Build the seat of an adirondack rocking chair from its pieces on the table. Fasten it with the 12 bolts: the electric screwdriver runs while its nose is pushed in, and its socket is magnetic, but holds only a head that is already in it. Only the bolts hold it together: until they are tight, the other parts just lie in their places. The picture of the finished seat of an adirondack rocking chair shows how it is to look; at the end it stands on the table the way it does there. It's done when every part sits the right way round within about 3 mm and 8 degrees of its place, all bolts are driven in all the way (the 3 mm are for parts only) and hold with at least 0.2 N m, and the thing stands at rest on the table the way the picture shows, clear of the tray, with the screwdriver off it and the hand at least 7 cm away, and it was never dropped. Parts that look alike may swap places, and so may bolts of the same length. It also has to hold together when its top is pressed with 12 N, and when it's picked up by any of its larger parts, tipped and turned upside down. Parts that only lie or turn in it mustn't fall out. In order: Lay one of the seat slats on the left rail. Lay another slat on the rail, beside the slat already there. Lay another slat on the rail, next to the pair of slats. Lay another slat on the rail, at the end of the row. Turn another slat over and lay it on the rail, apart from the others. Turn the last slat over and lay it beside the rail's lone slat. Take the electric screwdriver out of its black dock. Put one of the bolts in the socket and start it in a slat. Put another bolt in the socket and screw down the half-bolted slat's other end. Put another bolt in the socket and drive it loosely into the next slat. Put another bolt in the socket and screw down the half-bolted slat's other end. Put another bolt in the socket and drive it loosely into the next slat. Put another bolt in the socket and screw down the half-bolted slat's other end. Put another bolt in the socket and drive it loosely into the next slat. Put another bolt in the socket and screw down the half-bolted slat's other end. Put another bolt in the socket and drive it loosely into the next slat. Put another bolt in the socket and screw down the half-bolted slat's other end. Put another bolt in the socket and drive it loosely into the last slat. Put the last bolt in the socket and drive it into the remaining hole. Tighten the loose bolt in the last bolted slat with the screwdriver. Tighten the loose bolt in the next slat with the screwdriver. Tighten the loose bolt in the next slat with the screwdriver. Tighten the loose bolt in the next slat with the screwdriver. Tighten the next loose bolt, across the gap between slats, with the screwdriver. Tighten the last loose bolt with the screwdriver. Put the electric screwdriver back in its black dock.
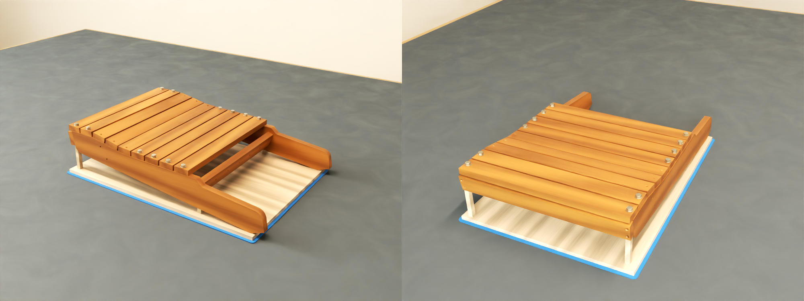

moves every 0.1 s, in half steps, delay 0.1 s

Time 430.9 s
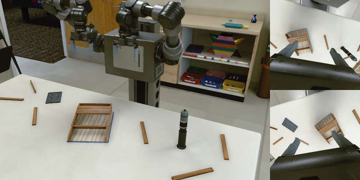C527 R423636624500600500589500455110e378572667 L486636601500600500589500455110e541571571

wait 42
R500494500 L500494500
R500484500e500484500 L500484500e500484500
R500468500e500468500 L500468500e500468500
R502454500e499452498 L500454500e499452498
R500444500e498442500 L502444500e499442498
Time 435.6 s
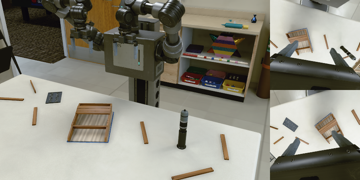C527 R423630624500600500589500455110e378567667 L486630601500600500589500455110e542566571

R500434500e498432500 L502434500e499432498
R500428500e496424499 L500428500e499424496
R502426500e495420497 L500426502e498420493
R500428500e492416492 L500428502e497416489
R498432500e487418486 L500434500e492418484
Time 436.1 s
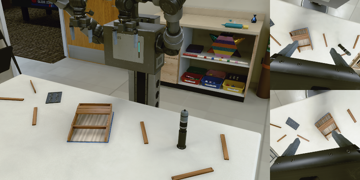C527 R424614624500600498588499453110e379552669 L486613601500600500589500455110e543551574

R496440499e483424484 L500444498e489426477
R494452499e483434479 L500458498e488438472
R494468499e481450479 L500472500e486452472
Re482466481 L500486500e489468477
hold
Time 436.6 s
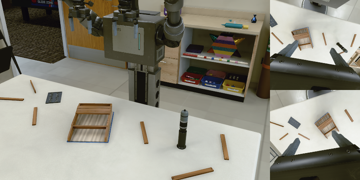C527 R424604624500600499589500454110e378541668 L486604601500600500589500455110e542540572

hold
R500500500
hold
hold
hold
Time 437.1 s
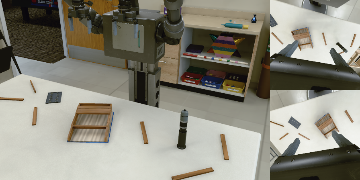C527 R423604624500600500589500455110e378541667 L486604601500600500589500455110e541539571

hold
hold
hold
hold
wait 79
R498502500500502500500 L500502498500496500500
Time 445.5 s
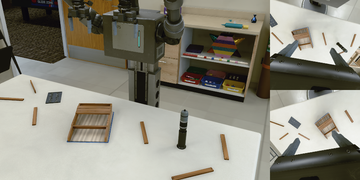C527 R423604624500600500589500455110e378541667 L486604601500600500589500455110e542539571

R495506497500506500500e498498501 L501508494500490500500e510494500
R487516493500512500496e495500505 L506522485500476500495e522492503
R478528488500520500500e491502510 L512538476500458500500e534492502
R467540484500530500496e489506512 L516552469500442500491e538494503
R458550477500540500500e489506510 L517558465500432500500e535498498
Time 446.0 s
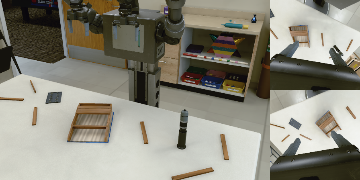C527 R419609622500600500582500443102e376541669 L488611597500600500598500479101e547538571

R451560473500546500495e490508508 L519562464500428500496
R445566474500550500500e486510505 L520564462500426500500
R441568473500552500496 L518564459500426502496
R441572471498552500500 L517564457500426502500
R446574470498550500495e469544476 L516562459500426500495e509538465
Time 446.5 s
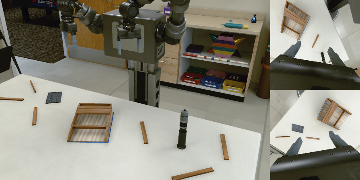C527 R406625615500600501553500415093e371546667 L492626587500600500592500540093e551545564

R447572472500552502500 L518562461500426500500
R448566477500552502496 L519562464500426500496
R450566477500552500500 L521566464500426500500
R451566473500552500495 L522566462500428500496
R448568470500552502500 L521566458498426500500e512544470
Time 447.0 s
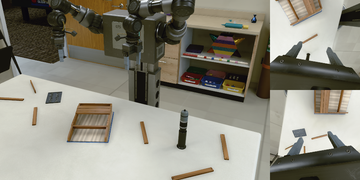C527 R394642609500600501512501401079e365557662 L497642578500600501552499586080e553556555

R444568470500552502496 L521564458498426500496
R443568471498550501500 L520564460498426500500
R445568474498550500495 L517562463500426500496
R443570473498552500500 L516562461500426500500
R441572471500552500496e485546478 L516562461500426500495e514546477
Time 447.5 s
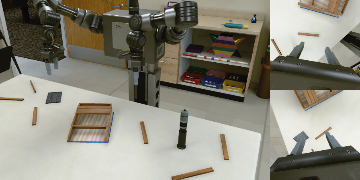C527 R380659602500600501469501405070e359570656 L501658568501600501491499600072e556568548

R441570473500552502500 L518564459498426500500
R442568475500552502495 L518564459498426501496
R444566476500552502500 L520564462498428501500
R447566474500552500496 L518564461500428500496
R450566471498550501500 L516564461500428500500e514548485
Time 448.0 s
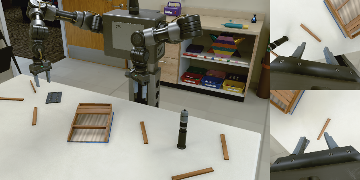C527 R366675596500600501431501428057e357581651 L506673558500600500435500576059e560581543

R450564471498550501496 L516566459500426500496
R449562473500548502500 L518566461498426500500
R450558475500544500500 L521564466498426500496
R457552481498538500500 L518560467500430500500
R464542487498532500495 L516554469500436502500
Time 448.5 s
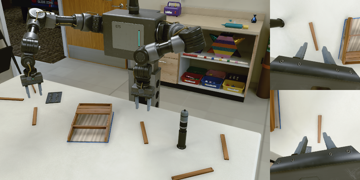C527 R354690590501600501409501459053e356594645 L510689549501600500403500524051e563593540

R473534491500526502500 L513546472500446500500
R482526491500518502500 L512534478498458500497e509520498
R489518493500512502500 L508522483498472500500
R491510494498508500500 L504510491498484500500
L501502496
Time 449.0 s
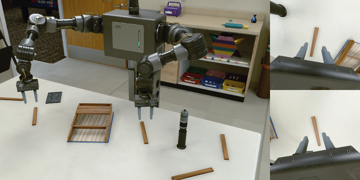C527 R350696588500600501404500474048e357599643 L512697544501600500400501492048e565598540

hold
hold
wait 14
R502504500
R502512500
R501526502500500500495
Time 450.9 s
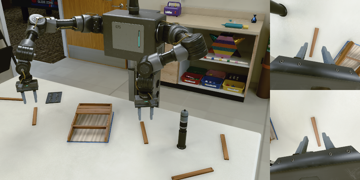C527 R350697588500600500403501474048e357600643 L512697544501600500400501491048e565599540

R499546506
R496566509500500500488
R495584513e498566500
R495586513
R497578514500500502500
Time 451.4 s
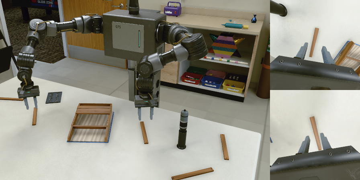C527 R349711589501600501403501474036e357611642 L512697544501600500400501491048e565598539

R498566510
R499550504 L502500500
R500536500500500500500
R502526499
R502516499
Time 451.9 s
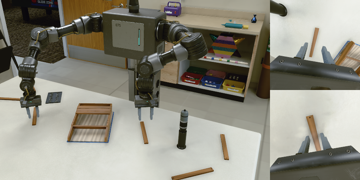C527 R349725591500600501404500474036e359620640 L513697544501600500400501491048e565598539

hold
hold
R500498500500500500478
hold
hold
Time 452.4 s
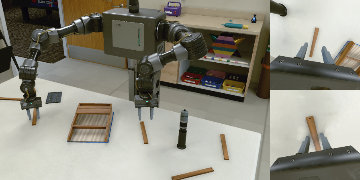C527 R349726591500600501404500474027e359620640 L513697544501600500400501491048e565598539

hold
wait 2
R501500502500500500494
hold
R500500500
hold
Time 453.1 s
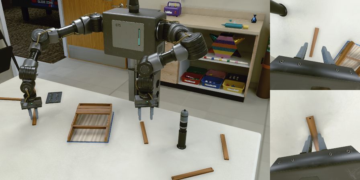C527 R349726591500600501404500474020e359620640 L513697544501600500400501491048e565598539

R500500500
hold
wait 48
R500492500
R500480502
R498456501
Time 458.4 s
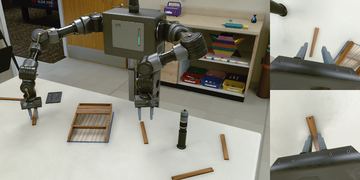C527 R349725591500600501404500474020e359619640 L512697544501600500400501491048e565598539

R498434501
R503412497500498500500
R512400495502496500500
R535402492504488499500
R562414491506480500500
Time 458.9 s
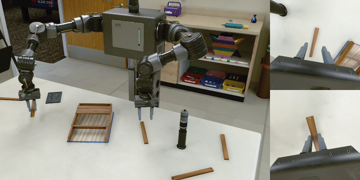C527 R350707590499600501404500472020e356606643 L512697544501600500400501491048e565598539

R585440488507470498500
R600464486509464498500
R609484484509460496500
R610496482511458497500
R612498482509458496500
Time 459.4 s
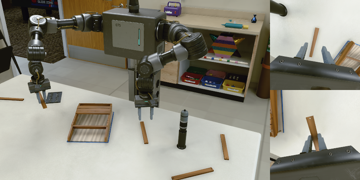C527 R372696587500600507415504447020e362599635 L513697544501600500400501491048e565598539

R615498483509458496500e555490437
R615496485509460496500
R615494483510460494500
R613494483508460492500
R614494481508460492500
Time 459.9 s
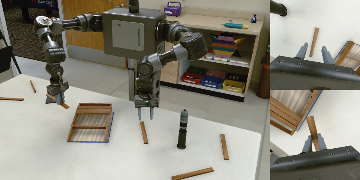C527 R399695583500599515439511422020e376598620 L513697544501600500400501491048e565598539

R613492478508460492500
R613490475508460492500
R613494475508460492500
R613498477508462492500
R604500480508464492500
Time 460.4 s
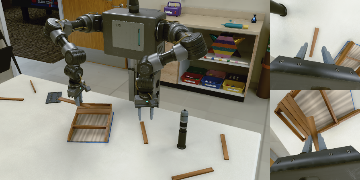C527 R427694577500598522469521407020e398598606 L513697544501600500400501491048e565598539

R593498484506468491500
R575498488506472493500
R560498492504478493500
R540498496503484495500
R527498499501490496500
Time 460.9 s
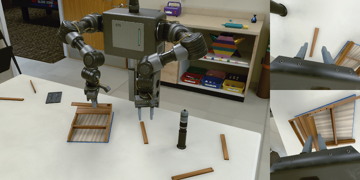C527 R446693574500596527493527404020e414599600 L513697544501600500400501491048e565598539

R513498499
hold
hold
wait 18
R500502500
R499508504
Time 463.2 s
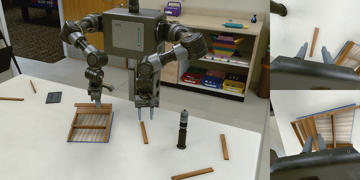C527 R449693574500596527497527404020e416598600 L513697544501600500400501491048e565598539

R499516506502500500500
R495534513
R491550518
R488558522
R489556520
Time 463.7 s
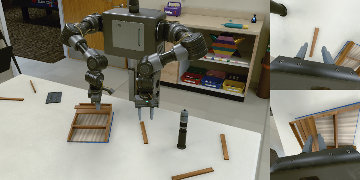C527 R448701576500596528497528404020e414605600 L513697544501600500400501491048e565598539

R493548513
R495540505
R500526502
R502516500498500500508
R502508499
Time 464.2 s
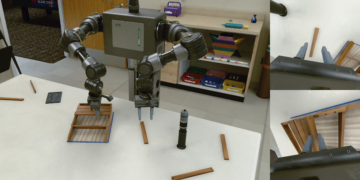C527 R446711578500596528497528404020e413611600 L513697544501600500400501491048e565598539

R500506500500500500500
R500506500
R500506500
hold
hold
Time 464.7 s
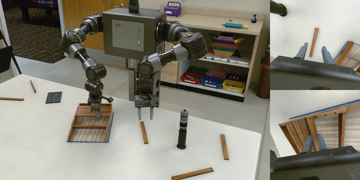C527 R447712578500596528497528404020e414612600 L513697544501600500400501491048e565598539

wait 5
R499500504
R498500508
R498500508
R499500506500500500515
R500500502500500500506
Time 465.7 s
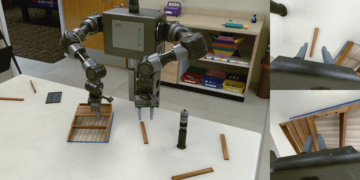C527 R446712579500596528497528404020e413612600 L513697544501600500400501491048e565598539

hold
hold
hold
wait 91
R500492500
R499482498 L498502501500500502500
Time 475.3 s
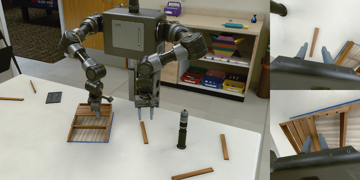C527 R446712579500596528497528404026e413611600 L513697544501600500400501491048e565598539

R496458493500504500500
R488438491500508502500 L498502501
R466440512498526508500
R441460545497548514503
R419484569498564518500e388488544
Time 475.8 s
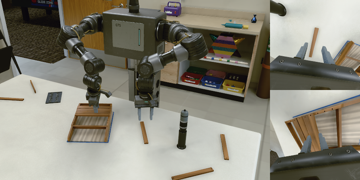C527 R442701580500596527485527405026e404604603 L512697544500600500400500491048e565598539

R411494575496568517500e392480552
R410498579498570518500
R414498580496570516500e400488564
R418502583498570516500
R420502581496570516504
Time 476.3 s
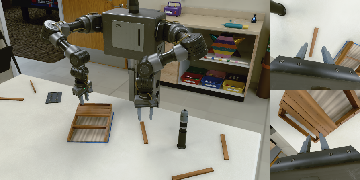C527 R422700598501597523432517428029e378601618 L512697544500600500400500491048e565597539

R418502583496570516500
R417498578496570516500
R419496579497570514500
R420498581497570514500e428496598
R418498581497570514500 Le504504501
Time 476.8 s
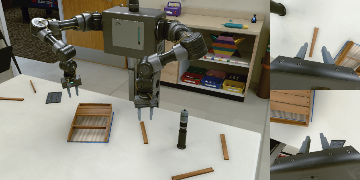C527 R402700618501598519403505478033e358602640 L512697544500600500400500491048e565598539

R417496576497570514504
R417498576497570512500e446498616
R415492576497570512500
R414496580497570512500
R417498578497570512500
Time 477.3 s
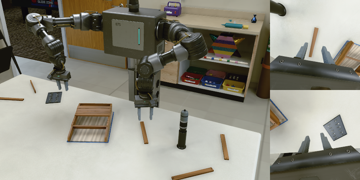C527 R382699637501599515407495537037e345601669 L512697544500600500400500491048e565598539

R420494573496568509500
R419492570496570509503
R416494574496570509500
R415498576498570510500
R415498578498570510500
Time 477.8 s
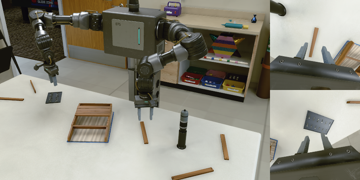C527 R362698655501599511444492582040e343603701 L512697544500600500400500491048e565598539

R417498576496570507500
R419500579496570507500
R423502580496570507504e529528598
R424502580496570507500
R422500582497572505500
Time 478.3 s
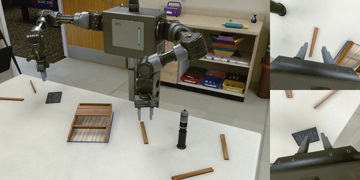C527 R342698674501600507501493600040e349609727 L512697544500600500400500491048e565599539

R419500579495572505500
R416500580497570505500
R415498578497570505500
R418496574497570503504
R421496569497566503500
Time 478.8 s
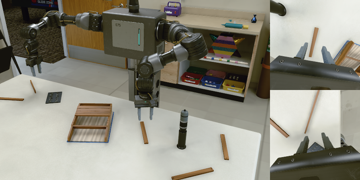C527 R322698693501600503557497582048e355611738 L512697544500600500400500491048e565598539

R429498563498558501500
R441500553498548501500
R453502542498538501500
R466502529500526502500
R479500517500516502500
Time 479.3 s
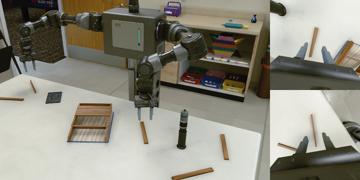C527 R308698707501600500586499551048e355611738 L512697544500600500400500491048e565598539

R490500508500508502500
R497500503
hold
hold
hold
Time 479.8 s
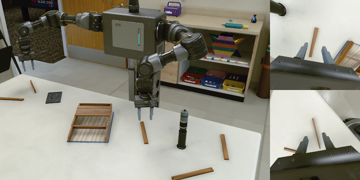C527 R306698708500600499589500546048e355611738 L512697544500600500400500491048e565598539

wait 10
L500502500
L500510502
L499522504502500500495
L500540508
L499558512500500500490
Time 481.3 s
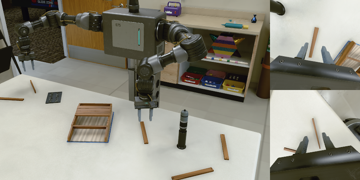C527 R306698708500600499589500546048e355611738 L512701545500600501400500491043e564601539

L498574516
L498580516
L500578510e484552500
L501568504
L502556500
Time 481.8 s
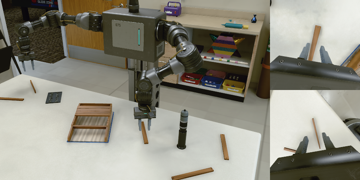C527 R306698708500600500589500546048e355611738 L511719548500600500400500491036e560614539

L500544502
L500530502
L500520502
hold
hold
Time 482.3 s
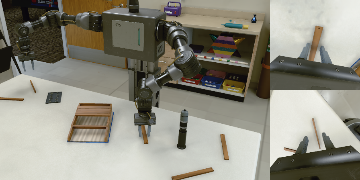C527 R306698708500600500589500546048e355611738 L512727548500600500400500491036e559619539

L500500500500500500478
hold
hold
hold
hold
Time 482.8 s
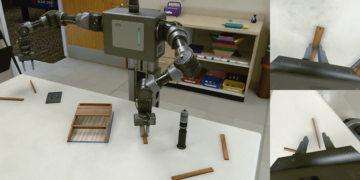C527 R306698708500600500589500546048e355611738 L511727548500600500400500491020e559619539

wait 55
L500494500
L502484500
L504464501
L505442503
L501420504500498500500
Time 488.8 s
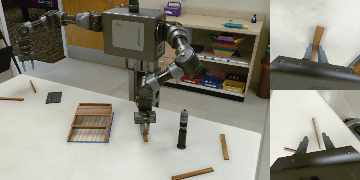C527 R306698708500600500589500546048e355611738 L512720548500600500400500491020e561615539

L497404503502496500500e511428499
Re499494498 L482402506504486499500
L458410512506470500500
L431434520509454496500
L412454521512442495500
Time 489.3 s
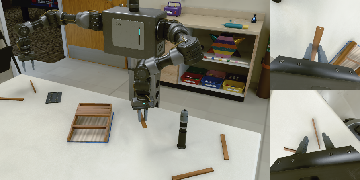C527 R306698708500600500589500546048e355610738 L505699551499600503404500473020e558601538

L403476527514434495500
L399488535514430495500e410506504
L398494537514430493500
L397496534513430491500
L397498534513430489500
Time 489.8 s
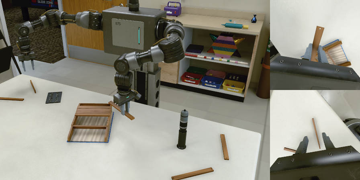C527 R306698708500600500589500546048e355609738 L481696558501599515434511426020e536603540

L397496532513430489500
L406494530511434488500
L418494525511442488500e426508525
L431494522509452490500e434494525
Re500506500 L442496517506460491500
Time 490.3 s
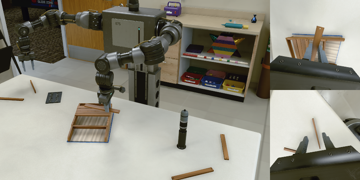C527 R306698708500600500589500546048e355609738 L459694565501597525480524405020e516606546

L458496512504470493500e460496519
L473500508503480495500
L484498504502490499500
hold
hold
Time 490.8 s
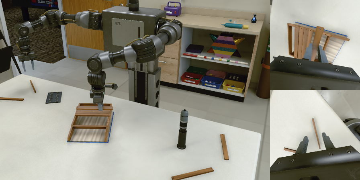C527 R306698708500600500589500546048e355609738 L452694567500596527497527404020e510606549

L502500500500500500500
hold
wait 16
L498504501
L495512505
L487526511
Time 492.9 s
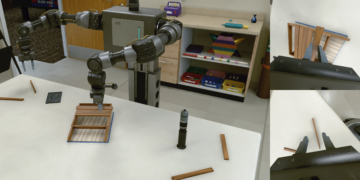C527 R306698708500600500589500546048e355609738 L452695567500596527497527404020e509607549

L479544517500498500500
L474554522
L475558525500498498500
L481552520
L489544512
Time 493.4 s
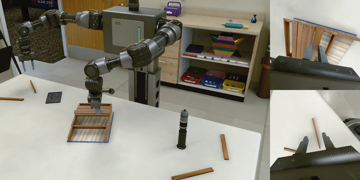C527 R306698708500600500589500546048e355609738 L447706572501596528498528404020e502616554

L497532505
L500520500
L502512500500500502508
L500508500
L500506500
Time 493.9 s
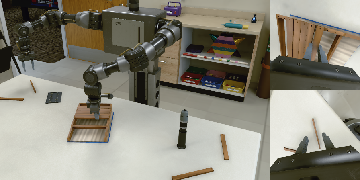C527 R306698708500600500589500546048e355609738 L446712573501596527498527404020e501619555

L500504498
hold
L500502498
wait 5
L500502500
L501500502
hold
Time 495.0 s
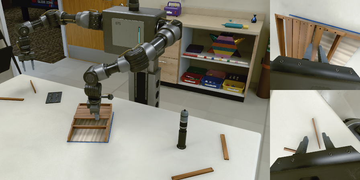C527 R306698708500600500589500546048e355609738 L446713573501596527498527404020e501620555

L501500502500500500514
L500500502500500500506
hold
hold
hold
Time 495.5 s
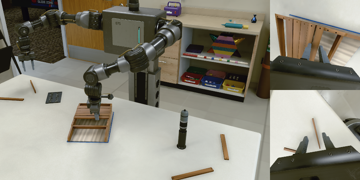C527 R306698708500600500589500546048e355609738 L446713574501596527498527404026e501620555

hold
hold
hold
hold
hold
hold
hold
hold
hold
hold
hold
L502500500
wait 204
L500494498
R500498502 L499484496
L501464488
R501498502 L504444483
L529440474496498499500e533452473
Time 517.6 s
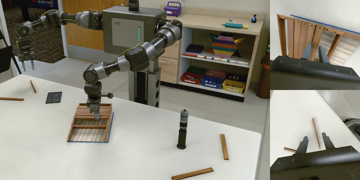C527 R306698709500600499589500546048e355609738 L446708572500596527498527404026e503616554

R502498500502500500500e499494498 L565450471494500499500
L597466466492500500500
L607474467490500500500
L609484467490500500500
L605482468490500500500
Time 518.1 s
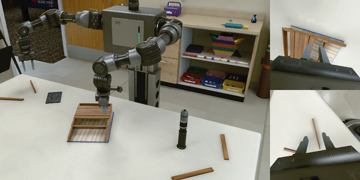C527 R306697709500600500589500546048e354609738 L464699565501598521498521402026e523607543

L600482469490500500500
R500500502 L600480471490500500500
L606480473490500500500
L610476474490500500500e597456491
L612476474488500499500e597446497
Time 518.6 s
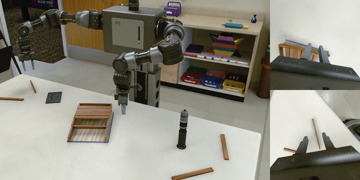C527 R306698709500600500589500546048e355609738 L489694557500599512498512401026e547601538

Re500500500 L608478473488500499500
L599484473490500500500
L589484473492500500500
L578492478494500499500
L562490482494500499500
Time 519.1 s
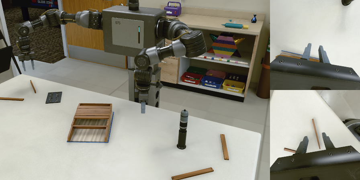C527 R306698709500600500589500546048e354609738 L514689551500600503498503400026e570595540

L542492488
L527494492496500499500
L514496495
L507498498
hold
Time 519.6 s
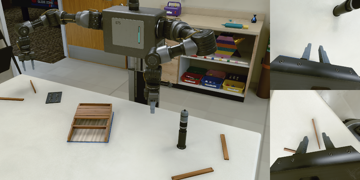C527 R306697709500600500589500546048e355609738 L522688549500600500498500400026e576594541

hold
hold
hold
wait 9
R500504498500500500496
R501512496
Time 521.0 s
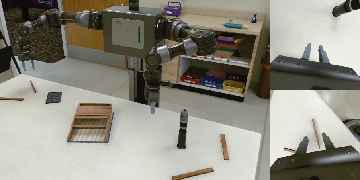C527 R306698709500600500589500546046e354609738 L522688549500600500498500400026e576594541

R504528493500500500488
R505548487
R509564482500500500487
R508574477
R509574482498500500495
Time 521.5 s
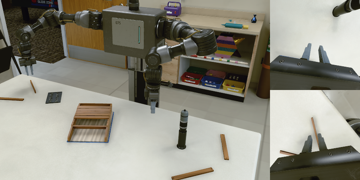C527 R307710705500600501589499546021e352608732 L522688549500600500498500400026e576594541

R509566488e487512468
R508552494
R503542497
R500530500
R500520502
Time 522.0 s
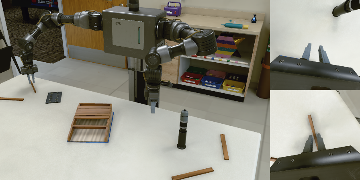C527 R308723704501600500589500546016e349611725 L522688549500600500498500400026e576594542

R503510503
R505504503
R509502504
R509500506
R507500506
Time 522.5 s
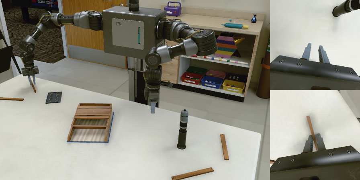C527 R310724704500600500589500546016e349611726 L522688549500600500498500400026e576594542

R507500506
R505500503500500500506
hold
R502500500
hold
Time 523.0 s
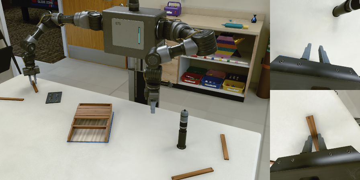C527 R311724705500600500589500546022e349611727 L522688549500600500498500400026e576594542

R502500500500500500510
hold
hold
hold
R500498500500500500512
hold
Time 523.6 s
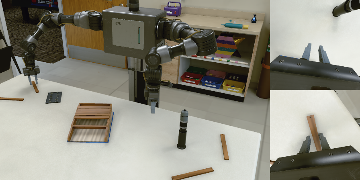C527 R311724705500600500589500546039e350611727 L522688549500600500498500400026e576594542

R502498500
R502500500
hold
R500502500
R500504500
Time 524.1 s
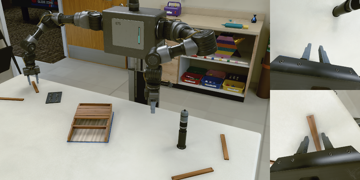C527 R311724705500600500589500546044e350611728 L522688549500600500498500400026e576594542

R500508500
R498510500
R498510500
R500508500
hold
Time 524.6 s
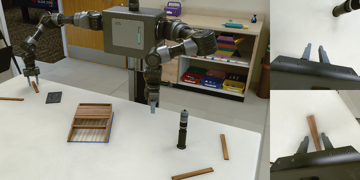C527 R311726705500600500589500546044e349611726 L522688549500600500498500400026e576594542

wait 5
R500500500
R500502500
hold
R500502500
R498502500
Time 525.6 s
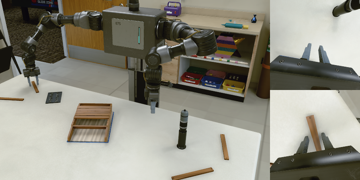C527 R311727705500600500589500546044e349611725 L522688549500600500498500400026e576594542

R498504500
R500504500
R500504500
R500500500
hold
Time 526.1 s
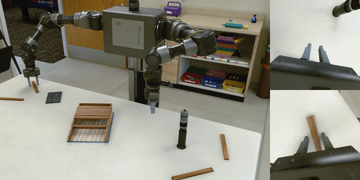C527 R311727705500600500589500546044e349612725 L522688549500600500498500400026e576594542

R500500500
hold
hold
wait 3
R502496500
R502494500
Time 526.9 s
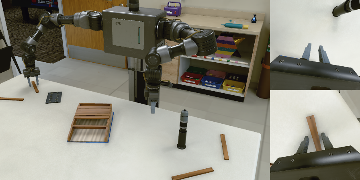C527 R311727705500600500589500546044e349611725 L522688549500600500498500400026e576594542

R502494500
hold
R500498500
R500498500500500500470
hold
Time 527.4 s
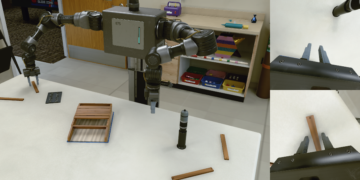C527 R311726705500600500589500546044e349611726 L522688549500600500498500400026e576594542

R500500500
hold
hold
hold
hold
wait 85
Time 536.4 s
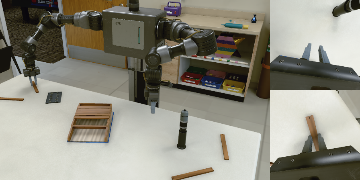C527 R311726705500600500589500546020e349611726 L522688549500600500498500400026e576594542

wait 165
R500498500
R502490500
R502476500
R500452500
R500426498
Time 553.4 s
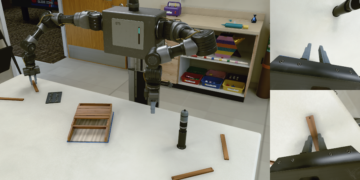C527 R311722705500600500589500546020e350610730 L522688549500600500498500400026e576594542

R503406495502498500500
R510398486502496499500
R525408465502492499500
R543426443504488499500
R558454424506484500500
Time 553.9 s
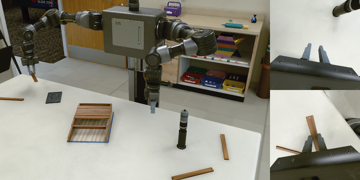C527 R315700699500600501587500550020e355608738 L522688549500600500498500400026e576594542

R566476416507482498500
R571492413505480497500
R574498411505480497500
R574500411505480497500
R572500411505482497500
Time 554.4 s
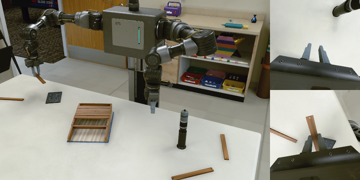C527 R332697679500600506577496563020e349607728 L522688549500600500498500400026e576594542

R572498409505482497500
R575496407505480497500
R575494405505480497500e476490397
R575494405503480497500e480482388
R574496409503480497500e486474381
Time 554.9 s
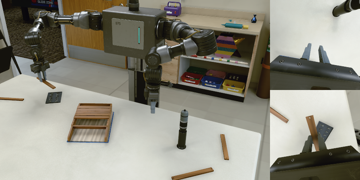C527 R349696656500599510566492575020e343605704 L522688549500600500498500400026e576594541

R573498413505482497500 Le502504500
R571498413505482497500e502476375
R570496410505482497500e512470369
R568490410505480497500
R571496415505480497500
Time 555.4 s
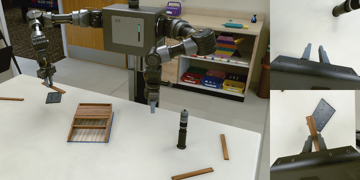C527 R366696635500599514553488584020e344599673 L522688549501600500498500400026e576594541

R571492415503480497500e535488385
R575496414503482497500e547474378
R573496413505482497500
R572496411505482497500
R572496409505480495500e563496394
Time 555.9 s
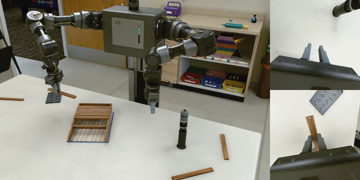C527 R384694613500598518539483590020e355596645 L522688549500600500498500400026e576595541

R574500409503480495500
R577498408503482497500
R577498408503482497500
R574500409505482495500
R572504411505482495500
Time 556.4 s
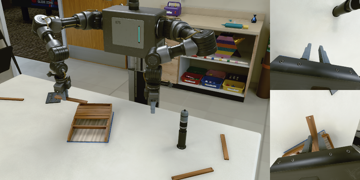C527 R402694591501597523524478595020e374597621 L522688549500600500498500400026e576595541

R571504415503482495500
R570502418503480497500e606504431
R564498423503482497500
R557494428503484497500
R548494440501488496500
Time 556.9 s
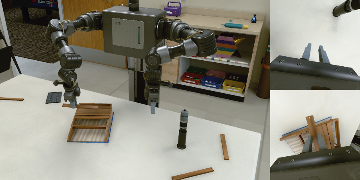C527 R418694571501596527508473596020e399599605 L522688549500600500498500400026e576595542

R539498452501490496500
R523498466500494498500
R512498478
R505498489500498500500
hold
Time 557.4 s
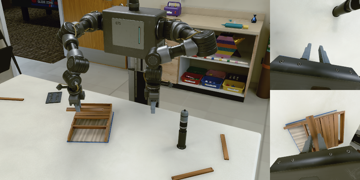C527 R423694563501596527503473596020e412601600 L522688549500600500498500400026e576595541

R500500500
hold
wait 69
R501502502
R505510505
R510524509
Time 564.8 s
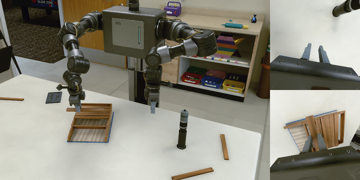C527 R424694563501596527503473596020e412601600 L522688549500600500498500400026e577595541

R519542515500502500500
R524556518
R525560516500502500500
R520554511
R511546507
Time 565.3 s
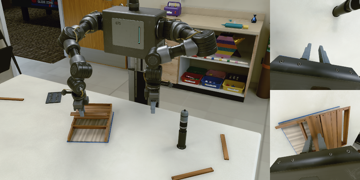C527 R428705567501596528504472596020e413610600 L522688549500600500498500400026e577595541

R505534503
R500522500
R499512498500500502508
R499506498
R502504500500500500500
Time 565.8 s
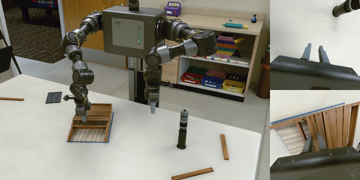C527 R429712567501596528504472596020e415614600 L522688549500600500498500400026e577595541

R500504500
R500504500
hold
hold
hold
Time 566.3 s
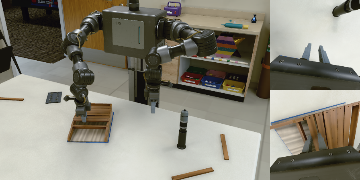C527 R429712567501596528504472596020e415614600 L522688549500600500498500400026e576595541

hold
hold
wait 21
R499502504
R500500506
R500498508
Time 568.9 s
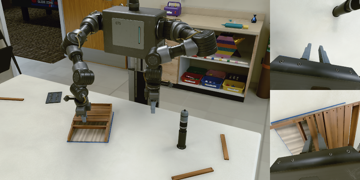C527 R429712567501596527504473596020e414614600 L522688549500600500498500400026e577595541

R500498506500500500514
R500498502500500500506
hold
R500500500
hold
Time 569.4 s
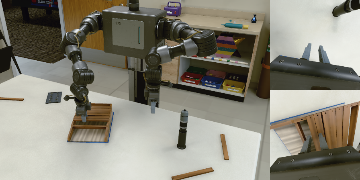C527 R429712568501596528504472596026e414614600 L522688549500600500498500400026e577595541

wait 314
R500498500
R500490498 L500496500
R499478498 L502492499500498500500
R495456495500504502500 L505480497500494500500
R486440497500510502500 L507468496500490500500e506464508
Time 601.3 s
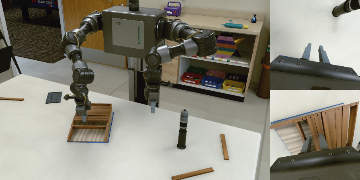C527 R429709568501596528504472596026e413611600 L522687548500600500499500400026e577594542

R466446522498526508500e438452518 L510452494500488500500e510446511
R441466555497542512503e398452537 L512442495500486500500
R423486580497554514500 L512434495500484500500e522452518
R418494589497558514500 L514432495500482500500e520444519
R421494585497558514500 L515430489500480500500e519432523
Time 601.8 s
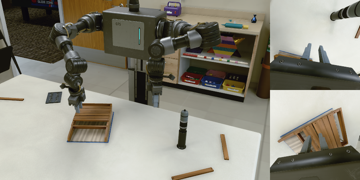C527 R417701578500597525535476591029e390602610 L525674547500600500511500401026e582581546

R421498585497558514500 L521434489500480498500
R422500584497556514500e405492575 L524438485500478498500
R420498581497558514504e415480576 L528438480500476500500e531462526
R420498583497558512500 L535448474500474500500
R420496583497558512500 L543454469500472500500e536470530
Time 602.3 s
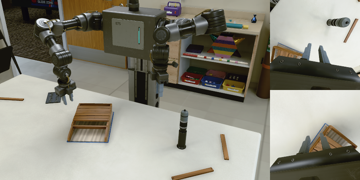C527 R398700598500598521576486564033e367600629 L530658543500600500529500404026e589571552

R422498582497556512500 L550464465500472500500e536474530
R424498582495558511500 L555470462500470500500
R424498582495558511500e440494600 L559482463500472500500
R422496582496558509504 L561490464500472498500
R423496580498558510500 L559492463500474498500
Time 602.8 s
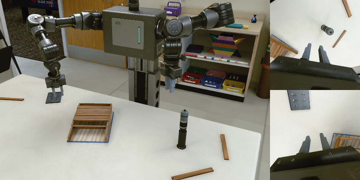C527 R379699618500599517598496521033e351599653 L543651534500600500551500414026e599568557

R422500582498558510500 L558498465500474498500
R423498584496558509500 L559500463498474500500
R423498584496556509500 L561504464498474500500
R423500584496558507500 L561510464498474500500
R426502583496558507503 L560516465500472500506
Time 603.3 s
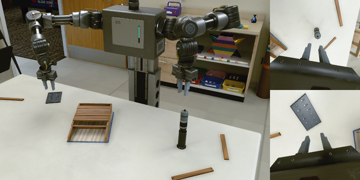C527 R361699638500599513596503473037e343600681 L557651525500600500569500427026e606573560

R426502583496558507500 L556532466500474500500
R426502583496558507500 L549544469500474500510e511524505
R425500585496558507500e507508603 L540556473499478498500
R423500586496558507500 L532558477499480498504e503528497
R421496585497558505500e517504591 L523560483498482500500
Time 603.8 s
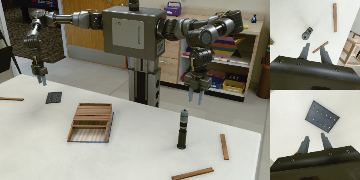C527 R343699658501600509571506430040e344603708 L569660518500600501582500443040e609578561

R423498586497558505504 L519562488500484500504
R423492578495558505500 L515550489500488500500
R421498577497558505500 L516550494500490500500
R419498577497558503500 L512540495498490500500
R419498579497558503500 L509534496498490500504
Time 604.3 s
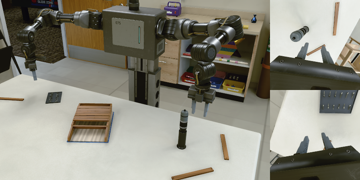C527 R324698678501600506530505405044e348606724 L574674515500600501588500453044e610585559

R420500583495560503500 L509528496e504522499
R426500581495558503504 L507522496500496502500
R434500576497554503500 L505514495
R443498564497546503500 L501508496500498500500
R452498552498538501500
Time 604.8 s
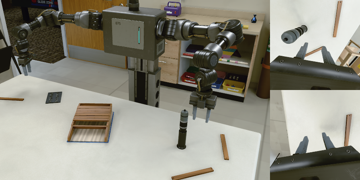C527 R306698697501600502482502402048e350607730 L575679514500600500590500457048e610588559

R461496542498530501500
R472496528500520502500 Le504508501
R484498517500512502500
hold
R498500501
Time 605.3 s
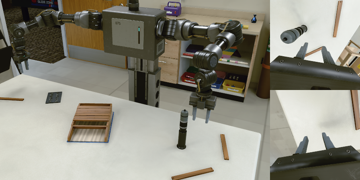C527 R299698705500600500463500407048e350607729 L575680514500600500591500458048e610589558

hold
hold
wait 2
B500500501
R500500490 L509500504500498500500 B500500510
R497500462500496500500 L530500514500494500500 B500500527
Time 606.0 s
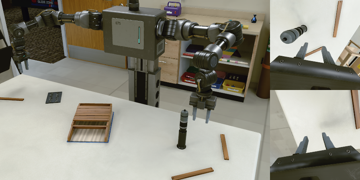C527 R298698704500600500463500407048e349607727 L575680514500600500591500458048e611589560

R493498422500490500500 L563500528500488500500 B500500546
R497496394502486500500 L583502539500486502500 B500500558
R505494398502486500500 L578504542500486502500 B500500562
R508496436500490500500 L546504532 B500500557
R500500490500498500500 L508498508 B500500544
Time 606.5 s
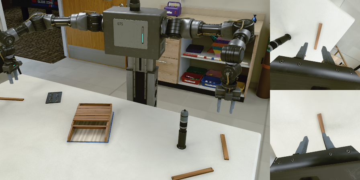C527 R299697647500600501490501401048e341606681 L618680540499600500599501484048e643595596

R490504541500506500500 L469494482500504498500 B500500528
R480506582500512500500 L443494455500510498500
R479504600498514500500 L432498444500514498500
R484502589498512500500 L440500450500514500500e453474439
R492498558 L461500468
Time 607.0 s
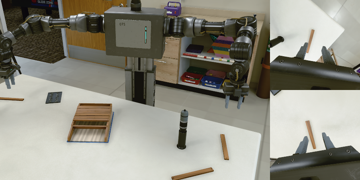C527 R299698647500600500490500401048e342607686 L618680541500600500599500485048e639591592

R498496526500504500500 L485500484500504500500
R500496510 L496500493
R501500504
L498500500
hold
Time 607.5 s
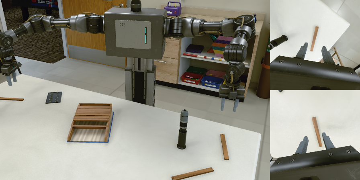C527 R298698652500600500487500401048e342608689 L614680537500600501598500482048e637589589

R500500500
hold
hold
R500500500
hold
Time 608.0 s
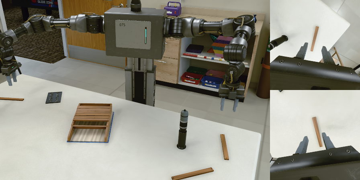C527 R298698653500600500487500401048e342608689 L614680537500600500598500482048e637589589

hold
hold
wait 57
R500506500
R498516500500500500495
R492536498
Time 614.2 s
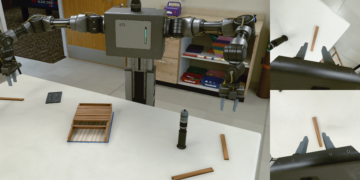C527 R298699653500600500487500401044e342608688 L614680537500600500598500482048e637589589

R489554495500498500492
R485570494
R485578494
R486576497500498500500
R492568498
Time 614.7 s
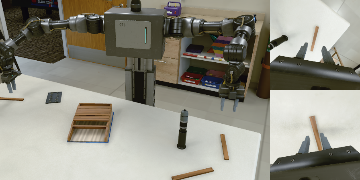C527 R295715651501600501488501401036e341613677 L614680537500600500598500482048e637589589

R496554501
R498542501
R498530501
R500522498
R500512500500500502500
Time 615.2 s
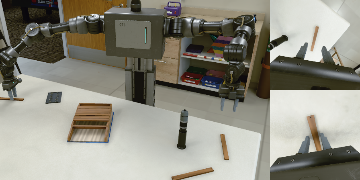C527 R294725652501600501489501401036e342619671 L614680537500600500598500482048e637589589

hold
R500500500
R500498500500500500478
hold
R500500500
hold
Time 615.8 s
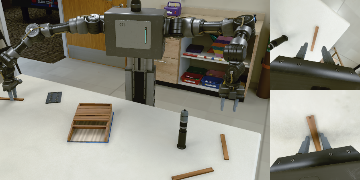C527 R294726651500600501489501401028e342619671 L614680537500600500598500482048e637589589

hold
hold
R500500500500500500494
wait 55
R500494500 L500502500
R500486500 L500506500
R500464500 L500512500
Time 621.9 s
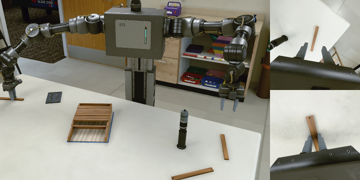C527 R294725651500600501489501401020e342618672 L614680537500600500598500482048e637589589

R501436502 L500520500
R506410501500498500500 L500530502e503522497
R511392499500494500500e499462553 L503538503
R524394485502484499500 L505544503
R547414468504466499500 L504544499e500532498
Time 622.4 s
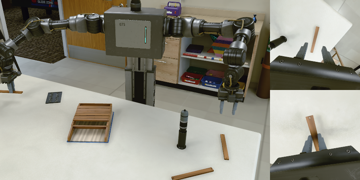C527 R296707651499600500491500400020e342609683 L614687538500600501598500482048e637594588

R570444449505450497500e501486519 L500538498
R585470439507440498500 L500534498e500524498
R593484432507436498500e498488483 L500524498
R595494433507432498500 L501524502e502518500
R594492431505432495500e498488460 L500514498
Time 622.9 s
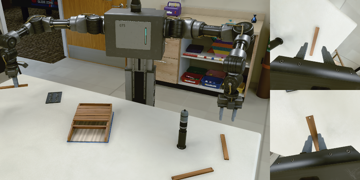C527 R313696638499600505535505406020e342608684 L615695537500600501598500482048e636598587

R593500432506432493500 L502514500
R592500430506434493500
R589502431506434493500 L500504502
R591500432506434493500e502496426
R595500433506434491500e506486419 Le503508505
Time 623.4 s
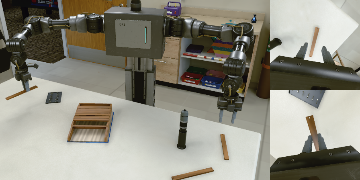C527 R335696622500600509580506440020e341607669 L615697537500600500598500482048e636599586

R597500433504434491500e510474410
R599494434504434491500e517466405 Le503508503
R599494432504434491500
R595500431506434491500
R592498428507436489500e537486394
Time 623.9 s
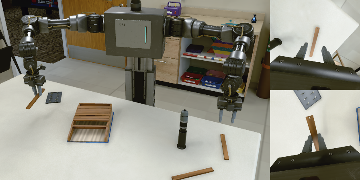C527 R359696605500599514600501493020e346602646 L615697538500600501598500482048e636600587

R590496428505436489500e547472392 Le500498500
R590494430505436489500
R594492431505434489500
R594494431505434487500e564488400
R590494430503436486500 Le502500500
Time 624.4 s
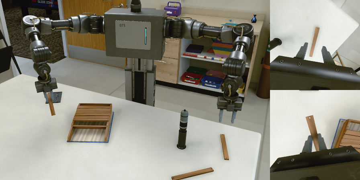C527 R381695588500598519588491546020e359597620 L615697537500600500598500482048e636599587

R590494430504436484500
R593498434506436485500
R594496435504436484500
R593498434504436484500e593492424
R585498439504440484500 L500500500
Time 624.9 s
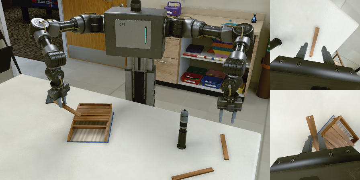C527 R403694571501597524550479584020e378596600 L615697537500600500598500482048e636600587

R580498444503444486500
R569498453503452488500
R555498460502462490500
R539498468500472492500
R524500479500482494500
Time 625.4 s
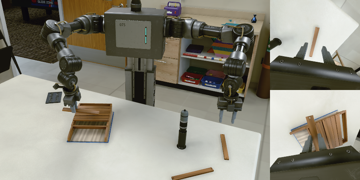C527 R420693559501596527510473596020e397596589 L615697537500600500598500482048e636600587

R511500488501490496500
hold
R500500498
hold
hold
hold
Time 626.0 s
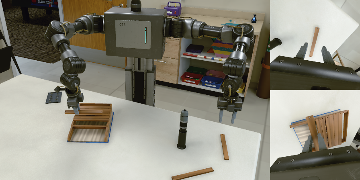C527 R423693557501596528503472596020e400596588 L615697537500600500598500482048e636600587

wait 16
R501502502
R505512503
R513524507
R521540514
R526550519
R526556519
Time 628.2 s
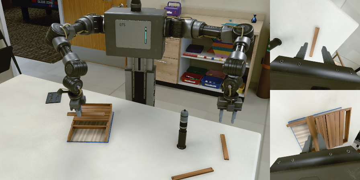C527 R426700559501596528503472596020e401601587 L615697537500600500598500482048e636600587

R520554517
R512548511
R505536505
R500524502
R498514501498500501508
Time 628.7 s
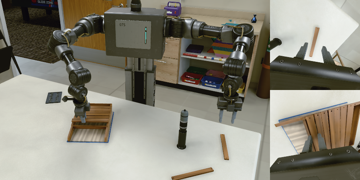C527 R429711561501596528503472596020e402609586 L615697537500600500598500482048e636600587

R498510501
R500506502
R500506500
hold
hold
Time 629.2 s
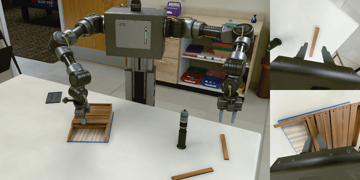C527 R429712562501596527504473596020e402610586 L615697537500600500598500482048e636600587

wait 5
R500502502
R501502504
R500500506
hold
R499500504502500500515
R500502502502500500506
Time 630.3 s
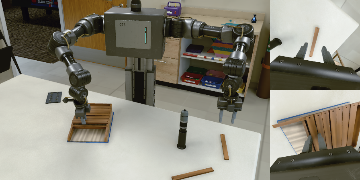C527 R429712562501596527504473596020e401610587 L615697537500600500598500482048e636600587

hold
hold
hold
R500498500
Re502492499
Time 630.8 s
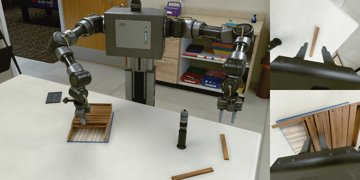C527 R429713563500596528504472596026e402610586 L615697537500600500598500482048e636600587

hold
hold
hold
hold
hold
hold
hold
hold
hold
R500500500
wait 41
R500494498
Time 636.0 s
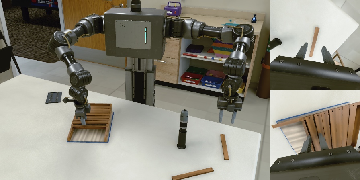C527 R429712562500596528504472596026e402609586 L615697537500600500598500482048e636600587

R501484496 L500502500
R500464492
R496446491498500500500 L500502500500498502500
R484436508494500500500 Le505510505
R467438533488500499500
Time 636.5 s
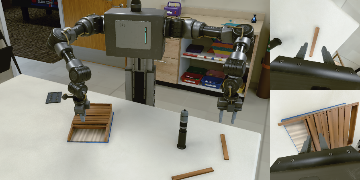C527 R428703561500597526504474596026e399603587 L615698537499600500599501483048e637601587

R451448558484500500500
R444456568482500500500e395454565
R444466575482500500500
R446468575482500500500
R450474568484500500500
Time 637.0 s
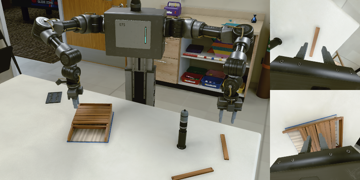C527 R416693577500599511504489599026e375593603 L615697537500600500599501483048e637601587

R456474559485500501500
R464480547489500501500
R472484538491500502500
R479488526494500500500
R487492517 L500500498
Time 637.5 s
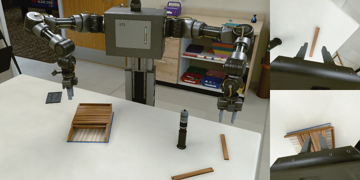C527 R408688588500600501504500600026e363590617 L615697537499600500599501483048e637601587

hold
R497498503500500500500
R500500500
R500500500
hold
hold
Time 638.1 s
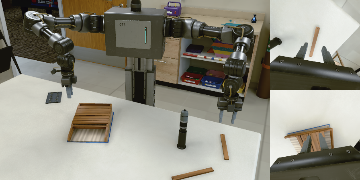C527 R407688589500600500504500600026e362590618 L615697537499600500599501483048e637601587

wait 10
L500506500
L500516498500500500495
L501536494
L500556490498502500489
L499574489
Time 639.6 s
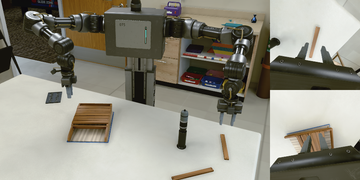C527 R407688589500600500504500600026e362590618 L615704536499600500598501483036e635604585

L499584487
L499580489
L501570494
L500554498
L500544500
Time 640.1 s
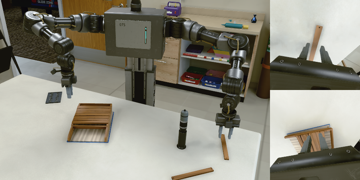C527 R407688589500600500504500600026e362590618 L615722534500600500598500482036e630613580

L500530500
L500520500
L500510500
hold
hold
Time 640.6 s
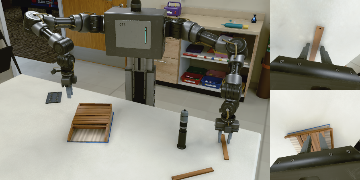C527 R407688589500600500504500600026e362590618 L615727534500600500598500482036e628616579

L500498500500500498478
hold
hold
hold
hold
hold
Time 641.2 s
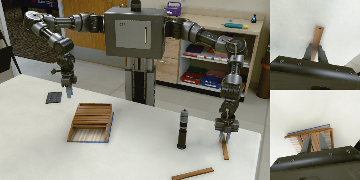C527 R407688589500600500504500600026e362590618 L615726534500600500598500482020e628616579

L500500500500500500494
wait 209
R502500500 L500494502
R504498499499498498500 L500484502
R511498497498492493500 L500466502
R520496493497488487500 L500442502
R532494489495482480500e488502516 L500418502e520452517
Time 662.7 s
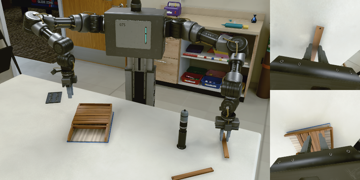C527 R409687589504600499499501600026e361590619 L615721534501600500598499482020e630613581

R543492486492478475500 L500398502501500502500
R549492483489474470500 L497388503
R552492482487472468500 L491384504503500505500
R552490480485470468504 L481386503502500509500
R551492478483470467500 L471390507503500513500e512454519
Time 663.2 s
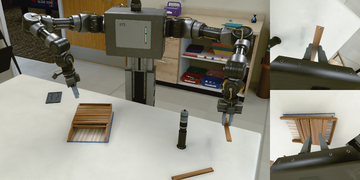C527 R421685584528596494479512597027e357594624 L613694535497600500598503482020e636601587

R553492478481472468500 L464390512504500516500
R551492478479472468500 L463390516506502516500
R552490480477472468500 L461392517506502518500e506452518
R552488482477474468500e490528514 L458396518506500518500e502444517
R551486484475476469500 L449402522505500520500
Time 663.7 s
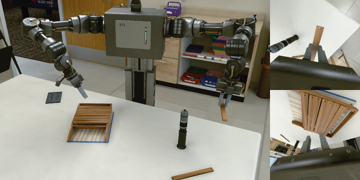C527 R433683579554583489463536586030e354602628 L604668538484599503597517482020e638590592

R551488484474478471500 L433410529506500524500e504460517
R551488484472478470504 L417422535507502529500
R552486482472478470500 L402438537508502533500e506482516
R550486481470480470500 L391458541508500535500
R550486481468482469500 L382476545508500535500
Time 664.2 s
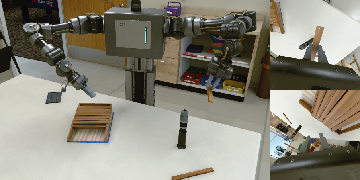C527 R446680575575564484461563567034e353610628 L584651546462592508590539483020e640584596

R548488481468484471500 L382488545508500535500
R550490481468484471500 L382494545508502535500
R550488481466486471500 L386494544507502537500e508524502
R549486483466488471500 L388494544507500537500
R549484483464488470506 L390492545507500537500
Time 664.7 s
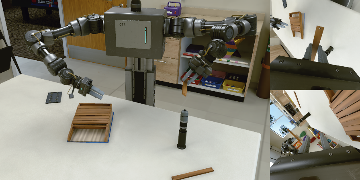C527 R458677570590539480472586542034e356621627 L556649557439578513576563485020e642590596

R550486481464490472500 L389492549508500535500
R547486479466494473500 L389494549507500537500
R542488482469496476500 L388502546507500539500e489530479
R536490486472496479500 L390516545508500541500
R532490489474498481500 L399530543509500546500
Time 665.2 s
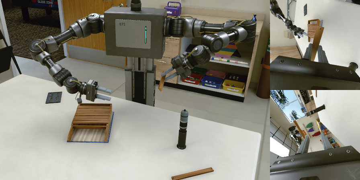C527 R469674566597514479489598515040e362633623 L530649568419556518555583489020e639597591

R525490490479498485500 L410548539510500550500
R520494493483500487500 L426568533510498552500
R516494492488500491500 L438578526510498550500e462598462
R511498497492500492500e510512492 L452576521509498546500
R507498498 L461566517507500539500
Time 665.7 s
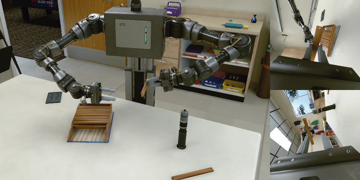C527 R474672564598501479499600501040e366640621 L512664576404519521519598496020e631617582

L469554515507498531500
L478540513504498524500
L485526509502498515500
L491514504502500509500
hold
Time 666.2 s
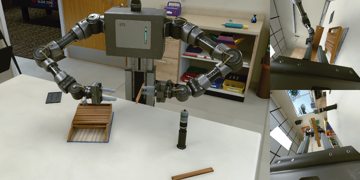C527 R474672564598500479500600501040e366640620 L507672578402501521501600500020e625631580

hold
hold
L500500502
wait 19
R504498501
R512498501
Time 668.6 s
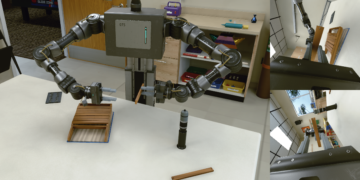C527 R474672564598500479500600501040e366640620 L507673578402500521500600500020e625632580

R527498500
R548500499
R566500498500500500494
R581500497
R585500496
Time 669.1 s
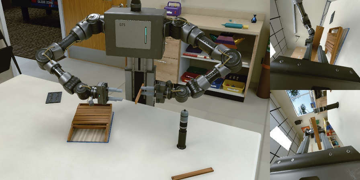C527 R486672564598500479500600500034e373643615 L507673578402500521500600500020e625632580

R579500497
R565502496 L500500500
R549502494e538510472
R537502493
R526500494
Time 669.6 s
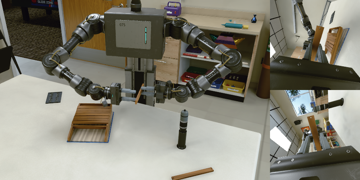C527 R501673562598500479500600500034e383647608 L507673578402500521500600500020e625632580

R517498498
R508500500
hold
R500500500
R500500500500500500480
hold
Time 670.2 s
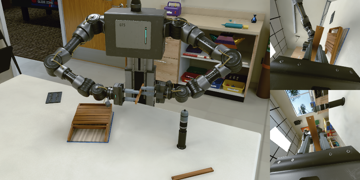C527 R504673562598500479500600501034e385647607 L507673578402500521500600500020e625632580

hold
hold
hold
hold
R500498500500500500494
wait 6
L500500500500500500516
hold
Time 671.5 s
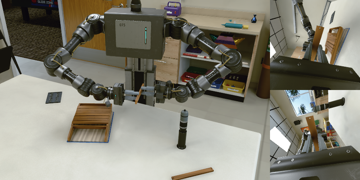C527 R504673562598500479500600500020e385647607 L507673578402500521500600500020e625632580

hold
hold
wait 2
L504500501
L513500499
L528500497
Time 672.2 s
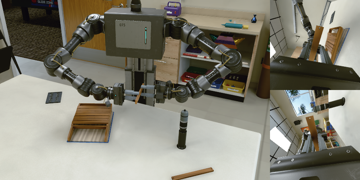C527 R504673562598500479500600501020e385647607 L508673578402500521500600500036e625632580

L548498489
L564496485e534474527
L570496482
L567498486
L559500488
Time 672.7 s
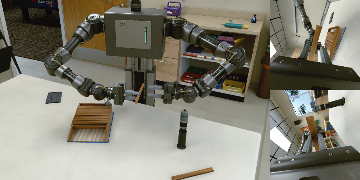C527 R504673562598500479500600501020e385647607 L521672575402500521500600500036e633627587

L546500491
L529500493
L515500498
L506500500
hold
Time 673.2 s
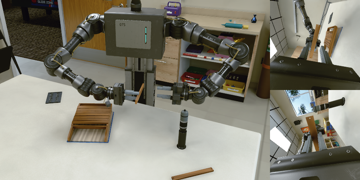C527 R504673562598500479500600501020e385647607 L529672574402500521500600500036e637625590

hold
L500500500
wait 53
L502502499499500498500
R498502501501500502500 L513504497497500495500
R497506505504502507500 L532506498496500491500
R494508509509504513500 L557510496492500484500
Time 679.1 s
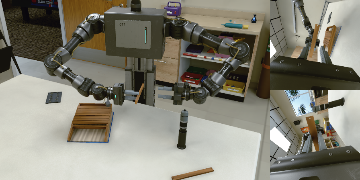C527 R503673562598502479498600502020e384646607 L532673573402503521503600499036e638623592

R491510512516506520500 L580516493487500476500
R487514511520508528500 L599518490482502471500
R483518512523508532500 L610522490483502467500
R480522514524510535500 L616524488482504465500
R480524516526512537500 L616524488482504465504
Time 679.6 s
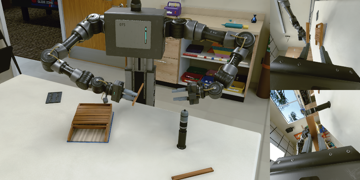C527 R500677565593527475477596519020e380637605 L555678571406529520526596486036e647613604

R479524517526516537500e500436473 L618522488482506465500
R479522517526516537500 L617520492484506465500
R479522517524516537500 L620522491484506465500
R479520517524518537500 L622522489482506463500
R477520517524518537500 L620524489484508463500
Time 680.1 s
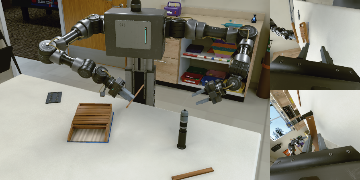C527 R495683569576559472454578542020e383622598 L584683568419557517551581471040e652608613

R475518518522520536500 L618522488484508463500
R473518518522520536500 L619522484484510463500
R473518518520522536500e570422458 L622522483484510463504
R473520518519524538500 L626522482486510464500e497490489
R473520518518524537500 L628524484486510464500
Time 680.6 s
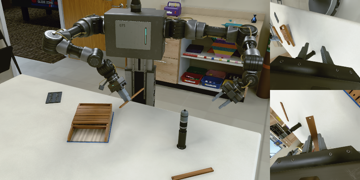C527 R488687573549583473444554563020e396605589 L613689565440579513569559458044e652609614

R475512517516522535500 L628520484487510462500
R475516518515520532500 L624522490487510460500
R478510515512518528500 L621516487487510460500
R483508512509516523500 L623516485489512462500
R489506510508512518500 L625518486489512462500
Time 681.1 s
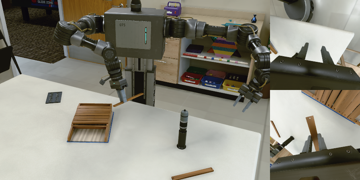C527 R483690577523594476445533577020e414594583 L643693561467594507579531447044e651606612

R492506508505510514500 L625518486489510462504
R493504504504506509500 L617516486490510465500
R495502503502504507500 L602512488493508469500
L583510488494508474500
L564510489495506478500
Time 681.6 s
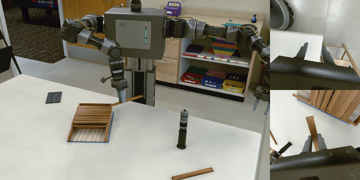C527 R481691578514597478447526581020e421591582 L670697559492600502580507440048e650606609

L544506490496504484500
L524502496499502489500
hold
L502500499
hold
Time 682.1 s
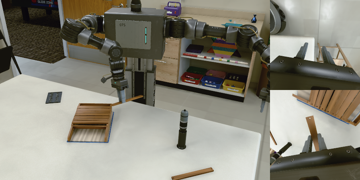C527 R481691578514597478447526581020e421591582 L676697558500600500579500438048e650607608

hold
hold
hold
B500500498
R495500503 L494498492500502500500 B500500490
R484500504500504500500 L480498472500504500500 B500500477
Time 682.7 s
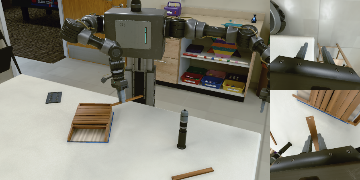C527 R480691578513597478448526581020e420591583 L675698556500600500578500437048e649607607

R468500506500508498500 L460498447500508500500 B500500463
R456500510500512498500 L443498432500512500500 B500500451
R453500513500512498500 L434498432500512500500 B500500441
R459500517500512500500 L436498441500512500500 B500500432
R467500518500510502500 L446498454500510498500e462492455 B500500426
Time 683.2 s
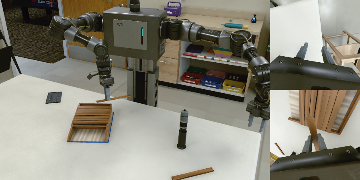C527 R454691588508597475472526592020e397591603 L635698514500600500558501419048e624606570

R475500517500508502500 L453498464498508500500 B500500424
R483500512500506500500 L468496480498506500500 B500500424
L482498491 B500500424
L498500500 B500500429
R507500498500498500500 L515500508500498500500 B500500437
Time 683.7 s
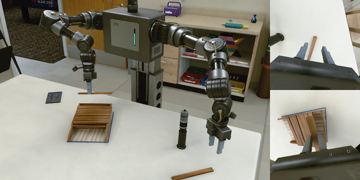C527 R428691608499597474502526597020e378591637 L576697481500600500529500404048e584605538

R513500489500494500500e511494488 L535500515500494500500 B500500447
R521498481500492500500 L555500520500492500500 B500500457
R525498473500490500500 L571500522500490500500 B500500470
R528500470500490500500 L582502525500488500500 B500500484
R529500466500488500500 L588500526500488500500
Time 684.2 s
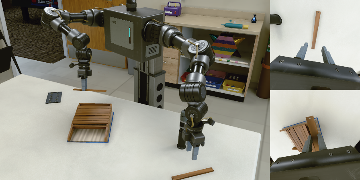C527 R423691614498597474509526596020e377591651 L561697476501600500522500403048e574605532

R529498468500488500500 L584500525500488502500
R523498475500490500500 L563500520500492502500
R512498486 L534500513500494500500
R503500495 L513498507
L503498503
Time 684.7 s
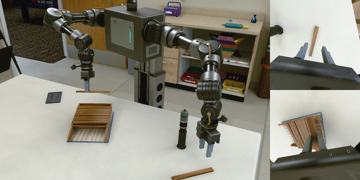C527 R428691609499597474503526597020e380592648 L575697480500600500529500404048e583606537

hold
hold
hold
hold
hold
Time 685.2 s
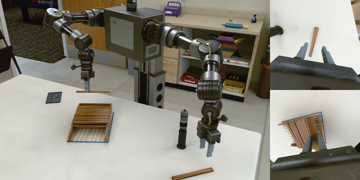C527 R428691609499597474503526597020e380592647 L575697480500600500529500404048e583606537

hold
hold
hold
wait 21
R500500500
R500508498
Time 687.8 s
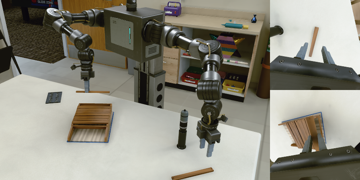C527 R428691609499597474503526597020e380592647 L575697480500600500529500404048e583606537

R501518494
R505534487
R507548479
R509558480
R511558482
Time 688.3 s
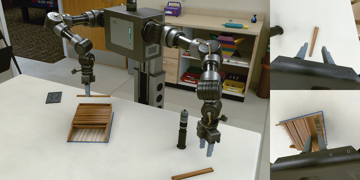C527 R429700605499597475503525597020e382600645 L575697480500600500529500404048e583606537

R509550490
R505542497
R500528500
R498518500500500500508
R498508500
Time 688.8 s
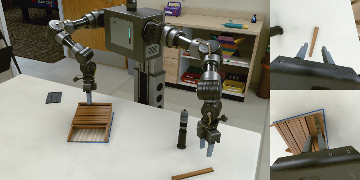C527 R430709604499597474503526597020e383608643 L575697480500600500529500404048e583606537

R500504500
R500504500
R500506500
hold
hold
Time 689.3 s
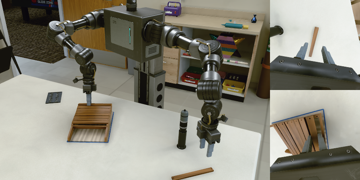C527 R430710604499597474503526597020e383609643 L575697480500600500529500404048e583606537

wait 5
R499500498
R499500496
hold
R500500498500500500515
R500500498500500500506
Re502494499
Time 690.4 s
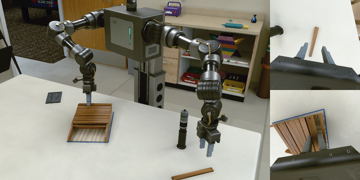C527 R430710603499597475503525597024e384609643 L575697480500600500529500404048e583606537

Le500500500
hold
hold
R500498500
hold
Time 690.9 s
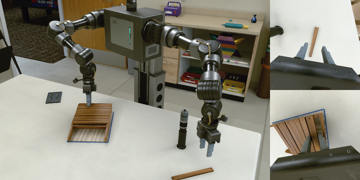C527 R430710603499597474503526597026e384609643 L575697480500600500529500404048e583606537

hold
hold
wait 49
R500492502
R499482506 L502498500
R497460512 L503498503
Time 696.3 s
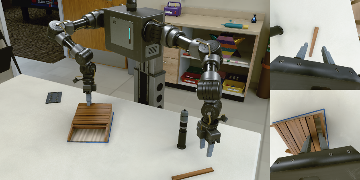C527 R430708603499597474503526597026e383608643 L575697480500600500529500404048e583606537

R495442521e489446510 L505500503
R476438537502500500500 L505500503
R451450556506500500500 L506500501500498500500
R430468573511500499500
R422480582511500499500e439468578 L500498502
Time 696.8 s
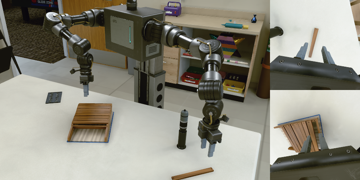C527 R422696613499597478503522597026e375596652 L577698480500600500530500405048e584605537

R420486583510500500500
R420488581510500500500
R422486575513500499500
R420486575513500499500
R420484575513500499500e461476591
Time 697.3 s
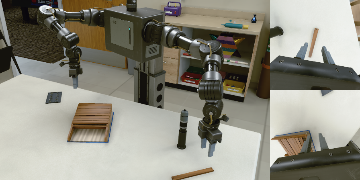C527 R403693632500599486503514599026e362591673 L576698481500600500530500405048e584607538

R421484577510500500500
R422482575510500500500
R419482579512500501500
R424482572510500500500
R432486566510500500500e485504587
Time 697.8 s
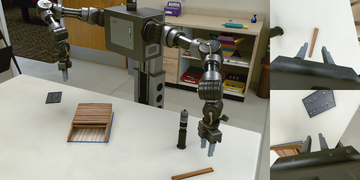C527 R384689651500600495503505600026e355586697 L576698481500600500530500405048e584606537

R446492552508500500500
R456496543506500500500
R468496529504500501500
R479498519
R489498510502500500500
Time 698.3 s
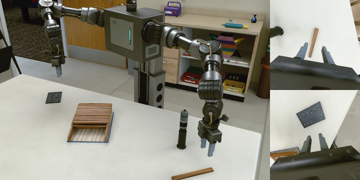C527 R374687661500600499503501600026e353588710 L576697481500600500530500405048e584607538

hold
hold
hold
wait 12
L498504501
L496512501
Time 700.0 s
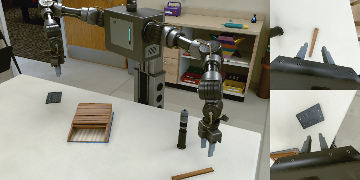C527 R373687661500600500503500600026e353588710 L576698481500600500530500405048e584607538

L492528500500500500495
L490548498
L486568497500502500492
L483582494
L481582495
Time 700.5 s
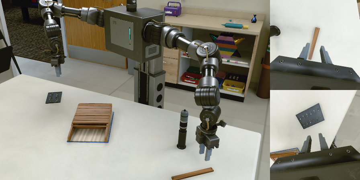C527 R373687661500600500503500600026e353588710 L574708480500600500529500404036e579611534

L484572496
L490558498
L494546500
L498534501
L498524501
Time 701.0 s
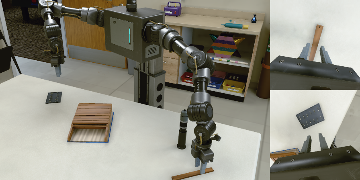C527 R373687661500600500503500600026e353588710 L571724480500600500529500404036e572618532

L500514500
hold
hold
hold
L500498500500500500478
hold
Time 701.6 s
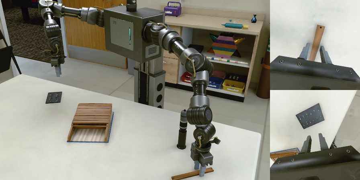C527 R373687661500600500503500600026e353588710 L571726480500600500529500404036e571619532

hold
hold
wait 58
R502502499499502498500 L500492500
R505502495497504497500 L500478498
R513504489494510492500 L502452499
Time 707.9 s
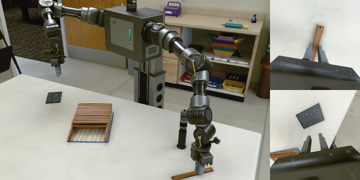C527 R374687661501600499504501600026e353588710 L571725480500600500529500404020e572618532

R521502483488516489500 L504430501
R529502474484524482500 L500410502502502500500
R536500470481530479500 L490400506503506503500
R541500467482532475500 L470402521507520506500
R544498465480532472504e497524536 L451412541512536511500
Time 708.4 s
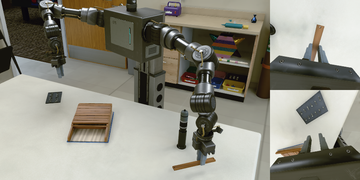C527 R380688655512598487522510597026e352593716 L570706480499600501526501404020e580609535

R546496466481532468500 L430434559514552518500
R547496466482532467500 L415456568517562525500
R547496466483532467500 L408474572516566529500
R546496466484532465500 L404482571515566531500
R544496464486530464500 L404484573512566534500
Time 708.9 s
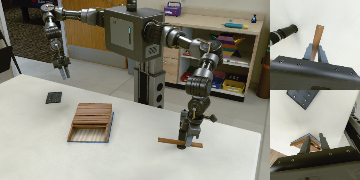C527 R391687647530590468550514585030e352601724 L552694494485598515480512403020e584606537

R544498465487528462500 L405482575511566538500
R542498465487528462500 L407480576509566539500
R543498467489528460504 L407480576506564543500
R543496467489526460500e503540511 L407482576502562544500e498496500
R543496467492524459500 L409482576501560548500
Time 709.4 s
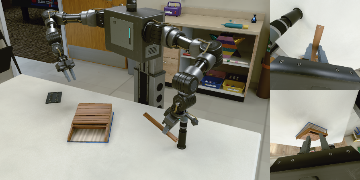C527 R402687638547573450572502570030e353611728 L530689512469589533430503428020e584606537

R544492465492522457500 L409482576498558549500
R544492465492520457500 L411482575498556551500
R541492467492520457500 L409480574495554554500
R541494469495518455500 L407476574494552556500
R541492469495516455500 L407476574492548558500
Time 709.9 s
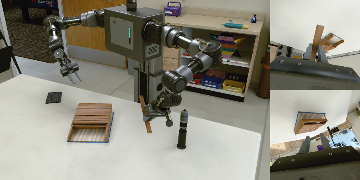C527 R412685630559551437580478556034e354623728 L509685530455575549411467468020e582607536

R543492467495514453506 L407476574489546559500
R543492469495512453500 L409478574487542561500e478504488
R540492471497510454500 L407476574487540563500
R538492472497510456500 L409476574486538565500
R535496474498508458500e515564483 L410478572484536566500
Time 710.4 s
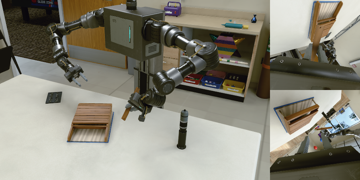C527 R422683622566525429571450549040e358636724 L486679547443555561433426504020e576609533

R531494477497506462500 L410478572484532566500e457522481
R528494480498502467500 L408480572481528567500
R523492483499502473500 L408476572481524569500
R518496486499500479500 L409478574481522569500
R513496491499500485500 L412476573480518571500
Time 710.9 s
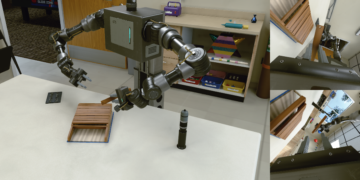C527 R429682617568505427556432548040e361647721 L465674564436532570484406529020e564616529

R506498493499500489500 L411476567478514571500e423544485
L417478560479510567500
L426480556481508559500
L440482549486504550500
L453484540488502540500
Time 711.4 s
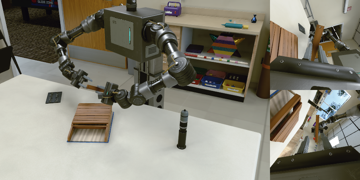C527 R430681616568500427552429548040e362649720 L445668579433509574537418544020e547626526

L468490529491500529500
L479492519493500519500
L489496510498500510500
L497498503
hold
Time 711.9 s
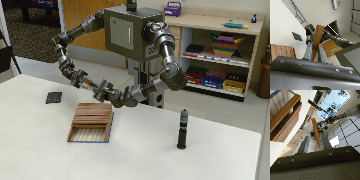C527 R430681616568500427552429548040e362649720 L439666584432500574552429548020e542629527

hold
hold
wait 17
R502500499
R506498493
R510498486
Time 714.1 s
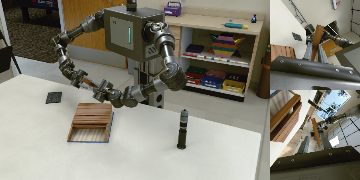C527 R431681615568500427552429548040e362649719 L439666584432500574552429548020e542629527

R520494470
R530490454500500500494
R542486438e508514434 L500500500
R546488429502502500500
R546488433
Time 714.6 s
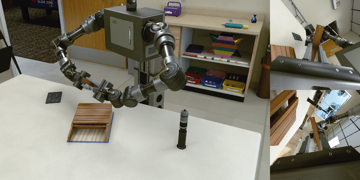C527 R438679604568500427552429548034e364653707 L439666584432500574552429548020e542629527

R541488442
R533492457500500500500
R529498468
R520502478
R515500483e505500479
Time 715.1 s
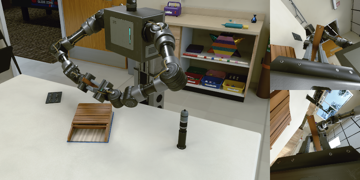C527 R446678593568500427552429548034e368656696 L439666584432500574552429548020e542629527

R506498491
R503498497
hold
R500500502500500500480
hold
R500500500
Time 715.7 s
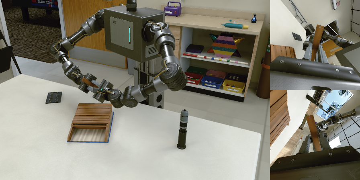C527 R447678592568500426552429548029e368656694 L439666584432500574552429548020e542629527

hold
hold
hold
R500500500500500500494
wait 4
L500500502500500500516
hold
hold
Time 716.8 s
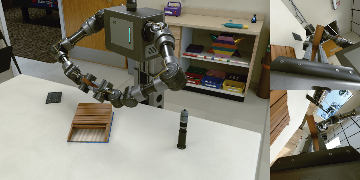C527 R447678592568500426552429548020e368656694 L439666584432500574552429548029e542629527

L500500500
hold
L506500493
L514500487
L528500470
L540498456
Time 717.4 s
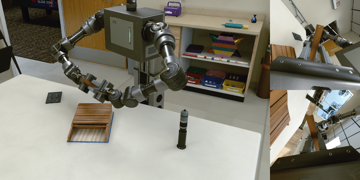C527 R447678592568500426552429548020e368656694 L441666583432500574552429548036e545629527

R502500500 L548498448
L550498449
L545498453e536482503
L534498461
L521498474
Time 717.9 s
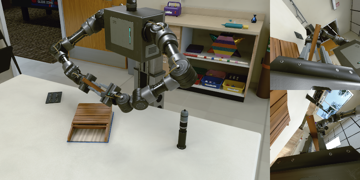C527 R447678592568500426552429548020e368656694 L452666571432500574552429548036e555625527

L514498485
L506498491
hold
L500500500
hold
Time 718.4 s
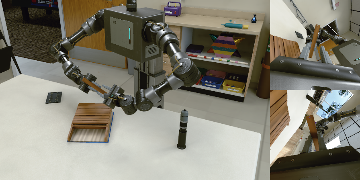C527 R447678592568500426552429548020e368656694 L454666568432500574552429548036e556624528

hold
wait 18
R498502501500500506500 L502502499496500499500
R497506505498502516500 L505506497488500497500
R491510510498502534500 L510514494477500494500
R488514516495502552500 L512520493463502491500
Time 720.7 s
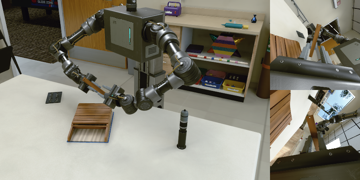C527 R447679593567507426560435548020e367654695 L455667567432507573551432553036e557621527

R485514519496498565500 L515526489452504486500
R484518523497496571500e469424484 L518528486445506482500
R482516524498492574500 L523528483443510482500
R480518524500488574500 L526528480443512480500
R480518524503482573500 L526530480441514479500
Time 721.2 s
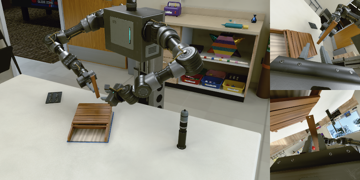C527 R442683598556541428583480553020e360636691 L460674563440546565547454575036e558608526

R480516524505478571500 L526528480444516478500
R480514524505474571500e498402434 L526528480444518476500
R481514526507472570500 L528526478447520474500
R479514528510468566500 L528526478447522474500
R477514527515466565500 L526524478449524473500
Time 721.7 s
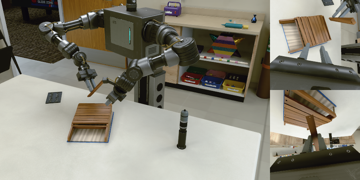C527 R437687604537572441568523570020e360614676 L466681558461581543553482583036e551597525

R477514527517464564500 L526524478450526471500
R477512527520462561500e563394402 L524522477452526470500
R476512529523460557500 L524520477456524470500e414474499
R476510529526458554500 L522516479462522472500e418488500
R482506524524464543500 L518512484469518476500
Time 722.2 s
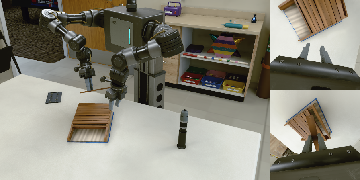C527 R431689611511592462525535590020e374591655 L472686552488598513568498574036e532589525

R487506519520470534500 L516510487476516480500
R490506516515478522500 L510506492483510485500
R493504511511486515500 L507504496490506489500
R497502505506494508500 L504502499495504495500
R500500502
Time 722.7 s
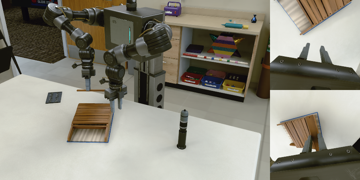C527 R428691614499597474503526596020e383585646 L475687550500600501574500568036e522587526

hold
hold
hold
hold
hold
hold
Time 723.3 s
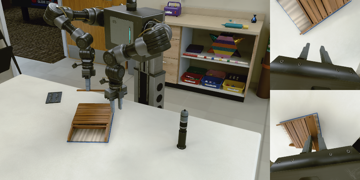C527 R428691614499597474503526597020e383585646 L475687550500600501574500567036e522587526

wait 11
R501506496
R502514492
R505532487500498500500
R509550482
R509562480
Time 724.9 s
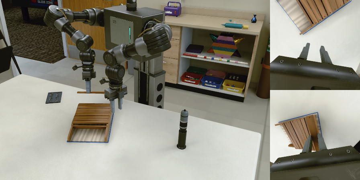C527 R429696612499597474502526597020e384590644 L475687550500600500574500567036e522587526

R509562480e513554481
R508552485
R505540495
R504526501
R501518502498500500508
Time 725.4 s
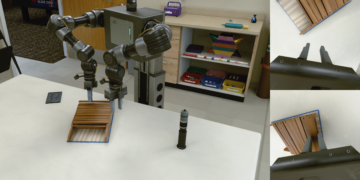C527 R431708609499597474502526597020e386601641 L475687550500600501574500567036e522588526

R500512502
R498508500500500500500
R498504500
R498502500
hold
R498504500
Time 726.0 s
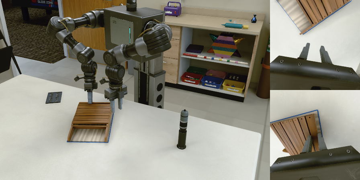C527 R431710609499597474502526597020e385603641 L475687550500600500574500567036e522588526

hold
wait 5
R499502498
R497500495
R498498493
hold
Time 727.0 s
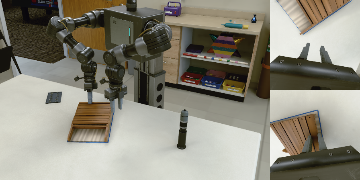C527 R431710609499597474502526597020e385603641 L475687550500600500574500567036e522588526

R499500498500500500515
R500500500500500500506 L500500500
R500500500
hold
hold
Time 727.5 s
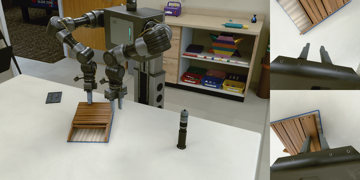C527 R430710608499597474502526597026e385603641 L475687550500600501574500567036e522588526

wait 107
R500494502 L496498501500496500500
R499486504 L490496500500494500504
R500466510 L476490496500488500500
R500446516e499446506 L463484491498482500508
R481438534502500500500 L444476486500472500500
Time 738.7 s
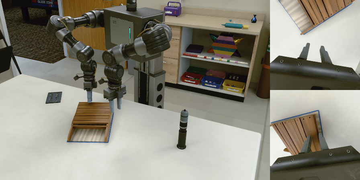C527 R430705609499597474502526597026e385597642 L472686549500600501570500571044e519587527

R454448554506500500500 L428472484500466500504
R429464569510500500500 L419468484500462500500
R418474572511500499500 L417464486498460500505
R417482570511500499500e440472582 L416462483498460500500
R422484567511500499500 L416462481500460500504
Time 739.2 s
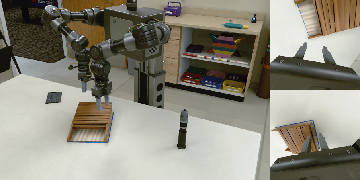C527 R417695623500598480502520598026e372587658 L455679546500600500546500589053e506583531

R423486568512500501500e447488590 L417462479500460500500
R425484570512500501500e441508603 L419462478500460502505e438482532
R420486575512500501500 L417462477500460502500
R414486573511500499500 L415458479498460500503
R415488569511500499500e461506608 L418462480498462500500
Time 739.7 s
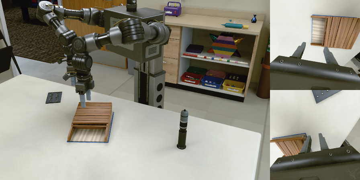C527 R398691640500599489502511599026e359586683 L434669540500600501514499599065e490579539

R419486562510500500500e469510599 L424464483500464500500
R426486558510500500500 L434468484500468502500
R433486555510500500500 L444474486500472502505e445490546
R445490548508502500500 L455480489498478500500
R455492540506500501500e491512553 L463484491498482500500
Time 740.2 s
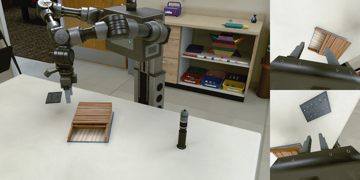C527 R380688655500600497502503600026e354586704 L418662536500600501486499599070e475577550

R467494527504500501500 L473490493500486502500
R479500517504500501500 L483494494500490502500
R492502508 L493498496
hold
hold
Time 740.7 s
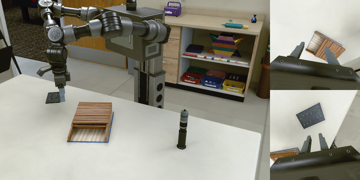C527 R374688660500600500502500600026e353588709 L412660535500600500477500597070e471578553

hold
hold
R498500500
hold
L500500498 B500500502
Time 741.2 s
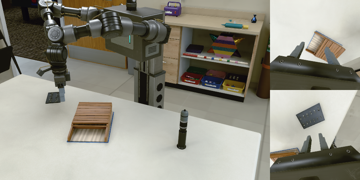C527 R373687660500600500502500600026e353588709 L412660535500600500477500597070e471578553

R502500492 L508500494500498500500 B499500510
R505500481500496500500 L522500487500496500500 B498500521
R509498465500492500500 L541500475500492500500 B497500532
R514496454500490500500 L555500468500490500500 B496500542
R516498450500490500500 L559500469500490500500 B495500552
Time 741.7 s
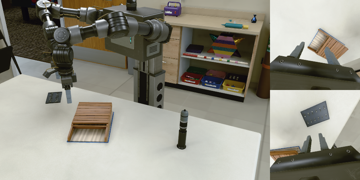C527 R376688648500600500492500600026e353588692 L428660528500600500467500594070e489577547

R515498454500490500500 L558500475500490500500 B494500559
R515500463500490500500 L551500484502490500500 B493500566
R514500468500492500500 L546498489500492500500 B493500572
R515500473500494502500 L543498492500494500500 B492499578
R516498475500494502500 L539498493500494500500 B492499581
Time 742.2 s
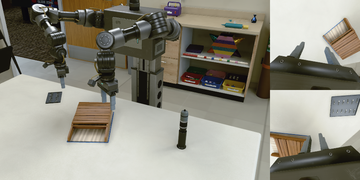C527 R394688613501600500462500592026e361588648 L481660514500600500439500580070e537576547

R515498483 L530500497 B492499582
R509498490500496500500 L516498502 B492499581
R502500499 B492499579
R497500505500500500500 L493498502 B492499576
R492500508 L488498499 B493500571
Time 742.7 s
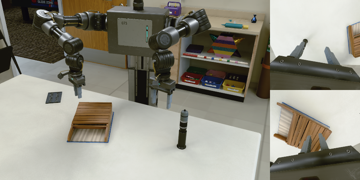C527 R424687584500600500434500575026e381588609 L538660519500600500417500556070e580576567

R487500511500504500500 L480500497500502500500 B494500565
R480500514500506500500 L471500493500504500500 B495500558
R474500514500506500500 L461500490500506500500 B495500550
R469500517498508500500 L456498487500508500500 B496500540
R464500520499508498500 L448498485500510500500 B497500531
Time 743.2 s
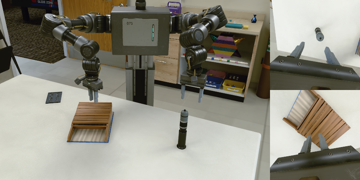C527 R444687574499600500421499562026e395588590 L568660530500600500408500540070e596576584

R459500523500510498500 L445500482500510500500 B498500520
R457500524502510500500 L441502479500510498500
R455502524500510500500 L440500477500510498500
R462502519500508500500 L447498481500510500500
R474500514500506500500 L466498489
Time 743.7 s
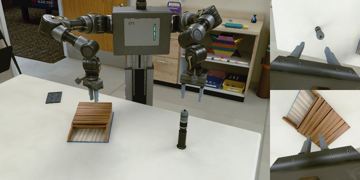C527 R440687577500600500423500564026e388589593 L562660529500600501410500543070e585578584

R490498508500504500500 L484500496
hold
hold
R500500500
hold
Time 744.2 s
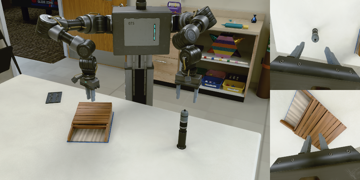C527 R438687578500600500425500566026e387589594 L559660528500600500410499545070e583578584

hold
hold
hold
hold
hold
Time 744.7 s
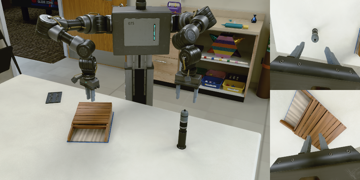C527 R438687578500600500425500566026e386589594 L559660528500600500411499545070e583578584

hold
hold
hold
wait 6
L500502500
L498510500
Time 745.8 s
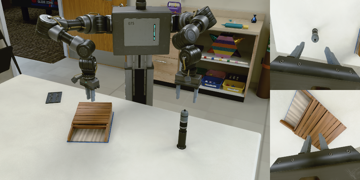C527 R438687578500600500425500566026e386589594 L559660528500600500411499545070e583578584

L498524501500500500494
L500546500
L502566500500500500492
L502578499
L500584500500500500494
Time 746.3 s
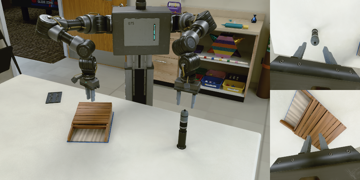C527 R438687578500600500425500566026e386589594 L559672528500600501411499545058e584586582

L500580500
L498576500500500500496
L499564498
L500550498
L500536498
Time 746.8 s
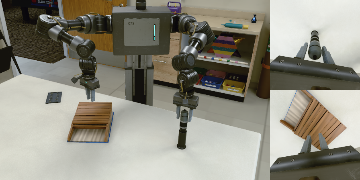C527 R438687578500600500425500566026e386589594 L558689527500600501411499545048e582597580

L502526500
hold
hold
L500500500
L500500500498500500460
L500500500500500500460
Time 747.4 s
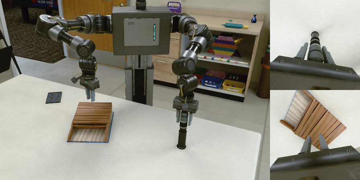C527 R438687578500600500425500566026e386589594 L559692527500600500411500545048e582600580

L500500500500500500460
L500500502500500500490
L500500502500500500490
L500500502500500500490
hold
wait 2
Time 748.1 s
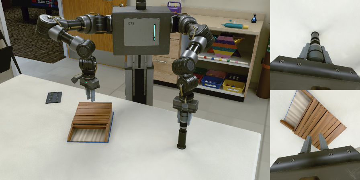C527 R438687578500600500425500566026e386589594 L559692527500600500411500545037e582599580

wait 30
R500500500 L500498500
R500500498 L500490500
R500502494 L500476500
R499502485500498500500 L500450500
R501504478500496500497 L499426498
R504508468500494500507 L499406498
R504512458500494500500 L498396501
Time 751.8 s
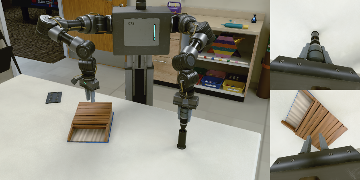C527 R438688575500600500424500565026e388590593 L559682527500600500410500545037e583592581

R504516450500492500500 L501388502
R505518446498492500495 L497386503500502500500
R508520442498490501500 L475400510500506500500
R508518442498492501500 L448424518500510500500e468442515
R505516446500492500500 L421454526500516500500
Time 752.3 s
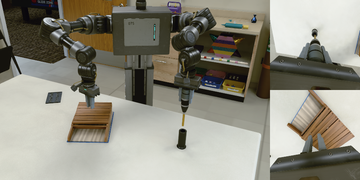C527 R440692562500600500420500559018e395593588 L556658528499600500412500547037e580576584

R502516451500492500494 L406478530500520500500
R502516457500492500500 L395494534500522500500
R507512465498494500500 L396496530500520500500
R507508471498496500500 L406494528500518500500e438490507
R506506477498496500500e521498489 L421492526500516500500
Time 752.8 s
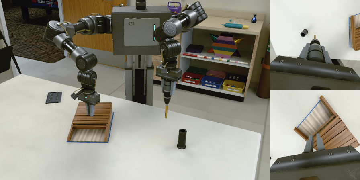C527 R441696551500600501416500555012e400596585 L533654535500600500420500560037e567572586

R505504481 L439492522500512500500
R502504484500498502500 L453494515500510500500
R503504488 L468498511
R502502490500498500500 L480498507500504500500
L491496504
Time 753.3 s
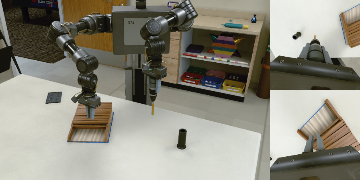C527 R441697547499600500415499553012e404596583 L520653539500600500426500567037e559571587

hold
hold
hold
hold
hold
B500500498
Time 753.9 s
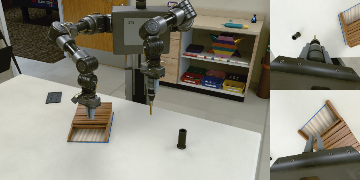C527 R442697547500600500415500552012e404596583 L519653539500600500426500567037e559571587

R495498505500502500500 L494496500 B499500492
R481498510500504500500 L482496500500504500500 B498500482
R465498518500506500500 L463498501498508500500 B497500471
R452500525500508500500 L448496503498510500500 B497500461
R447500530498510500500 L441496504498510500500 B496500451
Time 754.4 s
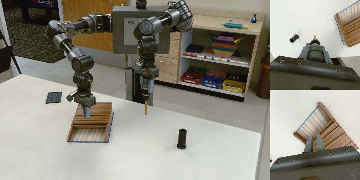C527 R429697554500600501420499560012e391596595 L506653540500600500433500574037e545572585

R451500533498510500500 L443496504500510500500 B494500442
R457498533500510500500 L449498508500510500500 B493500435
R465498533500508500500 L456496512500508500500 B493500430
R472498530500508500500 L464496514498508500500 B493501424
R479500526500506500500 L470496511 B493501421
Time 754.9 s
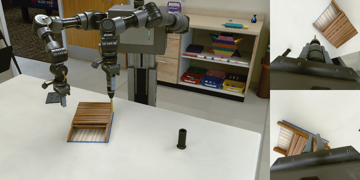C527 R391697588500600500442500581012e364596639 L460653551500600500458500591037e507575591

R485498521500506500500 L477496511500506502500 B492501419
R490498516 L486496507 B492501419
R497498512 L497496505 B492501419
R501498504 Le500494502 B493501421
R505498495 L507498498 B493501425
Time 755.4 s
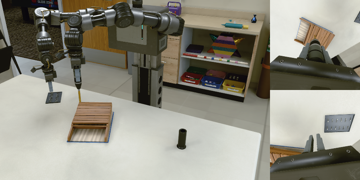C527 R365697636500600500472500596012e355596692 L418653578500600500490500600037e476576603

R507498487500498500500 L513498491500498500500 B493501431
R510500478500496500500 L518498484500496500500 B494500438
R512498468502494500500 L526496478500494500500 B495500446
R512498460502492500500 L528496472500492500500 B496500453
R511498455500492500500 L529496466500492500500 B496500463
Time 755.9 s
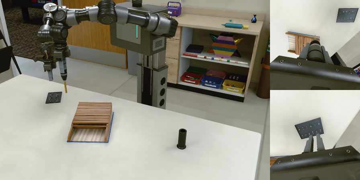C527 R358697669500600500492500600012e360596722 L398653602500600500511500599037e461574609

R512500453500492500500e507496454 L532498463500492500500 B497500472
R513500450500490500500 L534496461500490500500 B499500484
R512498443500490502500 L537496458502488500500
R513498441500490500500 L537498458502490500500
R512498453500492500500 L531498465502492500500
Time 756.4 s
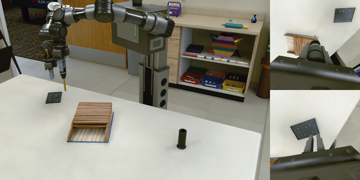C527 R358697669500600500492500600012e364596719 L399653602500600500510500600037e462571599

R509500473 L519496480
R504500491 L509496496
L501496502498500500500
hold
hold
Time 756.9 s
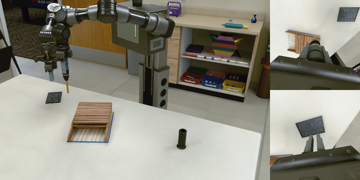C527 R360697663500600500489500599012e364596715 L402653598500600500507500600037e464570596

hold
R500498500
hold
hold
R502500500
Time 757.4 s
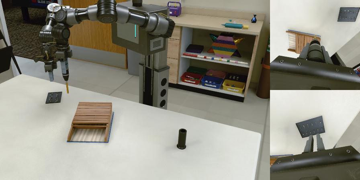C527 R360697663500600500489500599012e364596715 L403653598500600500507500600037e464570596

hold
hold
hold
hold
R500500498 L502496499
R502498492500498500500 L508496494500498500500
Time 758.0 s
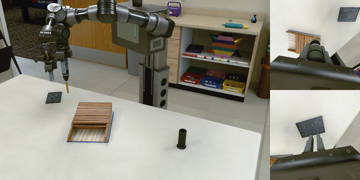C527 R360697663500600500489500599012e364596715 L403653597500600500507500600037e464570596

R505498487500496500500 L514496487500496500500
R507498479500494500500 L520498484500494500500
R508498475500494500500 L523496483500494500500
R505498481 L517496488
R503498488500498500500 L510496492500498500500
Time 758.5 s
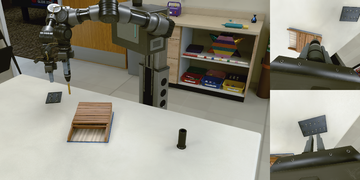C527 R361697658500600500485500599012e366597711 L407653594500600500503500600037e468569591

hold
hold
hold
hold
hold
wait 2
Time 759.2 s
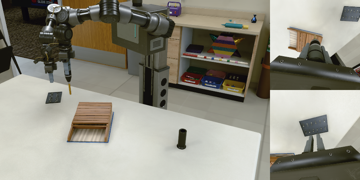C527 R361697658500600500484500599012e366597710 L407653594500600500503500600037e468569591

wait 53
R500500500
R500506502
R497514505
R492530515
R488546522
R487560526
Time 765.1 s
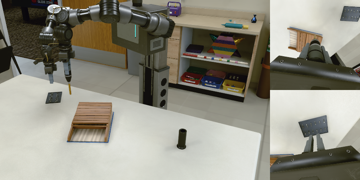C527 R360701659500600500484500599012e365600711 L407653594500600500503500600037e468569591

R485564525500500502500
R488556524
R491544518
R495528513
R498518510
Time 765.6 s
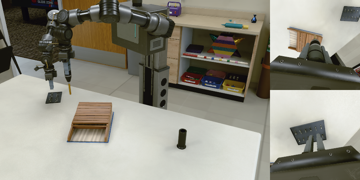C527 R357714665500600500484500599012e365608713 L407653594500600500503500600037e468569591

R499508504
hold
hold
hold
hold
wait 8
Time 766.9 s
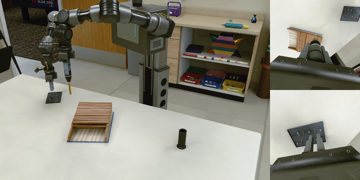C527 R357716665500600500484500599012e365609714 L407653594500600500503500600037e468569591

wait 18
R500508502500496500500
R500520502500492500500
R500534502500490500500
R498542500500488500500
R498538500
R498526500
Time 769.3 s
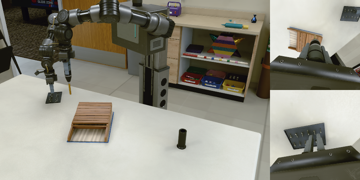C527 R357723666500600500477500597012e366614712 L407653594500600500503500600037e468569591

R499512498
L502496500
hold
R502498500
hold
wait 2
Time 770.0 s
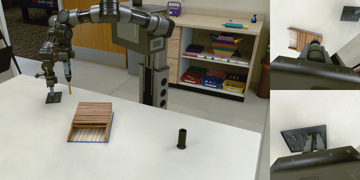C527 R356726665500600500477500597012e366616711 L407653594500600500503500600037e468569591

R500500500
R500502500
R500504500
R502504500
hold
R502502500
hold
R501502502
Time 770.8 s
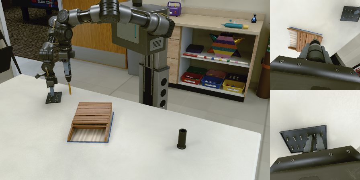C527 R356727665500600500477500597012e366616711 L407653594500600500503500600037e468569591

R501504502e501496496
R501506502
R502500500e500502502
hold
hold
hold
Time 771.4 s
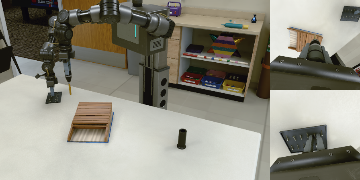C527 R357727665500600500477500597012e366616711 L407653594500600500503500600037e468569591

hold
hold
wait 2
R501500502
R501500502500500500488
hold
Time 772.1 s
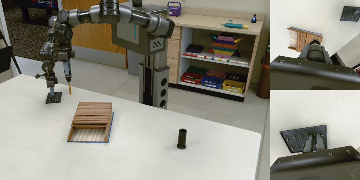C527 R357727665500600500477500597012e366616711 L407653594500600500503500600037e468569591

hold
hold
hold
hold
hold
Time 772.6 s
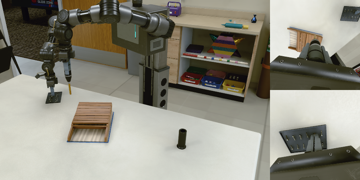C527 R357727666500600500477500597002e366616711 L407653594500600500503500600037e468569591

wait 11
R500494500 L500498500500496500500
R500482500 L500498500500492500500
R503460495499496498500 L502498500500482500500
R511438488495488495500 L501496502500472500500
R528438464484470488500 L501496502500460500500e500498498
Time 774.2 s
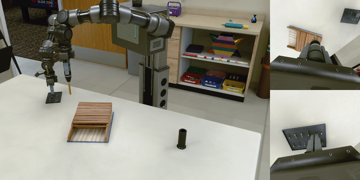C527 R357720664501600499474501597002e365612713 L407653594500600500492500600037e468570591

R546454437472448479500 L501494502500452500500
R560472418464432472500 L501496502500448500500e500494500
R562478415457428475500 L502498500500446500500e501492502
R564476409450426477500 L500498500500446500500
R564474409445428482500 L501496502500446500500
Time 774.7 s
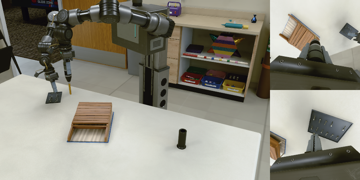C527 R370712646526594477433535566002e365610713 L407653594500600500451500587037e468569591

R566474409440432485500 L500496502500446500500e500500500
R562474415437436488500 L500498502500446500500
R562476415432440491500 L500500500500446500500e500500500
R563476413429444497500 L501498502500446500500
R565478413426448500500 L502498500500446500500e501494502
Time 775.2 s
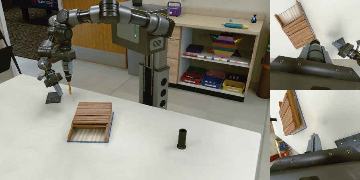C527 R385706625553571454419559498002e367618709 L407653594500600500417500556037e468570590

R565476413421452501500 L501496502500446500500
R564474417419458503500 L501496502498446500500e501494504
R563474419416464506500 L501496502500448500500e501494502
R558474424420470507500 L500498502500452500500
R552476431426478508500 L500498502500458500500
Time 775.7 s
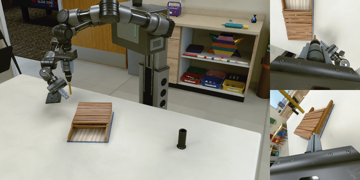C527 R400699605570537439429533438002e375634701 L407653595500600500401500515037e468569591

R540480440438484507500 L500498502500466500500e500500500
R530484452449490506500 L501498502500474500500
R523490466462494505500 L501496502500480500500e501490502
R515494479475498502500 L501496502500486500500
R509496490487500501500 L502496500
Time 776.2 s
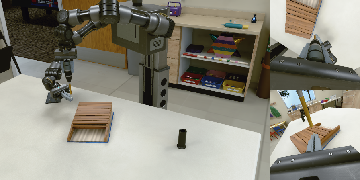C527 R407696594574516435434502425002e385646693 L407653595500600500400500493037e468569591

R503498497496500501500 L502498500
hold
hold
R502498500
hold
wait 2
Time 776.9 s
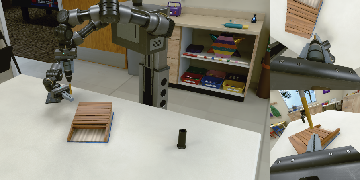C527 R408696593574515435434500425002e386646693 L407653595500600500400500492037e468569591

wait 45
L502498500
L505502495503500505500
L511506490508500510500
L518508484511500513500
L521510481515498516500
L523512481515500516500
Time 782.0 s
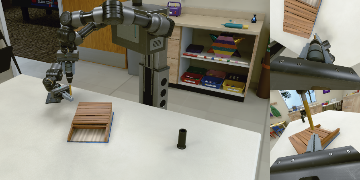C527 R408696593574515435434500425002e386646693 L409655592492599507401493492037e475571580

L521512483515500516500
L517510490511500513500
L512508493508500508500
L508506500
L504506501
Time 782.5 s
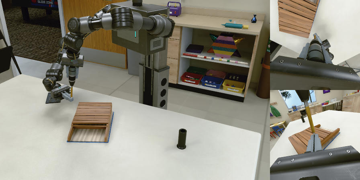C527 R408696593574515435434500425002e386646693 L413658589483597515402485491037e484575569

L501504502
hold
hold
hold
hold
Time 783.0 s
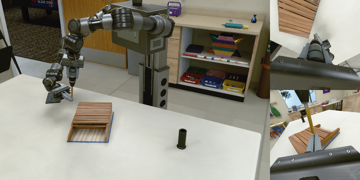C527 R408696593574515435434500425002e386646693 L413659589483597515402484491037e485575569

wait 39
L500500502500498500500
L499500504
L496502507500498500500
L494500507
L489500510497500495500
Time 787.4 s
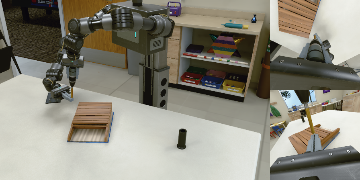C527 R407696594574515435434500425002e386646693 L413659590484598514402485490037e484575570

L484498515491500487500
L476498521483502479500
L471496526477504478500
L476496523478526482500
L488498514485568492500e466478564
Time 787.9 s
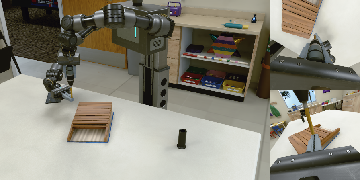C527 R408696593574515435434500425002e386646692 L408658594497600503400498494037e469572587

L501498502494602499500
L510498494500618500500
L510496494500622500500
L505498497500622500500
L502498500500622500500e502490500
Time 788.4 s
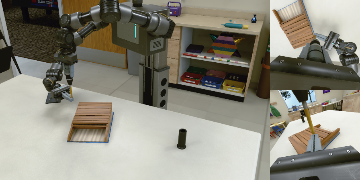C527 R408696593574515435434500425002e385647693 L408658594500600500431500572037e469566593

R500498502 L502500499500622500500
L505500495500602500500e502504490
L505502495500560500500
hold
hold
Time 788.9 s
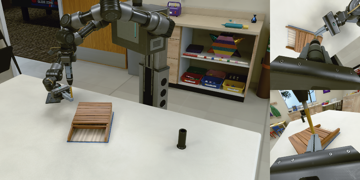C527 R408696593574515435434500425002e385646693 L409658594500600500501500600037e469566591

L502500500
L502500500
hold
hold
hold
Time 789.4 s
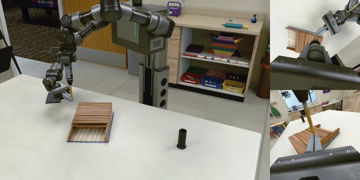C527 R408696593574515435434500425002e385646693 L409658594499600500501500600037e469566591

L502496500
L504490501
L510490494503500503500
L518492486513500514500
R502502500 L527498476519500523500
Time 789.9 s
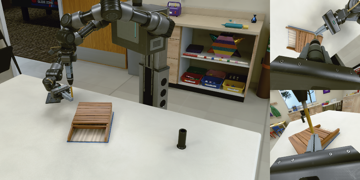C527 R407695594574515435434500425002e385646693 L410657593497600503501497600037e473565587

L534502471522500526500
L529506474519500521500
L516506487
L502504500
L494502507
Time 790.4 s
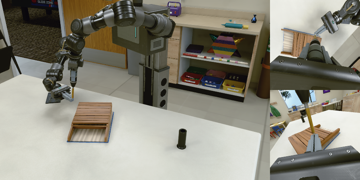C527 R408696593574515435434500425002e386647693 L415659588483597515502485599037e486568571

L492500506
L495500505
L494498509497500497500
L485496517489500487500
L475494527481498477500
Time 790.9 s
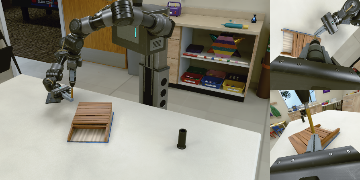C527 R408696593574515435434500425002e386647693 L413659589486598512502488599037e482568575

R497496503 L469492532478496474500
L477492527483470479500
L488494516493428488500
L499496504499394496500
L502498500502380499500
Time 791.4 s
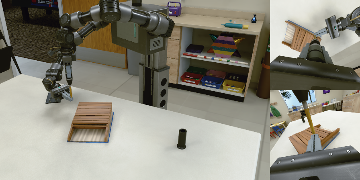C527 R407696594574515435434500425002e385646693 L408658595500600499461500592037e468569590

L500498502502378500500
L495498505500378500500e495520497
L495498505498378500500e495508503
L495498503500378500500e494500509
L498498500500402500500
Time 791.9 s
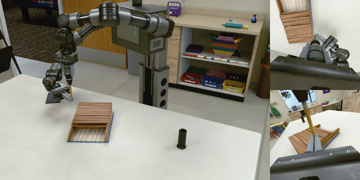C527 R407696594574515435434500425002e385646693 L407658595500600500401500514037e467573589

L500502498500448500500
hold
L502500500500498500500
hold
hold
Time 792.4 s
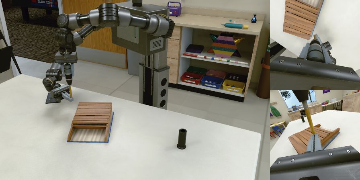C527 R408696594574515435434500425002e385647693 L407658595500600500400500491037e467574589

hold
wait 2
L502498500
L504492501
L509490496503500503500
L519492488512500511500
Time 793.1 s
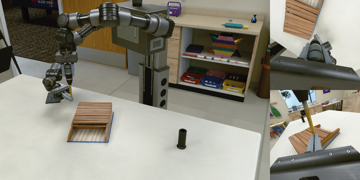C527 R408695593574515435434500425002e385646693 L408657595500600500400500491037e468573588

L528498478517500521500
L531502473522500526500
L529502476521500522500
L518504486513500514500
L504504499
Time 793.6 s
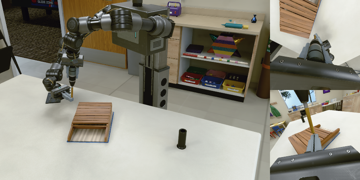C527 R408696593574515435434500425002e385647693 L414659589484598515402485490037e485577568

L495502505
L495500505
L497500505
L494500507497500497500
L486498515491500487500e453482548
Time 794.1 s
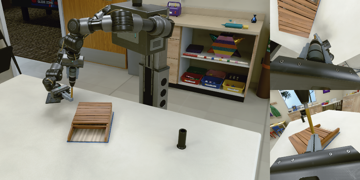C527 R408696594574515435434500425002e385647693 L413659590484598514402485490037e483578569

L476496523483500479500
L468496529477504476500
R500496502499500498500 L471498526478524480500
L486496515486564490500
L501496502494600499500
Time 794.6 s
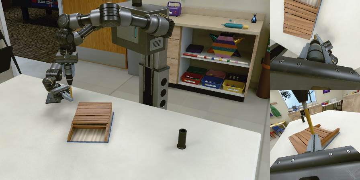C527 R407696594574515435434500425002e385647693 L407658595501600500400501509037e467573590

L509498496500618502500
L509498496500620500500e508468510
L506500500500622500500
R497498503 L504498501500622500500
L504500499500622500500e505486503
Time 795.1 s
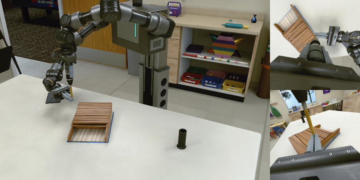C527 R408696593574514435434500425002e386647693 L408658595500600500455500589037e469566592

L505500495500604500500e503500497
L505500495500562500500
hold
L502500500
R500498502
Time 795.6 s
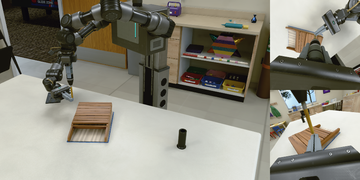C527 R408696593574515435434501425002e385647693 L409658594500600500501500600037e469566591

hold
hold
hold
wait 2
L502496500
hold
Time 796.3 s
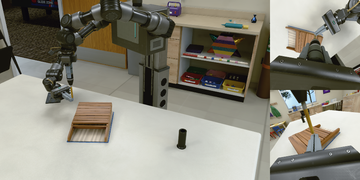C527 R408696593574515435434500425002e386647693 L409658594500600500501500600037e469566591

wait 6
L500496500
L500494502
hold
hold
hold
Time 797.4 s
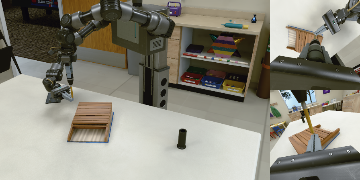C527 R408696593574514435434500425002e386647693 L409658594500600500501500600037e469565591

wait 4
L500496498
L499494496
L502492490503500505500
L515496483511500513500
L527500474517500521500
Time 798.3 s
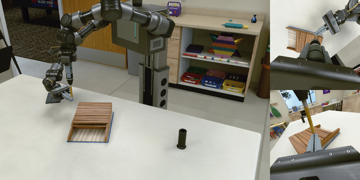C527 R407696594574514435434500425002e386647693 L409657592497600502501498600037e472565588

L534506469523500524500
L530506472519500521500
L518506486513500514500
L504504501
L496502509
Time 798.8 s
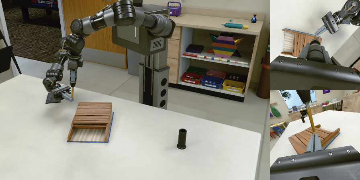C527 R408696593574515435434501425002e386647693 L415659587483597515502485599037e486568571

L491500510
L494500507
L494498507497500497500
L486494513489500487500
L478490521481498479500
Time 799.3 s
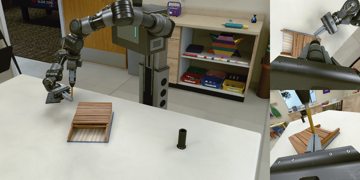C527 R408696593574515435434501425002e386647693 L413659589486598513502487599037e482568575

L470490530477496476500
L473492526481476477500
L485494517489436485500
L496496507497400495500
L501496502500382502500
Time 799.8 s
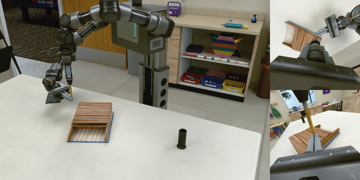C527 R407696594574514435434500425002e386647693 L408658594500600500465500593037e468569590

L500498502500380500500
L497498503500378500500e493522494
L495498505500378500500e494512500
L496498501500378500500e497500503
L498498500500396500500
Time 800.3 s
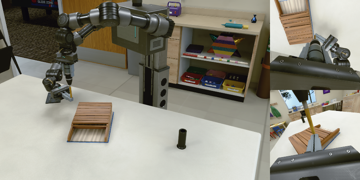C527 R407696594574514435434500425002e386647693 L407658595500600500402500519037e467573589

L500498498500436500500
L500500500500476500500
hold
hold
hold
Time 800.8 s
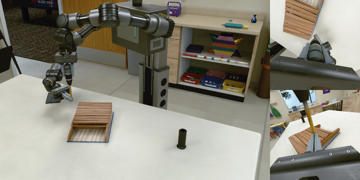C527 R408696593574515435434501425002e386647693 L407658594500600500400500491037e467574589

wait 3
L500496500
hold
L500496498
hold
hold
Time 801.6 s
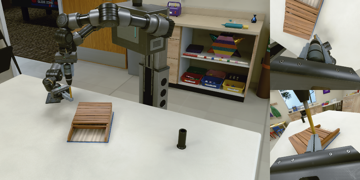C527 R408696593574514435434500425002e386647693 L407658594500600500400500491037e467574589

hold
hold
L501496502
hold
hold
L500496500
hold
L500496500
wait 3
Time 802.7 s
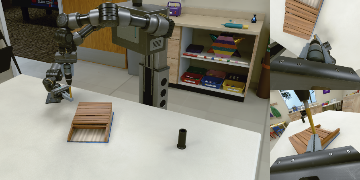C527 R408696593574514435434500425002e386647693 L407658594500600500400500491037e467574589

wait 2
L501494502
L501492504
L507492498505500505500
L517496488513500514500
L529498476519500521500
L534500471523500524500e589512398
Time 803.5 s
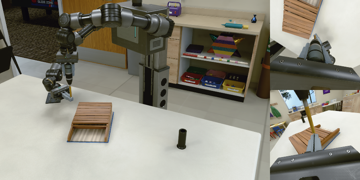C527 R407696594574514435434500425002e386647693 L409657593493600506401493491037e474574579

L530502479517500521500
L516504492510500511500
L503506503
L494502507
L492502506
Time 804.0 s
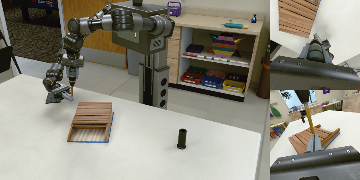C527 R408696594574515435434501425002e386647692 L413659590484598515402485490037e484577569

L495500505
L494500507497500497500
L486498515489500487500
L475496525481502479500
L470496530475506475500
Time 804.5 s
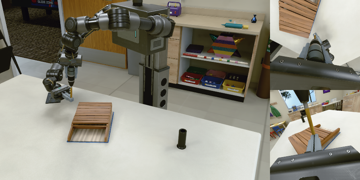C527 R408696593574515435434501425002e386647692 L410658592491599509401492491037e475575578

L476496523478530482500
L491496512487572493500
L504496499496606499500
L510498494500620500500e507468514
L507496496500622500500
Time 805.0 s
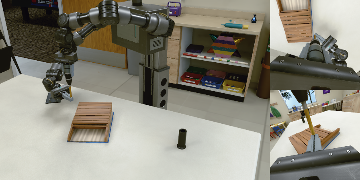C527 R408696593574515435434500425002e386647692 L407658595500600500414500550037e468570591

L504496499500620500500
L504496499500620500500
L505498495500622500500e504492499
L506498493500598500500
L503500495500552502500
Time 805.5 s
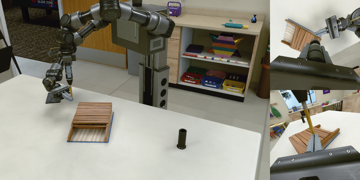C527 R408696594574515435434500425002e386647693 L408658594500600500494500600037e469566592

L502500499500516500500
L501500502500502500500
hold
hold
hold
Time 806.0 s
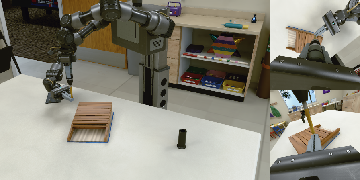C527 R408696594574515435434501425002e386647693 L408658594500600500501500600037e469565592

hold
hold
L500496502
L501494502
hold
hold
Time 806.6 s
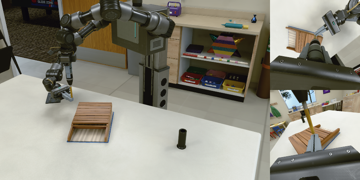C527 R408696593574514435434500425002e386647693 L408658594500600500501500600037e469565592

hold
hold
hold
hold
hold
L500496500
hold
hold
L502496500
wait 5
L502494499
L505492495
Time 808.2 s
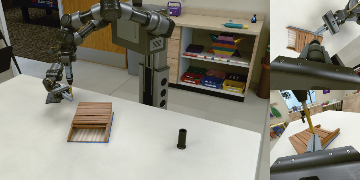C527 R408696593574514435434500425002e386647693 L409658594500600500501500600037e469565592

L511492488505500505500
L521496481513500516500
L530500472521500524500
L536504470522500526500
L528506478518500519500
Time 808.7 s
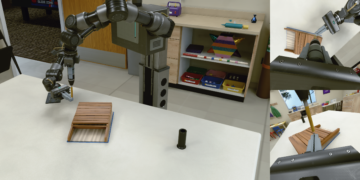C527 R408696593574514435434501425002e386647693 L413658589487599511502490599037e482565576

L515506491510500511500
L501504504
L496502509
L494500507
L497500503
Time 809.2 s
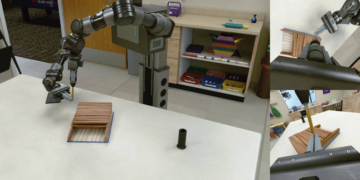C527 R407696594574514435434501425002e386647693 L415659589483597515502485599037e486567572

L492496508495500495500
L484494517487500484500
L473492524481498477500
L470492528478494474500
L476492523483466479500
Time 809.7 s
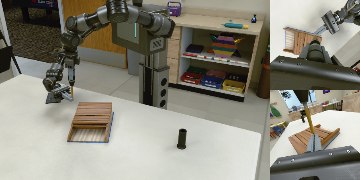C527 R408696594574515435434500425002e385647693 L410658592496600504500495600037e474566585

L488494514492424490500
L499496506499392498500
L501498502500380500500
L497498503500378500500
L494498507500378500500
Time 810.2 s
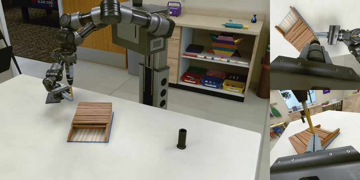C527 R408696593574515435434501425002e386647693 L409658594500600500426500567037e469571588

L492498506500378500500e493514502
L495498503500378500500e493500511
L496498499500406500500
L500498498500452500500
L502498499500486500500
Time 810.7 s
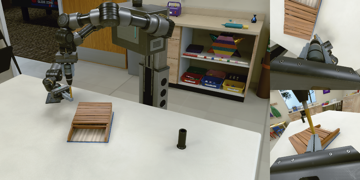C527 R408696593574514435434500425002e385647693 L407658594500600500400500492037e467574589

L502498500
hold
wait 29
R500498500500500502514
R500500500500500502510
hold
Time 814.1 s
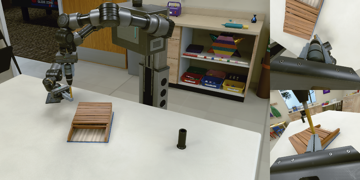C527 R408696593574515435434500425002e385647693 L407658594500600500400500491037e468574589

R502500500
hold
hold
hold
R496498507
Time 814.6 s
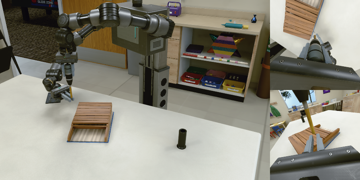C527 R408696593574515435434500425012e385647693 L407658594500600500400500491037e468574589

R488496514
R472494528504500499500 L502492500
R456494545511502497500 L502482500500502500500
R446502559532506496500 L505480505500516500500
R450514568558512492500 L509488513500538500500
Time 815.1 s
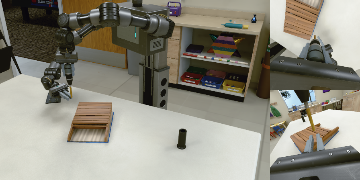C527 R401695599574517435433504426012e379643700 L408657594500600500400500492037e468572589

R456520569579520489500 L512498519500558500500e506478501
R457528572587528489500 L514502520500568500500
R460530570585534490500 L515504522500570500500
R463534573582538492500 L517504523500572500500
R465530574580542493500 L517504523500572500500
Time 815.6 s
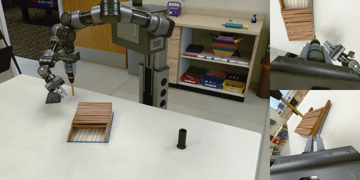C527 R391701616564551442423550460012e369625709 L410657599500600500409500541037e470568589

R463526575579548497500 L517504521500572500500
R463526575576554500500 L517504521500572500500e507478506
R464526571571558503500 L517504521500572500500
R466526572566562506500 L517506521500570500500
R464524578564566510500e495466505 L516508520500570500500
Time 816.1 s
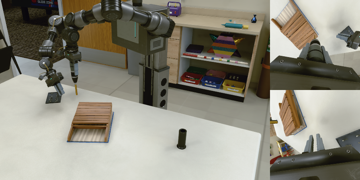C527 R382708635543581461423556531012e365614714 L414659604500600500449500586037e471564590

R464522580558568514500 L516508520500570500500
R464520578553570517500 L516508520500566500500
R466520572549570520500 L513516516500552500500
R466518564542566523500 L508530510500532500500e491508502
R469516550532558520500 L505536505502514500500
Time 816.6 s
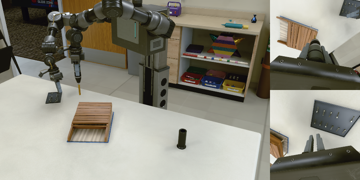C527 R373713653516598486455520587012e365609714 L418662608500600500499500600037e471563592

R474512539524546518500 L501528502
R483510529517534515500 L502514500500500500500
R491504518512522511500
R497502512505512505500
R499500504501504502500 L501496502
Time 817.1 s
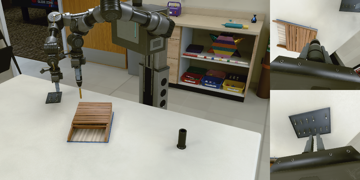C527 R368716661500600500483501599012e366610711 L418668609500600500502500600037e470565591

hold
hold
hold
hold
hold
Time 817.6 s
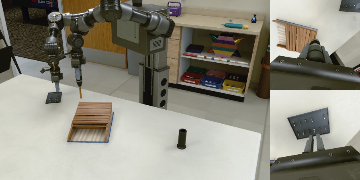C527 R368716661500600500484500599012e366610711 L418668609500600500502500600037e470565591

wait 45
L500498500
L494506499
L491514496
L489516495
L491512496
hold
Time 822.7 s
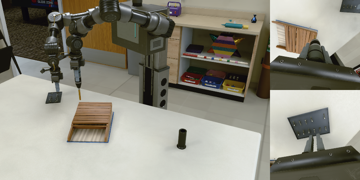C527 R368716661500600500484500599012e366610711 L416671608500600500502500600037e468568592

hold
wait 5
L502498500
hold
L502500500
L500500500
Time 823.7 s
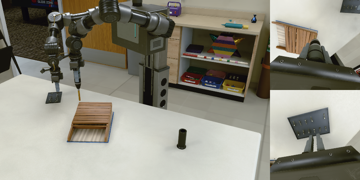C527 R368716661500600500484500599012e366610711 L416671608500600500502500600037e468568592

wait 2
L502498500
L502500500
hold
L500500500
L500500502
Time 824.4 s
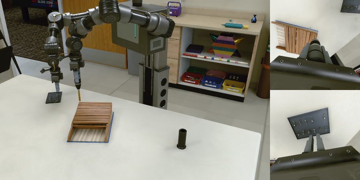C527 R368716661500600500484500599012e366610711 L416672608500600500502500600037e468569591

L501500502
hold
L501498502
hold
L500500502
hold
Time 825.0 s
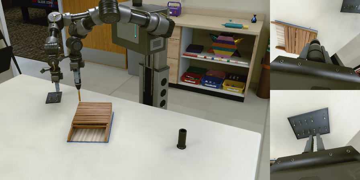C527 R368716661500600500484500599012e366610711 L416672608500600500502500600037e467569592

L500498500
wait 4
L502496500
L502492500
hold
L500494502
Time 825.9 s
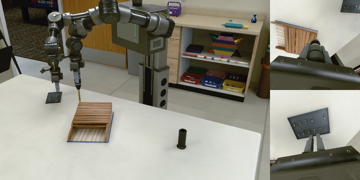C527 R368716661500600500484500599012e366610711 L416672608500600500502500600037e468569592

L499498504
L499500504
L501502502
L502502500
L502502500
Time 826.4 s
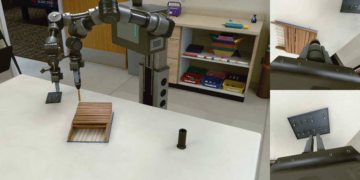C527 R368716662500600500484500599012e366610711 L416672609500600500502500600037e467569592

hold
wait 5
L502498500
L502500500
L502502500
L500504498
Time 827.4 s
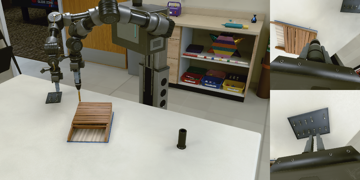C527 R368716662500600500484500599012e366610711 L416673609500600500502500600037e467570592

L500504498
hold
L502502500
L502502500
hold
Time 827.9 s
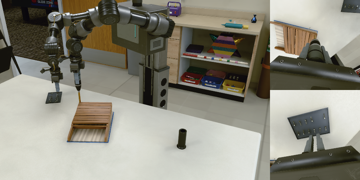C527 R368716661500600500484500599012e366610711 L416675608500600500502500600037e467571591

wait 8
L502498500
hold
hold
L500498500
hold
hold
hold
hold
hold
hold
hold
L500496500
L500492500
L502490500
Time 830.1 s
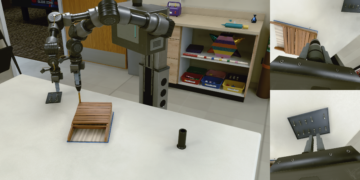C527 R368716661500600500484500599012e366610711 L416675608500600500502500600037e467571591

L504490499
hold
L502498499
L502502500
hold
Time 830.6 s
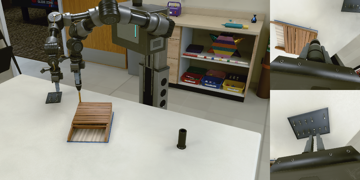C527 R368716661500600500484500599012e366610711 L417674608500600500502500600037e467570591

L502502500
hold
L500498500
hold
hold
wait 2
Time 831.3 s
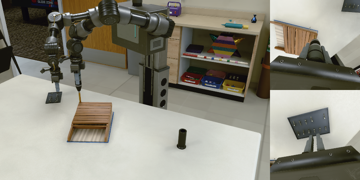C527 R368716661500600500484500599012e366610711 L417675608500600500502500600037e467571591

L500498502
L499498506
L496500507
L495500503
hold
L501500496
L505502497
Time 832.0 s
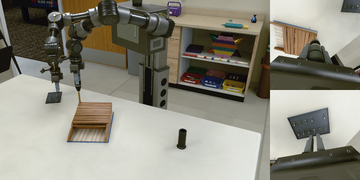C527 R368716662500600500484500599012e366610711 L416675609500600500502500600037e466571592

L507502498
L508502502
L505500505
L500500506
L497500505
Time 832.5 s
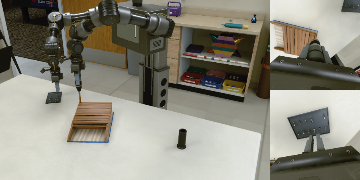C527 R368716662500600500484500599012e366610711 L417675609500600500502500600037e467571591

L496500501
hold
L499500496
hold
hold
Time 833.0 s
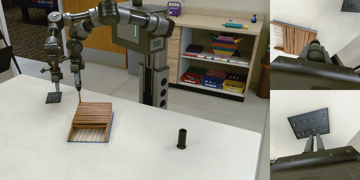C527 R368716662500600500484500599012e366610711 L416675609500600500502500600037e466572591

hold
hold
Le505540470
hold
L502500500
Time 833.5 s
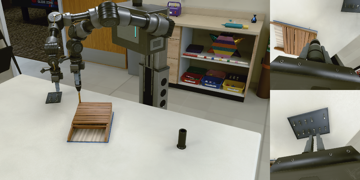C527 R368716662500600500484500599012e366610711 L416675609500600500502500600037e467576588

hold
hold
L499498504
L498500501
L499500498
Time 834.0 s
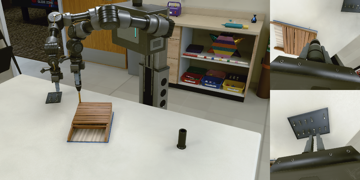C527 R368716662500600500484500599012e366610711 L416675609500600500502500600037e467577588

L501500496
L503500495
L505498497
L504500501
hold
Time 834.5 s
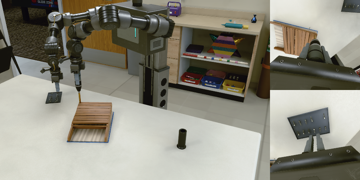C527 R368716662500600500484500599012e366610711 L416675608500600500502500600037e467577587

L501500504
L499498504
hold
L498500500
hold
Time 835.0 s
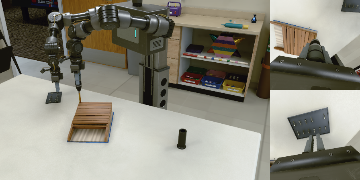C527 R368716662500600500484500599012e366610711 L416675609500600500502500600037e467577588

hold
hold
hold
Le503534480
hold
hold
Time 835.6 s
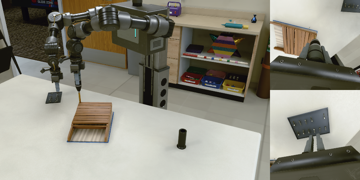C527 R368716662500600500484500599012e366610711 L416675609500600500502500600037e467581585

L498500500
L498500500
L499498498
L501500496
L503500495
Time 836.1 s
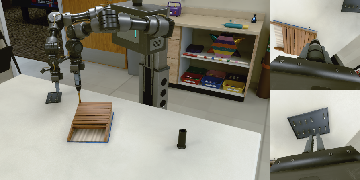C527 R368716662500600500484500599012e366610711 L416675609500600500502500600037e467581585

L506500500
L505500503
hold
L499498506
L497500505
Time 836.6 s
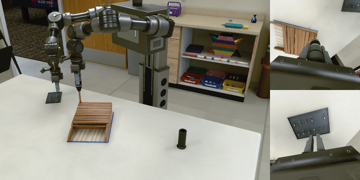C527 R368716662500600500484500599012e366610711 L416675609500600500502500600037e467581585

L496500501
hold
L499500496
hold
hold
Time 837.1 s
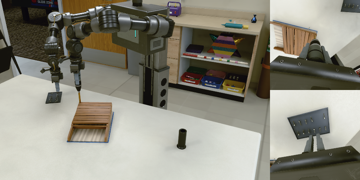C527 R368716662500600500484500599012e366610711 L416675609500600500502500600037e467581585

hold
L502500500
hold
Le503528488
hold
L500494498
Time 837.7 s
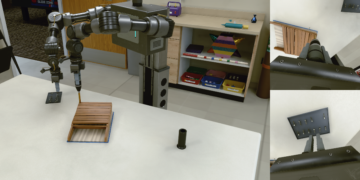C527 R368716662500600500484500599012e366610711 L416675609500600500502500600037e468584584

L500488498
L500486500
L497490503
hold
L497498503
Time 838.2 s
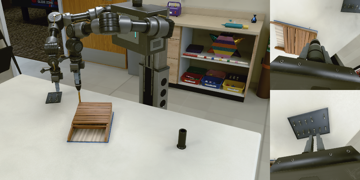C527 R368716662500600500484500599012e366610711 L416674609500600500502500600037e468584584

L500500502
R502500500
L502500500
hold
hold
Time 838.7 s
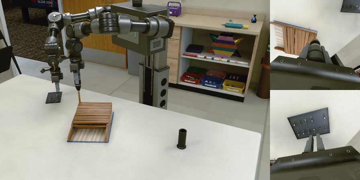C527 R368716662500600500484500599012e366610711 L416675609500600500502500600037e467584584

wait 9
L500498502
hold
hold
L500498500
hold
hold
hold
hold
L502494500
L502488499
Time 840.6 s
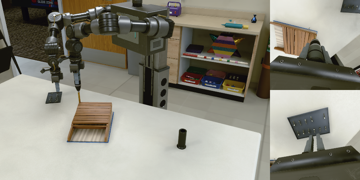C527 R368716662500600500484500599012e366610711 L415675609500600500502500600037e467584584

L502480499
L502476499
L504474501
L506472500e508472500
L508472500
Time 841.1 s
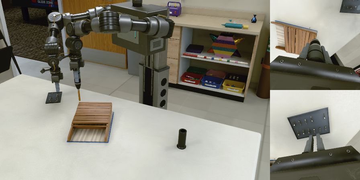C527 R368716662500600500484500599012e366610711 L416670609500600500502500600037e468580584

L508478500e508470502
L506486501
hold
hold
hold
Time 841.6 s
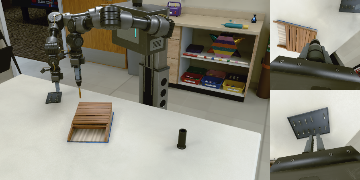C527 R368716662500600500484500599012e366610711 L417667609500600500502500600037e469577584

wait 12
L500502500
L497510497
L495516495
L495516495
L497512497
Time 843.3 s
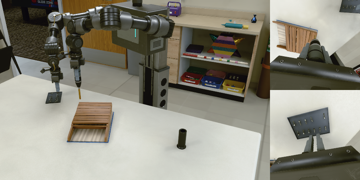C527 R368716662500600500484500599012e366610711 L416670608500600500502500600037e469579584

hold
hold
hold
hold
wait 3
L502498499
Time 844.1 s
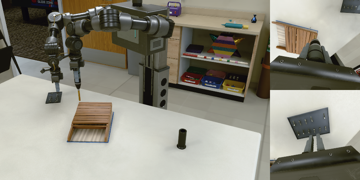C527 R368716662500600500484500599012e366610711 L416671608500600500502500600037e468579584

hold
L502500499
L502500500
L501500502
hold
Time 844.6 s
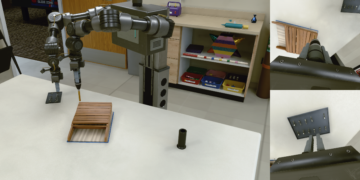C527 R368716662500600500484500599012e366610711 L416672607500600500502500600037e469580584

L501500502
hold
L500500500
L499498498
L500500498
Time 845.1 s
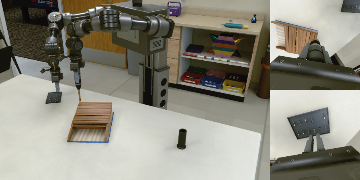C527 R368716662500600500484500599012e366610711 L416672608500600500502500600037e468580584

hold
hold
L500498500
hold
L500500500
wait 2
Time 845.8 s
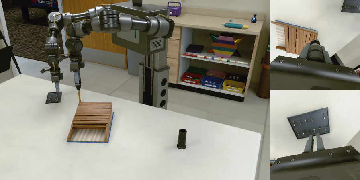C527 R368716662500600500484500599012e366610711 L416673607500600500502500600037e468581584

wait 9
L500494500
L500486500
L500476498
L500462490
L501454471
L500458440
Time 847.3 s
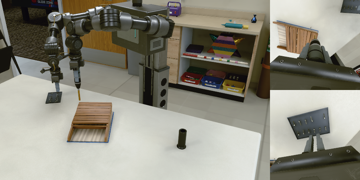C527 R368716662500600500484500599012e366610711 L416668606500600500502500600037e470577584

L503470414
L504478402
L505482406
L501484420
L499486436
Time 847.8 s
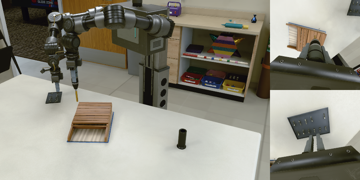C527 R368716661500600500484500599012e366610711 L417662586500600500502500600037e476574578

L498486450
L500488459
L501492471
L502494482
L501496494500502502500
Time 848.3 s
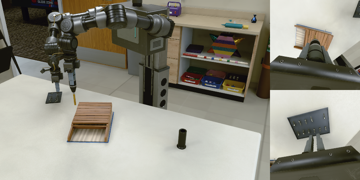C527 R368716661500600500484500599012e366610711 L416660575500600500502500600037e476574578

hold
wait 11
L500496500
hold
hold
hold
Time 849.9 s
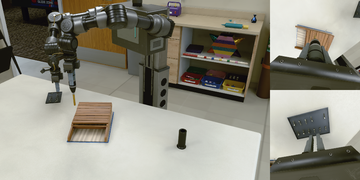C527 R368716662500600500484500599012e366610711 L416660574499600500503500600037e477574577

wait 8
R502498499 L502498500
R506496491 L508496500
R514490479500502500500 L520496501
R527480457 L537496499e531484477
R540470438500502500500 L556496497
R551464420502502500500e529480425 L575490496
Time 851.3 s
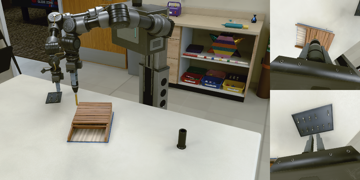C527 R372713654500600500485500599012e368609705 L422660574499600499503501600037e482571573

R556464409502504500500 L587488497
R555460402500504500500 L595490499
R550458405500504500500 L595494501
R549456409500504500500 L595496501
R551456410500504500500 L593494498500500498500e575486463
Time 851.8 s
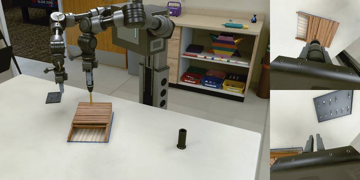C527 R385703632500600500488500599012e378605685 L444658574499600500503500600037e502569561

R552456408500504500500 L596494497
R555460404500504500500 L596496497
R559464403 L595498499
R559462403500504500500 L591494498
R553464412 L581494499
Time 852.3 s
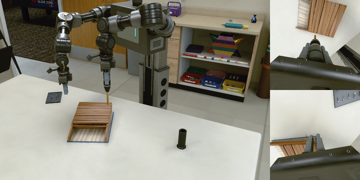C527 R398694608500600501491499600012e395601665 L467658573499600500503500600037e521568554

R545468425498504501500 L570494499
R537476443 L554494499
R527482459 L541496500
R517488471 L527496500e525494500
R509492480 L516496500
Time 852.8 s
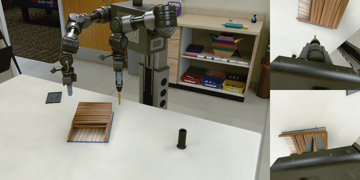C527 R406688595500600500493500600012e412601654 L480658572500600500503500600037e534568551

R504496491
hold
hold
L500496502
hold
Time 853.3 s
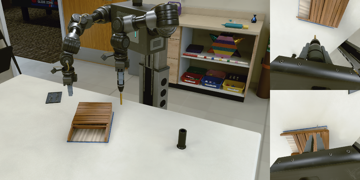C527 R407688593500600500493500600012e414601653 L481657572500600500503500600037e534568552

hold
hold
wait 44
R500500502
R493500511
R484500523
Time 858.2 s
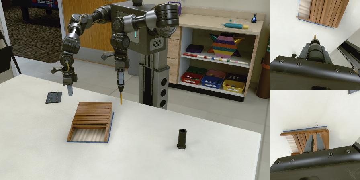C527 R407688594500600500493500600012e413601653 L481657572500600500503500600037e534568552

R468500546
R453500565
R440500584
R434500591e404482579
R439500590
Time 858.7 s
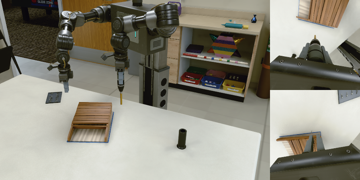C527 R395688609500600500493500600012e393598667 L481657572500600500503500600037e534568551

R446500584
R458500568
R465500551
R475500533
R485500521
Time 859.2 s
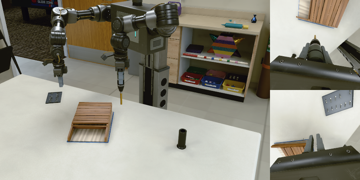C527 R385688625500600500493500600012e380596681 L481657572500600500503500600037e534567551

hold
R499498504502502500500
hold
R500500500
hold
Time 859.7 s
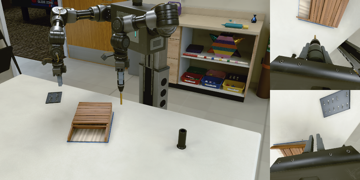C527 R384688626500600500494500600012e380596682 L481657572500600500503500600037e534567551

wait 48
R500498502
R494498509
R487496519
R473496541
R460498562
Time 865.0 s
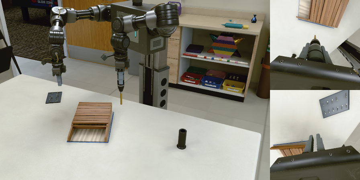C527 R383688628499600501494499600012e378595685 L481657572500600500503500600037e534567551

R442498583
R431498594e455488590
R430496590
R439496580
R451496564
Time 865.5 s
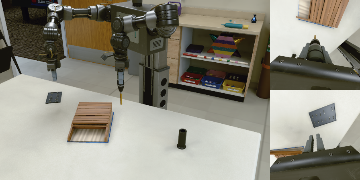C527 R368687647500600500494500600012e368593705 L481657572500600500503500600037e535568552

R458498551
R470498536
R480500524
R491500512
hold
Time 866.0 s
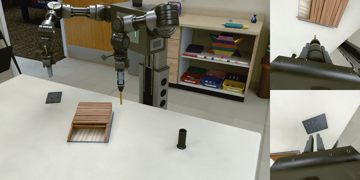C527 R360687657500600500494500600012e365593713 L481657572500600500503500600037e535568552

hold
hold
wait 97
R502500499
R508504492
R517510480500504500500
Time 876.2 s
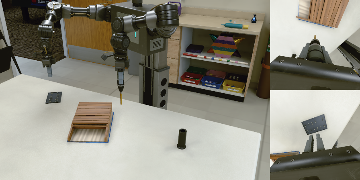C527 R360687657500600500494499600012e366593712 L481657572500600500503500600037e535568552

R533520459500508500500
R550526440500512500500e519518439
R562534427500514500500
R567536420500516500500
R572538417498518500500
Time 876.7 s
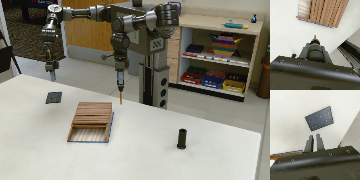C527 R371693645500600501502499600012e371599697 L481657572500600500503500600037e535568552

R572540419498518500500
R570542416498518500500
R569542414500518500500
R569542414500518500500
R570540418500516500500e576534418
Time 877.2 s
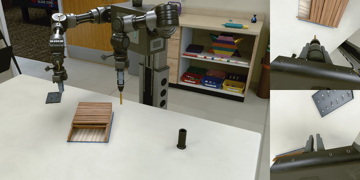C527 R387703624500600501517499598012e384609677 L481657572500600500503500600037e535568552

R572540419498516501500
R569540420498516501500
R563540427500516502500
R556534432500514500500
R546526441500512500500
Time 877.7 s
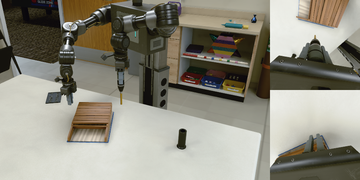C527 R404713605500600501531499595012e407618658 L481657572500600500503500600037e534568552

R534520453500510500500
R522512468500506502500
R513506481
L500498502
R506502493498500500500
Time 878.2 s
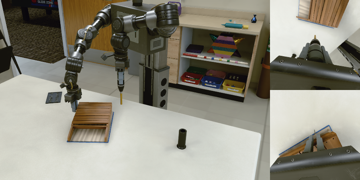C527 R409716596500600501536499593012e424624651 L481657573500600500503500600037e534568551

hold
hold
hold
hold
hold
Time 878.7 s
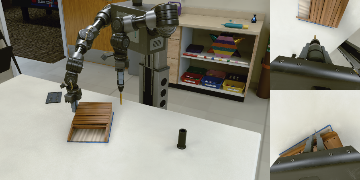C527 R410716596499600501536499593012e424624651 L481657573500600500503500600037e534568551

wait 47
R504502499498498500500
R500502500499492498500
R496504501499486498500
R491506504498480500503
R486506507500480500503
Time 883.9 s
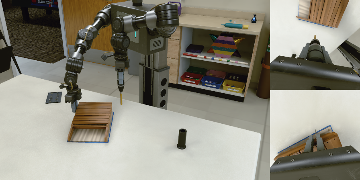C527 R410716596500600500528500596012e422623652 L481657572500600500503500600037e535568551

R484506508500486500503
R491504504500492500495
R496500501
hold
hold
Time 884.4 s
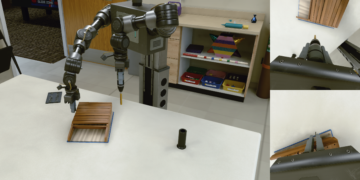C527 R407718597500600500522500598010e421624652 L481657572500600500503500600037e534568551

hold
hold
hold
hold
hold
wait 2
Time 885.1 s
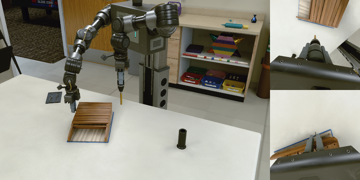C527 R407717597500600500522500598010e421624652 L481657572500600500503500600037e534568551

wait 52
R500502502
R499510504e493504502
R499520504
R499526504
R500528502
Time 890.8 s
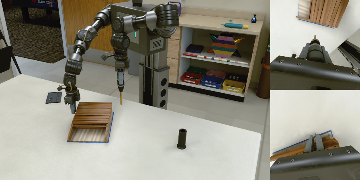C527 R407721597500600500522500598010e421626652 L481657572500600500503500600037e535568552

R501530502
R502524500e515518499
R500518500
R500510500e496498501
hold
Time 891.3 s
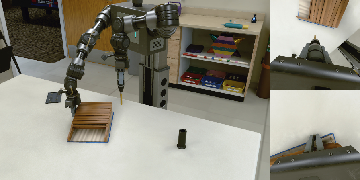C527 R408726597500600500522500598010e425630652 L481657572500600500503500600037e535568552

R498500501
hold
hold
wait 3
R500502500
Re496494501
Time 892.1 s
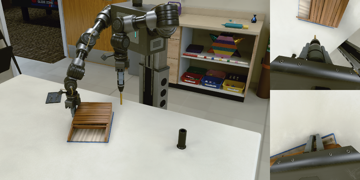C527 R407726597500600500522500598010e424629652 L481657572500600500503500600037e535568552

R502502500
R500502500e492488500
hold
R500502500
R500502502
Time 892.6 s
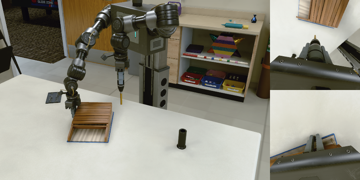C527 R407727597500600500522500598010e423628652 L481657572500600500503500600037e535568552

R500504502
Re494492500
R500500500e500500500
R500500502
hold
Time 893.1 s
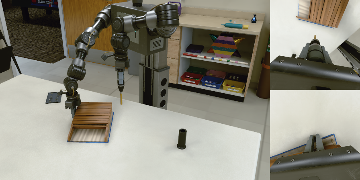C527 R407727597500600500522500598010e423628652 L481657572500600500503500600037e535568552

hold
hold
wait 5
R500502502500500500490
hold
hold
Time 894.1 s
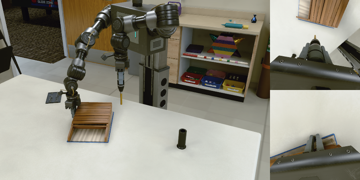C527 R407727597500600500522500598007e423628652 L481657572500600500503500600037e535568552

hold
hold
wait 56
R500500502
R498494501 L489496503500494500500
R496482501 L475494508500486500500
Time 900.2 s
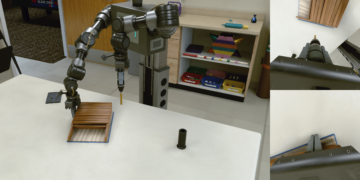C527 R407727597500600500522500598002e423628652 L480657572500600500502500600037e534568552

R485462501e479472501 L451492515500472500500
R473446501 L429492520500458500500
R460432502493504494500 L405492526500446500500
R457424500483510487500e394442544 L391494531500438500500
R468436496467524475500 L382494535500434500500
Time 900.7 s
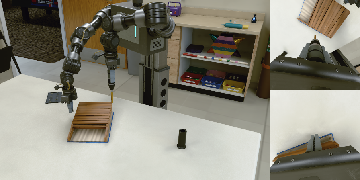C527 R401714597503600496525504597002e410617656 L463656577500600500466500594037e516567556

R485454492452534461500 L378494536498434501500
R500468490444538451500 L380492534498434501500e394494554
R503470488442540444500 L385486533500432502500e399484566
R504472491445538441500 L388484530500432500500
R504474493448534437500 L388488528500434502500
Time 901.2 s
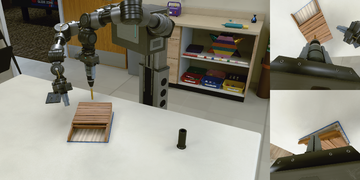C527 R400705595530582451558525578002e379625687 L434654585500600500421500561037e490566569

R503472495450530434500 L388492528500434502500
R501474496453526433500 L390492528500434502500e408508586
R500474500458520436500 L398492528500438500500
R501476502463516441500 L407490526498446501500
R501478502469512451500 L425490520498454501500
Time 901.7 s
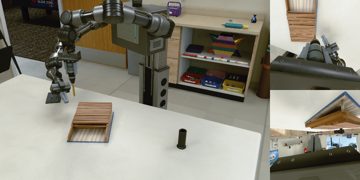C527 R399698594549537421582512556002e378647708 L408653592500600500401500513037e469570589

R502486500477508459500 L441492514498464501500
R502492500484504471500 L461494509500474500500
R502496500490502481500 L476498506500484500500
R502498500494500490500 L489496503
hold
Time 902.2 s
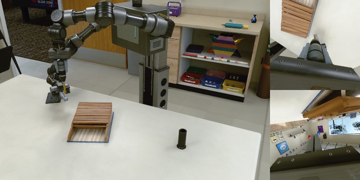C527 R399696594551515415586500552002e383656710 L398652594500600500400500493037e460574601

hold
hold
hold
hold
hold
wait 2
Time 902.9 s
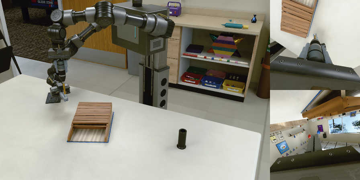C527 R399696594551515416585500552002e383656710 L398652594500600500400500493037e460574601

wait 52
L505500497503498503500
L509506490509498506500
L513512481515500508500
L516516475518500511500
L517516473518500511500
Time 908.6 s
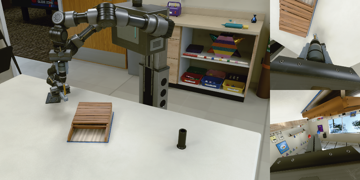C527 R399696594551515416585500552002e383656710 L400655591496600508400496492037e465576591

L516514475517500513500
L515514481516500510500
R500496502 L511510488513500507500
L508510494
L502508500
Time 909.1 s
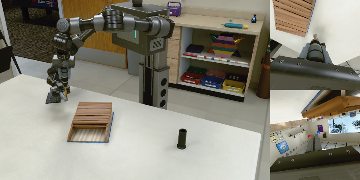C527 R399696594551515416585500552002e383656710 L403659587489597519401490491037e473580579

L501506502
R502498500 L501504502
hold
R502496499
hold
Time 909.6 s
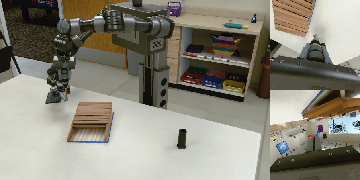C527 R399696594551516416585500552002e383656710 L404659587489597519401490491037e473580578

hold
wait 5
L500502502
L499500506500498500500
L498500510
L496500509
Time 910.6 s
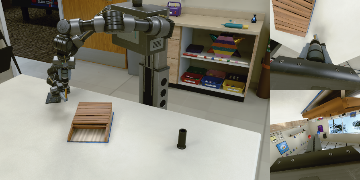C527 R399696594551515416585500552002e383656710 L403659588489598519401490491037e473580578

L493500513495500497500
L488496522486500490500
R500496500 L484494531477502486500
R500496502 L480494538473506485500
L484494533476528488500e452482585
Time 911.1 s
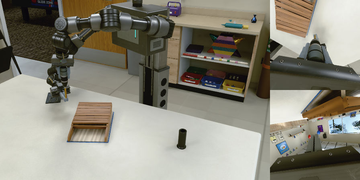C527 R399696594551515416585500552002e383656710 L401659592495600508400496492037e464578592

L493496519487568495500
L501498504496602499500
L507500498502618500500
L507498498502622500500
L504498501500624500500e505488503
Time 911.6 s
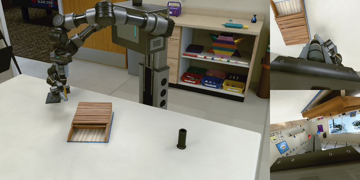C527 R400696593551515416585500552001e383656710 L400658594500600500418500557037e462572598

L501498502500622500500e501500502
Re498498501 L502498500500622498500e498504500
L503498497500600498500
L505502497500558500500
hold
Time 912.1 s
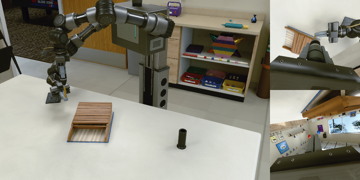C527 R399696594551515416585500552002e383656710 L400658594499600500498500600037e463571598

L504500501500504498500
hold
hold
hold
hold
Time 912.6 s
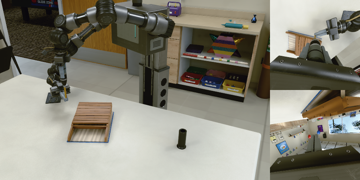C527 R399696594552515416585500552001e383656710 L400659594499600500502500600037e463571598

hold
L502498500
L502496500
hold
L504496501
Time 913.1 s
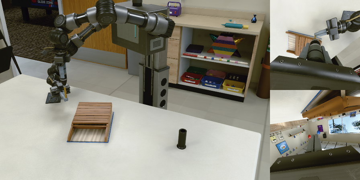C527 R399696594552515416585500552001e383655710 L400659594499600500502500600037e463571598

hold
hold
hold
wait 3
L502496500
hold
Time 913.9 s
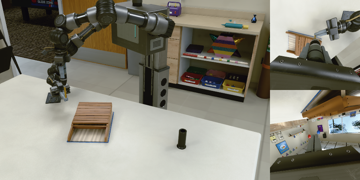C527 R399696594552515416585500552001e383656710 L400658594499600500502500600037e463571598

hold
L501496502
hold
hold
hold
hold
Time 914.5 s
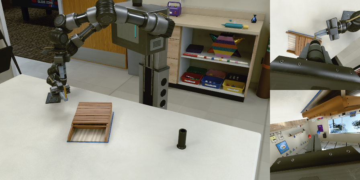C527 R399696594552515416585500552001e383656710 L400658594499600500502500600037e462571599

hold
hold
hold
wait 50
R500500500500500500514
R500500500500500500511
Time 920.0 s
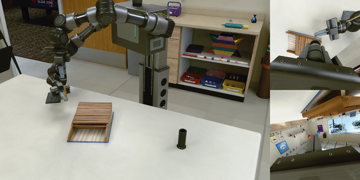C527 R399696594552515416585500552001e383656710 L400658594500600500502500600037e462571599

hold
hold
hold
hold
R501498502
R498496510
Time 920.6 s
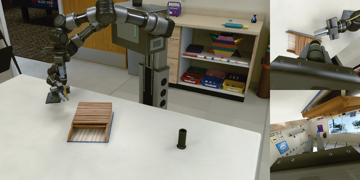C527 R399696594552515416585500552012e383656710 L400658594500600500502500600037e462571599

R489494520 L502496500
R476492539501500504500 L502492500
R465496559503498511500 L501488502
R460508577511494532500 L507484506
R460522587519490554500 L512484511
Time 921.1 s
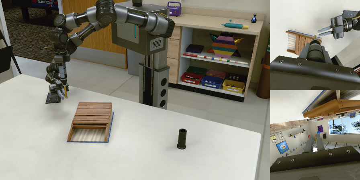C527 R394695602551519416585503553012e377651720 L400657594500600500502500600037e463570599

R461532589526482570500 L522492520
R463538592531476576500e449400531 L532504529
R462538594533470574500 L540512537
R460536595536464573500 L546512538
R456536594536460569500 L546510540502502500500
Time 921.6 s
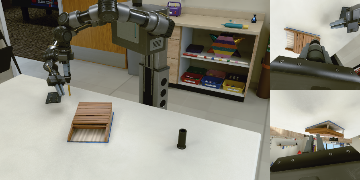C527 R385703624540563434563533570012e366630727 L407658600500600500502500600037e467567593

R452538595539456565500 L542510537
R456538596543452560500e492426459 L538512530
R458536595544450554500 L531516524
R462530587544452548500 L520522517
R467526576542458539500 L512524511
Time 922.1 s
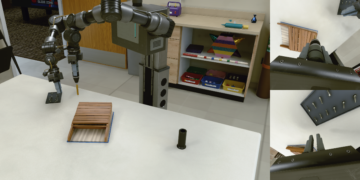C527 R374712648518594472513526596012e364614720 L416662608500600500503500600037e470567588

R474518562536464530500 L505524505
R480514549530472522500 L501518502
R486508532521480514500 L500512500
R491506520514488510500 L500506500
hold
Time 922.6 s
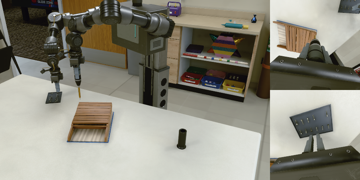C527 R368716660502600498486502599012e366610711 L416667609500600500503500600037e469571588

hold
hold
hold
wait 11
L500500500
L498506500
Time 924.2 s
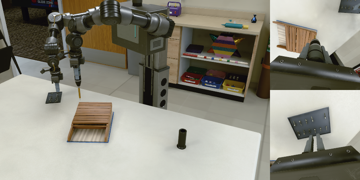C527 R368716661500600500485500599012e366610710 L416667609500600500503500600037e469571588

L495514497
L495514495
L495512495
hold
hold
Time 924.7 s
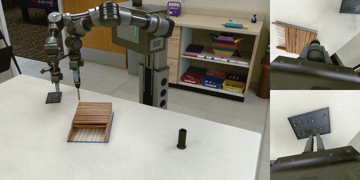C527 R368716661500600500485500599012e366610710 L415671608500600500503500600037e468573588

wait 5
L502498500
L502500500
hold
hold
hold
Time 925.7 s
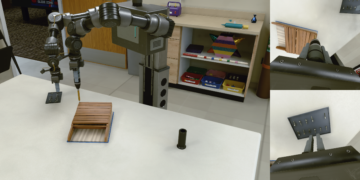C527 R368716661500600500485500599012e366610710 L415671608500600500503500600037e468574588

L500500500
hold
hold
L502500500
hold
L501500502
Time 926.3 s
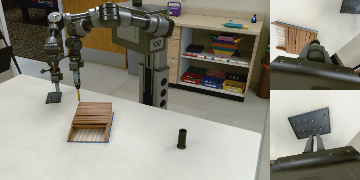C527 R368716661500600500485500599012e366610710 L415672608500600500503500600037e468574588

L500496500
hold
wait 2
L502498500
hold
hold
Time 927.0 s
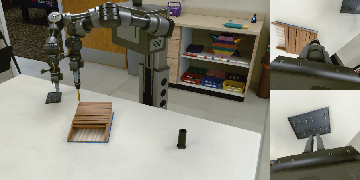C527 R368716661500600500485500599012e366610710 L415672608500600500503500600037e468574588

hold
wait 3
L500500500
hold
L500498500
hold
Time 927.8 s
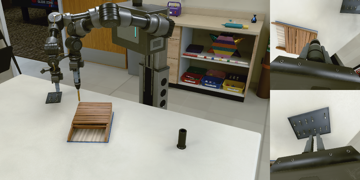C527 R368716661500600500485500599012e366610710 L415672608500600500503500600037e468574588

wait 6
L502496500
L502494500
L501494502
L500494506
L502496509
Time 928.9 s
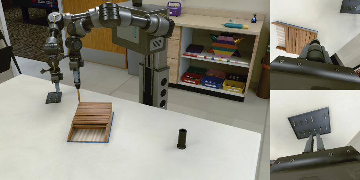C527 R368716661500600500485500599012e366610710 L415671608500600500503500600037e468574588

L501500504
hold
L500502498
L500502500
hold
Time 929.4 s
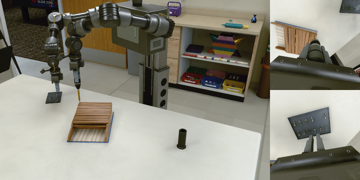C527 R368716661500600500485500599012e366610710 L415672608500600501503499600037e468574588

hold
hold
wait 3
L502500500
L502496500
L502492500
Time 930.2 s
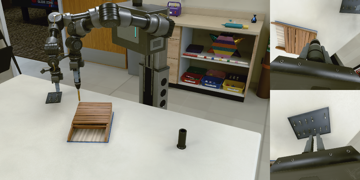C527 R368716661500600500485500599012e366610710 L416672609500600500503500600037e468574588

hold
hold
L502498500
L500502500
L500504500
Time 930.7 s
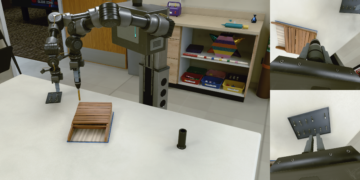C527 R368716661500600500485500599012e366610710 L416671609500600500503500600037e468574588

L500502500
hold
hold
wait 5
L500494500
L500492500
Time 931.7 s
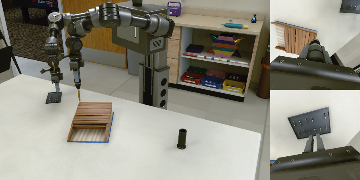C527 R368716661500600500485500599012e366610710 L416672609500600500503500600037e468574588

hold
L500496498
L500500498
L502502500
L502504500
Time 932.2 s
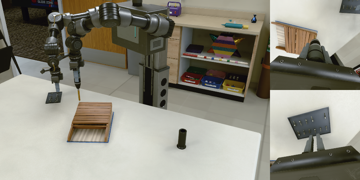C527 R368716661500600500485500599012e366610710 L416671608500600500503500600037e468574588

L500504500
hold
hold
hold
hold
hold
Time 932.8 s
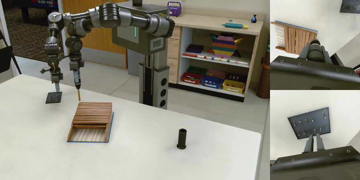C527 R368716661500600500485500599012e366610710 L416672608500600500503500600037e468574588

hold
L500500500
L500496500
L500494500
hold
L500496500
L500498500
L500502500
L500504500
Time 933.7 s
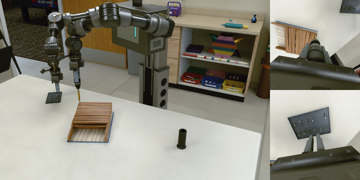C527 R368716661500600500485500599012e366610710 L415672608500600500503500600037e468574588

hold
hold
hold
hold
hold
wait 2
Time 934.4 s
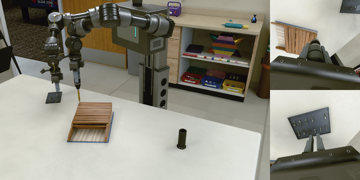C527 R368716661500600500485500599012e366610710 L415672608500600500503500600037e468575588

hold
L500490500
L500488502
hold
L502496500
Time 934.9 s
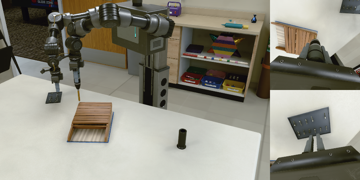C527 R368716661500600500485500599012e366610710 L415671608500600500503500600037e468574588

L502500500
L502502500
L502504500
L502502500
L502500500
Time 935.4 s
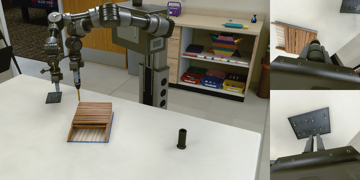C527 R368716661500600500485500599012e366610710 L415672608500600500503500600037e468575588

hold
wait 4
L500498500
L500500500
L502504500
L502504500
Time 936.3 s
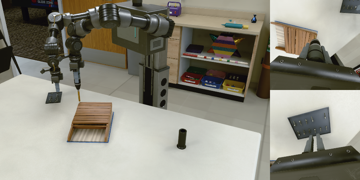C527 R368716661500600500485500599012e366610710 L416673608500600500503500600037e468575587

L500504500
L500502500
L500502502
hold
hold
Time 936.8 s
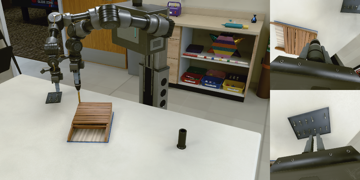C527 R368716661500600500485500599012e366610710 L416674608500600500503500600037e467576588

L502502500500500500500
hold
hold
hold
hold
hold
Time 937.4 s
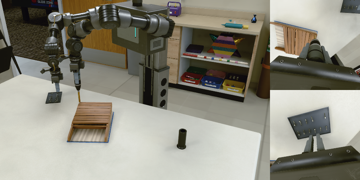C527 R368716661500600500485500599012e366610710 L416674608500600500503500600037e467576587

L500500500
hold
L500500502
hold
hold
L500500500
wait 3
L500500502
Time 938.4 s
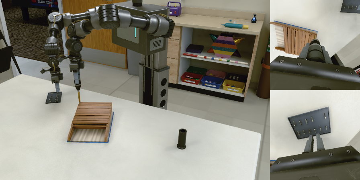C527 R368716661500600500485500599012e366610710 L416674608500600500503500600037e467576588

L500500506
L499500506
L498498501
L499498498
L499498496
L503498497
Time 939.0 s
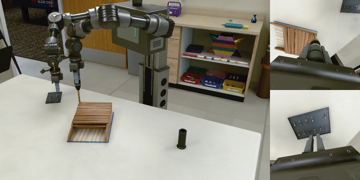C527 R368716661500600500485500599012e366610710 L415674609500600500503500600037e467576588

L505500497
L506500500
L503500503
hold
L501500504
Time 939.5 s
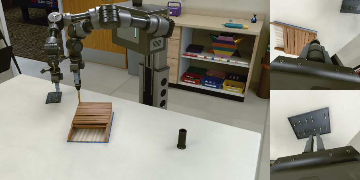C527 R368716661500600500485500599012e366610710 L416674609499600500502500600037e468576587

L500500502
hold
L500500500
hold
hold
hold
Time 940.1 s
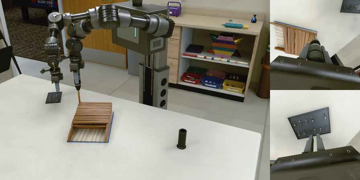C527 R368716661500600500485500599012e366610710 L415674609500600500503500600037e467576588

hold
Le500532484
hold
hold
L500500500
L500500500
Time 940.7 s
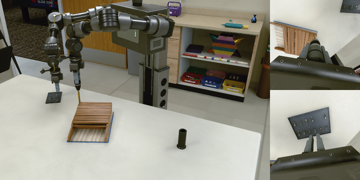C527 R368716661500600500485500599012e366610710 L415674609500600500503500600037e467580586

L500502500
L500504500
L500506500
L500506500
L500508500
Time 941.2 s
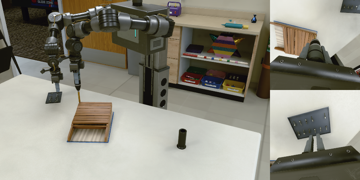C527 R368716661500600500485500599012e366610710 L415674609500600500503500600037e467580586

hold
hold
hold
hold
hold
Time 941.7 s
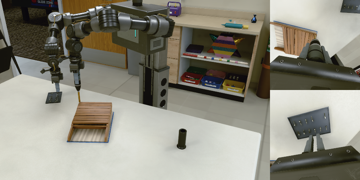C527 R368716661500600500485500599012e366610710 L415675609500600500503500600037e467580586

hold
hold
hold
hold
hold
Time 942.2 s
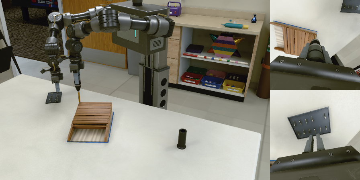C527 R368716661500600500485500599012e366610710 L415675609500600500503500600037e467580586

hold
hold
hold
hold
hold
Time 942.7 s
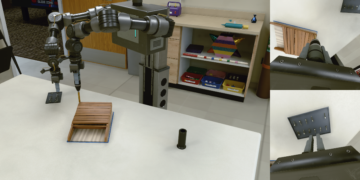C527 R368716661500600500485500599012e366610710 L415675609500600500503500600037e467580586

hold
hold
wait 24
R500504500
R500510500500502500500
R501524502500504500500
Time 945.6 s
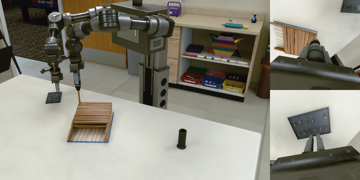C527 R368717661500600500485500599012e366611710 L415675609500600500503500600037e467580586

R501538502500506500503
R500544502500506500500
R499538498500504500497
R500528498
R500518498
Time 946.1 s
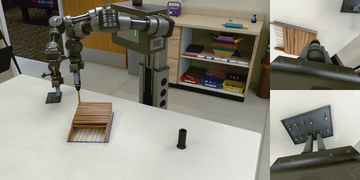C527 R368725661500600500489500599009e367617708 L415675609500600500503500600037e467580586

R500510500
hold
R500502500500500500491
hold
hold
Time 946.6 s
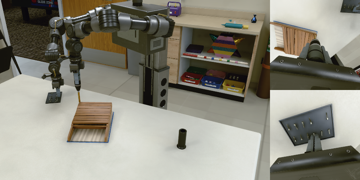C527 R368727661500600500489500599001e368618708 L415675609500600500503500600037e467580586

hold
hold
hold
hold
hold
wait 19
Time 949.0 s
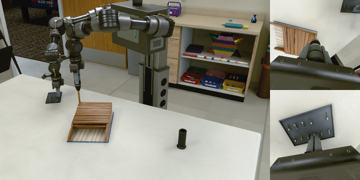C527 R368727661500600500489500599002e368618708 L415675609500600500503500600037e467580586

hold
hold
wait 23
R500498500 L498502500
R499490498 L498496500
R499472496498498500500 L498488500
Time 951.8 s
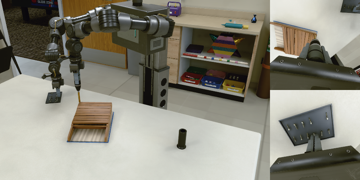C527 R368726661500600500489500599002e367617708 L415675609500600500503500600037e467580586

R500446492496496499500 L500476498500498502500
R507434481489484495500 L499464496500490502500
R522442454476462488500 L495462488501474502500
R535460433463442485500 L490470483506458501500
R541472419452434486500 L485476476508448502500
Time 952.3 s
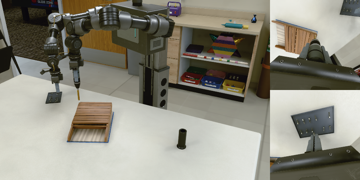C527 R371715655506599490473511596002e365610713 L415669607499600501492499600037e469578585

R539478417447432489500e493508527 L486480474508446502500
R540482415444434494500 L487482476508446502500
R542480416440436500500 L489480477508446502500
R546480415437438503500 L489480477508446502500
R544478414434442508500 L487480476508446500500e508498492
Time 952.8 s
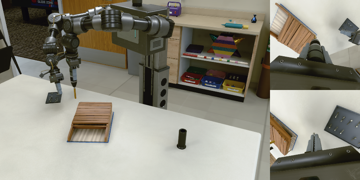C527 R380709635526586457431548554002e365615717 L411664601496600507449492586037e472580580

R545478412433446512500 L488478474509446498500e507486496
R542476414430450516500 L488476474509446498500
R542474416427454519500 L488476474509446498500
R538474421426458523500 L489480477509446498500
R536470420423464526500 L487478476511446499500e505496497
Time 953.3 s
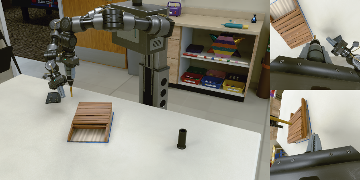C527 R390704614543558431414550489002e368627714 L408660595493599512416488553037e473579579

R533472426427470527500 L485478476511446497500e504488501
R531476434432478524500 L486476474511446497500
R527476443441484522500 L487476476511448497500
R524484454452490519500 L491480479509452496500e501492502
R519488466463494516500 L494486484509460496500
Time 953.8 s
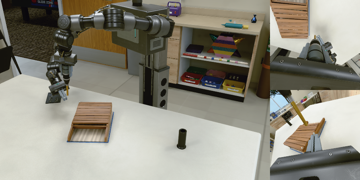C527 R397697597551525418414514451002e376641706 L405655589490598517401488510037e474578579

R514494479475496510500 L495500488507472496500
R507496487484498506500 L498514493505482497500
L499520498
L498516500
R502496500 L500510500
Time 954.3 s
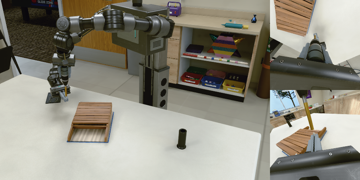C527 R400696593551515416415500448002e379646704 L404657587489598519401491491037e473580579

L500506500
L502504500
L500502500
hold
hold
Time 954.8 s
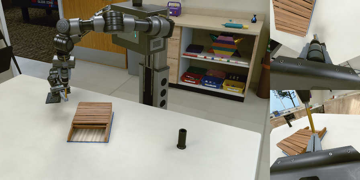C527 R400696593551515416414501448002e379646704 L403659587489597519401490492037e473581579

hold
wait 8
L500500502500498500500
L499500504
L499500506
L496500509496498499500
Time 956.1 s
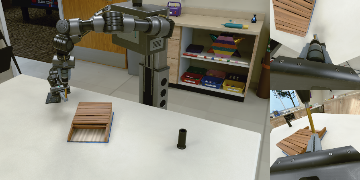C527 R400696593551515416414501448002e379646704 L403659587489598519401491491037e473581579

L491496518487500493500
L486494530478502488500
R500498502 L483492537473504485500e442474593
L482492533474520487500
L489492520483560494500
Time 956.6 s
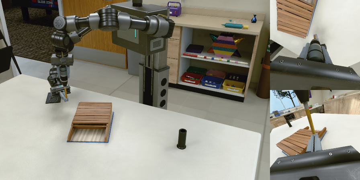C527 R400696593551515416415500448002e379646704 L400658593498600504400498493037e462577595

L499494506494596499500
L503496497500618500500
L505496495502620500500
L502494499500622500500e503482503
L502494500500622500500
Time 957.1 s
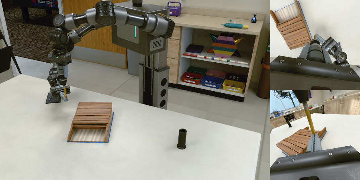C527 R400696593551515415414500448002e379646704 L400658594500600500428500570037e462572599

L500496500500622500500e500498500
L502498499500610500500e501504496
L502498499500568500500
L502498499
hold
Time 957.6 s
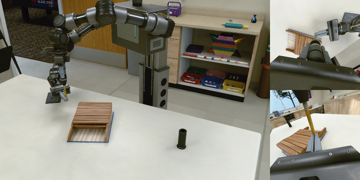C527 R400696593551515416414501448001e379646704 L400658593500600500501500600037e462572598

hold
hold
hold
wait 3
L500496500
hold
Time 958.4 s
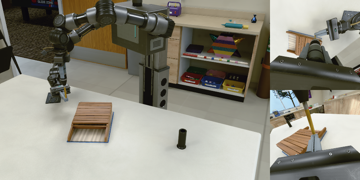C527 R400696593551515416415501448001e379646704 L400658593500600500501500600037e462572598

hold
L500498500
hold
hold
hold
hold
hold
L500496500
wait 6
L500496500
hold
L502494500
hold
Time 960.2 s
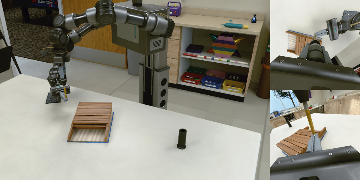C527 R400696593551515416414501448001e379646704 L400658593501600500501500600037e462572599

hold
hold
hold
hold
hold
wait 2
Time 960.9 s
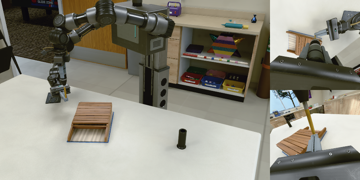C527 R400696593551515416414501448001e379646704 L400658593500600500501500600037e462572598

hold
hold
hold
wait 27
R502500500500500500514
R502500500500500500511
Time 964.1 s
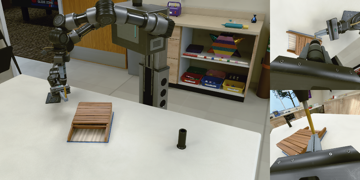C527 R400696593551515416414501448001e379646704 L400658593500600500501500600037e462572599

hold
R500500500
hold
hold
R499498506
R494496515
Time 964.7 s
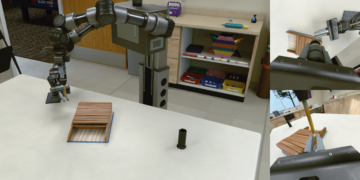C527 R400696593551515416415501448012e379646704 L400658593500600500501500600037e462572599

R485494529 L502494500
R470494546505500497500 L501486502
R458498562518502492500 L507482504
R451510566542508480500 L525484508
R453522567565516471500e457428539 L549492510
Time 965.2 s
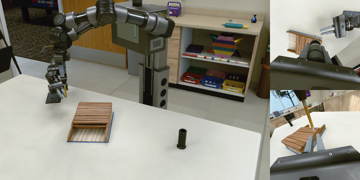C527 R392696604551523417414512451012e373640713 L401656594500600500501500600037e464570597

R456528559576524467500 L577498515
R461528556578528470500 L593502517
R463530557577534472500 L596502520502502500500
R462528561574540475500 L594504521
R460526562574546477500 L596504522
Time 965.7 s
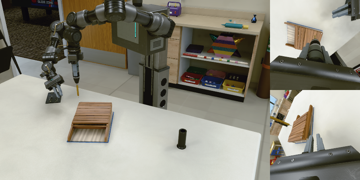C527 R382703619541560431416554496012e366623719 L422657598499600500502500600037e478564581

R460526560571548480500 L598506520
R460526560568552484500 L598510520
R458528560567558488500 L598512520
R456526561564562493500 L596510520
R455526563561564497500e505472464 L594508519
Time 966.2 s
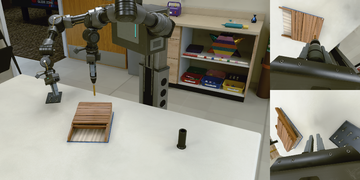C527 R372710634525587458437548562012e365614716 L445660603499600500502500600037e491564570

R455522565557566502500 L590506518
R456520561552566505500 L582506516500502498500
R460516554547564510500 L569508513
R468516546538556512500 L549516510
R474514539530544512500 L525526506
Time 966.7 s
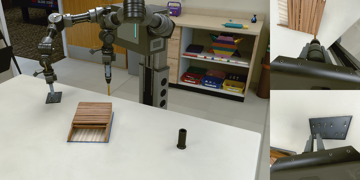C527 R362714648507599489480512597012e367611707 L463662606499600500503500600037e499565565

R480512530522534510500 L510528502
R485508519515522508500 L500522502
R491504510509514504500 L500512502
L500504502
hold
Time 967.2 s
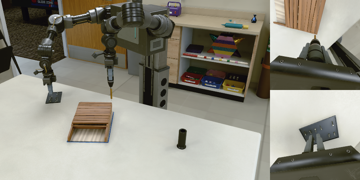C527 R358716653500600500499500600012e368612703 L464667607500600500503500600037e497569564

hold
hold
hold
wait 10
L498506501
L496514501
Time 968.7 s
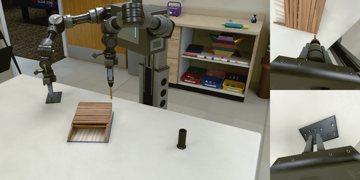C527 R358716653500600500498500600012e368612703 L464668607500600500503500600037e496569564

L494518500e485510502
L494514499
L496508499
L500506502
hold
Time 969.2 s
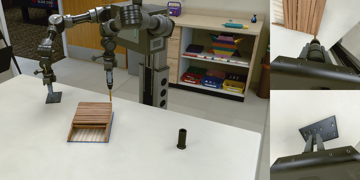C527 R358716653500600500498500600012e369612703 L463671607500600500503500600037e494571564

hold
hold
hold
hold
hold
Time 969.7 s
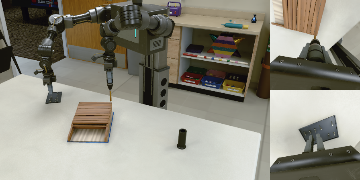C527 R358716653500600500498500600012e369612703 L463671607500600500503500600037e494571564

hold
L500496500
L500492502
L499492504
L499494506
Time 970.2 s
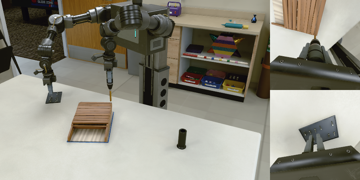C527 R358716653500600500498500600012e369612703 L463671607500600500503500600037e494571564

L499498504
L500502500
hold
L500502500
hold
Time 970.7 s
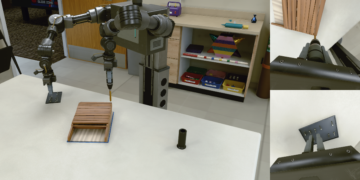C527 R358716653500600500498500600012e369612703 L463671607500600500503500600037e494571564

hold
hold
hold
hold
hold
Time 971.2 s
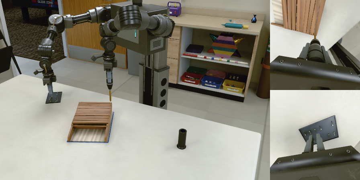C527 R358716653500600500498500600012e369612703 L463672607500600500503500600037e493572564

hold
L502498500
L502500500
hold
hold
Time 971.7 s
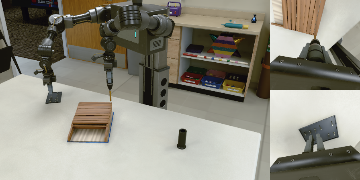C527 R358716653500600500498500600012e369612703 L463672607500600500503500600037e493572564

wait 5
L500502502
L501506502
L502506500
L502504499
L500502498
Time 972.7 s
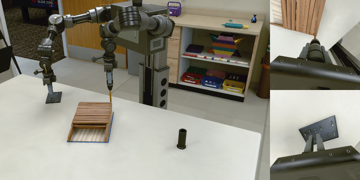C527 R358716653500600500498500600012e369612703 L463673607500600500503500600037e493573564

hold
hold
hold
hold
hold
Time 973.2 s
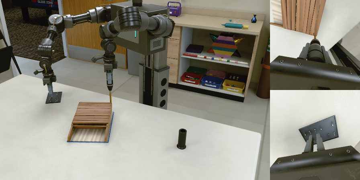C527 R358716653500600500498500600012e369612703 L463674607500600500503500600037e493573564

hold
hold
hold
L501500502
L503500505
L500500506
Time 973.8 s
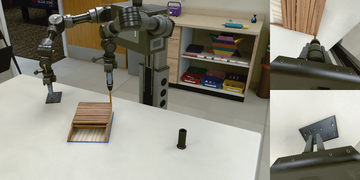C527 R358716653500600500498500600012e369612703 L463674607500600500503500600037e493573564

hold
L498498501
L499498498
L499500496
L503500497
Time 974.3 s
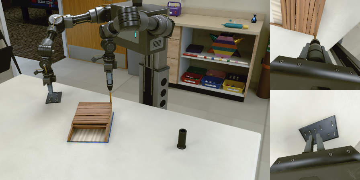C527 R358716653500600500498500600012e369612703 L463674607500600500503500600037e492574564

L504500499
L506500501
hold
L501500502
hold
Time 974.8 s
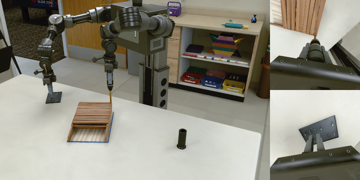C527 R358716653500600500498500600012e369612703 L463674607499600500503500600037e493574564

L500500502
hold
hold
hold
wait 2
Le507570473
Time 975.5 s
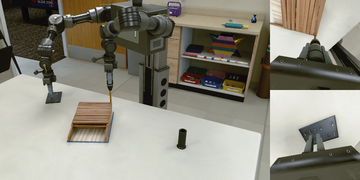C527 R358716653500600500498500600012e369612703 L463674608500600500503500600037e492573564

hold
L500504498
L499506498
L500504500
hold
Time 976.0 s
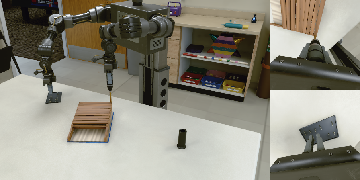C527 R359716653500600500498500600012e369612703 L463674607500600500503500600037e493583560

hold
hold
hold
hold
Le501522496
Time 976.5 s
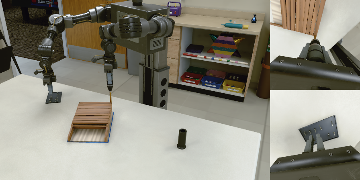C527 R359716653500600500498500600012e369612703 L463674607500600500503500600037e493583560

L500504500
L500506500
hold
L502504500
L502504500
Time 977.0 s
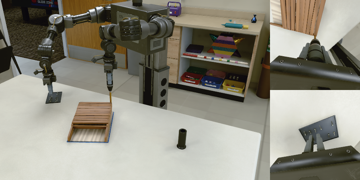C527 R358716653500600500498500600012e369612703 L463674607500600500503500600037e494585560

hold
L500506500
hold
hold
hold
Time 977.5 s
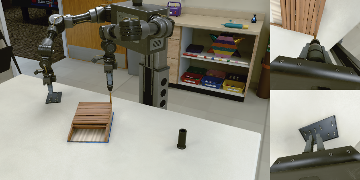C527 R359716653500600500498500600012e369612703 L463675607500600500503500600037e494585560

hold
L502506500
hold
hold
hold
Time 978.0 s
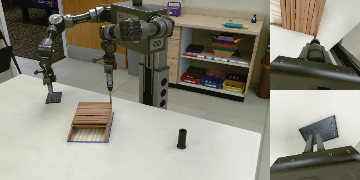C527 R359716653500600500498500600012e369612703 L463675607500600500503500600037e494586560

L500506500
hold
hold
hold
hold
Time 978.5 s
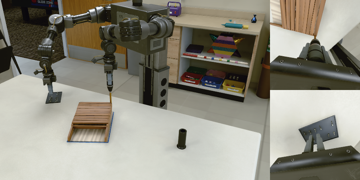C527 R359716653500600500498500600012e369612703 L463675607500600500503500600037e493586560

hold
L500506500
hold
hold
hold
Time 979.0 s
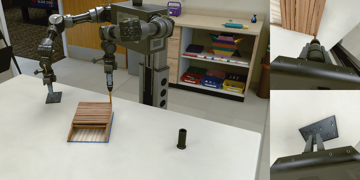C527 R359716653500600500498500600012e369612703 L463675607500600500503500600037e493586560

hold
L502506500
hold
hold
hold
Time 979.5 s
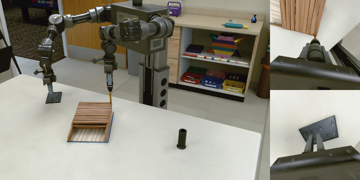C527 R359716653500600500498500600012e369612703 L463676607500600500503500600037e493586560

hold
L500506500
hold
hold
hold
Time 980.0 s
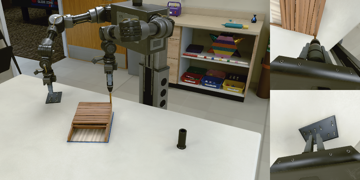C527 R359716653500600500498500600012e369612703 L463676607500600500503500600037e493586560

R500502500
R500510500500498500500 L500506500
R501520502500494500500
R501534502500492500500
R501540504500492500500
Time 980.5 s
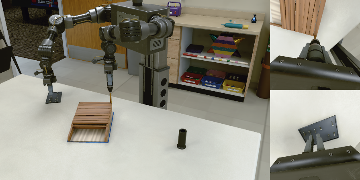C527 R359718653500600500496500600012e369614702 L463676607500600500503500600037e493587560

R501540504
R499532504
R500522502500498500500
R500514500
hold
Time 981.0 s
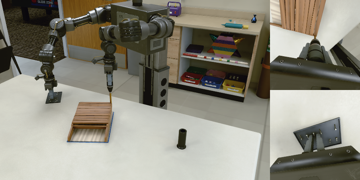C527 R359726654501600500492500600012e370619701 L463676607500600500503500600037e493587560

hold
R500502500500500500488 L500506500
hold
hold
hold
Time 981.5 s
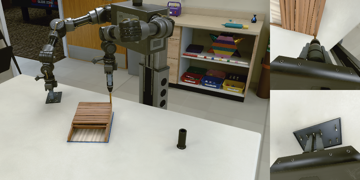C527 R359727654500600500492500600002e370619701 L463676607500600500503500600037e493587560

hold
hold
hold
hold
hold
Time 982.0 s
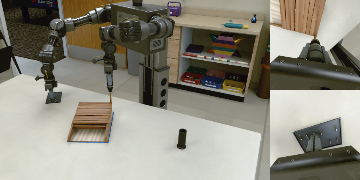C527 R359727654500600500492500600002e370619701 L463676607500600500503500600037e493587560

hold
hold
hold
hold
hold
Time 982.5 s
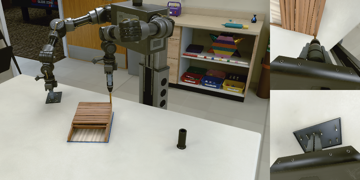C527 R359727654500600500492500600002e370619701 L463676607500600500503500600037e493587560

hold
hold
hold
hold
hold
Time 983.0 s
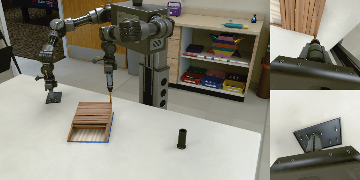C527 R359727654500600500492500600002e370619701 L463676607500600500503500600037e493587560

hold
hold
hold
hold
hold
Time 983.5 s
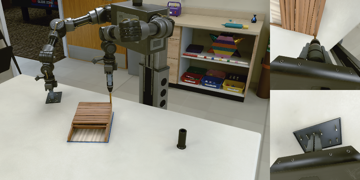C527 R359727654500600500492500600002e370619701 L463676607500600500503500600037e493587560

hold
hold
hold
hold
hold
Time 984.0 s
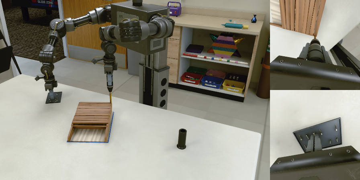C527 R359727654500600500492500600002e370619701 L463676607500600500503500600037e493587560

hold
hold
hold
hold
hold
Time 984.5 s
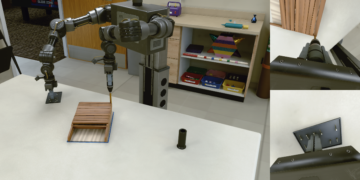C527 R359727654500600500492500600002e370619701 L463676607500600500503500600037e493587560

hold
hold
hold
hold
hold
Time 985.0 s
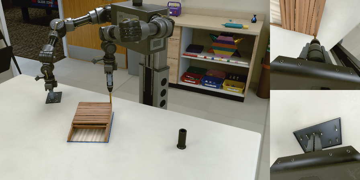C527 R359727654500600500492500600002e370619701 L463676607500600500503500600037e493587560

hold
hold
hold
hold
hold
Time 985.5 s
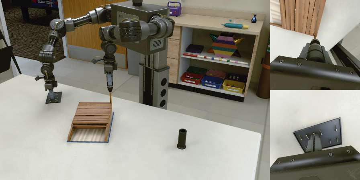C527 R359727654500600500492500600002e370619701 L463676607500600500503500600037e493587560

hold
hold
hold
hold
hold
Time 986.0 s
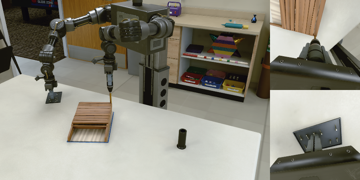C527 R359727654500600500492500600002e370619701 L463676607500600500503500600037e493587560

hold
hold
hold
hold
hold
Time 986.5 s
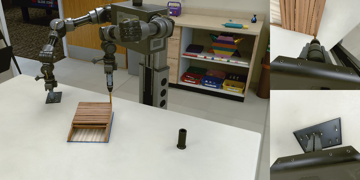C527 R359727654500600500492500600002e370619701 L463676607500600500503500600037e493587560

R500498500 L502502500
R500488500 L502496500e499486504
R499470496 L502488500e500470508
R500444492496496499500 L500476500e501450513
R512434478487480495500 L494466499500494500500e505440514
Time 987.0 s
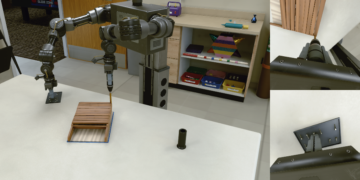C527 R359723654500600500492500600002e369616703 L463675607500600500503500600037e493582561

R530440456472458489500 L479458493502482500500e509442515
R545460437461440484500 L462466486503468503500
R547476425452432486500 L444472478505454503500
R545482420447432491500 L433478473505446503500
R548484421444432494500e494516523 L428480474508444502500
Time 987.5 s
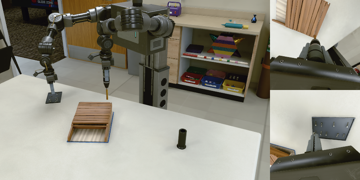C527 R367712641514596476455528585002e366612710 L455667604498600503479497598037e495575562

R550480422440434500500 L429480478508444502500
R552478424437438505500 L429480480508444502500e484500508
R552478424434442508500 L429480478508442502500
R552478424431444514500 L427480478508442500500
R551478426430448518500 L427480478509444498500
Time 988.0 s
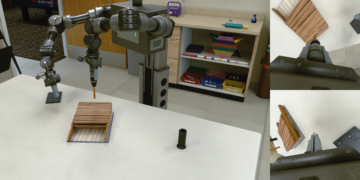C527 R379707622534576445422556528002e366619713 L437663599495600508437491577037e491575564

R551476428427454521500 L427480478511444499500
R548474430426458523500 L429478478511444499500
R550472432423464526500 L431476479511444499500
R551472434425470527500 L430474476509444498500
R547474442432478526500 L430474474509444496500e463498534
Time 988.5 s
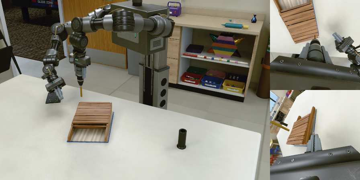C527 R390701605547543423413537468002e371633710 L420658593492599514409487538037e483578569

R539480452440484524500 L434476475512446495500e461490540
R531484460452490519500 L440478477511450497500
R524488471464492514500 L450484479507458498500
R517492480477496511500 L464498487505470497500
R511494488486498507500 L479512493504482499500
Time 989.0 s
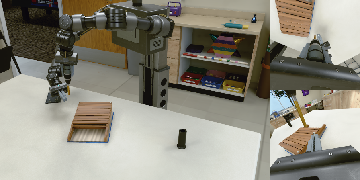C527 R398697594552517416415504448002e378645704 L405654588489598518401489497037e474578578

L490520498502490499500
L498518500500496500500
L502512500
L504508501
L503504503
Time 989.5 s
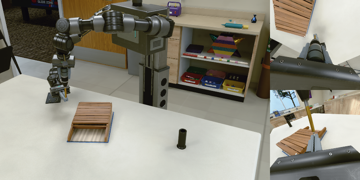C527 R399696593552515416415500448002e379645703 L403658587489598519401490491037e473581578

L501504502
hold
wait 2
R500496500498500500500
hold
hold
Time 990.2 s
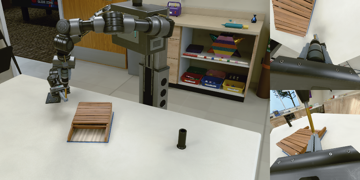C527 R399696594552515416415500448002e379646703 L403659587488597519401490491037e473581578

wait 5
L501500502
L499502506500498500500
L496502507
L496502509
L492498515493500494500
L486498523484500490500
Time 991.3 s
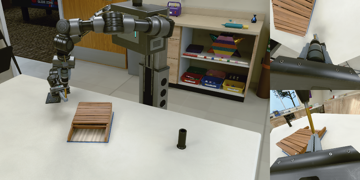C527 R399697594552515416415500448002e379646704 L403659588489598518401490490037e471581580

L482496533477502484500e443478587
L479498536473506483500
L485496527478536488500e456476586
L494498515488576497500
L502498500498608500500
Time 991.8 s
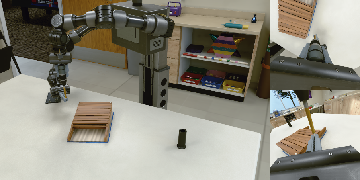C527 R399696594552515416415500448002e379645703 L398658595501600500400501506037e460576599

L507500498500622500500
L504500499500624500500e506486501
L501498502500622500500
L500498502502622500500e503500497
L500498498502620500500e503502495
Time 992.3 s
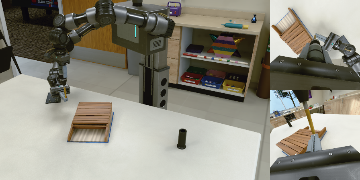C527 R399696593552515416415500448001e379646703 L399658594501600499451501587037e462572600

L503498497502592500500
L503498497500548500500e502504492
L502498499500516500500
hold
hold
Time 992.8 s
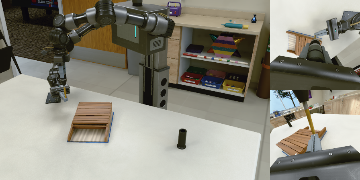C527 R399696593552515416415500448001e379645703 L399658594500600500502500600037e462573599

L502498500
hold
hold
hold
hold
hold
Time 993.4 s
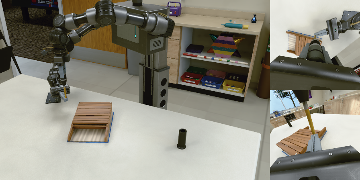C527 R399696593552515416415500448001e379645703 L399659594500600500502500600037e462573598

hold
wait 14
R502500500500500500514
R502500500500500500511
hold
hold
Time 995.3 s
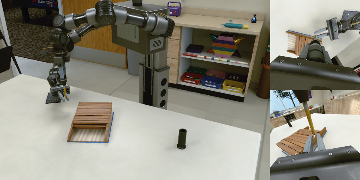C527 R399696593552515416415500448012e379646703 L400659594500600500502500600037e462573599

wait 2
R497498505
R492498515
R482496533502500499500 L502496500
R470494554509502496500 L500492500
R460498570527506490500 L501486502
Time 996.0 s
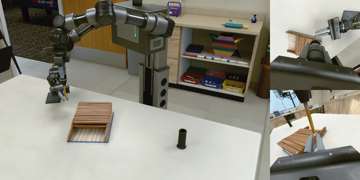C527 R397696597552515416415502448012e376644708 L400659594500600500502500600037e462573599

R459510572552512482500 L505480503
R464522569572518475500 L515484508
R471530565579524472500 L524492512
R472534561581532473500e473420510 L533502518
R472534561580538477500 L538506522
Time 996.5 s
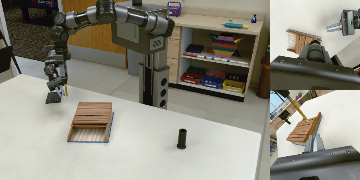C527 R388700614546547424412538471012e367626718 L402656596500600500502500600037e465570595

R468532564579544480500 L541508525
R467530568576548484500 L543508525
R467530568573552489500 L543510525500502500500
R466530562570556493500 L537512524
R467530560568560498500 L529516517
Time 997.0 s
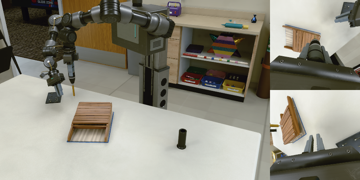C527 R380708630530582450421550535012e365613715 L412659601500600499502501600037e470569588

R466530562565564504500 L520520511
R468526562560564509500 L513524505
R470524556551562511500 L507522504
R474518547542554513500 L503520503
R481514536534544513500e518496453 L502514500
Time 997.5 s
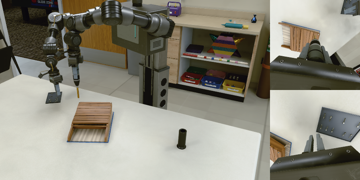C527 R372715645509598485453517587012e368610705 L416665603500600499503501600037e471572585

R487510528524532510500 L502510500
R491506518517520508500 L502506500
R494502509509512506500
L501500502
R500502502
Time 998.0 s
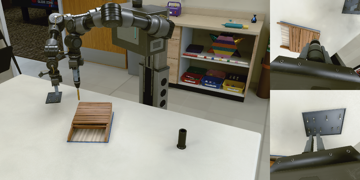C527 R369716650500600500473500596012e370610699 L416667603500600500502500600037e471574585

hold
hold
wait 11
L500498500
L500504500
L498512501
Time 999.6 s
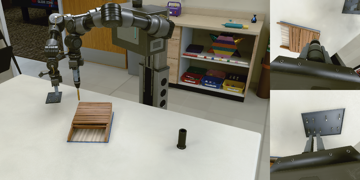C527 R369717650500600500472500596012e370610699 L416668603500600499502501600037e470574585

L498516501
L498514500
L498510500
L500504500
L500502498
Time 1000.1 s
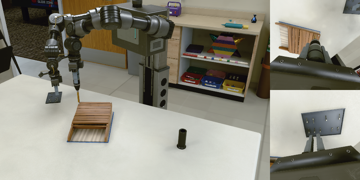C527 R369717650500600500472500596012e370610699 L415671603500600499503501600037e469576585

L503500497
hold
hold
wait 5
L500494500
L500490500
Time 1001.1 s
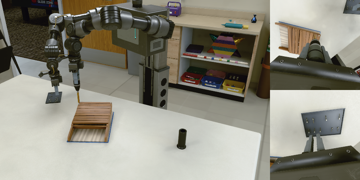C527 R369717650500600500472500596012e370610699 L416671603500600500502500600037e470577585

L500490502
L501496504
L501500502
L502502500
L500502500
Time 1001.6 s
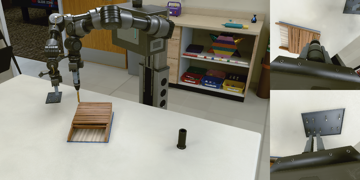C527 R369717650500600500472500596012e370610699 L416671603500600499503501600037e470576585

hold
hold
hold
L502498500
hold
hold
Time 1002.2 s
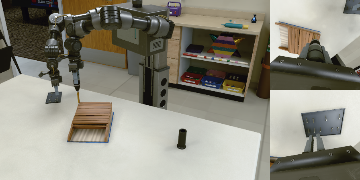C527 R369717650500600500472500596012e370610699 L416671603500600499503501600037e470577585

hold
L500496500
L500492500
L500490502
hold
hold
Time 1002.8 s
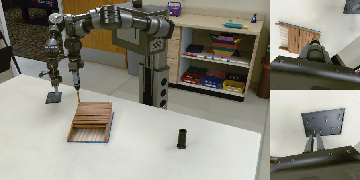C527 R369717650500600500472500596012e370610699 L415671603500600500502500600037e470576585

L500500502
L500502502
L502504500
L502502500
hold
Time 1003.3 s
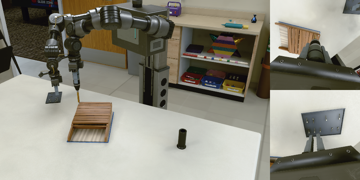C527 R369717650500600500472500596012e370610699 L415671603500600499503501600037e469577585

hold
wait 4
L500496500
L500492500
L500490500
hold
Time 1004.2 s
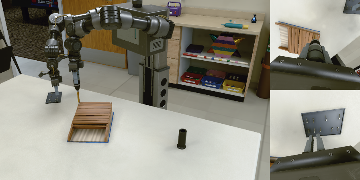C527 R369717650500600500472500596012e370610699 L415671603500600500502500600037e469576585

hold
L502500500
L500502500
L499502498
L498500500
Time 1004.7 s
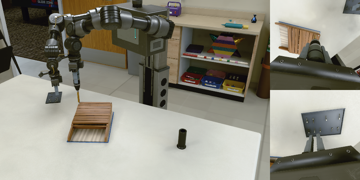C527 R369717650500600500472500596012e370610699 L415671603500600499502500600037e469577585

L500498500
hold
hold
hold
hold
hold
L502500500
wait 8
L500496502
L500490502
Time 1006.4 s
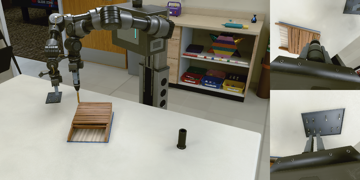C527 R369717650500600500472500596012e370610699 L415671603500600499502501600037e469577585

hold
hold
L501498502
L501500502
L502504500
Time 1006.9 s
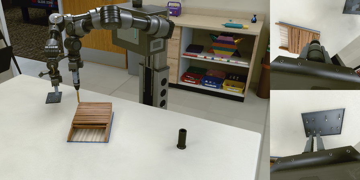C527 R369716650500600500472500596012e370610699 L415671603500600499502501600037e469576586

L502504500
hold
hold
hold
hold
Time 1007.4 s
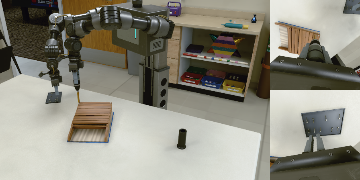C527 R369717650500600500472500596012e370610699 L415671603500600499502501600037e469577585

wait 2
L500498500
L500494500
L498488500
L502478500
L506472501
L508474500
L506482501
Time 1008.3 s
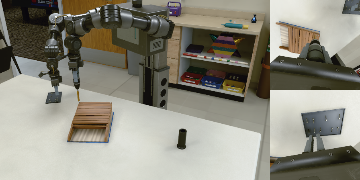C527 R369717650500600500472500596012e370610699 L416668603500600499502501600037e470574585

hold
hold
hold
hold
hold
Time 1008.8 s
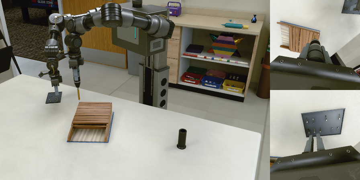C527 R369717650500600500472500596012e370610699 L416667604500600499502501600037e471573585

hold
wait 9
L500498500
L500504498
L499512498
L497518495
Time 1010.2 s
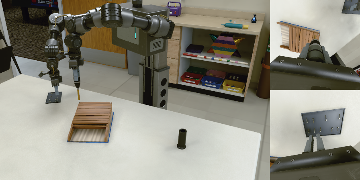C527 R369717650500600500472500596012e370610699 L416668603500600499502501600037e470574585

L495518495
L497512495
L499506498
L500502500
L501502502
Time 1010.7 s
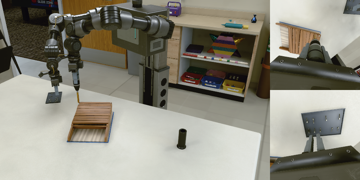C527 R369717650500600500472500596012e370610699 L415671602500600500503500600037e470577585

hold
hold
hold
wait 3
L500498500502500500500
L500494500
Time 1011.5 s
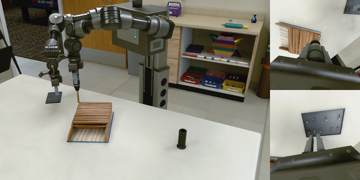C527 R369717650500600500472500596012e370610699 L415672602500600500503500600037e470577585

L502492500
L501492504
L500496506
hold
L501500502
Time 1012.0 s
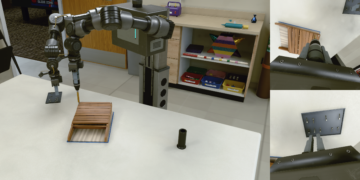C527 R369717650500600500472500596012e370610699 L415671603500600500502500600037e470577585

L502502500
L502504500
hold
hold
hold
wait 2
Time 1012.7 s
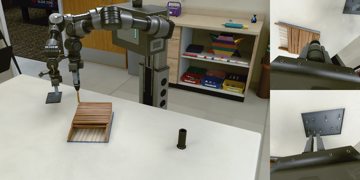C527 R369716650500600500472500596012e370610699 L415671603500600500502500600037e470577585

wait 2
L500496502
L500494502
L500492500
hold
L500496498
L502500500
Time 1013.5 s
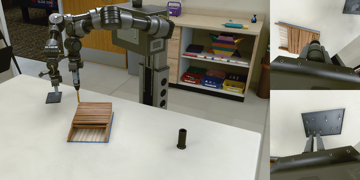C527 R369717650500600500472500596012e370610699 L415671603500600500503500600037e470577585

L502504500
L502504500
hold
hold
hold
hold
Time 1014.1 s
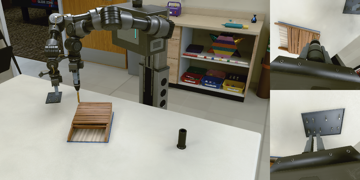C527 R369716650500600500472500596012e370610699 L416671603500600500502500600037e470577585

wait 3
L500498500
L502494500
L500492500
hold
L500498500
L500502500
L500504500
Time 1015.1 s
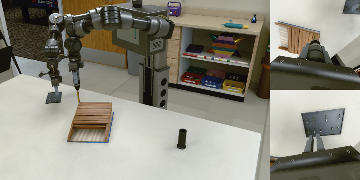C527 R369716650500600500472500596012e370610699 L416671603500600500502500600037e470577585

L500502500
hold
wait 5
L500500500
L500496500
L500492500
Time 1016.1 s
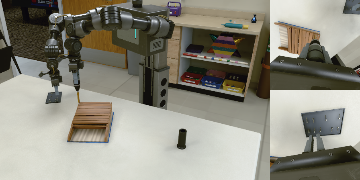C527 R369717650500600500472500596012e370610699 L416671603500600500502500600037e470577585

hold
L500494500
L500498500
L500502500
L502504500
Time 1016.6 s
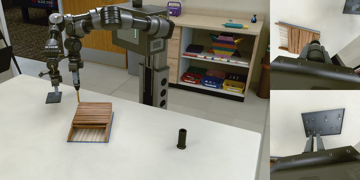C527 R369716650500600500472500596012e370610699 L415671603500600500502500600037e470577585

hold
L502500500
hold
hold
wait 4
L502496500
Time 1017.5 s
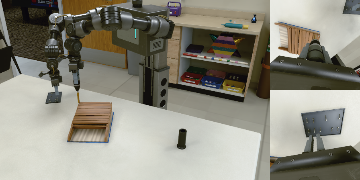C527 R369717650500600500472500596012e370610699 L416672603500600500502500600037e470577584

L502494500
hold
hold
L500498500
L500500498
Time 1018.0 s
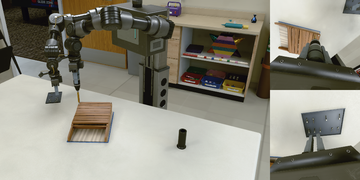C527 R369717650500600500472500596012e370610699 L416671603500600500502500600037e470577584

L502504499
hold
hold
hold
hold
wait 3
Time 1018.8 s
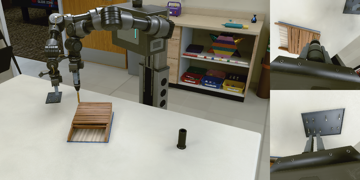C527 R369716650500600500472500596012e370610699 L416672603499600500502500600037e470577584

hold
L500496500
L500488500
L502480500
L504474501
L504476501
L504482501
L502490500
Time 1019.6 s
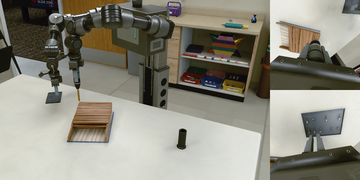C527 R369716650500600500472500596012e370610699 L416668603500600500503500600037e471574584

hold
hold
hold
hold
hold
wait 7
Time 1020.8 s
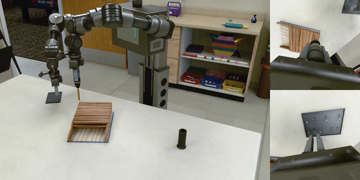C527 R369717650500600500472500596012e370610699 L416667603500600500502500600037e471574584

hold
hold
L500502500
L499512498
L497518495
L497518495
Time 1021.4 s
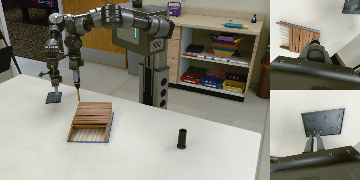C527 R369716650500600500472500596012e370610699 L416669602500600500502500600037e471576584

L497512497
L498508500
L500504500
L502500500
hold
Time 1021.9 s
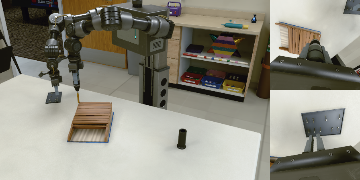C527 R369716650500600500472500596012e370610699 L416672602500600500503500600037e470577584

hold
hold
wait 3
L500494500
L500492502
L499492506
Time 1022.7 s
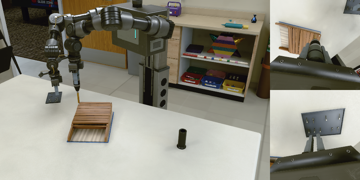C527 R369717650500600500472500596012e370610699 L416671602500600500502500600037e470577584

L500494508
L500498508
L501500504
L501504502
hold
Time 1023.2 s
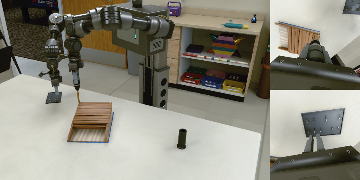C527 R369717650500600500472500596012e370610699 L415671603500600500502500600037e470577584

hold
hold
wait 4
L502498500
L502502500
L502504500
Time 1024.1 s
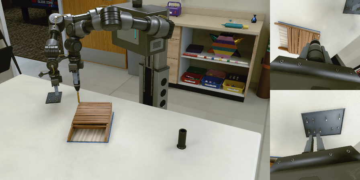C527 R369717650500600500472500596012e370610699 L416672603500600500502500600037e470578584

L500504500
L500504500
hold
L500502500
L500500500
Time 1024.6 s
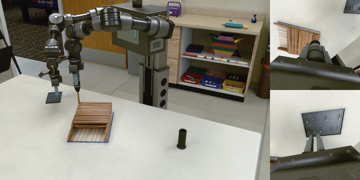C527 R369717650500600500472500596012e370610699 L416673603500600500502500600037e469579584

L500500502
L500500502
hold
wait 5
L496500499
hold
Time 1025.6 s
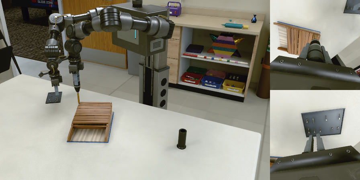C527 R369717650500600500472500596012e370610699 L415674603500600500502500600037e469579585

L497500497
L500498498
L504498499
hold
L503500503
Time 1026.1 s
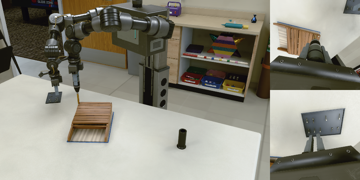C527 R369717650500600500472500596012e370610699 L415674603500600500502500600037e469579584

hold
L501498504
L497498503
L496500501
L498500500
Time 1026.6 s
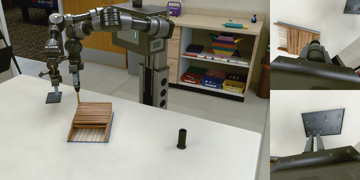C527 R369717650500600500472500596012e370610699 L415674603500600500502500600037e469579585

L500500498
L502500499
hold
hold
hold
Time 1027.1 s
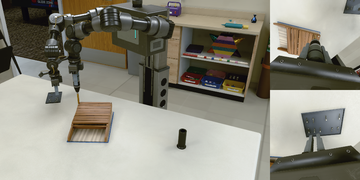C527 R369716650500600500472500596012e370610699 L415674603500600500502500600037e469579584

hold
Le500524490
hold
hold
hold
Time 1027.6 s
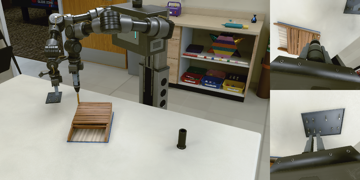C527 R369717650500600500472500596012e370610699 L415674603500600500503500600037e469582583

L500502502
L501502502
L501504502
L500506500
L500508500
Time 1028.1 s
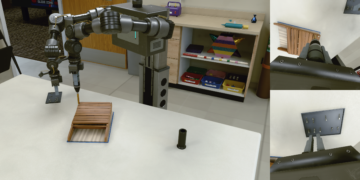C527 R369716650500600500472500596012e370610699 L415674603500600500502500600037e469582583

L500508500
L502508500
hold
R500500500
hold
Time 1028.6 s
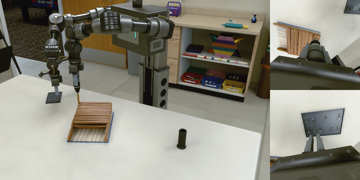C527 R369716650500600500472500596012e370610699 L415675603500600500502500600037e469583583

hold
hold
hold
hold
hold
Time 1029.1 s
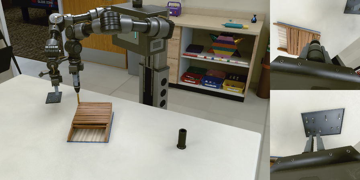C527 R369716650500600500472500596012e370610700 L415675603500600500502500600037e469583583

hold
hold
hold
hold
hold
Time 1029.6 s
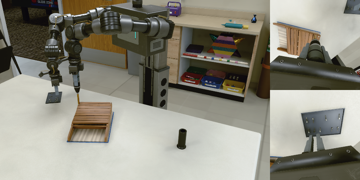C527 R369716650500600500472500596012e370610700 L415675603500600500502500600037e469583583

hold
hold
hold
hold
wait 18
R496506499500506500500
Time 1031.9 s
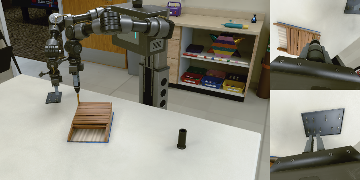C527 R369716650500600500472500596012e370610700 L415675603500600500502500600037e469583583

R492512498500514500500
R484526496500526500500
R481536493500534500500
R483540496500530500500
R488534497500520500500
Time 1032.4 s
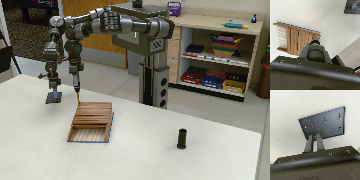C527 R366723649500600500492500600012e371616698 L415675603500600500502500600037e469583583

R494526500
R498518500
hold
hold
hold
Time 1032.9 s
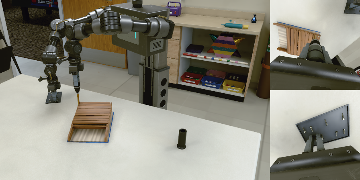C527 R365727649500600500496500600012e372619697 L415675603500600500502500600037e469583583

R500500500500500500488
hold
hold
hold
hold
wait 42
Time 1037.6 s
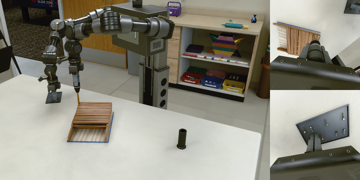C527 R365727649500600500496500600002e372619697 L415675603500600500502500600037e469583583

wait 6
R500498500 L500502500
R500488500 L500494500
R500470498498502500500 L500482500500498500500
R508444492493506496500 L496470499502488500500
R520428476484514488500 L493456494503474503500
R545436445467530473500 L489460487505454503500
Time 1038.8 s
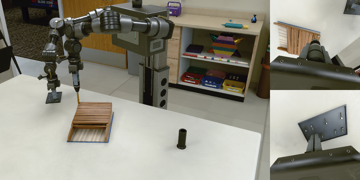C527 R366719648501600497499503600002e369614702 L415671603500600501498499600037e470580583

R560454416452544459500e480518563 L486468480508440502500
R565468395447552448500 L483476477510434502500e508494492
R561470387447552441500 L481476477510432502500
R562472392450550434500 L483476477510432500500e510498492
R561464396451546430500 L485472476510432500500
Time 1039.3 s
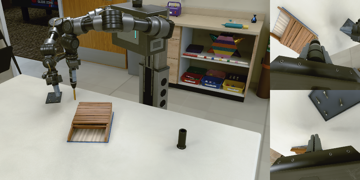C527 R380709626528585456541531586002e367625714 L411665598496600507449492586037e473580580

R562460398454540427500 L487474476511432499500e507492496
R560460401459536426500 L487476476511432497500
R553460410463528427500 L485472476513432497500e505494497
R546466423467522432500 L485472476513434497500e505490497
R536472437473514442500 L486472474514434495500
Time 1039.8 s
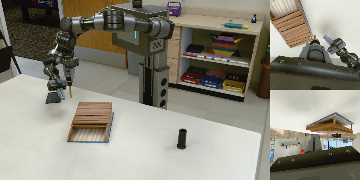C527 R393700603548541422579517558002e375648715 L407659592492599513411487543037e474579579

R531478450481510454500 L485474476512434495500e500496502
R520484468487506470500 L484478482512440495500e498496501
R513492481492504482500 L487488486509452496500e499494504
L492506492507470498500
R504500499499500498500 L497520497504486499500
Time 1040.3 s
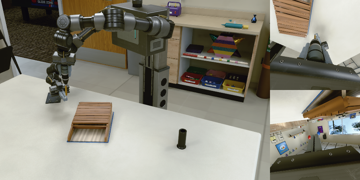C527 R399696593551516416586500552002e382657710 L404655587489598518401489496037e474578579

R500496500 L498520500
R500498500 L500514500500498500500
L504510501
L504506501
hold
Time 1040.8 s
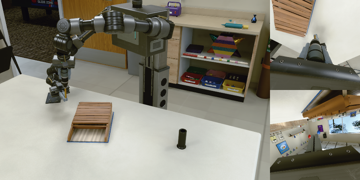C527 R399696593551515416585500552002e382657710 L403659587488598519401490491037e474581578

hold
L501502502
hold
hold
R502496500
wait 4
L500502502
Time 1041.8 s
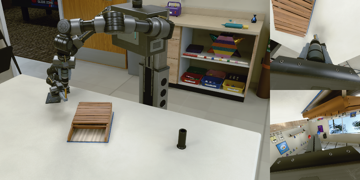C527 R399696593551516416585500552002e382657710 L403659587488598519401489491037e474581578

L497500503
L493500504500498498500
R500496500 L492500506
L491500510497498497500
L489498518487500493500
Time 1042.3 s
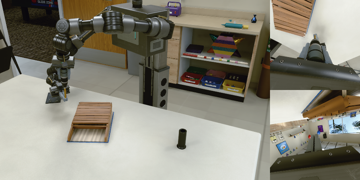C527 R399696593551516416585500552002e382657710 L402659588489598518401491490037e471581581

L485498525478502488500
L481498534473504485500
L482498533472520487500e448484592
L489498520481560493500
L497500505492598498500
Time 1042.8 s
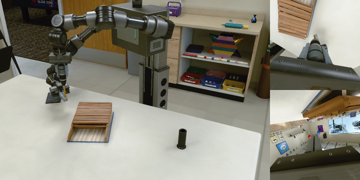C527 R398696594551515416585500552001e382657710 L398658595500600500400500508037e460577599

L505500497500616500500
L505500495500620502500
L502496499500622502500e507486496
L500496502500622500500
L500498502500622500500e500500500
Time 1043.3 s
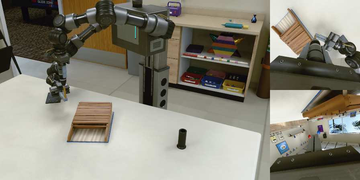C527 R399695593551515416585500552001e382657710 L399658594500600500453500588037e462573600

L500498500500608502500e501502494
L503498497501568502500
L503498497
hold
hold
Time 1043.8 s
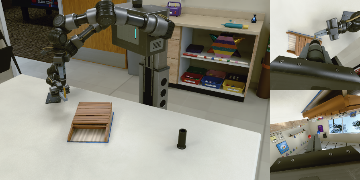C527 R399696593551515416585500552001e382657710 L399658593500600500502500600037e462573599

hold
hold
hold
hold
hold
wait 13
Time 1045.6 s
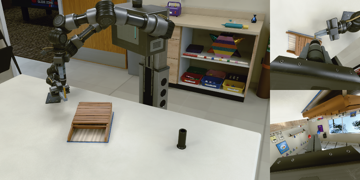C527 R399695593551515416585500552001e382657710 L399658594500600500501500600037e462573599

hold
hold
hold
hold
R502500500500500500514
R502500500500500500511
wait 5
R498496508
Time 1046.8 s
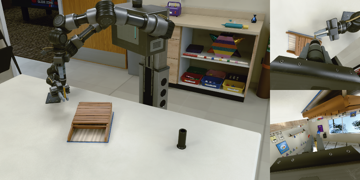C527 R399696593551515416585500552012e383657710 L399658594499600500501500600037e462573599

R494496517
R479496536500500502500 L502488500
R466498555502500507500 L505478503
R455508571510496527500 L531480508
R452524579518490552500e444426550 L565490512
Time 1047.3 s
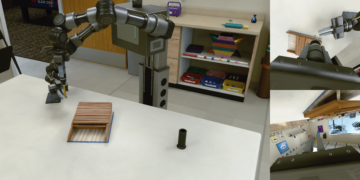C527 R393696603551521416585504552012e378654719 L401656594500600500501500600037e464571597

R451534574526482570500 L596502513500502500500
R452540568531476576500 L613506511
R448542567533470574500 L619508511
R445542571534466572500 L617508511
R442536574536462569500 L616508514
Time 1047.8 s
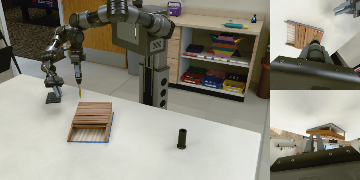C527 R381705620539566436560534573012e367632721 L426658597499600500502500600037e482565578

R446530575539458565500 L617508517e568486449
R447528573542454562500 L619510517
R447528573544452556500 L619508519
R448528569544452548500 L611508517
R450524562541456541500 L599508514500502498500
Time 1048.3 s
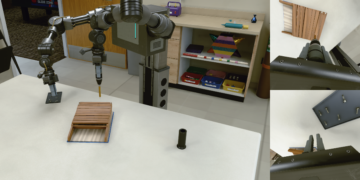C527 R367713639516595475511524596012e366615710 L454660601499600500502500600037e498563566

R458520551537464532500 L572518510
R469516542531470524500 L543530509e507516489
R481512528523478514500 L517532504
R485508517514486510500 L504524501
R491504510 L500512500
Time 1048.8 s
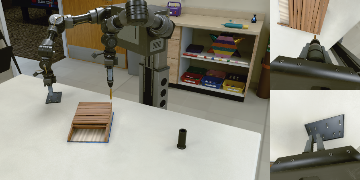C527 R360716648501600499486501599012e370611698 L464667602500600500503500600037e501567563

hold
hold
hold
hold
hold
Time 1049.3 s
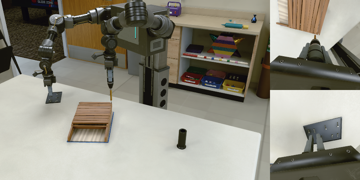C527 R359716648500600500485500599012e370611698 L464667602500600500503500600037e500567563

hold
hold
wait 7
L500500500
L499504498
L495510497
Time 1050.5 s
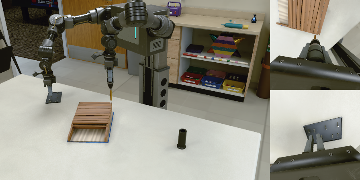C527 R359716648500600500485500599012e370611698 L464668602500600500503500600037e500568563

L495514497
L494514499
L496510499
L498506501
L500504500
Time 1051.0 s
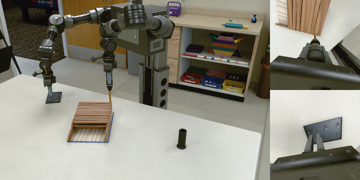C527 R359716648500600500485500599012e370611698 L463671601500600500503500600037e499571562

hold
hold
L500500500
hold
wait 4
L500496500
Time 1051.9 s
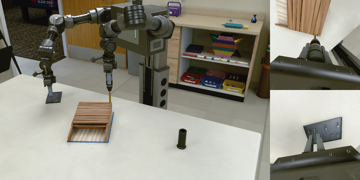C527 R359716648500600500485500599012e370611698 L463671601500600500503500600037e499571562

L500492500
hold
L501492502
L501498502
L500502502
L500504500
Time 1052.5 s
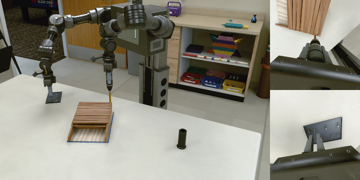C527 R359716648500600500485500599012e370611698 L463671601500600500503500600037e499571562

L500502500
L500500500
hold
hold
hold
hold
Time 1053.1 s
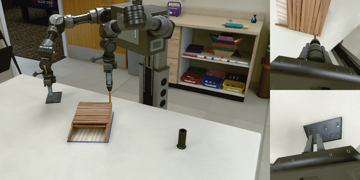C527 R359716648500600500485500599012e370611698 L463671601500600500503500600037e498571562

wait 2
L500496500
L500492500
hold
L501494502
L503498503
L501500502
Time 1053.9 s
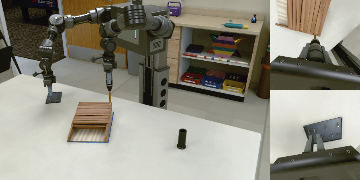C527 R359716648500600500485500599012e370611698 L463671601500600500503500600037e499571562

L500502500
hold
hold
hold
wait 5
L502500500
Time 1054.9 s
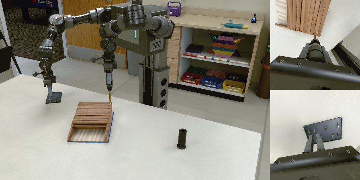C527 R359716648500600500485500599012e370611698 L463671601500600500503500600037e498571562

hold
hold
L500500500
hold
hold
hold
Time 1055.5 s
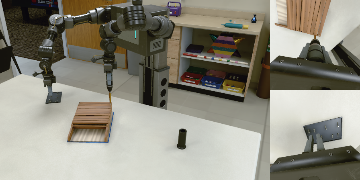C527 R359716648500600500485500599012e370611698 L463672601500600500503500600037e498571562

hold
L500498502
L500502502
L500504502
L500506502
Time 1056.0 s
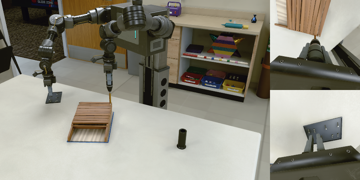C527 R359716648500600500485500599012e370611698 L463673601500600500503500600037e498572562

L500504500
L500502500
L500500500
hold
hold
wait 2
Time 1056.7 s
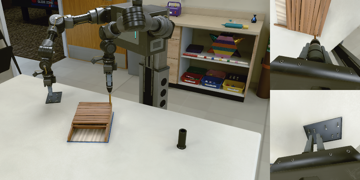C527 R359716648500600500485500599012e370611698 L463674601500600500503500600037e498573562

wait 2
L501498502
L503500503
L503500505
L499498504
L498498501
L496500499
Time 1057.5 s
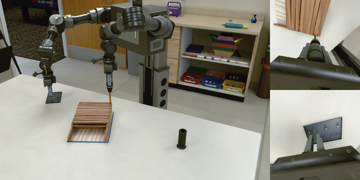C527 R359716648500600500485500599012e370611698 L463674602500600500503500600037e497573562

L499500498
L501500496
L503500497
L505500497
L506500501
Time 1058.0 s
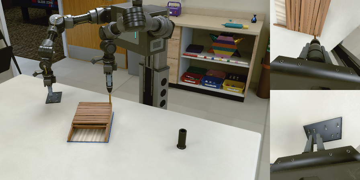C527 R359716648500600500485500599012e370611698 L463674601499600501503499600037e498573561

L503500503
hold
L500498502
hold
L500500500
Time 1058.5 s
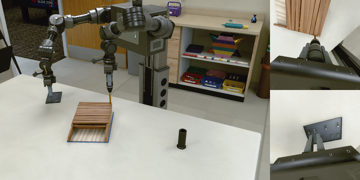C527 R359716648500600500485500599012e370611698 L463674602499600500503500600037e498573562

hold
hold
hold
Le507568473
hold
L500500498
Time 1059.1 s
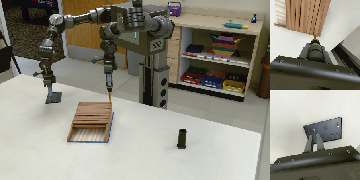C527 R359716649500600500485500599012e370611698 L463674602499600500503500600037e498581559

L500504498
L500506500
hold
hold
hold
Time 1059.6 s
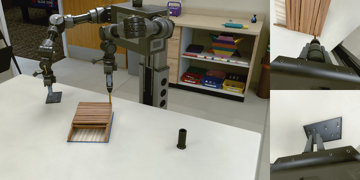C527 R359716649500600500485500599012e370611698 L463674602500600500503500600037e498582558

hold
hold
hold
hold
L500504500e499522496
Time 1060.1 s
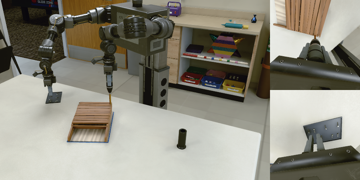C527 R359716648500600500485500599012e370611698 L463674602499600500503500600037e499582558

L500506500
hold
hold
hold
hold
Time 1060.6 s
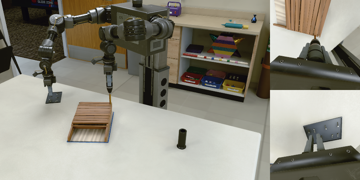C527 R359716648500600500485500599012e370611698 L463674602500600500503500600037e499585557

L500506500
hold
hold
hold
hold
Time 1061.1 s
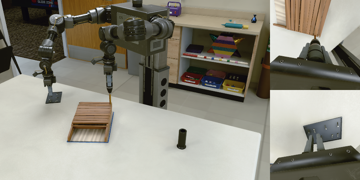C527 R359716648500600500485500599012e370611698 L463675602500600500503500600037e498585557

L500506500
hold
hold
hold
L500506500
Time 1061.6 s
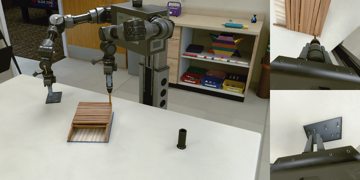C527 R359716648500600500485500599012e370611698 L463675602500600500503500600037e498585557

hold
hold
hold
L500506500
hold
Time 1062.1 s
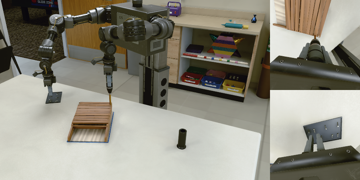C527 R359716648500600500485500599012e370611698 L463675602500600500503500600037e498585557

hold
hold
L500506500
hold
hold
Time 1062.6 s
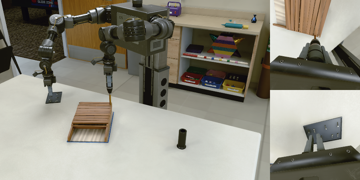C527 R359716648500600500485500599012e370611698 L463675602500600500503500600037e498585557

hold
L500506500
hold
hold
hold
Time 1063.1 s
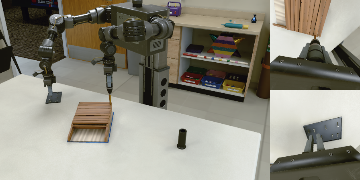C527 R359716648500600500485500599012e370611698 L463676602500600500503500600037e498586557

L500506500
R500504498502498500500
R499512498
R499524498500496500500
R500536498500494500500 L500506500
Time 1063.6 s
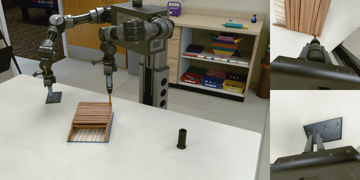C527 R359718648500600500484500599012e371613697 L463676602500600500503500600037e498586557

R500540500500492500500
R502538500 L500506500
R500526500
R502520499
R500512500
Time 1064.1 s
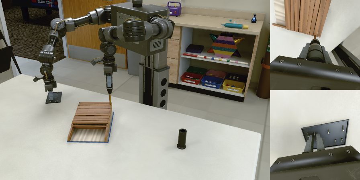C527 R359726648500600500480500598012e373618695 L463676602500600500503500600037e498586557

hold
R500502500 L500506500
hold
R500502500500500500488
L500506500
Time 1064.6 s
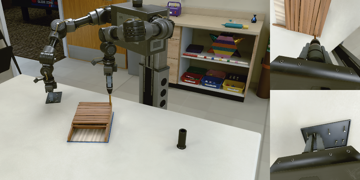C527 R359727648500600500480500598012e373619695 L463676602500600500503500600037e498586557

hold
hold
hold
hold
hold
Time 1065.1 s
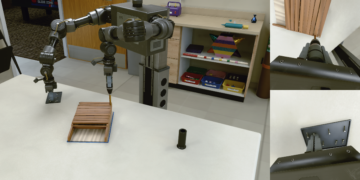C527 R359727648500600500480500598002e373619695 L463676602500600500503500600037e498586557

hold
hold
hold
hold
hold
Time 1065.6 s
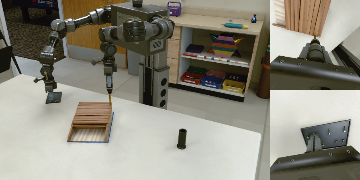C527 R359727648500600500480500598002e373619695 L463676602500600500503500600037e498586557

hold
hold
hold
hold
hold
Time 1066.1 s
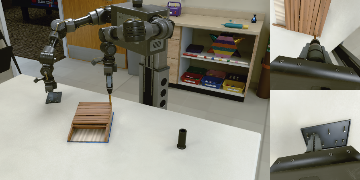C527 R359727648500600500480500598002e373619695 L463676602500600500503500600037e498586557

hold
hold
hold
hold
R500498500 L500504500
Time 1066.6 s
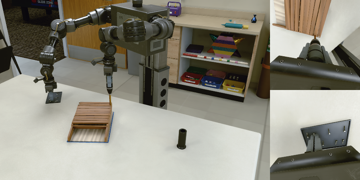C527 R360727648500600500480500598002e373619695 L463676602500600500503500600037e498586557

R500488500 L500498500e501490502
R499470496499498498500e493472502 L500488500e502474507
R502444490495492497500 L500476498e506458510
R512428478487480493500 L495468497500494500500
R533440457472458489500 L475462494501478502500
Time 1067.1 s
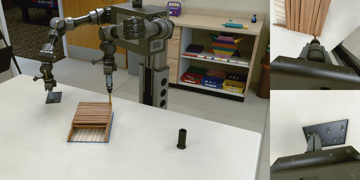C527 R360720647501600498477502597002e371611698 L463673601500600500503500600037e499580559

R548460438457438483500 L453466490503462503500
R556474425446428485500 L435472486505450503500
R556478423441430489500 L430478483508444502500
R556478423437432497500 L426480482510440502500
R556476425434434500500 L426478482510438502500e481498512
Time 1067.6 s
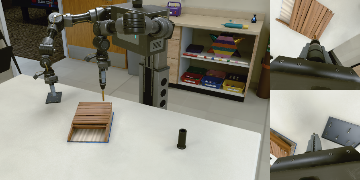C527 R372711631521592466435539566002e367611707 L450667598498600504467495594037e497578560

R556476425431438505500 L424476481508438502500
R558476426425442510500 L424474481508440500500
R553474427424446516500 L424474483509440498500e469492523
R551472428421452520500 L426474482511440499500e469482527
R553470429420458523500 L425474479511440499500
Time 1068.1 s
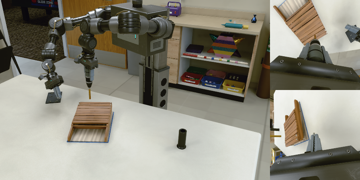C527 R385704613540565435414551498002e367623710 L431661594495599510425489565037e490577565

R556472433420464525500 L425474479511440499500
R550472438423472526500 L424476481511440497500
R544476447430478524500 L424478483511442497500
R535480457443486521500 L429478487511444497500e454500542
R529488468457490516500e531550475 L437480487509448496500e458492543
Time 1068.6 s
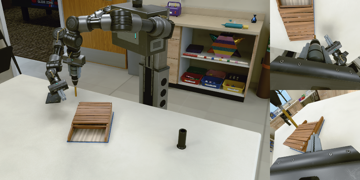C527 R396698598550527418414516453002e374640706 L413656589491598517403488519037e479578574

R518490478470496511500 L449486489507458496500
R509494488482498508500 L465500493507470498500
R505498495 L483516496504484499500
R502500499496500501500 L495520497
L500518498
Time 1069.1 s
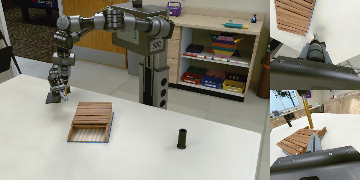C527 R399696594551515415414500448002e378645704 L403656587489597519401490491037e473580579

L501512502
L501508502
R500498500 L502504500
R500498500
hold
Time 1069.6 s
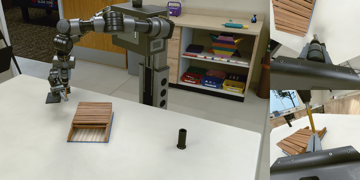C527 R400696594551515415414500448002e378645703 L403659587489597520401490491037e473582578

L502500500
hold
hold
hold
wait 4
L501500502498498500500
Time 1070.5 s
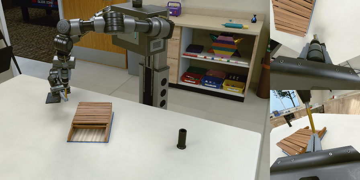C527 R400696594551515415414500448002e378645703 L403659587488597520401490491037e473582578

L501502504
L499502506500498500500
L498502508
L495500511499500498500
L490498516487500493500
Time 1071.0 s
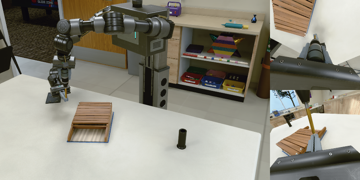C527 R400696594551515415414500448002e378645704 L403659588489598519401491490037e473582579

L483496527479500486500
L479496534471504485500e439478596
L482496533472516487500
L491496520481556493500
L499498506492594498500
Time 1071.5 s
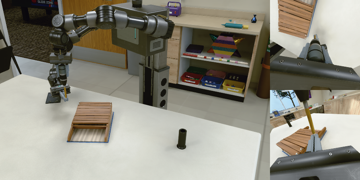C527 R399696594551515415414500448002e378645703 L399658595500600501400500505037e461577598

L505500497498618500500
L505500497500622502500
L502496500500622502500e505480503
L500496502500622500500e501490502
L500496502498622500500e500498502
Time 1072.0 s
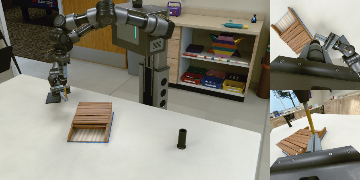C527 R400696594551515415414500448001e378645703 L400658594500600500451500587037e462573599

L500498498500610500500
L503500497500572502500e501504494
L502498499
L502498500
L500498500500500500500
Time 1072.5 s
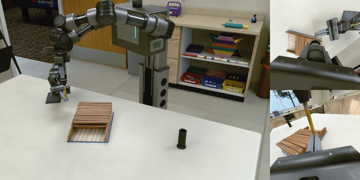C527 R400696594551515415414500448002e378645703 L400659594500600500501500600037e463573598

hold
hold
hold
L502498500
hold
hold
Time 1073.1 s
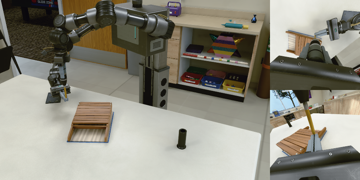C527 R400696594551515415414500448002e378645703 L400659594500600500501500600037e462573598

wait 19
R502500500500500500514
R502500500500500500510
hold
hold
R500498502
hold
R500498502
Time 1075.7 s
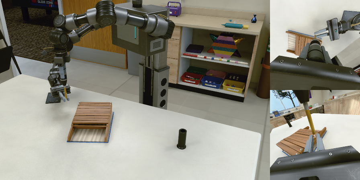C527 R400696594551515415414500448012e378645704 L400659594500600500501500600037e462573598

R496500507
R489498520
R477498542505500497500 L500494500
R467500560512502495500 L500492502
R463508567535508484500 L501486502
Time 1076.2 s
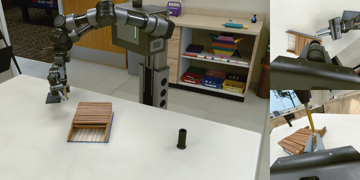C527 R397696599551516416414502448012e374642709 L400659594500600500501500600037e462573599

R465516567558514473500 L504482499
R470522565574520469500 L513486491
R472528561578526468500e470420521 L523496483
R470528561578532470500 L533506475
R469528560575538473500 L536510472
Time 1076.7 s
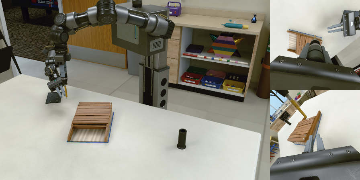C527 R389701615546547424413543475012e366626718 L403657592500600500501500600037e465571595

R468528562574544477500 L538514470
R470526563571548479500 L538514470500502500500
R468524564570552482500 L538514470
R468522564567556486500 L534512471
R466524562564560491500e503460472 L529512474
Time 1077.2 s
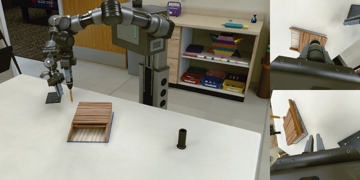C527 R381707630532579447426556539012e364614718 L411661585500600500502500600037e472571584

R466526562561562497500 L524516479
R468526564560566500500 L516518483
R470522563555566503500 L511522490
R475520560549564508500 L505522495
R478518554541558510500 L502520499
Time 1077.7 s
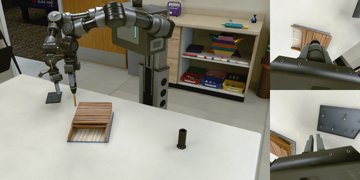C527 R373713646513597479464525590012e366609711 L416666580500600500502500600037e475573580

R483514545532548512500 L500516500
R485512535526538511500 L500510500
R490508522518526509500e509498471 L500506502
R495504513511516507500 L500502502
R499500506
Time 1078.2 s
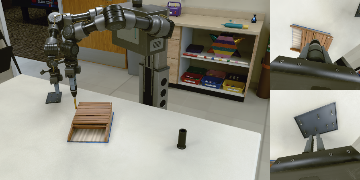C527 R369716655501600499496501600012e368609705 L416670580500600500502500600037e474577580

R500498502502502500500
hold
hold
hold
hold
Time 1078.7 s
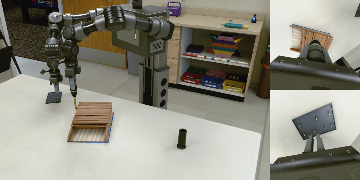C527 R368716655500600500498500600012e368609704 L416670580500600500502500600037e474576580

hold
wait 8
L500498500
L500504500
L500512500
L498516501
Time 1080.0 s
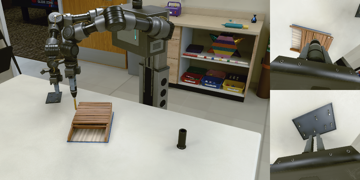C527 R369716655500600500498500600012e368609704 L415671580500600500502500600037e474577580

L498516501
L499512504
L501506504
L500502502
L500500502
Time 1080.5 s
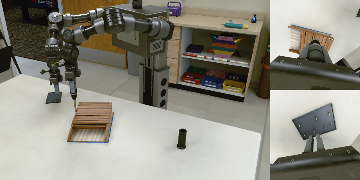C527 R368716655500600500498500600012e368609704 L415674581500600500502500600037e473579580

L500500500
hold
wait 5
L502496500
L500492500
hold
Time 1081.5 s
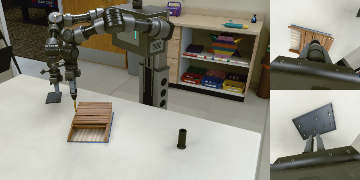C527 R369716655500600500498500600012e368609704 L415674581500600500502500600037e473579580

L498494501
L500500502
L500502502
L500504500
L500502500
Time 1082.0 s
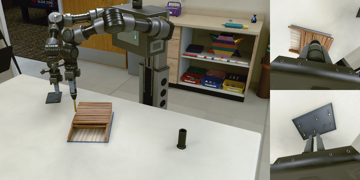C527 R368716655500600500498500600012e368609704 L415674581500600500502500600037e473580580

hold
hold
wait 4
L502498500
L502502500
L500504500
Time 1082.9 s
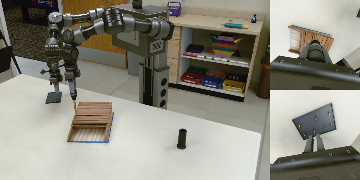C527 R368716655500600500498500600012e368609704 L415675581500600500502500600037e473580580

L500506500
hold
L502502500
L502500500
L502500500
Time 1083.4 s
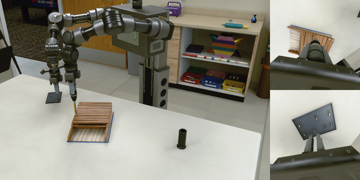C527 R368716655500600500498500600012e368609704 L415676581500600500502500600037e473581580

L502502500
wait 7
L500500500
hold
hold
hold
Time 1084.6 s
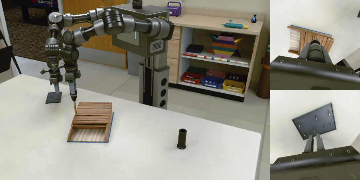C527 R369716655500600500498500600012e368609704 L415676581500600500502500600037e473581580

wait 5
L498498500
L497498497
L499498496
L501500496
L504498499
L504498501
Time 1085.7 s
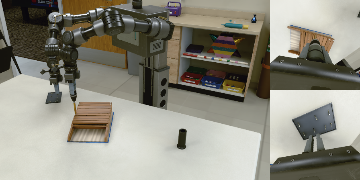C527 R368716655500600500498500600012e368609704 L414676580500600500502500600037e473581580

L503498505
L501500504
L497500503
hold
L498500500
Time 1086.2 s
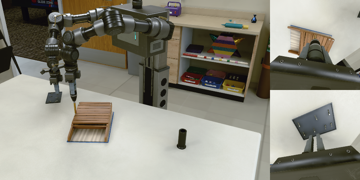C527 R369716655500600500498500600012e368609704 L414676581500600499502501600037e472581581

hold
L500500498
hold
hold
hold
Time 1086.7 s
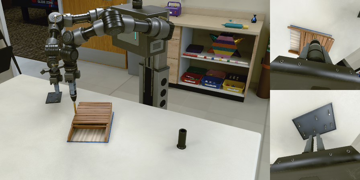C527 R369716655500600500498500600012e368609704 L414676580500600500502500600037e472581580

hold
hold
Le503520488
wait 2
L502500500
hold
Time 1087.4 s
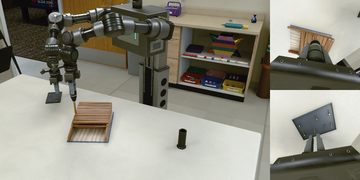C527 R369716655500600500498500600012e368609704 L414676580500600500502500600037e473584579

L500502502
L500504500
L500506500
L502508500
L502510500
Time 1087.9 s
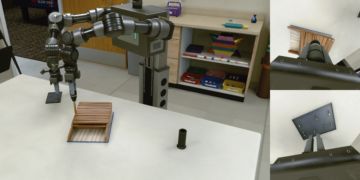C527 R369716656500600500498500600012e368609704 L414677581500600500502500600037e473584579

hold
L500508500
hold
hold
hold
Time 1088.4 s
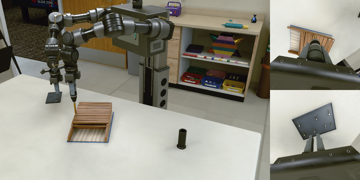C527 R369716656500600500498500600012e368609704 L415677581500600499502501600037e472584579

hold
hold
hold
hold
hold
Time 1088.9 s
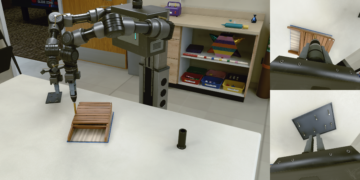C527 R369716656500600500498500600012e368609704 L415677581500600499502501600037e472585579

hold
hold
hold
hold
hold
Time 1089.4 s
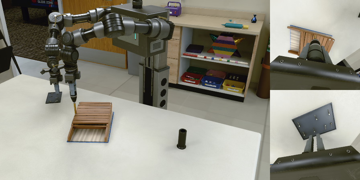C527 R369716656500600500498500600012e368609704 L415677581500600499502501600037e472585579

hold
hold
hold
hold
hold
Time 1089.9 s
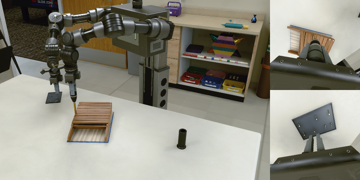C527 R369716656500600500498500600012e368609704 L415677581500600499502501600037e472585579

hold
hold
hold
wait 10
R498502500
R492508500500498500500
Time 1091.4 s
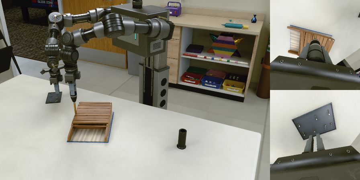C527 R368716655500600500498500600012e368609704 L415677581500600499502501600037e472585579

R485522501
R479538501500496500500
R480546499500494500500
R484540498
R491530496
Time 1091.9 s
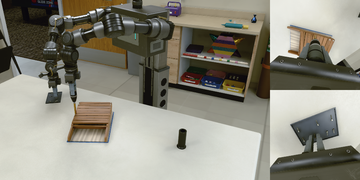C527 R364724656501600501494499600012e369615702 L414678581500600499502501600037e472585579

R497518495
R500510498
hold
hold
R500502500500500500488
hold
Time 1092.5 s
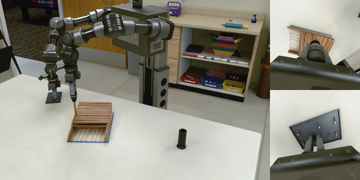C527 R364727655500600500494500600012e369617702 L415677581500600499502501600037e472585579

hold
hold
hold
hold
hold
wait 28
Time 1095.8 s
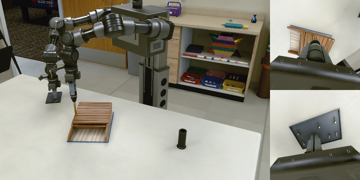C527 R364727655500600500494500600002e369617702 L415677581500600499502501600037e472585579

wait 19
R500496500 L500498500
R500488500 L500490500
R501466496 L500478502502496500500
R504444493497502497500 L499464504502490500500
R519436472484514490500 L497456505503474503500
R539446442469530476500 L492462508505456503500
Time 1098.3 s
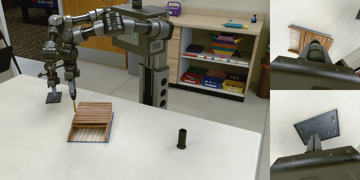C527 R365718653502600496498504600002e368611705 L414672581499600501495499600037e473582579

R550460416456542462500e482518555 L486470507508444502500
R551468401451548455500 L480474505510438502500
R554470400451548449500 L482476506510438500500
R559468397454546443500 L484472508508436500500
R561466396455544439500 L487472509508438500500e499494504
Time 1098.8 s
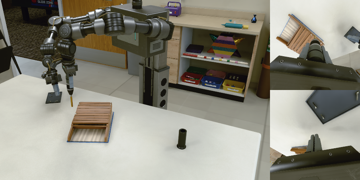C527 R378709630528585456541531586002e365621717 L410666582496600507447492584037e474583578

R563466394458540436500 L487472509510438500500e501488502
R560466398461536433500 L488474507513438499500
R560464400462532431500 L485472509513438497500e501488502
R556466409465526434500 L487472509511438497500
R548470421470520439500 L487472511511438497500e501484504
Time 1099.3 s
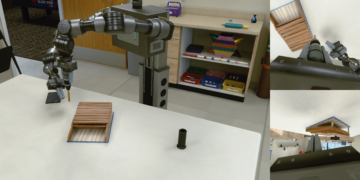C527 R392701606547545424577520560002e372643717 L407660585492599513412487545037e474581579

R540474438476514447500 L491472512512438495500
R533480450482510456500 L491472510514440495500
R521486464487506470500 L489478510512446495500e502496500
R514490477491502479500 L490488506511454497500
R507494487495502488500 L493500504507470496500e500498502
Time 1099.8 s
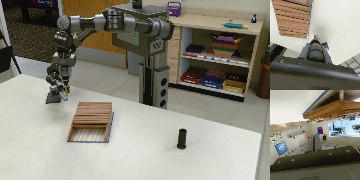C527 R399696594552517416585501552002e380656711 L404655587489598518401489499037e474579579

L497514503504484499500
L501518504
R502498500 L501514502
L500508500
L500506500
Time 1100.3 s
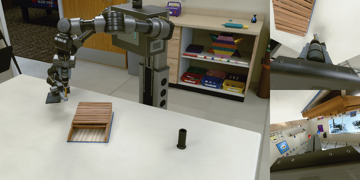C527 R399696593551515415586500552002e381657711 L404658587488597519401489491037e474582578

L501504502
hold
L502500500
hold
hold
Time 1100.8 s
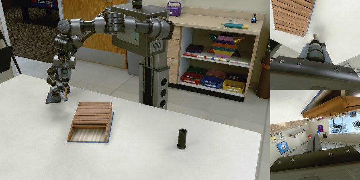C527 R399696594551515415586500552002e381657711 L404659587488597520401489491037e474582578

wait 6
L500500502
L497500505500498498500
L496500507
L496502509498498500500
L492500517491500496500
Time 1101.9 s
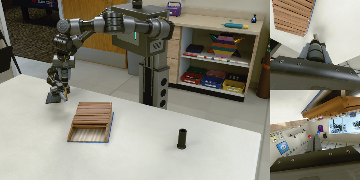C527 R399696594551515415586500552002e381657711 L403659588489598519401490490037e473582579

L487498526480500489500
R502496500 L481496534473504483500e441478595
L480494538473512485500
L487494528482548491500
L495498511492588498500
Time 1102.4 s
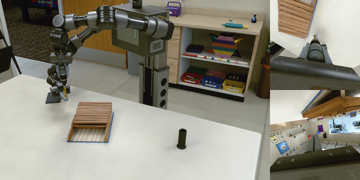C527 R399696594551515415586500552002e381657711 L399658595500600500400500503037e462577598

L502500499500614500500
L505500495502620500500
L502498499502622500500
L501498502500622500500e501492502
L500496502500622500500e500500502
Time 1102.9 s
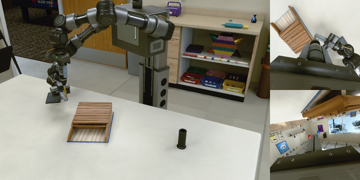C527 R399696594551515415586500552001e381657711 L400658594500600500448500585037e463573600

L500498498500618500500e498504500
L501498496502582500500
L503500497502538500500
L502500499
hold
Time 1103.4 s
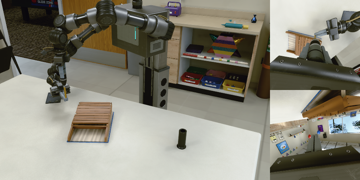C527 R399696594551515415586500552001e381657711 L400658594500600501502499600037e463573599

hold
hold
hold
hold
hold
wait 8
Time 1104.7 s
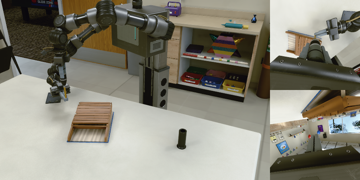C527 R399696594551515415586500552002e381657711 L400658594500600501501499600037e463573599

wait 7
R500500500500500500515
R500500500500500500510
hold
hold
hold
hold
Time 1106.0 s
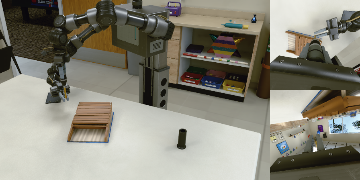C527 R399696594551515415586500552012e381657711 L400659594500600501501499600037e463573599

R502498500
hold
R500498502
R494498509
R486496521 L502494500
R477494542501498504500 L502486500
R468496562503498513500 L513478497
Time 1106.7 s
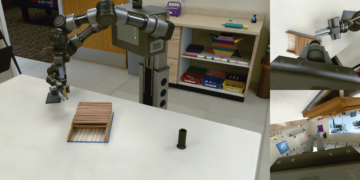C527 R397695597551516416585500552012e379656714 L400658594500600501501499600037e463573599

R454508579512494536500e450442560 L544484490e533480457
R445524587519488558500 L576494484
R441534586525480572500 L600504478500502500500
R446540585530474578500 L610506472
R445540589533468576500 L612510472
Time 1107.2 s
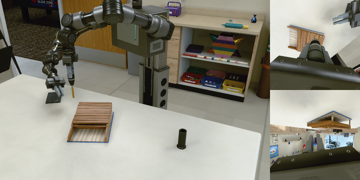C527 R384701617545551426572528563012e368638726 L417658589500600500502500600037e477567583

R441540595535462575500 L612512474
R439538596536458569500e481406479 L611510476
R439536594539454565500 L616508473
R441534595542450562500 L619508470e595490443
R444530591544448556500 L619508470
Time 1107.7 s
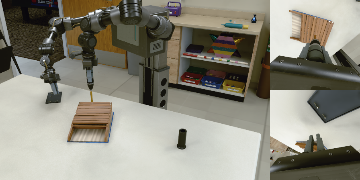C527 R370710640525588460525534591012e364617722 L444660583500600500502500600037e499566566

R446526584544450548500 L609508476
R449524574540454539500 L591512481
R456518561536462530500 L559524486
R465512549527472523500 L529538491
R475508533521480515500e508498475 L509536498
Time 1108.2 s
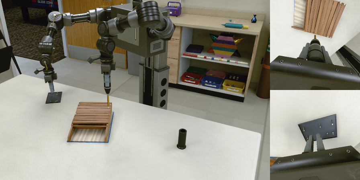C527 R359715657504600494485506599012e366609710 L463666578500600500502500600037e514568557

R485506519512488509500 L500524502e492512498
R494502509507494504500e502508490
hold
hold
hold
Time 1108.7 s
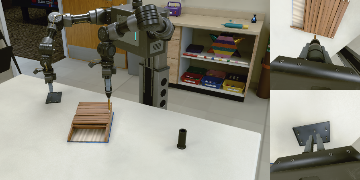C527 R357716660500600501479499598012e366610708 L463669578500600500502500600037e513570557

hold
hold
hold
hold
hold
hold
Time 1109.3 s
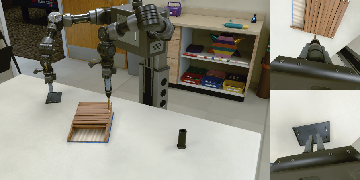C527 R357716660500600501479499598012e366610708 L463669578500600500502500600037e513570557

hold
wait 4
L500504502
L497510505
L494518507
L494518507
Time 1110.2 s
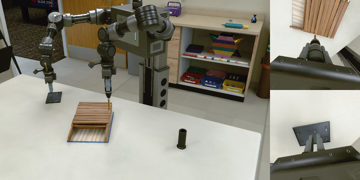C527 R357716660500600501479499598012e366610708 L463671579500600500502500600037e512572557

L497516503
L498510501
L500506502
L501504502
L501502502
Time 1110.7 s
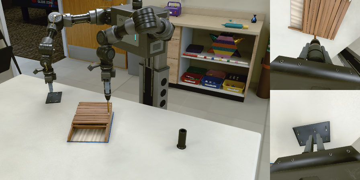C527 R357716660500600501479499598012e366610708 L462674579500600500502500600037e510574557

hold
hold
hold
hold
hold
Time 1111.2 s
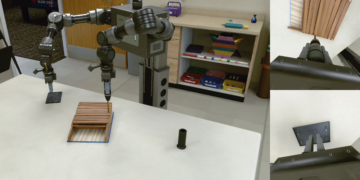C527 R357716660500600501479499598012e366610708 L462675579500600500502500600037e510574557

hold
L500500502
L500502502
L500504500
L498504500
L498504500
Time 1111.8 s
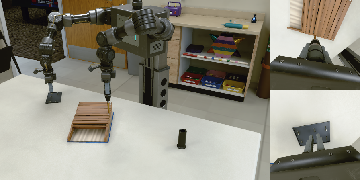C527 R357716660500600501479499598012e366610708 L462676579500600500502500600037e510575556

L500502500
L500502498
hold
hold
hold
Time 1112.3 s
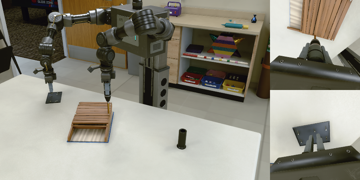C527 R357716660500600500479500598012e366610708 L462676579500600501502499600037e510575556

hold
R500500500 L502502500
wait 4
L500502498
L499500496
L501500496
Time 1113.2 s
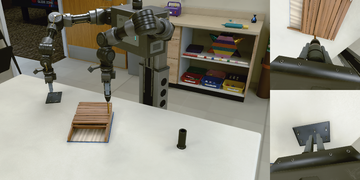C527 R357716660500600500479500598012e366610708 L462676579500600501502499600037e510575556

L503500497
L504500501
hold
L501500504
L497498503
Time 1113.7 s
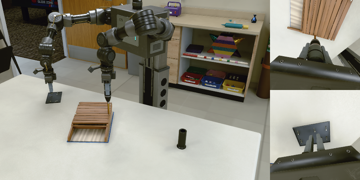C527 R357716660500600501479499598012e366610708 L462676579500600500502500600037e510576556

L495500503
L496500499
hold
L501500496
hold
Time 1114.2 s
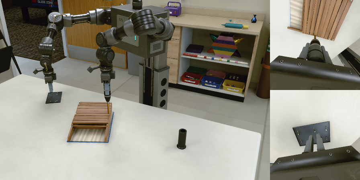C527 R357716660500600500479500598012e366610708 L462676579501600500502500600037e509576556

L502498500
hold
hold
hold
hold
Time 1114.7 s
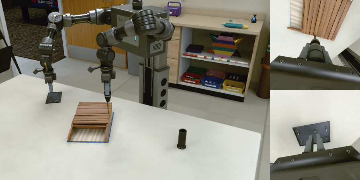C527 R357716660500600501479499598012e366610708 L462676579500600500502500600037e510576556

hold
Le515568473
L500500500
L502504499
L500508498
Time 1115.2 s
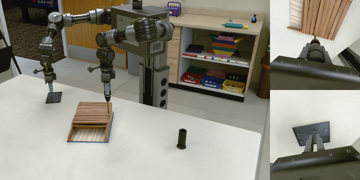C527 R357716660500600501479499598012e366610708 L462676579500600501502499600037e512584553

hold
L500506500
hold
hold
hold
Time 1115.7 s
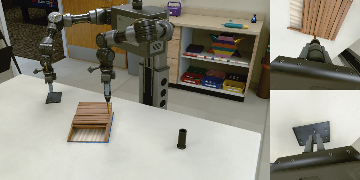C527 R357716660500600500479500598012e366610708 L462677579500600501502499600037e512585553

hold
hold
Le501520496
L500506500
hold
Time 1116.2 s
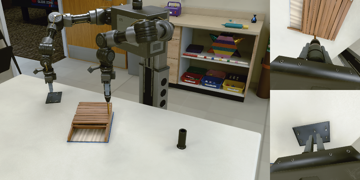C527 R357716660500600500479500598012e366610708 L462677579501600500502500600037e512587552

hold
hold
L500506500
hold
hold
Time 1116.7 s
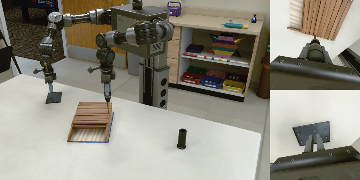C527 R357716660500600500479500598012e366610708 L462677579501600500502500600037e512587552

L502506500
hold
L500506500
L500506500
hold
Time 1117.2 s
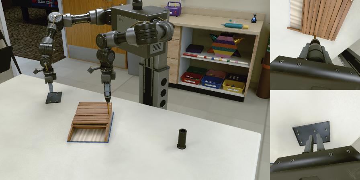C527 R357716660500600500479500598012e366610708 L462677579500600500502500600037e512587552

L500508500
hold
hold
hold
hold
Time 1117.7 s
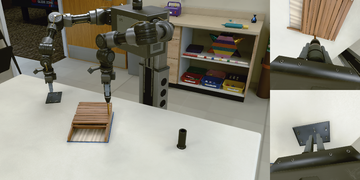C527 R357716660500600500479500598012e366610708 L462678579500600500502500600037e511588552

hold
L502506500
hold
hold
L500506500
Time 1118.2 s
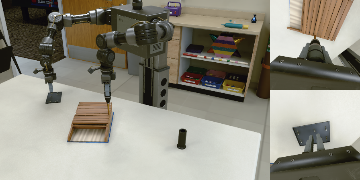C527 R357716660500600500479500598012e366610708 L462678579500600500502500600037e512588552

hold
L500506500
hold
L500508500
hold
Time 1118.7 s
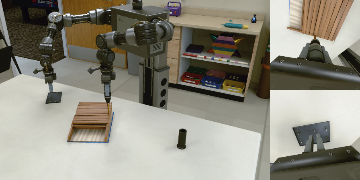C527 R357716660500600500479500598012e366610708 L462678579500600500502500600037e511588552

hold
hold
hold
hold
hold
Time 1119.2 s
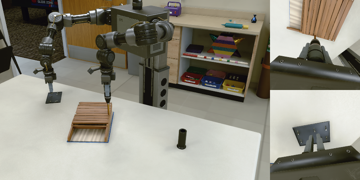C527 R357716660500600500479500598012e366610708 L462678579500600500502500600037e511588552

hold
L500508500
R498502500
R494508499 L500506500
R488518497500498500500
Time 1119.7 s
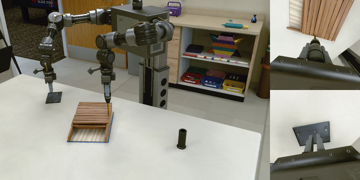C527 R357716660500600500479500598012e366610708 L462679579500600500502500600037e511588552

R483532496500496500500
R481540495500496500500 L500508500
R485540494
R491534496500498500500 L500506500
R497524497e504528499
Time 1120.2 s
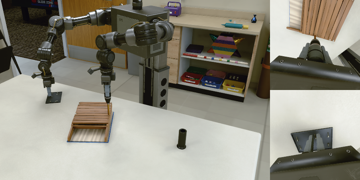C527 R353725659500600501477499597012e368617705 L462679579501600500502500600037e511588552

R498516500 L502506500
hold
hold
hold
R500502500500500500488
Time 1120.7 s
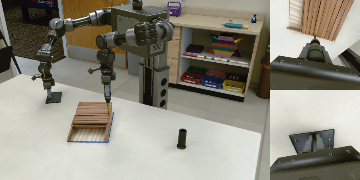C527 R353727659500600501476500597012e368619705 L462679579500600500502500600037e511588552

hold
hold
hold
hold
hold
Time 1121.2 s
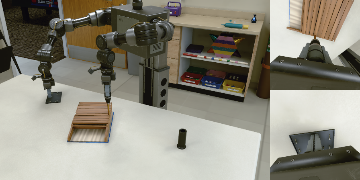C527 R353727659500600500476500597002e368619705 L462679579500600500502500600037e512588552

hold
hold
hold
hold
hold
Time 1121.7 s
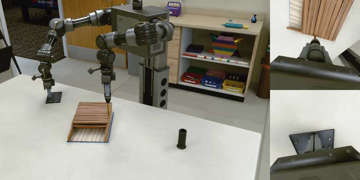C527 R353727659500600500476500597002e368619705 L462679579500600500502500600037e512588552

hold
hold
hold
hold
hold
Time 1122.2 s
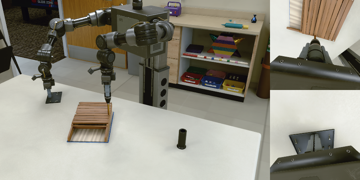C527 R353727659500600500476500597002e368619705 L462679579500600500502500600037e512588552

hold
hold
hold
hold
hold
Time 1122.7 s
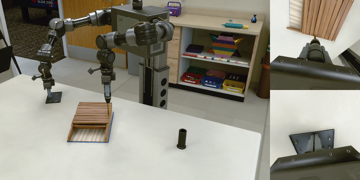C527 R353727659500600500476500597002e368619705 L462679579500600500502500600037e512588552

hold
hold
hold
R498494500 L500502500
R499486498 L500494500e499484504
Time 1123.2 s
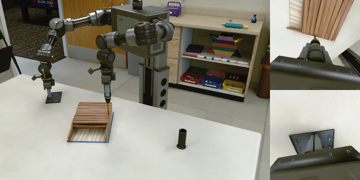C527 R353726659500600501476499597002e368619705 L462678579500600500502500600037e512588552

R502464492496502499500 L500480500e500466508
R509438488493508496500 L498468501
R526430463481520485500 L481458503501486502500e493464513
R548444430467538473500 L459458508503466503500
R567462403456550460500 L436464511506448501500
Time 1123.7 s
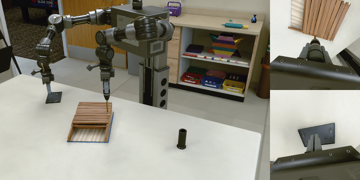C527 R358714651508599488490512599002e366613711 L458672579499600502493498600037e510581554

R572470394454554453500 L421470511508438502500
R574468393456554446500 L415472512508434502500
R577466396457550442500 L421474511508436502500e453494523
R581464397460548438500 L427474513510436502500e455482530
R579464398463544435500 L429476511510434500500
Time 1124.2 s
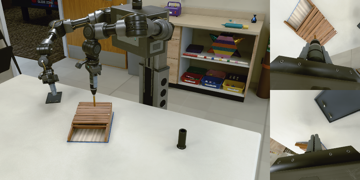C527 R376706626533578447542538582002e366628720 L440666582496600508443492582037e499579560

R576466399466540430500 L425474510511434499500
R570470400467536426500 L421472511511436499500
R564474407471530427500 L419472513511436499500
R560474416474522432500 L422472516511436497500e447500538
R553476429478516441500 L424472516514436495500e447488547
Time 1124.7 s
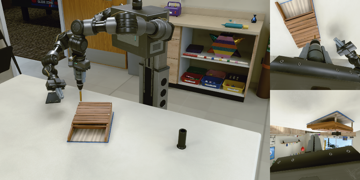C527 R392699603549537421580518558002e374650717 L421659585492599514409488539037e486580568

R545480443483512452500 L424472514514438495500
R532484461488508466500 L430474509511442497500
R520488476491504477500 L438482507509450496500
R511494488495502486500 L455496505507464498500e467504533
L476514504504482499500
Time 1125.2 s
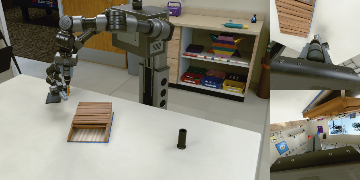C527 R399695594552515416585500552002e382660712 L405655588489598519401490494037e475580579

L494520500
R502498500 L502518500
L502510499500500500500
L502506499
L500504500
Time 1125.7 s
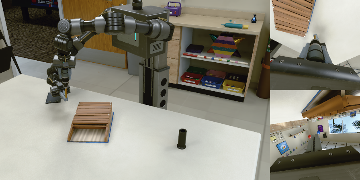C527 R399696594551515416585499552002e382661712 L404659587488597520401490492037e474582579

hold
hold
hold
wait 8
L499502504499498498500
L496502507
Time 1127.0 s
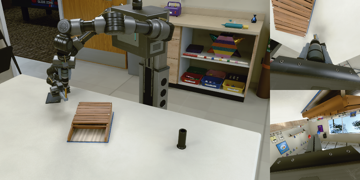C527 R399695594551515416585500552002e382661712 L403659587488597520401490491037e474582579

L496500509
L492500515495500497500
L488498522483500492500
L484496531477502486500
L481496536471506483500
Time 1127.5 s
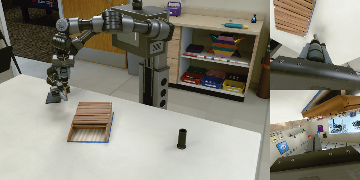C527 R399695593551515416586500552002e382661712 L402658590493599513401494491037e467580588

L482498533476532488500e451484589
L491498518486572497500
L501500504496606499500
L507500496500620500500
L505500497502622500500
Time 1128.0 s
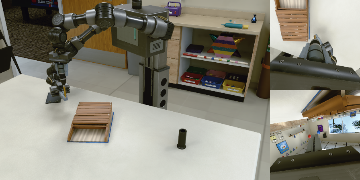C527 R399695594551515416585500552001e383660711 L399658595501600500409501541037e462575601

L501500502500624500500e506488500
L499500504500624500500e502500499
L500500500500622500500e500506498
L501498496502596500500
L503500497502554500500
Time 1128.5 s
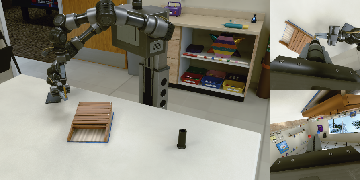C527 R399695594551515415585500552001e382660712 L399658594500600499488501599037e462574601

hold
hold
hold
hold
hold
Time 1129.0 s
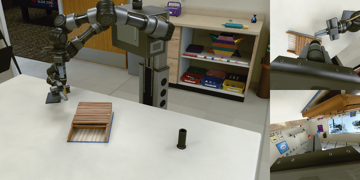C527 R399695594551515416585500552002e382660711 L400658594500600500502500600037e463573600

hold
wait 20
R500500500500500500514
R500500500500500500510
hold
hold
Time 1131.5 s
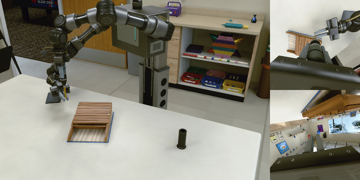C527 R399695593551515416585500552012e382660711 L400658594500600500502500600037e463573600

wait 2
R499498506
R495498513
R485496527500500502500
R472494545501500504500 L500490502
R460500560508496518500e461462550 L502486499
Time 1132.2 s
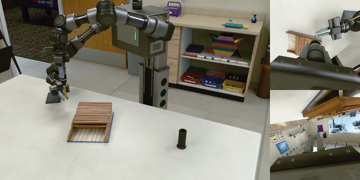C527 R397695598551516416585501552012e380660716 L400658594500600500502500600037e463573601

R450516570517492541500 L508482492
R446530569526486562500 L519490482
R449536564530480571500 L528502472
R450538562534474572500 L535512459
R449538564536470571500 L541518450
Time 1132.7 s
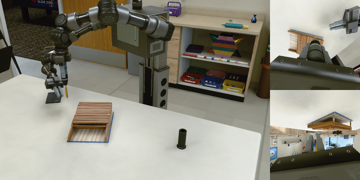C527 R384701614544554429571527565012e369641722 L404658589500600500502500600037e466571595

R444536567538466569500 L544518449500502500500
R444536568541462566500 L546518449
R444534567543458560500 L542516455e532512446
R446534567546456557500 L537518460
R448530561545456550500 L526522469
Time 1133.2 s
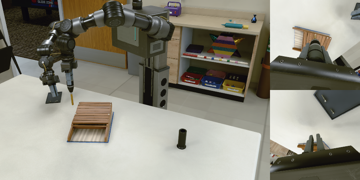C527 R371710631522591464530529591012e366622712 L414662577500600500503500600037e474573582

R453526556543458542500 L515528481
R457520549537466532500 L504526493
R465518543533472525500 L500520498
R476514531524478518500 L500514500
R485508519516486512500 L500508500
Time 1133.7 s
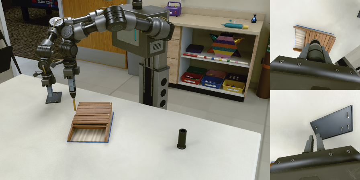C527 R361715642503600496498504600012e371616697 L416669575500600500503500600037e475577580

R492504508509492506500 L500504500
hold
hold
hold
hold
hold
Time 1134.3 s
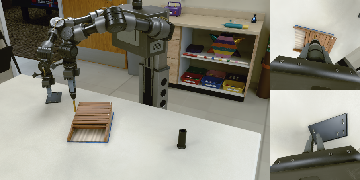C527 R359716643500600500494500600012e372615695 L415670574500600500503500600037e475578580

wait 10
L500502500
L498508500
L496516501
L496518501
L496516499
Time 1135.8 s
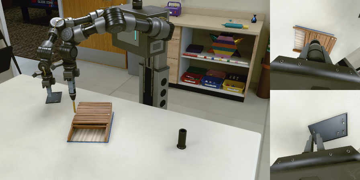C527 R360716643500600500494500600012e372615695 L415672574500600500503500600037e473580580

L498508500
L500504500
L501500502
hold
hold
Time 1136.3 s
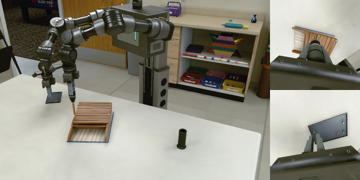C527 R360716643500600500494500600012e372615695 L414674574500600499503501600037e473581580

hold
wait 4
L500498500
L500494502
L500492502
L501492502
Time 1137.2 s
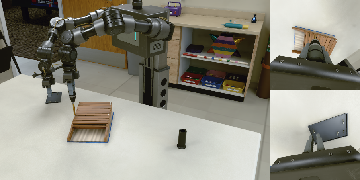C527 R359716643500600500494500600012e372615695 L414674574500600500503500600037e473581580

L502496500
L502500500
L502502500
L501502502
hold
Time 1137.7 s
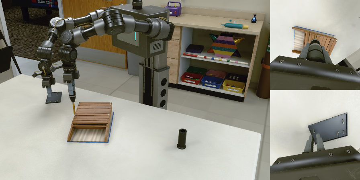C527 R359716643500600500494500600012e372615695 L414674575500600500503500600037e473581580

L500500502
hold
hold
hold
hold
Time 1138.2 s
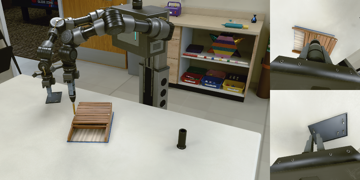C527 R360716643500600500494500600012e372615695 L414674575500600499503501600037e473581580

hold
L502498500
L502494500
hold
L500494500
L498496500
L498498500
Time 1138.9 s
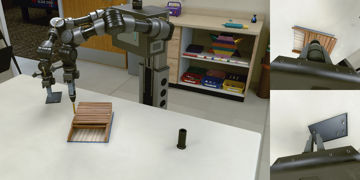C527 R360716643500600500494500600012e372615695 L414674575500600500503500600037e473581580

L500502498
L502502499
hold
L502498500
hold
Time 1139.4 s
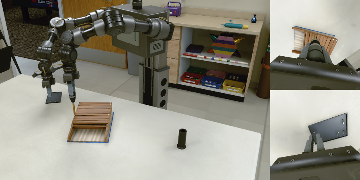C527 R359716643500600500494500600012e372615695 L415675574500600500503500600037e473581580

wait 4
L500498502
L500502502
L499504504
L501504504
L501504504
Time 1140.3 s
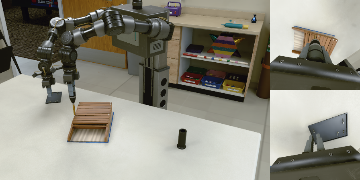C527 R359716643500600500494500600012e372615695 L414676575500600500503500600037e473582580

L501502502
L500502502
hold
hold
hold
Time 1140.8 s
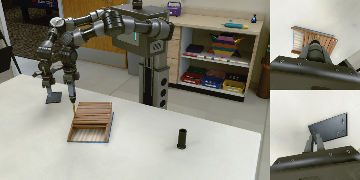C527 R360716643500600500494500600012e372615695 L414676575500600499503501600037e472582580

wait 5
L500500498
L499500498
L499500496
L501500496
L502500499
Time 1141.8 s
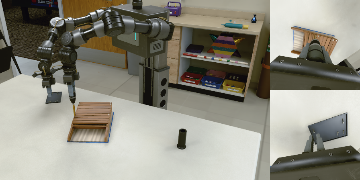C527 R360716643500600500494500600012e372615695 L414676575501600500503500600037e472583580

L503498503
L501500504
L499500504
L497500503
L496498501
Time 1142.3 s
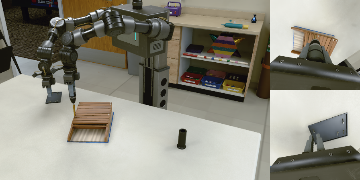C527 R360716643500600500494500600012e372615695 L414676575500600499503501600037e472582580

L496500499
L499500498
L500500498
L502498499
hold
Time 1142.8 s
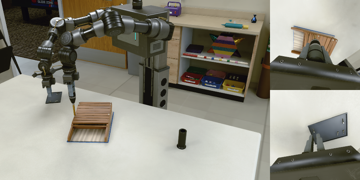C527 R360716643500600500494500600012e372615695 L414676575501600500503500600037e472582580

hold
hold
hold
hold
Le502518490
hold
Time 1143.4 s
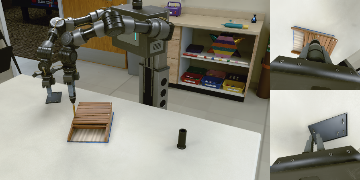C527 R360716643500600500494500600012e372615695 L414676575500600500503500600037e473583579

hold
L499500498
L499500498
L500500498
L504498499
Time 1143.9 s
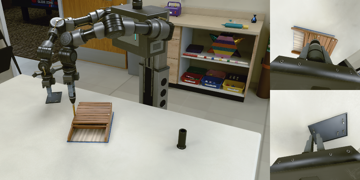C527 R360716643500600500494500600012e372615695 L414676575500600500503500600037e473585579

L506500501
L503500505
L500500506
L497500503
L496500501
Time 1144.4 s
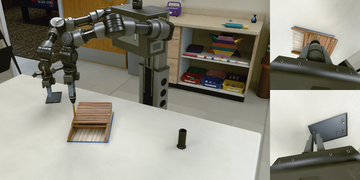C527 R360716643500600500494500600012e372615695 L414676575500600499503501600037e473585579

L496500499
L499500498
hold
L502498499
hold
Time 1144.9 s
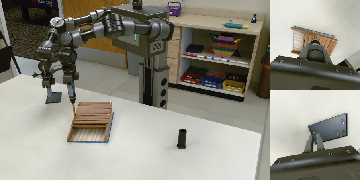C527 R360716643500600500494500600012e372615695 L414676575501600500503500600037e472585579

hold
hold
hold
hold
Le501514494
Re501492496
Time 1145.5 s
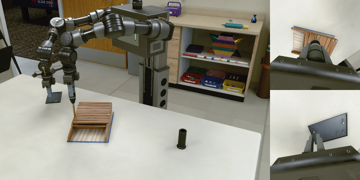C527 R360716643500600500494500600012e372615695 L414676575500600500503500600037e473586578

L502500500
hold
L501502502
L501504502
L500506500
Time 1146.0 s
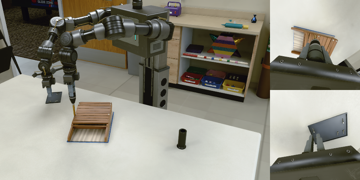C527 R360716643500600500494500600012e372614694 L414676575500600499503501600037e473587578

L500508500
L500510500
L501510502
hold
R500500500 L500508500
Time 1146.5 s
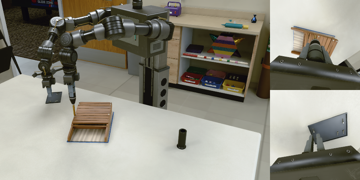C527 R360716643500600500494500600012e372614694 L414677575500600499503501600037e473587578

L500508500
hold
hold
hold
hold
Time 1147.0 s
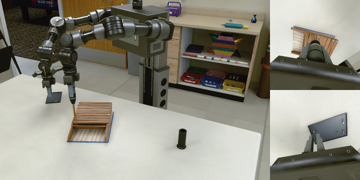C527 R360716643500600500494500600012e372614694 L414677575500600499503501600037e473587578

hold
hold
hold
hold
hold
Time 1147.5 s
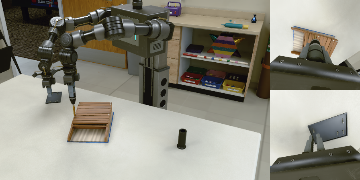C527 R360716643500600500494500600012e372614694 L414678575500600499503501600037e473588578

hold
hold
hold
hold
hold
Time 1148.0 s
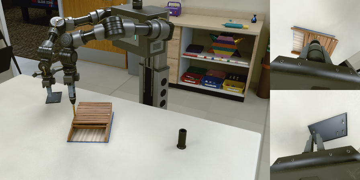C527 R360716643500600500494500600012e372614694 L414678575500600499503501600037e473588578

hold
hold
hold
hold
hold
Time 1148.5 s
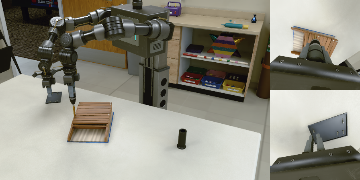C527 R360716643500600500494500600012e372614694 L414678575500600499503501600037e473588578

hold
hold
hold
hold
hold
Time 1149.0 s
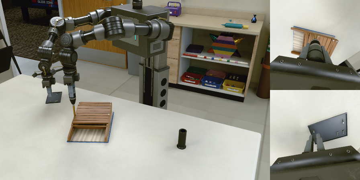C527 R360716643500600500494500600012e372614694 L414678575500600499503501600037e473588578

hold
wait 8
R498504500500498500500
R493512496500494500500
R487524495500490500497
R481536493500486500505
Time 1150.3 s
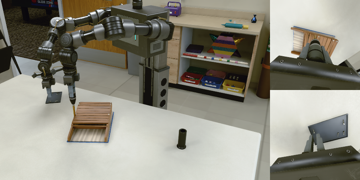C527 R358718643500600500491500600012e373616693 L414678575500600499503501600037e473588578

R481540495500486500500
R484536496
R492526498500496502500
R498516500
hold
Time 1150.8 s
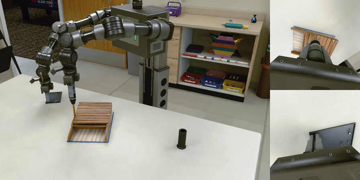C527 R356726642500600500484500599007e376622690 L414678575500600499503501600037e473588578

R500504500500500500500
hold
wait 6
R500502500
R500504498
R500506498500500500493
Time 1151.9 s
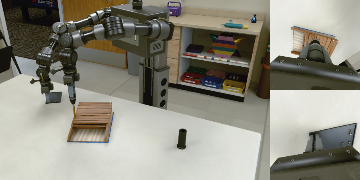C527 R356726642500600500484500599007e376622690 L414678575500600499503501600037e473588578

hold
hold
hold
hold
hold
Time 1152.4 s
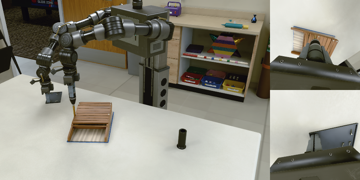C527 R356727642500600500484500599002e376623689 L414678575500600499503501600037e473588578

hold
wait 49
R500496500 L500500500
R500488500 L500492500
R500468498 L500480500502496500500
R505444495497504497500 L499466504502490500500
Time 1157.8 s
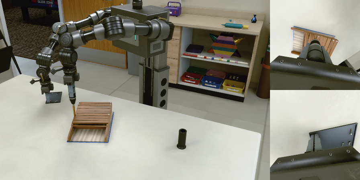C527 R356725642500600500484500599002e375621690 L414677575500600499503501600037e473587578

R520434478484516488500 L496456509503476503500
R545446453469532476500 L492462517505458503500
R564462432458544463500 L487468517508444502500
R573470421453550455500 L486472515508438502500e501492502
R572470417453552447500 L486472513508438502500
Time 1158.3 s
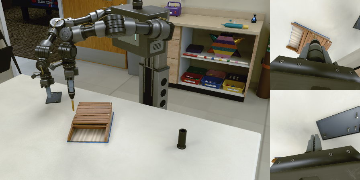C527 R365713632514597478508521597002e369620703 L412669577498600504472496596037e474585578

R572468417455550441500 L486470515510438502500e501488502
R574462417458548438500 L487470517510436500500e500484506
R575462422461544435500e510580544 L487472517511438499500
R574464426462540431500 L487474517511438499500e501488502
R571468429464534427500 L488472516511438499500e504488501
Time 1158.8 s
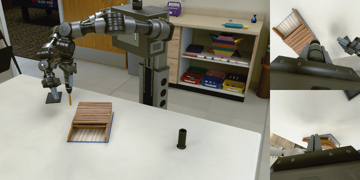C527 R382705612539568438558534574002e370637714 L409663581494599509428489569037e474582578

R566472432468528428500 L488470516511436497500
R559472438473522434500 L490468516513438497500e503486505
R550474449477516445500 L490470516514438495500
R539478458481510454500 L489472518514440495500e503486503
R531482468486506466500 L487478517512446495500
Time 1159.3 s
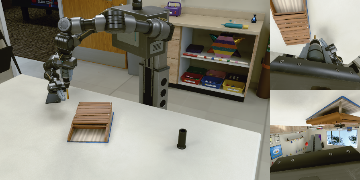C527 R396698597550527418583509554002e379657713 L406657585491598516403487521037e475579579

R522490479491504477500 L488486514509454496500e498496501
R511496488495502486500 L492500508507466496500
L495512503504482499500
L500520502
R502500500 L502518500
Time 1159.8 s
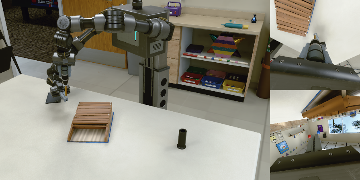C527 R399696593552515416585500552002e383661711 L404656587488598519401490492037e474581579

R502498500 L502510500
L500506500500500500500
L500504500
hold
hold
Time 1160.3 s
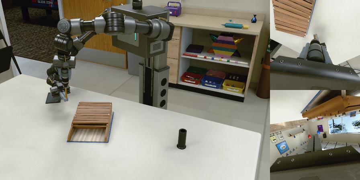C527 R400696593552515416585500552002e383661711 L404659587488597519401490492037e474582578

hold
R502496500
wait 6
L500502502
L497502503500498500500
L497502505
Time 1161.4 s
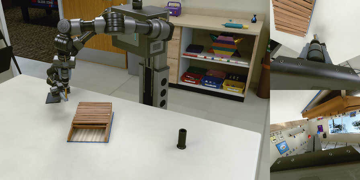C527 R400696593552515416585500552002e383661711 L404659587488597519401490492037e474583579

L496502507500498500500
L492500515493500496500
L486496523482500489500e458480562
L480494532475502485500
L479494536471508485500e441478605
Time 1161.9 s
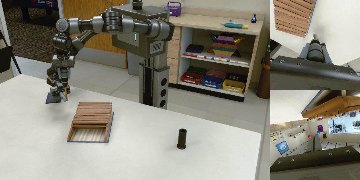C527 R400696593551515416585500552002e383661711 L402659590493599512401494491037e467580589

L485496527478540490500
L493496513488580497500
L500496500498610500500
L505498495502620500500
L502498499500622502500e507484498
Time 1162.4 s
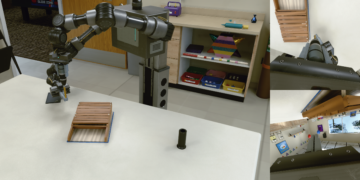C527 R400696593552515416585500552001e383661711 L399658594501600500411501546037e462575601

L500498502500620502500
L500498502500620502500e500498498
L500498498502620500500e501500494
L501500496501590502500
L501500496501546502500e500504492
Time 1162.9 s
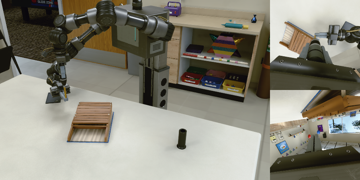C527 R399696593551515416585500552001e383661711 L399658594500600500490500600037e463574600

L502502500
hold
hold
hold
hold
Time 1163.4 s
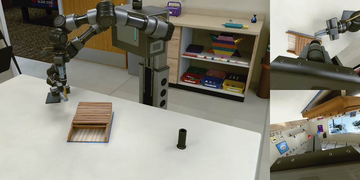C527 R399696593552515416585500552002e383661711 L400659594500600500502500600037e463575599

hold
hold
hold
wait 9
R502498500500500500514
R502498500500500500510
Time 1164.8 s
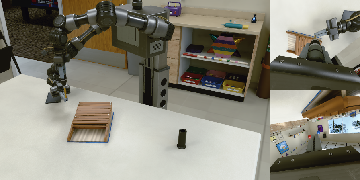C527 R400696593552515416585500552002e383661711 L400659594500600500502500600037e463575599

hold
hold
hold
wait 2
R496500507
R492498517
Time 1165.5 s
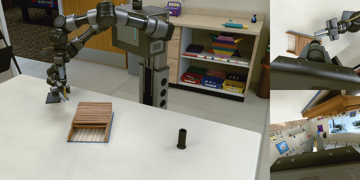C527 R400696593552515416585500552012e383661711 L400659594500600501502499600037e463575599

R481496536500500502500 L502488500
R470494554502500507500 L504480499
R461504575508496525500 L524482494498500500500
R455514588517490548500 L552492488
R457530597525484564500 L581500481
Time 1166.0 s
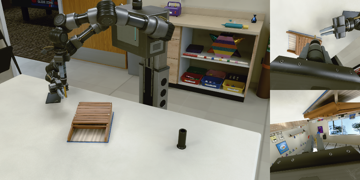C527 R393696605551523417584507553012e376655724 L402657593500600500502500600037e466571595

R461536599531478574500 L597506473
R463542600536474573500e456404528 L603508468
R456544600537468573500 L603506466
R455542606538462569500 L599506465
R458538609539458565500 L595508466502502499500
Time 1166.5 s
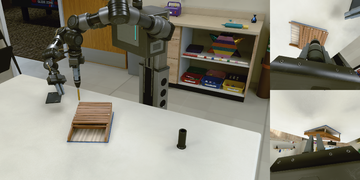C527 R383706629537570439558534574012e366634731 L425659586499600499502501600037e486567575

R460534612543456560500 L595510466
R458532609546454557500 L599508467
R459530599546454548500 L600508469
R460526587543456542500e498458450 L600508469
R466520570538464530500 L591512473e579500466
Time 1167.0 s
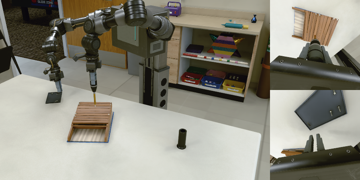C527 R373714655514597478512520597012e363621726 L449662578499600500503500600037e506567562

R471512557531472524500 L580514475
R480506538523480516500 L553520484
R487506526516486510500 L528530495
L508530500
L500522500
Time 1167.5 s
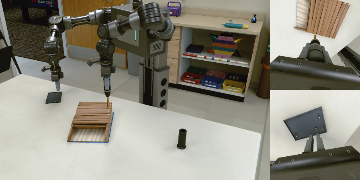C527 R367716666501600500491500600012e364618719 L463667573500600501503499600037e515570557

R498500501 L500510500
hold
L502498500
hold
hold
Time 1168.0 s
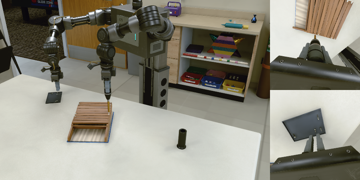C527 R367716666500600500491500600012e364618719 L463670573500600501503499600037e515571556

hold
hold
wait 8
L498502500
L498510500
L497516497
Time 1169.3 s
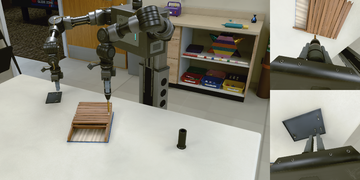C527 R367716666500600500491500600012e364618719 L463670573500600501503499600037e514572556

L497516497
L499512498
L500506500e499512496
L500502500
L500502500e502518492
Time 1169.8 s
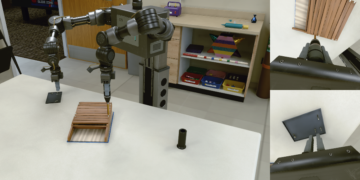C527 R367716666500600500491500600012e364618719 L462674572500600501503499600037e513575555

R502500500
hold
hold
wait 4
L500496500
L500492500
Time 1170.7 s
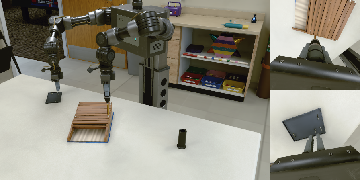C527 R367716666500600500491500600012e364618719 L462674572500600500503500600037e514577554

hold
L500494502
L501500502
L501502502
L500504500
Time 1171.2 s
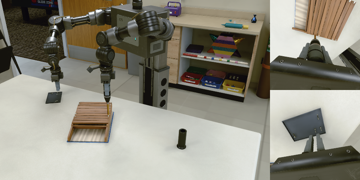C527 R367716666500600500491500600012e364618719 L462674573500600500503500600037e514577554

hold
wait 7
L500496500
L500494500
hold
L500496502
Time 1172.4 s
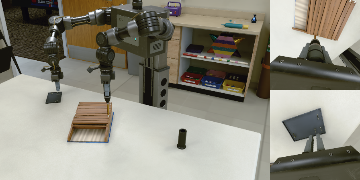C527 R367716666500600500491500600012e364618719 L462674572500600501503499600037e514577554

L499498504
L497500503
L500502502
hold
hold
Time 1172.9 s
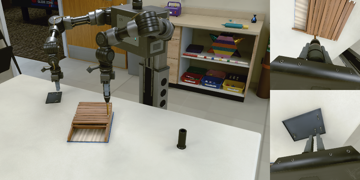C527 R367716666500600500491500600012e364617719 L462674573500600500503500600037e513577554

hold
hold
L500500500
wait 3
L500494500
L498492500
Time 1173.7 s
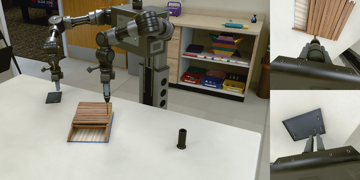C527 R367716666500600500491500600012e364618719 L462674573500600501503499600037e513577554

L498492500
L500494500
L502498500
L502502500
L501506502
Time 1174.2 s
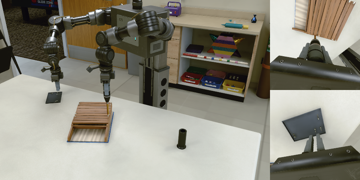C527 R367716666500600500491500600012e364618719 L462674573500600501503499600037e513577554

L501504502
hold
L502498500
hold
hold
hold
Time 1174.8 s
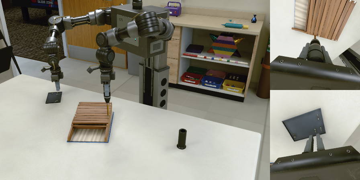C527 R367716666500600500491500600012e364618719 L462675573500600501503499600037e514577554

hold
L500498502
L500502502
L500504502
L500504500
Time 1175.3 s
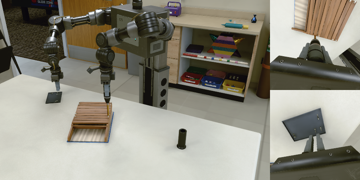C527 R367716666500600500491500600012e364618719 L462675573500600501503499600037e513578554

L500504500
hold
L500500502
L500500500
L500502500
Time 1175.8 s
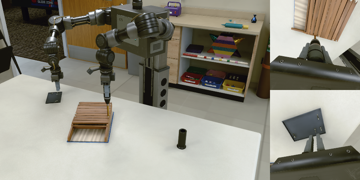C527 R367716666500600500491500600012e364618719 L462676573500600500503500600037e513578554

hold
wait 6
L500504500
L500506500
L500506500
hold
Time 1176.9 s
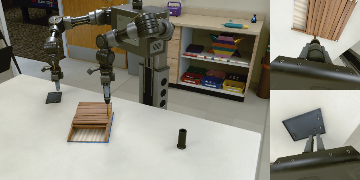C527 R367716666500600500491500600012e364618719 L462677573500600501503499600037e513579554

hold
L500504500
hold
hold
Le504520493
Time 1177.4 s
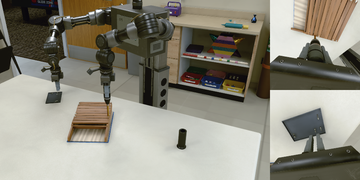C527 R367716666500600500491500600012e364618719 L462677573500600500503499600037e513579554

L500506500
hold
hold
hold
L500506500
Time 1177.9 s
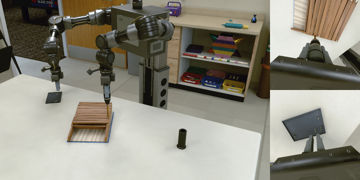C527 R367716666500600500491500600012e364618719 L462677573500600500503500600037e513581553

hold
hold
L500506500
hold
L500506500
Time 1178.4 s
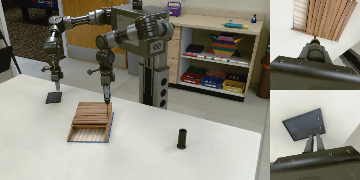C527 R367716666500600500491500600012e364618719 L462677573500600500503500600037e513581553

hold
L500508500
hold
hold
hold
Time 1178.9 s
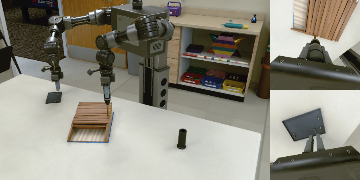C527 R367716666500600500491500600012e364618719 L462678573500600500503500600037e513582553

hold
hold
L500508500
hold
hold
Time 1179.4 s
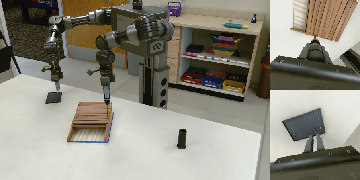C527 R367716666500600500491500600012e364618719 L462678573500600500503500600037e513582553

hold
hold
hold
L500508500
hold
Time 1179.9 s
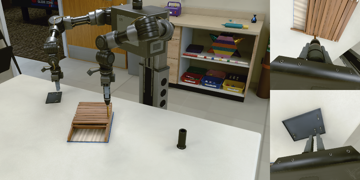C527 R367716666500600500491500600012e364618719 L462678573500600500503500600037e513582553

hold
hold
hold
hold
hold
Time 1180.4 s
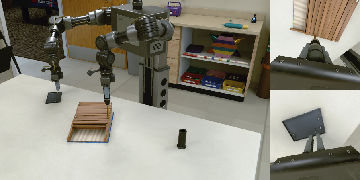C527 R367716666500600500491500600012e364618719 L462678573500600500503500600037e513582553

R500508500500498500500 L500508500
R500516500500496500500
R498530501500494500500
R498538501500492500500
R497540503
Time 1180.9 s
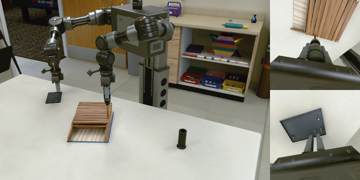C527 R367721666500600500487500599012e364621718 L462679573500600500503500600037e513582553

R500534502500496500500
R500524500 L500508500
R502516499
R502510499
hold
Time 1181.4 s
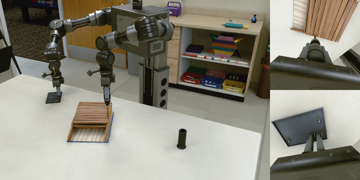C527 R367727667500600500486500599012e365624718 L462679573500600500503500600037e513582553

hold
R500502498500500500489
hold
hold
hold
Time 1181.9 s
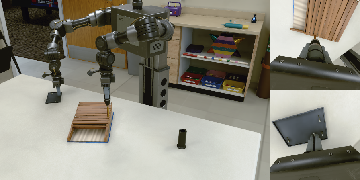C527 R367727667500600500486500599001e365624718 L462679573500600500503500600037e513582553

hold
hold
hold
hold
hold
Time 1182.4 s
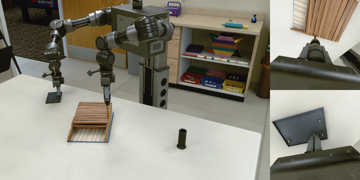C527 R367727667500600500486500599002e365624718 L462679573500600500503500600037e513582553

hold
hold
hold
hold
hold
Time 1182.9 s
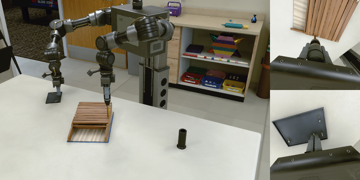C527 R367727667500600500486500599002e365624718 L462679573500600500503500600037e513582553

hold
hold
hold
hold
hold
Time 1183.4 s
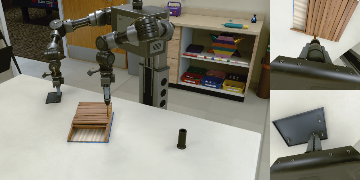C527 R367727667500600500486500599002e365624718 L462679573500600500503500600037e513582553

hold
hold
hold
hold
R500498500 L500504500
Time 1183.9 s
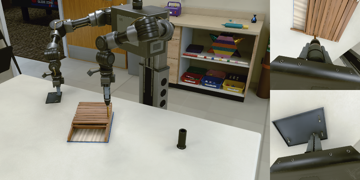C527 R367727667500600500486500599002e365624718 L462679573500600500503500600037e513582553

R500490500 L500498498
R499470498500498500500 L500488498
R500446492498494500500 L500478498
R508436477489482495500 L494470500500494502500
R523444450474462487500 L480462507500484502500
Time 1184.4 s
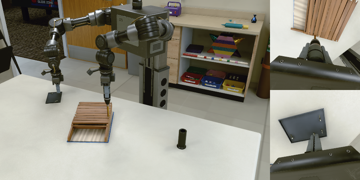C527 R367718665501600498481503598002e364619720 L461675572500600501501499600037e514580553

R536462429461444484500 L463464516501470502500
R542474416452434484500 L446470519504456501500
R543480412447432489500e497510520 L436474519506448501500
R542480407444434494500 L432474516508444502500
R544478408440436500500 L430474516510444502500e456496520
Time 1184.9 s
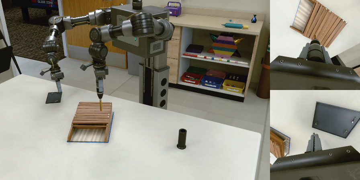C527 R377711645521592466438539568002e363619724 L449668576498600504466496594037e506579557

R544474408437440503500 L432476518508444502500
R541476409435444506500 L431478520508444500500
R537480410431448512500 L432476518508444500500
R535478410430452516500 L431474514508444500500
R537476410427454519500 L433474514509444498500
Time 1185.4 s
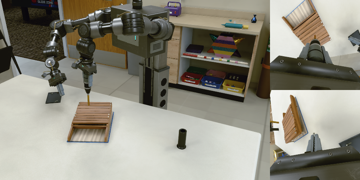C527 R386705623538568437416554506002e365628723 L432663580495599510427490568037e495579562

R539472409426458523500 L432474516511444499500e453498534
R537472408424464524500 L434474517511444499500e453488538
R536472414426472525500 L432472518511444497500
R531476425432478524500 L432472516511444497500
R527482441443486523500 L434476517511446497500
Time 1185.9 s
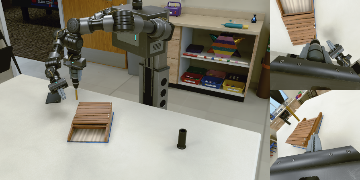C527 R395699602549533419413524456002e371642714 L415657584491598516404488525037e483578571

R524484454454490519500 L439478514509450496500e453498546
R520488468466494514500 L447484514509458496500e458494545
R515490479475496508500 L460496511507470498500
R510494486486498505500 L475508508504480499500
L491518502
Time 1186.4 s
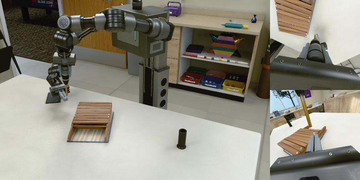C527 R399696594552515416415501448002e377650708 L404655587489598519401490493037e474580580

R503498497 L498516500
L502512499
L502508500
R500498502 L502506500
hold
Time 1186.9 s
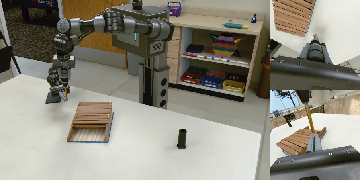C527 R399696594551516416415500448002e377650708 L403659587489597519401490491037e473582579

R500498498498500500500
hold
R502498500
L500500502
hold
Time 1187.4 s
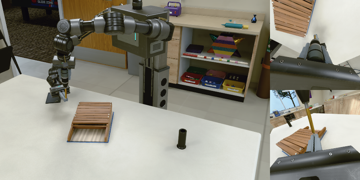C527 R399696594551515416415500448002e377650708 L403659587489597519401490491037e473582579

hold
hold
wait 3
L500500502
L495500505500498500500
L492500506
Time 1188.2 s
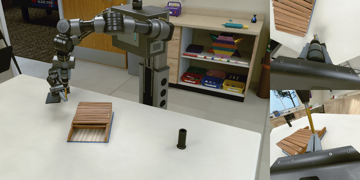C527 R399696594551515416415500448002e377650708 L403659587489598519401490491037e473582580

L494500509
R502496500 L492500515493500496500
L488498524482500489500
L482496533475502485500
L479496536471506485500
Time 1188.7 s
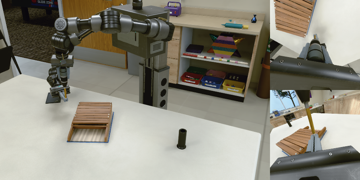C527 R399696594551515416415500448001e377650708 L401659591495599510400496492037e466580590

L483498529478534490500e459484583
L493498513486576497500
L502500500498608501500
L505498495500622502500
R502498499 L503498497500622500500e508482500
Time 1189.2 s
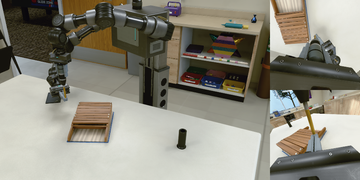C527 R399696594551515416415500448001e377650708 L399659594500600500415500552037e461575601

L500496500500622502500e504492499
L500496502500622502500e503498497
L500496498500622502500e503498495
L501496496500594500500
L503498497500548500500
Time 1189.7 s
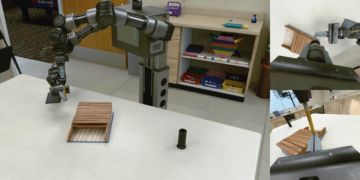C527 R399696593551515415415500448001e377650708 L399658594500600500495500600037e462574601

L500500500
L500500502500502502500
hold
hold
R502498500
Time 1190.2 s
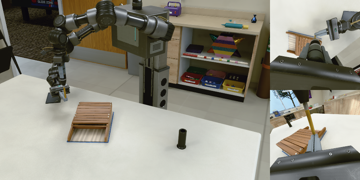C527 R399696594551515416415500448001e377650708 L399659594500600500502500600037e462574601

hold
hold
hold
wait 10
R502500500500500500514
R502500500500500500511
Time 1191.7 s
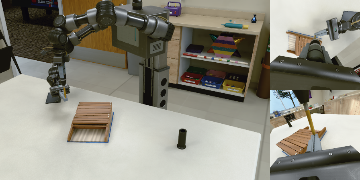C527 R399696594551515416415500448001e377650708 L399659594500600500502500600037e462574601

L500496500
hold
hold
hold
R500498502
R496498509
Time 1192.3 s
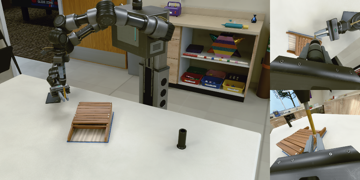C527 R399696594551515416415500448012e377650708 L399659594500600500502500600037e462574601

R489496518
R478494538502500499500 L502494500
R465494557509502496500 L502490499
R457506574532506487500 L505484497
R453518581555512479500 L508482494
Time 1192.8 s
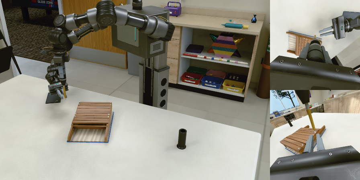C527 R393696604550520416414508450012e372646717 L399657593500600500502500600037e463573601

R453522583569518472500 L513490483
R451524583575524471500e467424541 L520502470
R453528581577530474500 L527510459
R453530581576536476500 L532514454
R453530583574542477500 L535514449
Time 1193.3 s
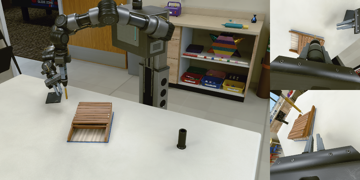C527 R381702624542557429413548487012e365630728 L404658586500600500502500600037e467572594

R450526584571546480497 L535514449500502500500e524510454
R450526584570550484505 L533512449
R453528583567552488500 L532512452
R453530583566556492500 L530512456e521516464
R455530583563560497500e499468481 L526512463
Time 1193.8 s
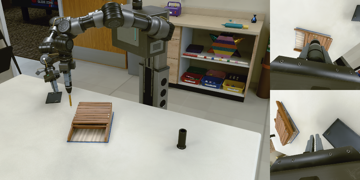C527 R369709644527585456429549551007e363620730 L412662574500600500503500600037e473574584

R456526584559564502500 L520514468
R457522582556564506500 L516518475
R460520577549560510500 L512522486
R463516565542554513500 L505520495
R470514556532544512500 L502518499
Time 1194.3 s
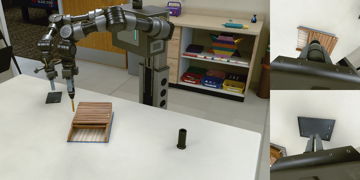C527 R359714663508599487466515593007e363616726 L415667569500600500503500600037e475578579

R474510545524536510500 L502514500
R484508531517524508500 L501508502
R489504518511516507500 L501502502
L502500500
hold
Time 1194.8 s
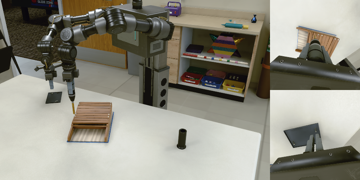C527 R355716670500600500485500599007e363616723 L415670569500600500503500600037e475579578

R500500500502500500500
hold
hold
hold
hold
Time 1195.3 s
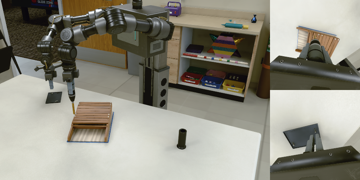C527 R355716670500600501485499599007e363616722 L415670569500600500503500600037e475579578

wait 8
L500498500
L498504501
L498512501
L495516503
L496516501
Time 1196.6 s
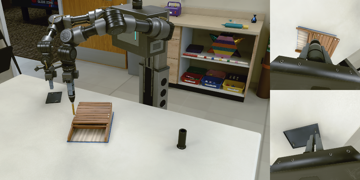C527 R355716670500600501485499599007e363616722 L415672569500600500503500600037e474581579

L498512501
L500506500
L502502500
L502500500
hold
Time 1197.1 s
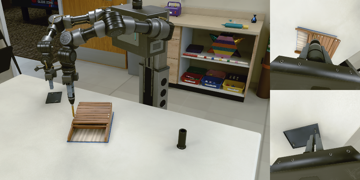C527 R355716670500600501485499599007e363616722 L414674569500600500503500600037e473583579

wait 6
L500500500
L500504500
L500506500
L498504501e498514500
Re498496500 L500502502
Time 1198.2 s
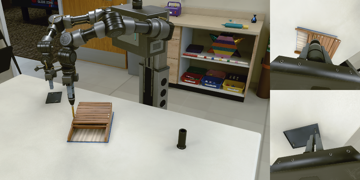C527 R355716670500600501485499599007e363616722 L414676569500600500503500600037e473584579

L500502502
L500500500
L500498500
hold
hold
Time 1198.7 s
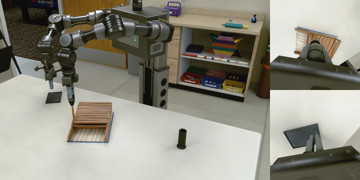C527 R355716670500600500485500599007e363616722 L414676569500600500503500600037e473586579

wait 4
L500500500
hold
L500502500
L500504500
hold
L500508500
hold
L500508500
L500508500
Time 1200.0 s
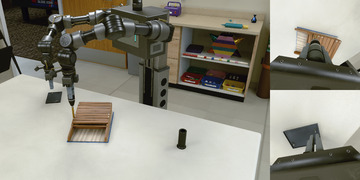C527 R355716670500600500485500599007e363616722 L414677569500600500503500600037e473587579

hold
hold
hold
hold
hold
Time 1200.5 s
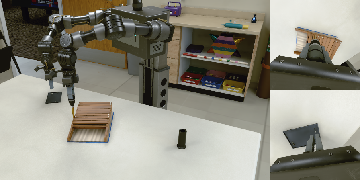C527 R355716670500600500485500599007e363616722 L414677569500600500503500600037e473587579

hold
hold
hold
hold
hold
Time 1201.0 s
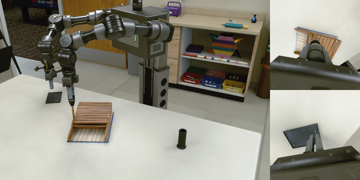C527 R355716670500600500485500599007e363616722 L414677569500600499503501600037e473587579

hold
hold
hold
hold
hold
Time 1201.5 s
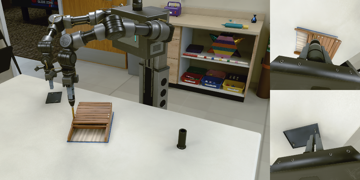C527 R355716670500600500485500599007e363616722 L414677569500600499503501600037e473587579

hold
hold
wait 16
R498502500
R494512499
R490524500500498500500
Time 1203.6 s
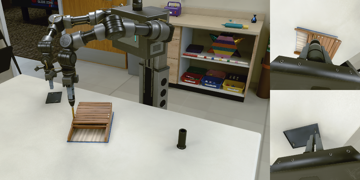C527 R355716670500600500485500599007e363616722 L414677569500600499503501600037e473587579

R484536498500496500500
R482538498500494500500
R485534501
R492526500
R500518500
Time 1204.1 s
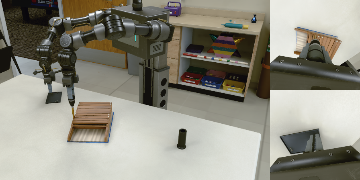C527 R351724670500600501482499598007e364621719 L414677569500600500503500600037e473587579

R502510499
R501506496
hold
hold
hold
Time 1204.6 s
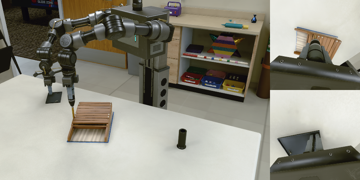C527 R352726670500600501482499598007e364622719 L414677569500600499503501600037e473587579

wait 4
R500502500
R498504500
R498504501500500500493
hold
hold
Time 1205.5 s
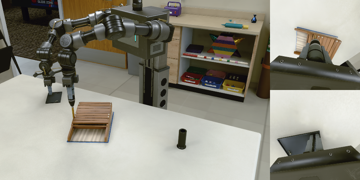C527 R351727670500600500482500598007e364623719 L414677569500600500503500600037e473587579

hold
hold
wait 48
R500496498 L500502500
R500486498 L500494500
R503468495498502500500 L500484502500498500500
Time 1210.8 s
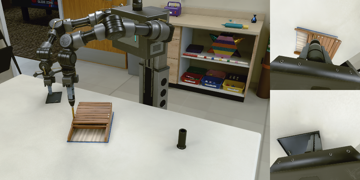C527 R351726670500600500482500598002e364622719 L414677569500600500503500600037e473586579

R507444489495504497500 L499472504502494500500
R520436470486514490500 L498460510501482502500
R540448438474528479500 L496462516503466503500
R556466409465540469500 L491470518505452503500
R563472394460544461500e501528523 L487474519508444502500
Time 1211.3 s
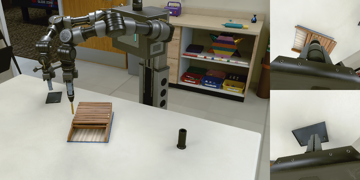C527 R358714659510598484500516599002e363619724 L413670572498600502482498598037e474584578

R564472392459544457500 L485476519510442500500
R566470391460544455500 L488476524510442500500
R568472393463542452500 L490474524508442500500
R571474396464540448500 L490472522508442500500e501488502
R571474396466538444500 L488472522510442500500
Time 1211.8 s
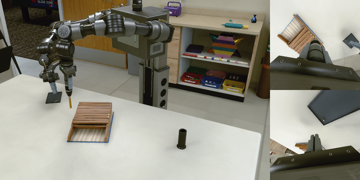C527 R374707633532579448544536583003e365631727 L410665577495600508438491578037e474584579

R572474394467534440500 L486472521511442499500e501484504
R570472394470532439500 L488474524511442499500e499486506
R565472397472528437500 L488474522511444497500e500482506
R563474402474524438500 L490474524511442497500
R557478411476518440500 L488470522511442497500e501488504
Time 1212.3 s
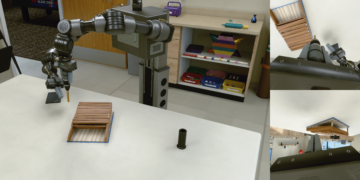C527 R390700608548543423577521560002e373650720 L407659582492599514409487539037e474581580

R549484426480514450500 L488472522512444495500e500488506
R539484442483510459500 L489474520512448495500
R529484458487506468500 L489482520512454495500
R519490474493504480500 L494496517509464496500
R510494484497502489500 L496506509505476497500
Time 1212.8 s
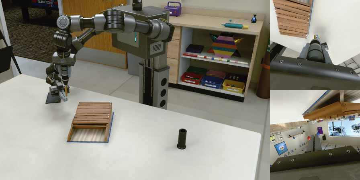C527 R399697594552517416585501552002e382662712 L404655587489598519401490497037e474581580

R506496493 L499516504502488499500
R502498499499500498500 L500518500
L502514500
L502506500
L502504500
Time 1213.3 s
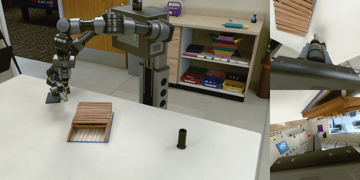C527 R399696593552515416585500552002e383663711 L404658587489598519401490492037e473584579

L500504500
hold
hold
hold
hold
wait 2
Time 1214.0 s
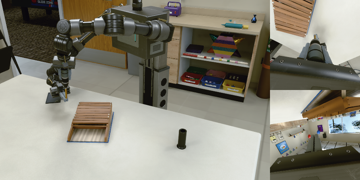C527 R399696593552515416585500552002e383663711 L404659587489597519401490492037e473584579

R500498500
hold
hold
hold
hold
L502500500
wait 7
L500500502500498500500
L497500503
L497502505
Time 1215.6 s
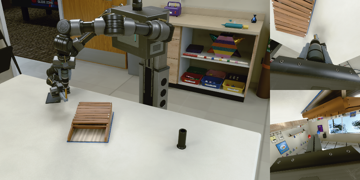C527 R399696593552515416585500552002e383663711 L403659587488597519401490491037e473584579

L496500507
L492500515495500497500e484488525
L488496524484500490500
L483494535477502484500e447472590
L480494540473504483500
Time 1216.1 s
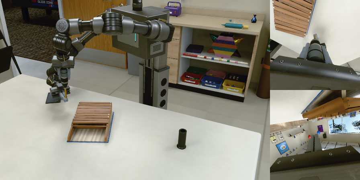C527 R399697593552515416585500552002e383663711 L402659590493599512401494491037e467581589

L484496533478530488500
L491498518487572495500
L499498504498606500500
L505498497502622500500
L505496497502624500500
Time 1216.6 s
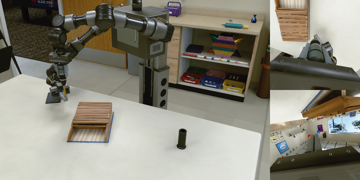C527 R399696593552515416585500552001e383663711 L399659595501600499409501541037e462576602

L504496501502622500500e505488497
L502496500502620500500e501500494
L500498498502622500500e500506494
L501500496502598500500
L501500496500554500500e499506498
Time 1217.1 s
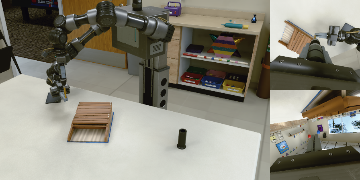C527 R399696593552515416585500552002e383663711 L399659594500600500488500599037e463575601

hold
L500500500
hold
hold
hold
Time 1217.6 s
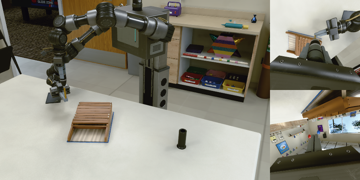C527 R399696593552515416585500552001e383663711 L399659594500600500502500600037e462576601

L502498500
hold
hold
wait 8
R501500502500500500514
R501500502500500500511
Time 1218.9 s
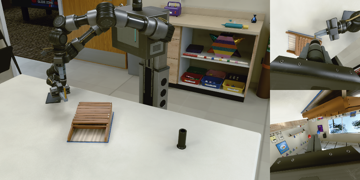C527 R399696593552515416585500552001e383663711 L399659594500600500502500600037e462576600

hold
R500500500
hold
hold
R499498504
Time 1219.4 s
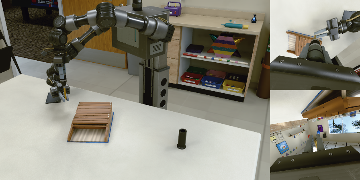C527 R399696593552515416585500552012e383663711 L399659594500600500502500600037e462576600

R495496511
R485494525500500502500 L502492500
R475494543501500504500 L502482500
R465500559506498516500 L514478495
R458516570517492539500 L539484485
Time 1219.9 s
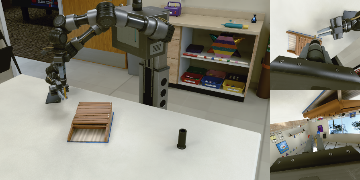C527 R395696601551518416585502552012e379661719 L400657593500600500502500600037e463575600

R457528572524486560500 L566496473
R463536567532480572500e448406520 L588504462
R466540564533476574500 L599508459
R464538563536472571500 L602506462
R462538569539466567500 L604504462
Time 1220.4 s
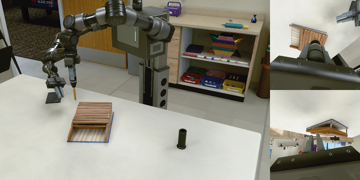C527 R385704617541563434565531569012e368641723 L420659585500600499502501600037e480569580

R460534570542462564500 L602504462
R460532570543458560500 L601506457500502500500
R461530565544456556500 L599506457
R462528561545456550500e509436424 L599506457
R465524557543458542500 L596508460e585496457
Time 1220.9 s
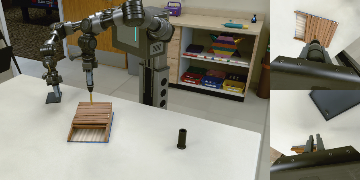C527 R375712634517594472521524595012e367624711 L444661575499600499503501600037e502568565

R471518550537464532500 L591512465500500498500
R477512542531470524500 L582514469
R486512532524478518503 L565522477
R491506520517486513500 L536526486e531530477
R497504512511492507500 L514530495
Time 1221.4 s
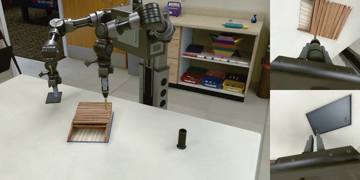C527 R370715643501600498496502600012e370618699 L462665568500600499503501600037e517570557

L502526499
R499500504502500500503 L500516498
R500500502500500500503
R502498500500500500495
R502500500
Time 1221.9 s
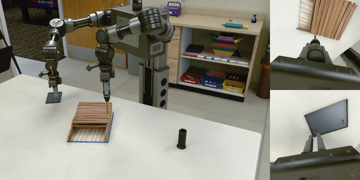C527 R370716644500600500494500600009e371618698 L462670567500600500503500600037e516574555

hold
hold
hold
hold
hold
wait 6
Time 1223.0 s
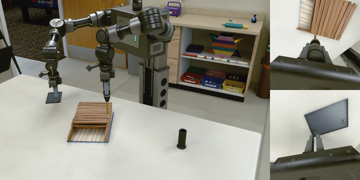C527 R370716644500600500495500600009e371618698 L462670567500600500503500600037e517574555

hold
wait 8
L498504500
L496510499
L496516499
L496518499
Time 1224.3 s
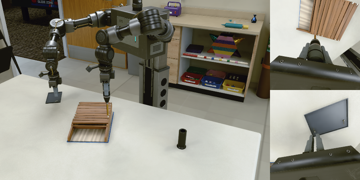C527 R370716644500600500494500600009e371618698 L462672567500600499503501600037e516575555

L500514500
L502508500
L502504500
hold
L500500500
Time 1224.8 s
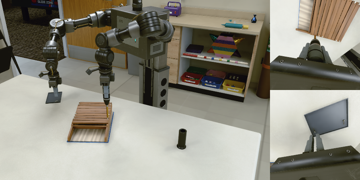C527 R370716644500600500494500600009e371618698 L462675567500600500503500600037e515577555

hold
hold
hold
hold
hold
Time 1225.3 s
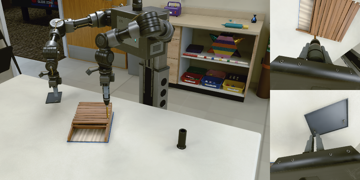C527 R370716644500600500494500600009e371618698 L462675567500600500503500600037e515577555

hold
L500500502
L499504504
L499506506
L500504506
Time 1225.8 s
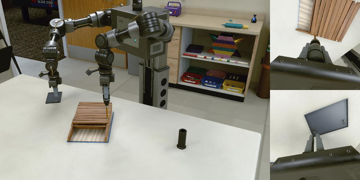C527 R370716644500600500494500600009e371618698 L461676567500600499503500600037e514578554

L501502504
L502502500
hold
L500500500
hold
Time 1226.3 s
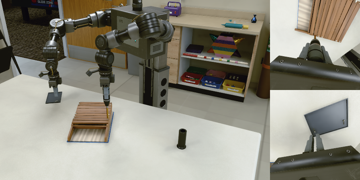C527 R370716644500600500494500600009e371618698 L462676568500600500503500600037e514579554

hold
hold
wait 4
L500504500
L500506500
hold
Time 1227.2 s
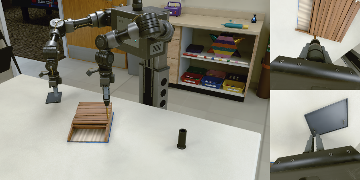C527 R370716644500600500494500600009e371618698 L461677568500600500503500600037e514579554

L500506500
hold
hold
hold
hold
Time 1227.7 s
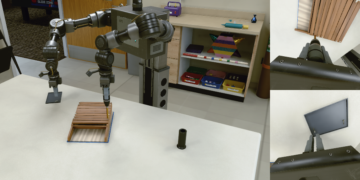C527 R370716644500600500494500600009e371618698 L461677568500600499503501600037e514579554

hold
Le507526489
L500506500
hold
hold
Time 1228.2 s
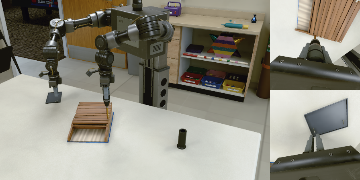C527 R370716644500600500494500600009e371618698 L461677568500600499503501600037e514582553

hold
L500506500
L500508500
hold
hold
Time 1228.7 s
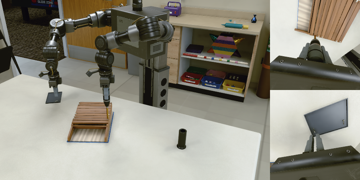C527 R370716644500600500494500600009e371618698 L461677568500600499503501600037e514582553

hold
hold
L500508500
hold
hold
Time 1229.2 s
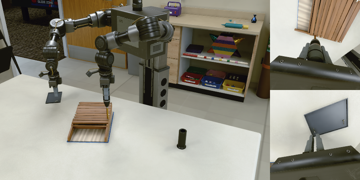C527 R370716644500600500494500600009e371618698 L461678568500600499503501600037e514582553

hold
hold
hold
L500508500
hold
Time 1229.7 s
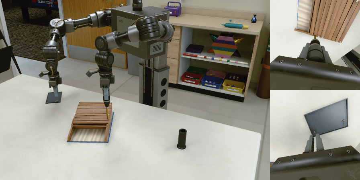C527 R370716644500600500494500600009e371618698 L461678568500600499503501600037e514583553

hold
hold
hold
hold
L500508500
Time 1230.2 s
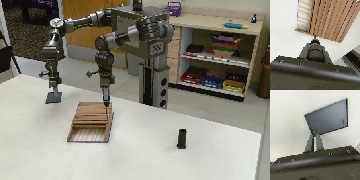C527 R370716644500600500494500600009e371618698 L461678568500600499503501600037e514583553

hold
hold
hold
hold
hold
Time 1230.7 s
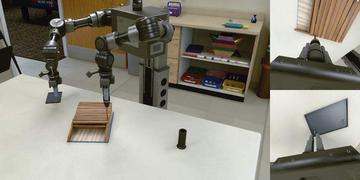C527 R370716644500600500494500600009e371618698 L461678568500600499503501600037e514583553

L500508500
hold
hold
R496506499500498500500
R492516500500494500500
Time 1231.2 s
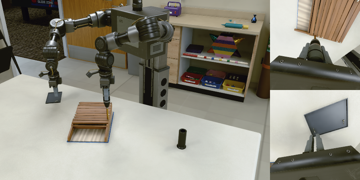C527 R370716644500600500494500600009e371618698 L461679568500600499503501600037e514583553

R486530499500490500500
R482538498500486500500 L500508500
R484538498500488500500
R490530500
R496520501
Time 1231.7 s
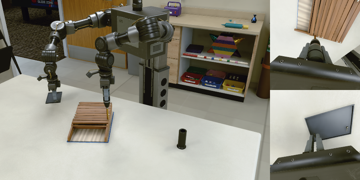C527 R367723644500600500486500599009e372623696 L461679568500600499503501600037e514583553

R498512501500500502503
R500510500500500502503
R500508500500500500503
R500506500500500500496
hold
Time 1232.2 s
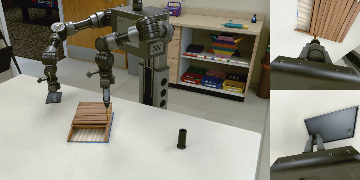C527 R366726644500600500486500599012e373624696 L462679568500600499503501600037e514583553

hold
hold
hold
R500500498
hold
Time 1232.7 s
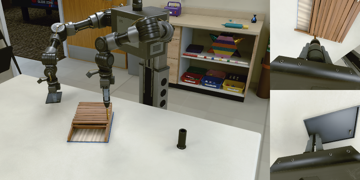C527 R366726644500600500486500599007e373624695 L461679568500600499503501600037e514583553

hold
hold
hold
hold
hold
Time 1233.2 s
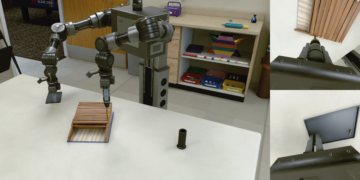C527 R366726644500600500486500599007e373624695 L461679568500600499503501600037e514583553

hold
R500502500
R500504500500500500493
hold
hold
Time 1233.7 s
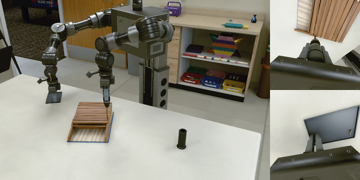C527 R366727644500600500486500599003e373625695 L461679568500600499503501600037e514583553

hold
hold
hold
hold
hold
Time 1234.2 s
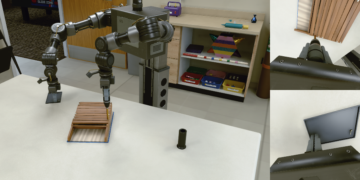C527 R366727644500600500486500599002e373625695 L462679568500600499503501600037e514583553

hold
hold
hold
hold
hold
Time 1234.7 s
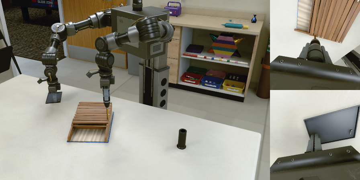C527 R366727644500600500486500599002e373625695 L462679568500600499503501600037e514583553

hold
hold
hold
hold
hold
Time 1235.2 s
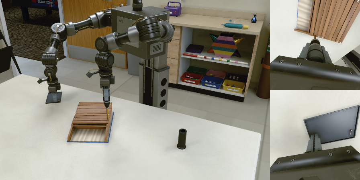C527 R366727644500600500486500599002e373625695 L462679568500600499503501600037e514583553

hold
hold
hold
hold
hold
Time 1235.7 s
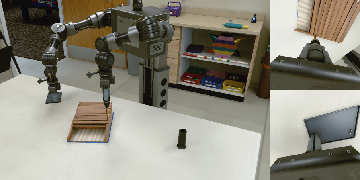C527 R366727644500600500486500599002e373625695 L462679568500600499503501600037e514583553

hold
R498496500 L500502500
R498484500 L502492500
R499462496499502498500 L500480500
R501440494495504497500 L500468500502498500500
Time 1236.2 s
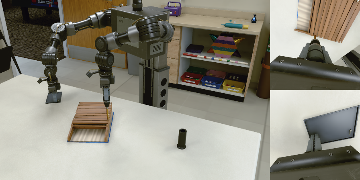C527 R366725644500600500486500599002e372623696 L462678568500600499503501600037e515582553

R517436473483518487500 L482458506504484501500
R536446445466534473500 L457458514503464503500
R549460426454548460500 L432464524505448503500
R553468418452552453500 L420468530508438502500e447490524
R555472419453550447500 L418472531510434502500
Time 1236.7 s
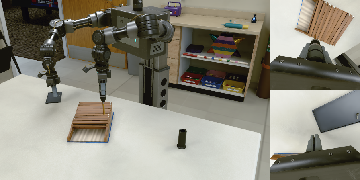C527 R373712633515596476512522597002e367624708 L453670570498600503478497597037e509579556

R559472420455548441500 L419472527510434502500
R559470420458546438500 L421472526510434500500
R560468418461542435500 L423470526510436500500
R555468419464536431500e527586517 L421468528511436499500
R550466422464532427500 L421468528511434499500e445488540
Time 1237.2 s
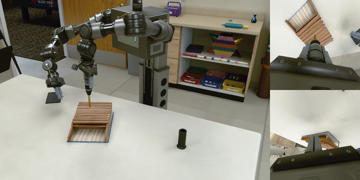C527 R387705613539567437560533572002e370643717 L433663577495599510430489570037e495580563

R545466427468526430500 L421470528511434497500
R543468436473520436500 L423474526511436497500e444496544
R536472447479514445500 L423474526513436497500
R529478458484510457500 L428474525513438497500e447496547
R522486470487506468500 L433478522512442495500
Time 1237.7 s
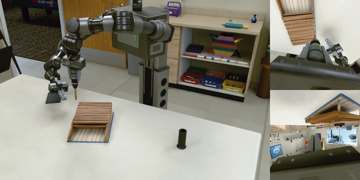C527 R397697597551526418583508554002e379660714 L414657584491598516403487522037e481579573

R515490481491504479500 L441484520510450494500
R506494491 L459498515507468498500
R505498497499502496500 L479514509504484499500
L496520501
R502498499500500500500 L502516499
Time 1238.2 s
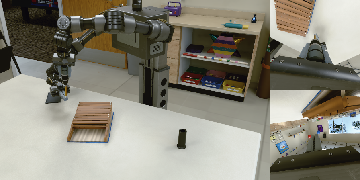C527 R399696594551515415586500552002e382664713 L403656588489597520401490491037e474582580

R500492498 L502512500
L501514502498500500500
hold
hold
hold
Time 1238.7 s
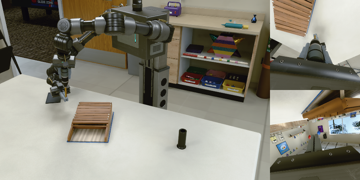C527 R399696594551516416586500552002e382663712 L403658587488597520401490491037e474583579

hold
hold
hold
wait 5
L501508504
L498504510
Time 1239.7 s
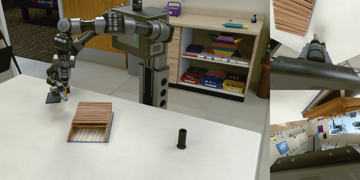C527 R399696594551516416585500552002e382663712 L403658587488597520401490491037e474583579

L495502511499498498500
L495504513
L494504517491500496500
L487502526482502489500e461480558
L482498533475504485500
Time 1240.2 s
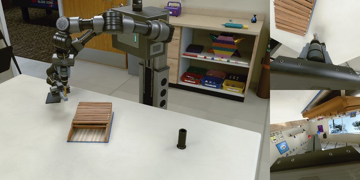C527 R399696594551516416585500552001e382663712 L402657590492599513401493491037e470581586

L481498536473508483500e441480603
L485500529478540490500
L495500513488582497500
L502502500498612500500
L505502497502622500500
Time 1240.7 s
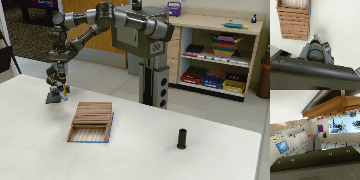C527 R399696594551515416585500552002e383663712 L399656595500600500406500535037e462575601

L504502501500624500500e505488503
L501502502500622500500e505498497
L501502502500622500500
L502500499502620500500e503498495
L505502497502590500500
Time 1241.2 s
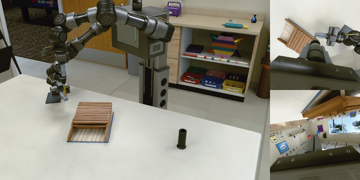C527 R399696594551515416585500552001e382663712 L399656595500600499482501598037e463573602

L502504499502546500500
L502504500e498510493
hold
L502502500500498500500
hold
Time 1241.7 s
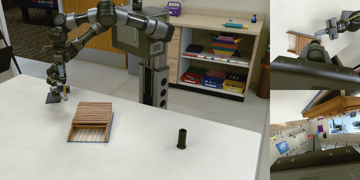C527 R399696594551515416585500552001e382663712 L399657595500600500503500600037e463574601

hold
hold
hold
L500496500
L500490498
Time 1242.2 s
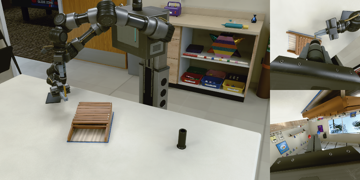C527 R399696594551515416585500552001e382663712 L399657594500600500502500600037e463574601

L507490487509498504500
L515494475520500511500
L522500462527500517500
L527504459527500517500
L519506472517498513500
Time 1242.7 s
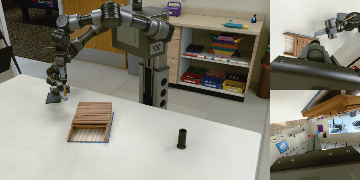C527 R399695593551515415585500552001e382663712 L403657589490598516503484599037e473575585

L509506488
L500502502498500500500
L496502507
L497502505
L497500503
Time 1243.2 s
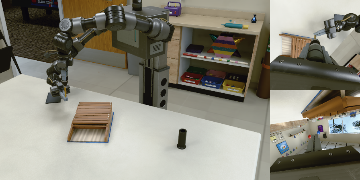C527 R399696594551515415586500552001e382663712 L403658588488597520503481598037e475576581

L495498513491500496500
L487494526480500489500
L481494536473496483500
L480496538471490483500
L487496526483458487500
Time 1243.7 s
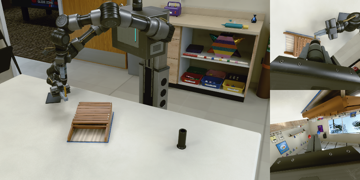C527 R399696594551515416585500552001e382663712 L400657593498600504499496600037e465574597

L495498511493416494500
L500498500500386498500
L500498500500378500500e491518502
L499498504500378500500e497506503
L496498507500380500500e499498504
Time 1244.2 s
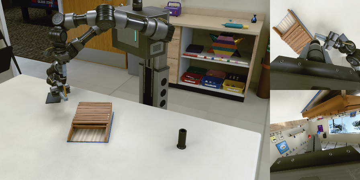C527 R399695594551515416585500552001e382663712 L399656595500600499424500565037e461578600

L499498504502378500500e499502504
L500496502500380500500e500498502
L500500500500414500500
L500500500500460500500
L502502500502490500500
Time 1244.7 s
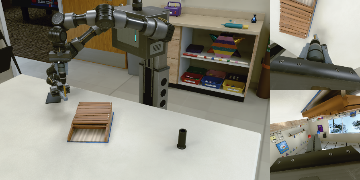C527 R399696594551515416585500552001e383663712 L399657595500600499400500492037e461579601

hold
hold
hold
hold
hold
hold
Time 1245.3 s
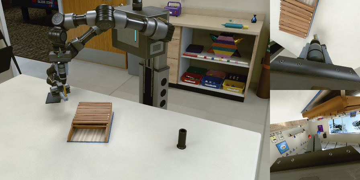C527 R399696594551515416585500552002e383663712 L399657595500600500400500491037e461579601

L500496500
hold
L501496502
L501496502
hold
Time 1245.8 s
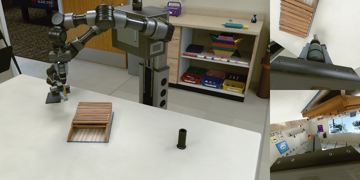C527 R399695594551515416585500552002e383663712 L399656595500600500400500491037e461578601

hold
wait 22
L500494500
hold
hold
L502496500
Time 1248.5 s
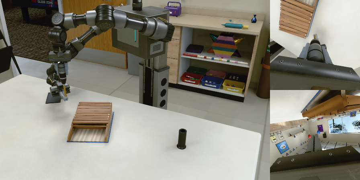C527 R399695594551515415585500552002e383663712 L399656595500600500400500491037e461578601

hold
hold
hold
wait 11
R502500500500500500514
R502502500500500500510
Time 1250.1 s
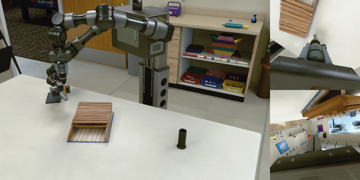C527 R399695594551515415585500552002e383663712 L399656595500600500400500491037e461578601

hold
R500498500
hold
hold
hold
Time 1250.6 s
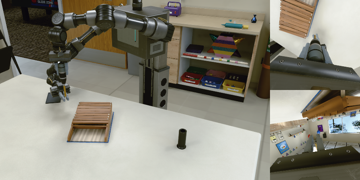C527 R399696594551515416585500552012e383663712 L399656595500600500400500491037e461578601

R497498505
R492494515
R481492534501500502500 L500490500
R472492553502498507500 L500480500498502500500
R463504573507496522500 L507480489498516500500
R457522588516492545500 L515492475500538500500
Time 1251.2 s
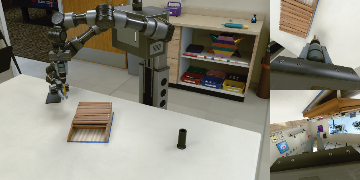C527 R395695601551518416585502552012e378660721 L399654595500600500400500493037e461577602

R455536598523486565500 L520504460500558500500e524480471
R458540601529478575500 L524512454500568500500
R459540605531470576500 L526512453500570500500
R456538613535466575500 L526512455500572500500e525496467
R453538616538460571500 L526510455500572500500
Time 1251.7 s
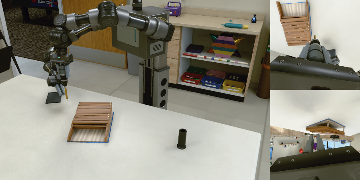C527 R385703625542560432565533568012e367641733 L404657585500600500409500542037e467574594

R453536614539456567500e475418500 L526512455500572500500e519508466
R456532613542452564500 L524512452500572500500
R457528613543450558500 L524514452500572500500e519516464
R461524606543452550500 L526512455500572500500
R463524598541454541500 L528510455500570500500e521512466
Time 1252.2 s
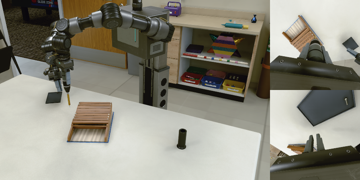C527 R374711653519593469516528595012e363624732 L409660574500600500450500586037e471576586

R469520585539460534500 L528510455500570500500
R472516569533468525503 L525512457500566500500e520516470
R479510550525476516500 L519520466500552500500
R485508533516484510500 L511532480500532500500
R493504519509490506495 L504532493500514500500
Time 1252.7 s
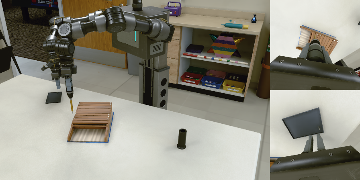C527 R367715670502600497485503599015e363620727 L415665564500600500499500600037e474580580

L500524500
L502510500
R502500500 L501504502500500500500
L502498500
hold
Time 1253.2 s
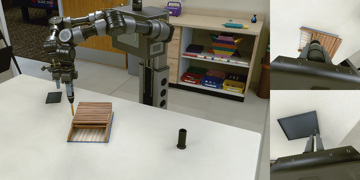C527 R366716672500600500482500598009e363620726 L415670563500600500502500600037e474582579

hold
hold
hold
hold
hold
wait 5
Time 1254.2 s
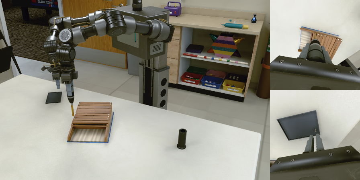C527 R366716672500600500482500598009e363620726 L415669563500600500502500600037e474582579

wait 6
L500498502
L498504501
L496512499e495518497
L497516497
L495516495
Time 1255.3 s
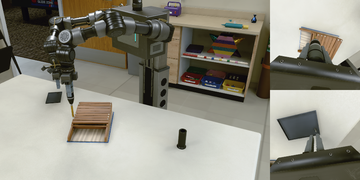C527 R366716672500600500482500598009e363620726 L414672563500600500502500600037e473585579

L497514495
L499508498
L500506500
L500504500
hold
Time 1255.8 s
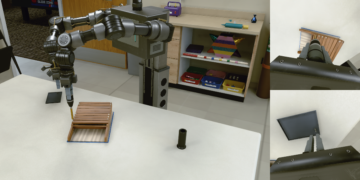C527 R366716672500600500482500598009e363620726 L414675562500600500502500600037e472587579

hold
hold
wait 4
L501500502
L501502502
L501504504
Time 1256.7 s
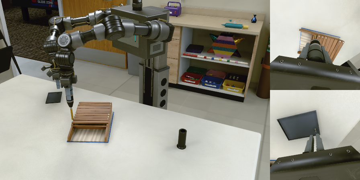C527 R366716672500600500482500598009e363620726 L414675562500600500502500600037e472587579

L499504504
L501504504
L501504502
hold
L502502500
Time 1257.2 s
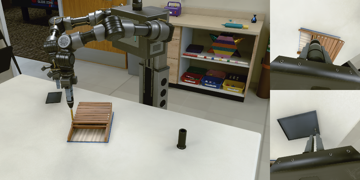C527 R366716672500600500482500598009e363620726 L414676563500600500502500600037e472588579

hold
hold
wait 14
L501500502
L501500504
hold
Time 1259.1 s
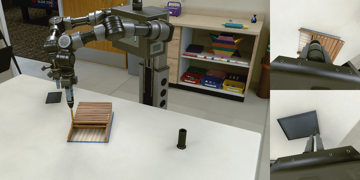C527 R366716672500600500482500598009e363620726 L414676563500600499502501600037e473588579

L498498501
L498498500
L499498498
L501498496
L503498497
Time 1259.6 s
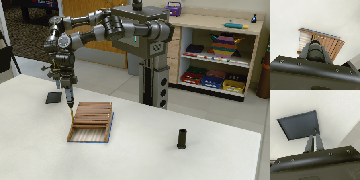C527 R366716672500600500482500598009e363620726 L414677563501600500503500600037e472588579

L504500499
L506500501
L503500503
hold
L500500502
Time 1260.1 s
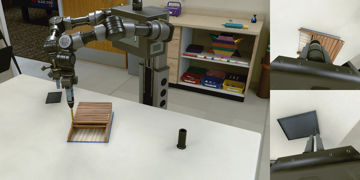C527 R366716672500600500482500598009e363620726 L414677563499600500502500600037e473588578

hold
hold
L500500500
hold
hold
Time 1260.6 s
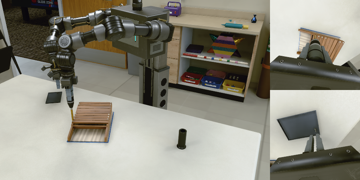C527 R366716672500600500482500598009e363620726 L414677563500600500502500600037e473588579

hold
Le501512496
hold
hold
hold
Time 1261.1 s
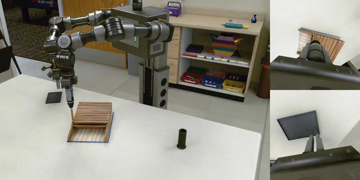C527 R366716672500600500482500598009e363620726 L414677563500600500503500600037e473589578

L502500500
L502502500
L502504500
L502506500
L500508498
hold
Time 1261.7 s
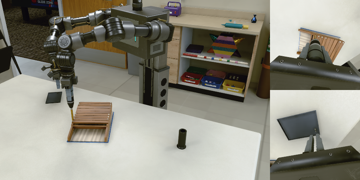C527 R366716672500600500482500598009e363620726 L414677563500600500502500600037e473590578

hold
hold
L502506500
hold
hold
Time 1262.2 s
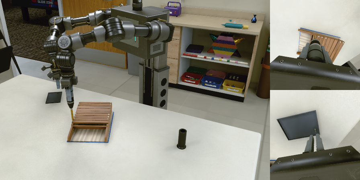C527 R366716672500600500482500598009e363620726 L414677563500600500502500600037e473590578

hold
hold
hold
hold
hold
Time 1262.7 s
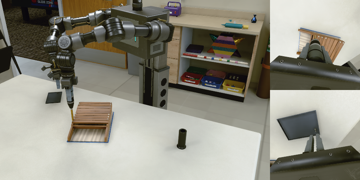C527 R366716672500600500482500598009e363620726 L414677563500600500502500600037e473590578

hold
hold
hold
hold
hold
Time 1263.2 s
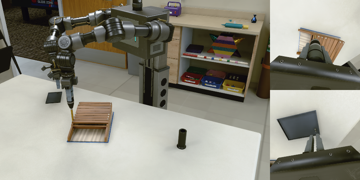C527 R366716672500600500482500598009e363620726 L414677563500600500502500600037e473590578

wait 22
R500502500
R500510500
R500522500
R498536501
R496542501
R496536501
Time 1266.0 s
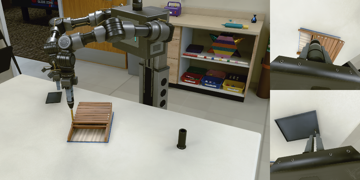C527 R366721672500600500482500598009e363624726 L414677563500600500502500600037e473590578

R500528502
R501516502
R502510500502500500503
R502506500502500500503
R500506500500500500503
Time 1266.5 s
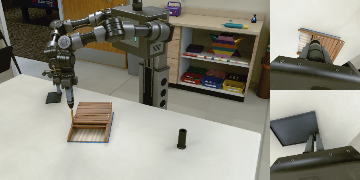C527 R366726672500600500482500598011e364626725 L414677563500600500502500600037e473590578

R500506502500500500496
hold
L500504500
R500504498
hold
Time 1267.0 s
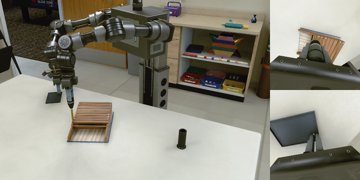C527 R366726673500600501482499598006e364626725 L414677563500600499502501600037e473590578

hold
hold
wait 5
R501500496
R501496496
hold
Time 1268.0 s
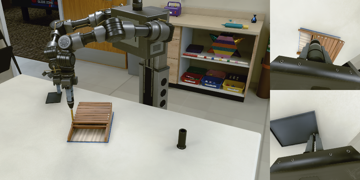C527 R366725673500600501482499598006e364626725 L414677563500600500502500600037e473590578

R500500498
R500504498
R500506498
hold
hold
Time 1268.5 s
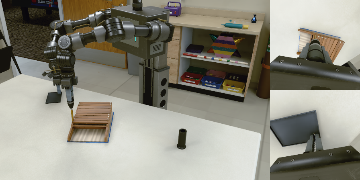C527 R366726672500600501482500598006e364627724 L414677563500600500502500600037e473590578

hold
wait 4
R500502500
R500504500500500500494e499496496
R500506500
hold
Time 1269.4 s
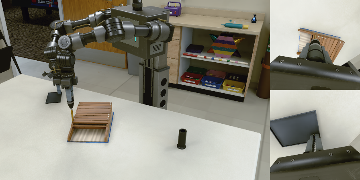C527 R366726672500600500482500598004e364626724 L414677563500600500502500600037e473590578

hold
R500502500
hold
hold
hold
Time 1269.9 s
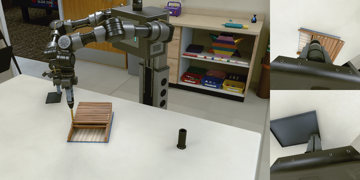C527 R366726672500600500482500598002e364626724 L414677563500600500502500600037e473590578

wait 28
L500506500
hold
hold
L500506500
hold
hold
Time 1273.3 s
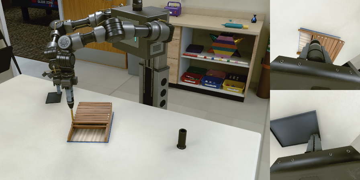C527 R366726672500600500482500598002e364626724 L414677563500600500502500600037e472590578

hold
hold
hold
hold
hold
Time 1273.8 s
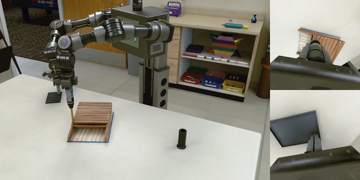C527 R366726672500600500482500598002e364626724 L414678563500600500502500600037e472590578

hold
hold
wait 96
R500500500 L500502500
R500490500 L500498500
R500474498 L500490502
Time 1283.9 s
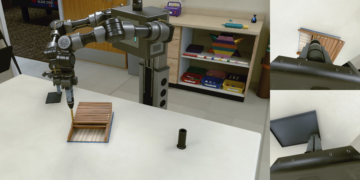C527 R366726672500600501482500598002e364626724 L414677563500600500502500600037e472590578

R507446487494494499500 L501476502500498500500
R515430471487482495500 L501462504502490500500
R530438439472458487500 L497458514503472503500
R539460411459440484500 L492466525505456503500
R545476394448430485500 L486472530508446502500
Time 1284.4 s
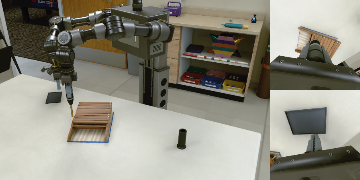C527 R371714662509599486460517590002e363620727 L413671566499600502486498599037e473587578

R544482389441428489500 L487476528508442502500e502492500
R544478391435430494500 L486474530508440502500
R543474393432434502500e503526503 L488472530508442502500e504482501
R545470394430436507500 L488472530510442500500
R547470394427440513500 L488472530511442499500e499484506
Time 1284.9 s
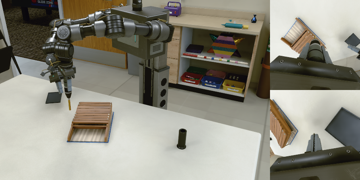C527 R381708636530581450422551536002e364626728 L410665573495600507441492581037e474585579

R549470393424444516500 L486474530511442499500e500484506
R548470397421452520500 L486474530511442499500
R548470399420458523500 L488474530511442499500e503486505
R545470402420462525500 L488472530511442497500
R542470407423470526500 L491472529512442495500e502480507
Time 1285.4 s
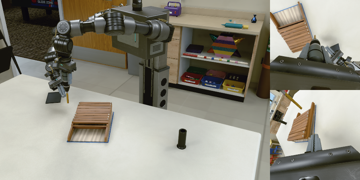C527 R393701611546546424413538470002e368639721 L407659580492599513410487542037e474582580

R537472418430478526500 L489472528512444495500
R531476432441486522500 L489472528512446495500e501484504
R524482446452490517500 L489476526511450497500e503490503
R515488463468496513500 L493488521509460496500
R510494478480498507500 L494502515507470498500
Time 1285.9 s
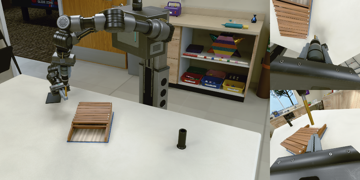C527 R399696595551518416414504448002e375651711 L404654586489598518401489499037e474579581

L498514510504484499500
L499518504
R500500500 L502516500
R502498500 L502510500500500500500
L502506500
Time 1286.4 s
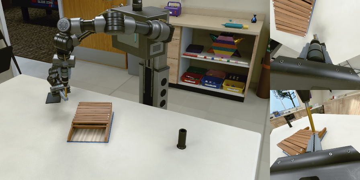C527 R400695594551515415414501448002e376652710 L404658587488597519401490492037e474582579

L502506500
hold
hold
R500496500
hold
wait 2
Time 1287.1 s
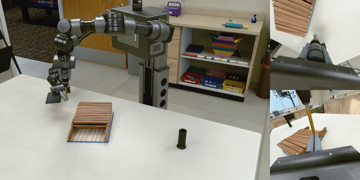C527 R400695594551516416414501448002e376652710 L404659587488597520401490492037e474583579

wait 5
L499500504498498500500
L498500510
L497500512500498500500
L497500514498500500500
L491500518489500493500
L485498527481500487500e454476571
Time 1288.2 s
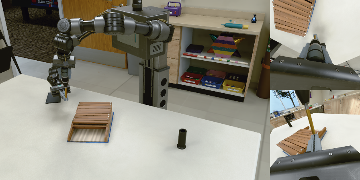C527 R400696594551516416414501448002e376652710 L403659589490598516401491491037e472582582

L481496534475504484500
L481494536473514485500
R500496500 L488498524482552491500
L496498509492590498500
L502500499500616500500
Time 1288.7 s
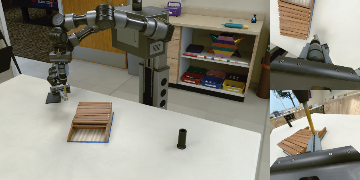C527 R399695594551515415414501448001e376652710 L399658595500600499403501522037e462577601

L505500497502622500500
L502498499502622500500e506486501
L500498502500622500500e502496499
L500500502500622500500
L500500498502614500500e503500495
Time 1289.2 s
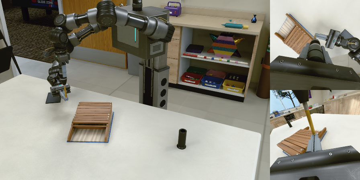C527 R399695594551515415414501448001e376651710 L399658595501600499468501595037e463574602

L503500497502576500500
L502498499502534500500
hold
hold
L502498500
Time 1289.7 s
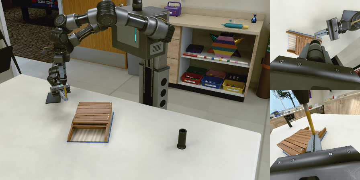C527 R400695594551515415414501448002e376652710 L400658594500600499502501600037e463574601

hold
hold
hold
hold
hold
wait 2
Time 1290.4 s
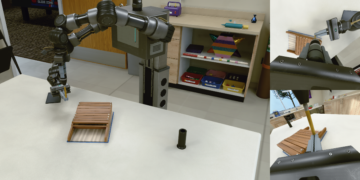C527 R400695594551515415414501448002e376652710 L400658594500600500502500600037e463574601

hold
hold
hold
hold
R500500500500500502515
R500500500500500502510
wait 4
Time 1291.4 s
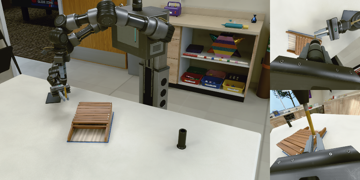C527 R399695594551515415414500448012e376652710 L400658594500600500502500600037e463574601

R501498502
R496496509
R489494520
R475494543502500500500 L501488502
R467492566505500503506 L506478500
R467484584520500511500 L530482487
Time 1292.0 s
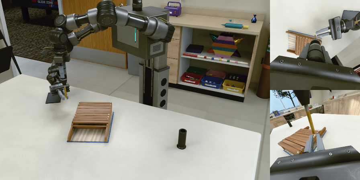C527 R396694599551516415414500448012e373649717 L400657594500600500502500600037e464573601

R476474597534498521511 L557492471
R483468603543498527500 L585504457e568480408
R489470611549498529505 L601508451
R490472613550500529500 L606510448
R490470615550500531505 L603510451
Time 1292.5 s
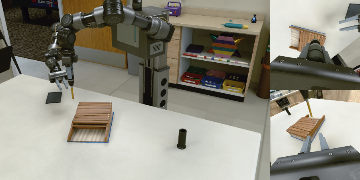C527 R391689623545549425414500448028e363623735 L417658586500600500502500600037e479568581

R488470616552498531500 L600508453
R488468616552498531505 L596508454
R486466616552498530500e504392516 L595510451
R483462619552498531505 L597512450500502500500e584496451
R478460620552500531500 L597510448
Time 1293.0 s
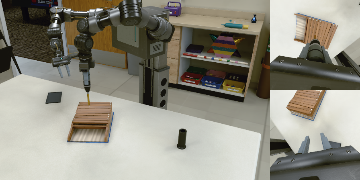C527 R388681651528584453414500448043e362597742 L440661574500600500502500600037e500567566

R478460620550500531504 L597506450e593512449
R480464615547500528500 L592508453
R483470601543500525500 L578512460
R488474582536500519500 L548522473
R490478564529500515503 L521532489
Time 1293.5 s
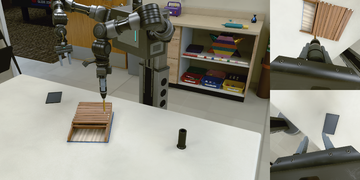C527 R383673678507599488414499448047e366581742 L461664562499600500503500600037e519571556

R491484543520500511500 L505532497
R491492527513500507500 L500522502
R495496513 L498508500
hold
hold
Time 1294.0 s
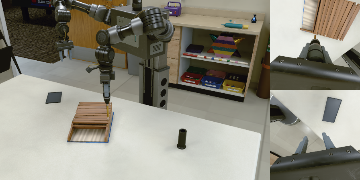C527 R382670686500600500414500448050e367577741 L463670561500600500503500600037e518574555

hold
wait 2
R502500500
Re503492497
hold
hold
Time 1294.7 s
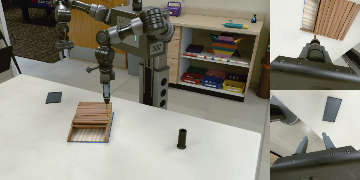C527 R382670686500600500414500448050e367576740 L463670561500600500503500600037e518574555

hold
hold
hold
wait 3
L500502502
L495508503e495516495
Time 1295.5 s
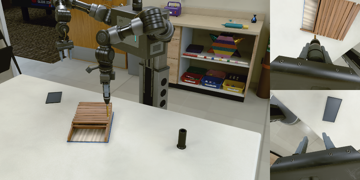C527 R382670686500600500414500448050e368576740 L463670561500600500503500600037e518574555

L495514503
L495516503e494526492
L498514501
L500510502
L500506502
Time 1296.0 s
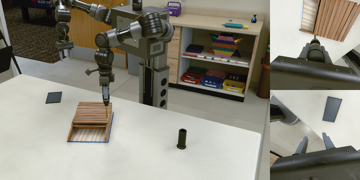C527 R382670686500600500414500448050e367576740 L462674562500600500503500600037e517579553

L501504502
hold
hold
hold
hold
hold
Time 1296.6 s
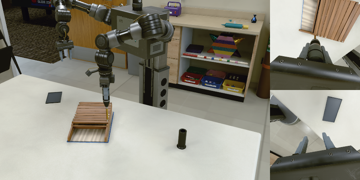C527 R382670686500600500414500448050e367576740 L462674562500600499503501600037e517579553

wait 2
L500498500
L500492500
hold
L500492498
L500496498
L502500500
L500504500
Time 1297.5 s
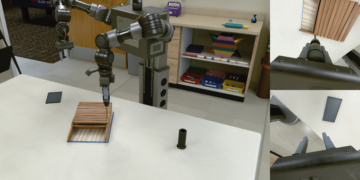C527 R382670686500600500414500448050e367576740 L462674561500600500503500600037e517579553

L500504500
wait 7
L500498500
L500496500
L500494500
hold
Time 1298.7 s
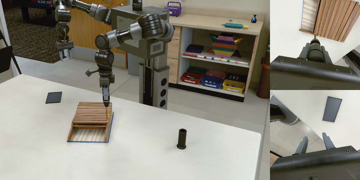C527 R382670686500600500414500448050e367576740 L462674561500600500503500600037e517579553

hold
L500498502
L500500502
L500502500
L500502500
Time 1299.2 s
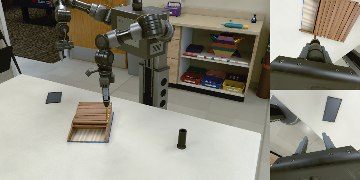C527 R382670686500600500414500448050e367576740 L462674561500600500503500600037e517579553

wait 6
L500498500
L498494501
L498492501
hold
L500496502
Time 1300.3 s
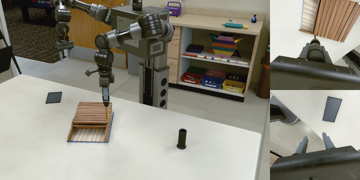C527 R382670686500600500414500448050e367576740 L461674562500600500503500600037e517579553

L501500502
L502504500
L502504500
L500502500
hold
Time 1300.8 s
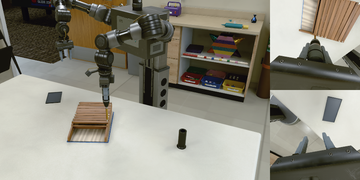C527 R382670686500600500414500448050e367576740 L462674562500600499503501600037e517580553

hold
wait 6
L500498500
L500494500
L502494500
hold
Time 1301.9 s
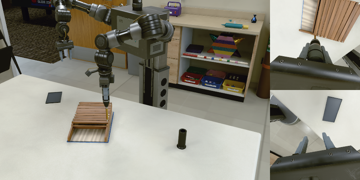C527 R382670686500600500414500448050e368576740 L461674562500600500503500600037e517579553

hold
L502500500
L502502500
hold
hold
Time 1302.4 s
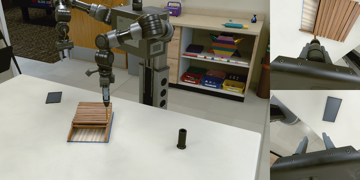C527 R382670686500600500414500448050e367576740 L462674562500600499503501600037e517580553

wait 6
L502494500
L502486500
L502478499
L502474499
L504478501
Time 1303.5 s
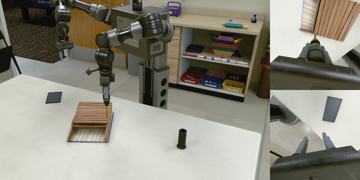C527 R382670686500600500414500448050e367576740 L462671561500600500503500600037e518578553

L502484500
hold
hold
hold
hold
hold
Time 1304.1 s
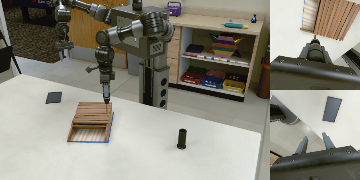C527 R382670686500600500414500448050e367576740 L462670561500600500503500600037e519577553

hold
hold
hold
hold
hold
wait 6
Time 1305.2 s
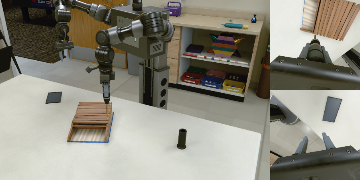C527 R382670686500600500414500448050e367576740 L462670561500600500503500600037e519577553

L498504500
L497512497
L495516497
L495516497
L497512497
L499506498
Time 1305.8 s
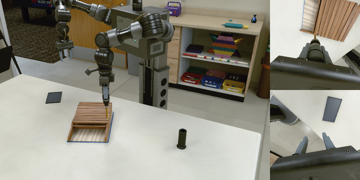C527 R382670686500600500414500448050e367576740 L461673561500600500503500600037e517579553

L500502500
hold
L501500502
hold
hold
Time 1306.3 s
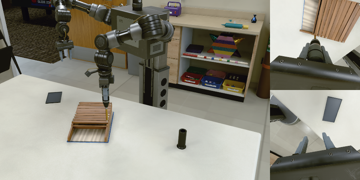C527 R382670686500600500414500448050e367576740 L461674561500600499503501600037e517580553

L500498500
hold
hold
hold
L501494502
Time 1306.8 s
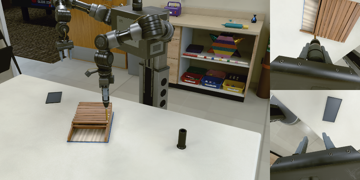C527 R382670686500600500414500448050e367576740 L461674560500600500503500600037e517580553

L501492502
L500494506
L500498506
L501500504
L501502502
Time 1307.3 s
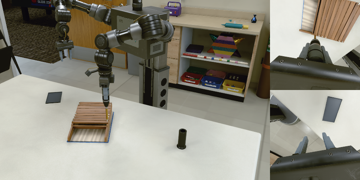C527 R382670686500600500414500448050e367576740 L461674561500600500503500600037e517580553

L502502500
hold
hold
L500498502
hold
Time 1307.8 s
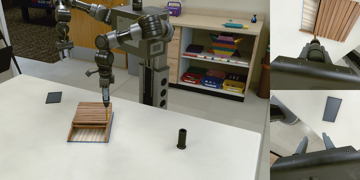C527 R382670686500600500414500448050e367576740 L462675561500600500503500600037e517580553

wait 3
L502498500
L500500500
L500502498
L500502500
L502502500
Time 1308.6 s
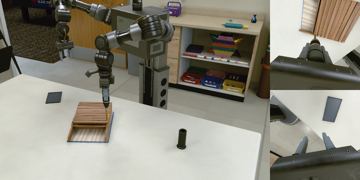C527 R382670686500600500414500448050e367576740 L462675561500600500503500600037e517581553

L501502502
L500502500
hold
L500500500
hold
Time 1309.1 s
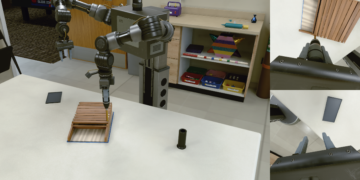C527 R382670686500600500414500448050e367576740 L462676561500600500503500600037e517581552

hold
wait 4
L500500502
L499500504
L499500506
L497500503
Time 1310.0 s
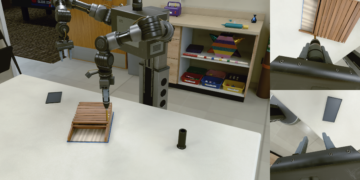C527 R382670686500600500414500448050e367576740 L462676562500600499503501600037e516581553

L496498501502500500500
L499498498
L501498496
L505500497
L504500499
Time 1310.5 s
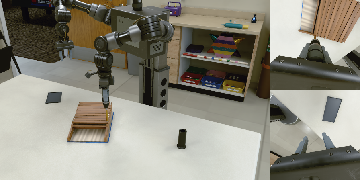C527 R382670686500600500414500448050e367576740 L461677561500600500503500600037e517582552

L503500503
L503500505
L499500504
hold
hold
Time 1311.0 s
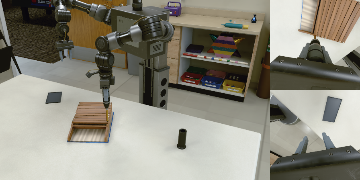C527 R382670686500600500414500448050e367576740 L462677562500600500503500600037e516582552

L500500500
hold
hold
hold
hold
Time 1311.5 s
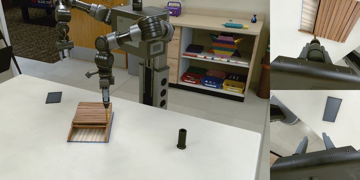C527 R382670686500600500414500448050e367576740 L461677562500600500503500600037e517582552

Le508554483
Le508554483
hold
L500504500
L500506500
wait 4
L500504500
hold
Le502522492
L500506500
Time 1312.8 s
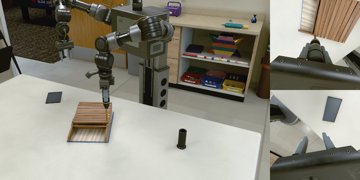C527 R382670686500600500414500448050e367576740 L461677562500600500503500600037e516583552

hold
hold
L500506500
hold
hold
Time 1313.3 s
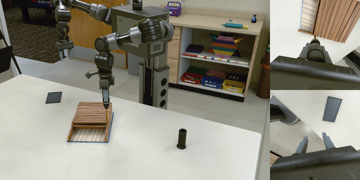C527 R382670686500600500414500448050e367576740 L461677562500600500503500600037e517584551

L500506500
hold
L500506500
L500508500
hold
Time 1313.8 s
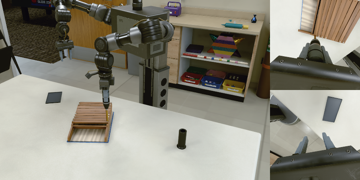C527 R382670686500600500414500448050e367576740 L461677562500600500503500600037e517585551

hold
hold
hold
hold
L500506500
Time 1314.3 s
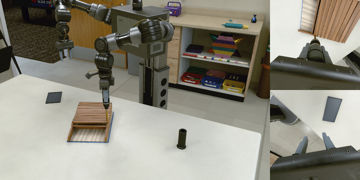C527 R382670686500600500414500448050e367576740 L461678562500600500503500600037e516585551

hold
L500508500
hold
hold
hold
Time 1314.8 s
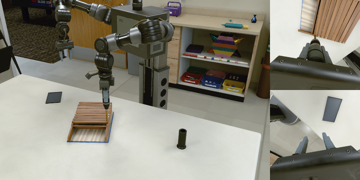C527 R382670686500600500414500448050e367576740 L461678562500600500503500600037e516585551

hold
hold
L500506500
hold
L500508500
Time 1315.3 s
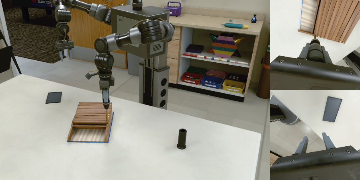C527 R382670686500600500414500448050e367576740 L461678562500600500503500600037e516585551

hold
hold
hold
hold
hold
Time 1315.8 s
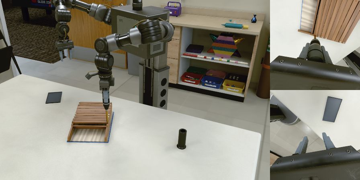C527 R382670686500600500414500448050e367576740 L461678562500600500503500600037e516585551

hold
L500506500
hold
hold
L500506500
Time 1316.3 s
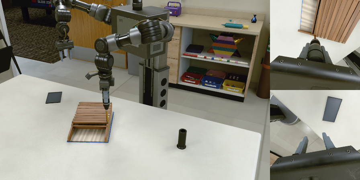C527 R382670686500600500414500448050e367576740 L461679562500600500503500600037e516585551

hold
hold
L500506500
hold
hold
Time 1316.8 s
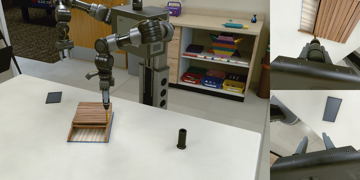C527 R382670686500600500414500448050e367576740 L461679562500600500503500600037e516585551

L500508500
hold
L500506500
hold
L500506500
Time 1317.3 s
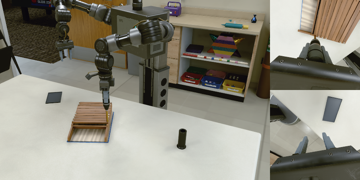C527 R382670686500600500414500448050e367576740 L461679562500600500503500600037e516586551

hold
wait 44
R500498500
R500486500 L500494500e500490500
R499470498e500470498 L500476500e500472500
R499454498e500454498 L500458500e500456500
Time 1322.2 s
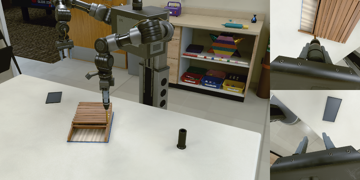C527 R382667686500600500414500448050e368574741 L461677562500600500503500600037e516583551

R500450500e499450498 L500450500e498450500
R503458503 L501454502
R501474502e500474498 L501470502
hold
R498498500
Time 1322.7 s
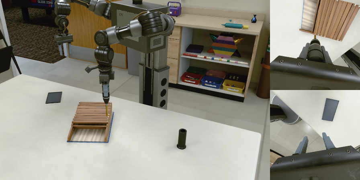C527 R382659686500600500414500448050e368565740 L462669562500600500503500600037e517575551

hold
hold
hold
hold
hold
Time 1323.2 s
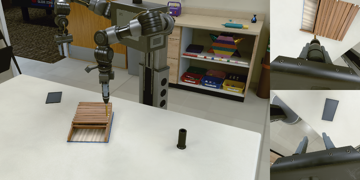C527 R382659686500600500414500448050e368565741 L462669562500600500503500600037e517575551

hold
hold
hold
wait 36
R502498500 L500496500
R500490500 L502488500
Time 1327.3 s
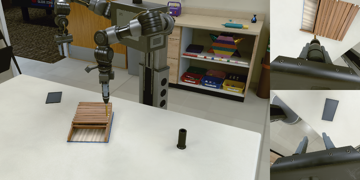C527 R382659686500600500414500448050e368565740 L462669562500600500503500600037e517575551

R500480500 L501476502
R500464502 L501458504
R499452504 L501446504
R499448504 L501444502
R501456502 L501452502
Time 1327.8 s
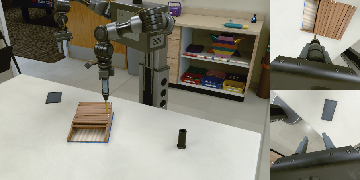C527 R381652686500600500414500448050e370561743 L462661562500600500503500600037e518570552

R500468500 L500466500
R500480498 L498480500
R500490498
hold
hold
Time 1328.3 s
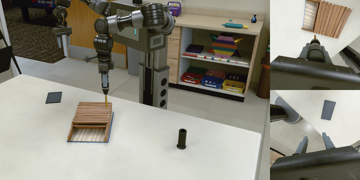C527 R382646686500600500414500448050e371558744 L461656562500600500503500600037e519568553

L502496500
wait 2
R500502500 L500500500
R500514500 L500512500
R500532502e502528499 L500530500e498528501
R501548502e504546499 L500546500e499546504
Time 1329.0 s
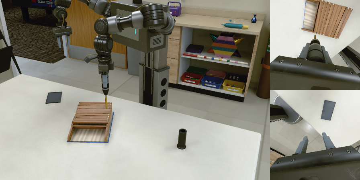C527 R382648686500600500414500448050e370560743 L462658562500600500503500600037e519569553

R501554502e506558501 L500554502e501556504
R500550500e506554501 L500548502e501552504
R500540500e506544501 L501536502e501540504
L502518500
hold
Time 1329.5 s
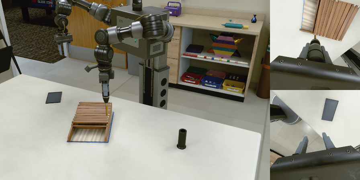C527 R382659686500600500414500448050e371571744 L462669562500600500503500600037e519581553

hold
hold
hold
R500502502
hold
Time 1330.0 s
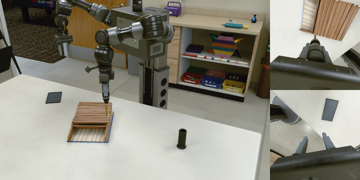C527 R382659686500600500414500448050e371571744 L462669562500600500503500600037e519580553

hold
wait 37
L500496502
R502490500 L500486502
R500472500e502474499 L500470502e499472504
R500454500e502454499 L502452500e500454502
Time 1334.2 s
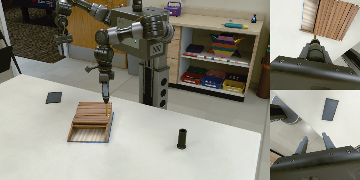C527 R382658686500600500414500448050e371569744 L461668562500600500503500600037e519579553

R500444500e500444498 L502442500e498444500
R501450502e499448498 L502446500e498448500
R501460502 L500458502
R500478500e499476498 L500476502e498474500
hold
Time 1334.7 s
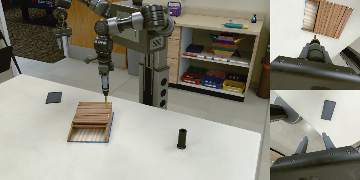C527 R382647686500600500414500448050e371559744 L462657562500600500503500600037e519568553

R500496500 L500494500
hold
hold
hold
hold
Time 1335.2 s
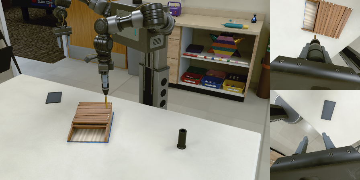C527 R382646686500600500414500448050e371558744 L462656562500600500503500600037e519567553

hold
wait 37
R500496500 L502492500
R500488500 L502484500
R500472500 L502468500e504476509
R500454500 L501454502e504458517
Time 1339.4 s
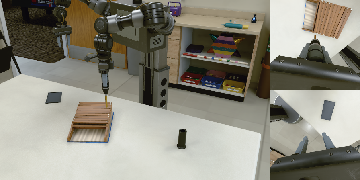C527 R381644686500600500414500448050e372557744 L462654562500600500503500600037e520566554

R500446500e519464507 L501446502
R501450502e525456506 L501450502
R501462502 L501462502
R500476500 L500474500
L498482500
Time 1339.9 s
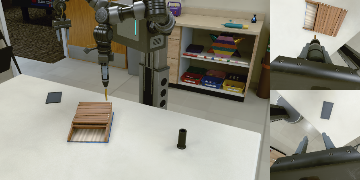C527 R382633686500600500414500448050e376549746 L462644562500600500503500600037e521558556

R500496500
hold
hold
hold
hold
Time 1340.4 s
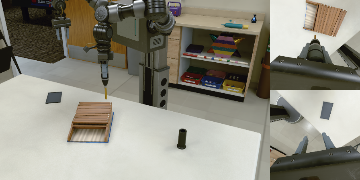C527 R381633686500600500414500448050e376549746 L462643562500600500503500600037e521558557

hold
R500510502 L500506500
R500526502e502520499 L500522500e497520503
R500542502e504538499 L500540500e499538504
R500552500e506552500 L500550500e499552504
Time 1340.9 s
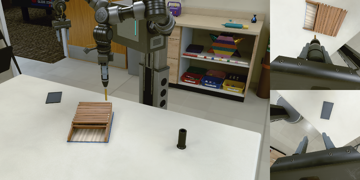C527 R381638686500600500414500448050e376552746 L462648562500600500503500600037e521561557

R500550500e504554501 L500548500e501552504
R502544500e502546500 L502542500e501546502
R501526502 L502524500
hold
hold
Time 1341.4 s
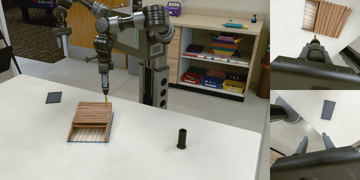C527 R381646686500600500414500448050e377561746 L462656562500600500503500600037e521570557

hold
hold
hold
R500500500
hold
hold
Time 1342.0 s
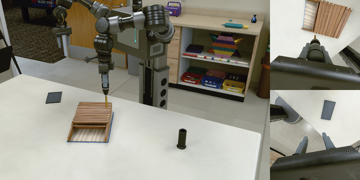C527 R381646686500600500414500448050e376561746 L462656562500600500503500600037e521570557

L500498502
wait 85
L502502500
L502512500
L502524500
L500534502
L493540504498500500500
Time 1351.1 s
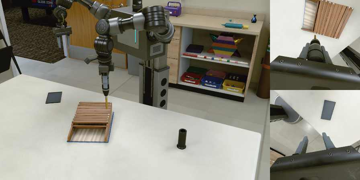C527 R381646686500600500414500448050e376561746 L462660562500600500503500600037e520573556

L484540506
L462528511494500499500
L434512517490500500500
L408500521487500501500
L397498524485500501500
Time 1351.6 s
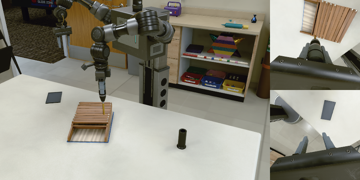C527 R382646686500600500414500448050e376561746 L453667564501600495503505600037e506576559

L395498523485500501500
L393496523485500502500e398500570
L398494522485500502500
L403494519485500502500
L415498518487500501500
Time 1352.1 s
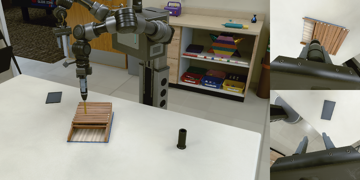C527 R381646686500600500414500448050e377561746 L427667570500599484503516599037e482577575

L429506513489500501500
L451518508
L475526502496500501500
L494532499
L500532498
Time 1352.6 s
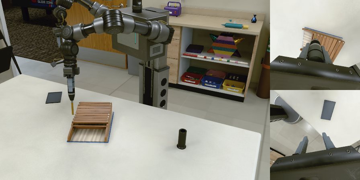C527 R381646686500600500414500448050e377561746 L414671572500597478503522597037e472583583

L502526499
L502520500
L500514500
L500510502
L500506500
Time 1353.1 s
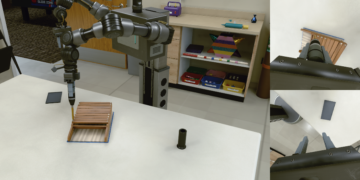C527 R381646686500600500414500448050e377561746 L414677572500597478502522597037e471586583

L501502496
L502502492
L500502490
L500500484508500500500
L500498473520500501500
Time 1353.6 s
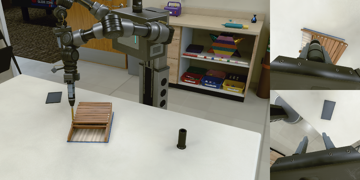C527 R381646686500600500414500448050e377562746 L414678571500597478503522597037e471587582

L502496466529500499500
L503500462531500499500
L503500472523500498500
L501500486511500499500
hold
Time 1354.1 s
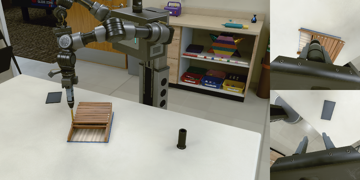C527 R381646686500600500414500448050e377561746 L414677563500600500502500600037e473590578

hold
hold
hold
hold
L502500499500500498500
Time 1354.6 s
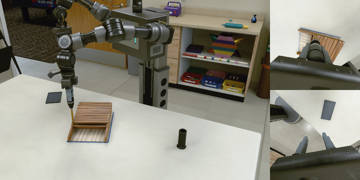C527 R381646686500600500414500448050e377562746 L414677563500600500503500600037e473590578

hold
hold
L502502500
L504504501
hold
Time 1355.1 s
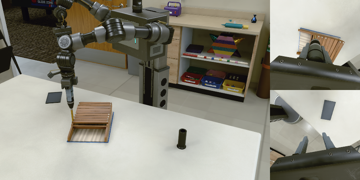C527 R381646686500600500414500448050e377561746 L414677563500600500503500600037e473591578

L502506500
L502506500
hold
L502506500
hold
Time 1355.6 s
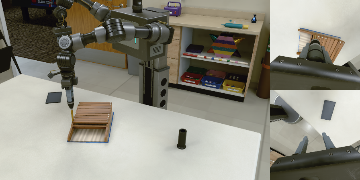C527 R381646686500600500414500448050e377561746 L414678563500600500502500600037e473591578

L502508500
hold
hold
hold
hold
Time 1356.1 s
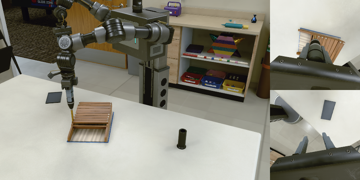C527 R381646686500600500414500448050e377562746 L414678563500600500502500600037e473591578

L502508500
hold
hold
hold
hold
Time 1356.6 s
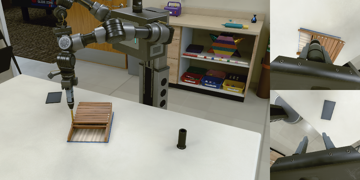C527 R381646686500600500414500448050e377561746 L414678563500600500502500600037e473591578

L502508500
hold
hold
hold
hold
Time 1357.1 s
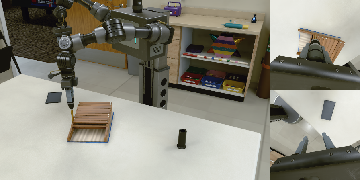C527 R382646686500600500414500448050e377561746 L414678563500600500502500600037e473591578

hold
hold
hold
hold
hold
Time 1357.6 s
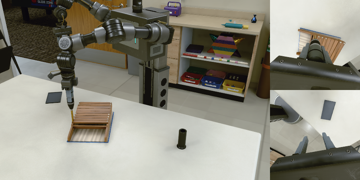C527 R381646686500600500414500448050e377561746 L414679563500600500501500600037e473592578

L504508501
hold
hold
hold
hold
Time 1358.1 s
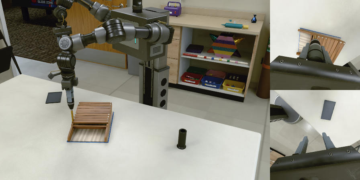C527 R381646686500600500414500448050e377561746 L414679563499600499502501600037e473591578

hold
L502508500
hold
hold
hold
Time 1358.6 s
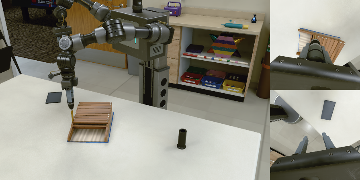C527 R382646686500600500414500448050e377561746 L414679563499600499502501600037e473592578

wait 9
L502502499
L504494499
L505484505499500498500
L504478516492500498500
L504474534486500499500
L507480555478500499500
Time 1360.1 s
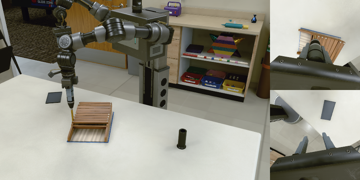C527 R381646685500600500414500448050e377561746 L415676566500600495502505600037e474588578

L505492563473500501500
L501498556475500500500
L499504537484500500500e483500518
L497508522492500500500
L500512510
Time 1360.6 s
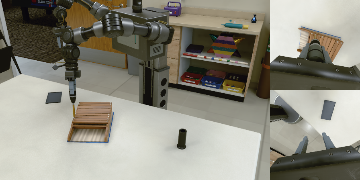C527 R381646686500600500414500448050e377561746 L415676577500598478502522598037e471586582

L501512504
L500508500498500500500
L499504498
L500504494
L499502489
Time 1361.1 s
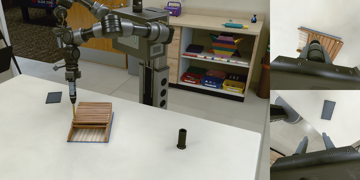C527 R381646686500600500414500448050e377561746 L415677577500597477503523597037e470587583

L499500481508500502500
L499496471518500500500
L501496463529500499500
L501498461531500499500
L501498469525500498500
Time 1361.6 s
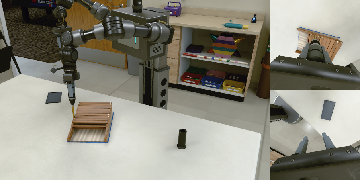C527 R381646686500600500414500448050e377561746 L414676571500600494503506600037e473589578

L499500485513500499500
hold
hold
hold
hold
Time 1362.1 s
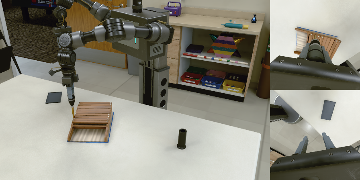C527 R381646686500600500414500448050e377561746 L414676569500600499503501600037e473590578

hold
hold
hold
hold
hold
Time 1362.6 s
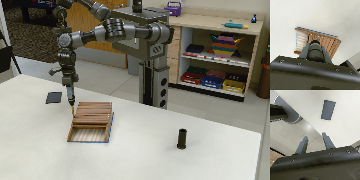C527 R381646686500600500414500448050e377561746 L414676569500600500503500600037e473590578

L502502500
L502504500
L502506500
L500506500
L500506500
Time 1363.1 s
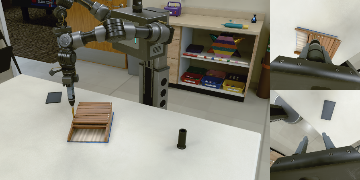C527 R382646686500600500414500448050e377561746 L414677569500600499503501600037e474590578

hold
L500506500
hold
L502506500
hold
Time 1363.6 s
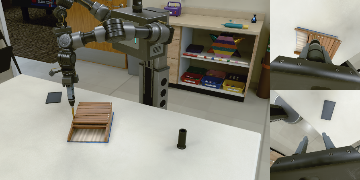C527 R381646686500600500414500448050e377561746 L414677569500600499503501600037e473591578

L502506500
hold
L500506500
L500506500
L500508500
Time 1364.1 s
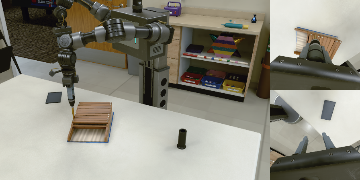C527 R382646686500600500414500448050e377561746 L414678569500600499503501600037e473591578

hold
hold
hold
hold
L502508500
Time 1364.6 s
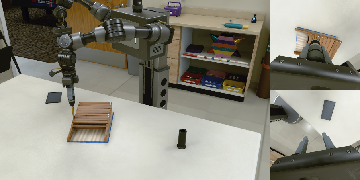C527 R382646686500600500414500448050e377561746 L414678569500600499503501600037e473591578

hold
hold
hold
hold
hold
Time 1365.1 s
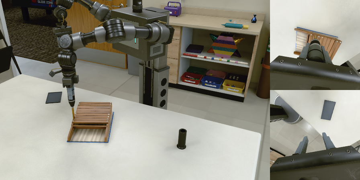C527 R382646686500600500414500448050e377561746 L414678569500600499503501600037e473591578

hold
hold
hold
hold
L500506500e497520497
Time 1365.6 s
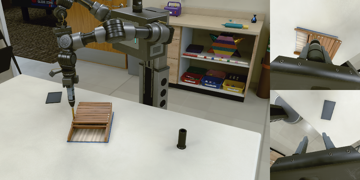C527 R382646686500600500414500448050e377561746 L414678569500600499503501600037e473591578

hold
L502508500
hold
hold
L500506500
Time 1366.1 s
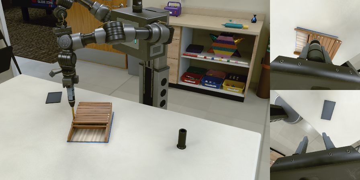C527 R382646686500600500414500448050e377561746 L414678569500600499501501600037e473593577

hold
L500508500
hold
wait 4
L502508500
hold
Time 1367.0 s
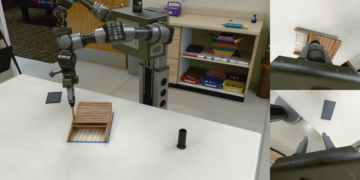C527 R382646686500600500414500448050e377561746 L414679569500600500502500600037e473593577

hold
hold
hold
hold
hold
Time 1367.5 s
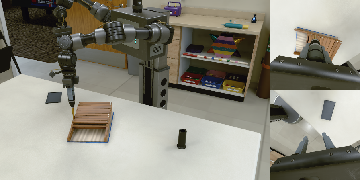C527 R382646686500600500414500448050e377561746 L414679569500600499502501600037e474593577

L500500500
L500492500
L500482510496500499500
L500478525490500500500e499468512
L502478544482500500500
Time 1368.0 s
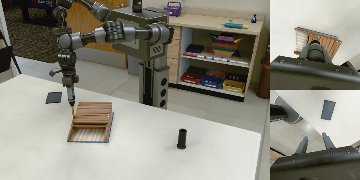C527 R381646686500600500414500448050e377561746 L414677570500600496502504600037e473591578

L505488563477500501500
L504498565475500502500
L501502554479500501500e477480535
L501504531486500499500
L502508515e486486521
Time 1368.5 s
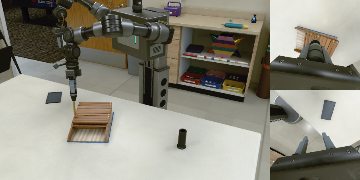C527 R381646686500600500414500448050e377561746 L414676583500598479502521598037e470585585

L503510505498500500500
L502508500
L501506496
L501502494
L500502490498500500500
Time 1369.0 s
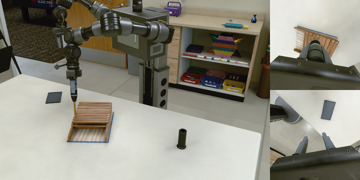C527 R382646686500600500414500448050e376561746 L415678583500598478502522598037e469585585

L500502490
L501500480508500500500
L501498469521500499500
L501496461531500499500
L502500457533500498500
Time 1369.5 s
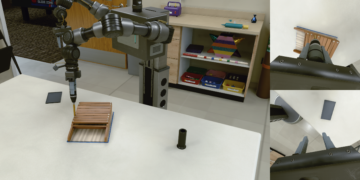C527 R381646686500600500414500448050e376561746 L414677578499599489503511599037e472586580

L502500467523500498500
L502502484511500499500
hold
hold
hold
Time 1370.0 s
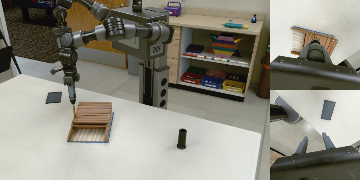C527 R381646686500600500414500448050e376561746 L414677574499600500503500600037e474588577

hold
hold
hold
hold
hold
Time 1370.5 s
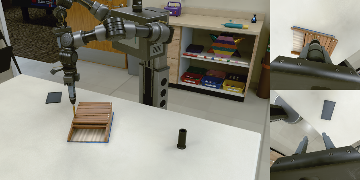C527 R381646686500600500414500448050e377561746 L414677574499600501503499600037e474588577

hold
L502500499
L502504499499500498500
L502506500
hold
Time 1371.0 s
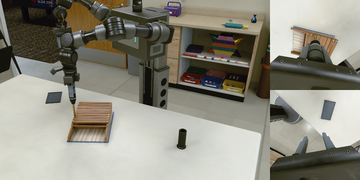C527 R381646686500600500414500448050e377561746 L414678574499600501503499600037e474589577

L502506499
L502506499
L502508499
hold
hold
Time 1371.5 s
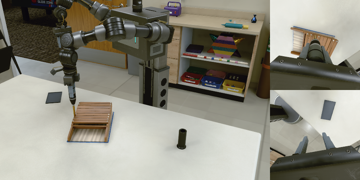C527 R381646686500600500414500448050e376561746 L414678574499600500503500600037e474589578

L502506499
hold
hold
L502506499
hold
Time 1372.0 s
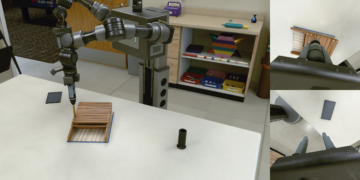C527 R381646686500600500414500448050e376561746 L414678574499600500503500600037e474589578

hold
Le497520497
L502506499
L502508499
hold
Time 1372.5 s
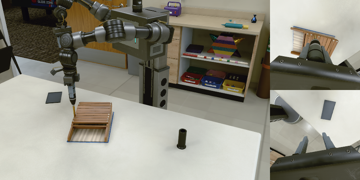C527 R381646686500600500414500448050e377561746 L414678574500600500503500600037e474591577

hold
hold
L502508499
hold
hold
hold
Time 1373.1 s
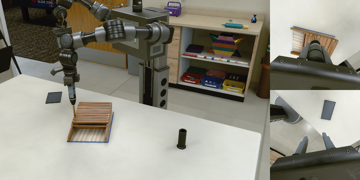C527 R381646686500600500414500448050e377561746 L414679574499600500503500600037e474592577

hold
L502508499
hold
hold
hold
hold
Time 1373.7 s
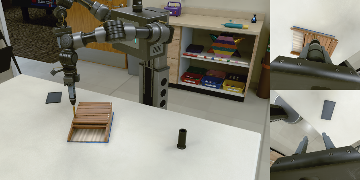C527 R381646686500600500414500448050e377561746 L414679574499600500503500600037e474592577

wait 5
L502498499
L504488501
L504482509494500499500
L505478522488500497500
L506478541480500499500
L503486561473500500500e480462538
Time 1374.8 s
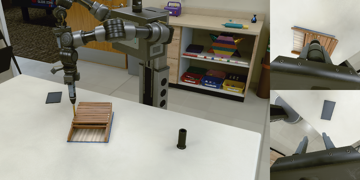C527 R381646686500600500414500448050e377561746 L415676576500600496502504600037e473588578

L503496563473500501500
L503498552479500501500
L502504533487500501500
L502508515
L501512504498500500500
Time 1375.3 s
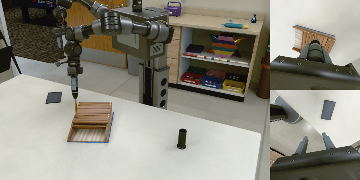C527 R381646686500600500414500448050e376561746 L415676588499598478502522598037e469584586

L500512502
L498508500
L499504496
L500504490
L501504486
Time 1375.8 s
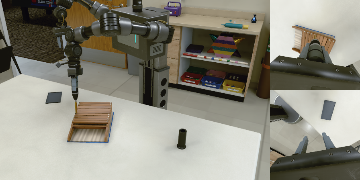C527 R381646686500600500414500448050e376561746 L415677589500597478503522597037e468585586

L499502477510500500500
L499500469521500499500
L499500463529500499500
L499500461532500498500
L499502471523500499500
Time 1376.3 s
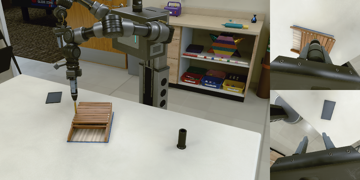C527 R381646686500600500414500448050e376561746 L415677583500600493503507600037e473587579

hold
hold
hold
hold
hold
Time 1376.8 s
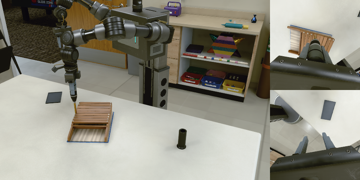C527 R381646686500600500414500448050e376561746 L415677580500600500503500600037e474588578

hold
hold
hold
hold
hold
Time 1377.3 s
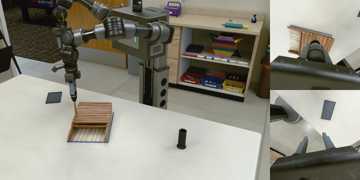C527 R382646686500600500414500448050e376561746 L415677580500600500503500600037e474588578

hold
L500506498
L500508498
hold
hold
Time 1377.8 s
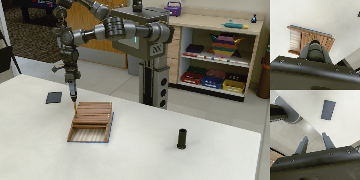C527 R382646686500600500414500448050e376561746 L415677580500600500503500600037e474588578

L502506500500500498500
L504508501
hold
hold
L501508502
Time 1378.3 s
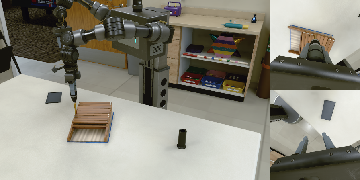C527 R382646686500600500414500448050e376561746 L415677580500600499502501600037e473588578

hold
hold
hold
L503508497
hold
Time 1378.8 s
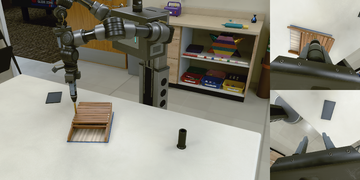C527 R382646686500600500414500448050e376561746 L415677580500600499502501600037e473588578

hold
hold
hold
hold
hold
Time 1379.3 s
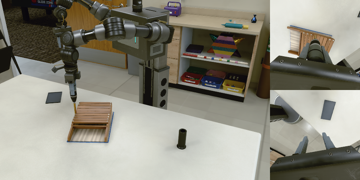C527 R382646686500600500414500448050e376561746 L415677580499600500503500600037e474589578

hold
Le499518498
L502506499
L502508499
hold
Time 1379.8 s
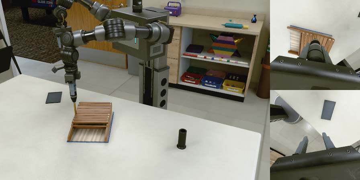C527 R381646686500600500414500448050e377561746 L415678580500600500503500600037e474591577

hold
hold
L502508499
hold
L504508499
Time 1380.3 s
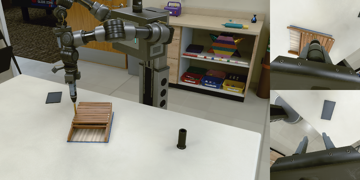C527 R381646686500600500414500448050e377561746 L415678580500600500503500600037e474591577

L504508499
hold
L502508499
hold
L502510499
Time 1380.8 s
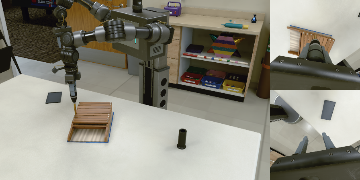C527 R382646686500600500414500448050e377561746 L415678580499600500503500600037e474591577

hold
hold
hold
hold
hold
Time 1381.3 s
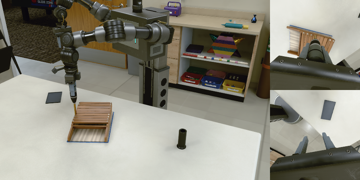C527 R382646686500600500414500448050e377561746 L415678580499600500502500600037e474591577

hold
hold
hold
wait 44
L502504500
L502494500
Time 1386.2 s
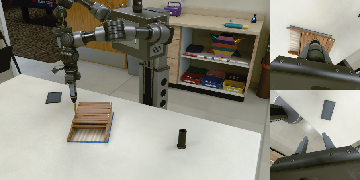C527 R381646686500600500414500448050e377561746 L415678580500600500503500600037e474591577

L502480500
L502468500e501466511
L503452505
L504448516496500499500
L505460538492500500500
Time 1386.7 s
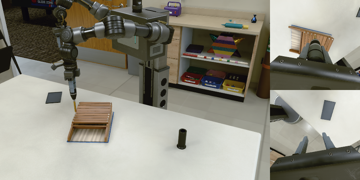C527 R381646686500600500414500448050e377561746 L415671581501600499502501600037e474585579

L503478569485500501500e490460531
L505492594481500501500e480458549
L509498605479500501500
L510500599481500501500
L505500586484500500500e467478566
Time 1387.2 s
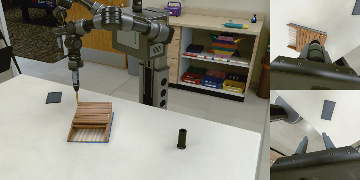C527 R381646686500600500414500448050e377561746 L416669602500599484502516599037e469577590

L504510565486500499500e470480565
L502520542490500500500
L499522522
L500522510
L500516502
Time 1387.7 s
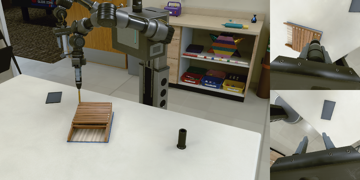C527 R381646686500600500414500448050e377561746 L417673612500597477502523597037e464577599

L500512500
L498508500
L499504498
L498504493
L499504489
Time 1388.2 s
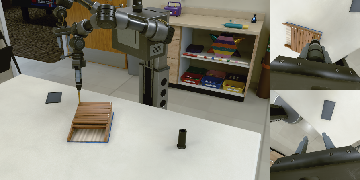C527 R382646686500600500414500448050e377561746 L416675611500597477502523597037e463578599

L498502483506500500500
L499500473518500500500
L497500462527500500500
L498500456533500500500
L499502463527500500500
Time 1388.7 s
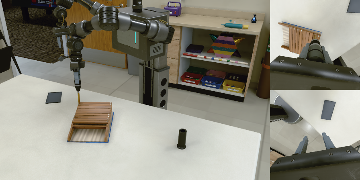C527 R382646686500600500414500448050e377561746 L416674606500600493502507600037e468580589

hold
hold
hold
L501502502500502498500
hold
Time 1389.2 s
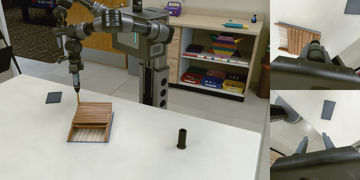C527 R381646686500600500414500448050e377561746 L415674603500600499503501600037e471581585

hold
L502504499
hold
hold
hold
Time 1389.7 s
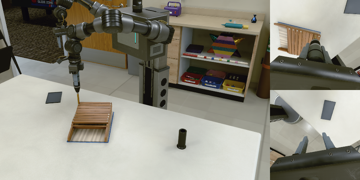C527 R381646686500600500414500448050e377561746 L415674603500600499503501600037e471581585

hold
hold
L502504500
L502506500
hold
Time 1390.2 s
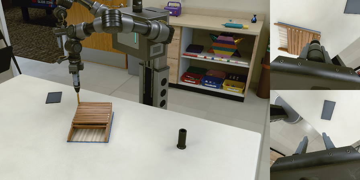C527 R381646686500600500414500448050e377561746 L415674603500600499503501600037e471581585

L502508500
hold
hold
hold
hold
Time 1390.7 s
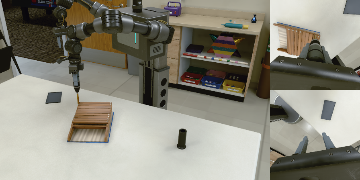C527 R381646686500600500414500448050e377561746 L415674603500600500503500600037e471581585

hold
L501508502
hold
hold
hold
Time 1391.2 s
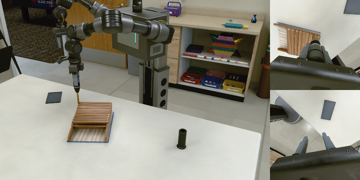C527 R381646686500600500414500448050e377561746 L415674603499600500503500600037e471581585

hold
hold
L501508502
hold
hold
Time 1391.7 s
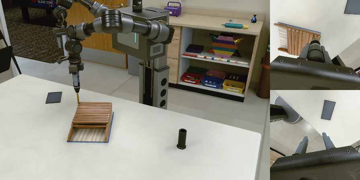C527 R381646686500600500414500448050e377561746 L415675603499600500503501600037e471581585

hold
hold
hold
hold
L503508503503500497500
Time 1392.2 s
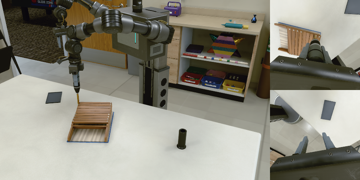C527 R381646686500600500414500448050e377561746 L415675603499600499503501600037e471581585

hold
hold
hold
hold
hold
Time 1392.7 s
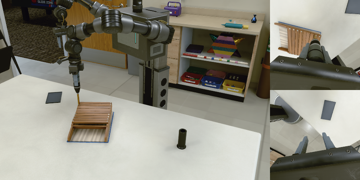C527 R381646686500600500414500448050e377561746 L415675603499600499503501600037e470581586

hold
Le495558478
L503508497
hold
hold
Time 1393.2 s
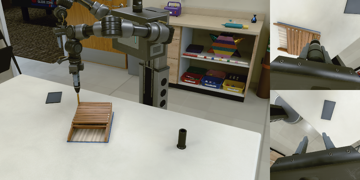C527 R381646686500600500414500448050e377561746 L415675603500600500503500600037e470588582

hold
hold
L502506499
L500502498
L500496498e498490508
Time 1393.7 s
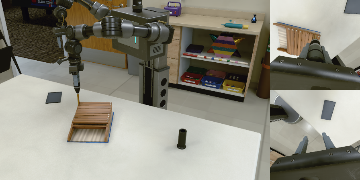C527 R381646686500600500414500448050e377561746 L415675603500600500503500600037e470588582

L500486498
L500480498e501472511
L504468499
L508464502e508462508
L512470503e511466505
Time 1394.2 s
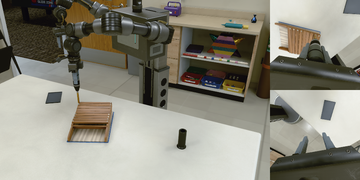C527 R381646686500600500414500448050e377561746 L416670603501600500503500600037e471582584

L508478502
L506488501e505480503
L502494500
hold
hold
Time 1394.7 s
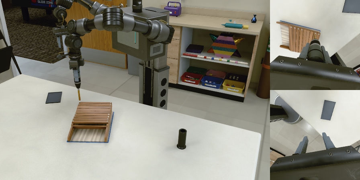C527 R381646686500600500414500448050e377561746 L417668603501600500503500600037e472578585

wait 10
L500502500
L498508500
L497516497
L495520497
L495518497
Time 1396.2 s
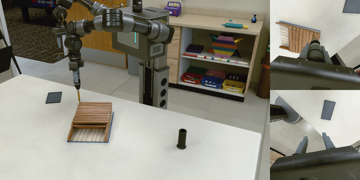C527 R381646686500600500414500448050e377561746 L416671603501600500503500600037e471580585

L496510499
L498502500
hold
hold
hold
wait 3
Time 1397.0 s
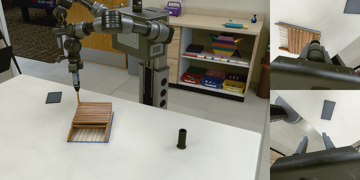C527 R381646686500600500414500448050e377561746 L415672602501600500503500600037e471582585

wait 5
L502492500
L501482502
L501478513489500501500
L501484531475500502500
L501494546467500502500
L502504548469500501500e464484571
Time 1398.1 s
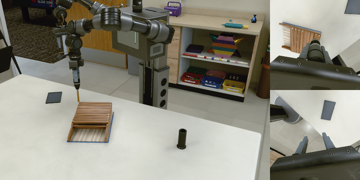C527 R382646686500600500414500448050e377561746 L416670607499599487503513599037e467578592

L502510533479500501500
L502516515
L504514501
L503512497500500500500e497504505
L503506497
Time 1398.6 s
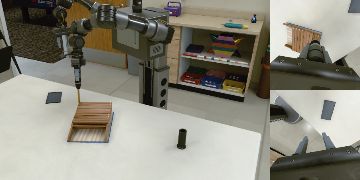C527 R381646686500600500414500448050e377561746 L416673611499598478503522597037e464578599

L500502498
L500498498
L501498494
L499496485508500500500
L498494475518500500500
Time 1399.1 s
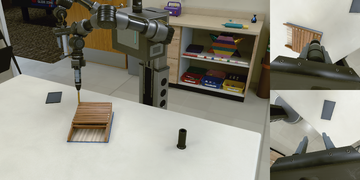C527 R381646686500600500414500448050e377562746 L416674610499598479503521598037e464578597

L496492466529498499500
L499494463533500500500
L499496469527500500500
hold
L500496498
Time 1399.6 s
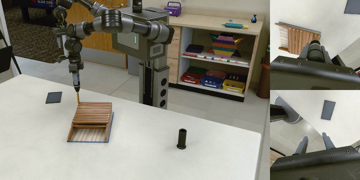C527 R381646686500600500414500448050e377562746 L415673602500600500502500600037e471581585

hold
hold
hold
hold
hold
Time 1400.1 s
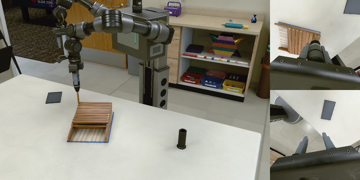C527 R381646686500600500414500448050e377562746 L415673603500600499503501600037e471581585

hold
hold
hold
L502502500
L502506500
L502510500
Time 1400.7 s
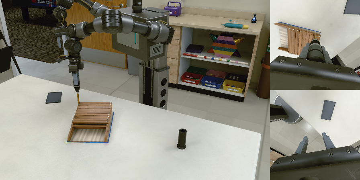C527 R381646686500600500414500448050e377562746 L415673603500600499503501600037e471581585

L500508500
L500510500
hold
hold
hold
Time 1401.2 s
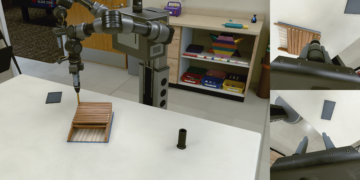C527 R382646686500600500414500448050e377562746 L415674603499600499502501600037e471582585

L502508500500500498500
hold
hold
hold
L500508498
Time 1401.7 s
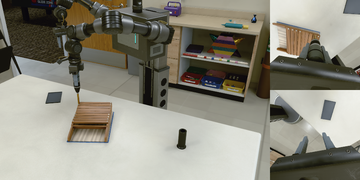C527 R382646686500600500414500448050e377562746 L415675603500600500502500600037e471582585

hold
hold
L502506499
L502508499
hold
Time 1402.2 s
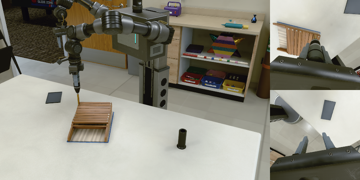C527 R382646686500600500414500448050e377562746 L415675603499600500502500600037e471583585

hold
L500508498
hold
hold
hold
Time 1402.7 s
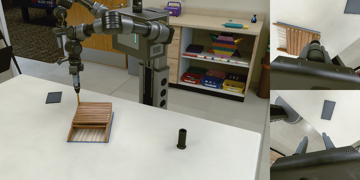C527 R382646686500600500414500448050e377562746 L415675603499600500502500600037e470583585

L502508499
hold
hold
hold
hold
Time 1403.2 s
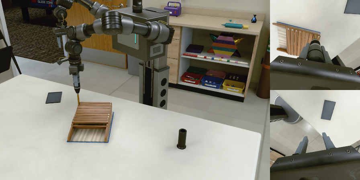C527 R382646686500600500414500448050e377562746 L415676603499600500502500600037e471583585

hold
Le497548481
hold
L501510496
L501508496
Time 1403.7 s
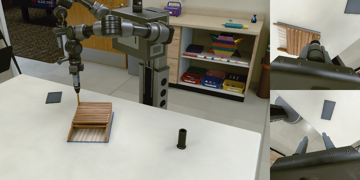C527 R381646686500600500414500448050e377561746 L415676603499600499503501600037e470589582

hold
hold
hold
L500508498
hold
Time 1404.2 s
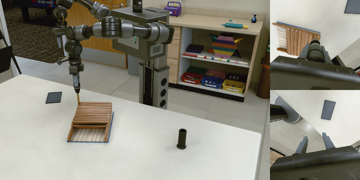C527 R382646686500600500414500448050e377561746 L415676603499600500502500600037e470589582

hold
hold
L502508499
hold
hold
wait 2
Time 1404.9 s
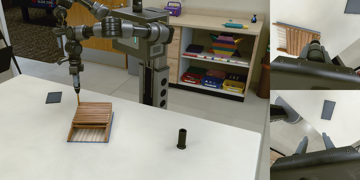C527 R382646686500600500414500448050e377561746 L415676603499600500502500600037e470589582

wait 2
L500506498
L500498498
L500490500e498482510
L502482509494500499500e495466519
L503478521488500499500
L503480544479500501500e475456558
L503496561475500502500e465464576
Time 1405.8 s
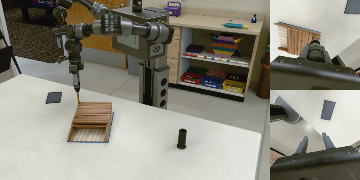C527 R381646686500600500414500448050e377561746 L415673605500600495502505600037e468582588

L503502561473500501500
L502502550477500501500
L501504529
L501506513494500499500
L501506502498500500500
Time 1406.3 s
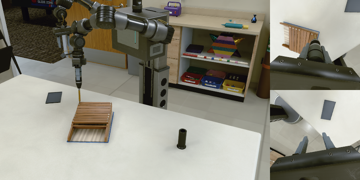C527 R381646686500600500414500448050e377561746 L416674617499598478502522598037e462580601

L502506500
L502506499
L501506494
L502504492
L503502488502500499500
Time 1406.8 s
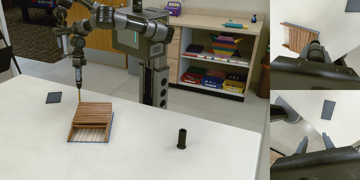C527 R381646686500600500414500448050e377561746 L416675617499597477503523597037e462580601

L503500480513500499500
L503498470523500498500
L501498461532500498500
L501498461532500498500
L500500473521500497500
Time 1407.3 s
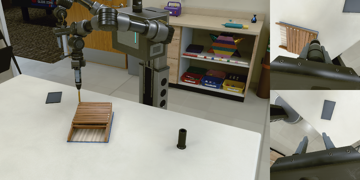C527 R381646686500600500414500448050e377561746 L416674611499600493503507600037e468582588

hold
hold
hold
hold
hold
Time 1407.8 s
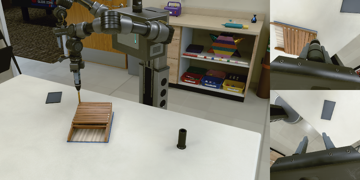C527 R381646686500600500414500448050e377561746 L416674609500600500503500600037e469583586

hold
hold
hold
hold
L502500499
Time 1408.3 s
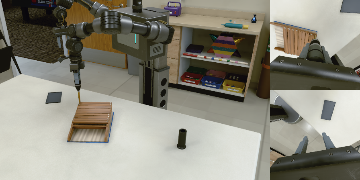C527 R381646686500600500414500448050e377561746 L416674609499600500503500600037e469583586

L502504499
hold
L502506500
L502506500
hold
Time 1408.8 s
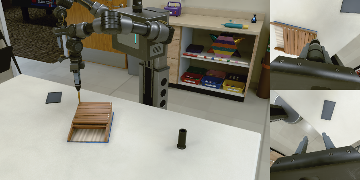C527 R381646686500600500414500448050e377561746 L416674609499600500503500600037e469583586

L502506499
hold
L502506499
L502506499
hold
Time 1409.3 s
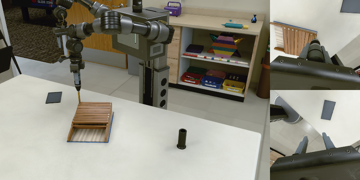C527 R381646686500600500414500448050e377561746 L416675609499600500503500600037e469583586

L502506499
hold
L502508499
hold
hold
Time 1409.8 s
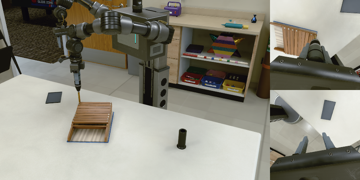C527 R381646686500600500414500448050e377561746 L416675609499600500503500600037e469583586

hold
hold
hold
L502506499
L502508500
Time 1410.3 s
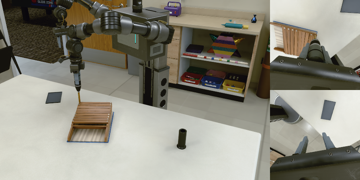C527 R381646686500600500414500448050e377561746 L416675609499600500503500600037e469583586

hold
hold
hold
L502506499
hold
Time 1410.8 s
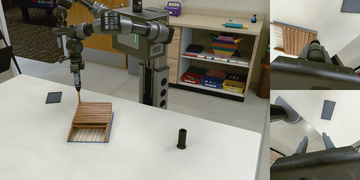C527 R381646686500600500414500448050e377561746 L416676609499600500503500600037e469584586

hold
hold
hold
hold
hold
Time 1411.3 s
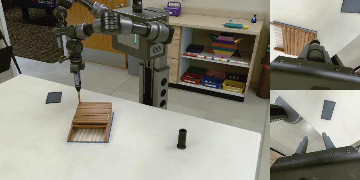C527 R381646686500600500414500448050e377561746 L416676609499600500502500600037e469584586

L502506499e496552483
hold
hold
hold
hold
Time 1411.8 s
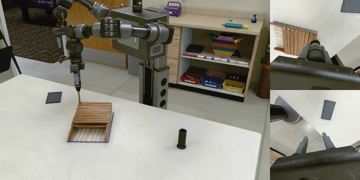C527 R381646686500600500414500448050e377561746 L416676609499600500503500600037e469590583

L502508499
L502508499
hold
hold
hold
L502508499
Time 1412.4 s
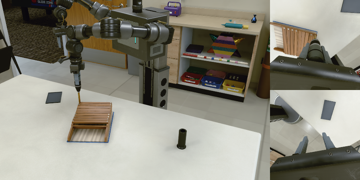C527 R382646686500600500414500448050e377561746 L416676609499600500503500600037e469590583

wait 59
R500502498 L502504499
R500506500 L502494499e499490504
R500516500 L503480497e502472509
R500528500 L503458495e507446514
R500542500 L508440485499496498500e517430515
R502554500 L518440459498488500500
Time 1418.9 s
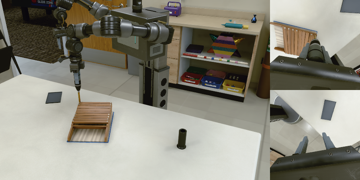C527 R381650686500600500414500448050e375564745 L416671608500600500503500600037e470582585

R504566501500500500500 L532460430500482500500
R505574497 L538474404500476500500
R503578495 L540484397502476500500e557476454
R503578497 L540484397500476500500
R501574502 L541480403500476502500e555476462
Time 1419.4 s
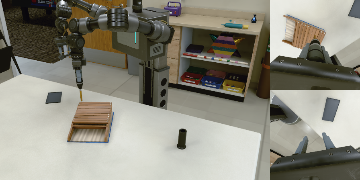C527 R382667685500600501414501448050e369574740 L423663589500600500486500599037e483575575

R501568502 L544480408498476501500
R500560500 L541482411498476500500
R500552498e484550488 L536484414500478500500
R503544497 L527484424500482500500
R502536500500500500500 L522488437500486500500
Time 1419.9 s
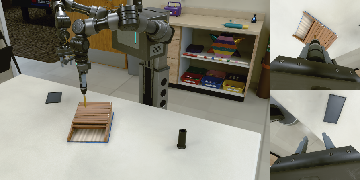C527 R382682685500600501414500448050e365585737 L433660567500600500467500594037e494574568

R501528502 L517490455498488500500
R499518504 L511494472500492500500
R500510502 L508496485
L504498493500498500500
R500502500
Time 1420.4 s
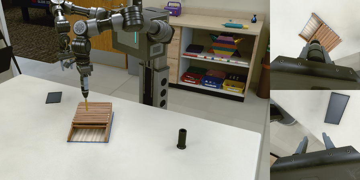C527 R382687685500600501414501448050e364589736 L436658558500600500460500592037e496574566

hold
hold
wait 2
B500500501
R503500497500498500500 L504496499 B501500507
R503500486500496500500 L516496492500496500500 B504500517
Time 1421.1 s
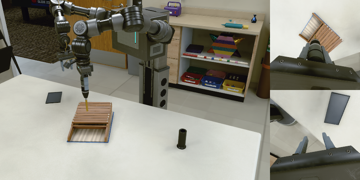C527 R382688685500600501415501448050e364589735 L437658558500600500460500591037e496574566

R506500468500494500500 L535498482500492500500 B506500529
R507498454500492500500 L550500473500490500500 B508500540
R511498449502490500500 L556500473502490500500 B509500549
R514498454500488500500 L557498479500490500500 B511501557
R515500463500490500500 L551496486500492500500 B513501564
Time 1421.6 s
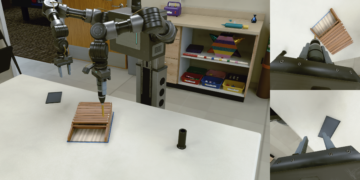C527 R386688652500600501429501430050e360588699 L467659541500600500440500580037e525574558

R514500468500492500500 L545496493500492500500 B515501570
R513500472500494502500 L538496495500492500500 B516501575
R513498474500494502500 L534498496500494500500e531494499 B516501579
R513498481500494500500 L529498499500496500500 B516501581
R511498488 L524496504500496500500 B516501583
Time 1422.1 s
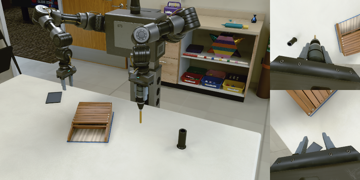C527 R403688607500600501456501410050e365588644 L517659529500600500417500556037e567573561

R507498496 B516501580
R502498500 L501494502 B516501578
R495500505 L492496498500502500500 B515501574
R490500508498502500500 L486496497 B514501570
R484500513498504500500 L479498495500504500500 B513501561
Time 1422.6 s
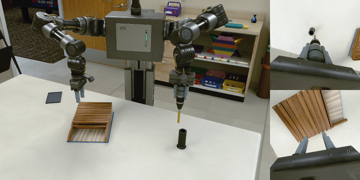C527 R428688574500600501483501401050e381589600 L559659531500600500405500530037e598573576

R479498519500506500500 L469496492498506500500 B511501553
R470500521500508500500 L458496487498508500500 B509501544
R466500522500508500500 L452496484498508500500 B507501534
R461500523500510500500 L449496481500510500500 B505500523
R459500525500510500500 L448496477500510500500 B502500512
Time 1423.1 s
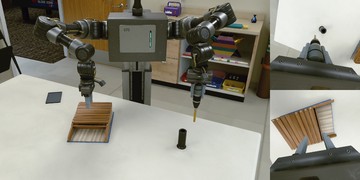C527 R438688563499600501492501400050e388589582 L573659532500600500402500521037e605574583

R456500526500510500500e462496530 L444496476500512500500
R461500525500510500500 L449494481500510500500
R472498520 L462496488
R485498511500504500500 L479496493498504500500
R495500505500502500500 L493500496
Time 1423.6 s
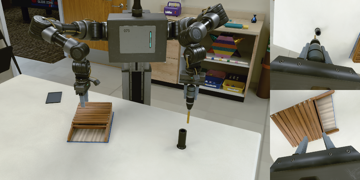C527 R431688568500600501486501401050e381589586 L563658528500600500404500527037e595574579

hold
hold
L498496501
hold
hold
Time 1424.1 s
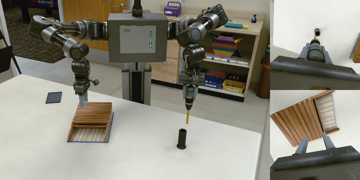C527 R430688568500600501485501401050e381589587 L563658528500600499404500528037e595574579

hold
hold
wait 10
L498498501
L494504500
L488514499
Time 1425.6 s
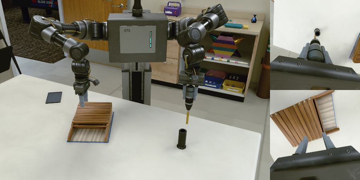C527 R430688568500600501485501401050e381589587 L563659528500600499404500528037e595575579

L484528498
L482544498
L490558500
L495566503
L499566504
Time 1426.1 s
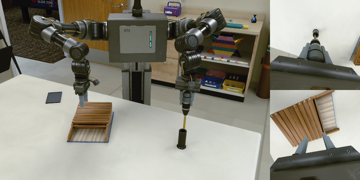C527 R430688568500600501485501401050e381589587 L559669527500600500404501528037e594582576

L499562504
L498552501
L498540501
L498528500
L500516500
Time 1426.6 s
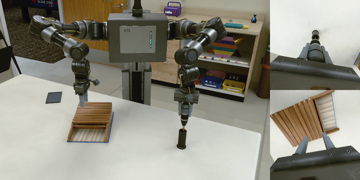C527 R430688568500600501485501401050e381589587 L559683528500600500404500528037e594590573

L500506502
hold
hold
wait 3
L500498500
L500502500
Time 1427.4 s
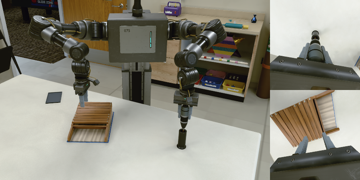C527 R430688568500600501485501401050e381589587 L559684528500600499404500528037e594591573

L498506500
L498508500
L498508500
L500508502
L500508502
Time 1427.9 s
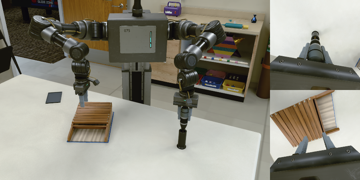C527 R430688568500600501485501401050e381589587 L559687527500600499404500528037e594593573

L500508502
L498510500
L498510500
L500508502
L500506502
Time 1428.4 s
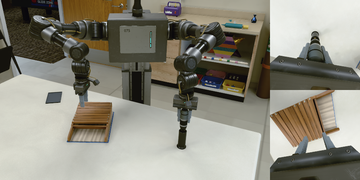C527 R430688568500600501485501401050e381589587 L558690527500600500404500528037e593595572

L500506502
L500508500
L500508500
hold
L500500500
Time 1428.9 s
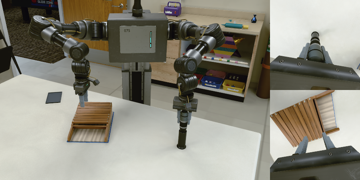C527 R430688568500600501485501401050e381589587 L559692527500600499404501528037e593596572

L500498500
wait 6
L500500500500500500523
hold
hold
hold
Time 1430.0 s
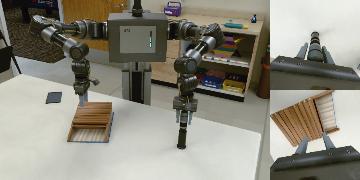C527 R430688568500600501485501401050e381589587 L558692527500600500404500528060e593596572

L500496502
L500488502
L501470502
L501446504
L501424504
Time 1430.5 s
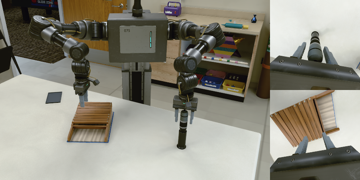C527 R430688568500600501485501401050e381589587 L559688528500600500404500528060e594593573

L501414504
L500418502
L500430498
L501446496
L501464494
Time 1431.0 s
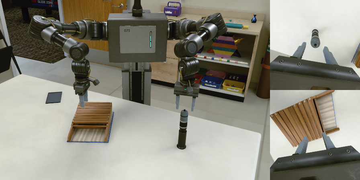C527 R430688568500600501485501401050e381589587 L559670528500600499404500528060e594582576

L501478496
hold
hold
L500500500
hold
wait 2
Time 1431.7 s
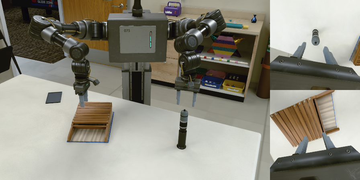C527 R430688568500600501485501401050e381589587 L559666527500600500404500528060e593580576

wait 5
R500494500
R500486500
R500470502
R501450504
R501440504
R501440502
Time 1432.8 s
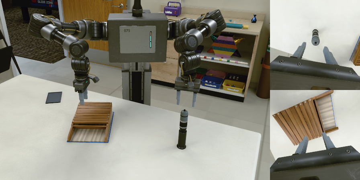C527 R430681568500600501485501401050e380584589 L559666527500600500404500528060e593580576

R500452502
R498468501
R498482501
hold
hold
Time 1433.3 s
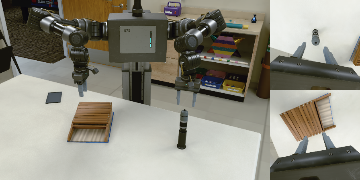C527 R430672569500600501485501401050e379579592 L559666527500600500404500528060e593580576

hold
hold
hold
hold
hold
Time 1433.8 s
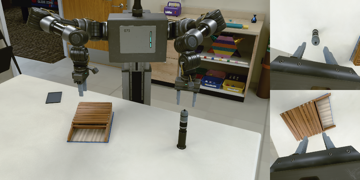C527 R430672569500600501485501401050e379579592 L559666527500600500404500528060e593580576

hold
hold
hold
hold
hold
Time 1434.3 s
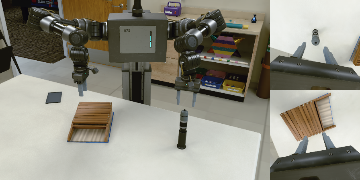C527 R430672569500600501485501401050e379579592 L559666527500600500404500528060e593580576

done
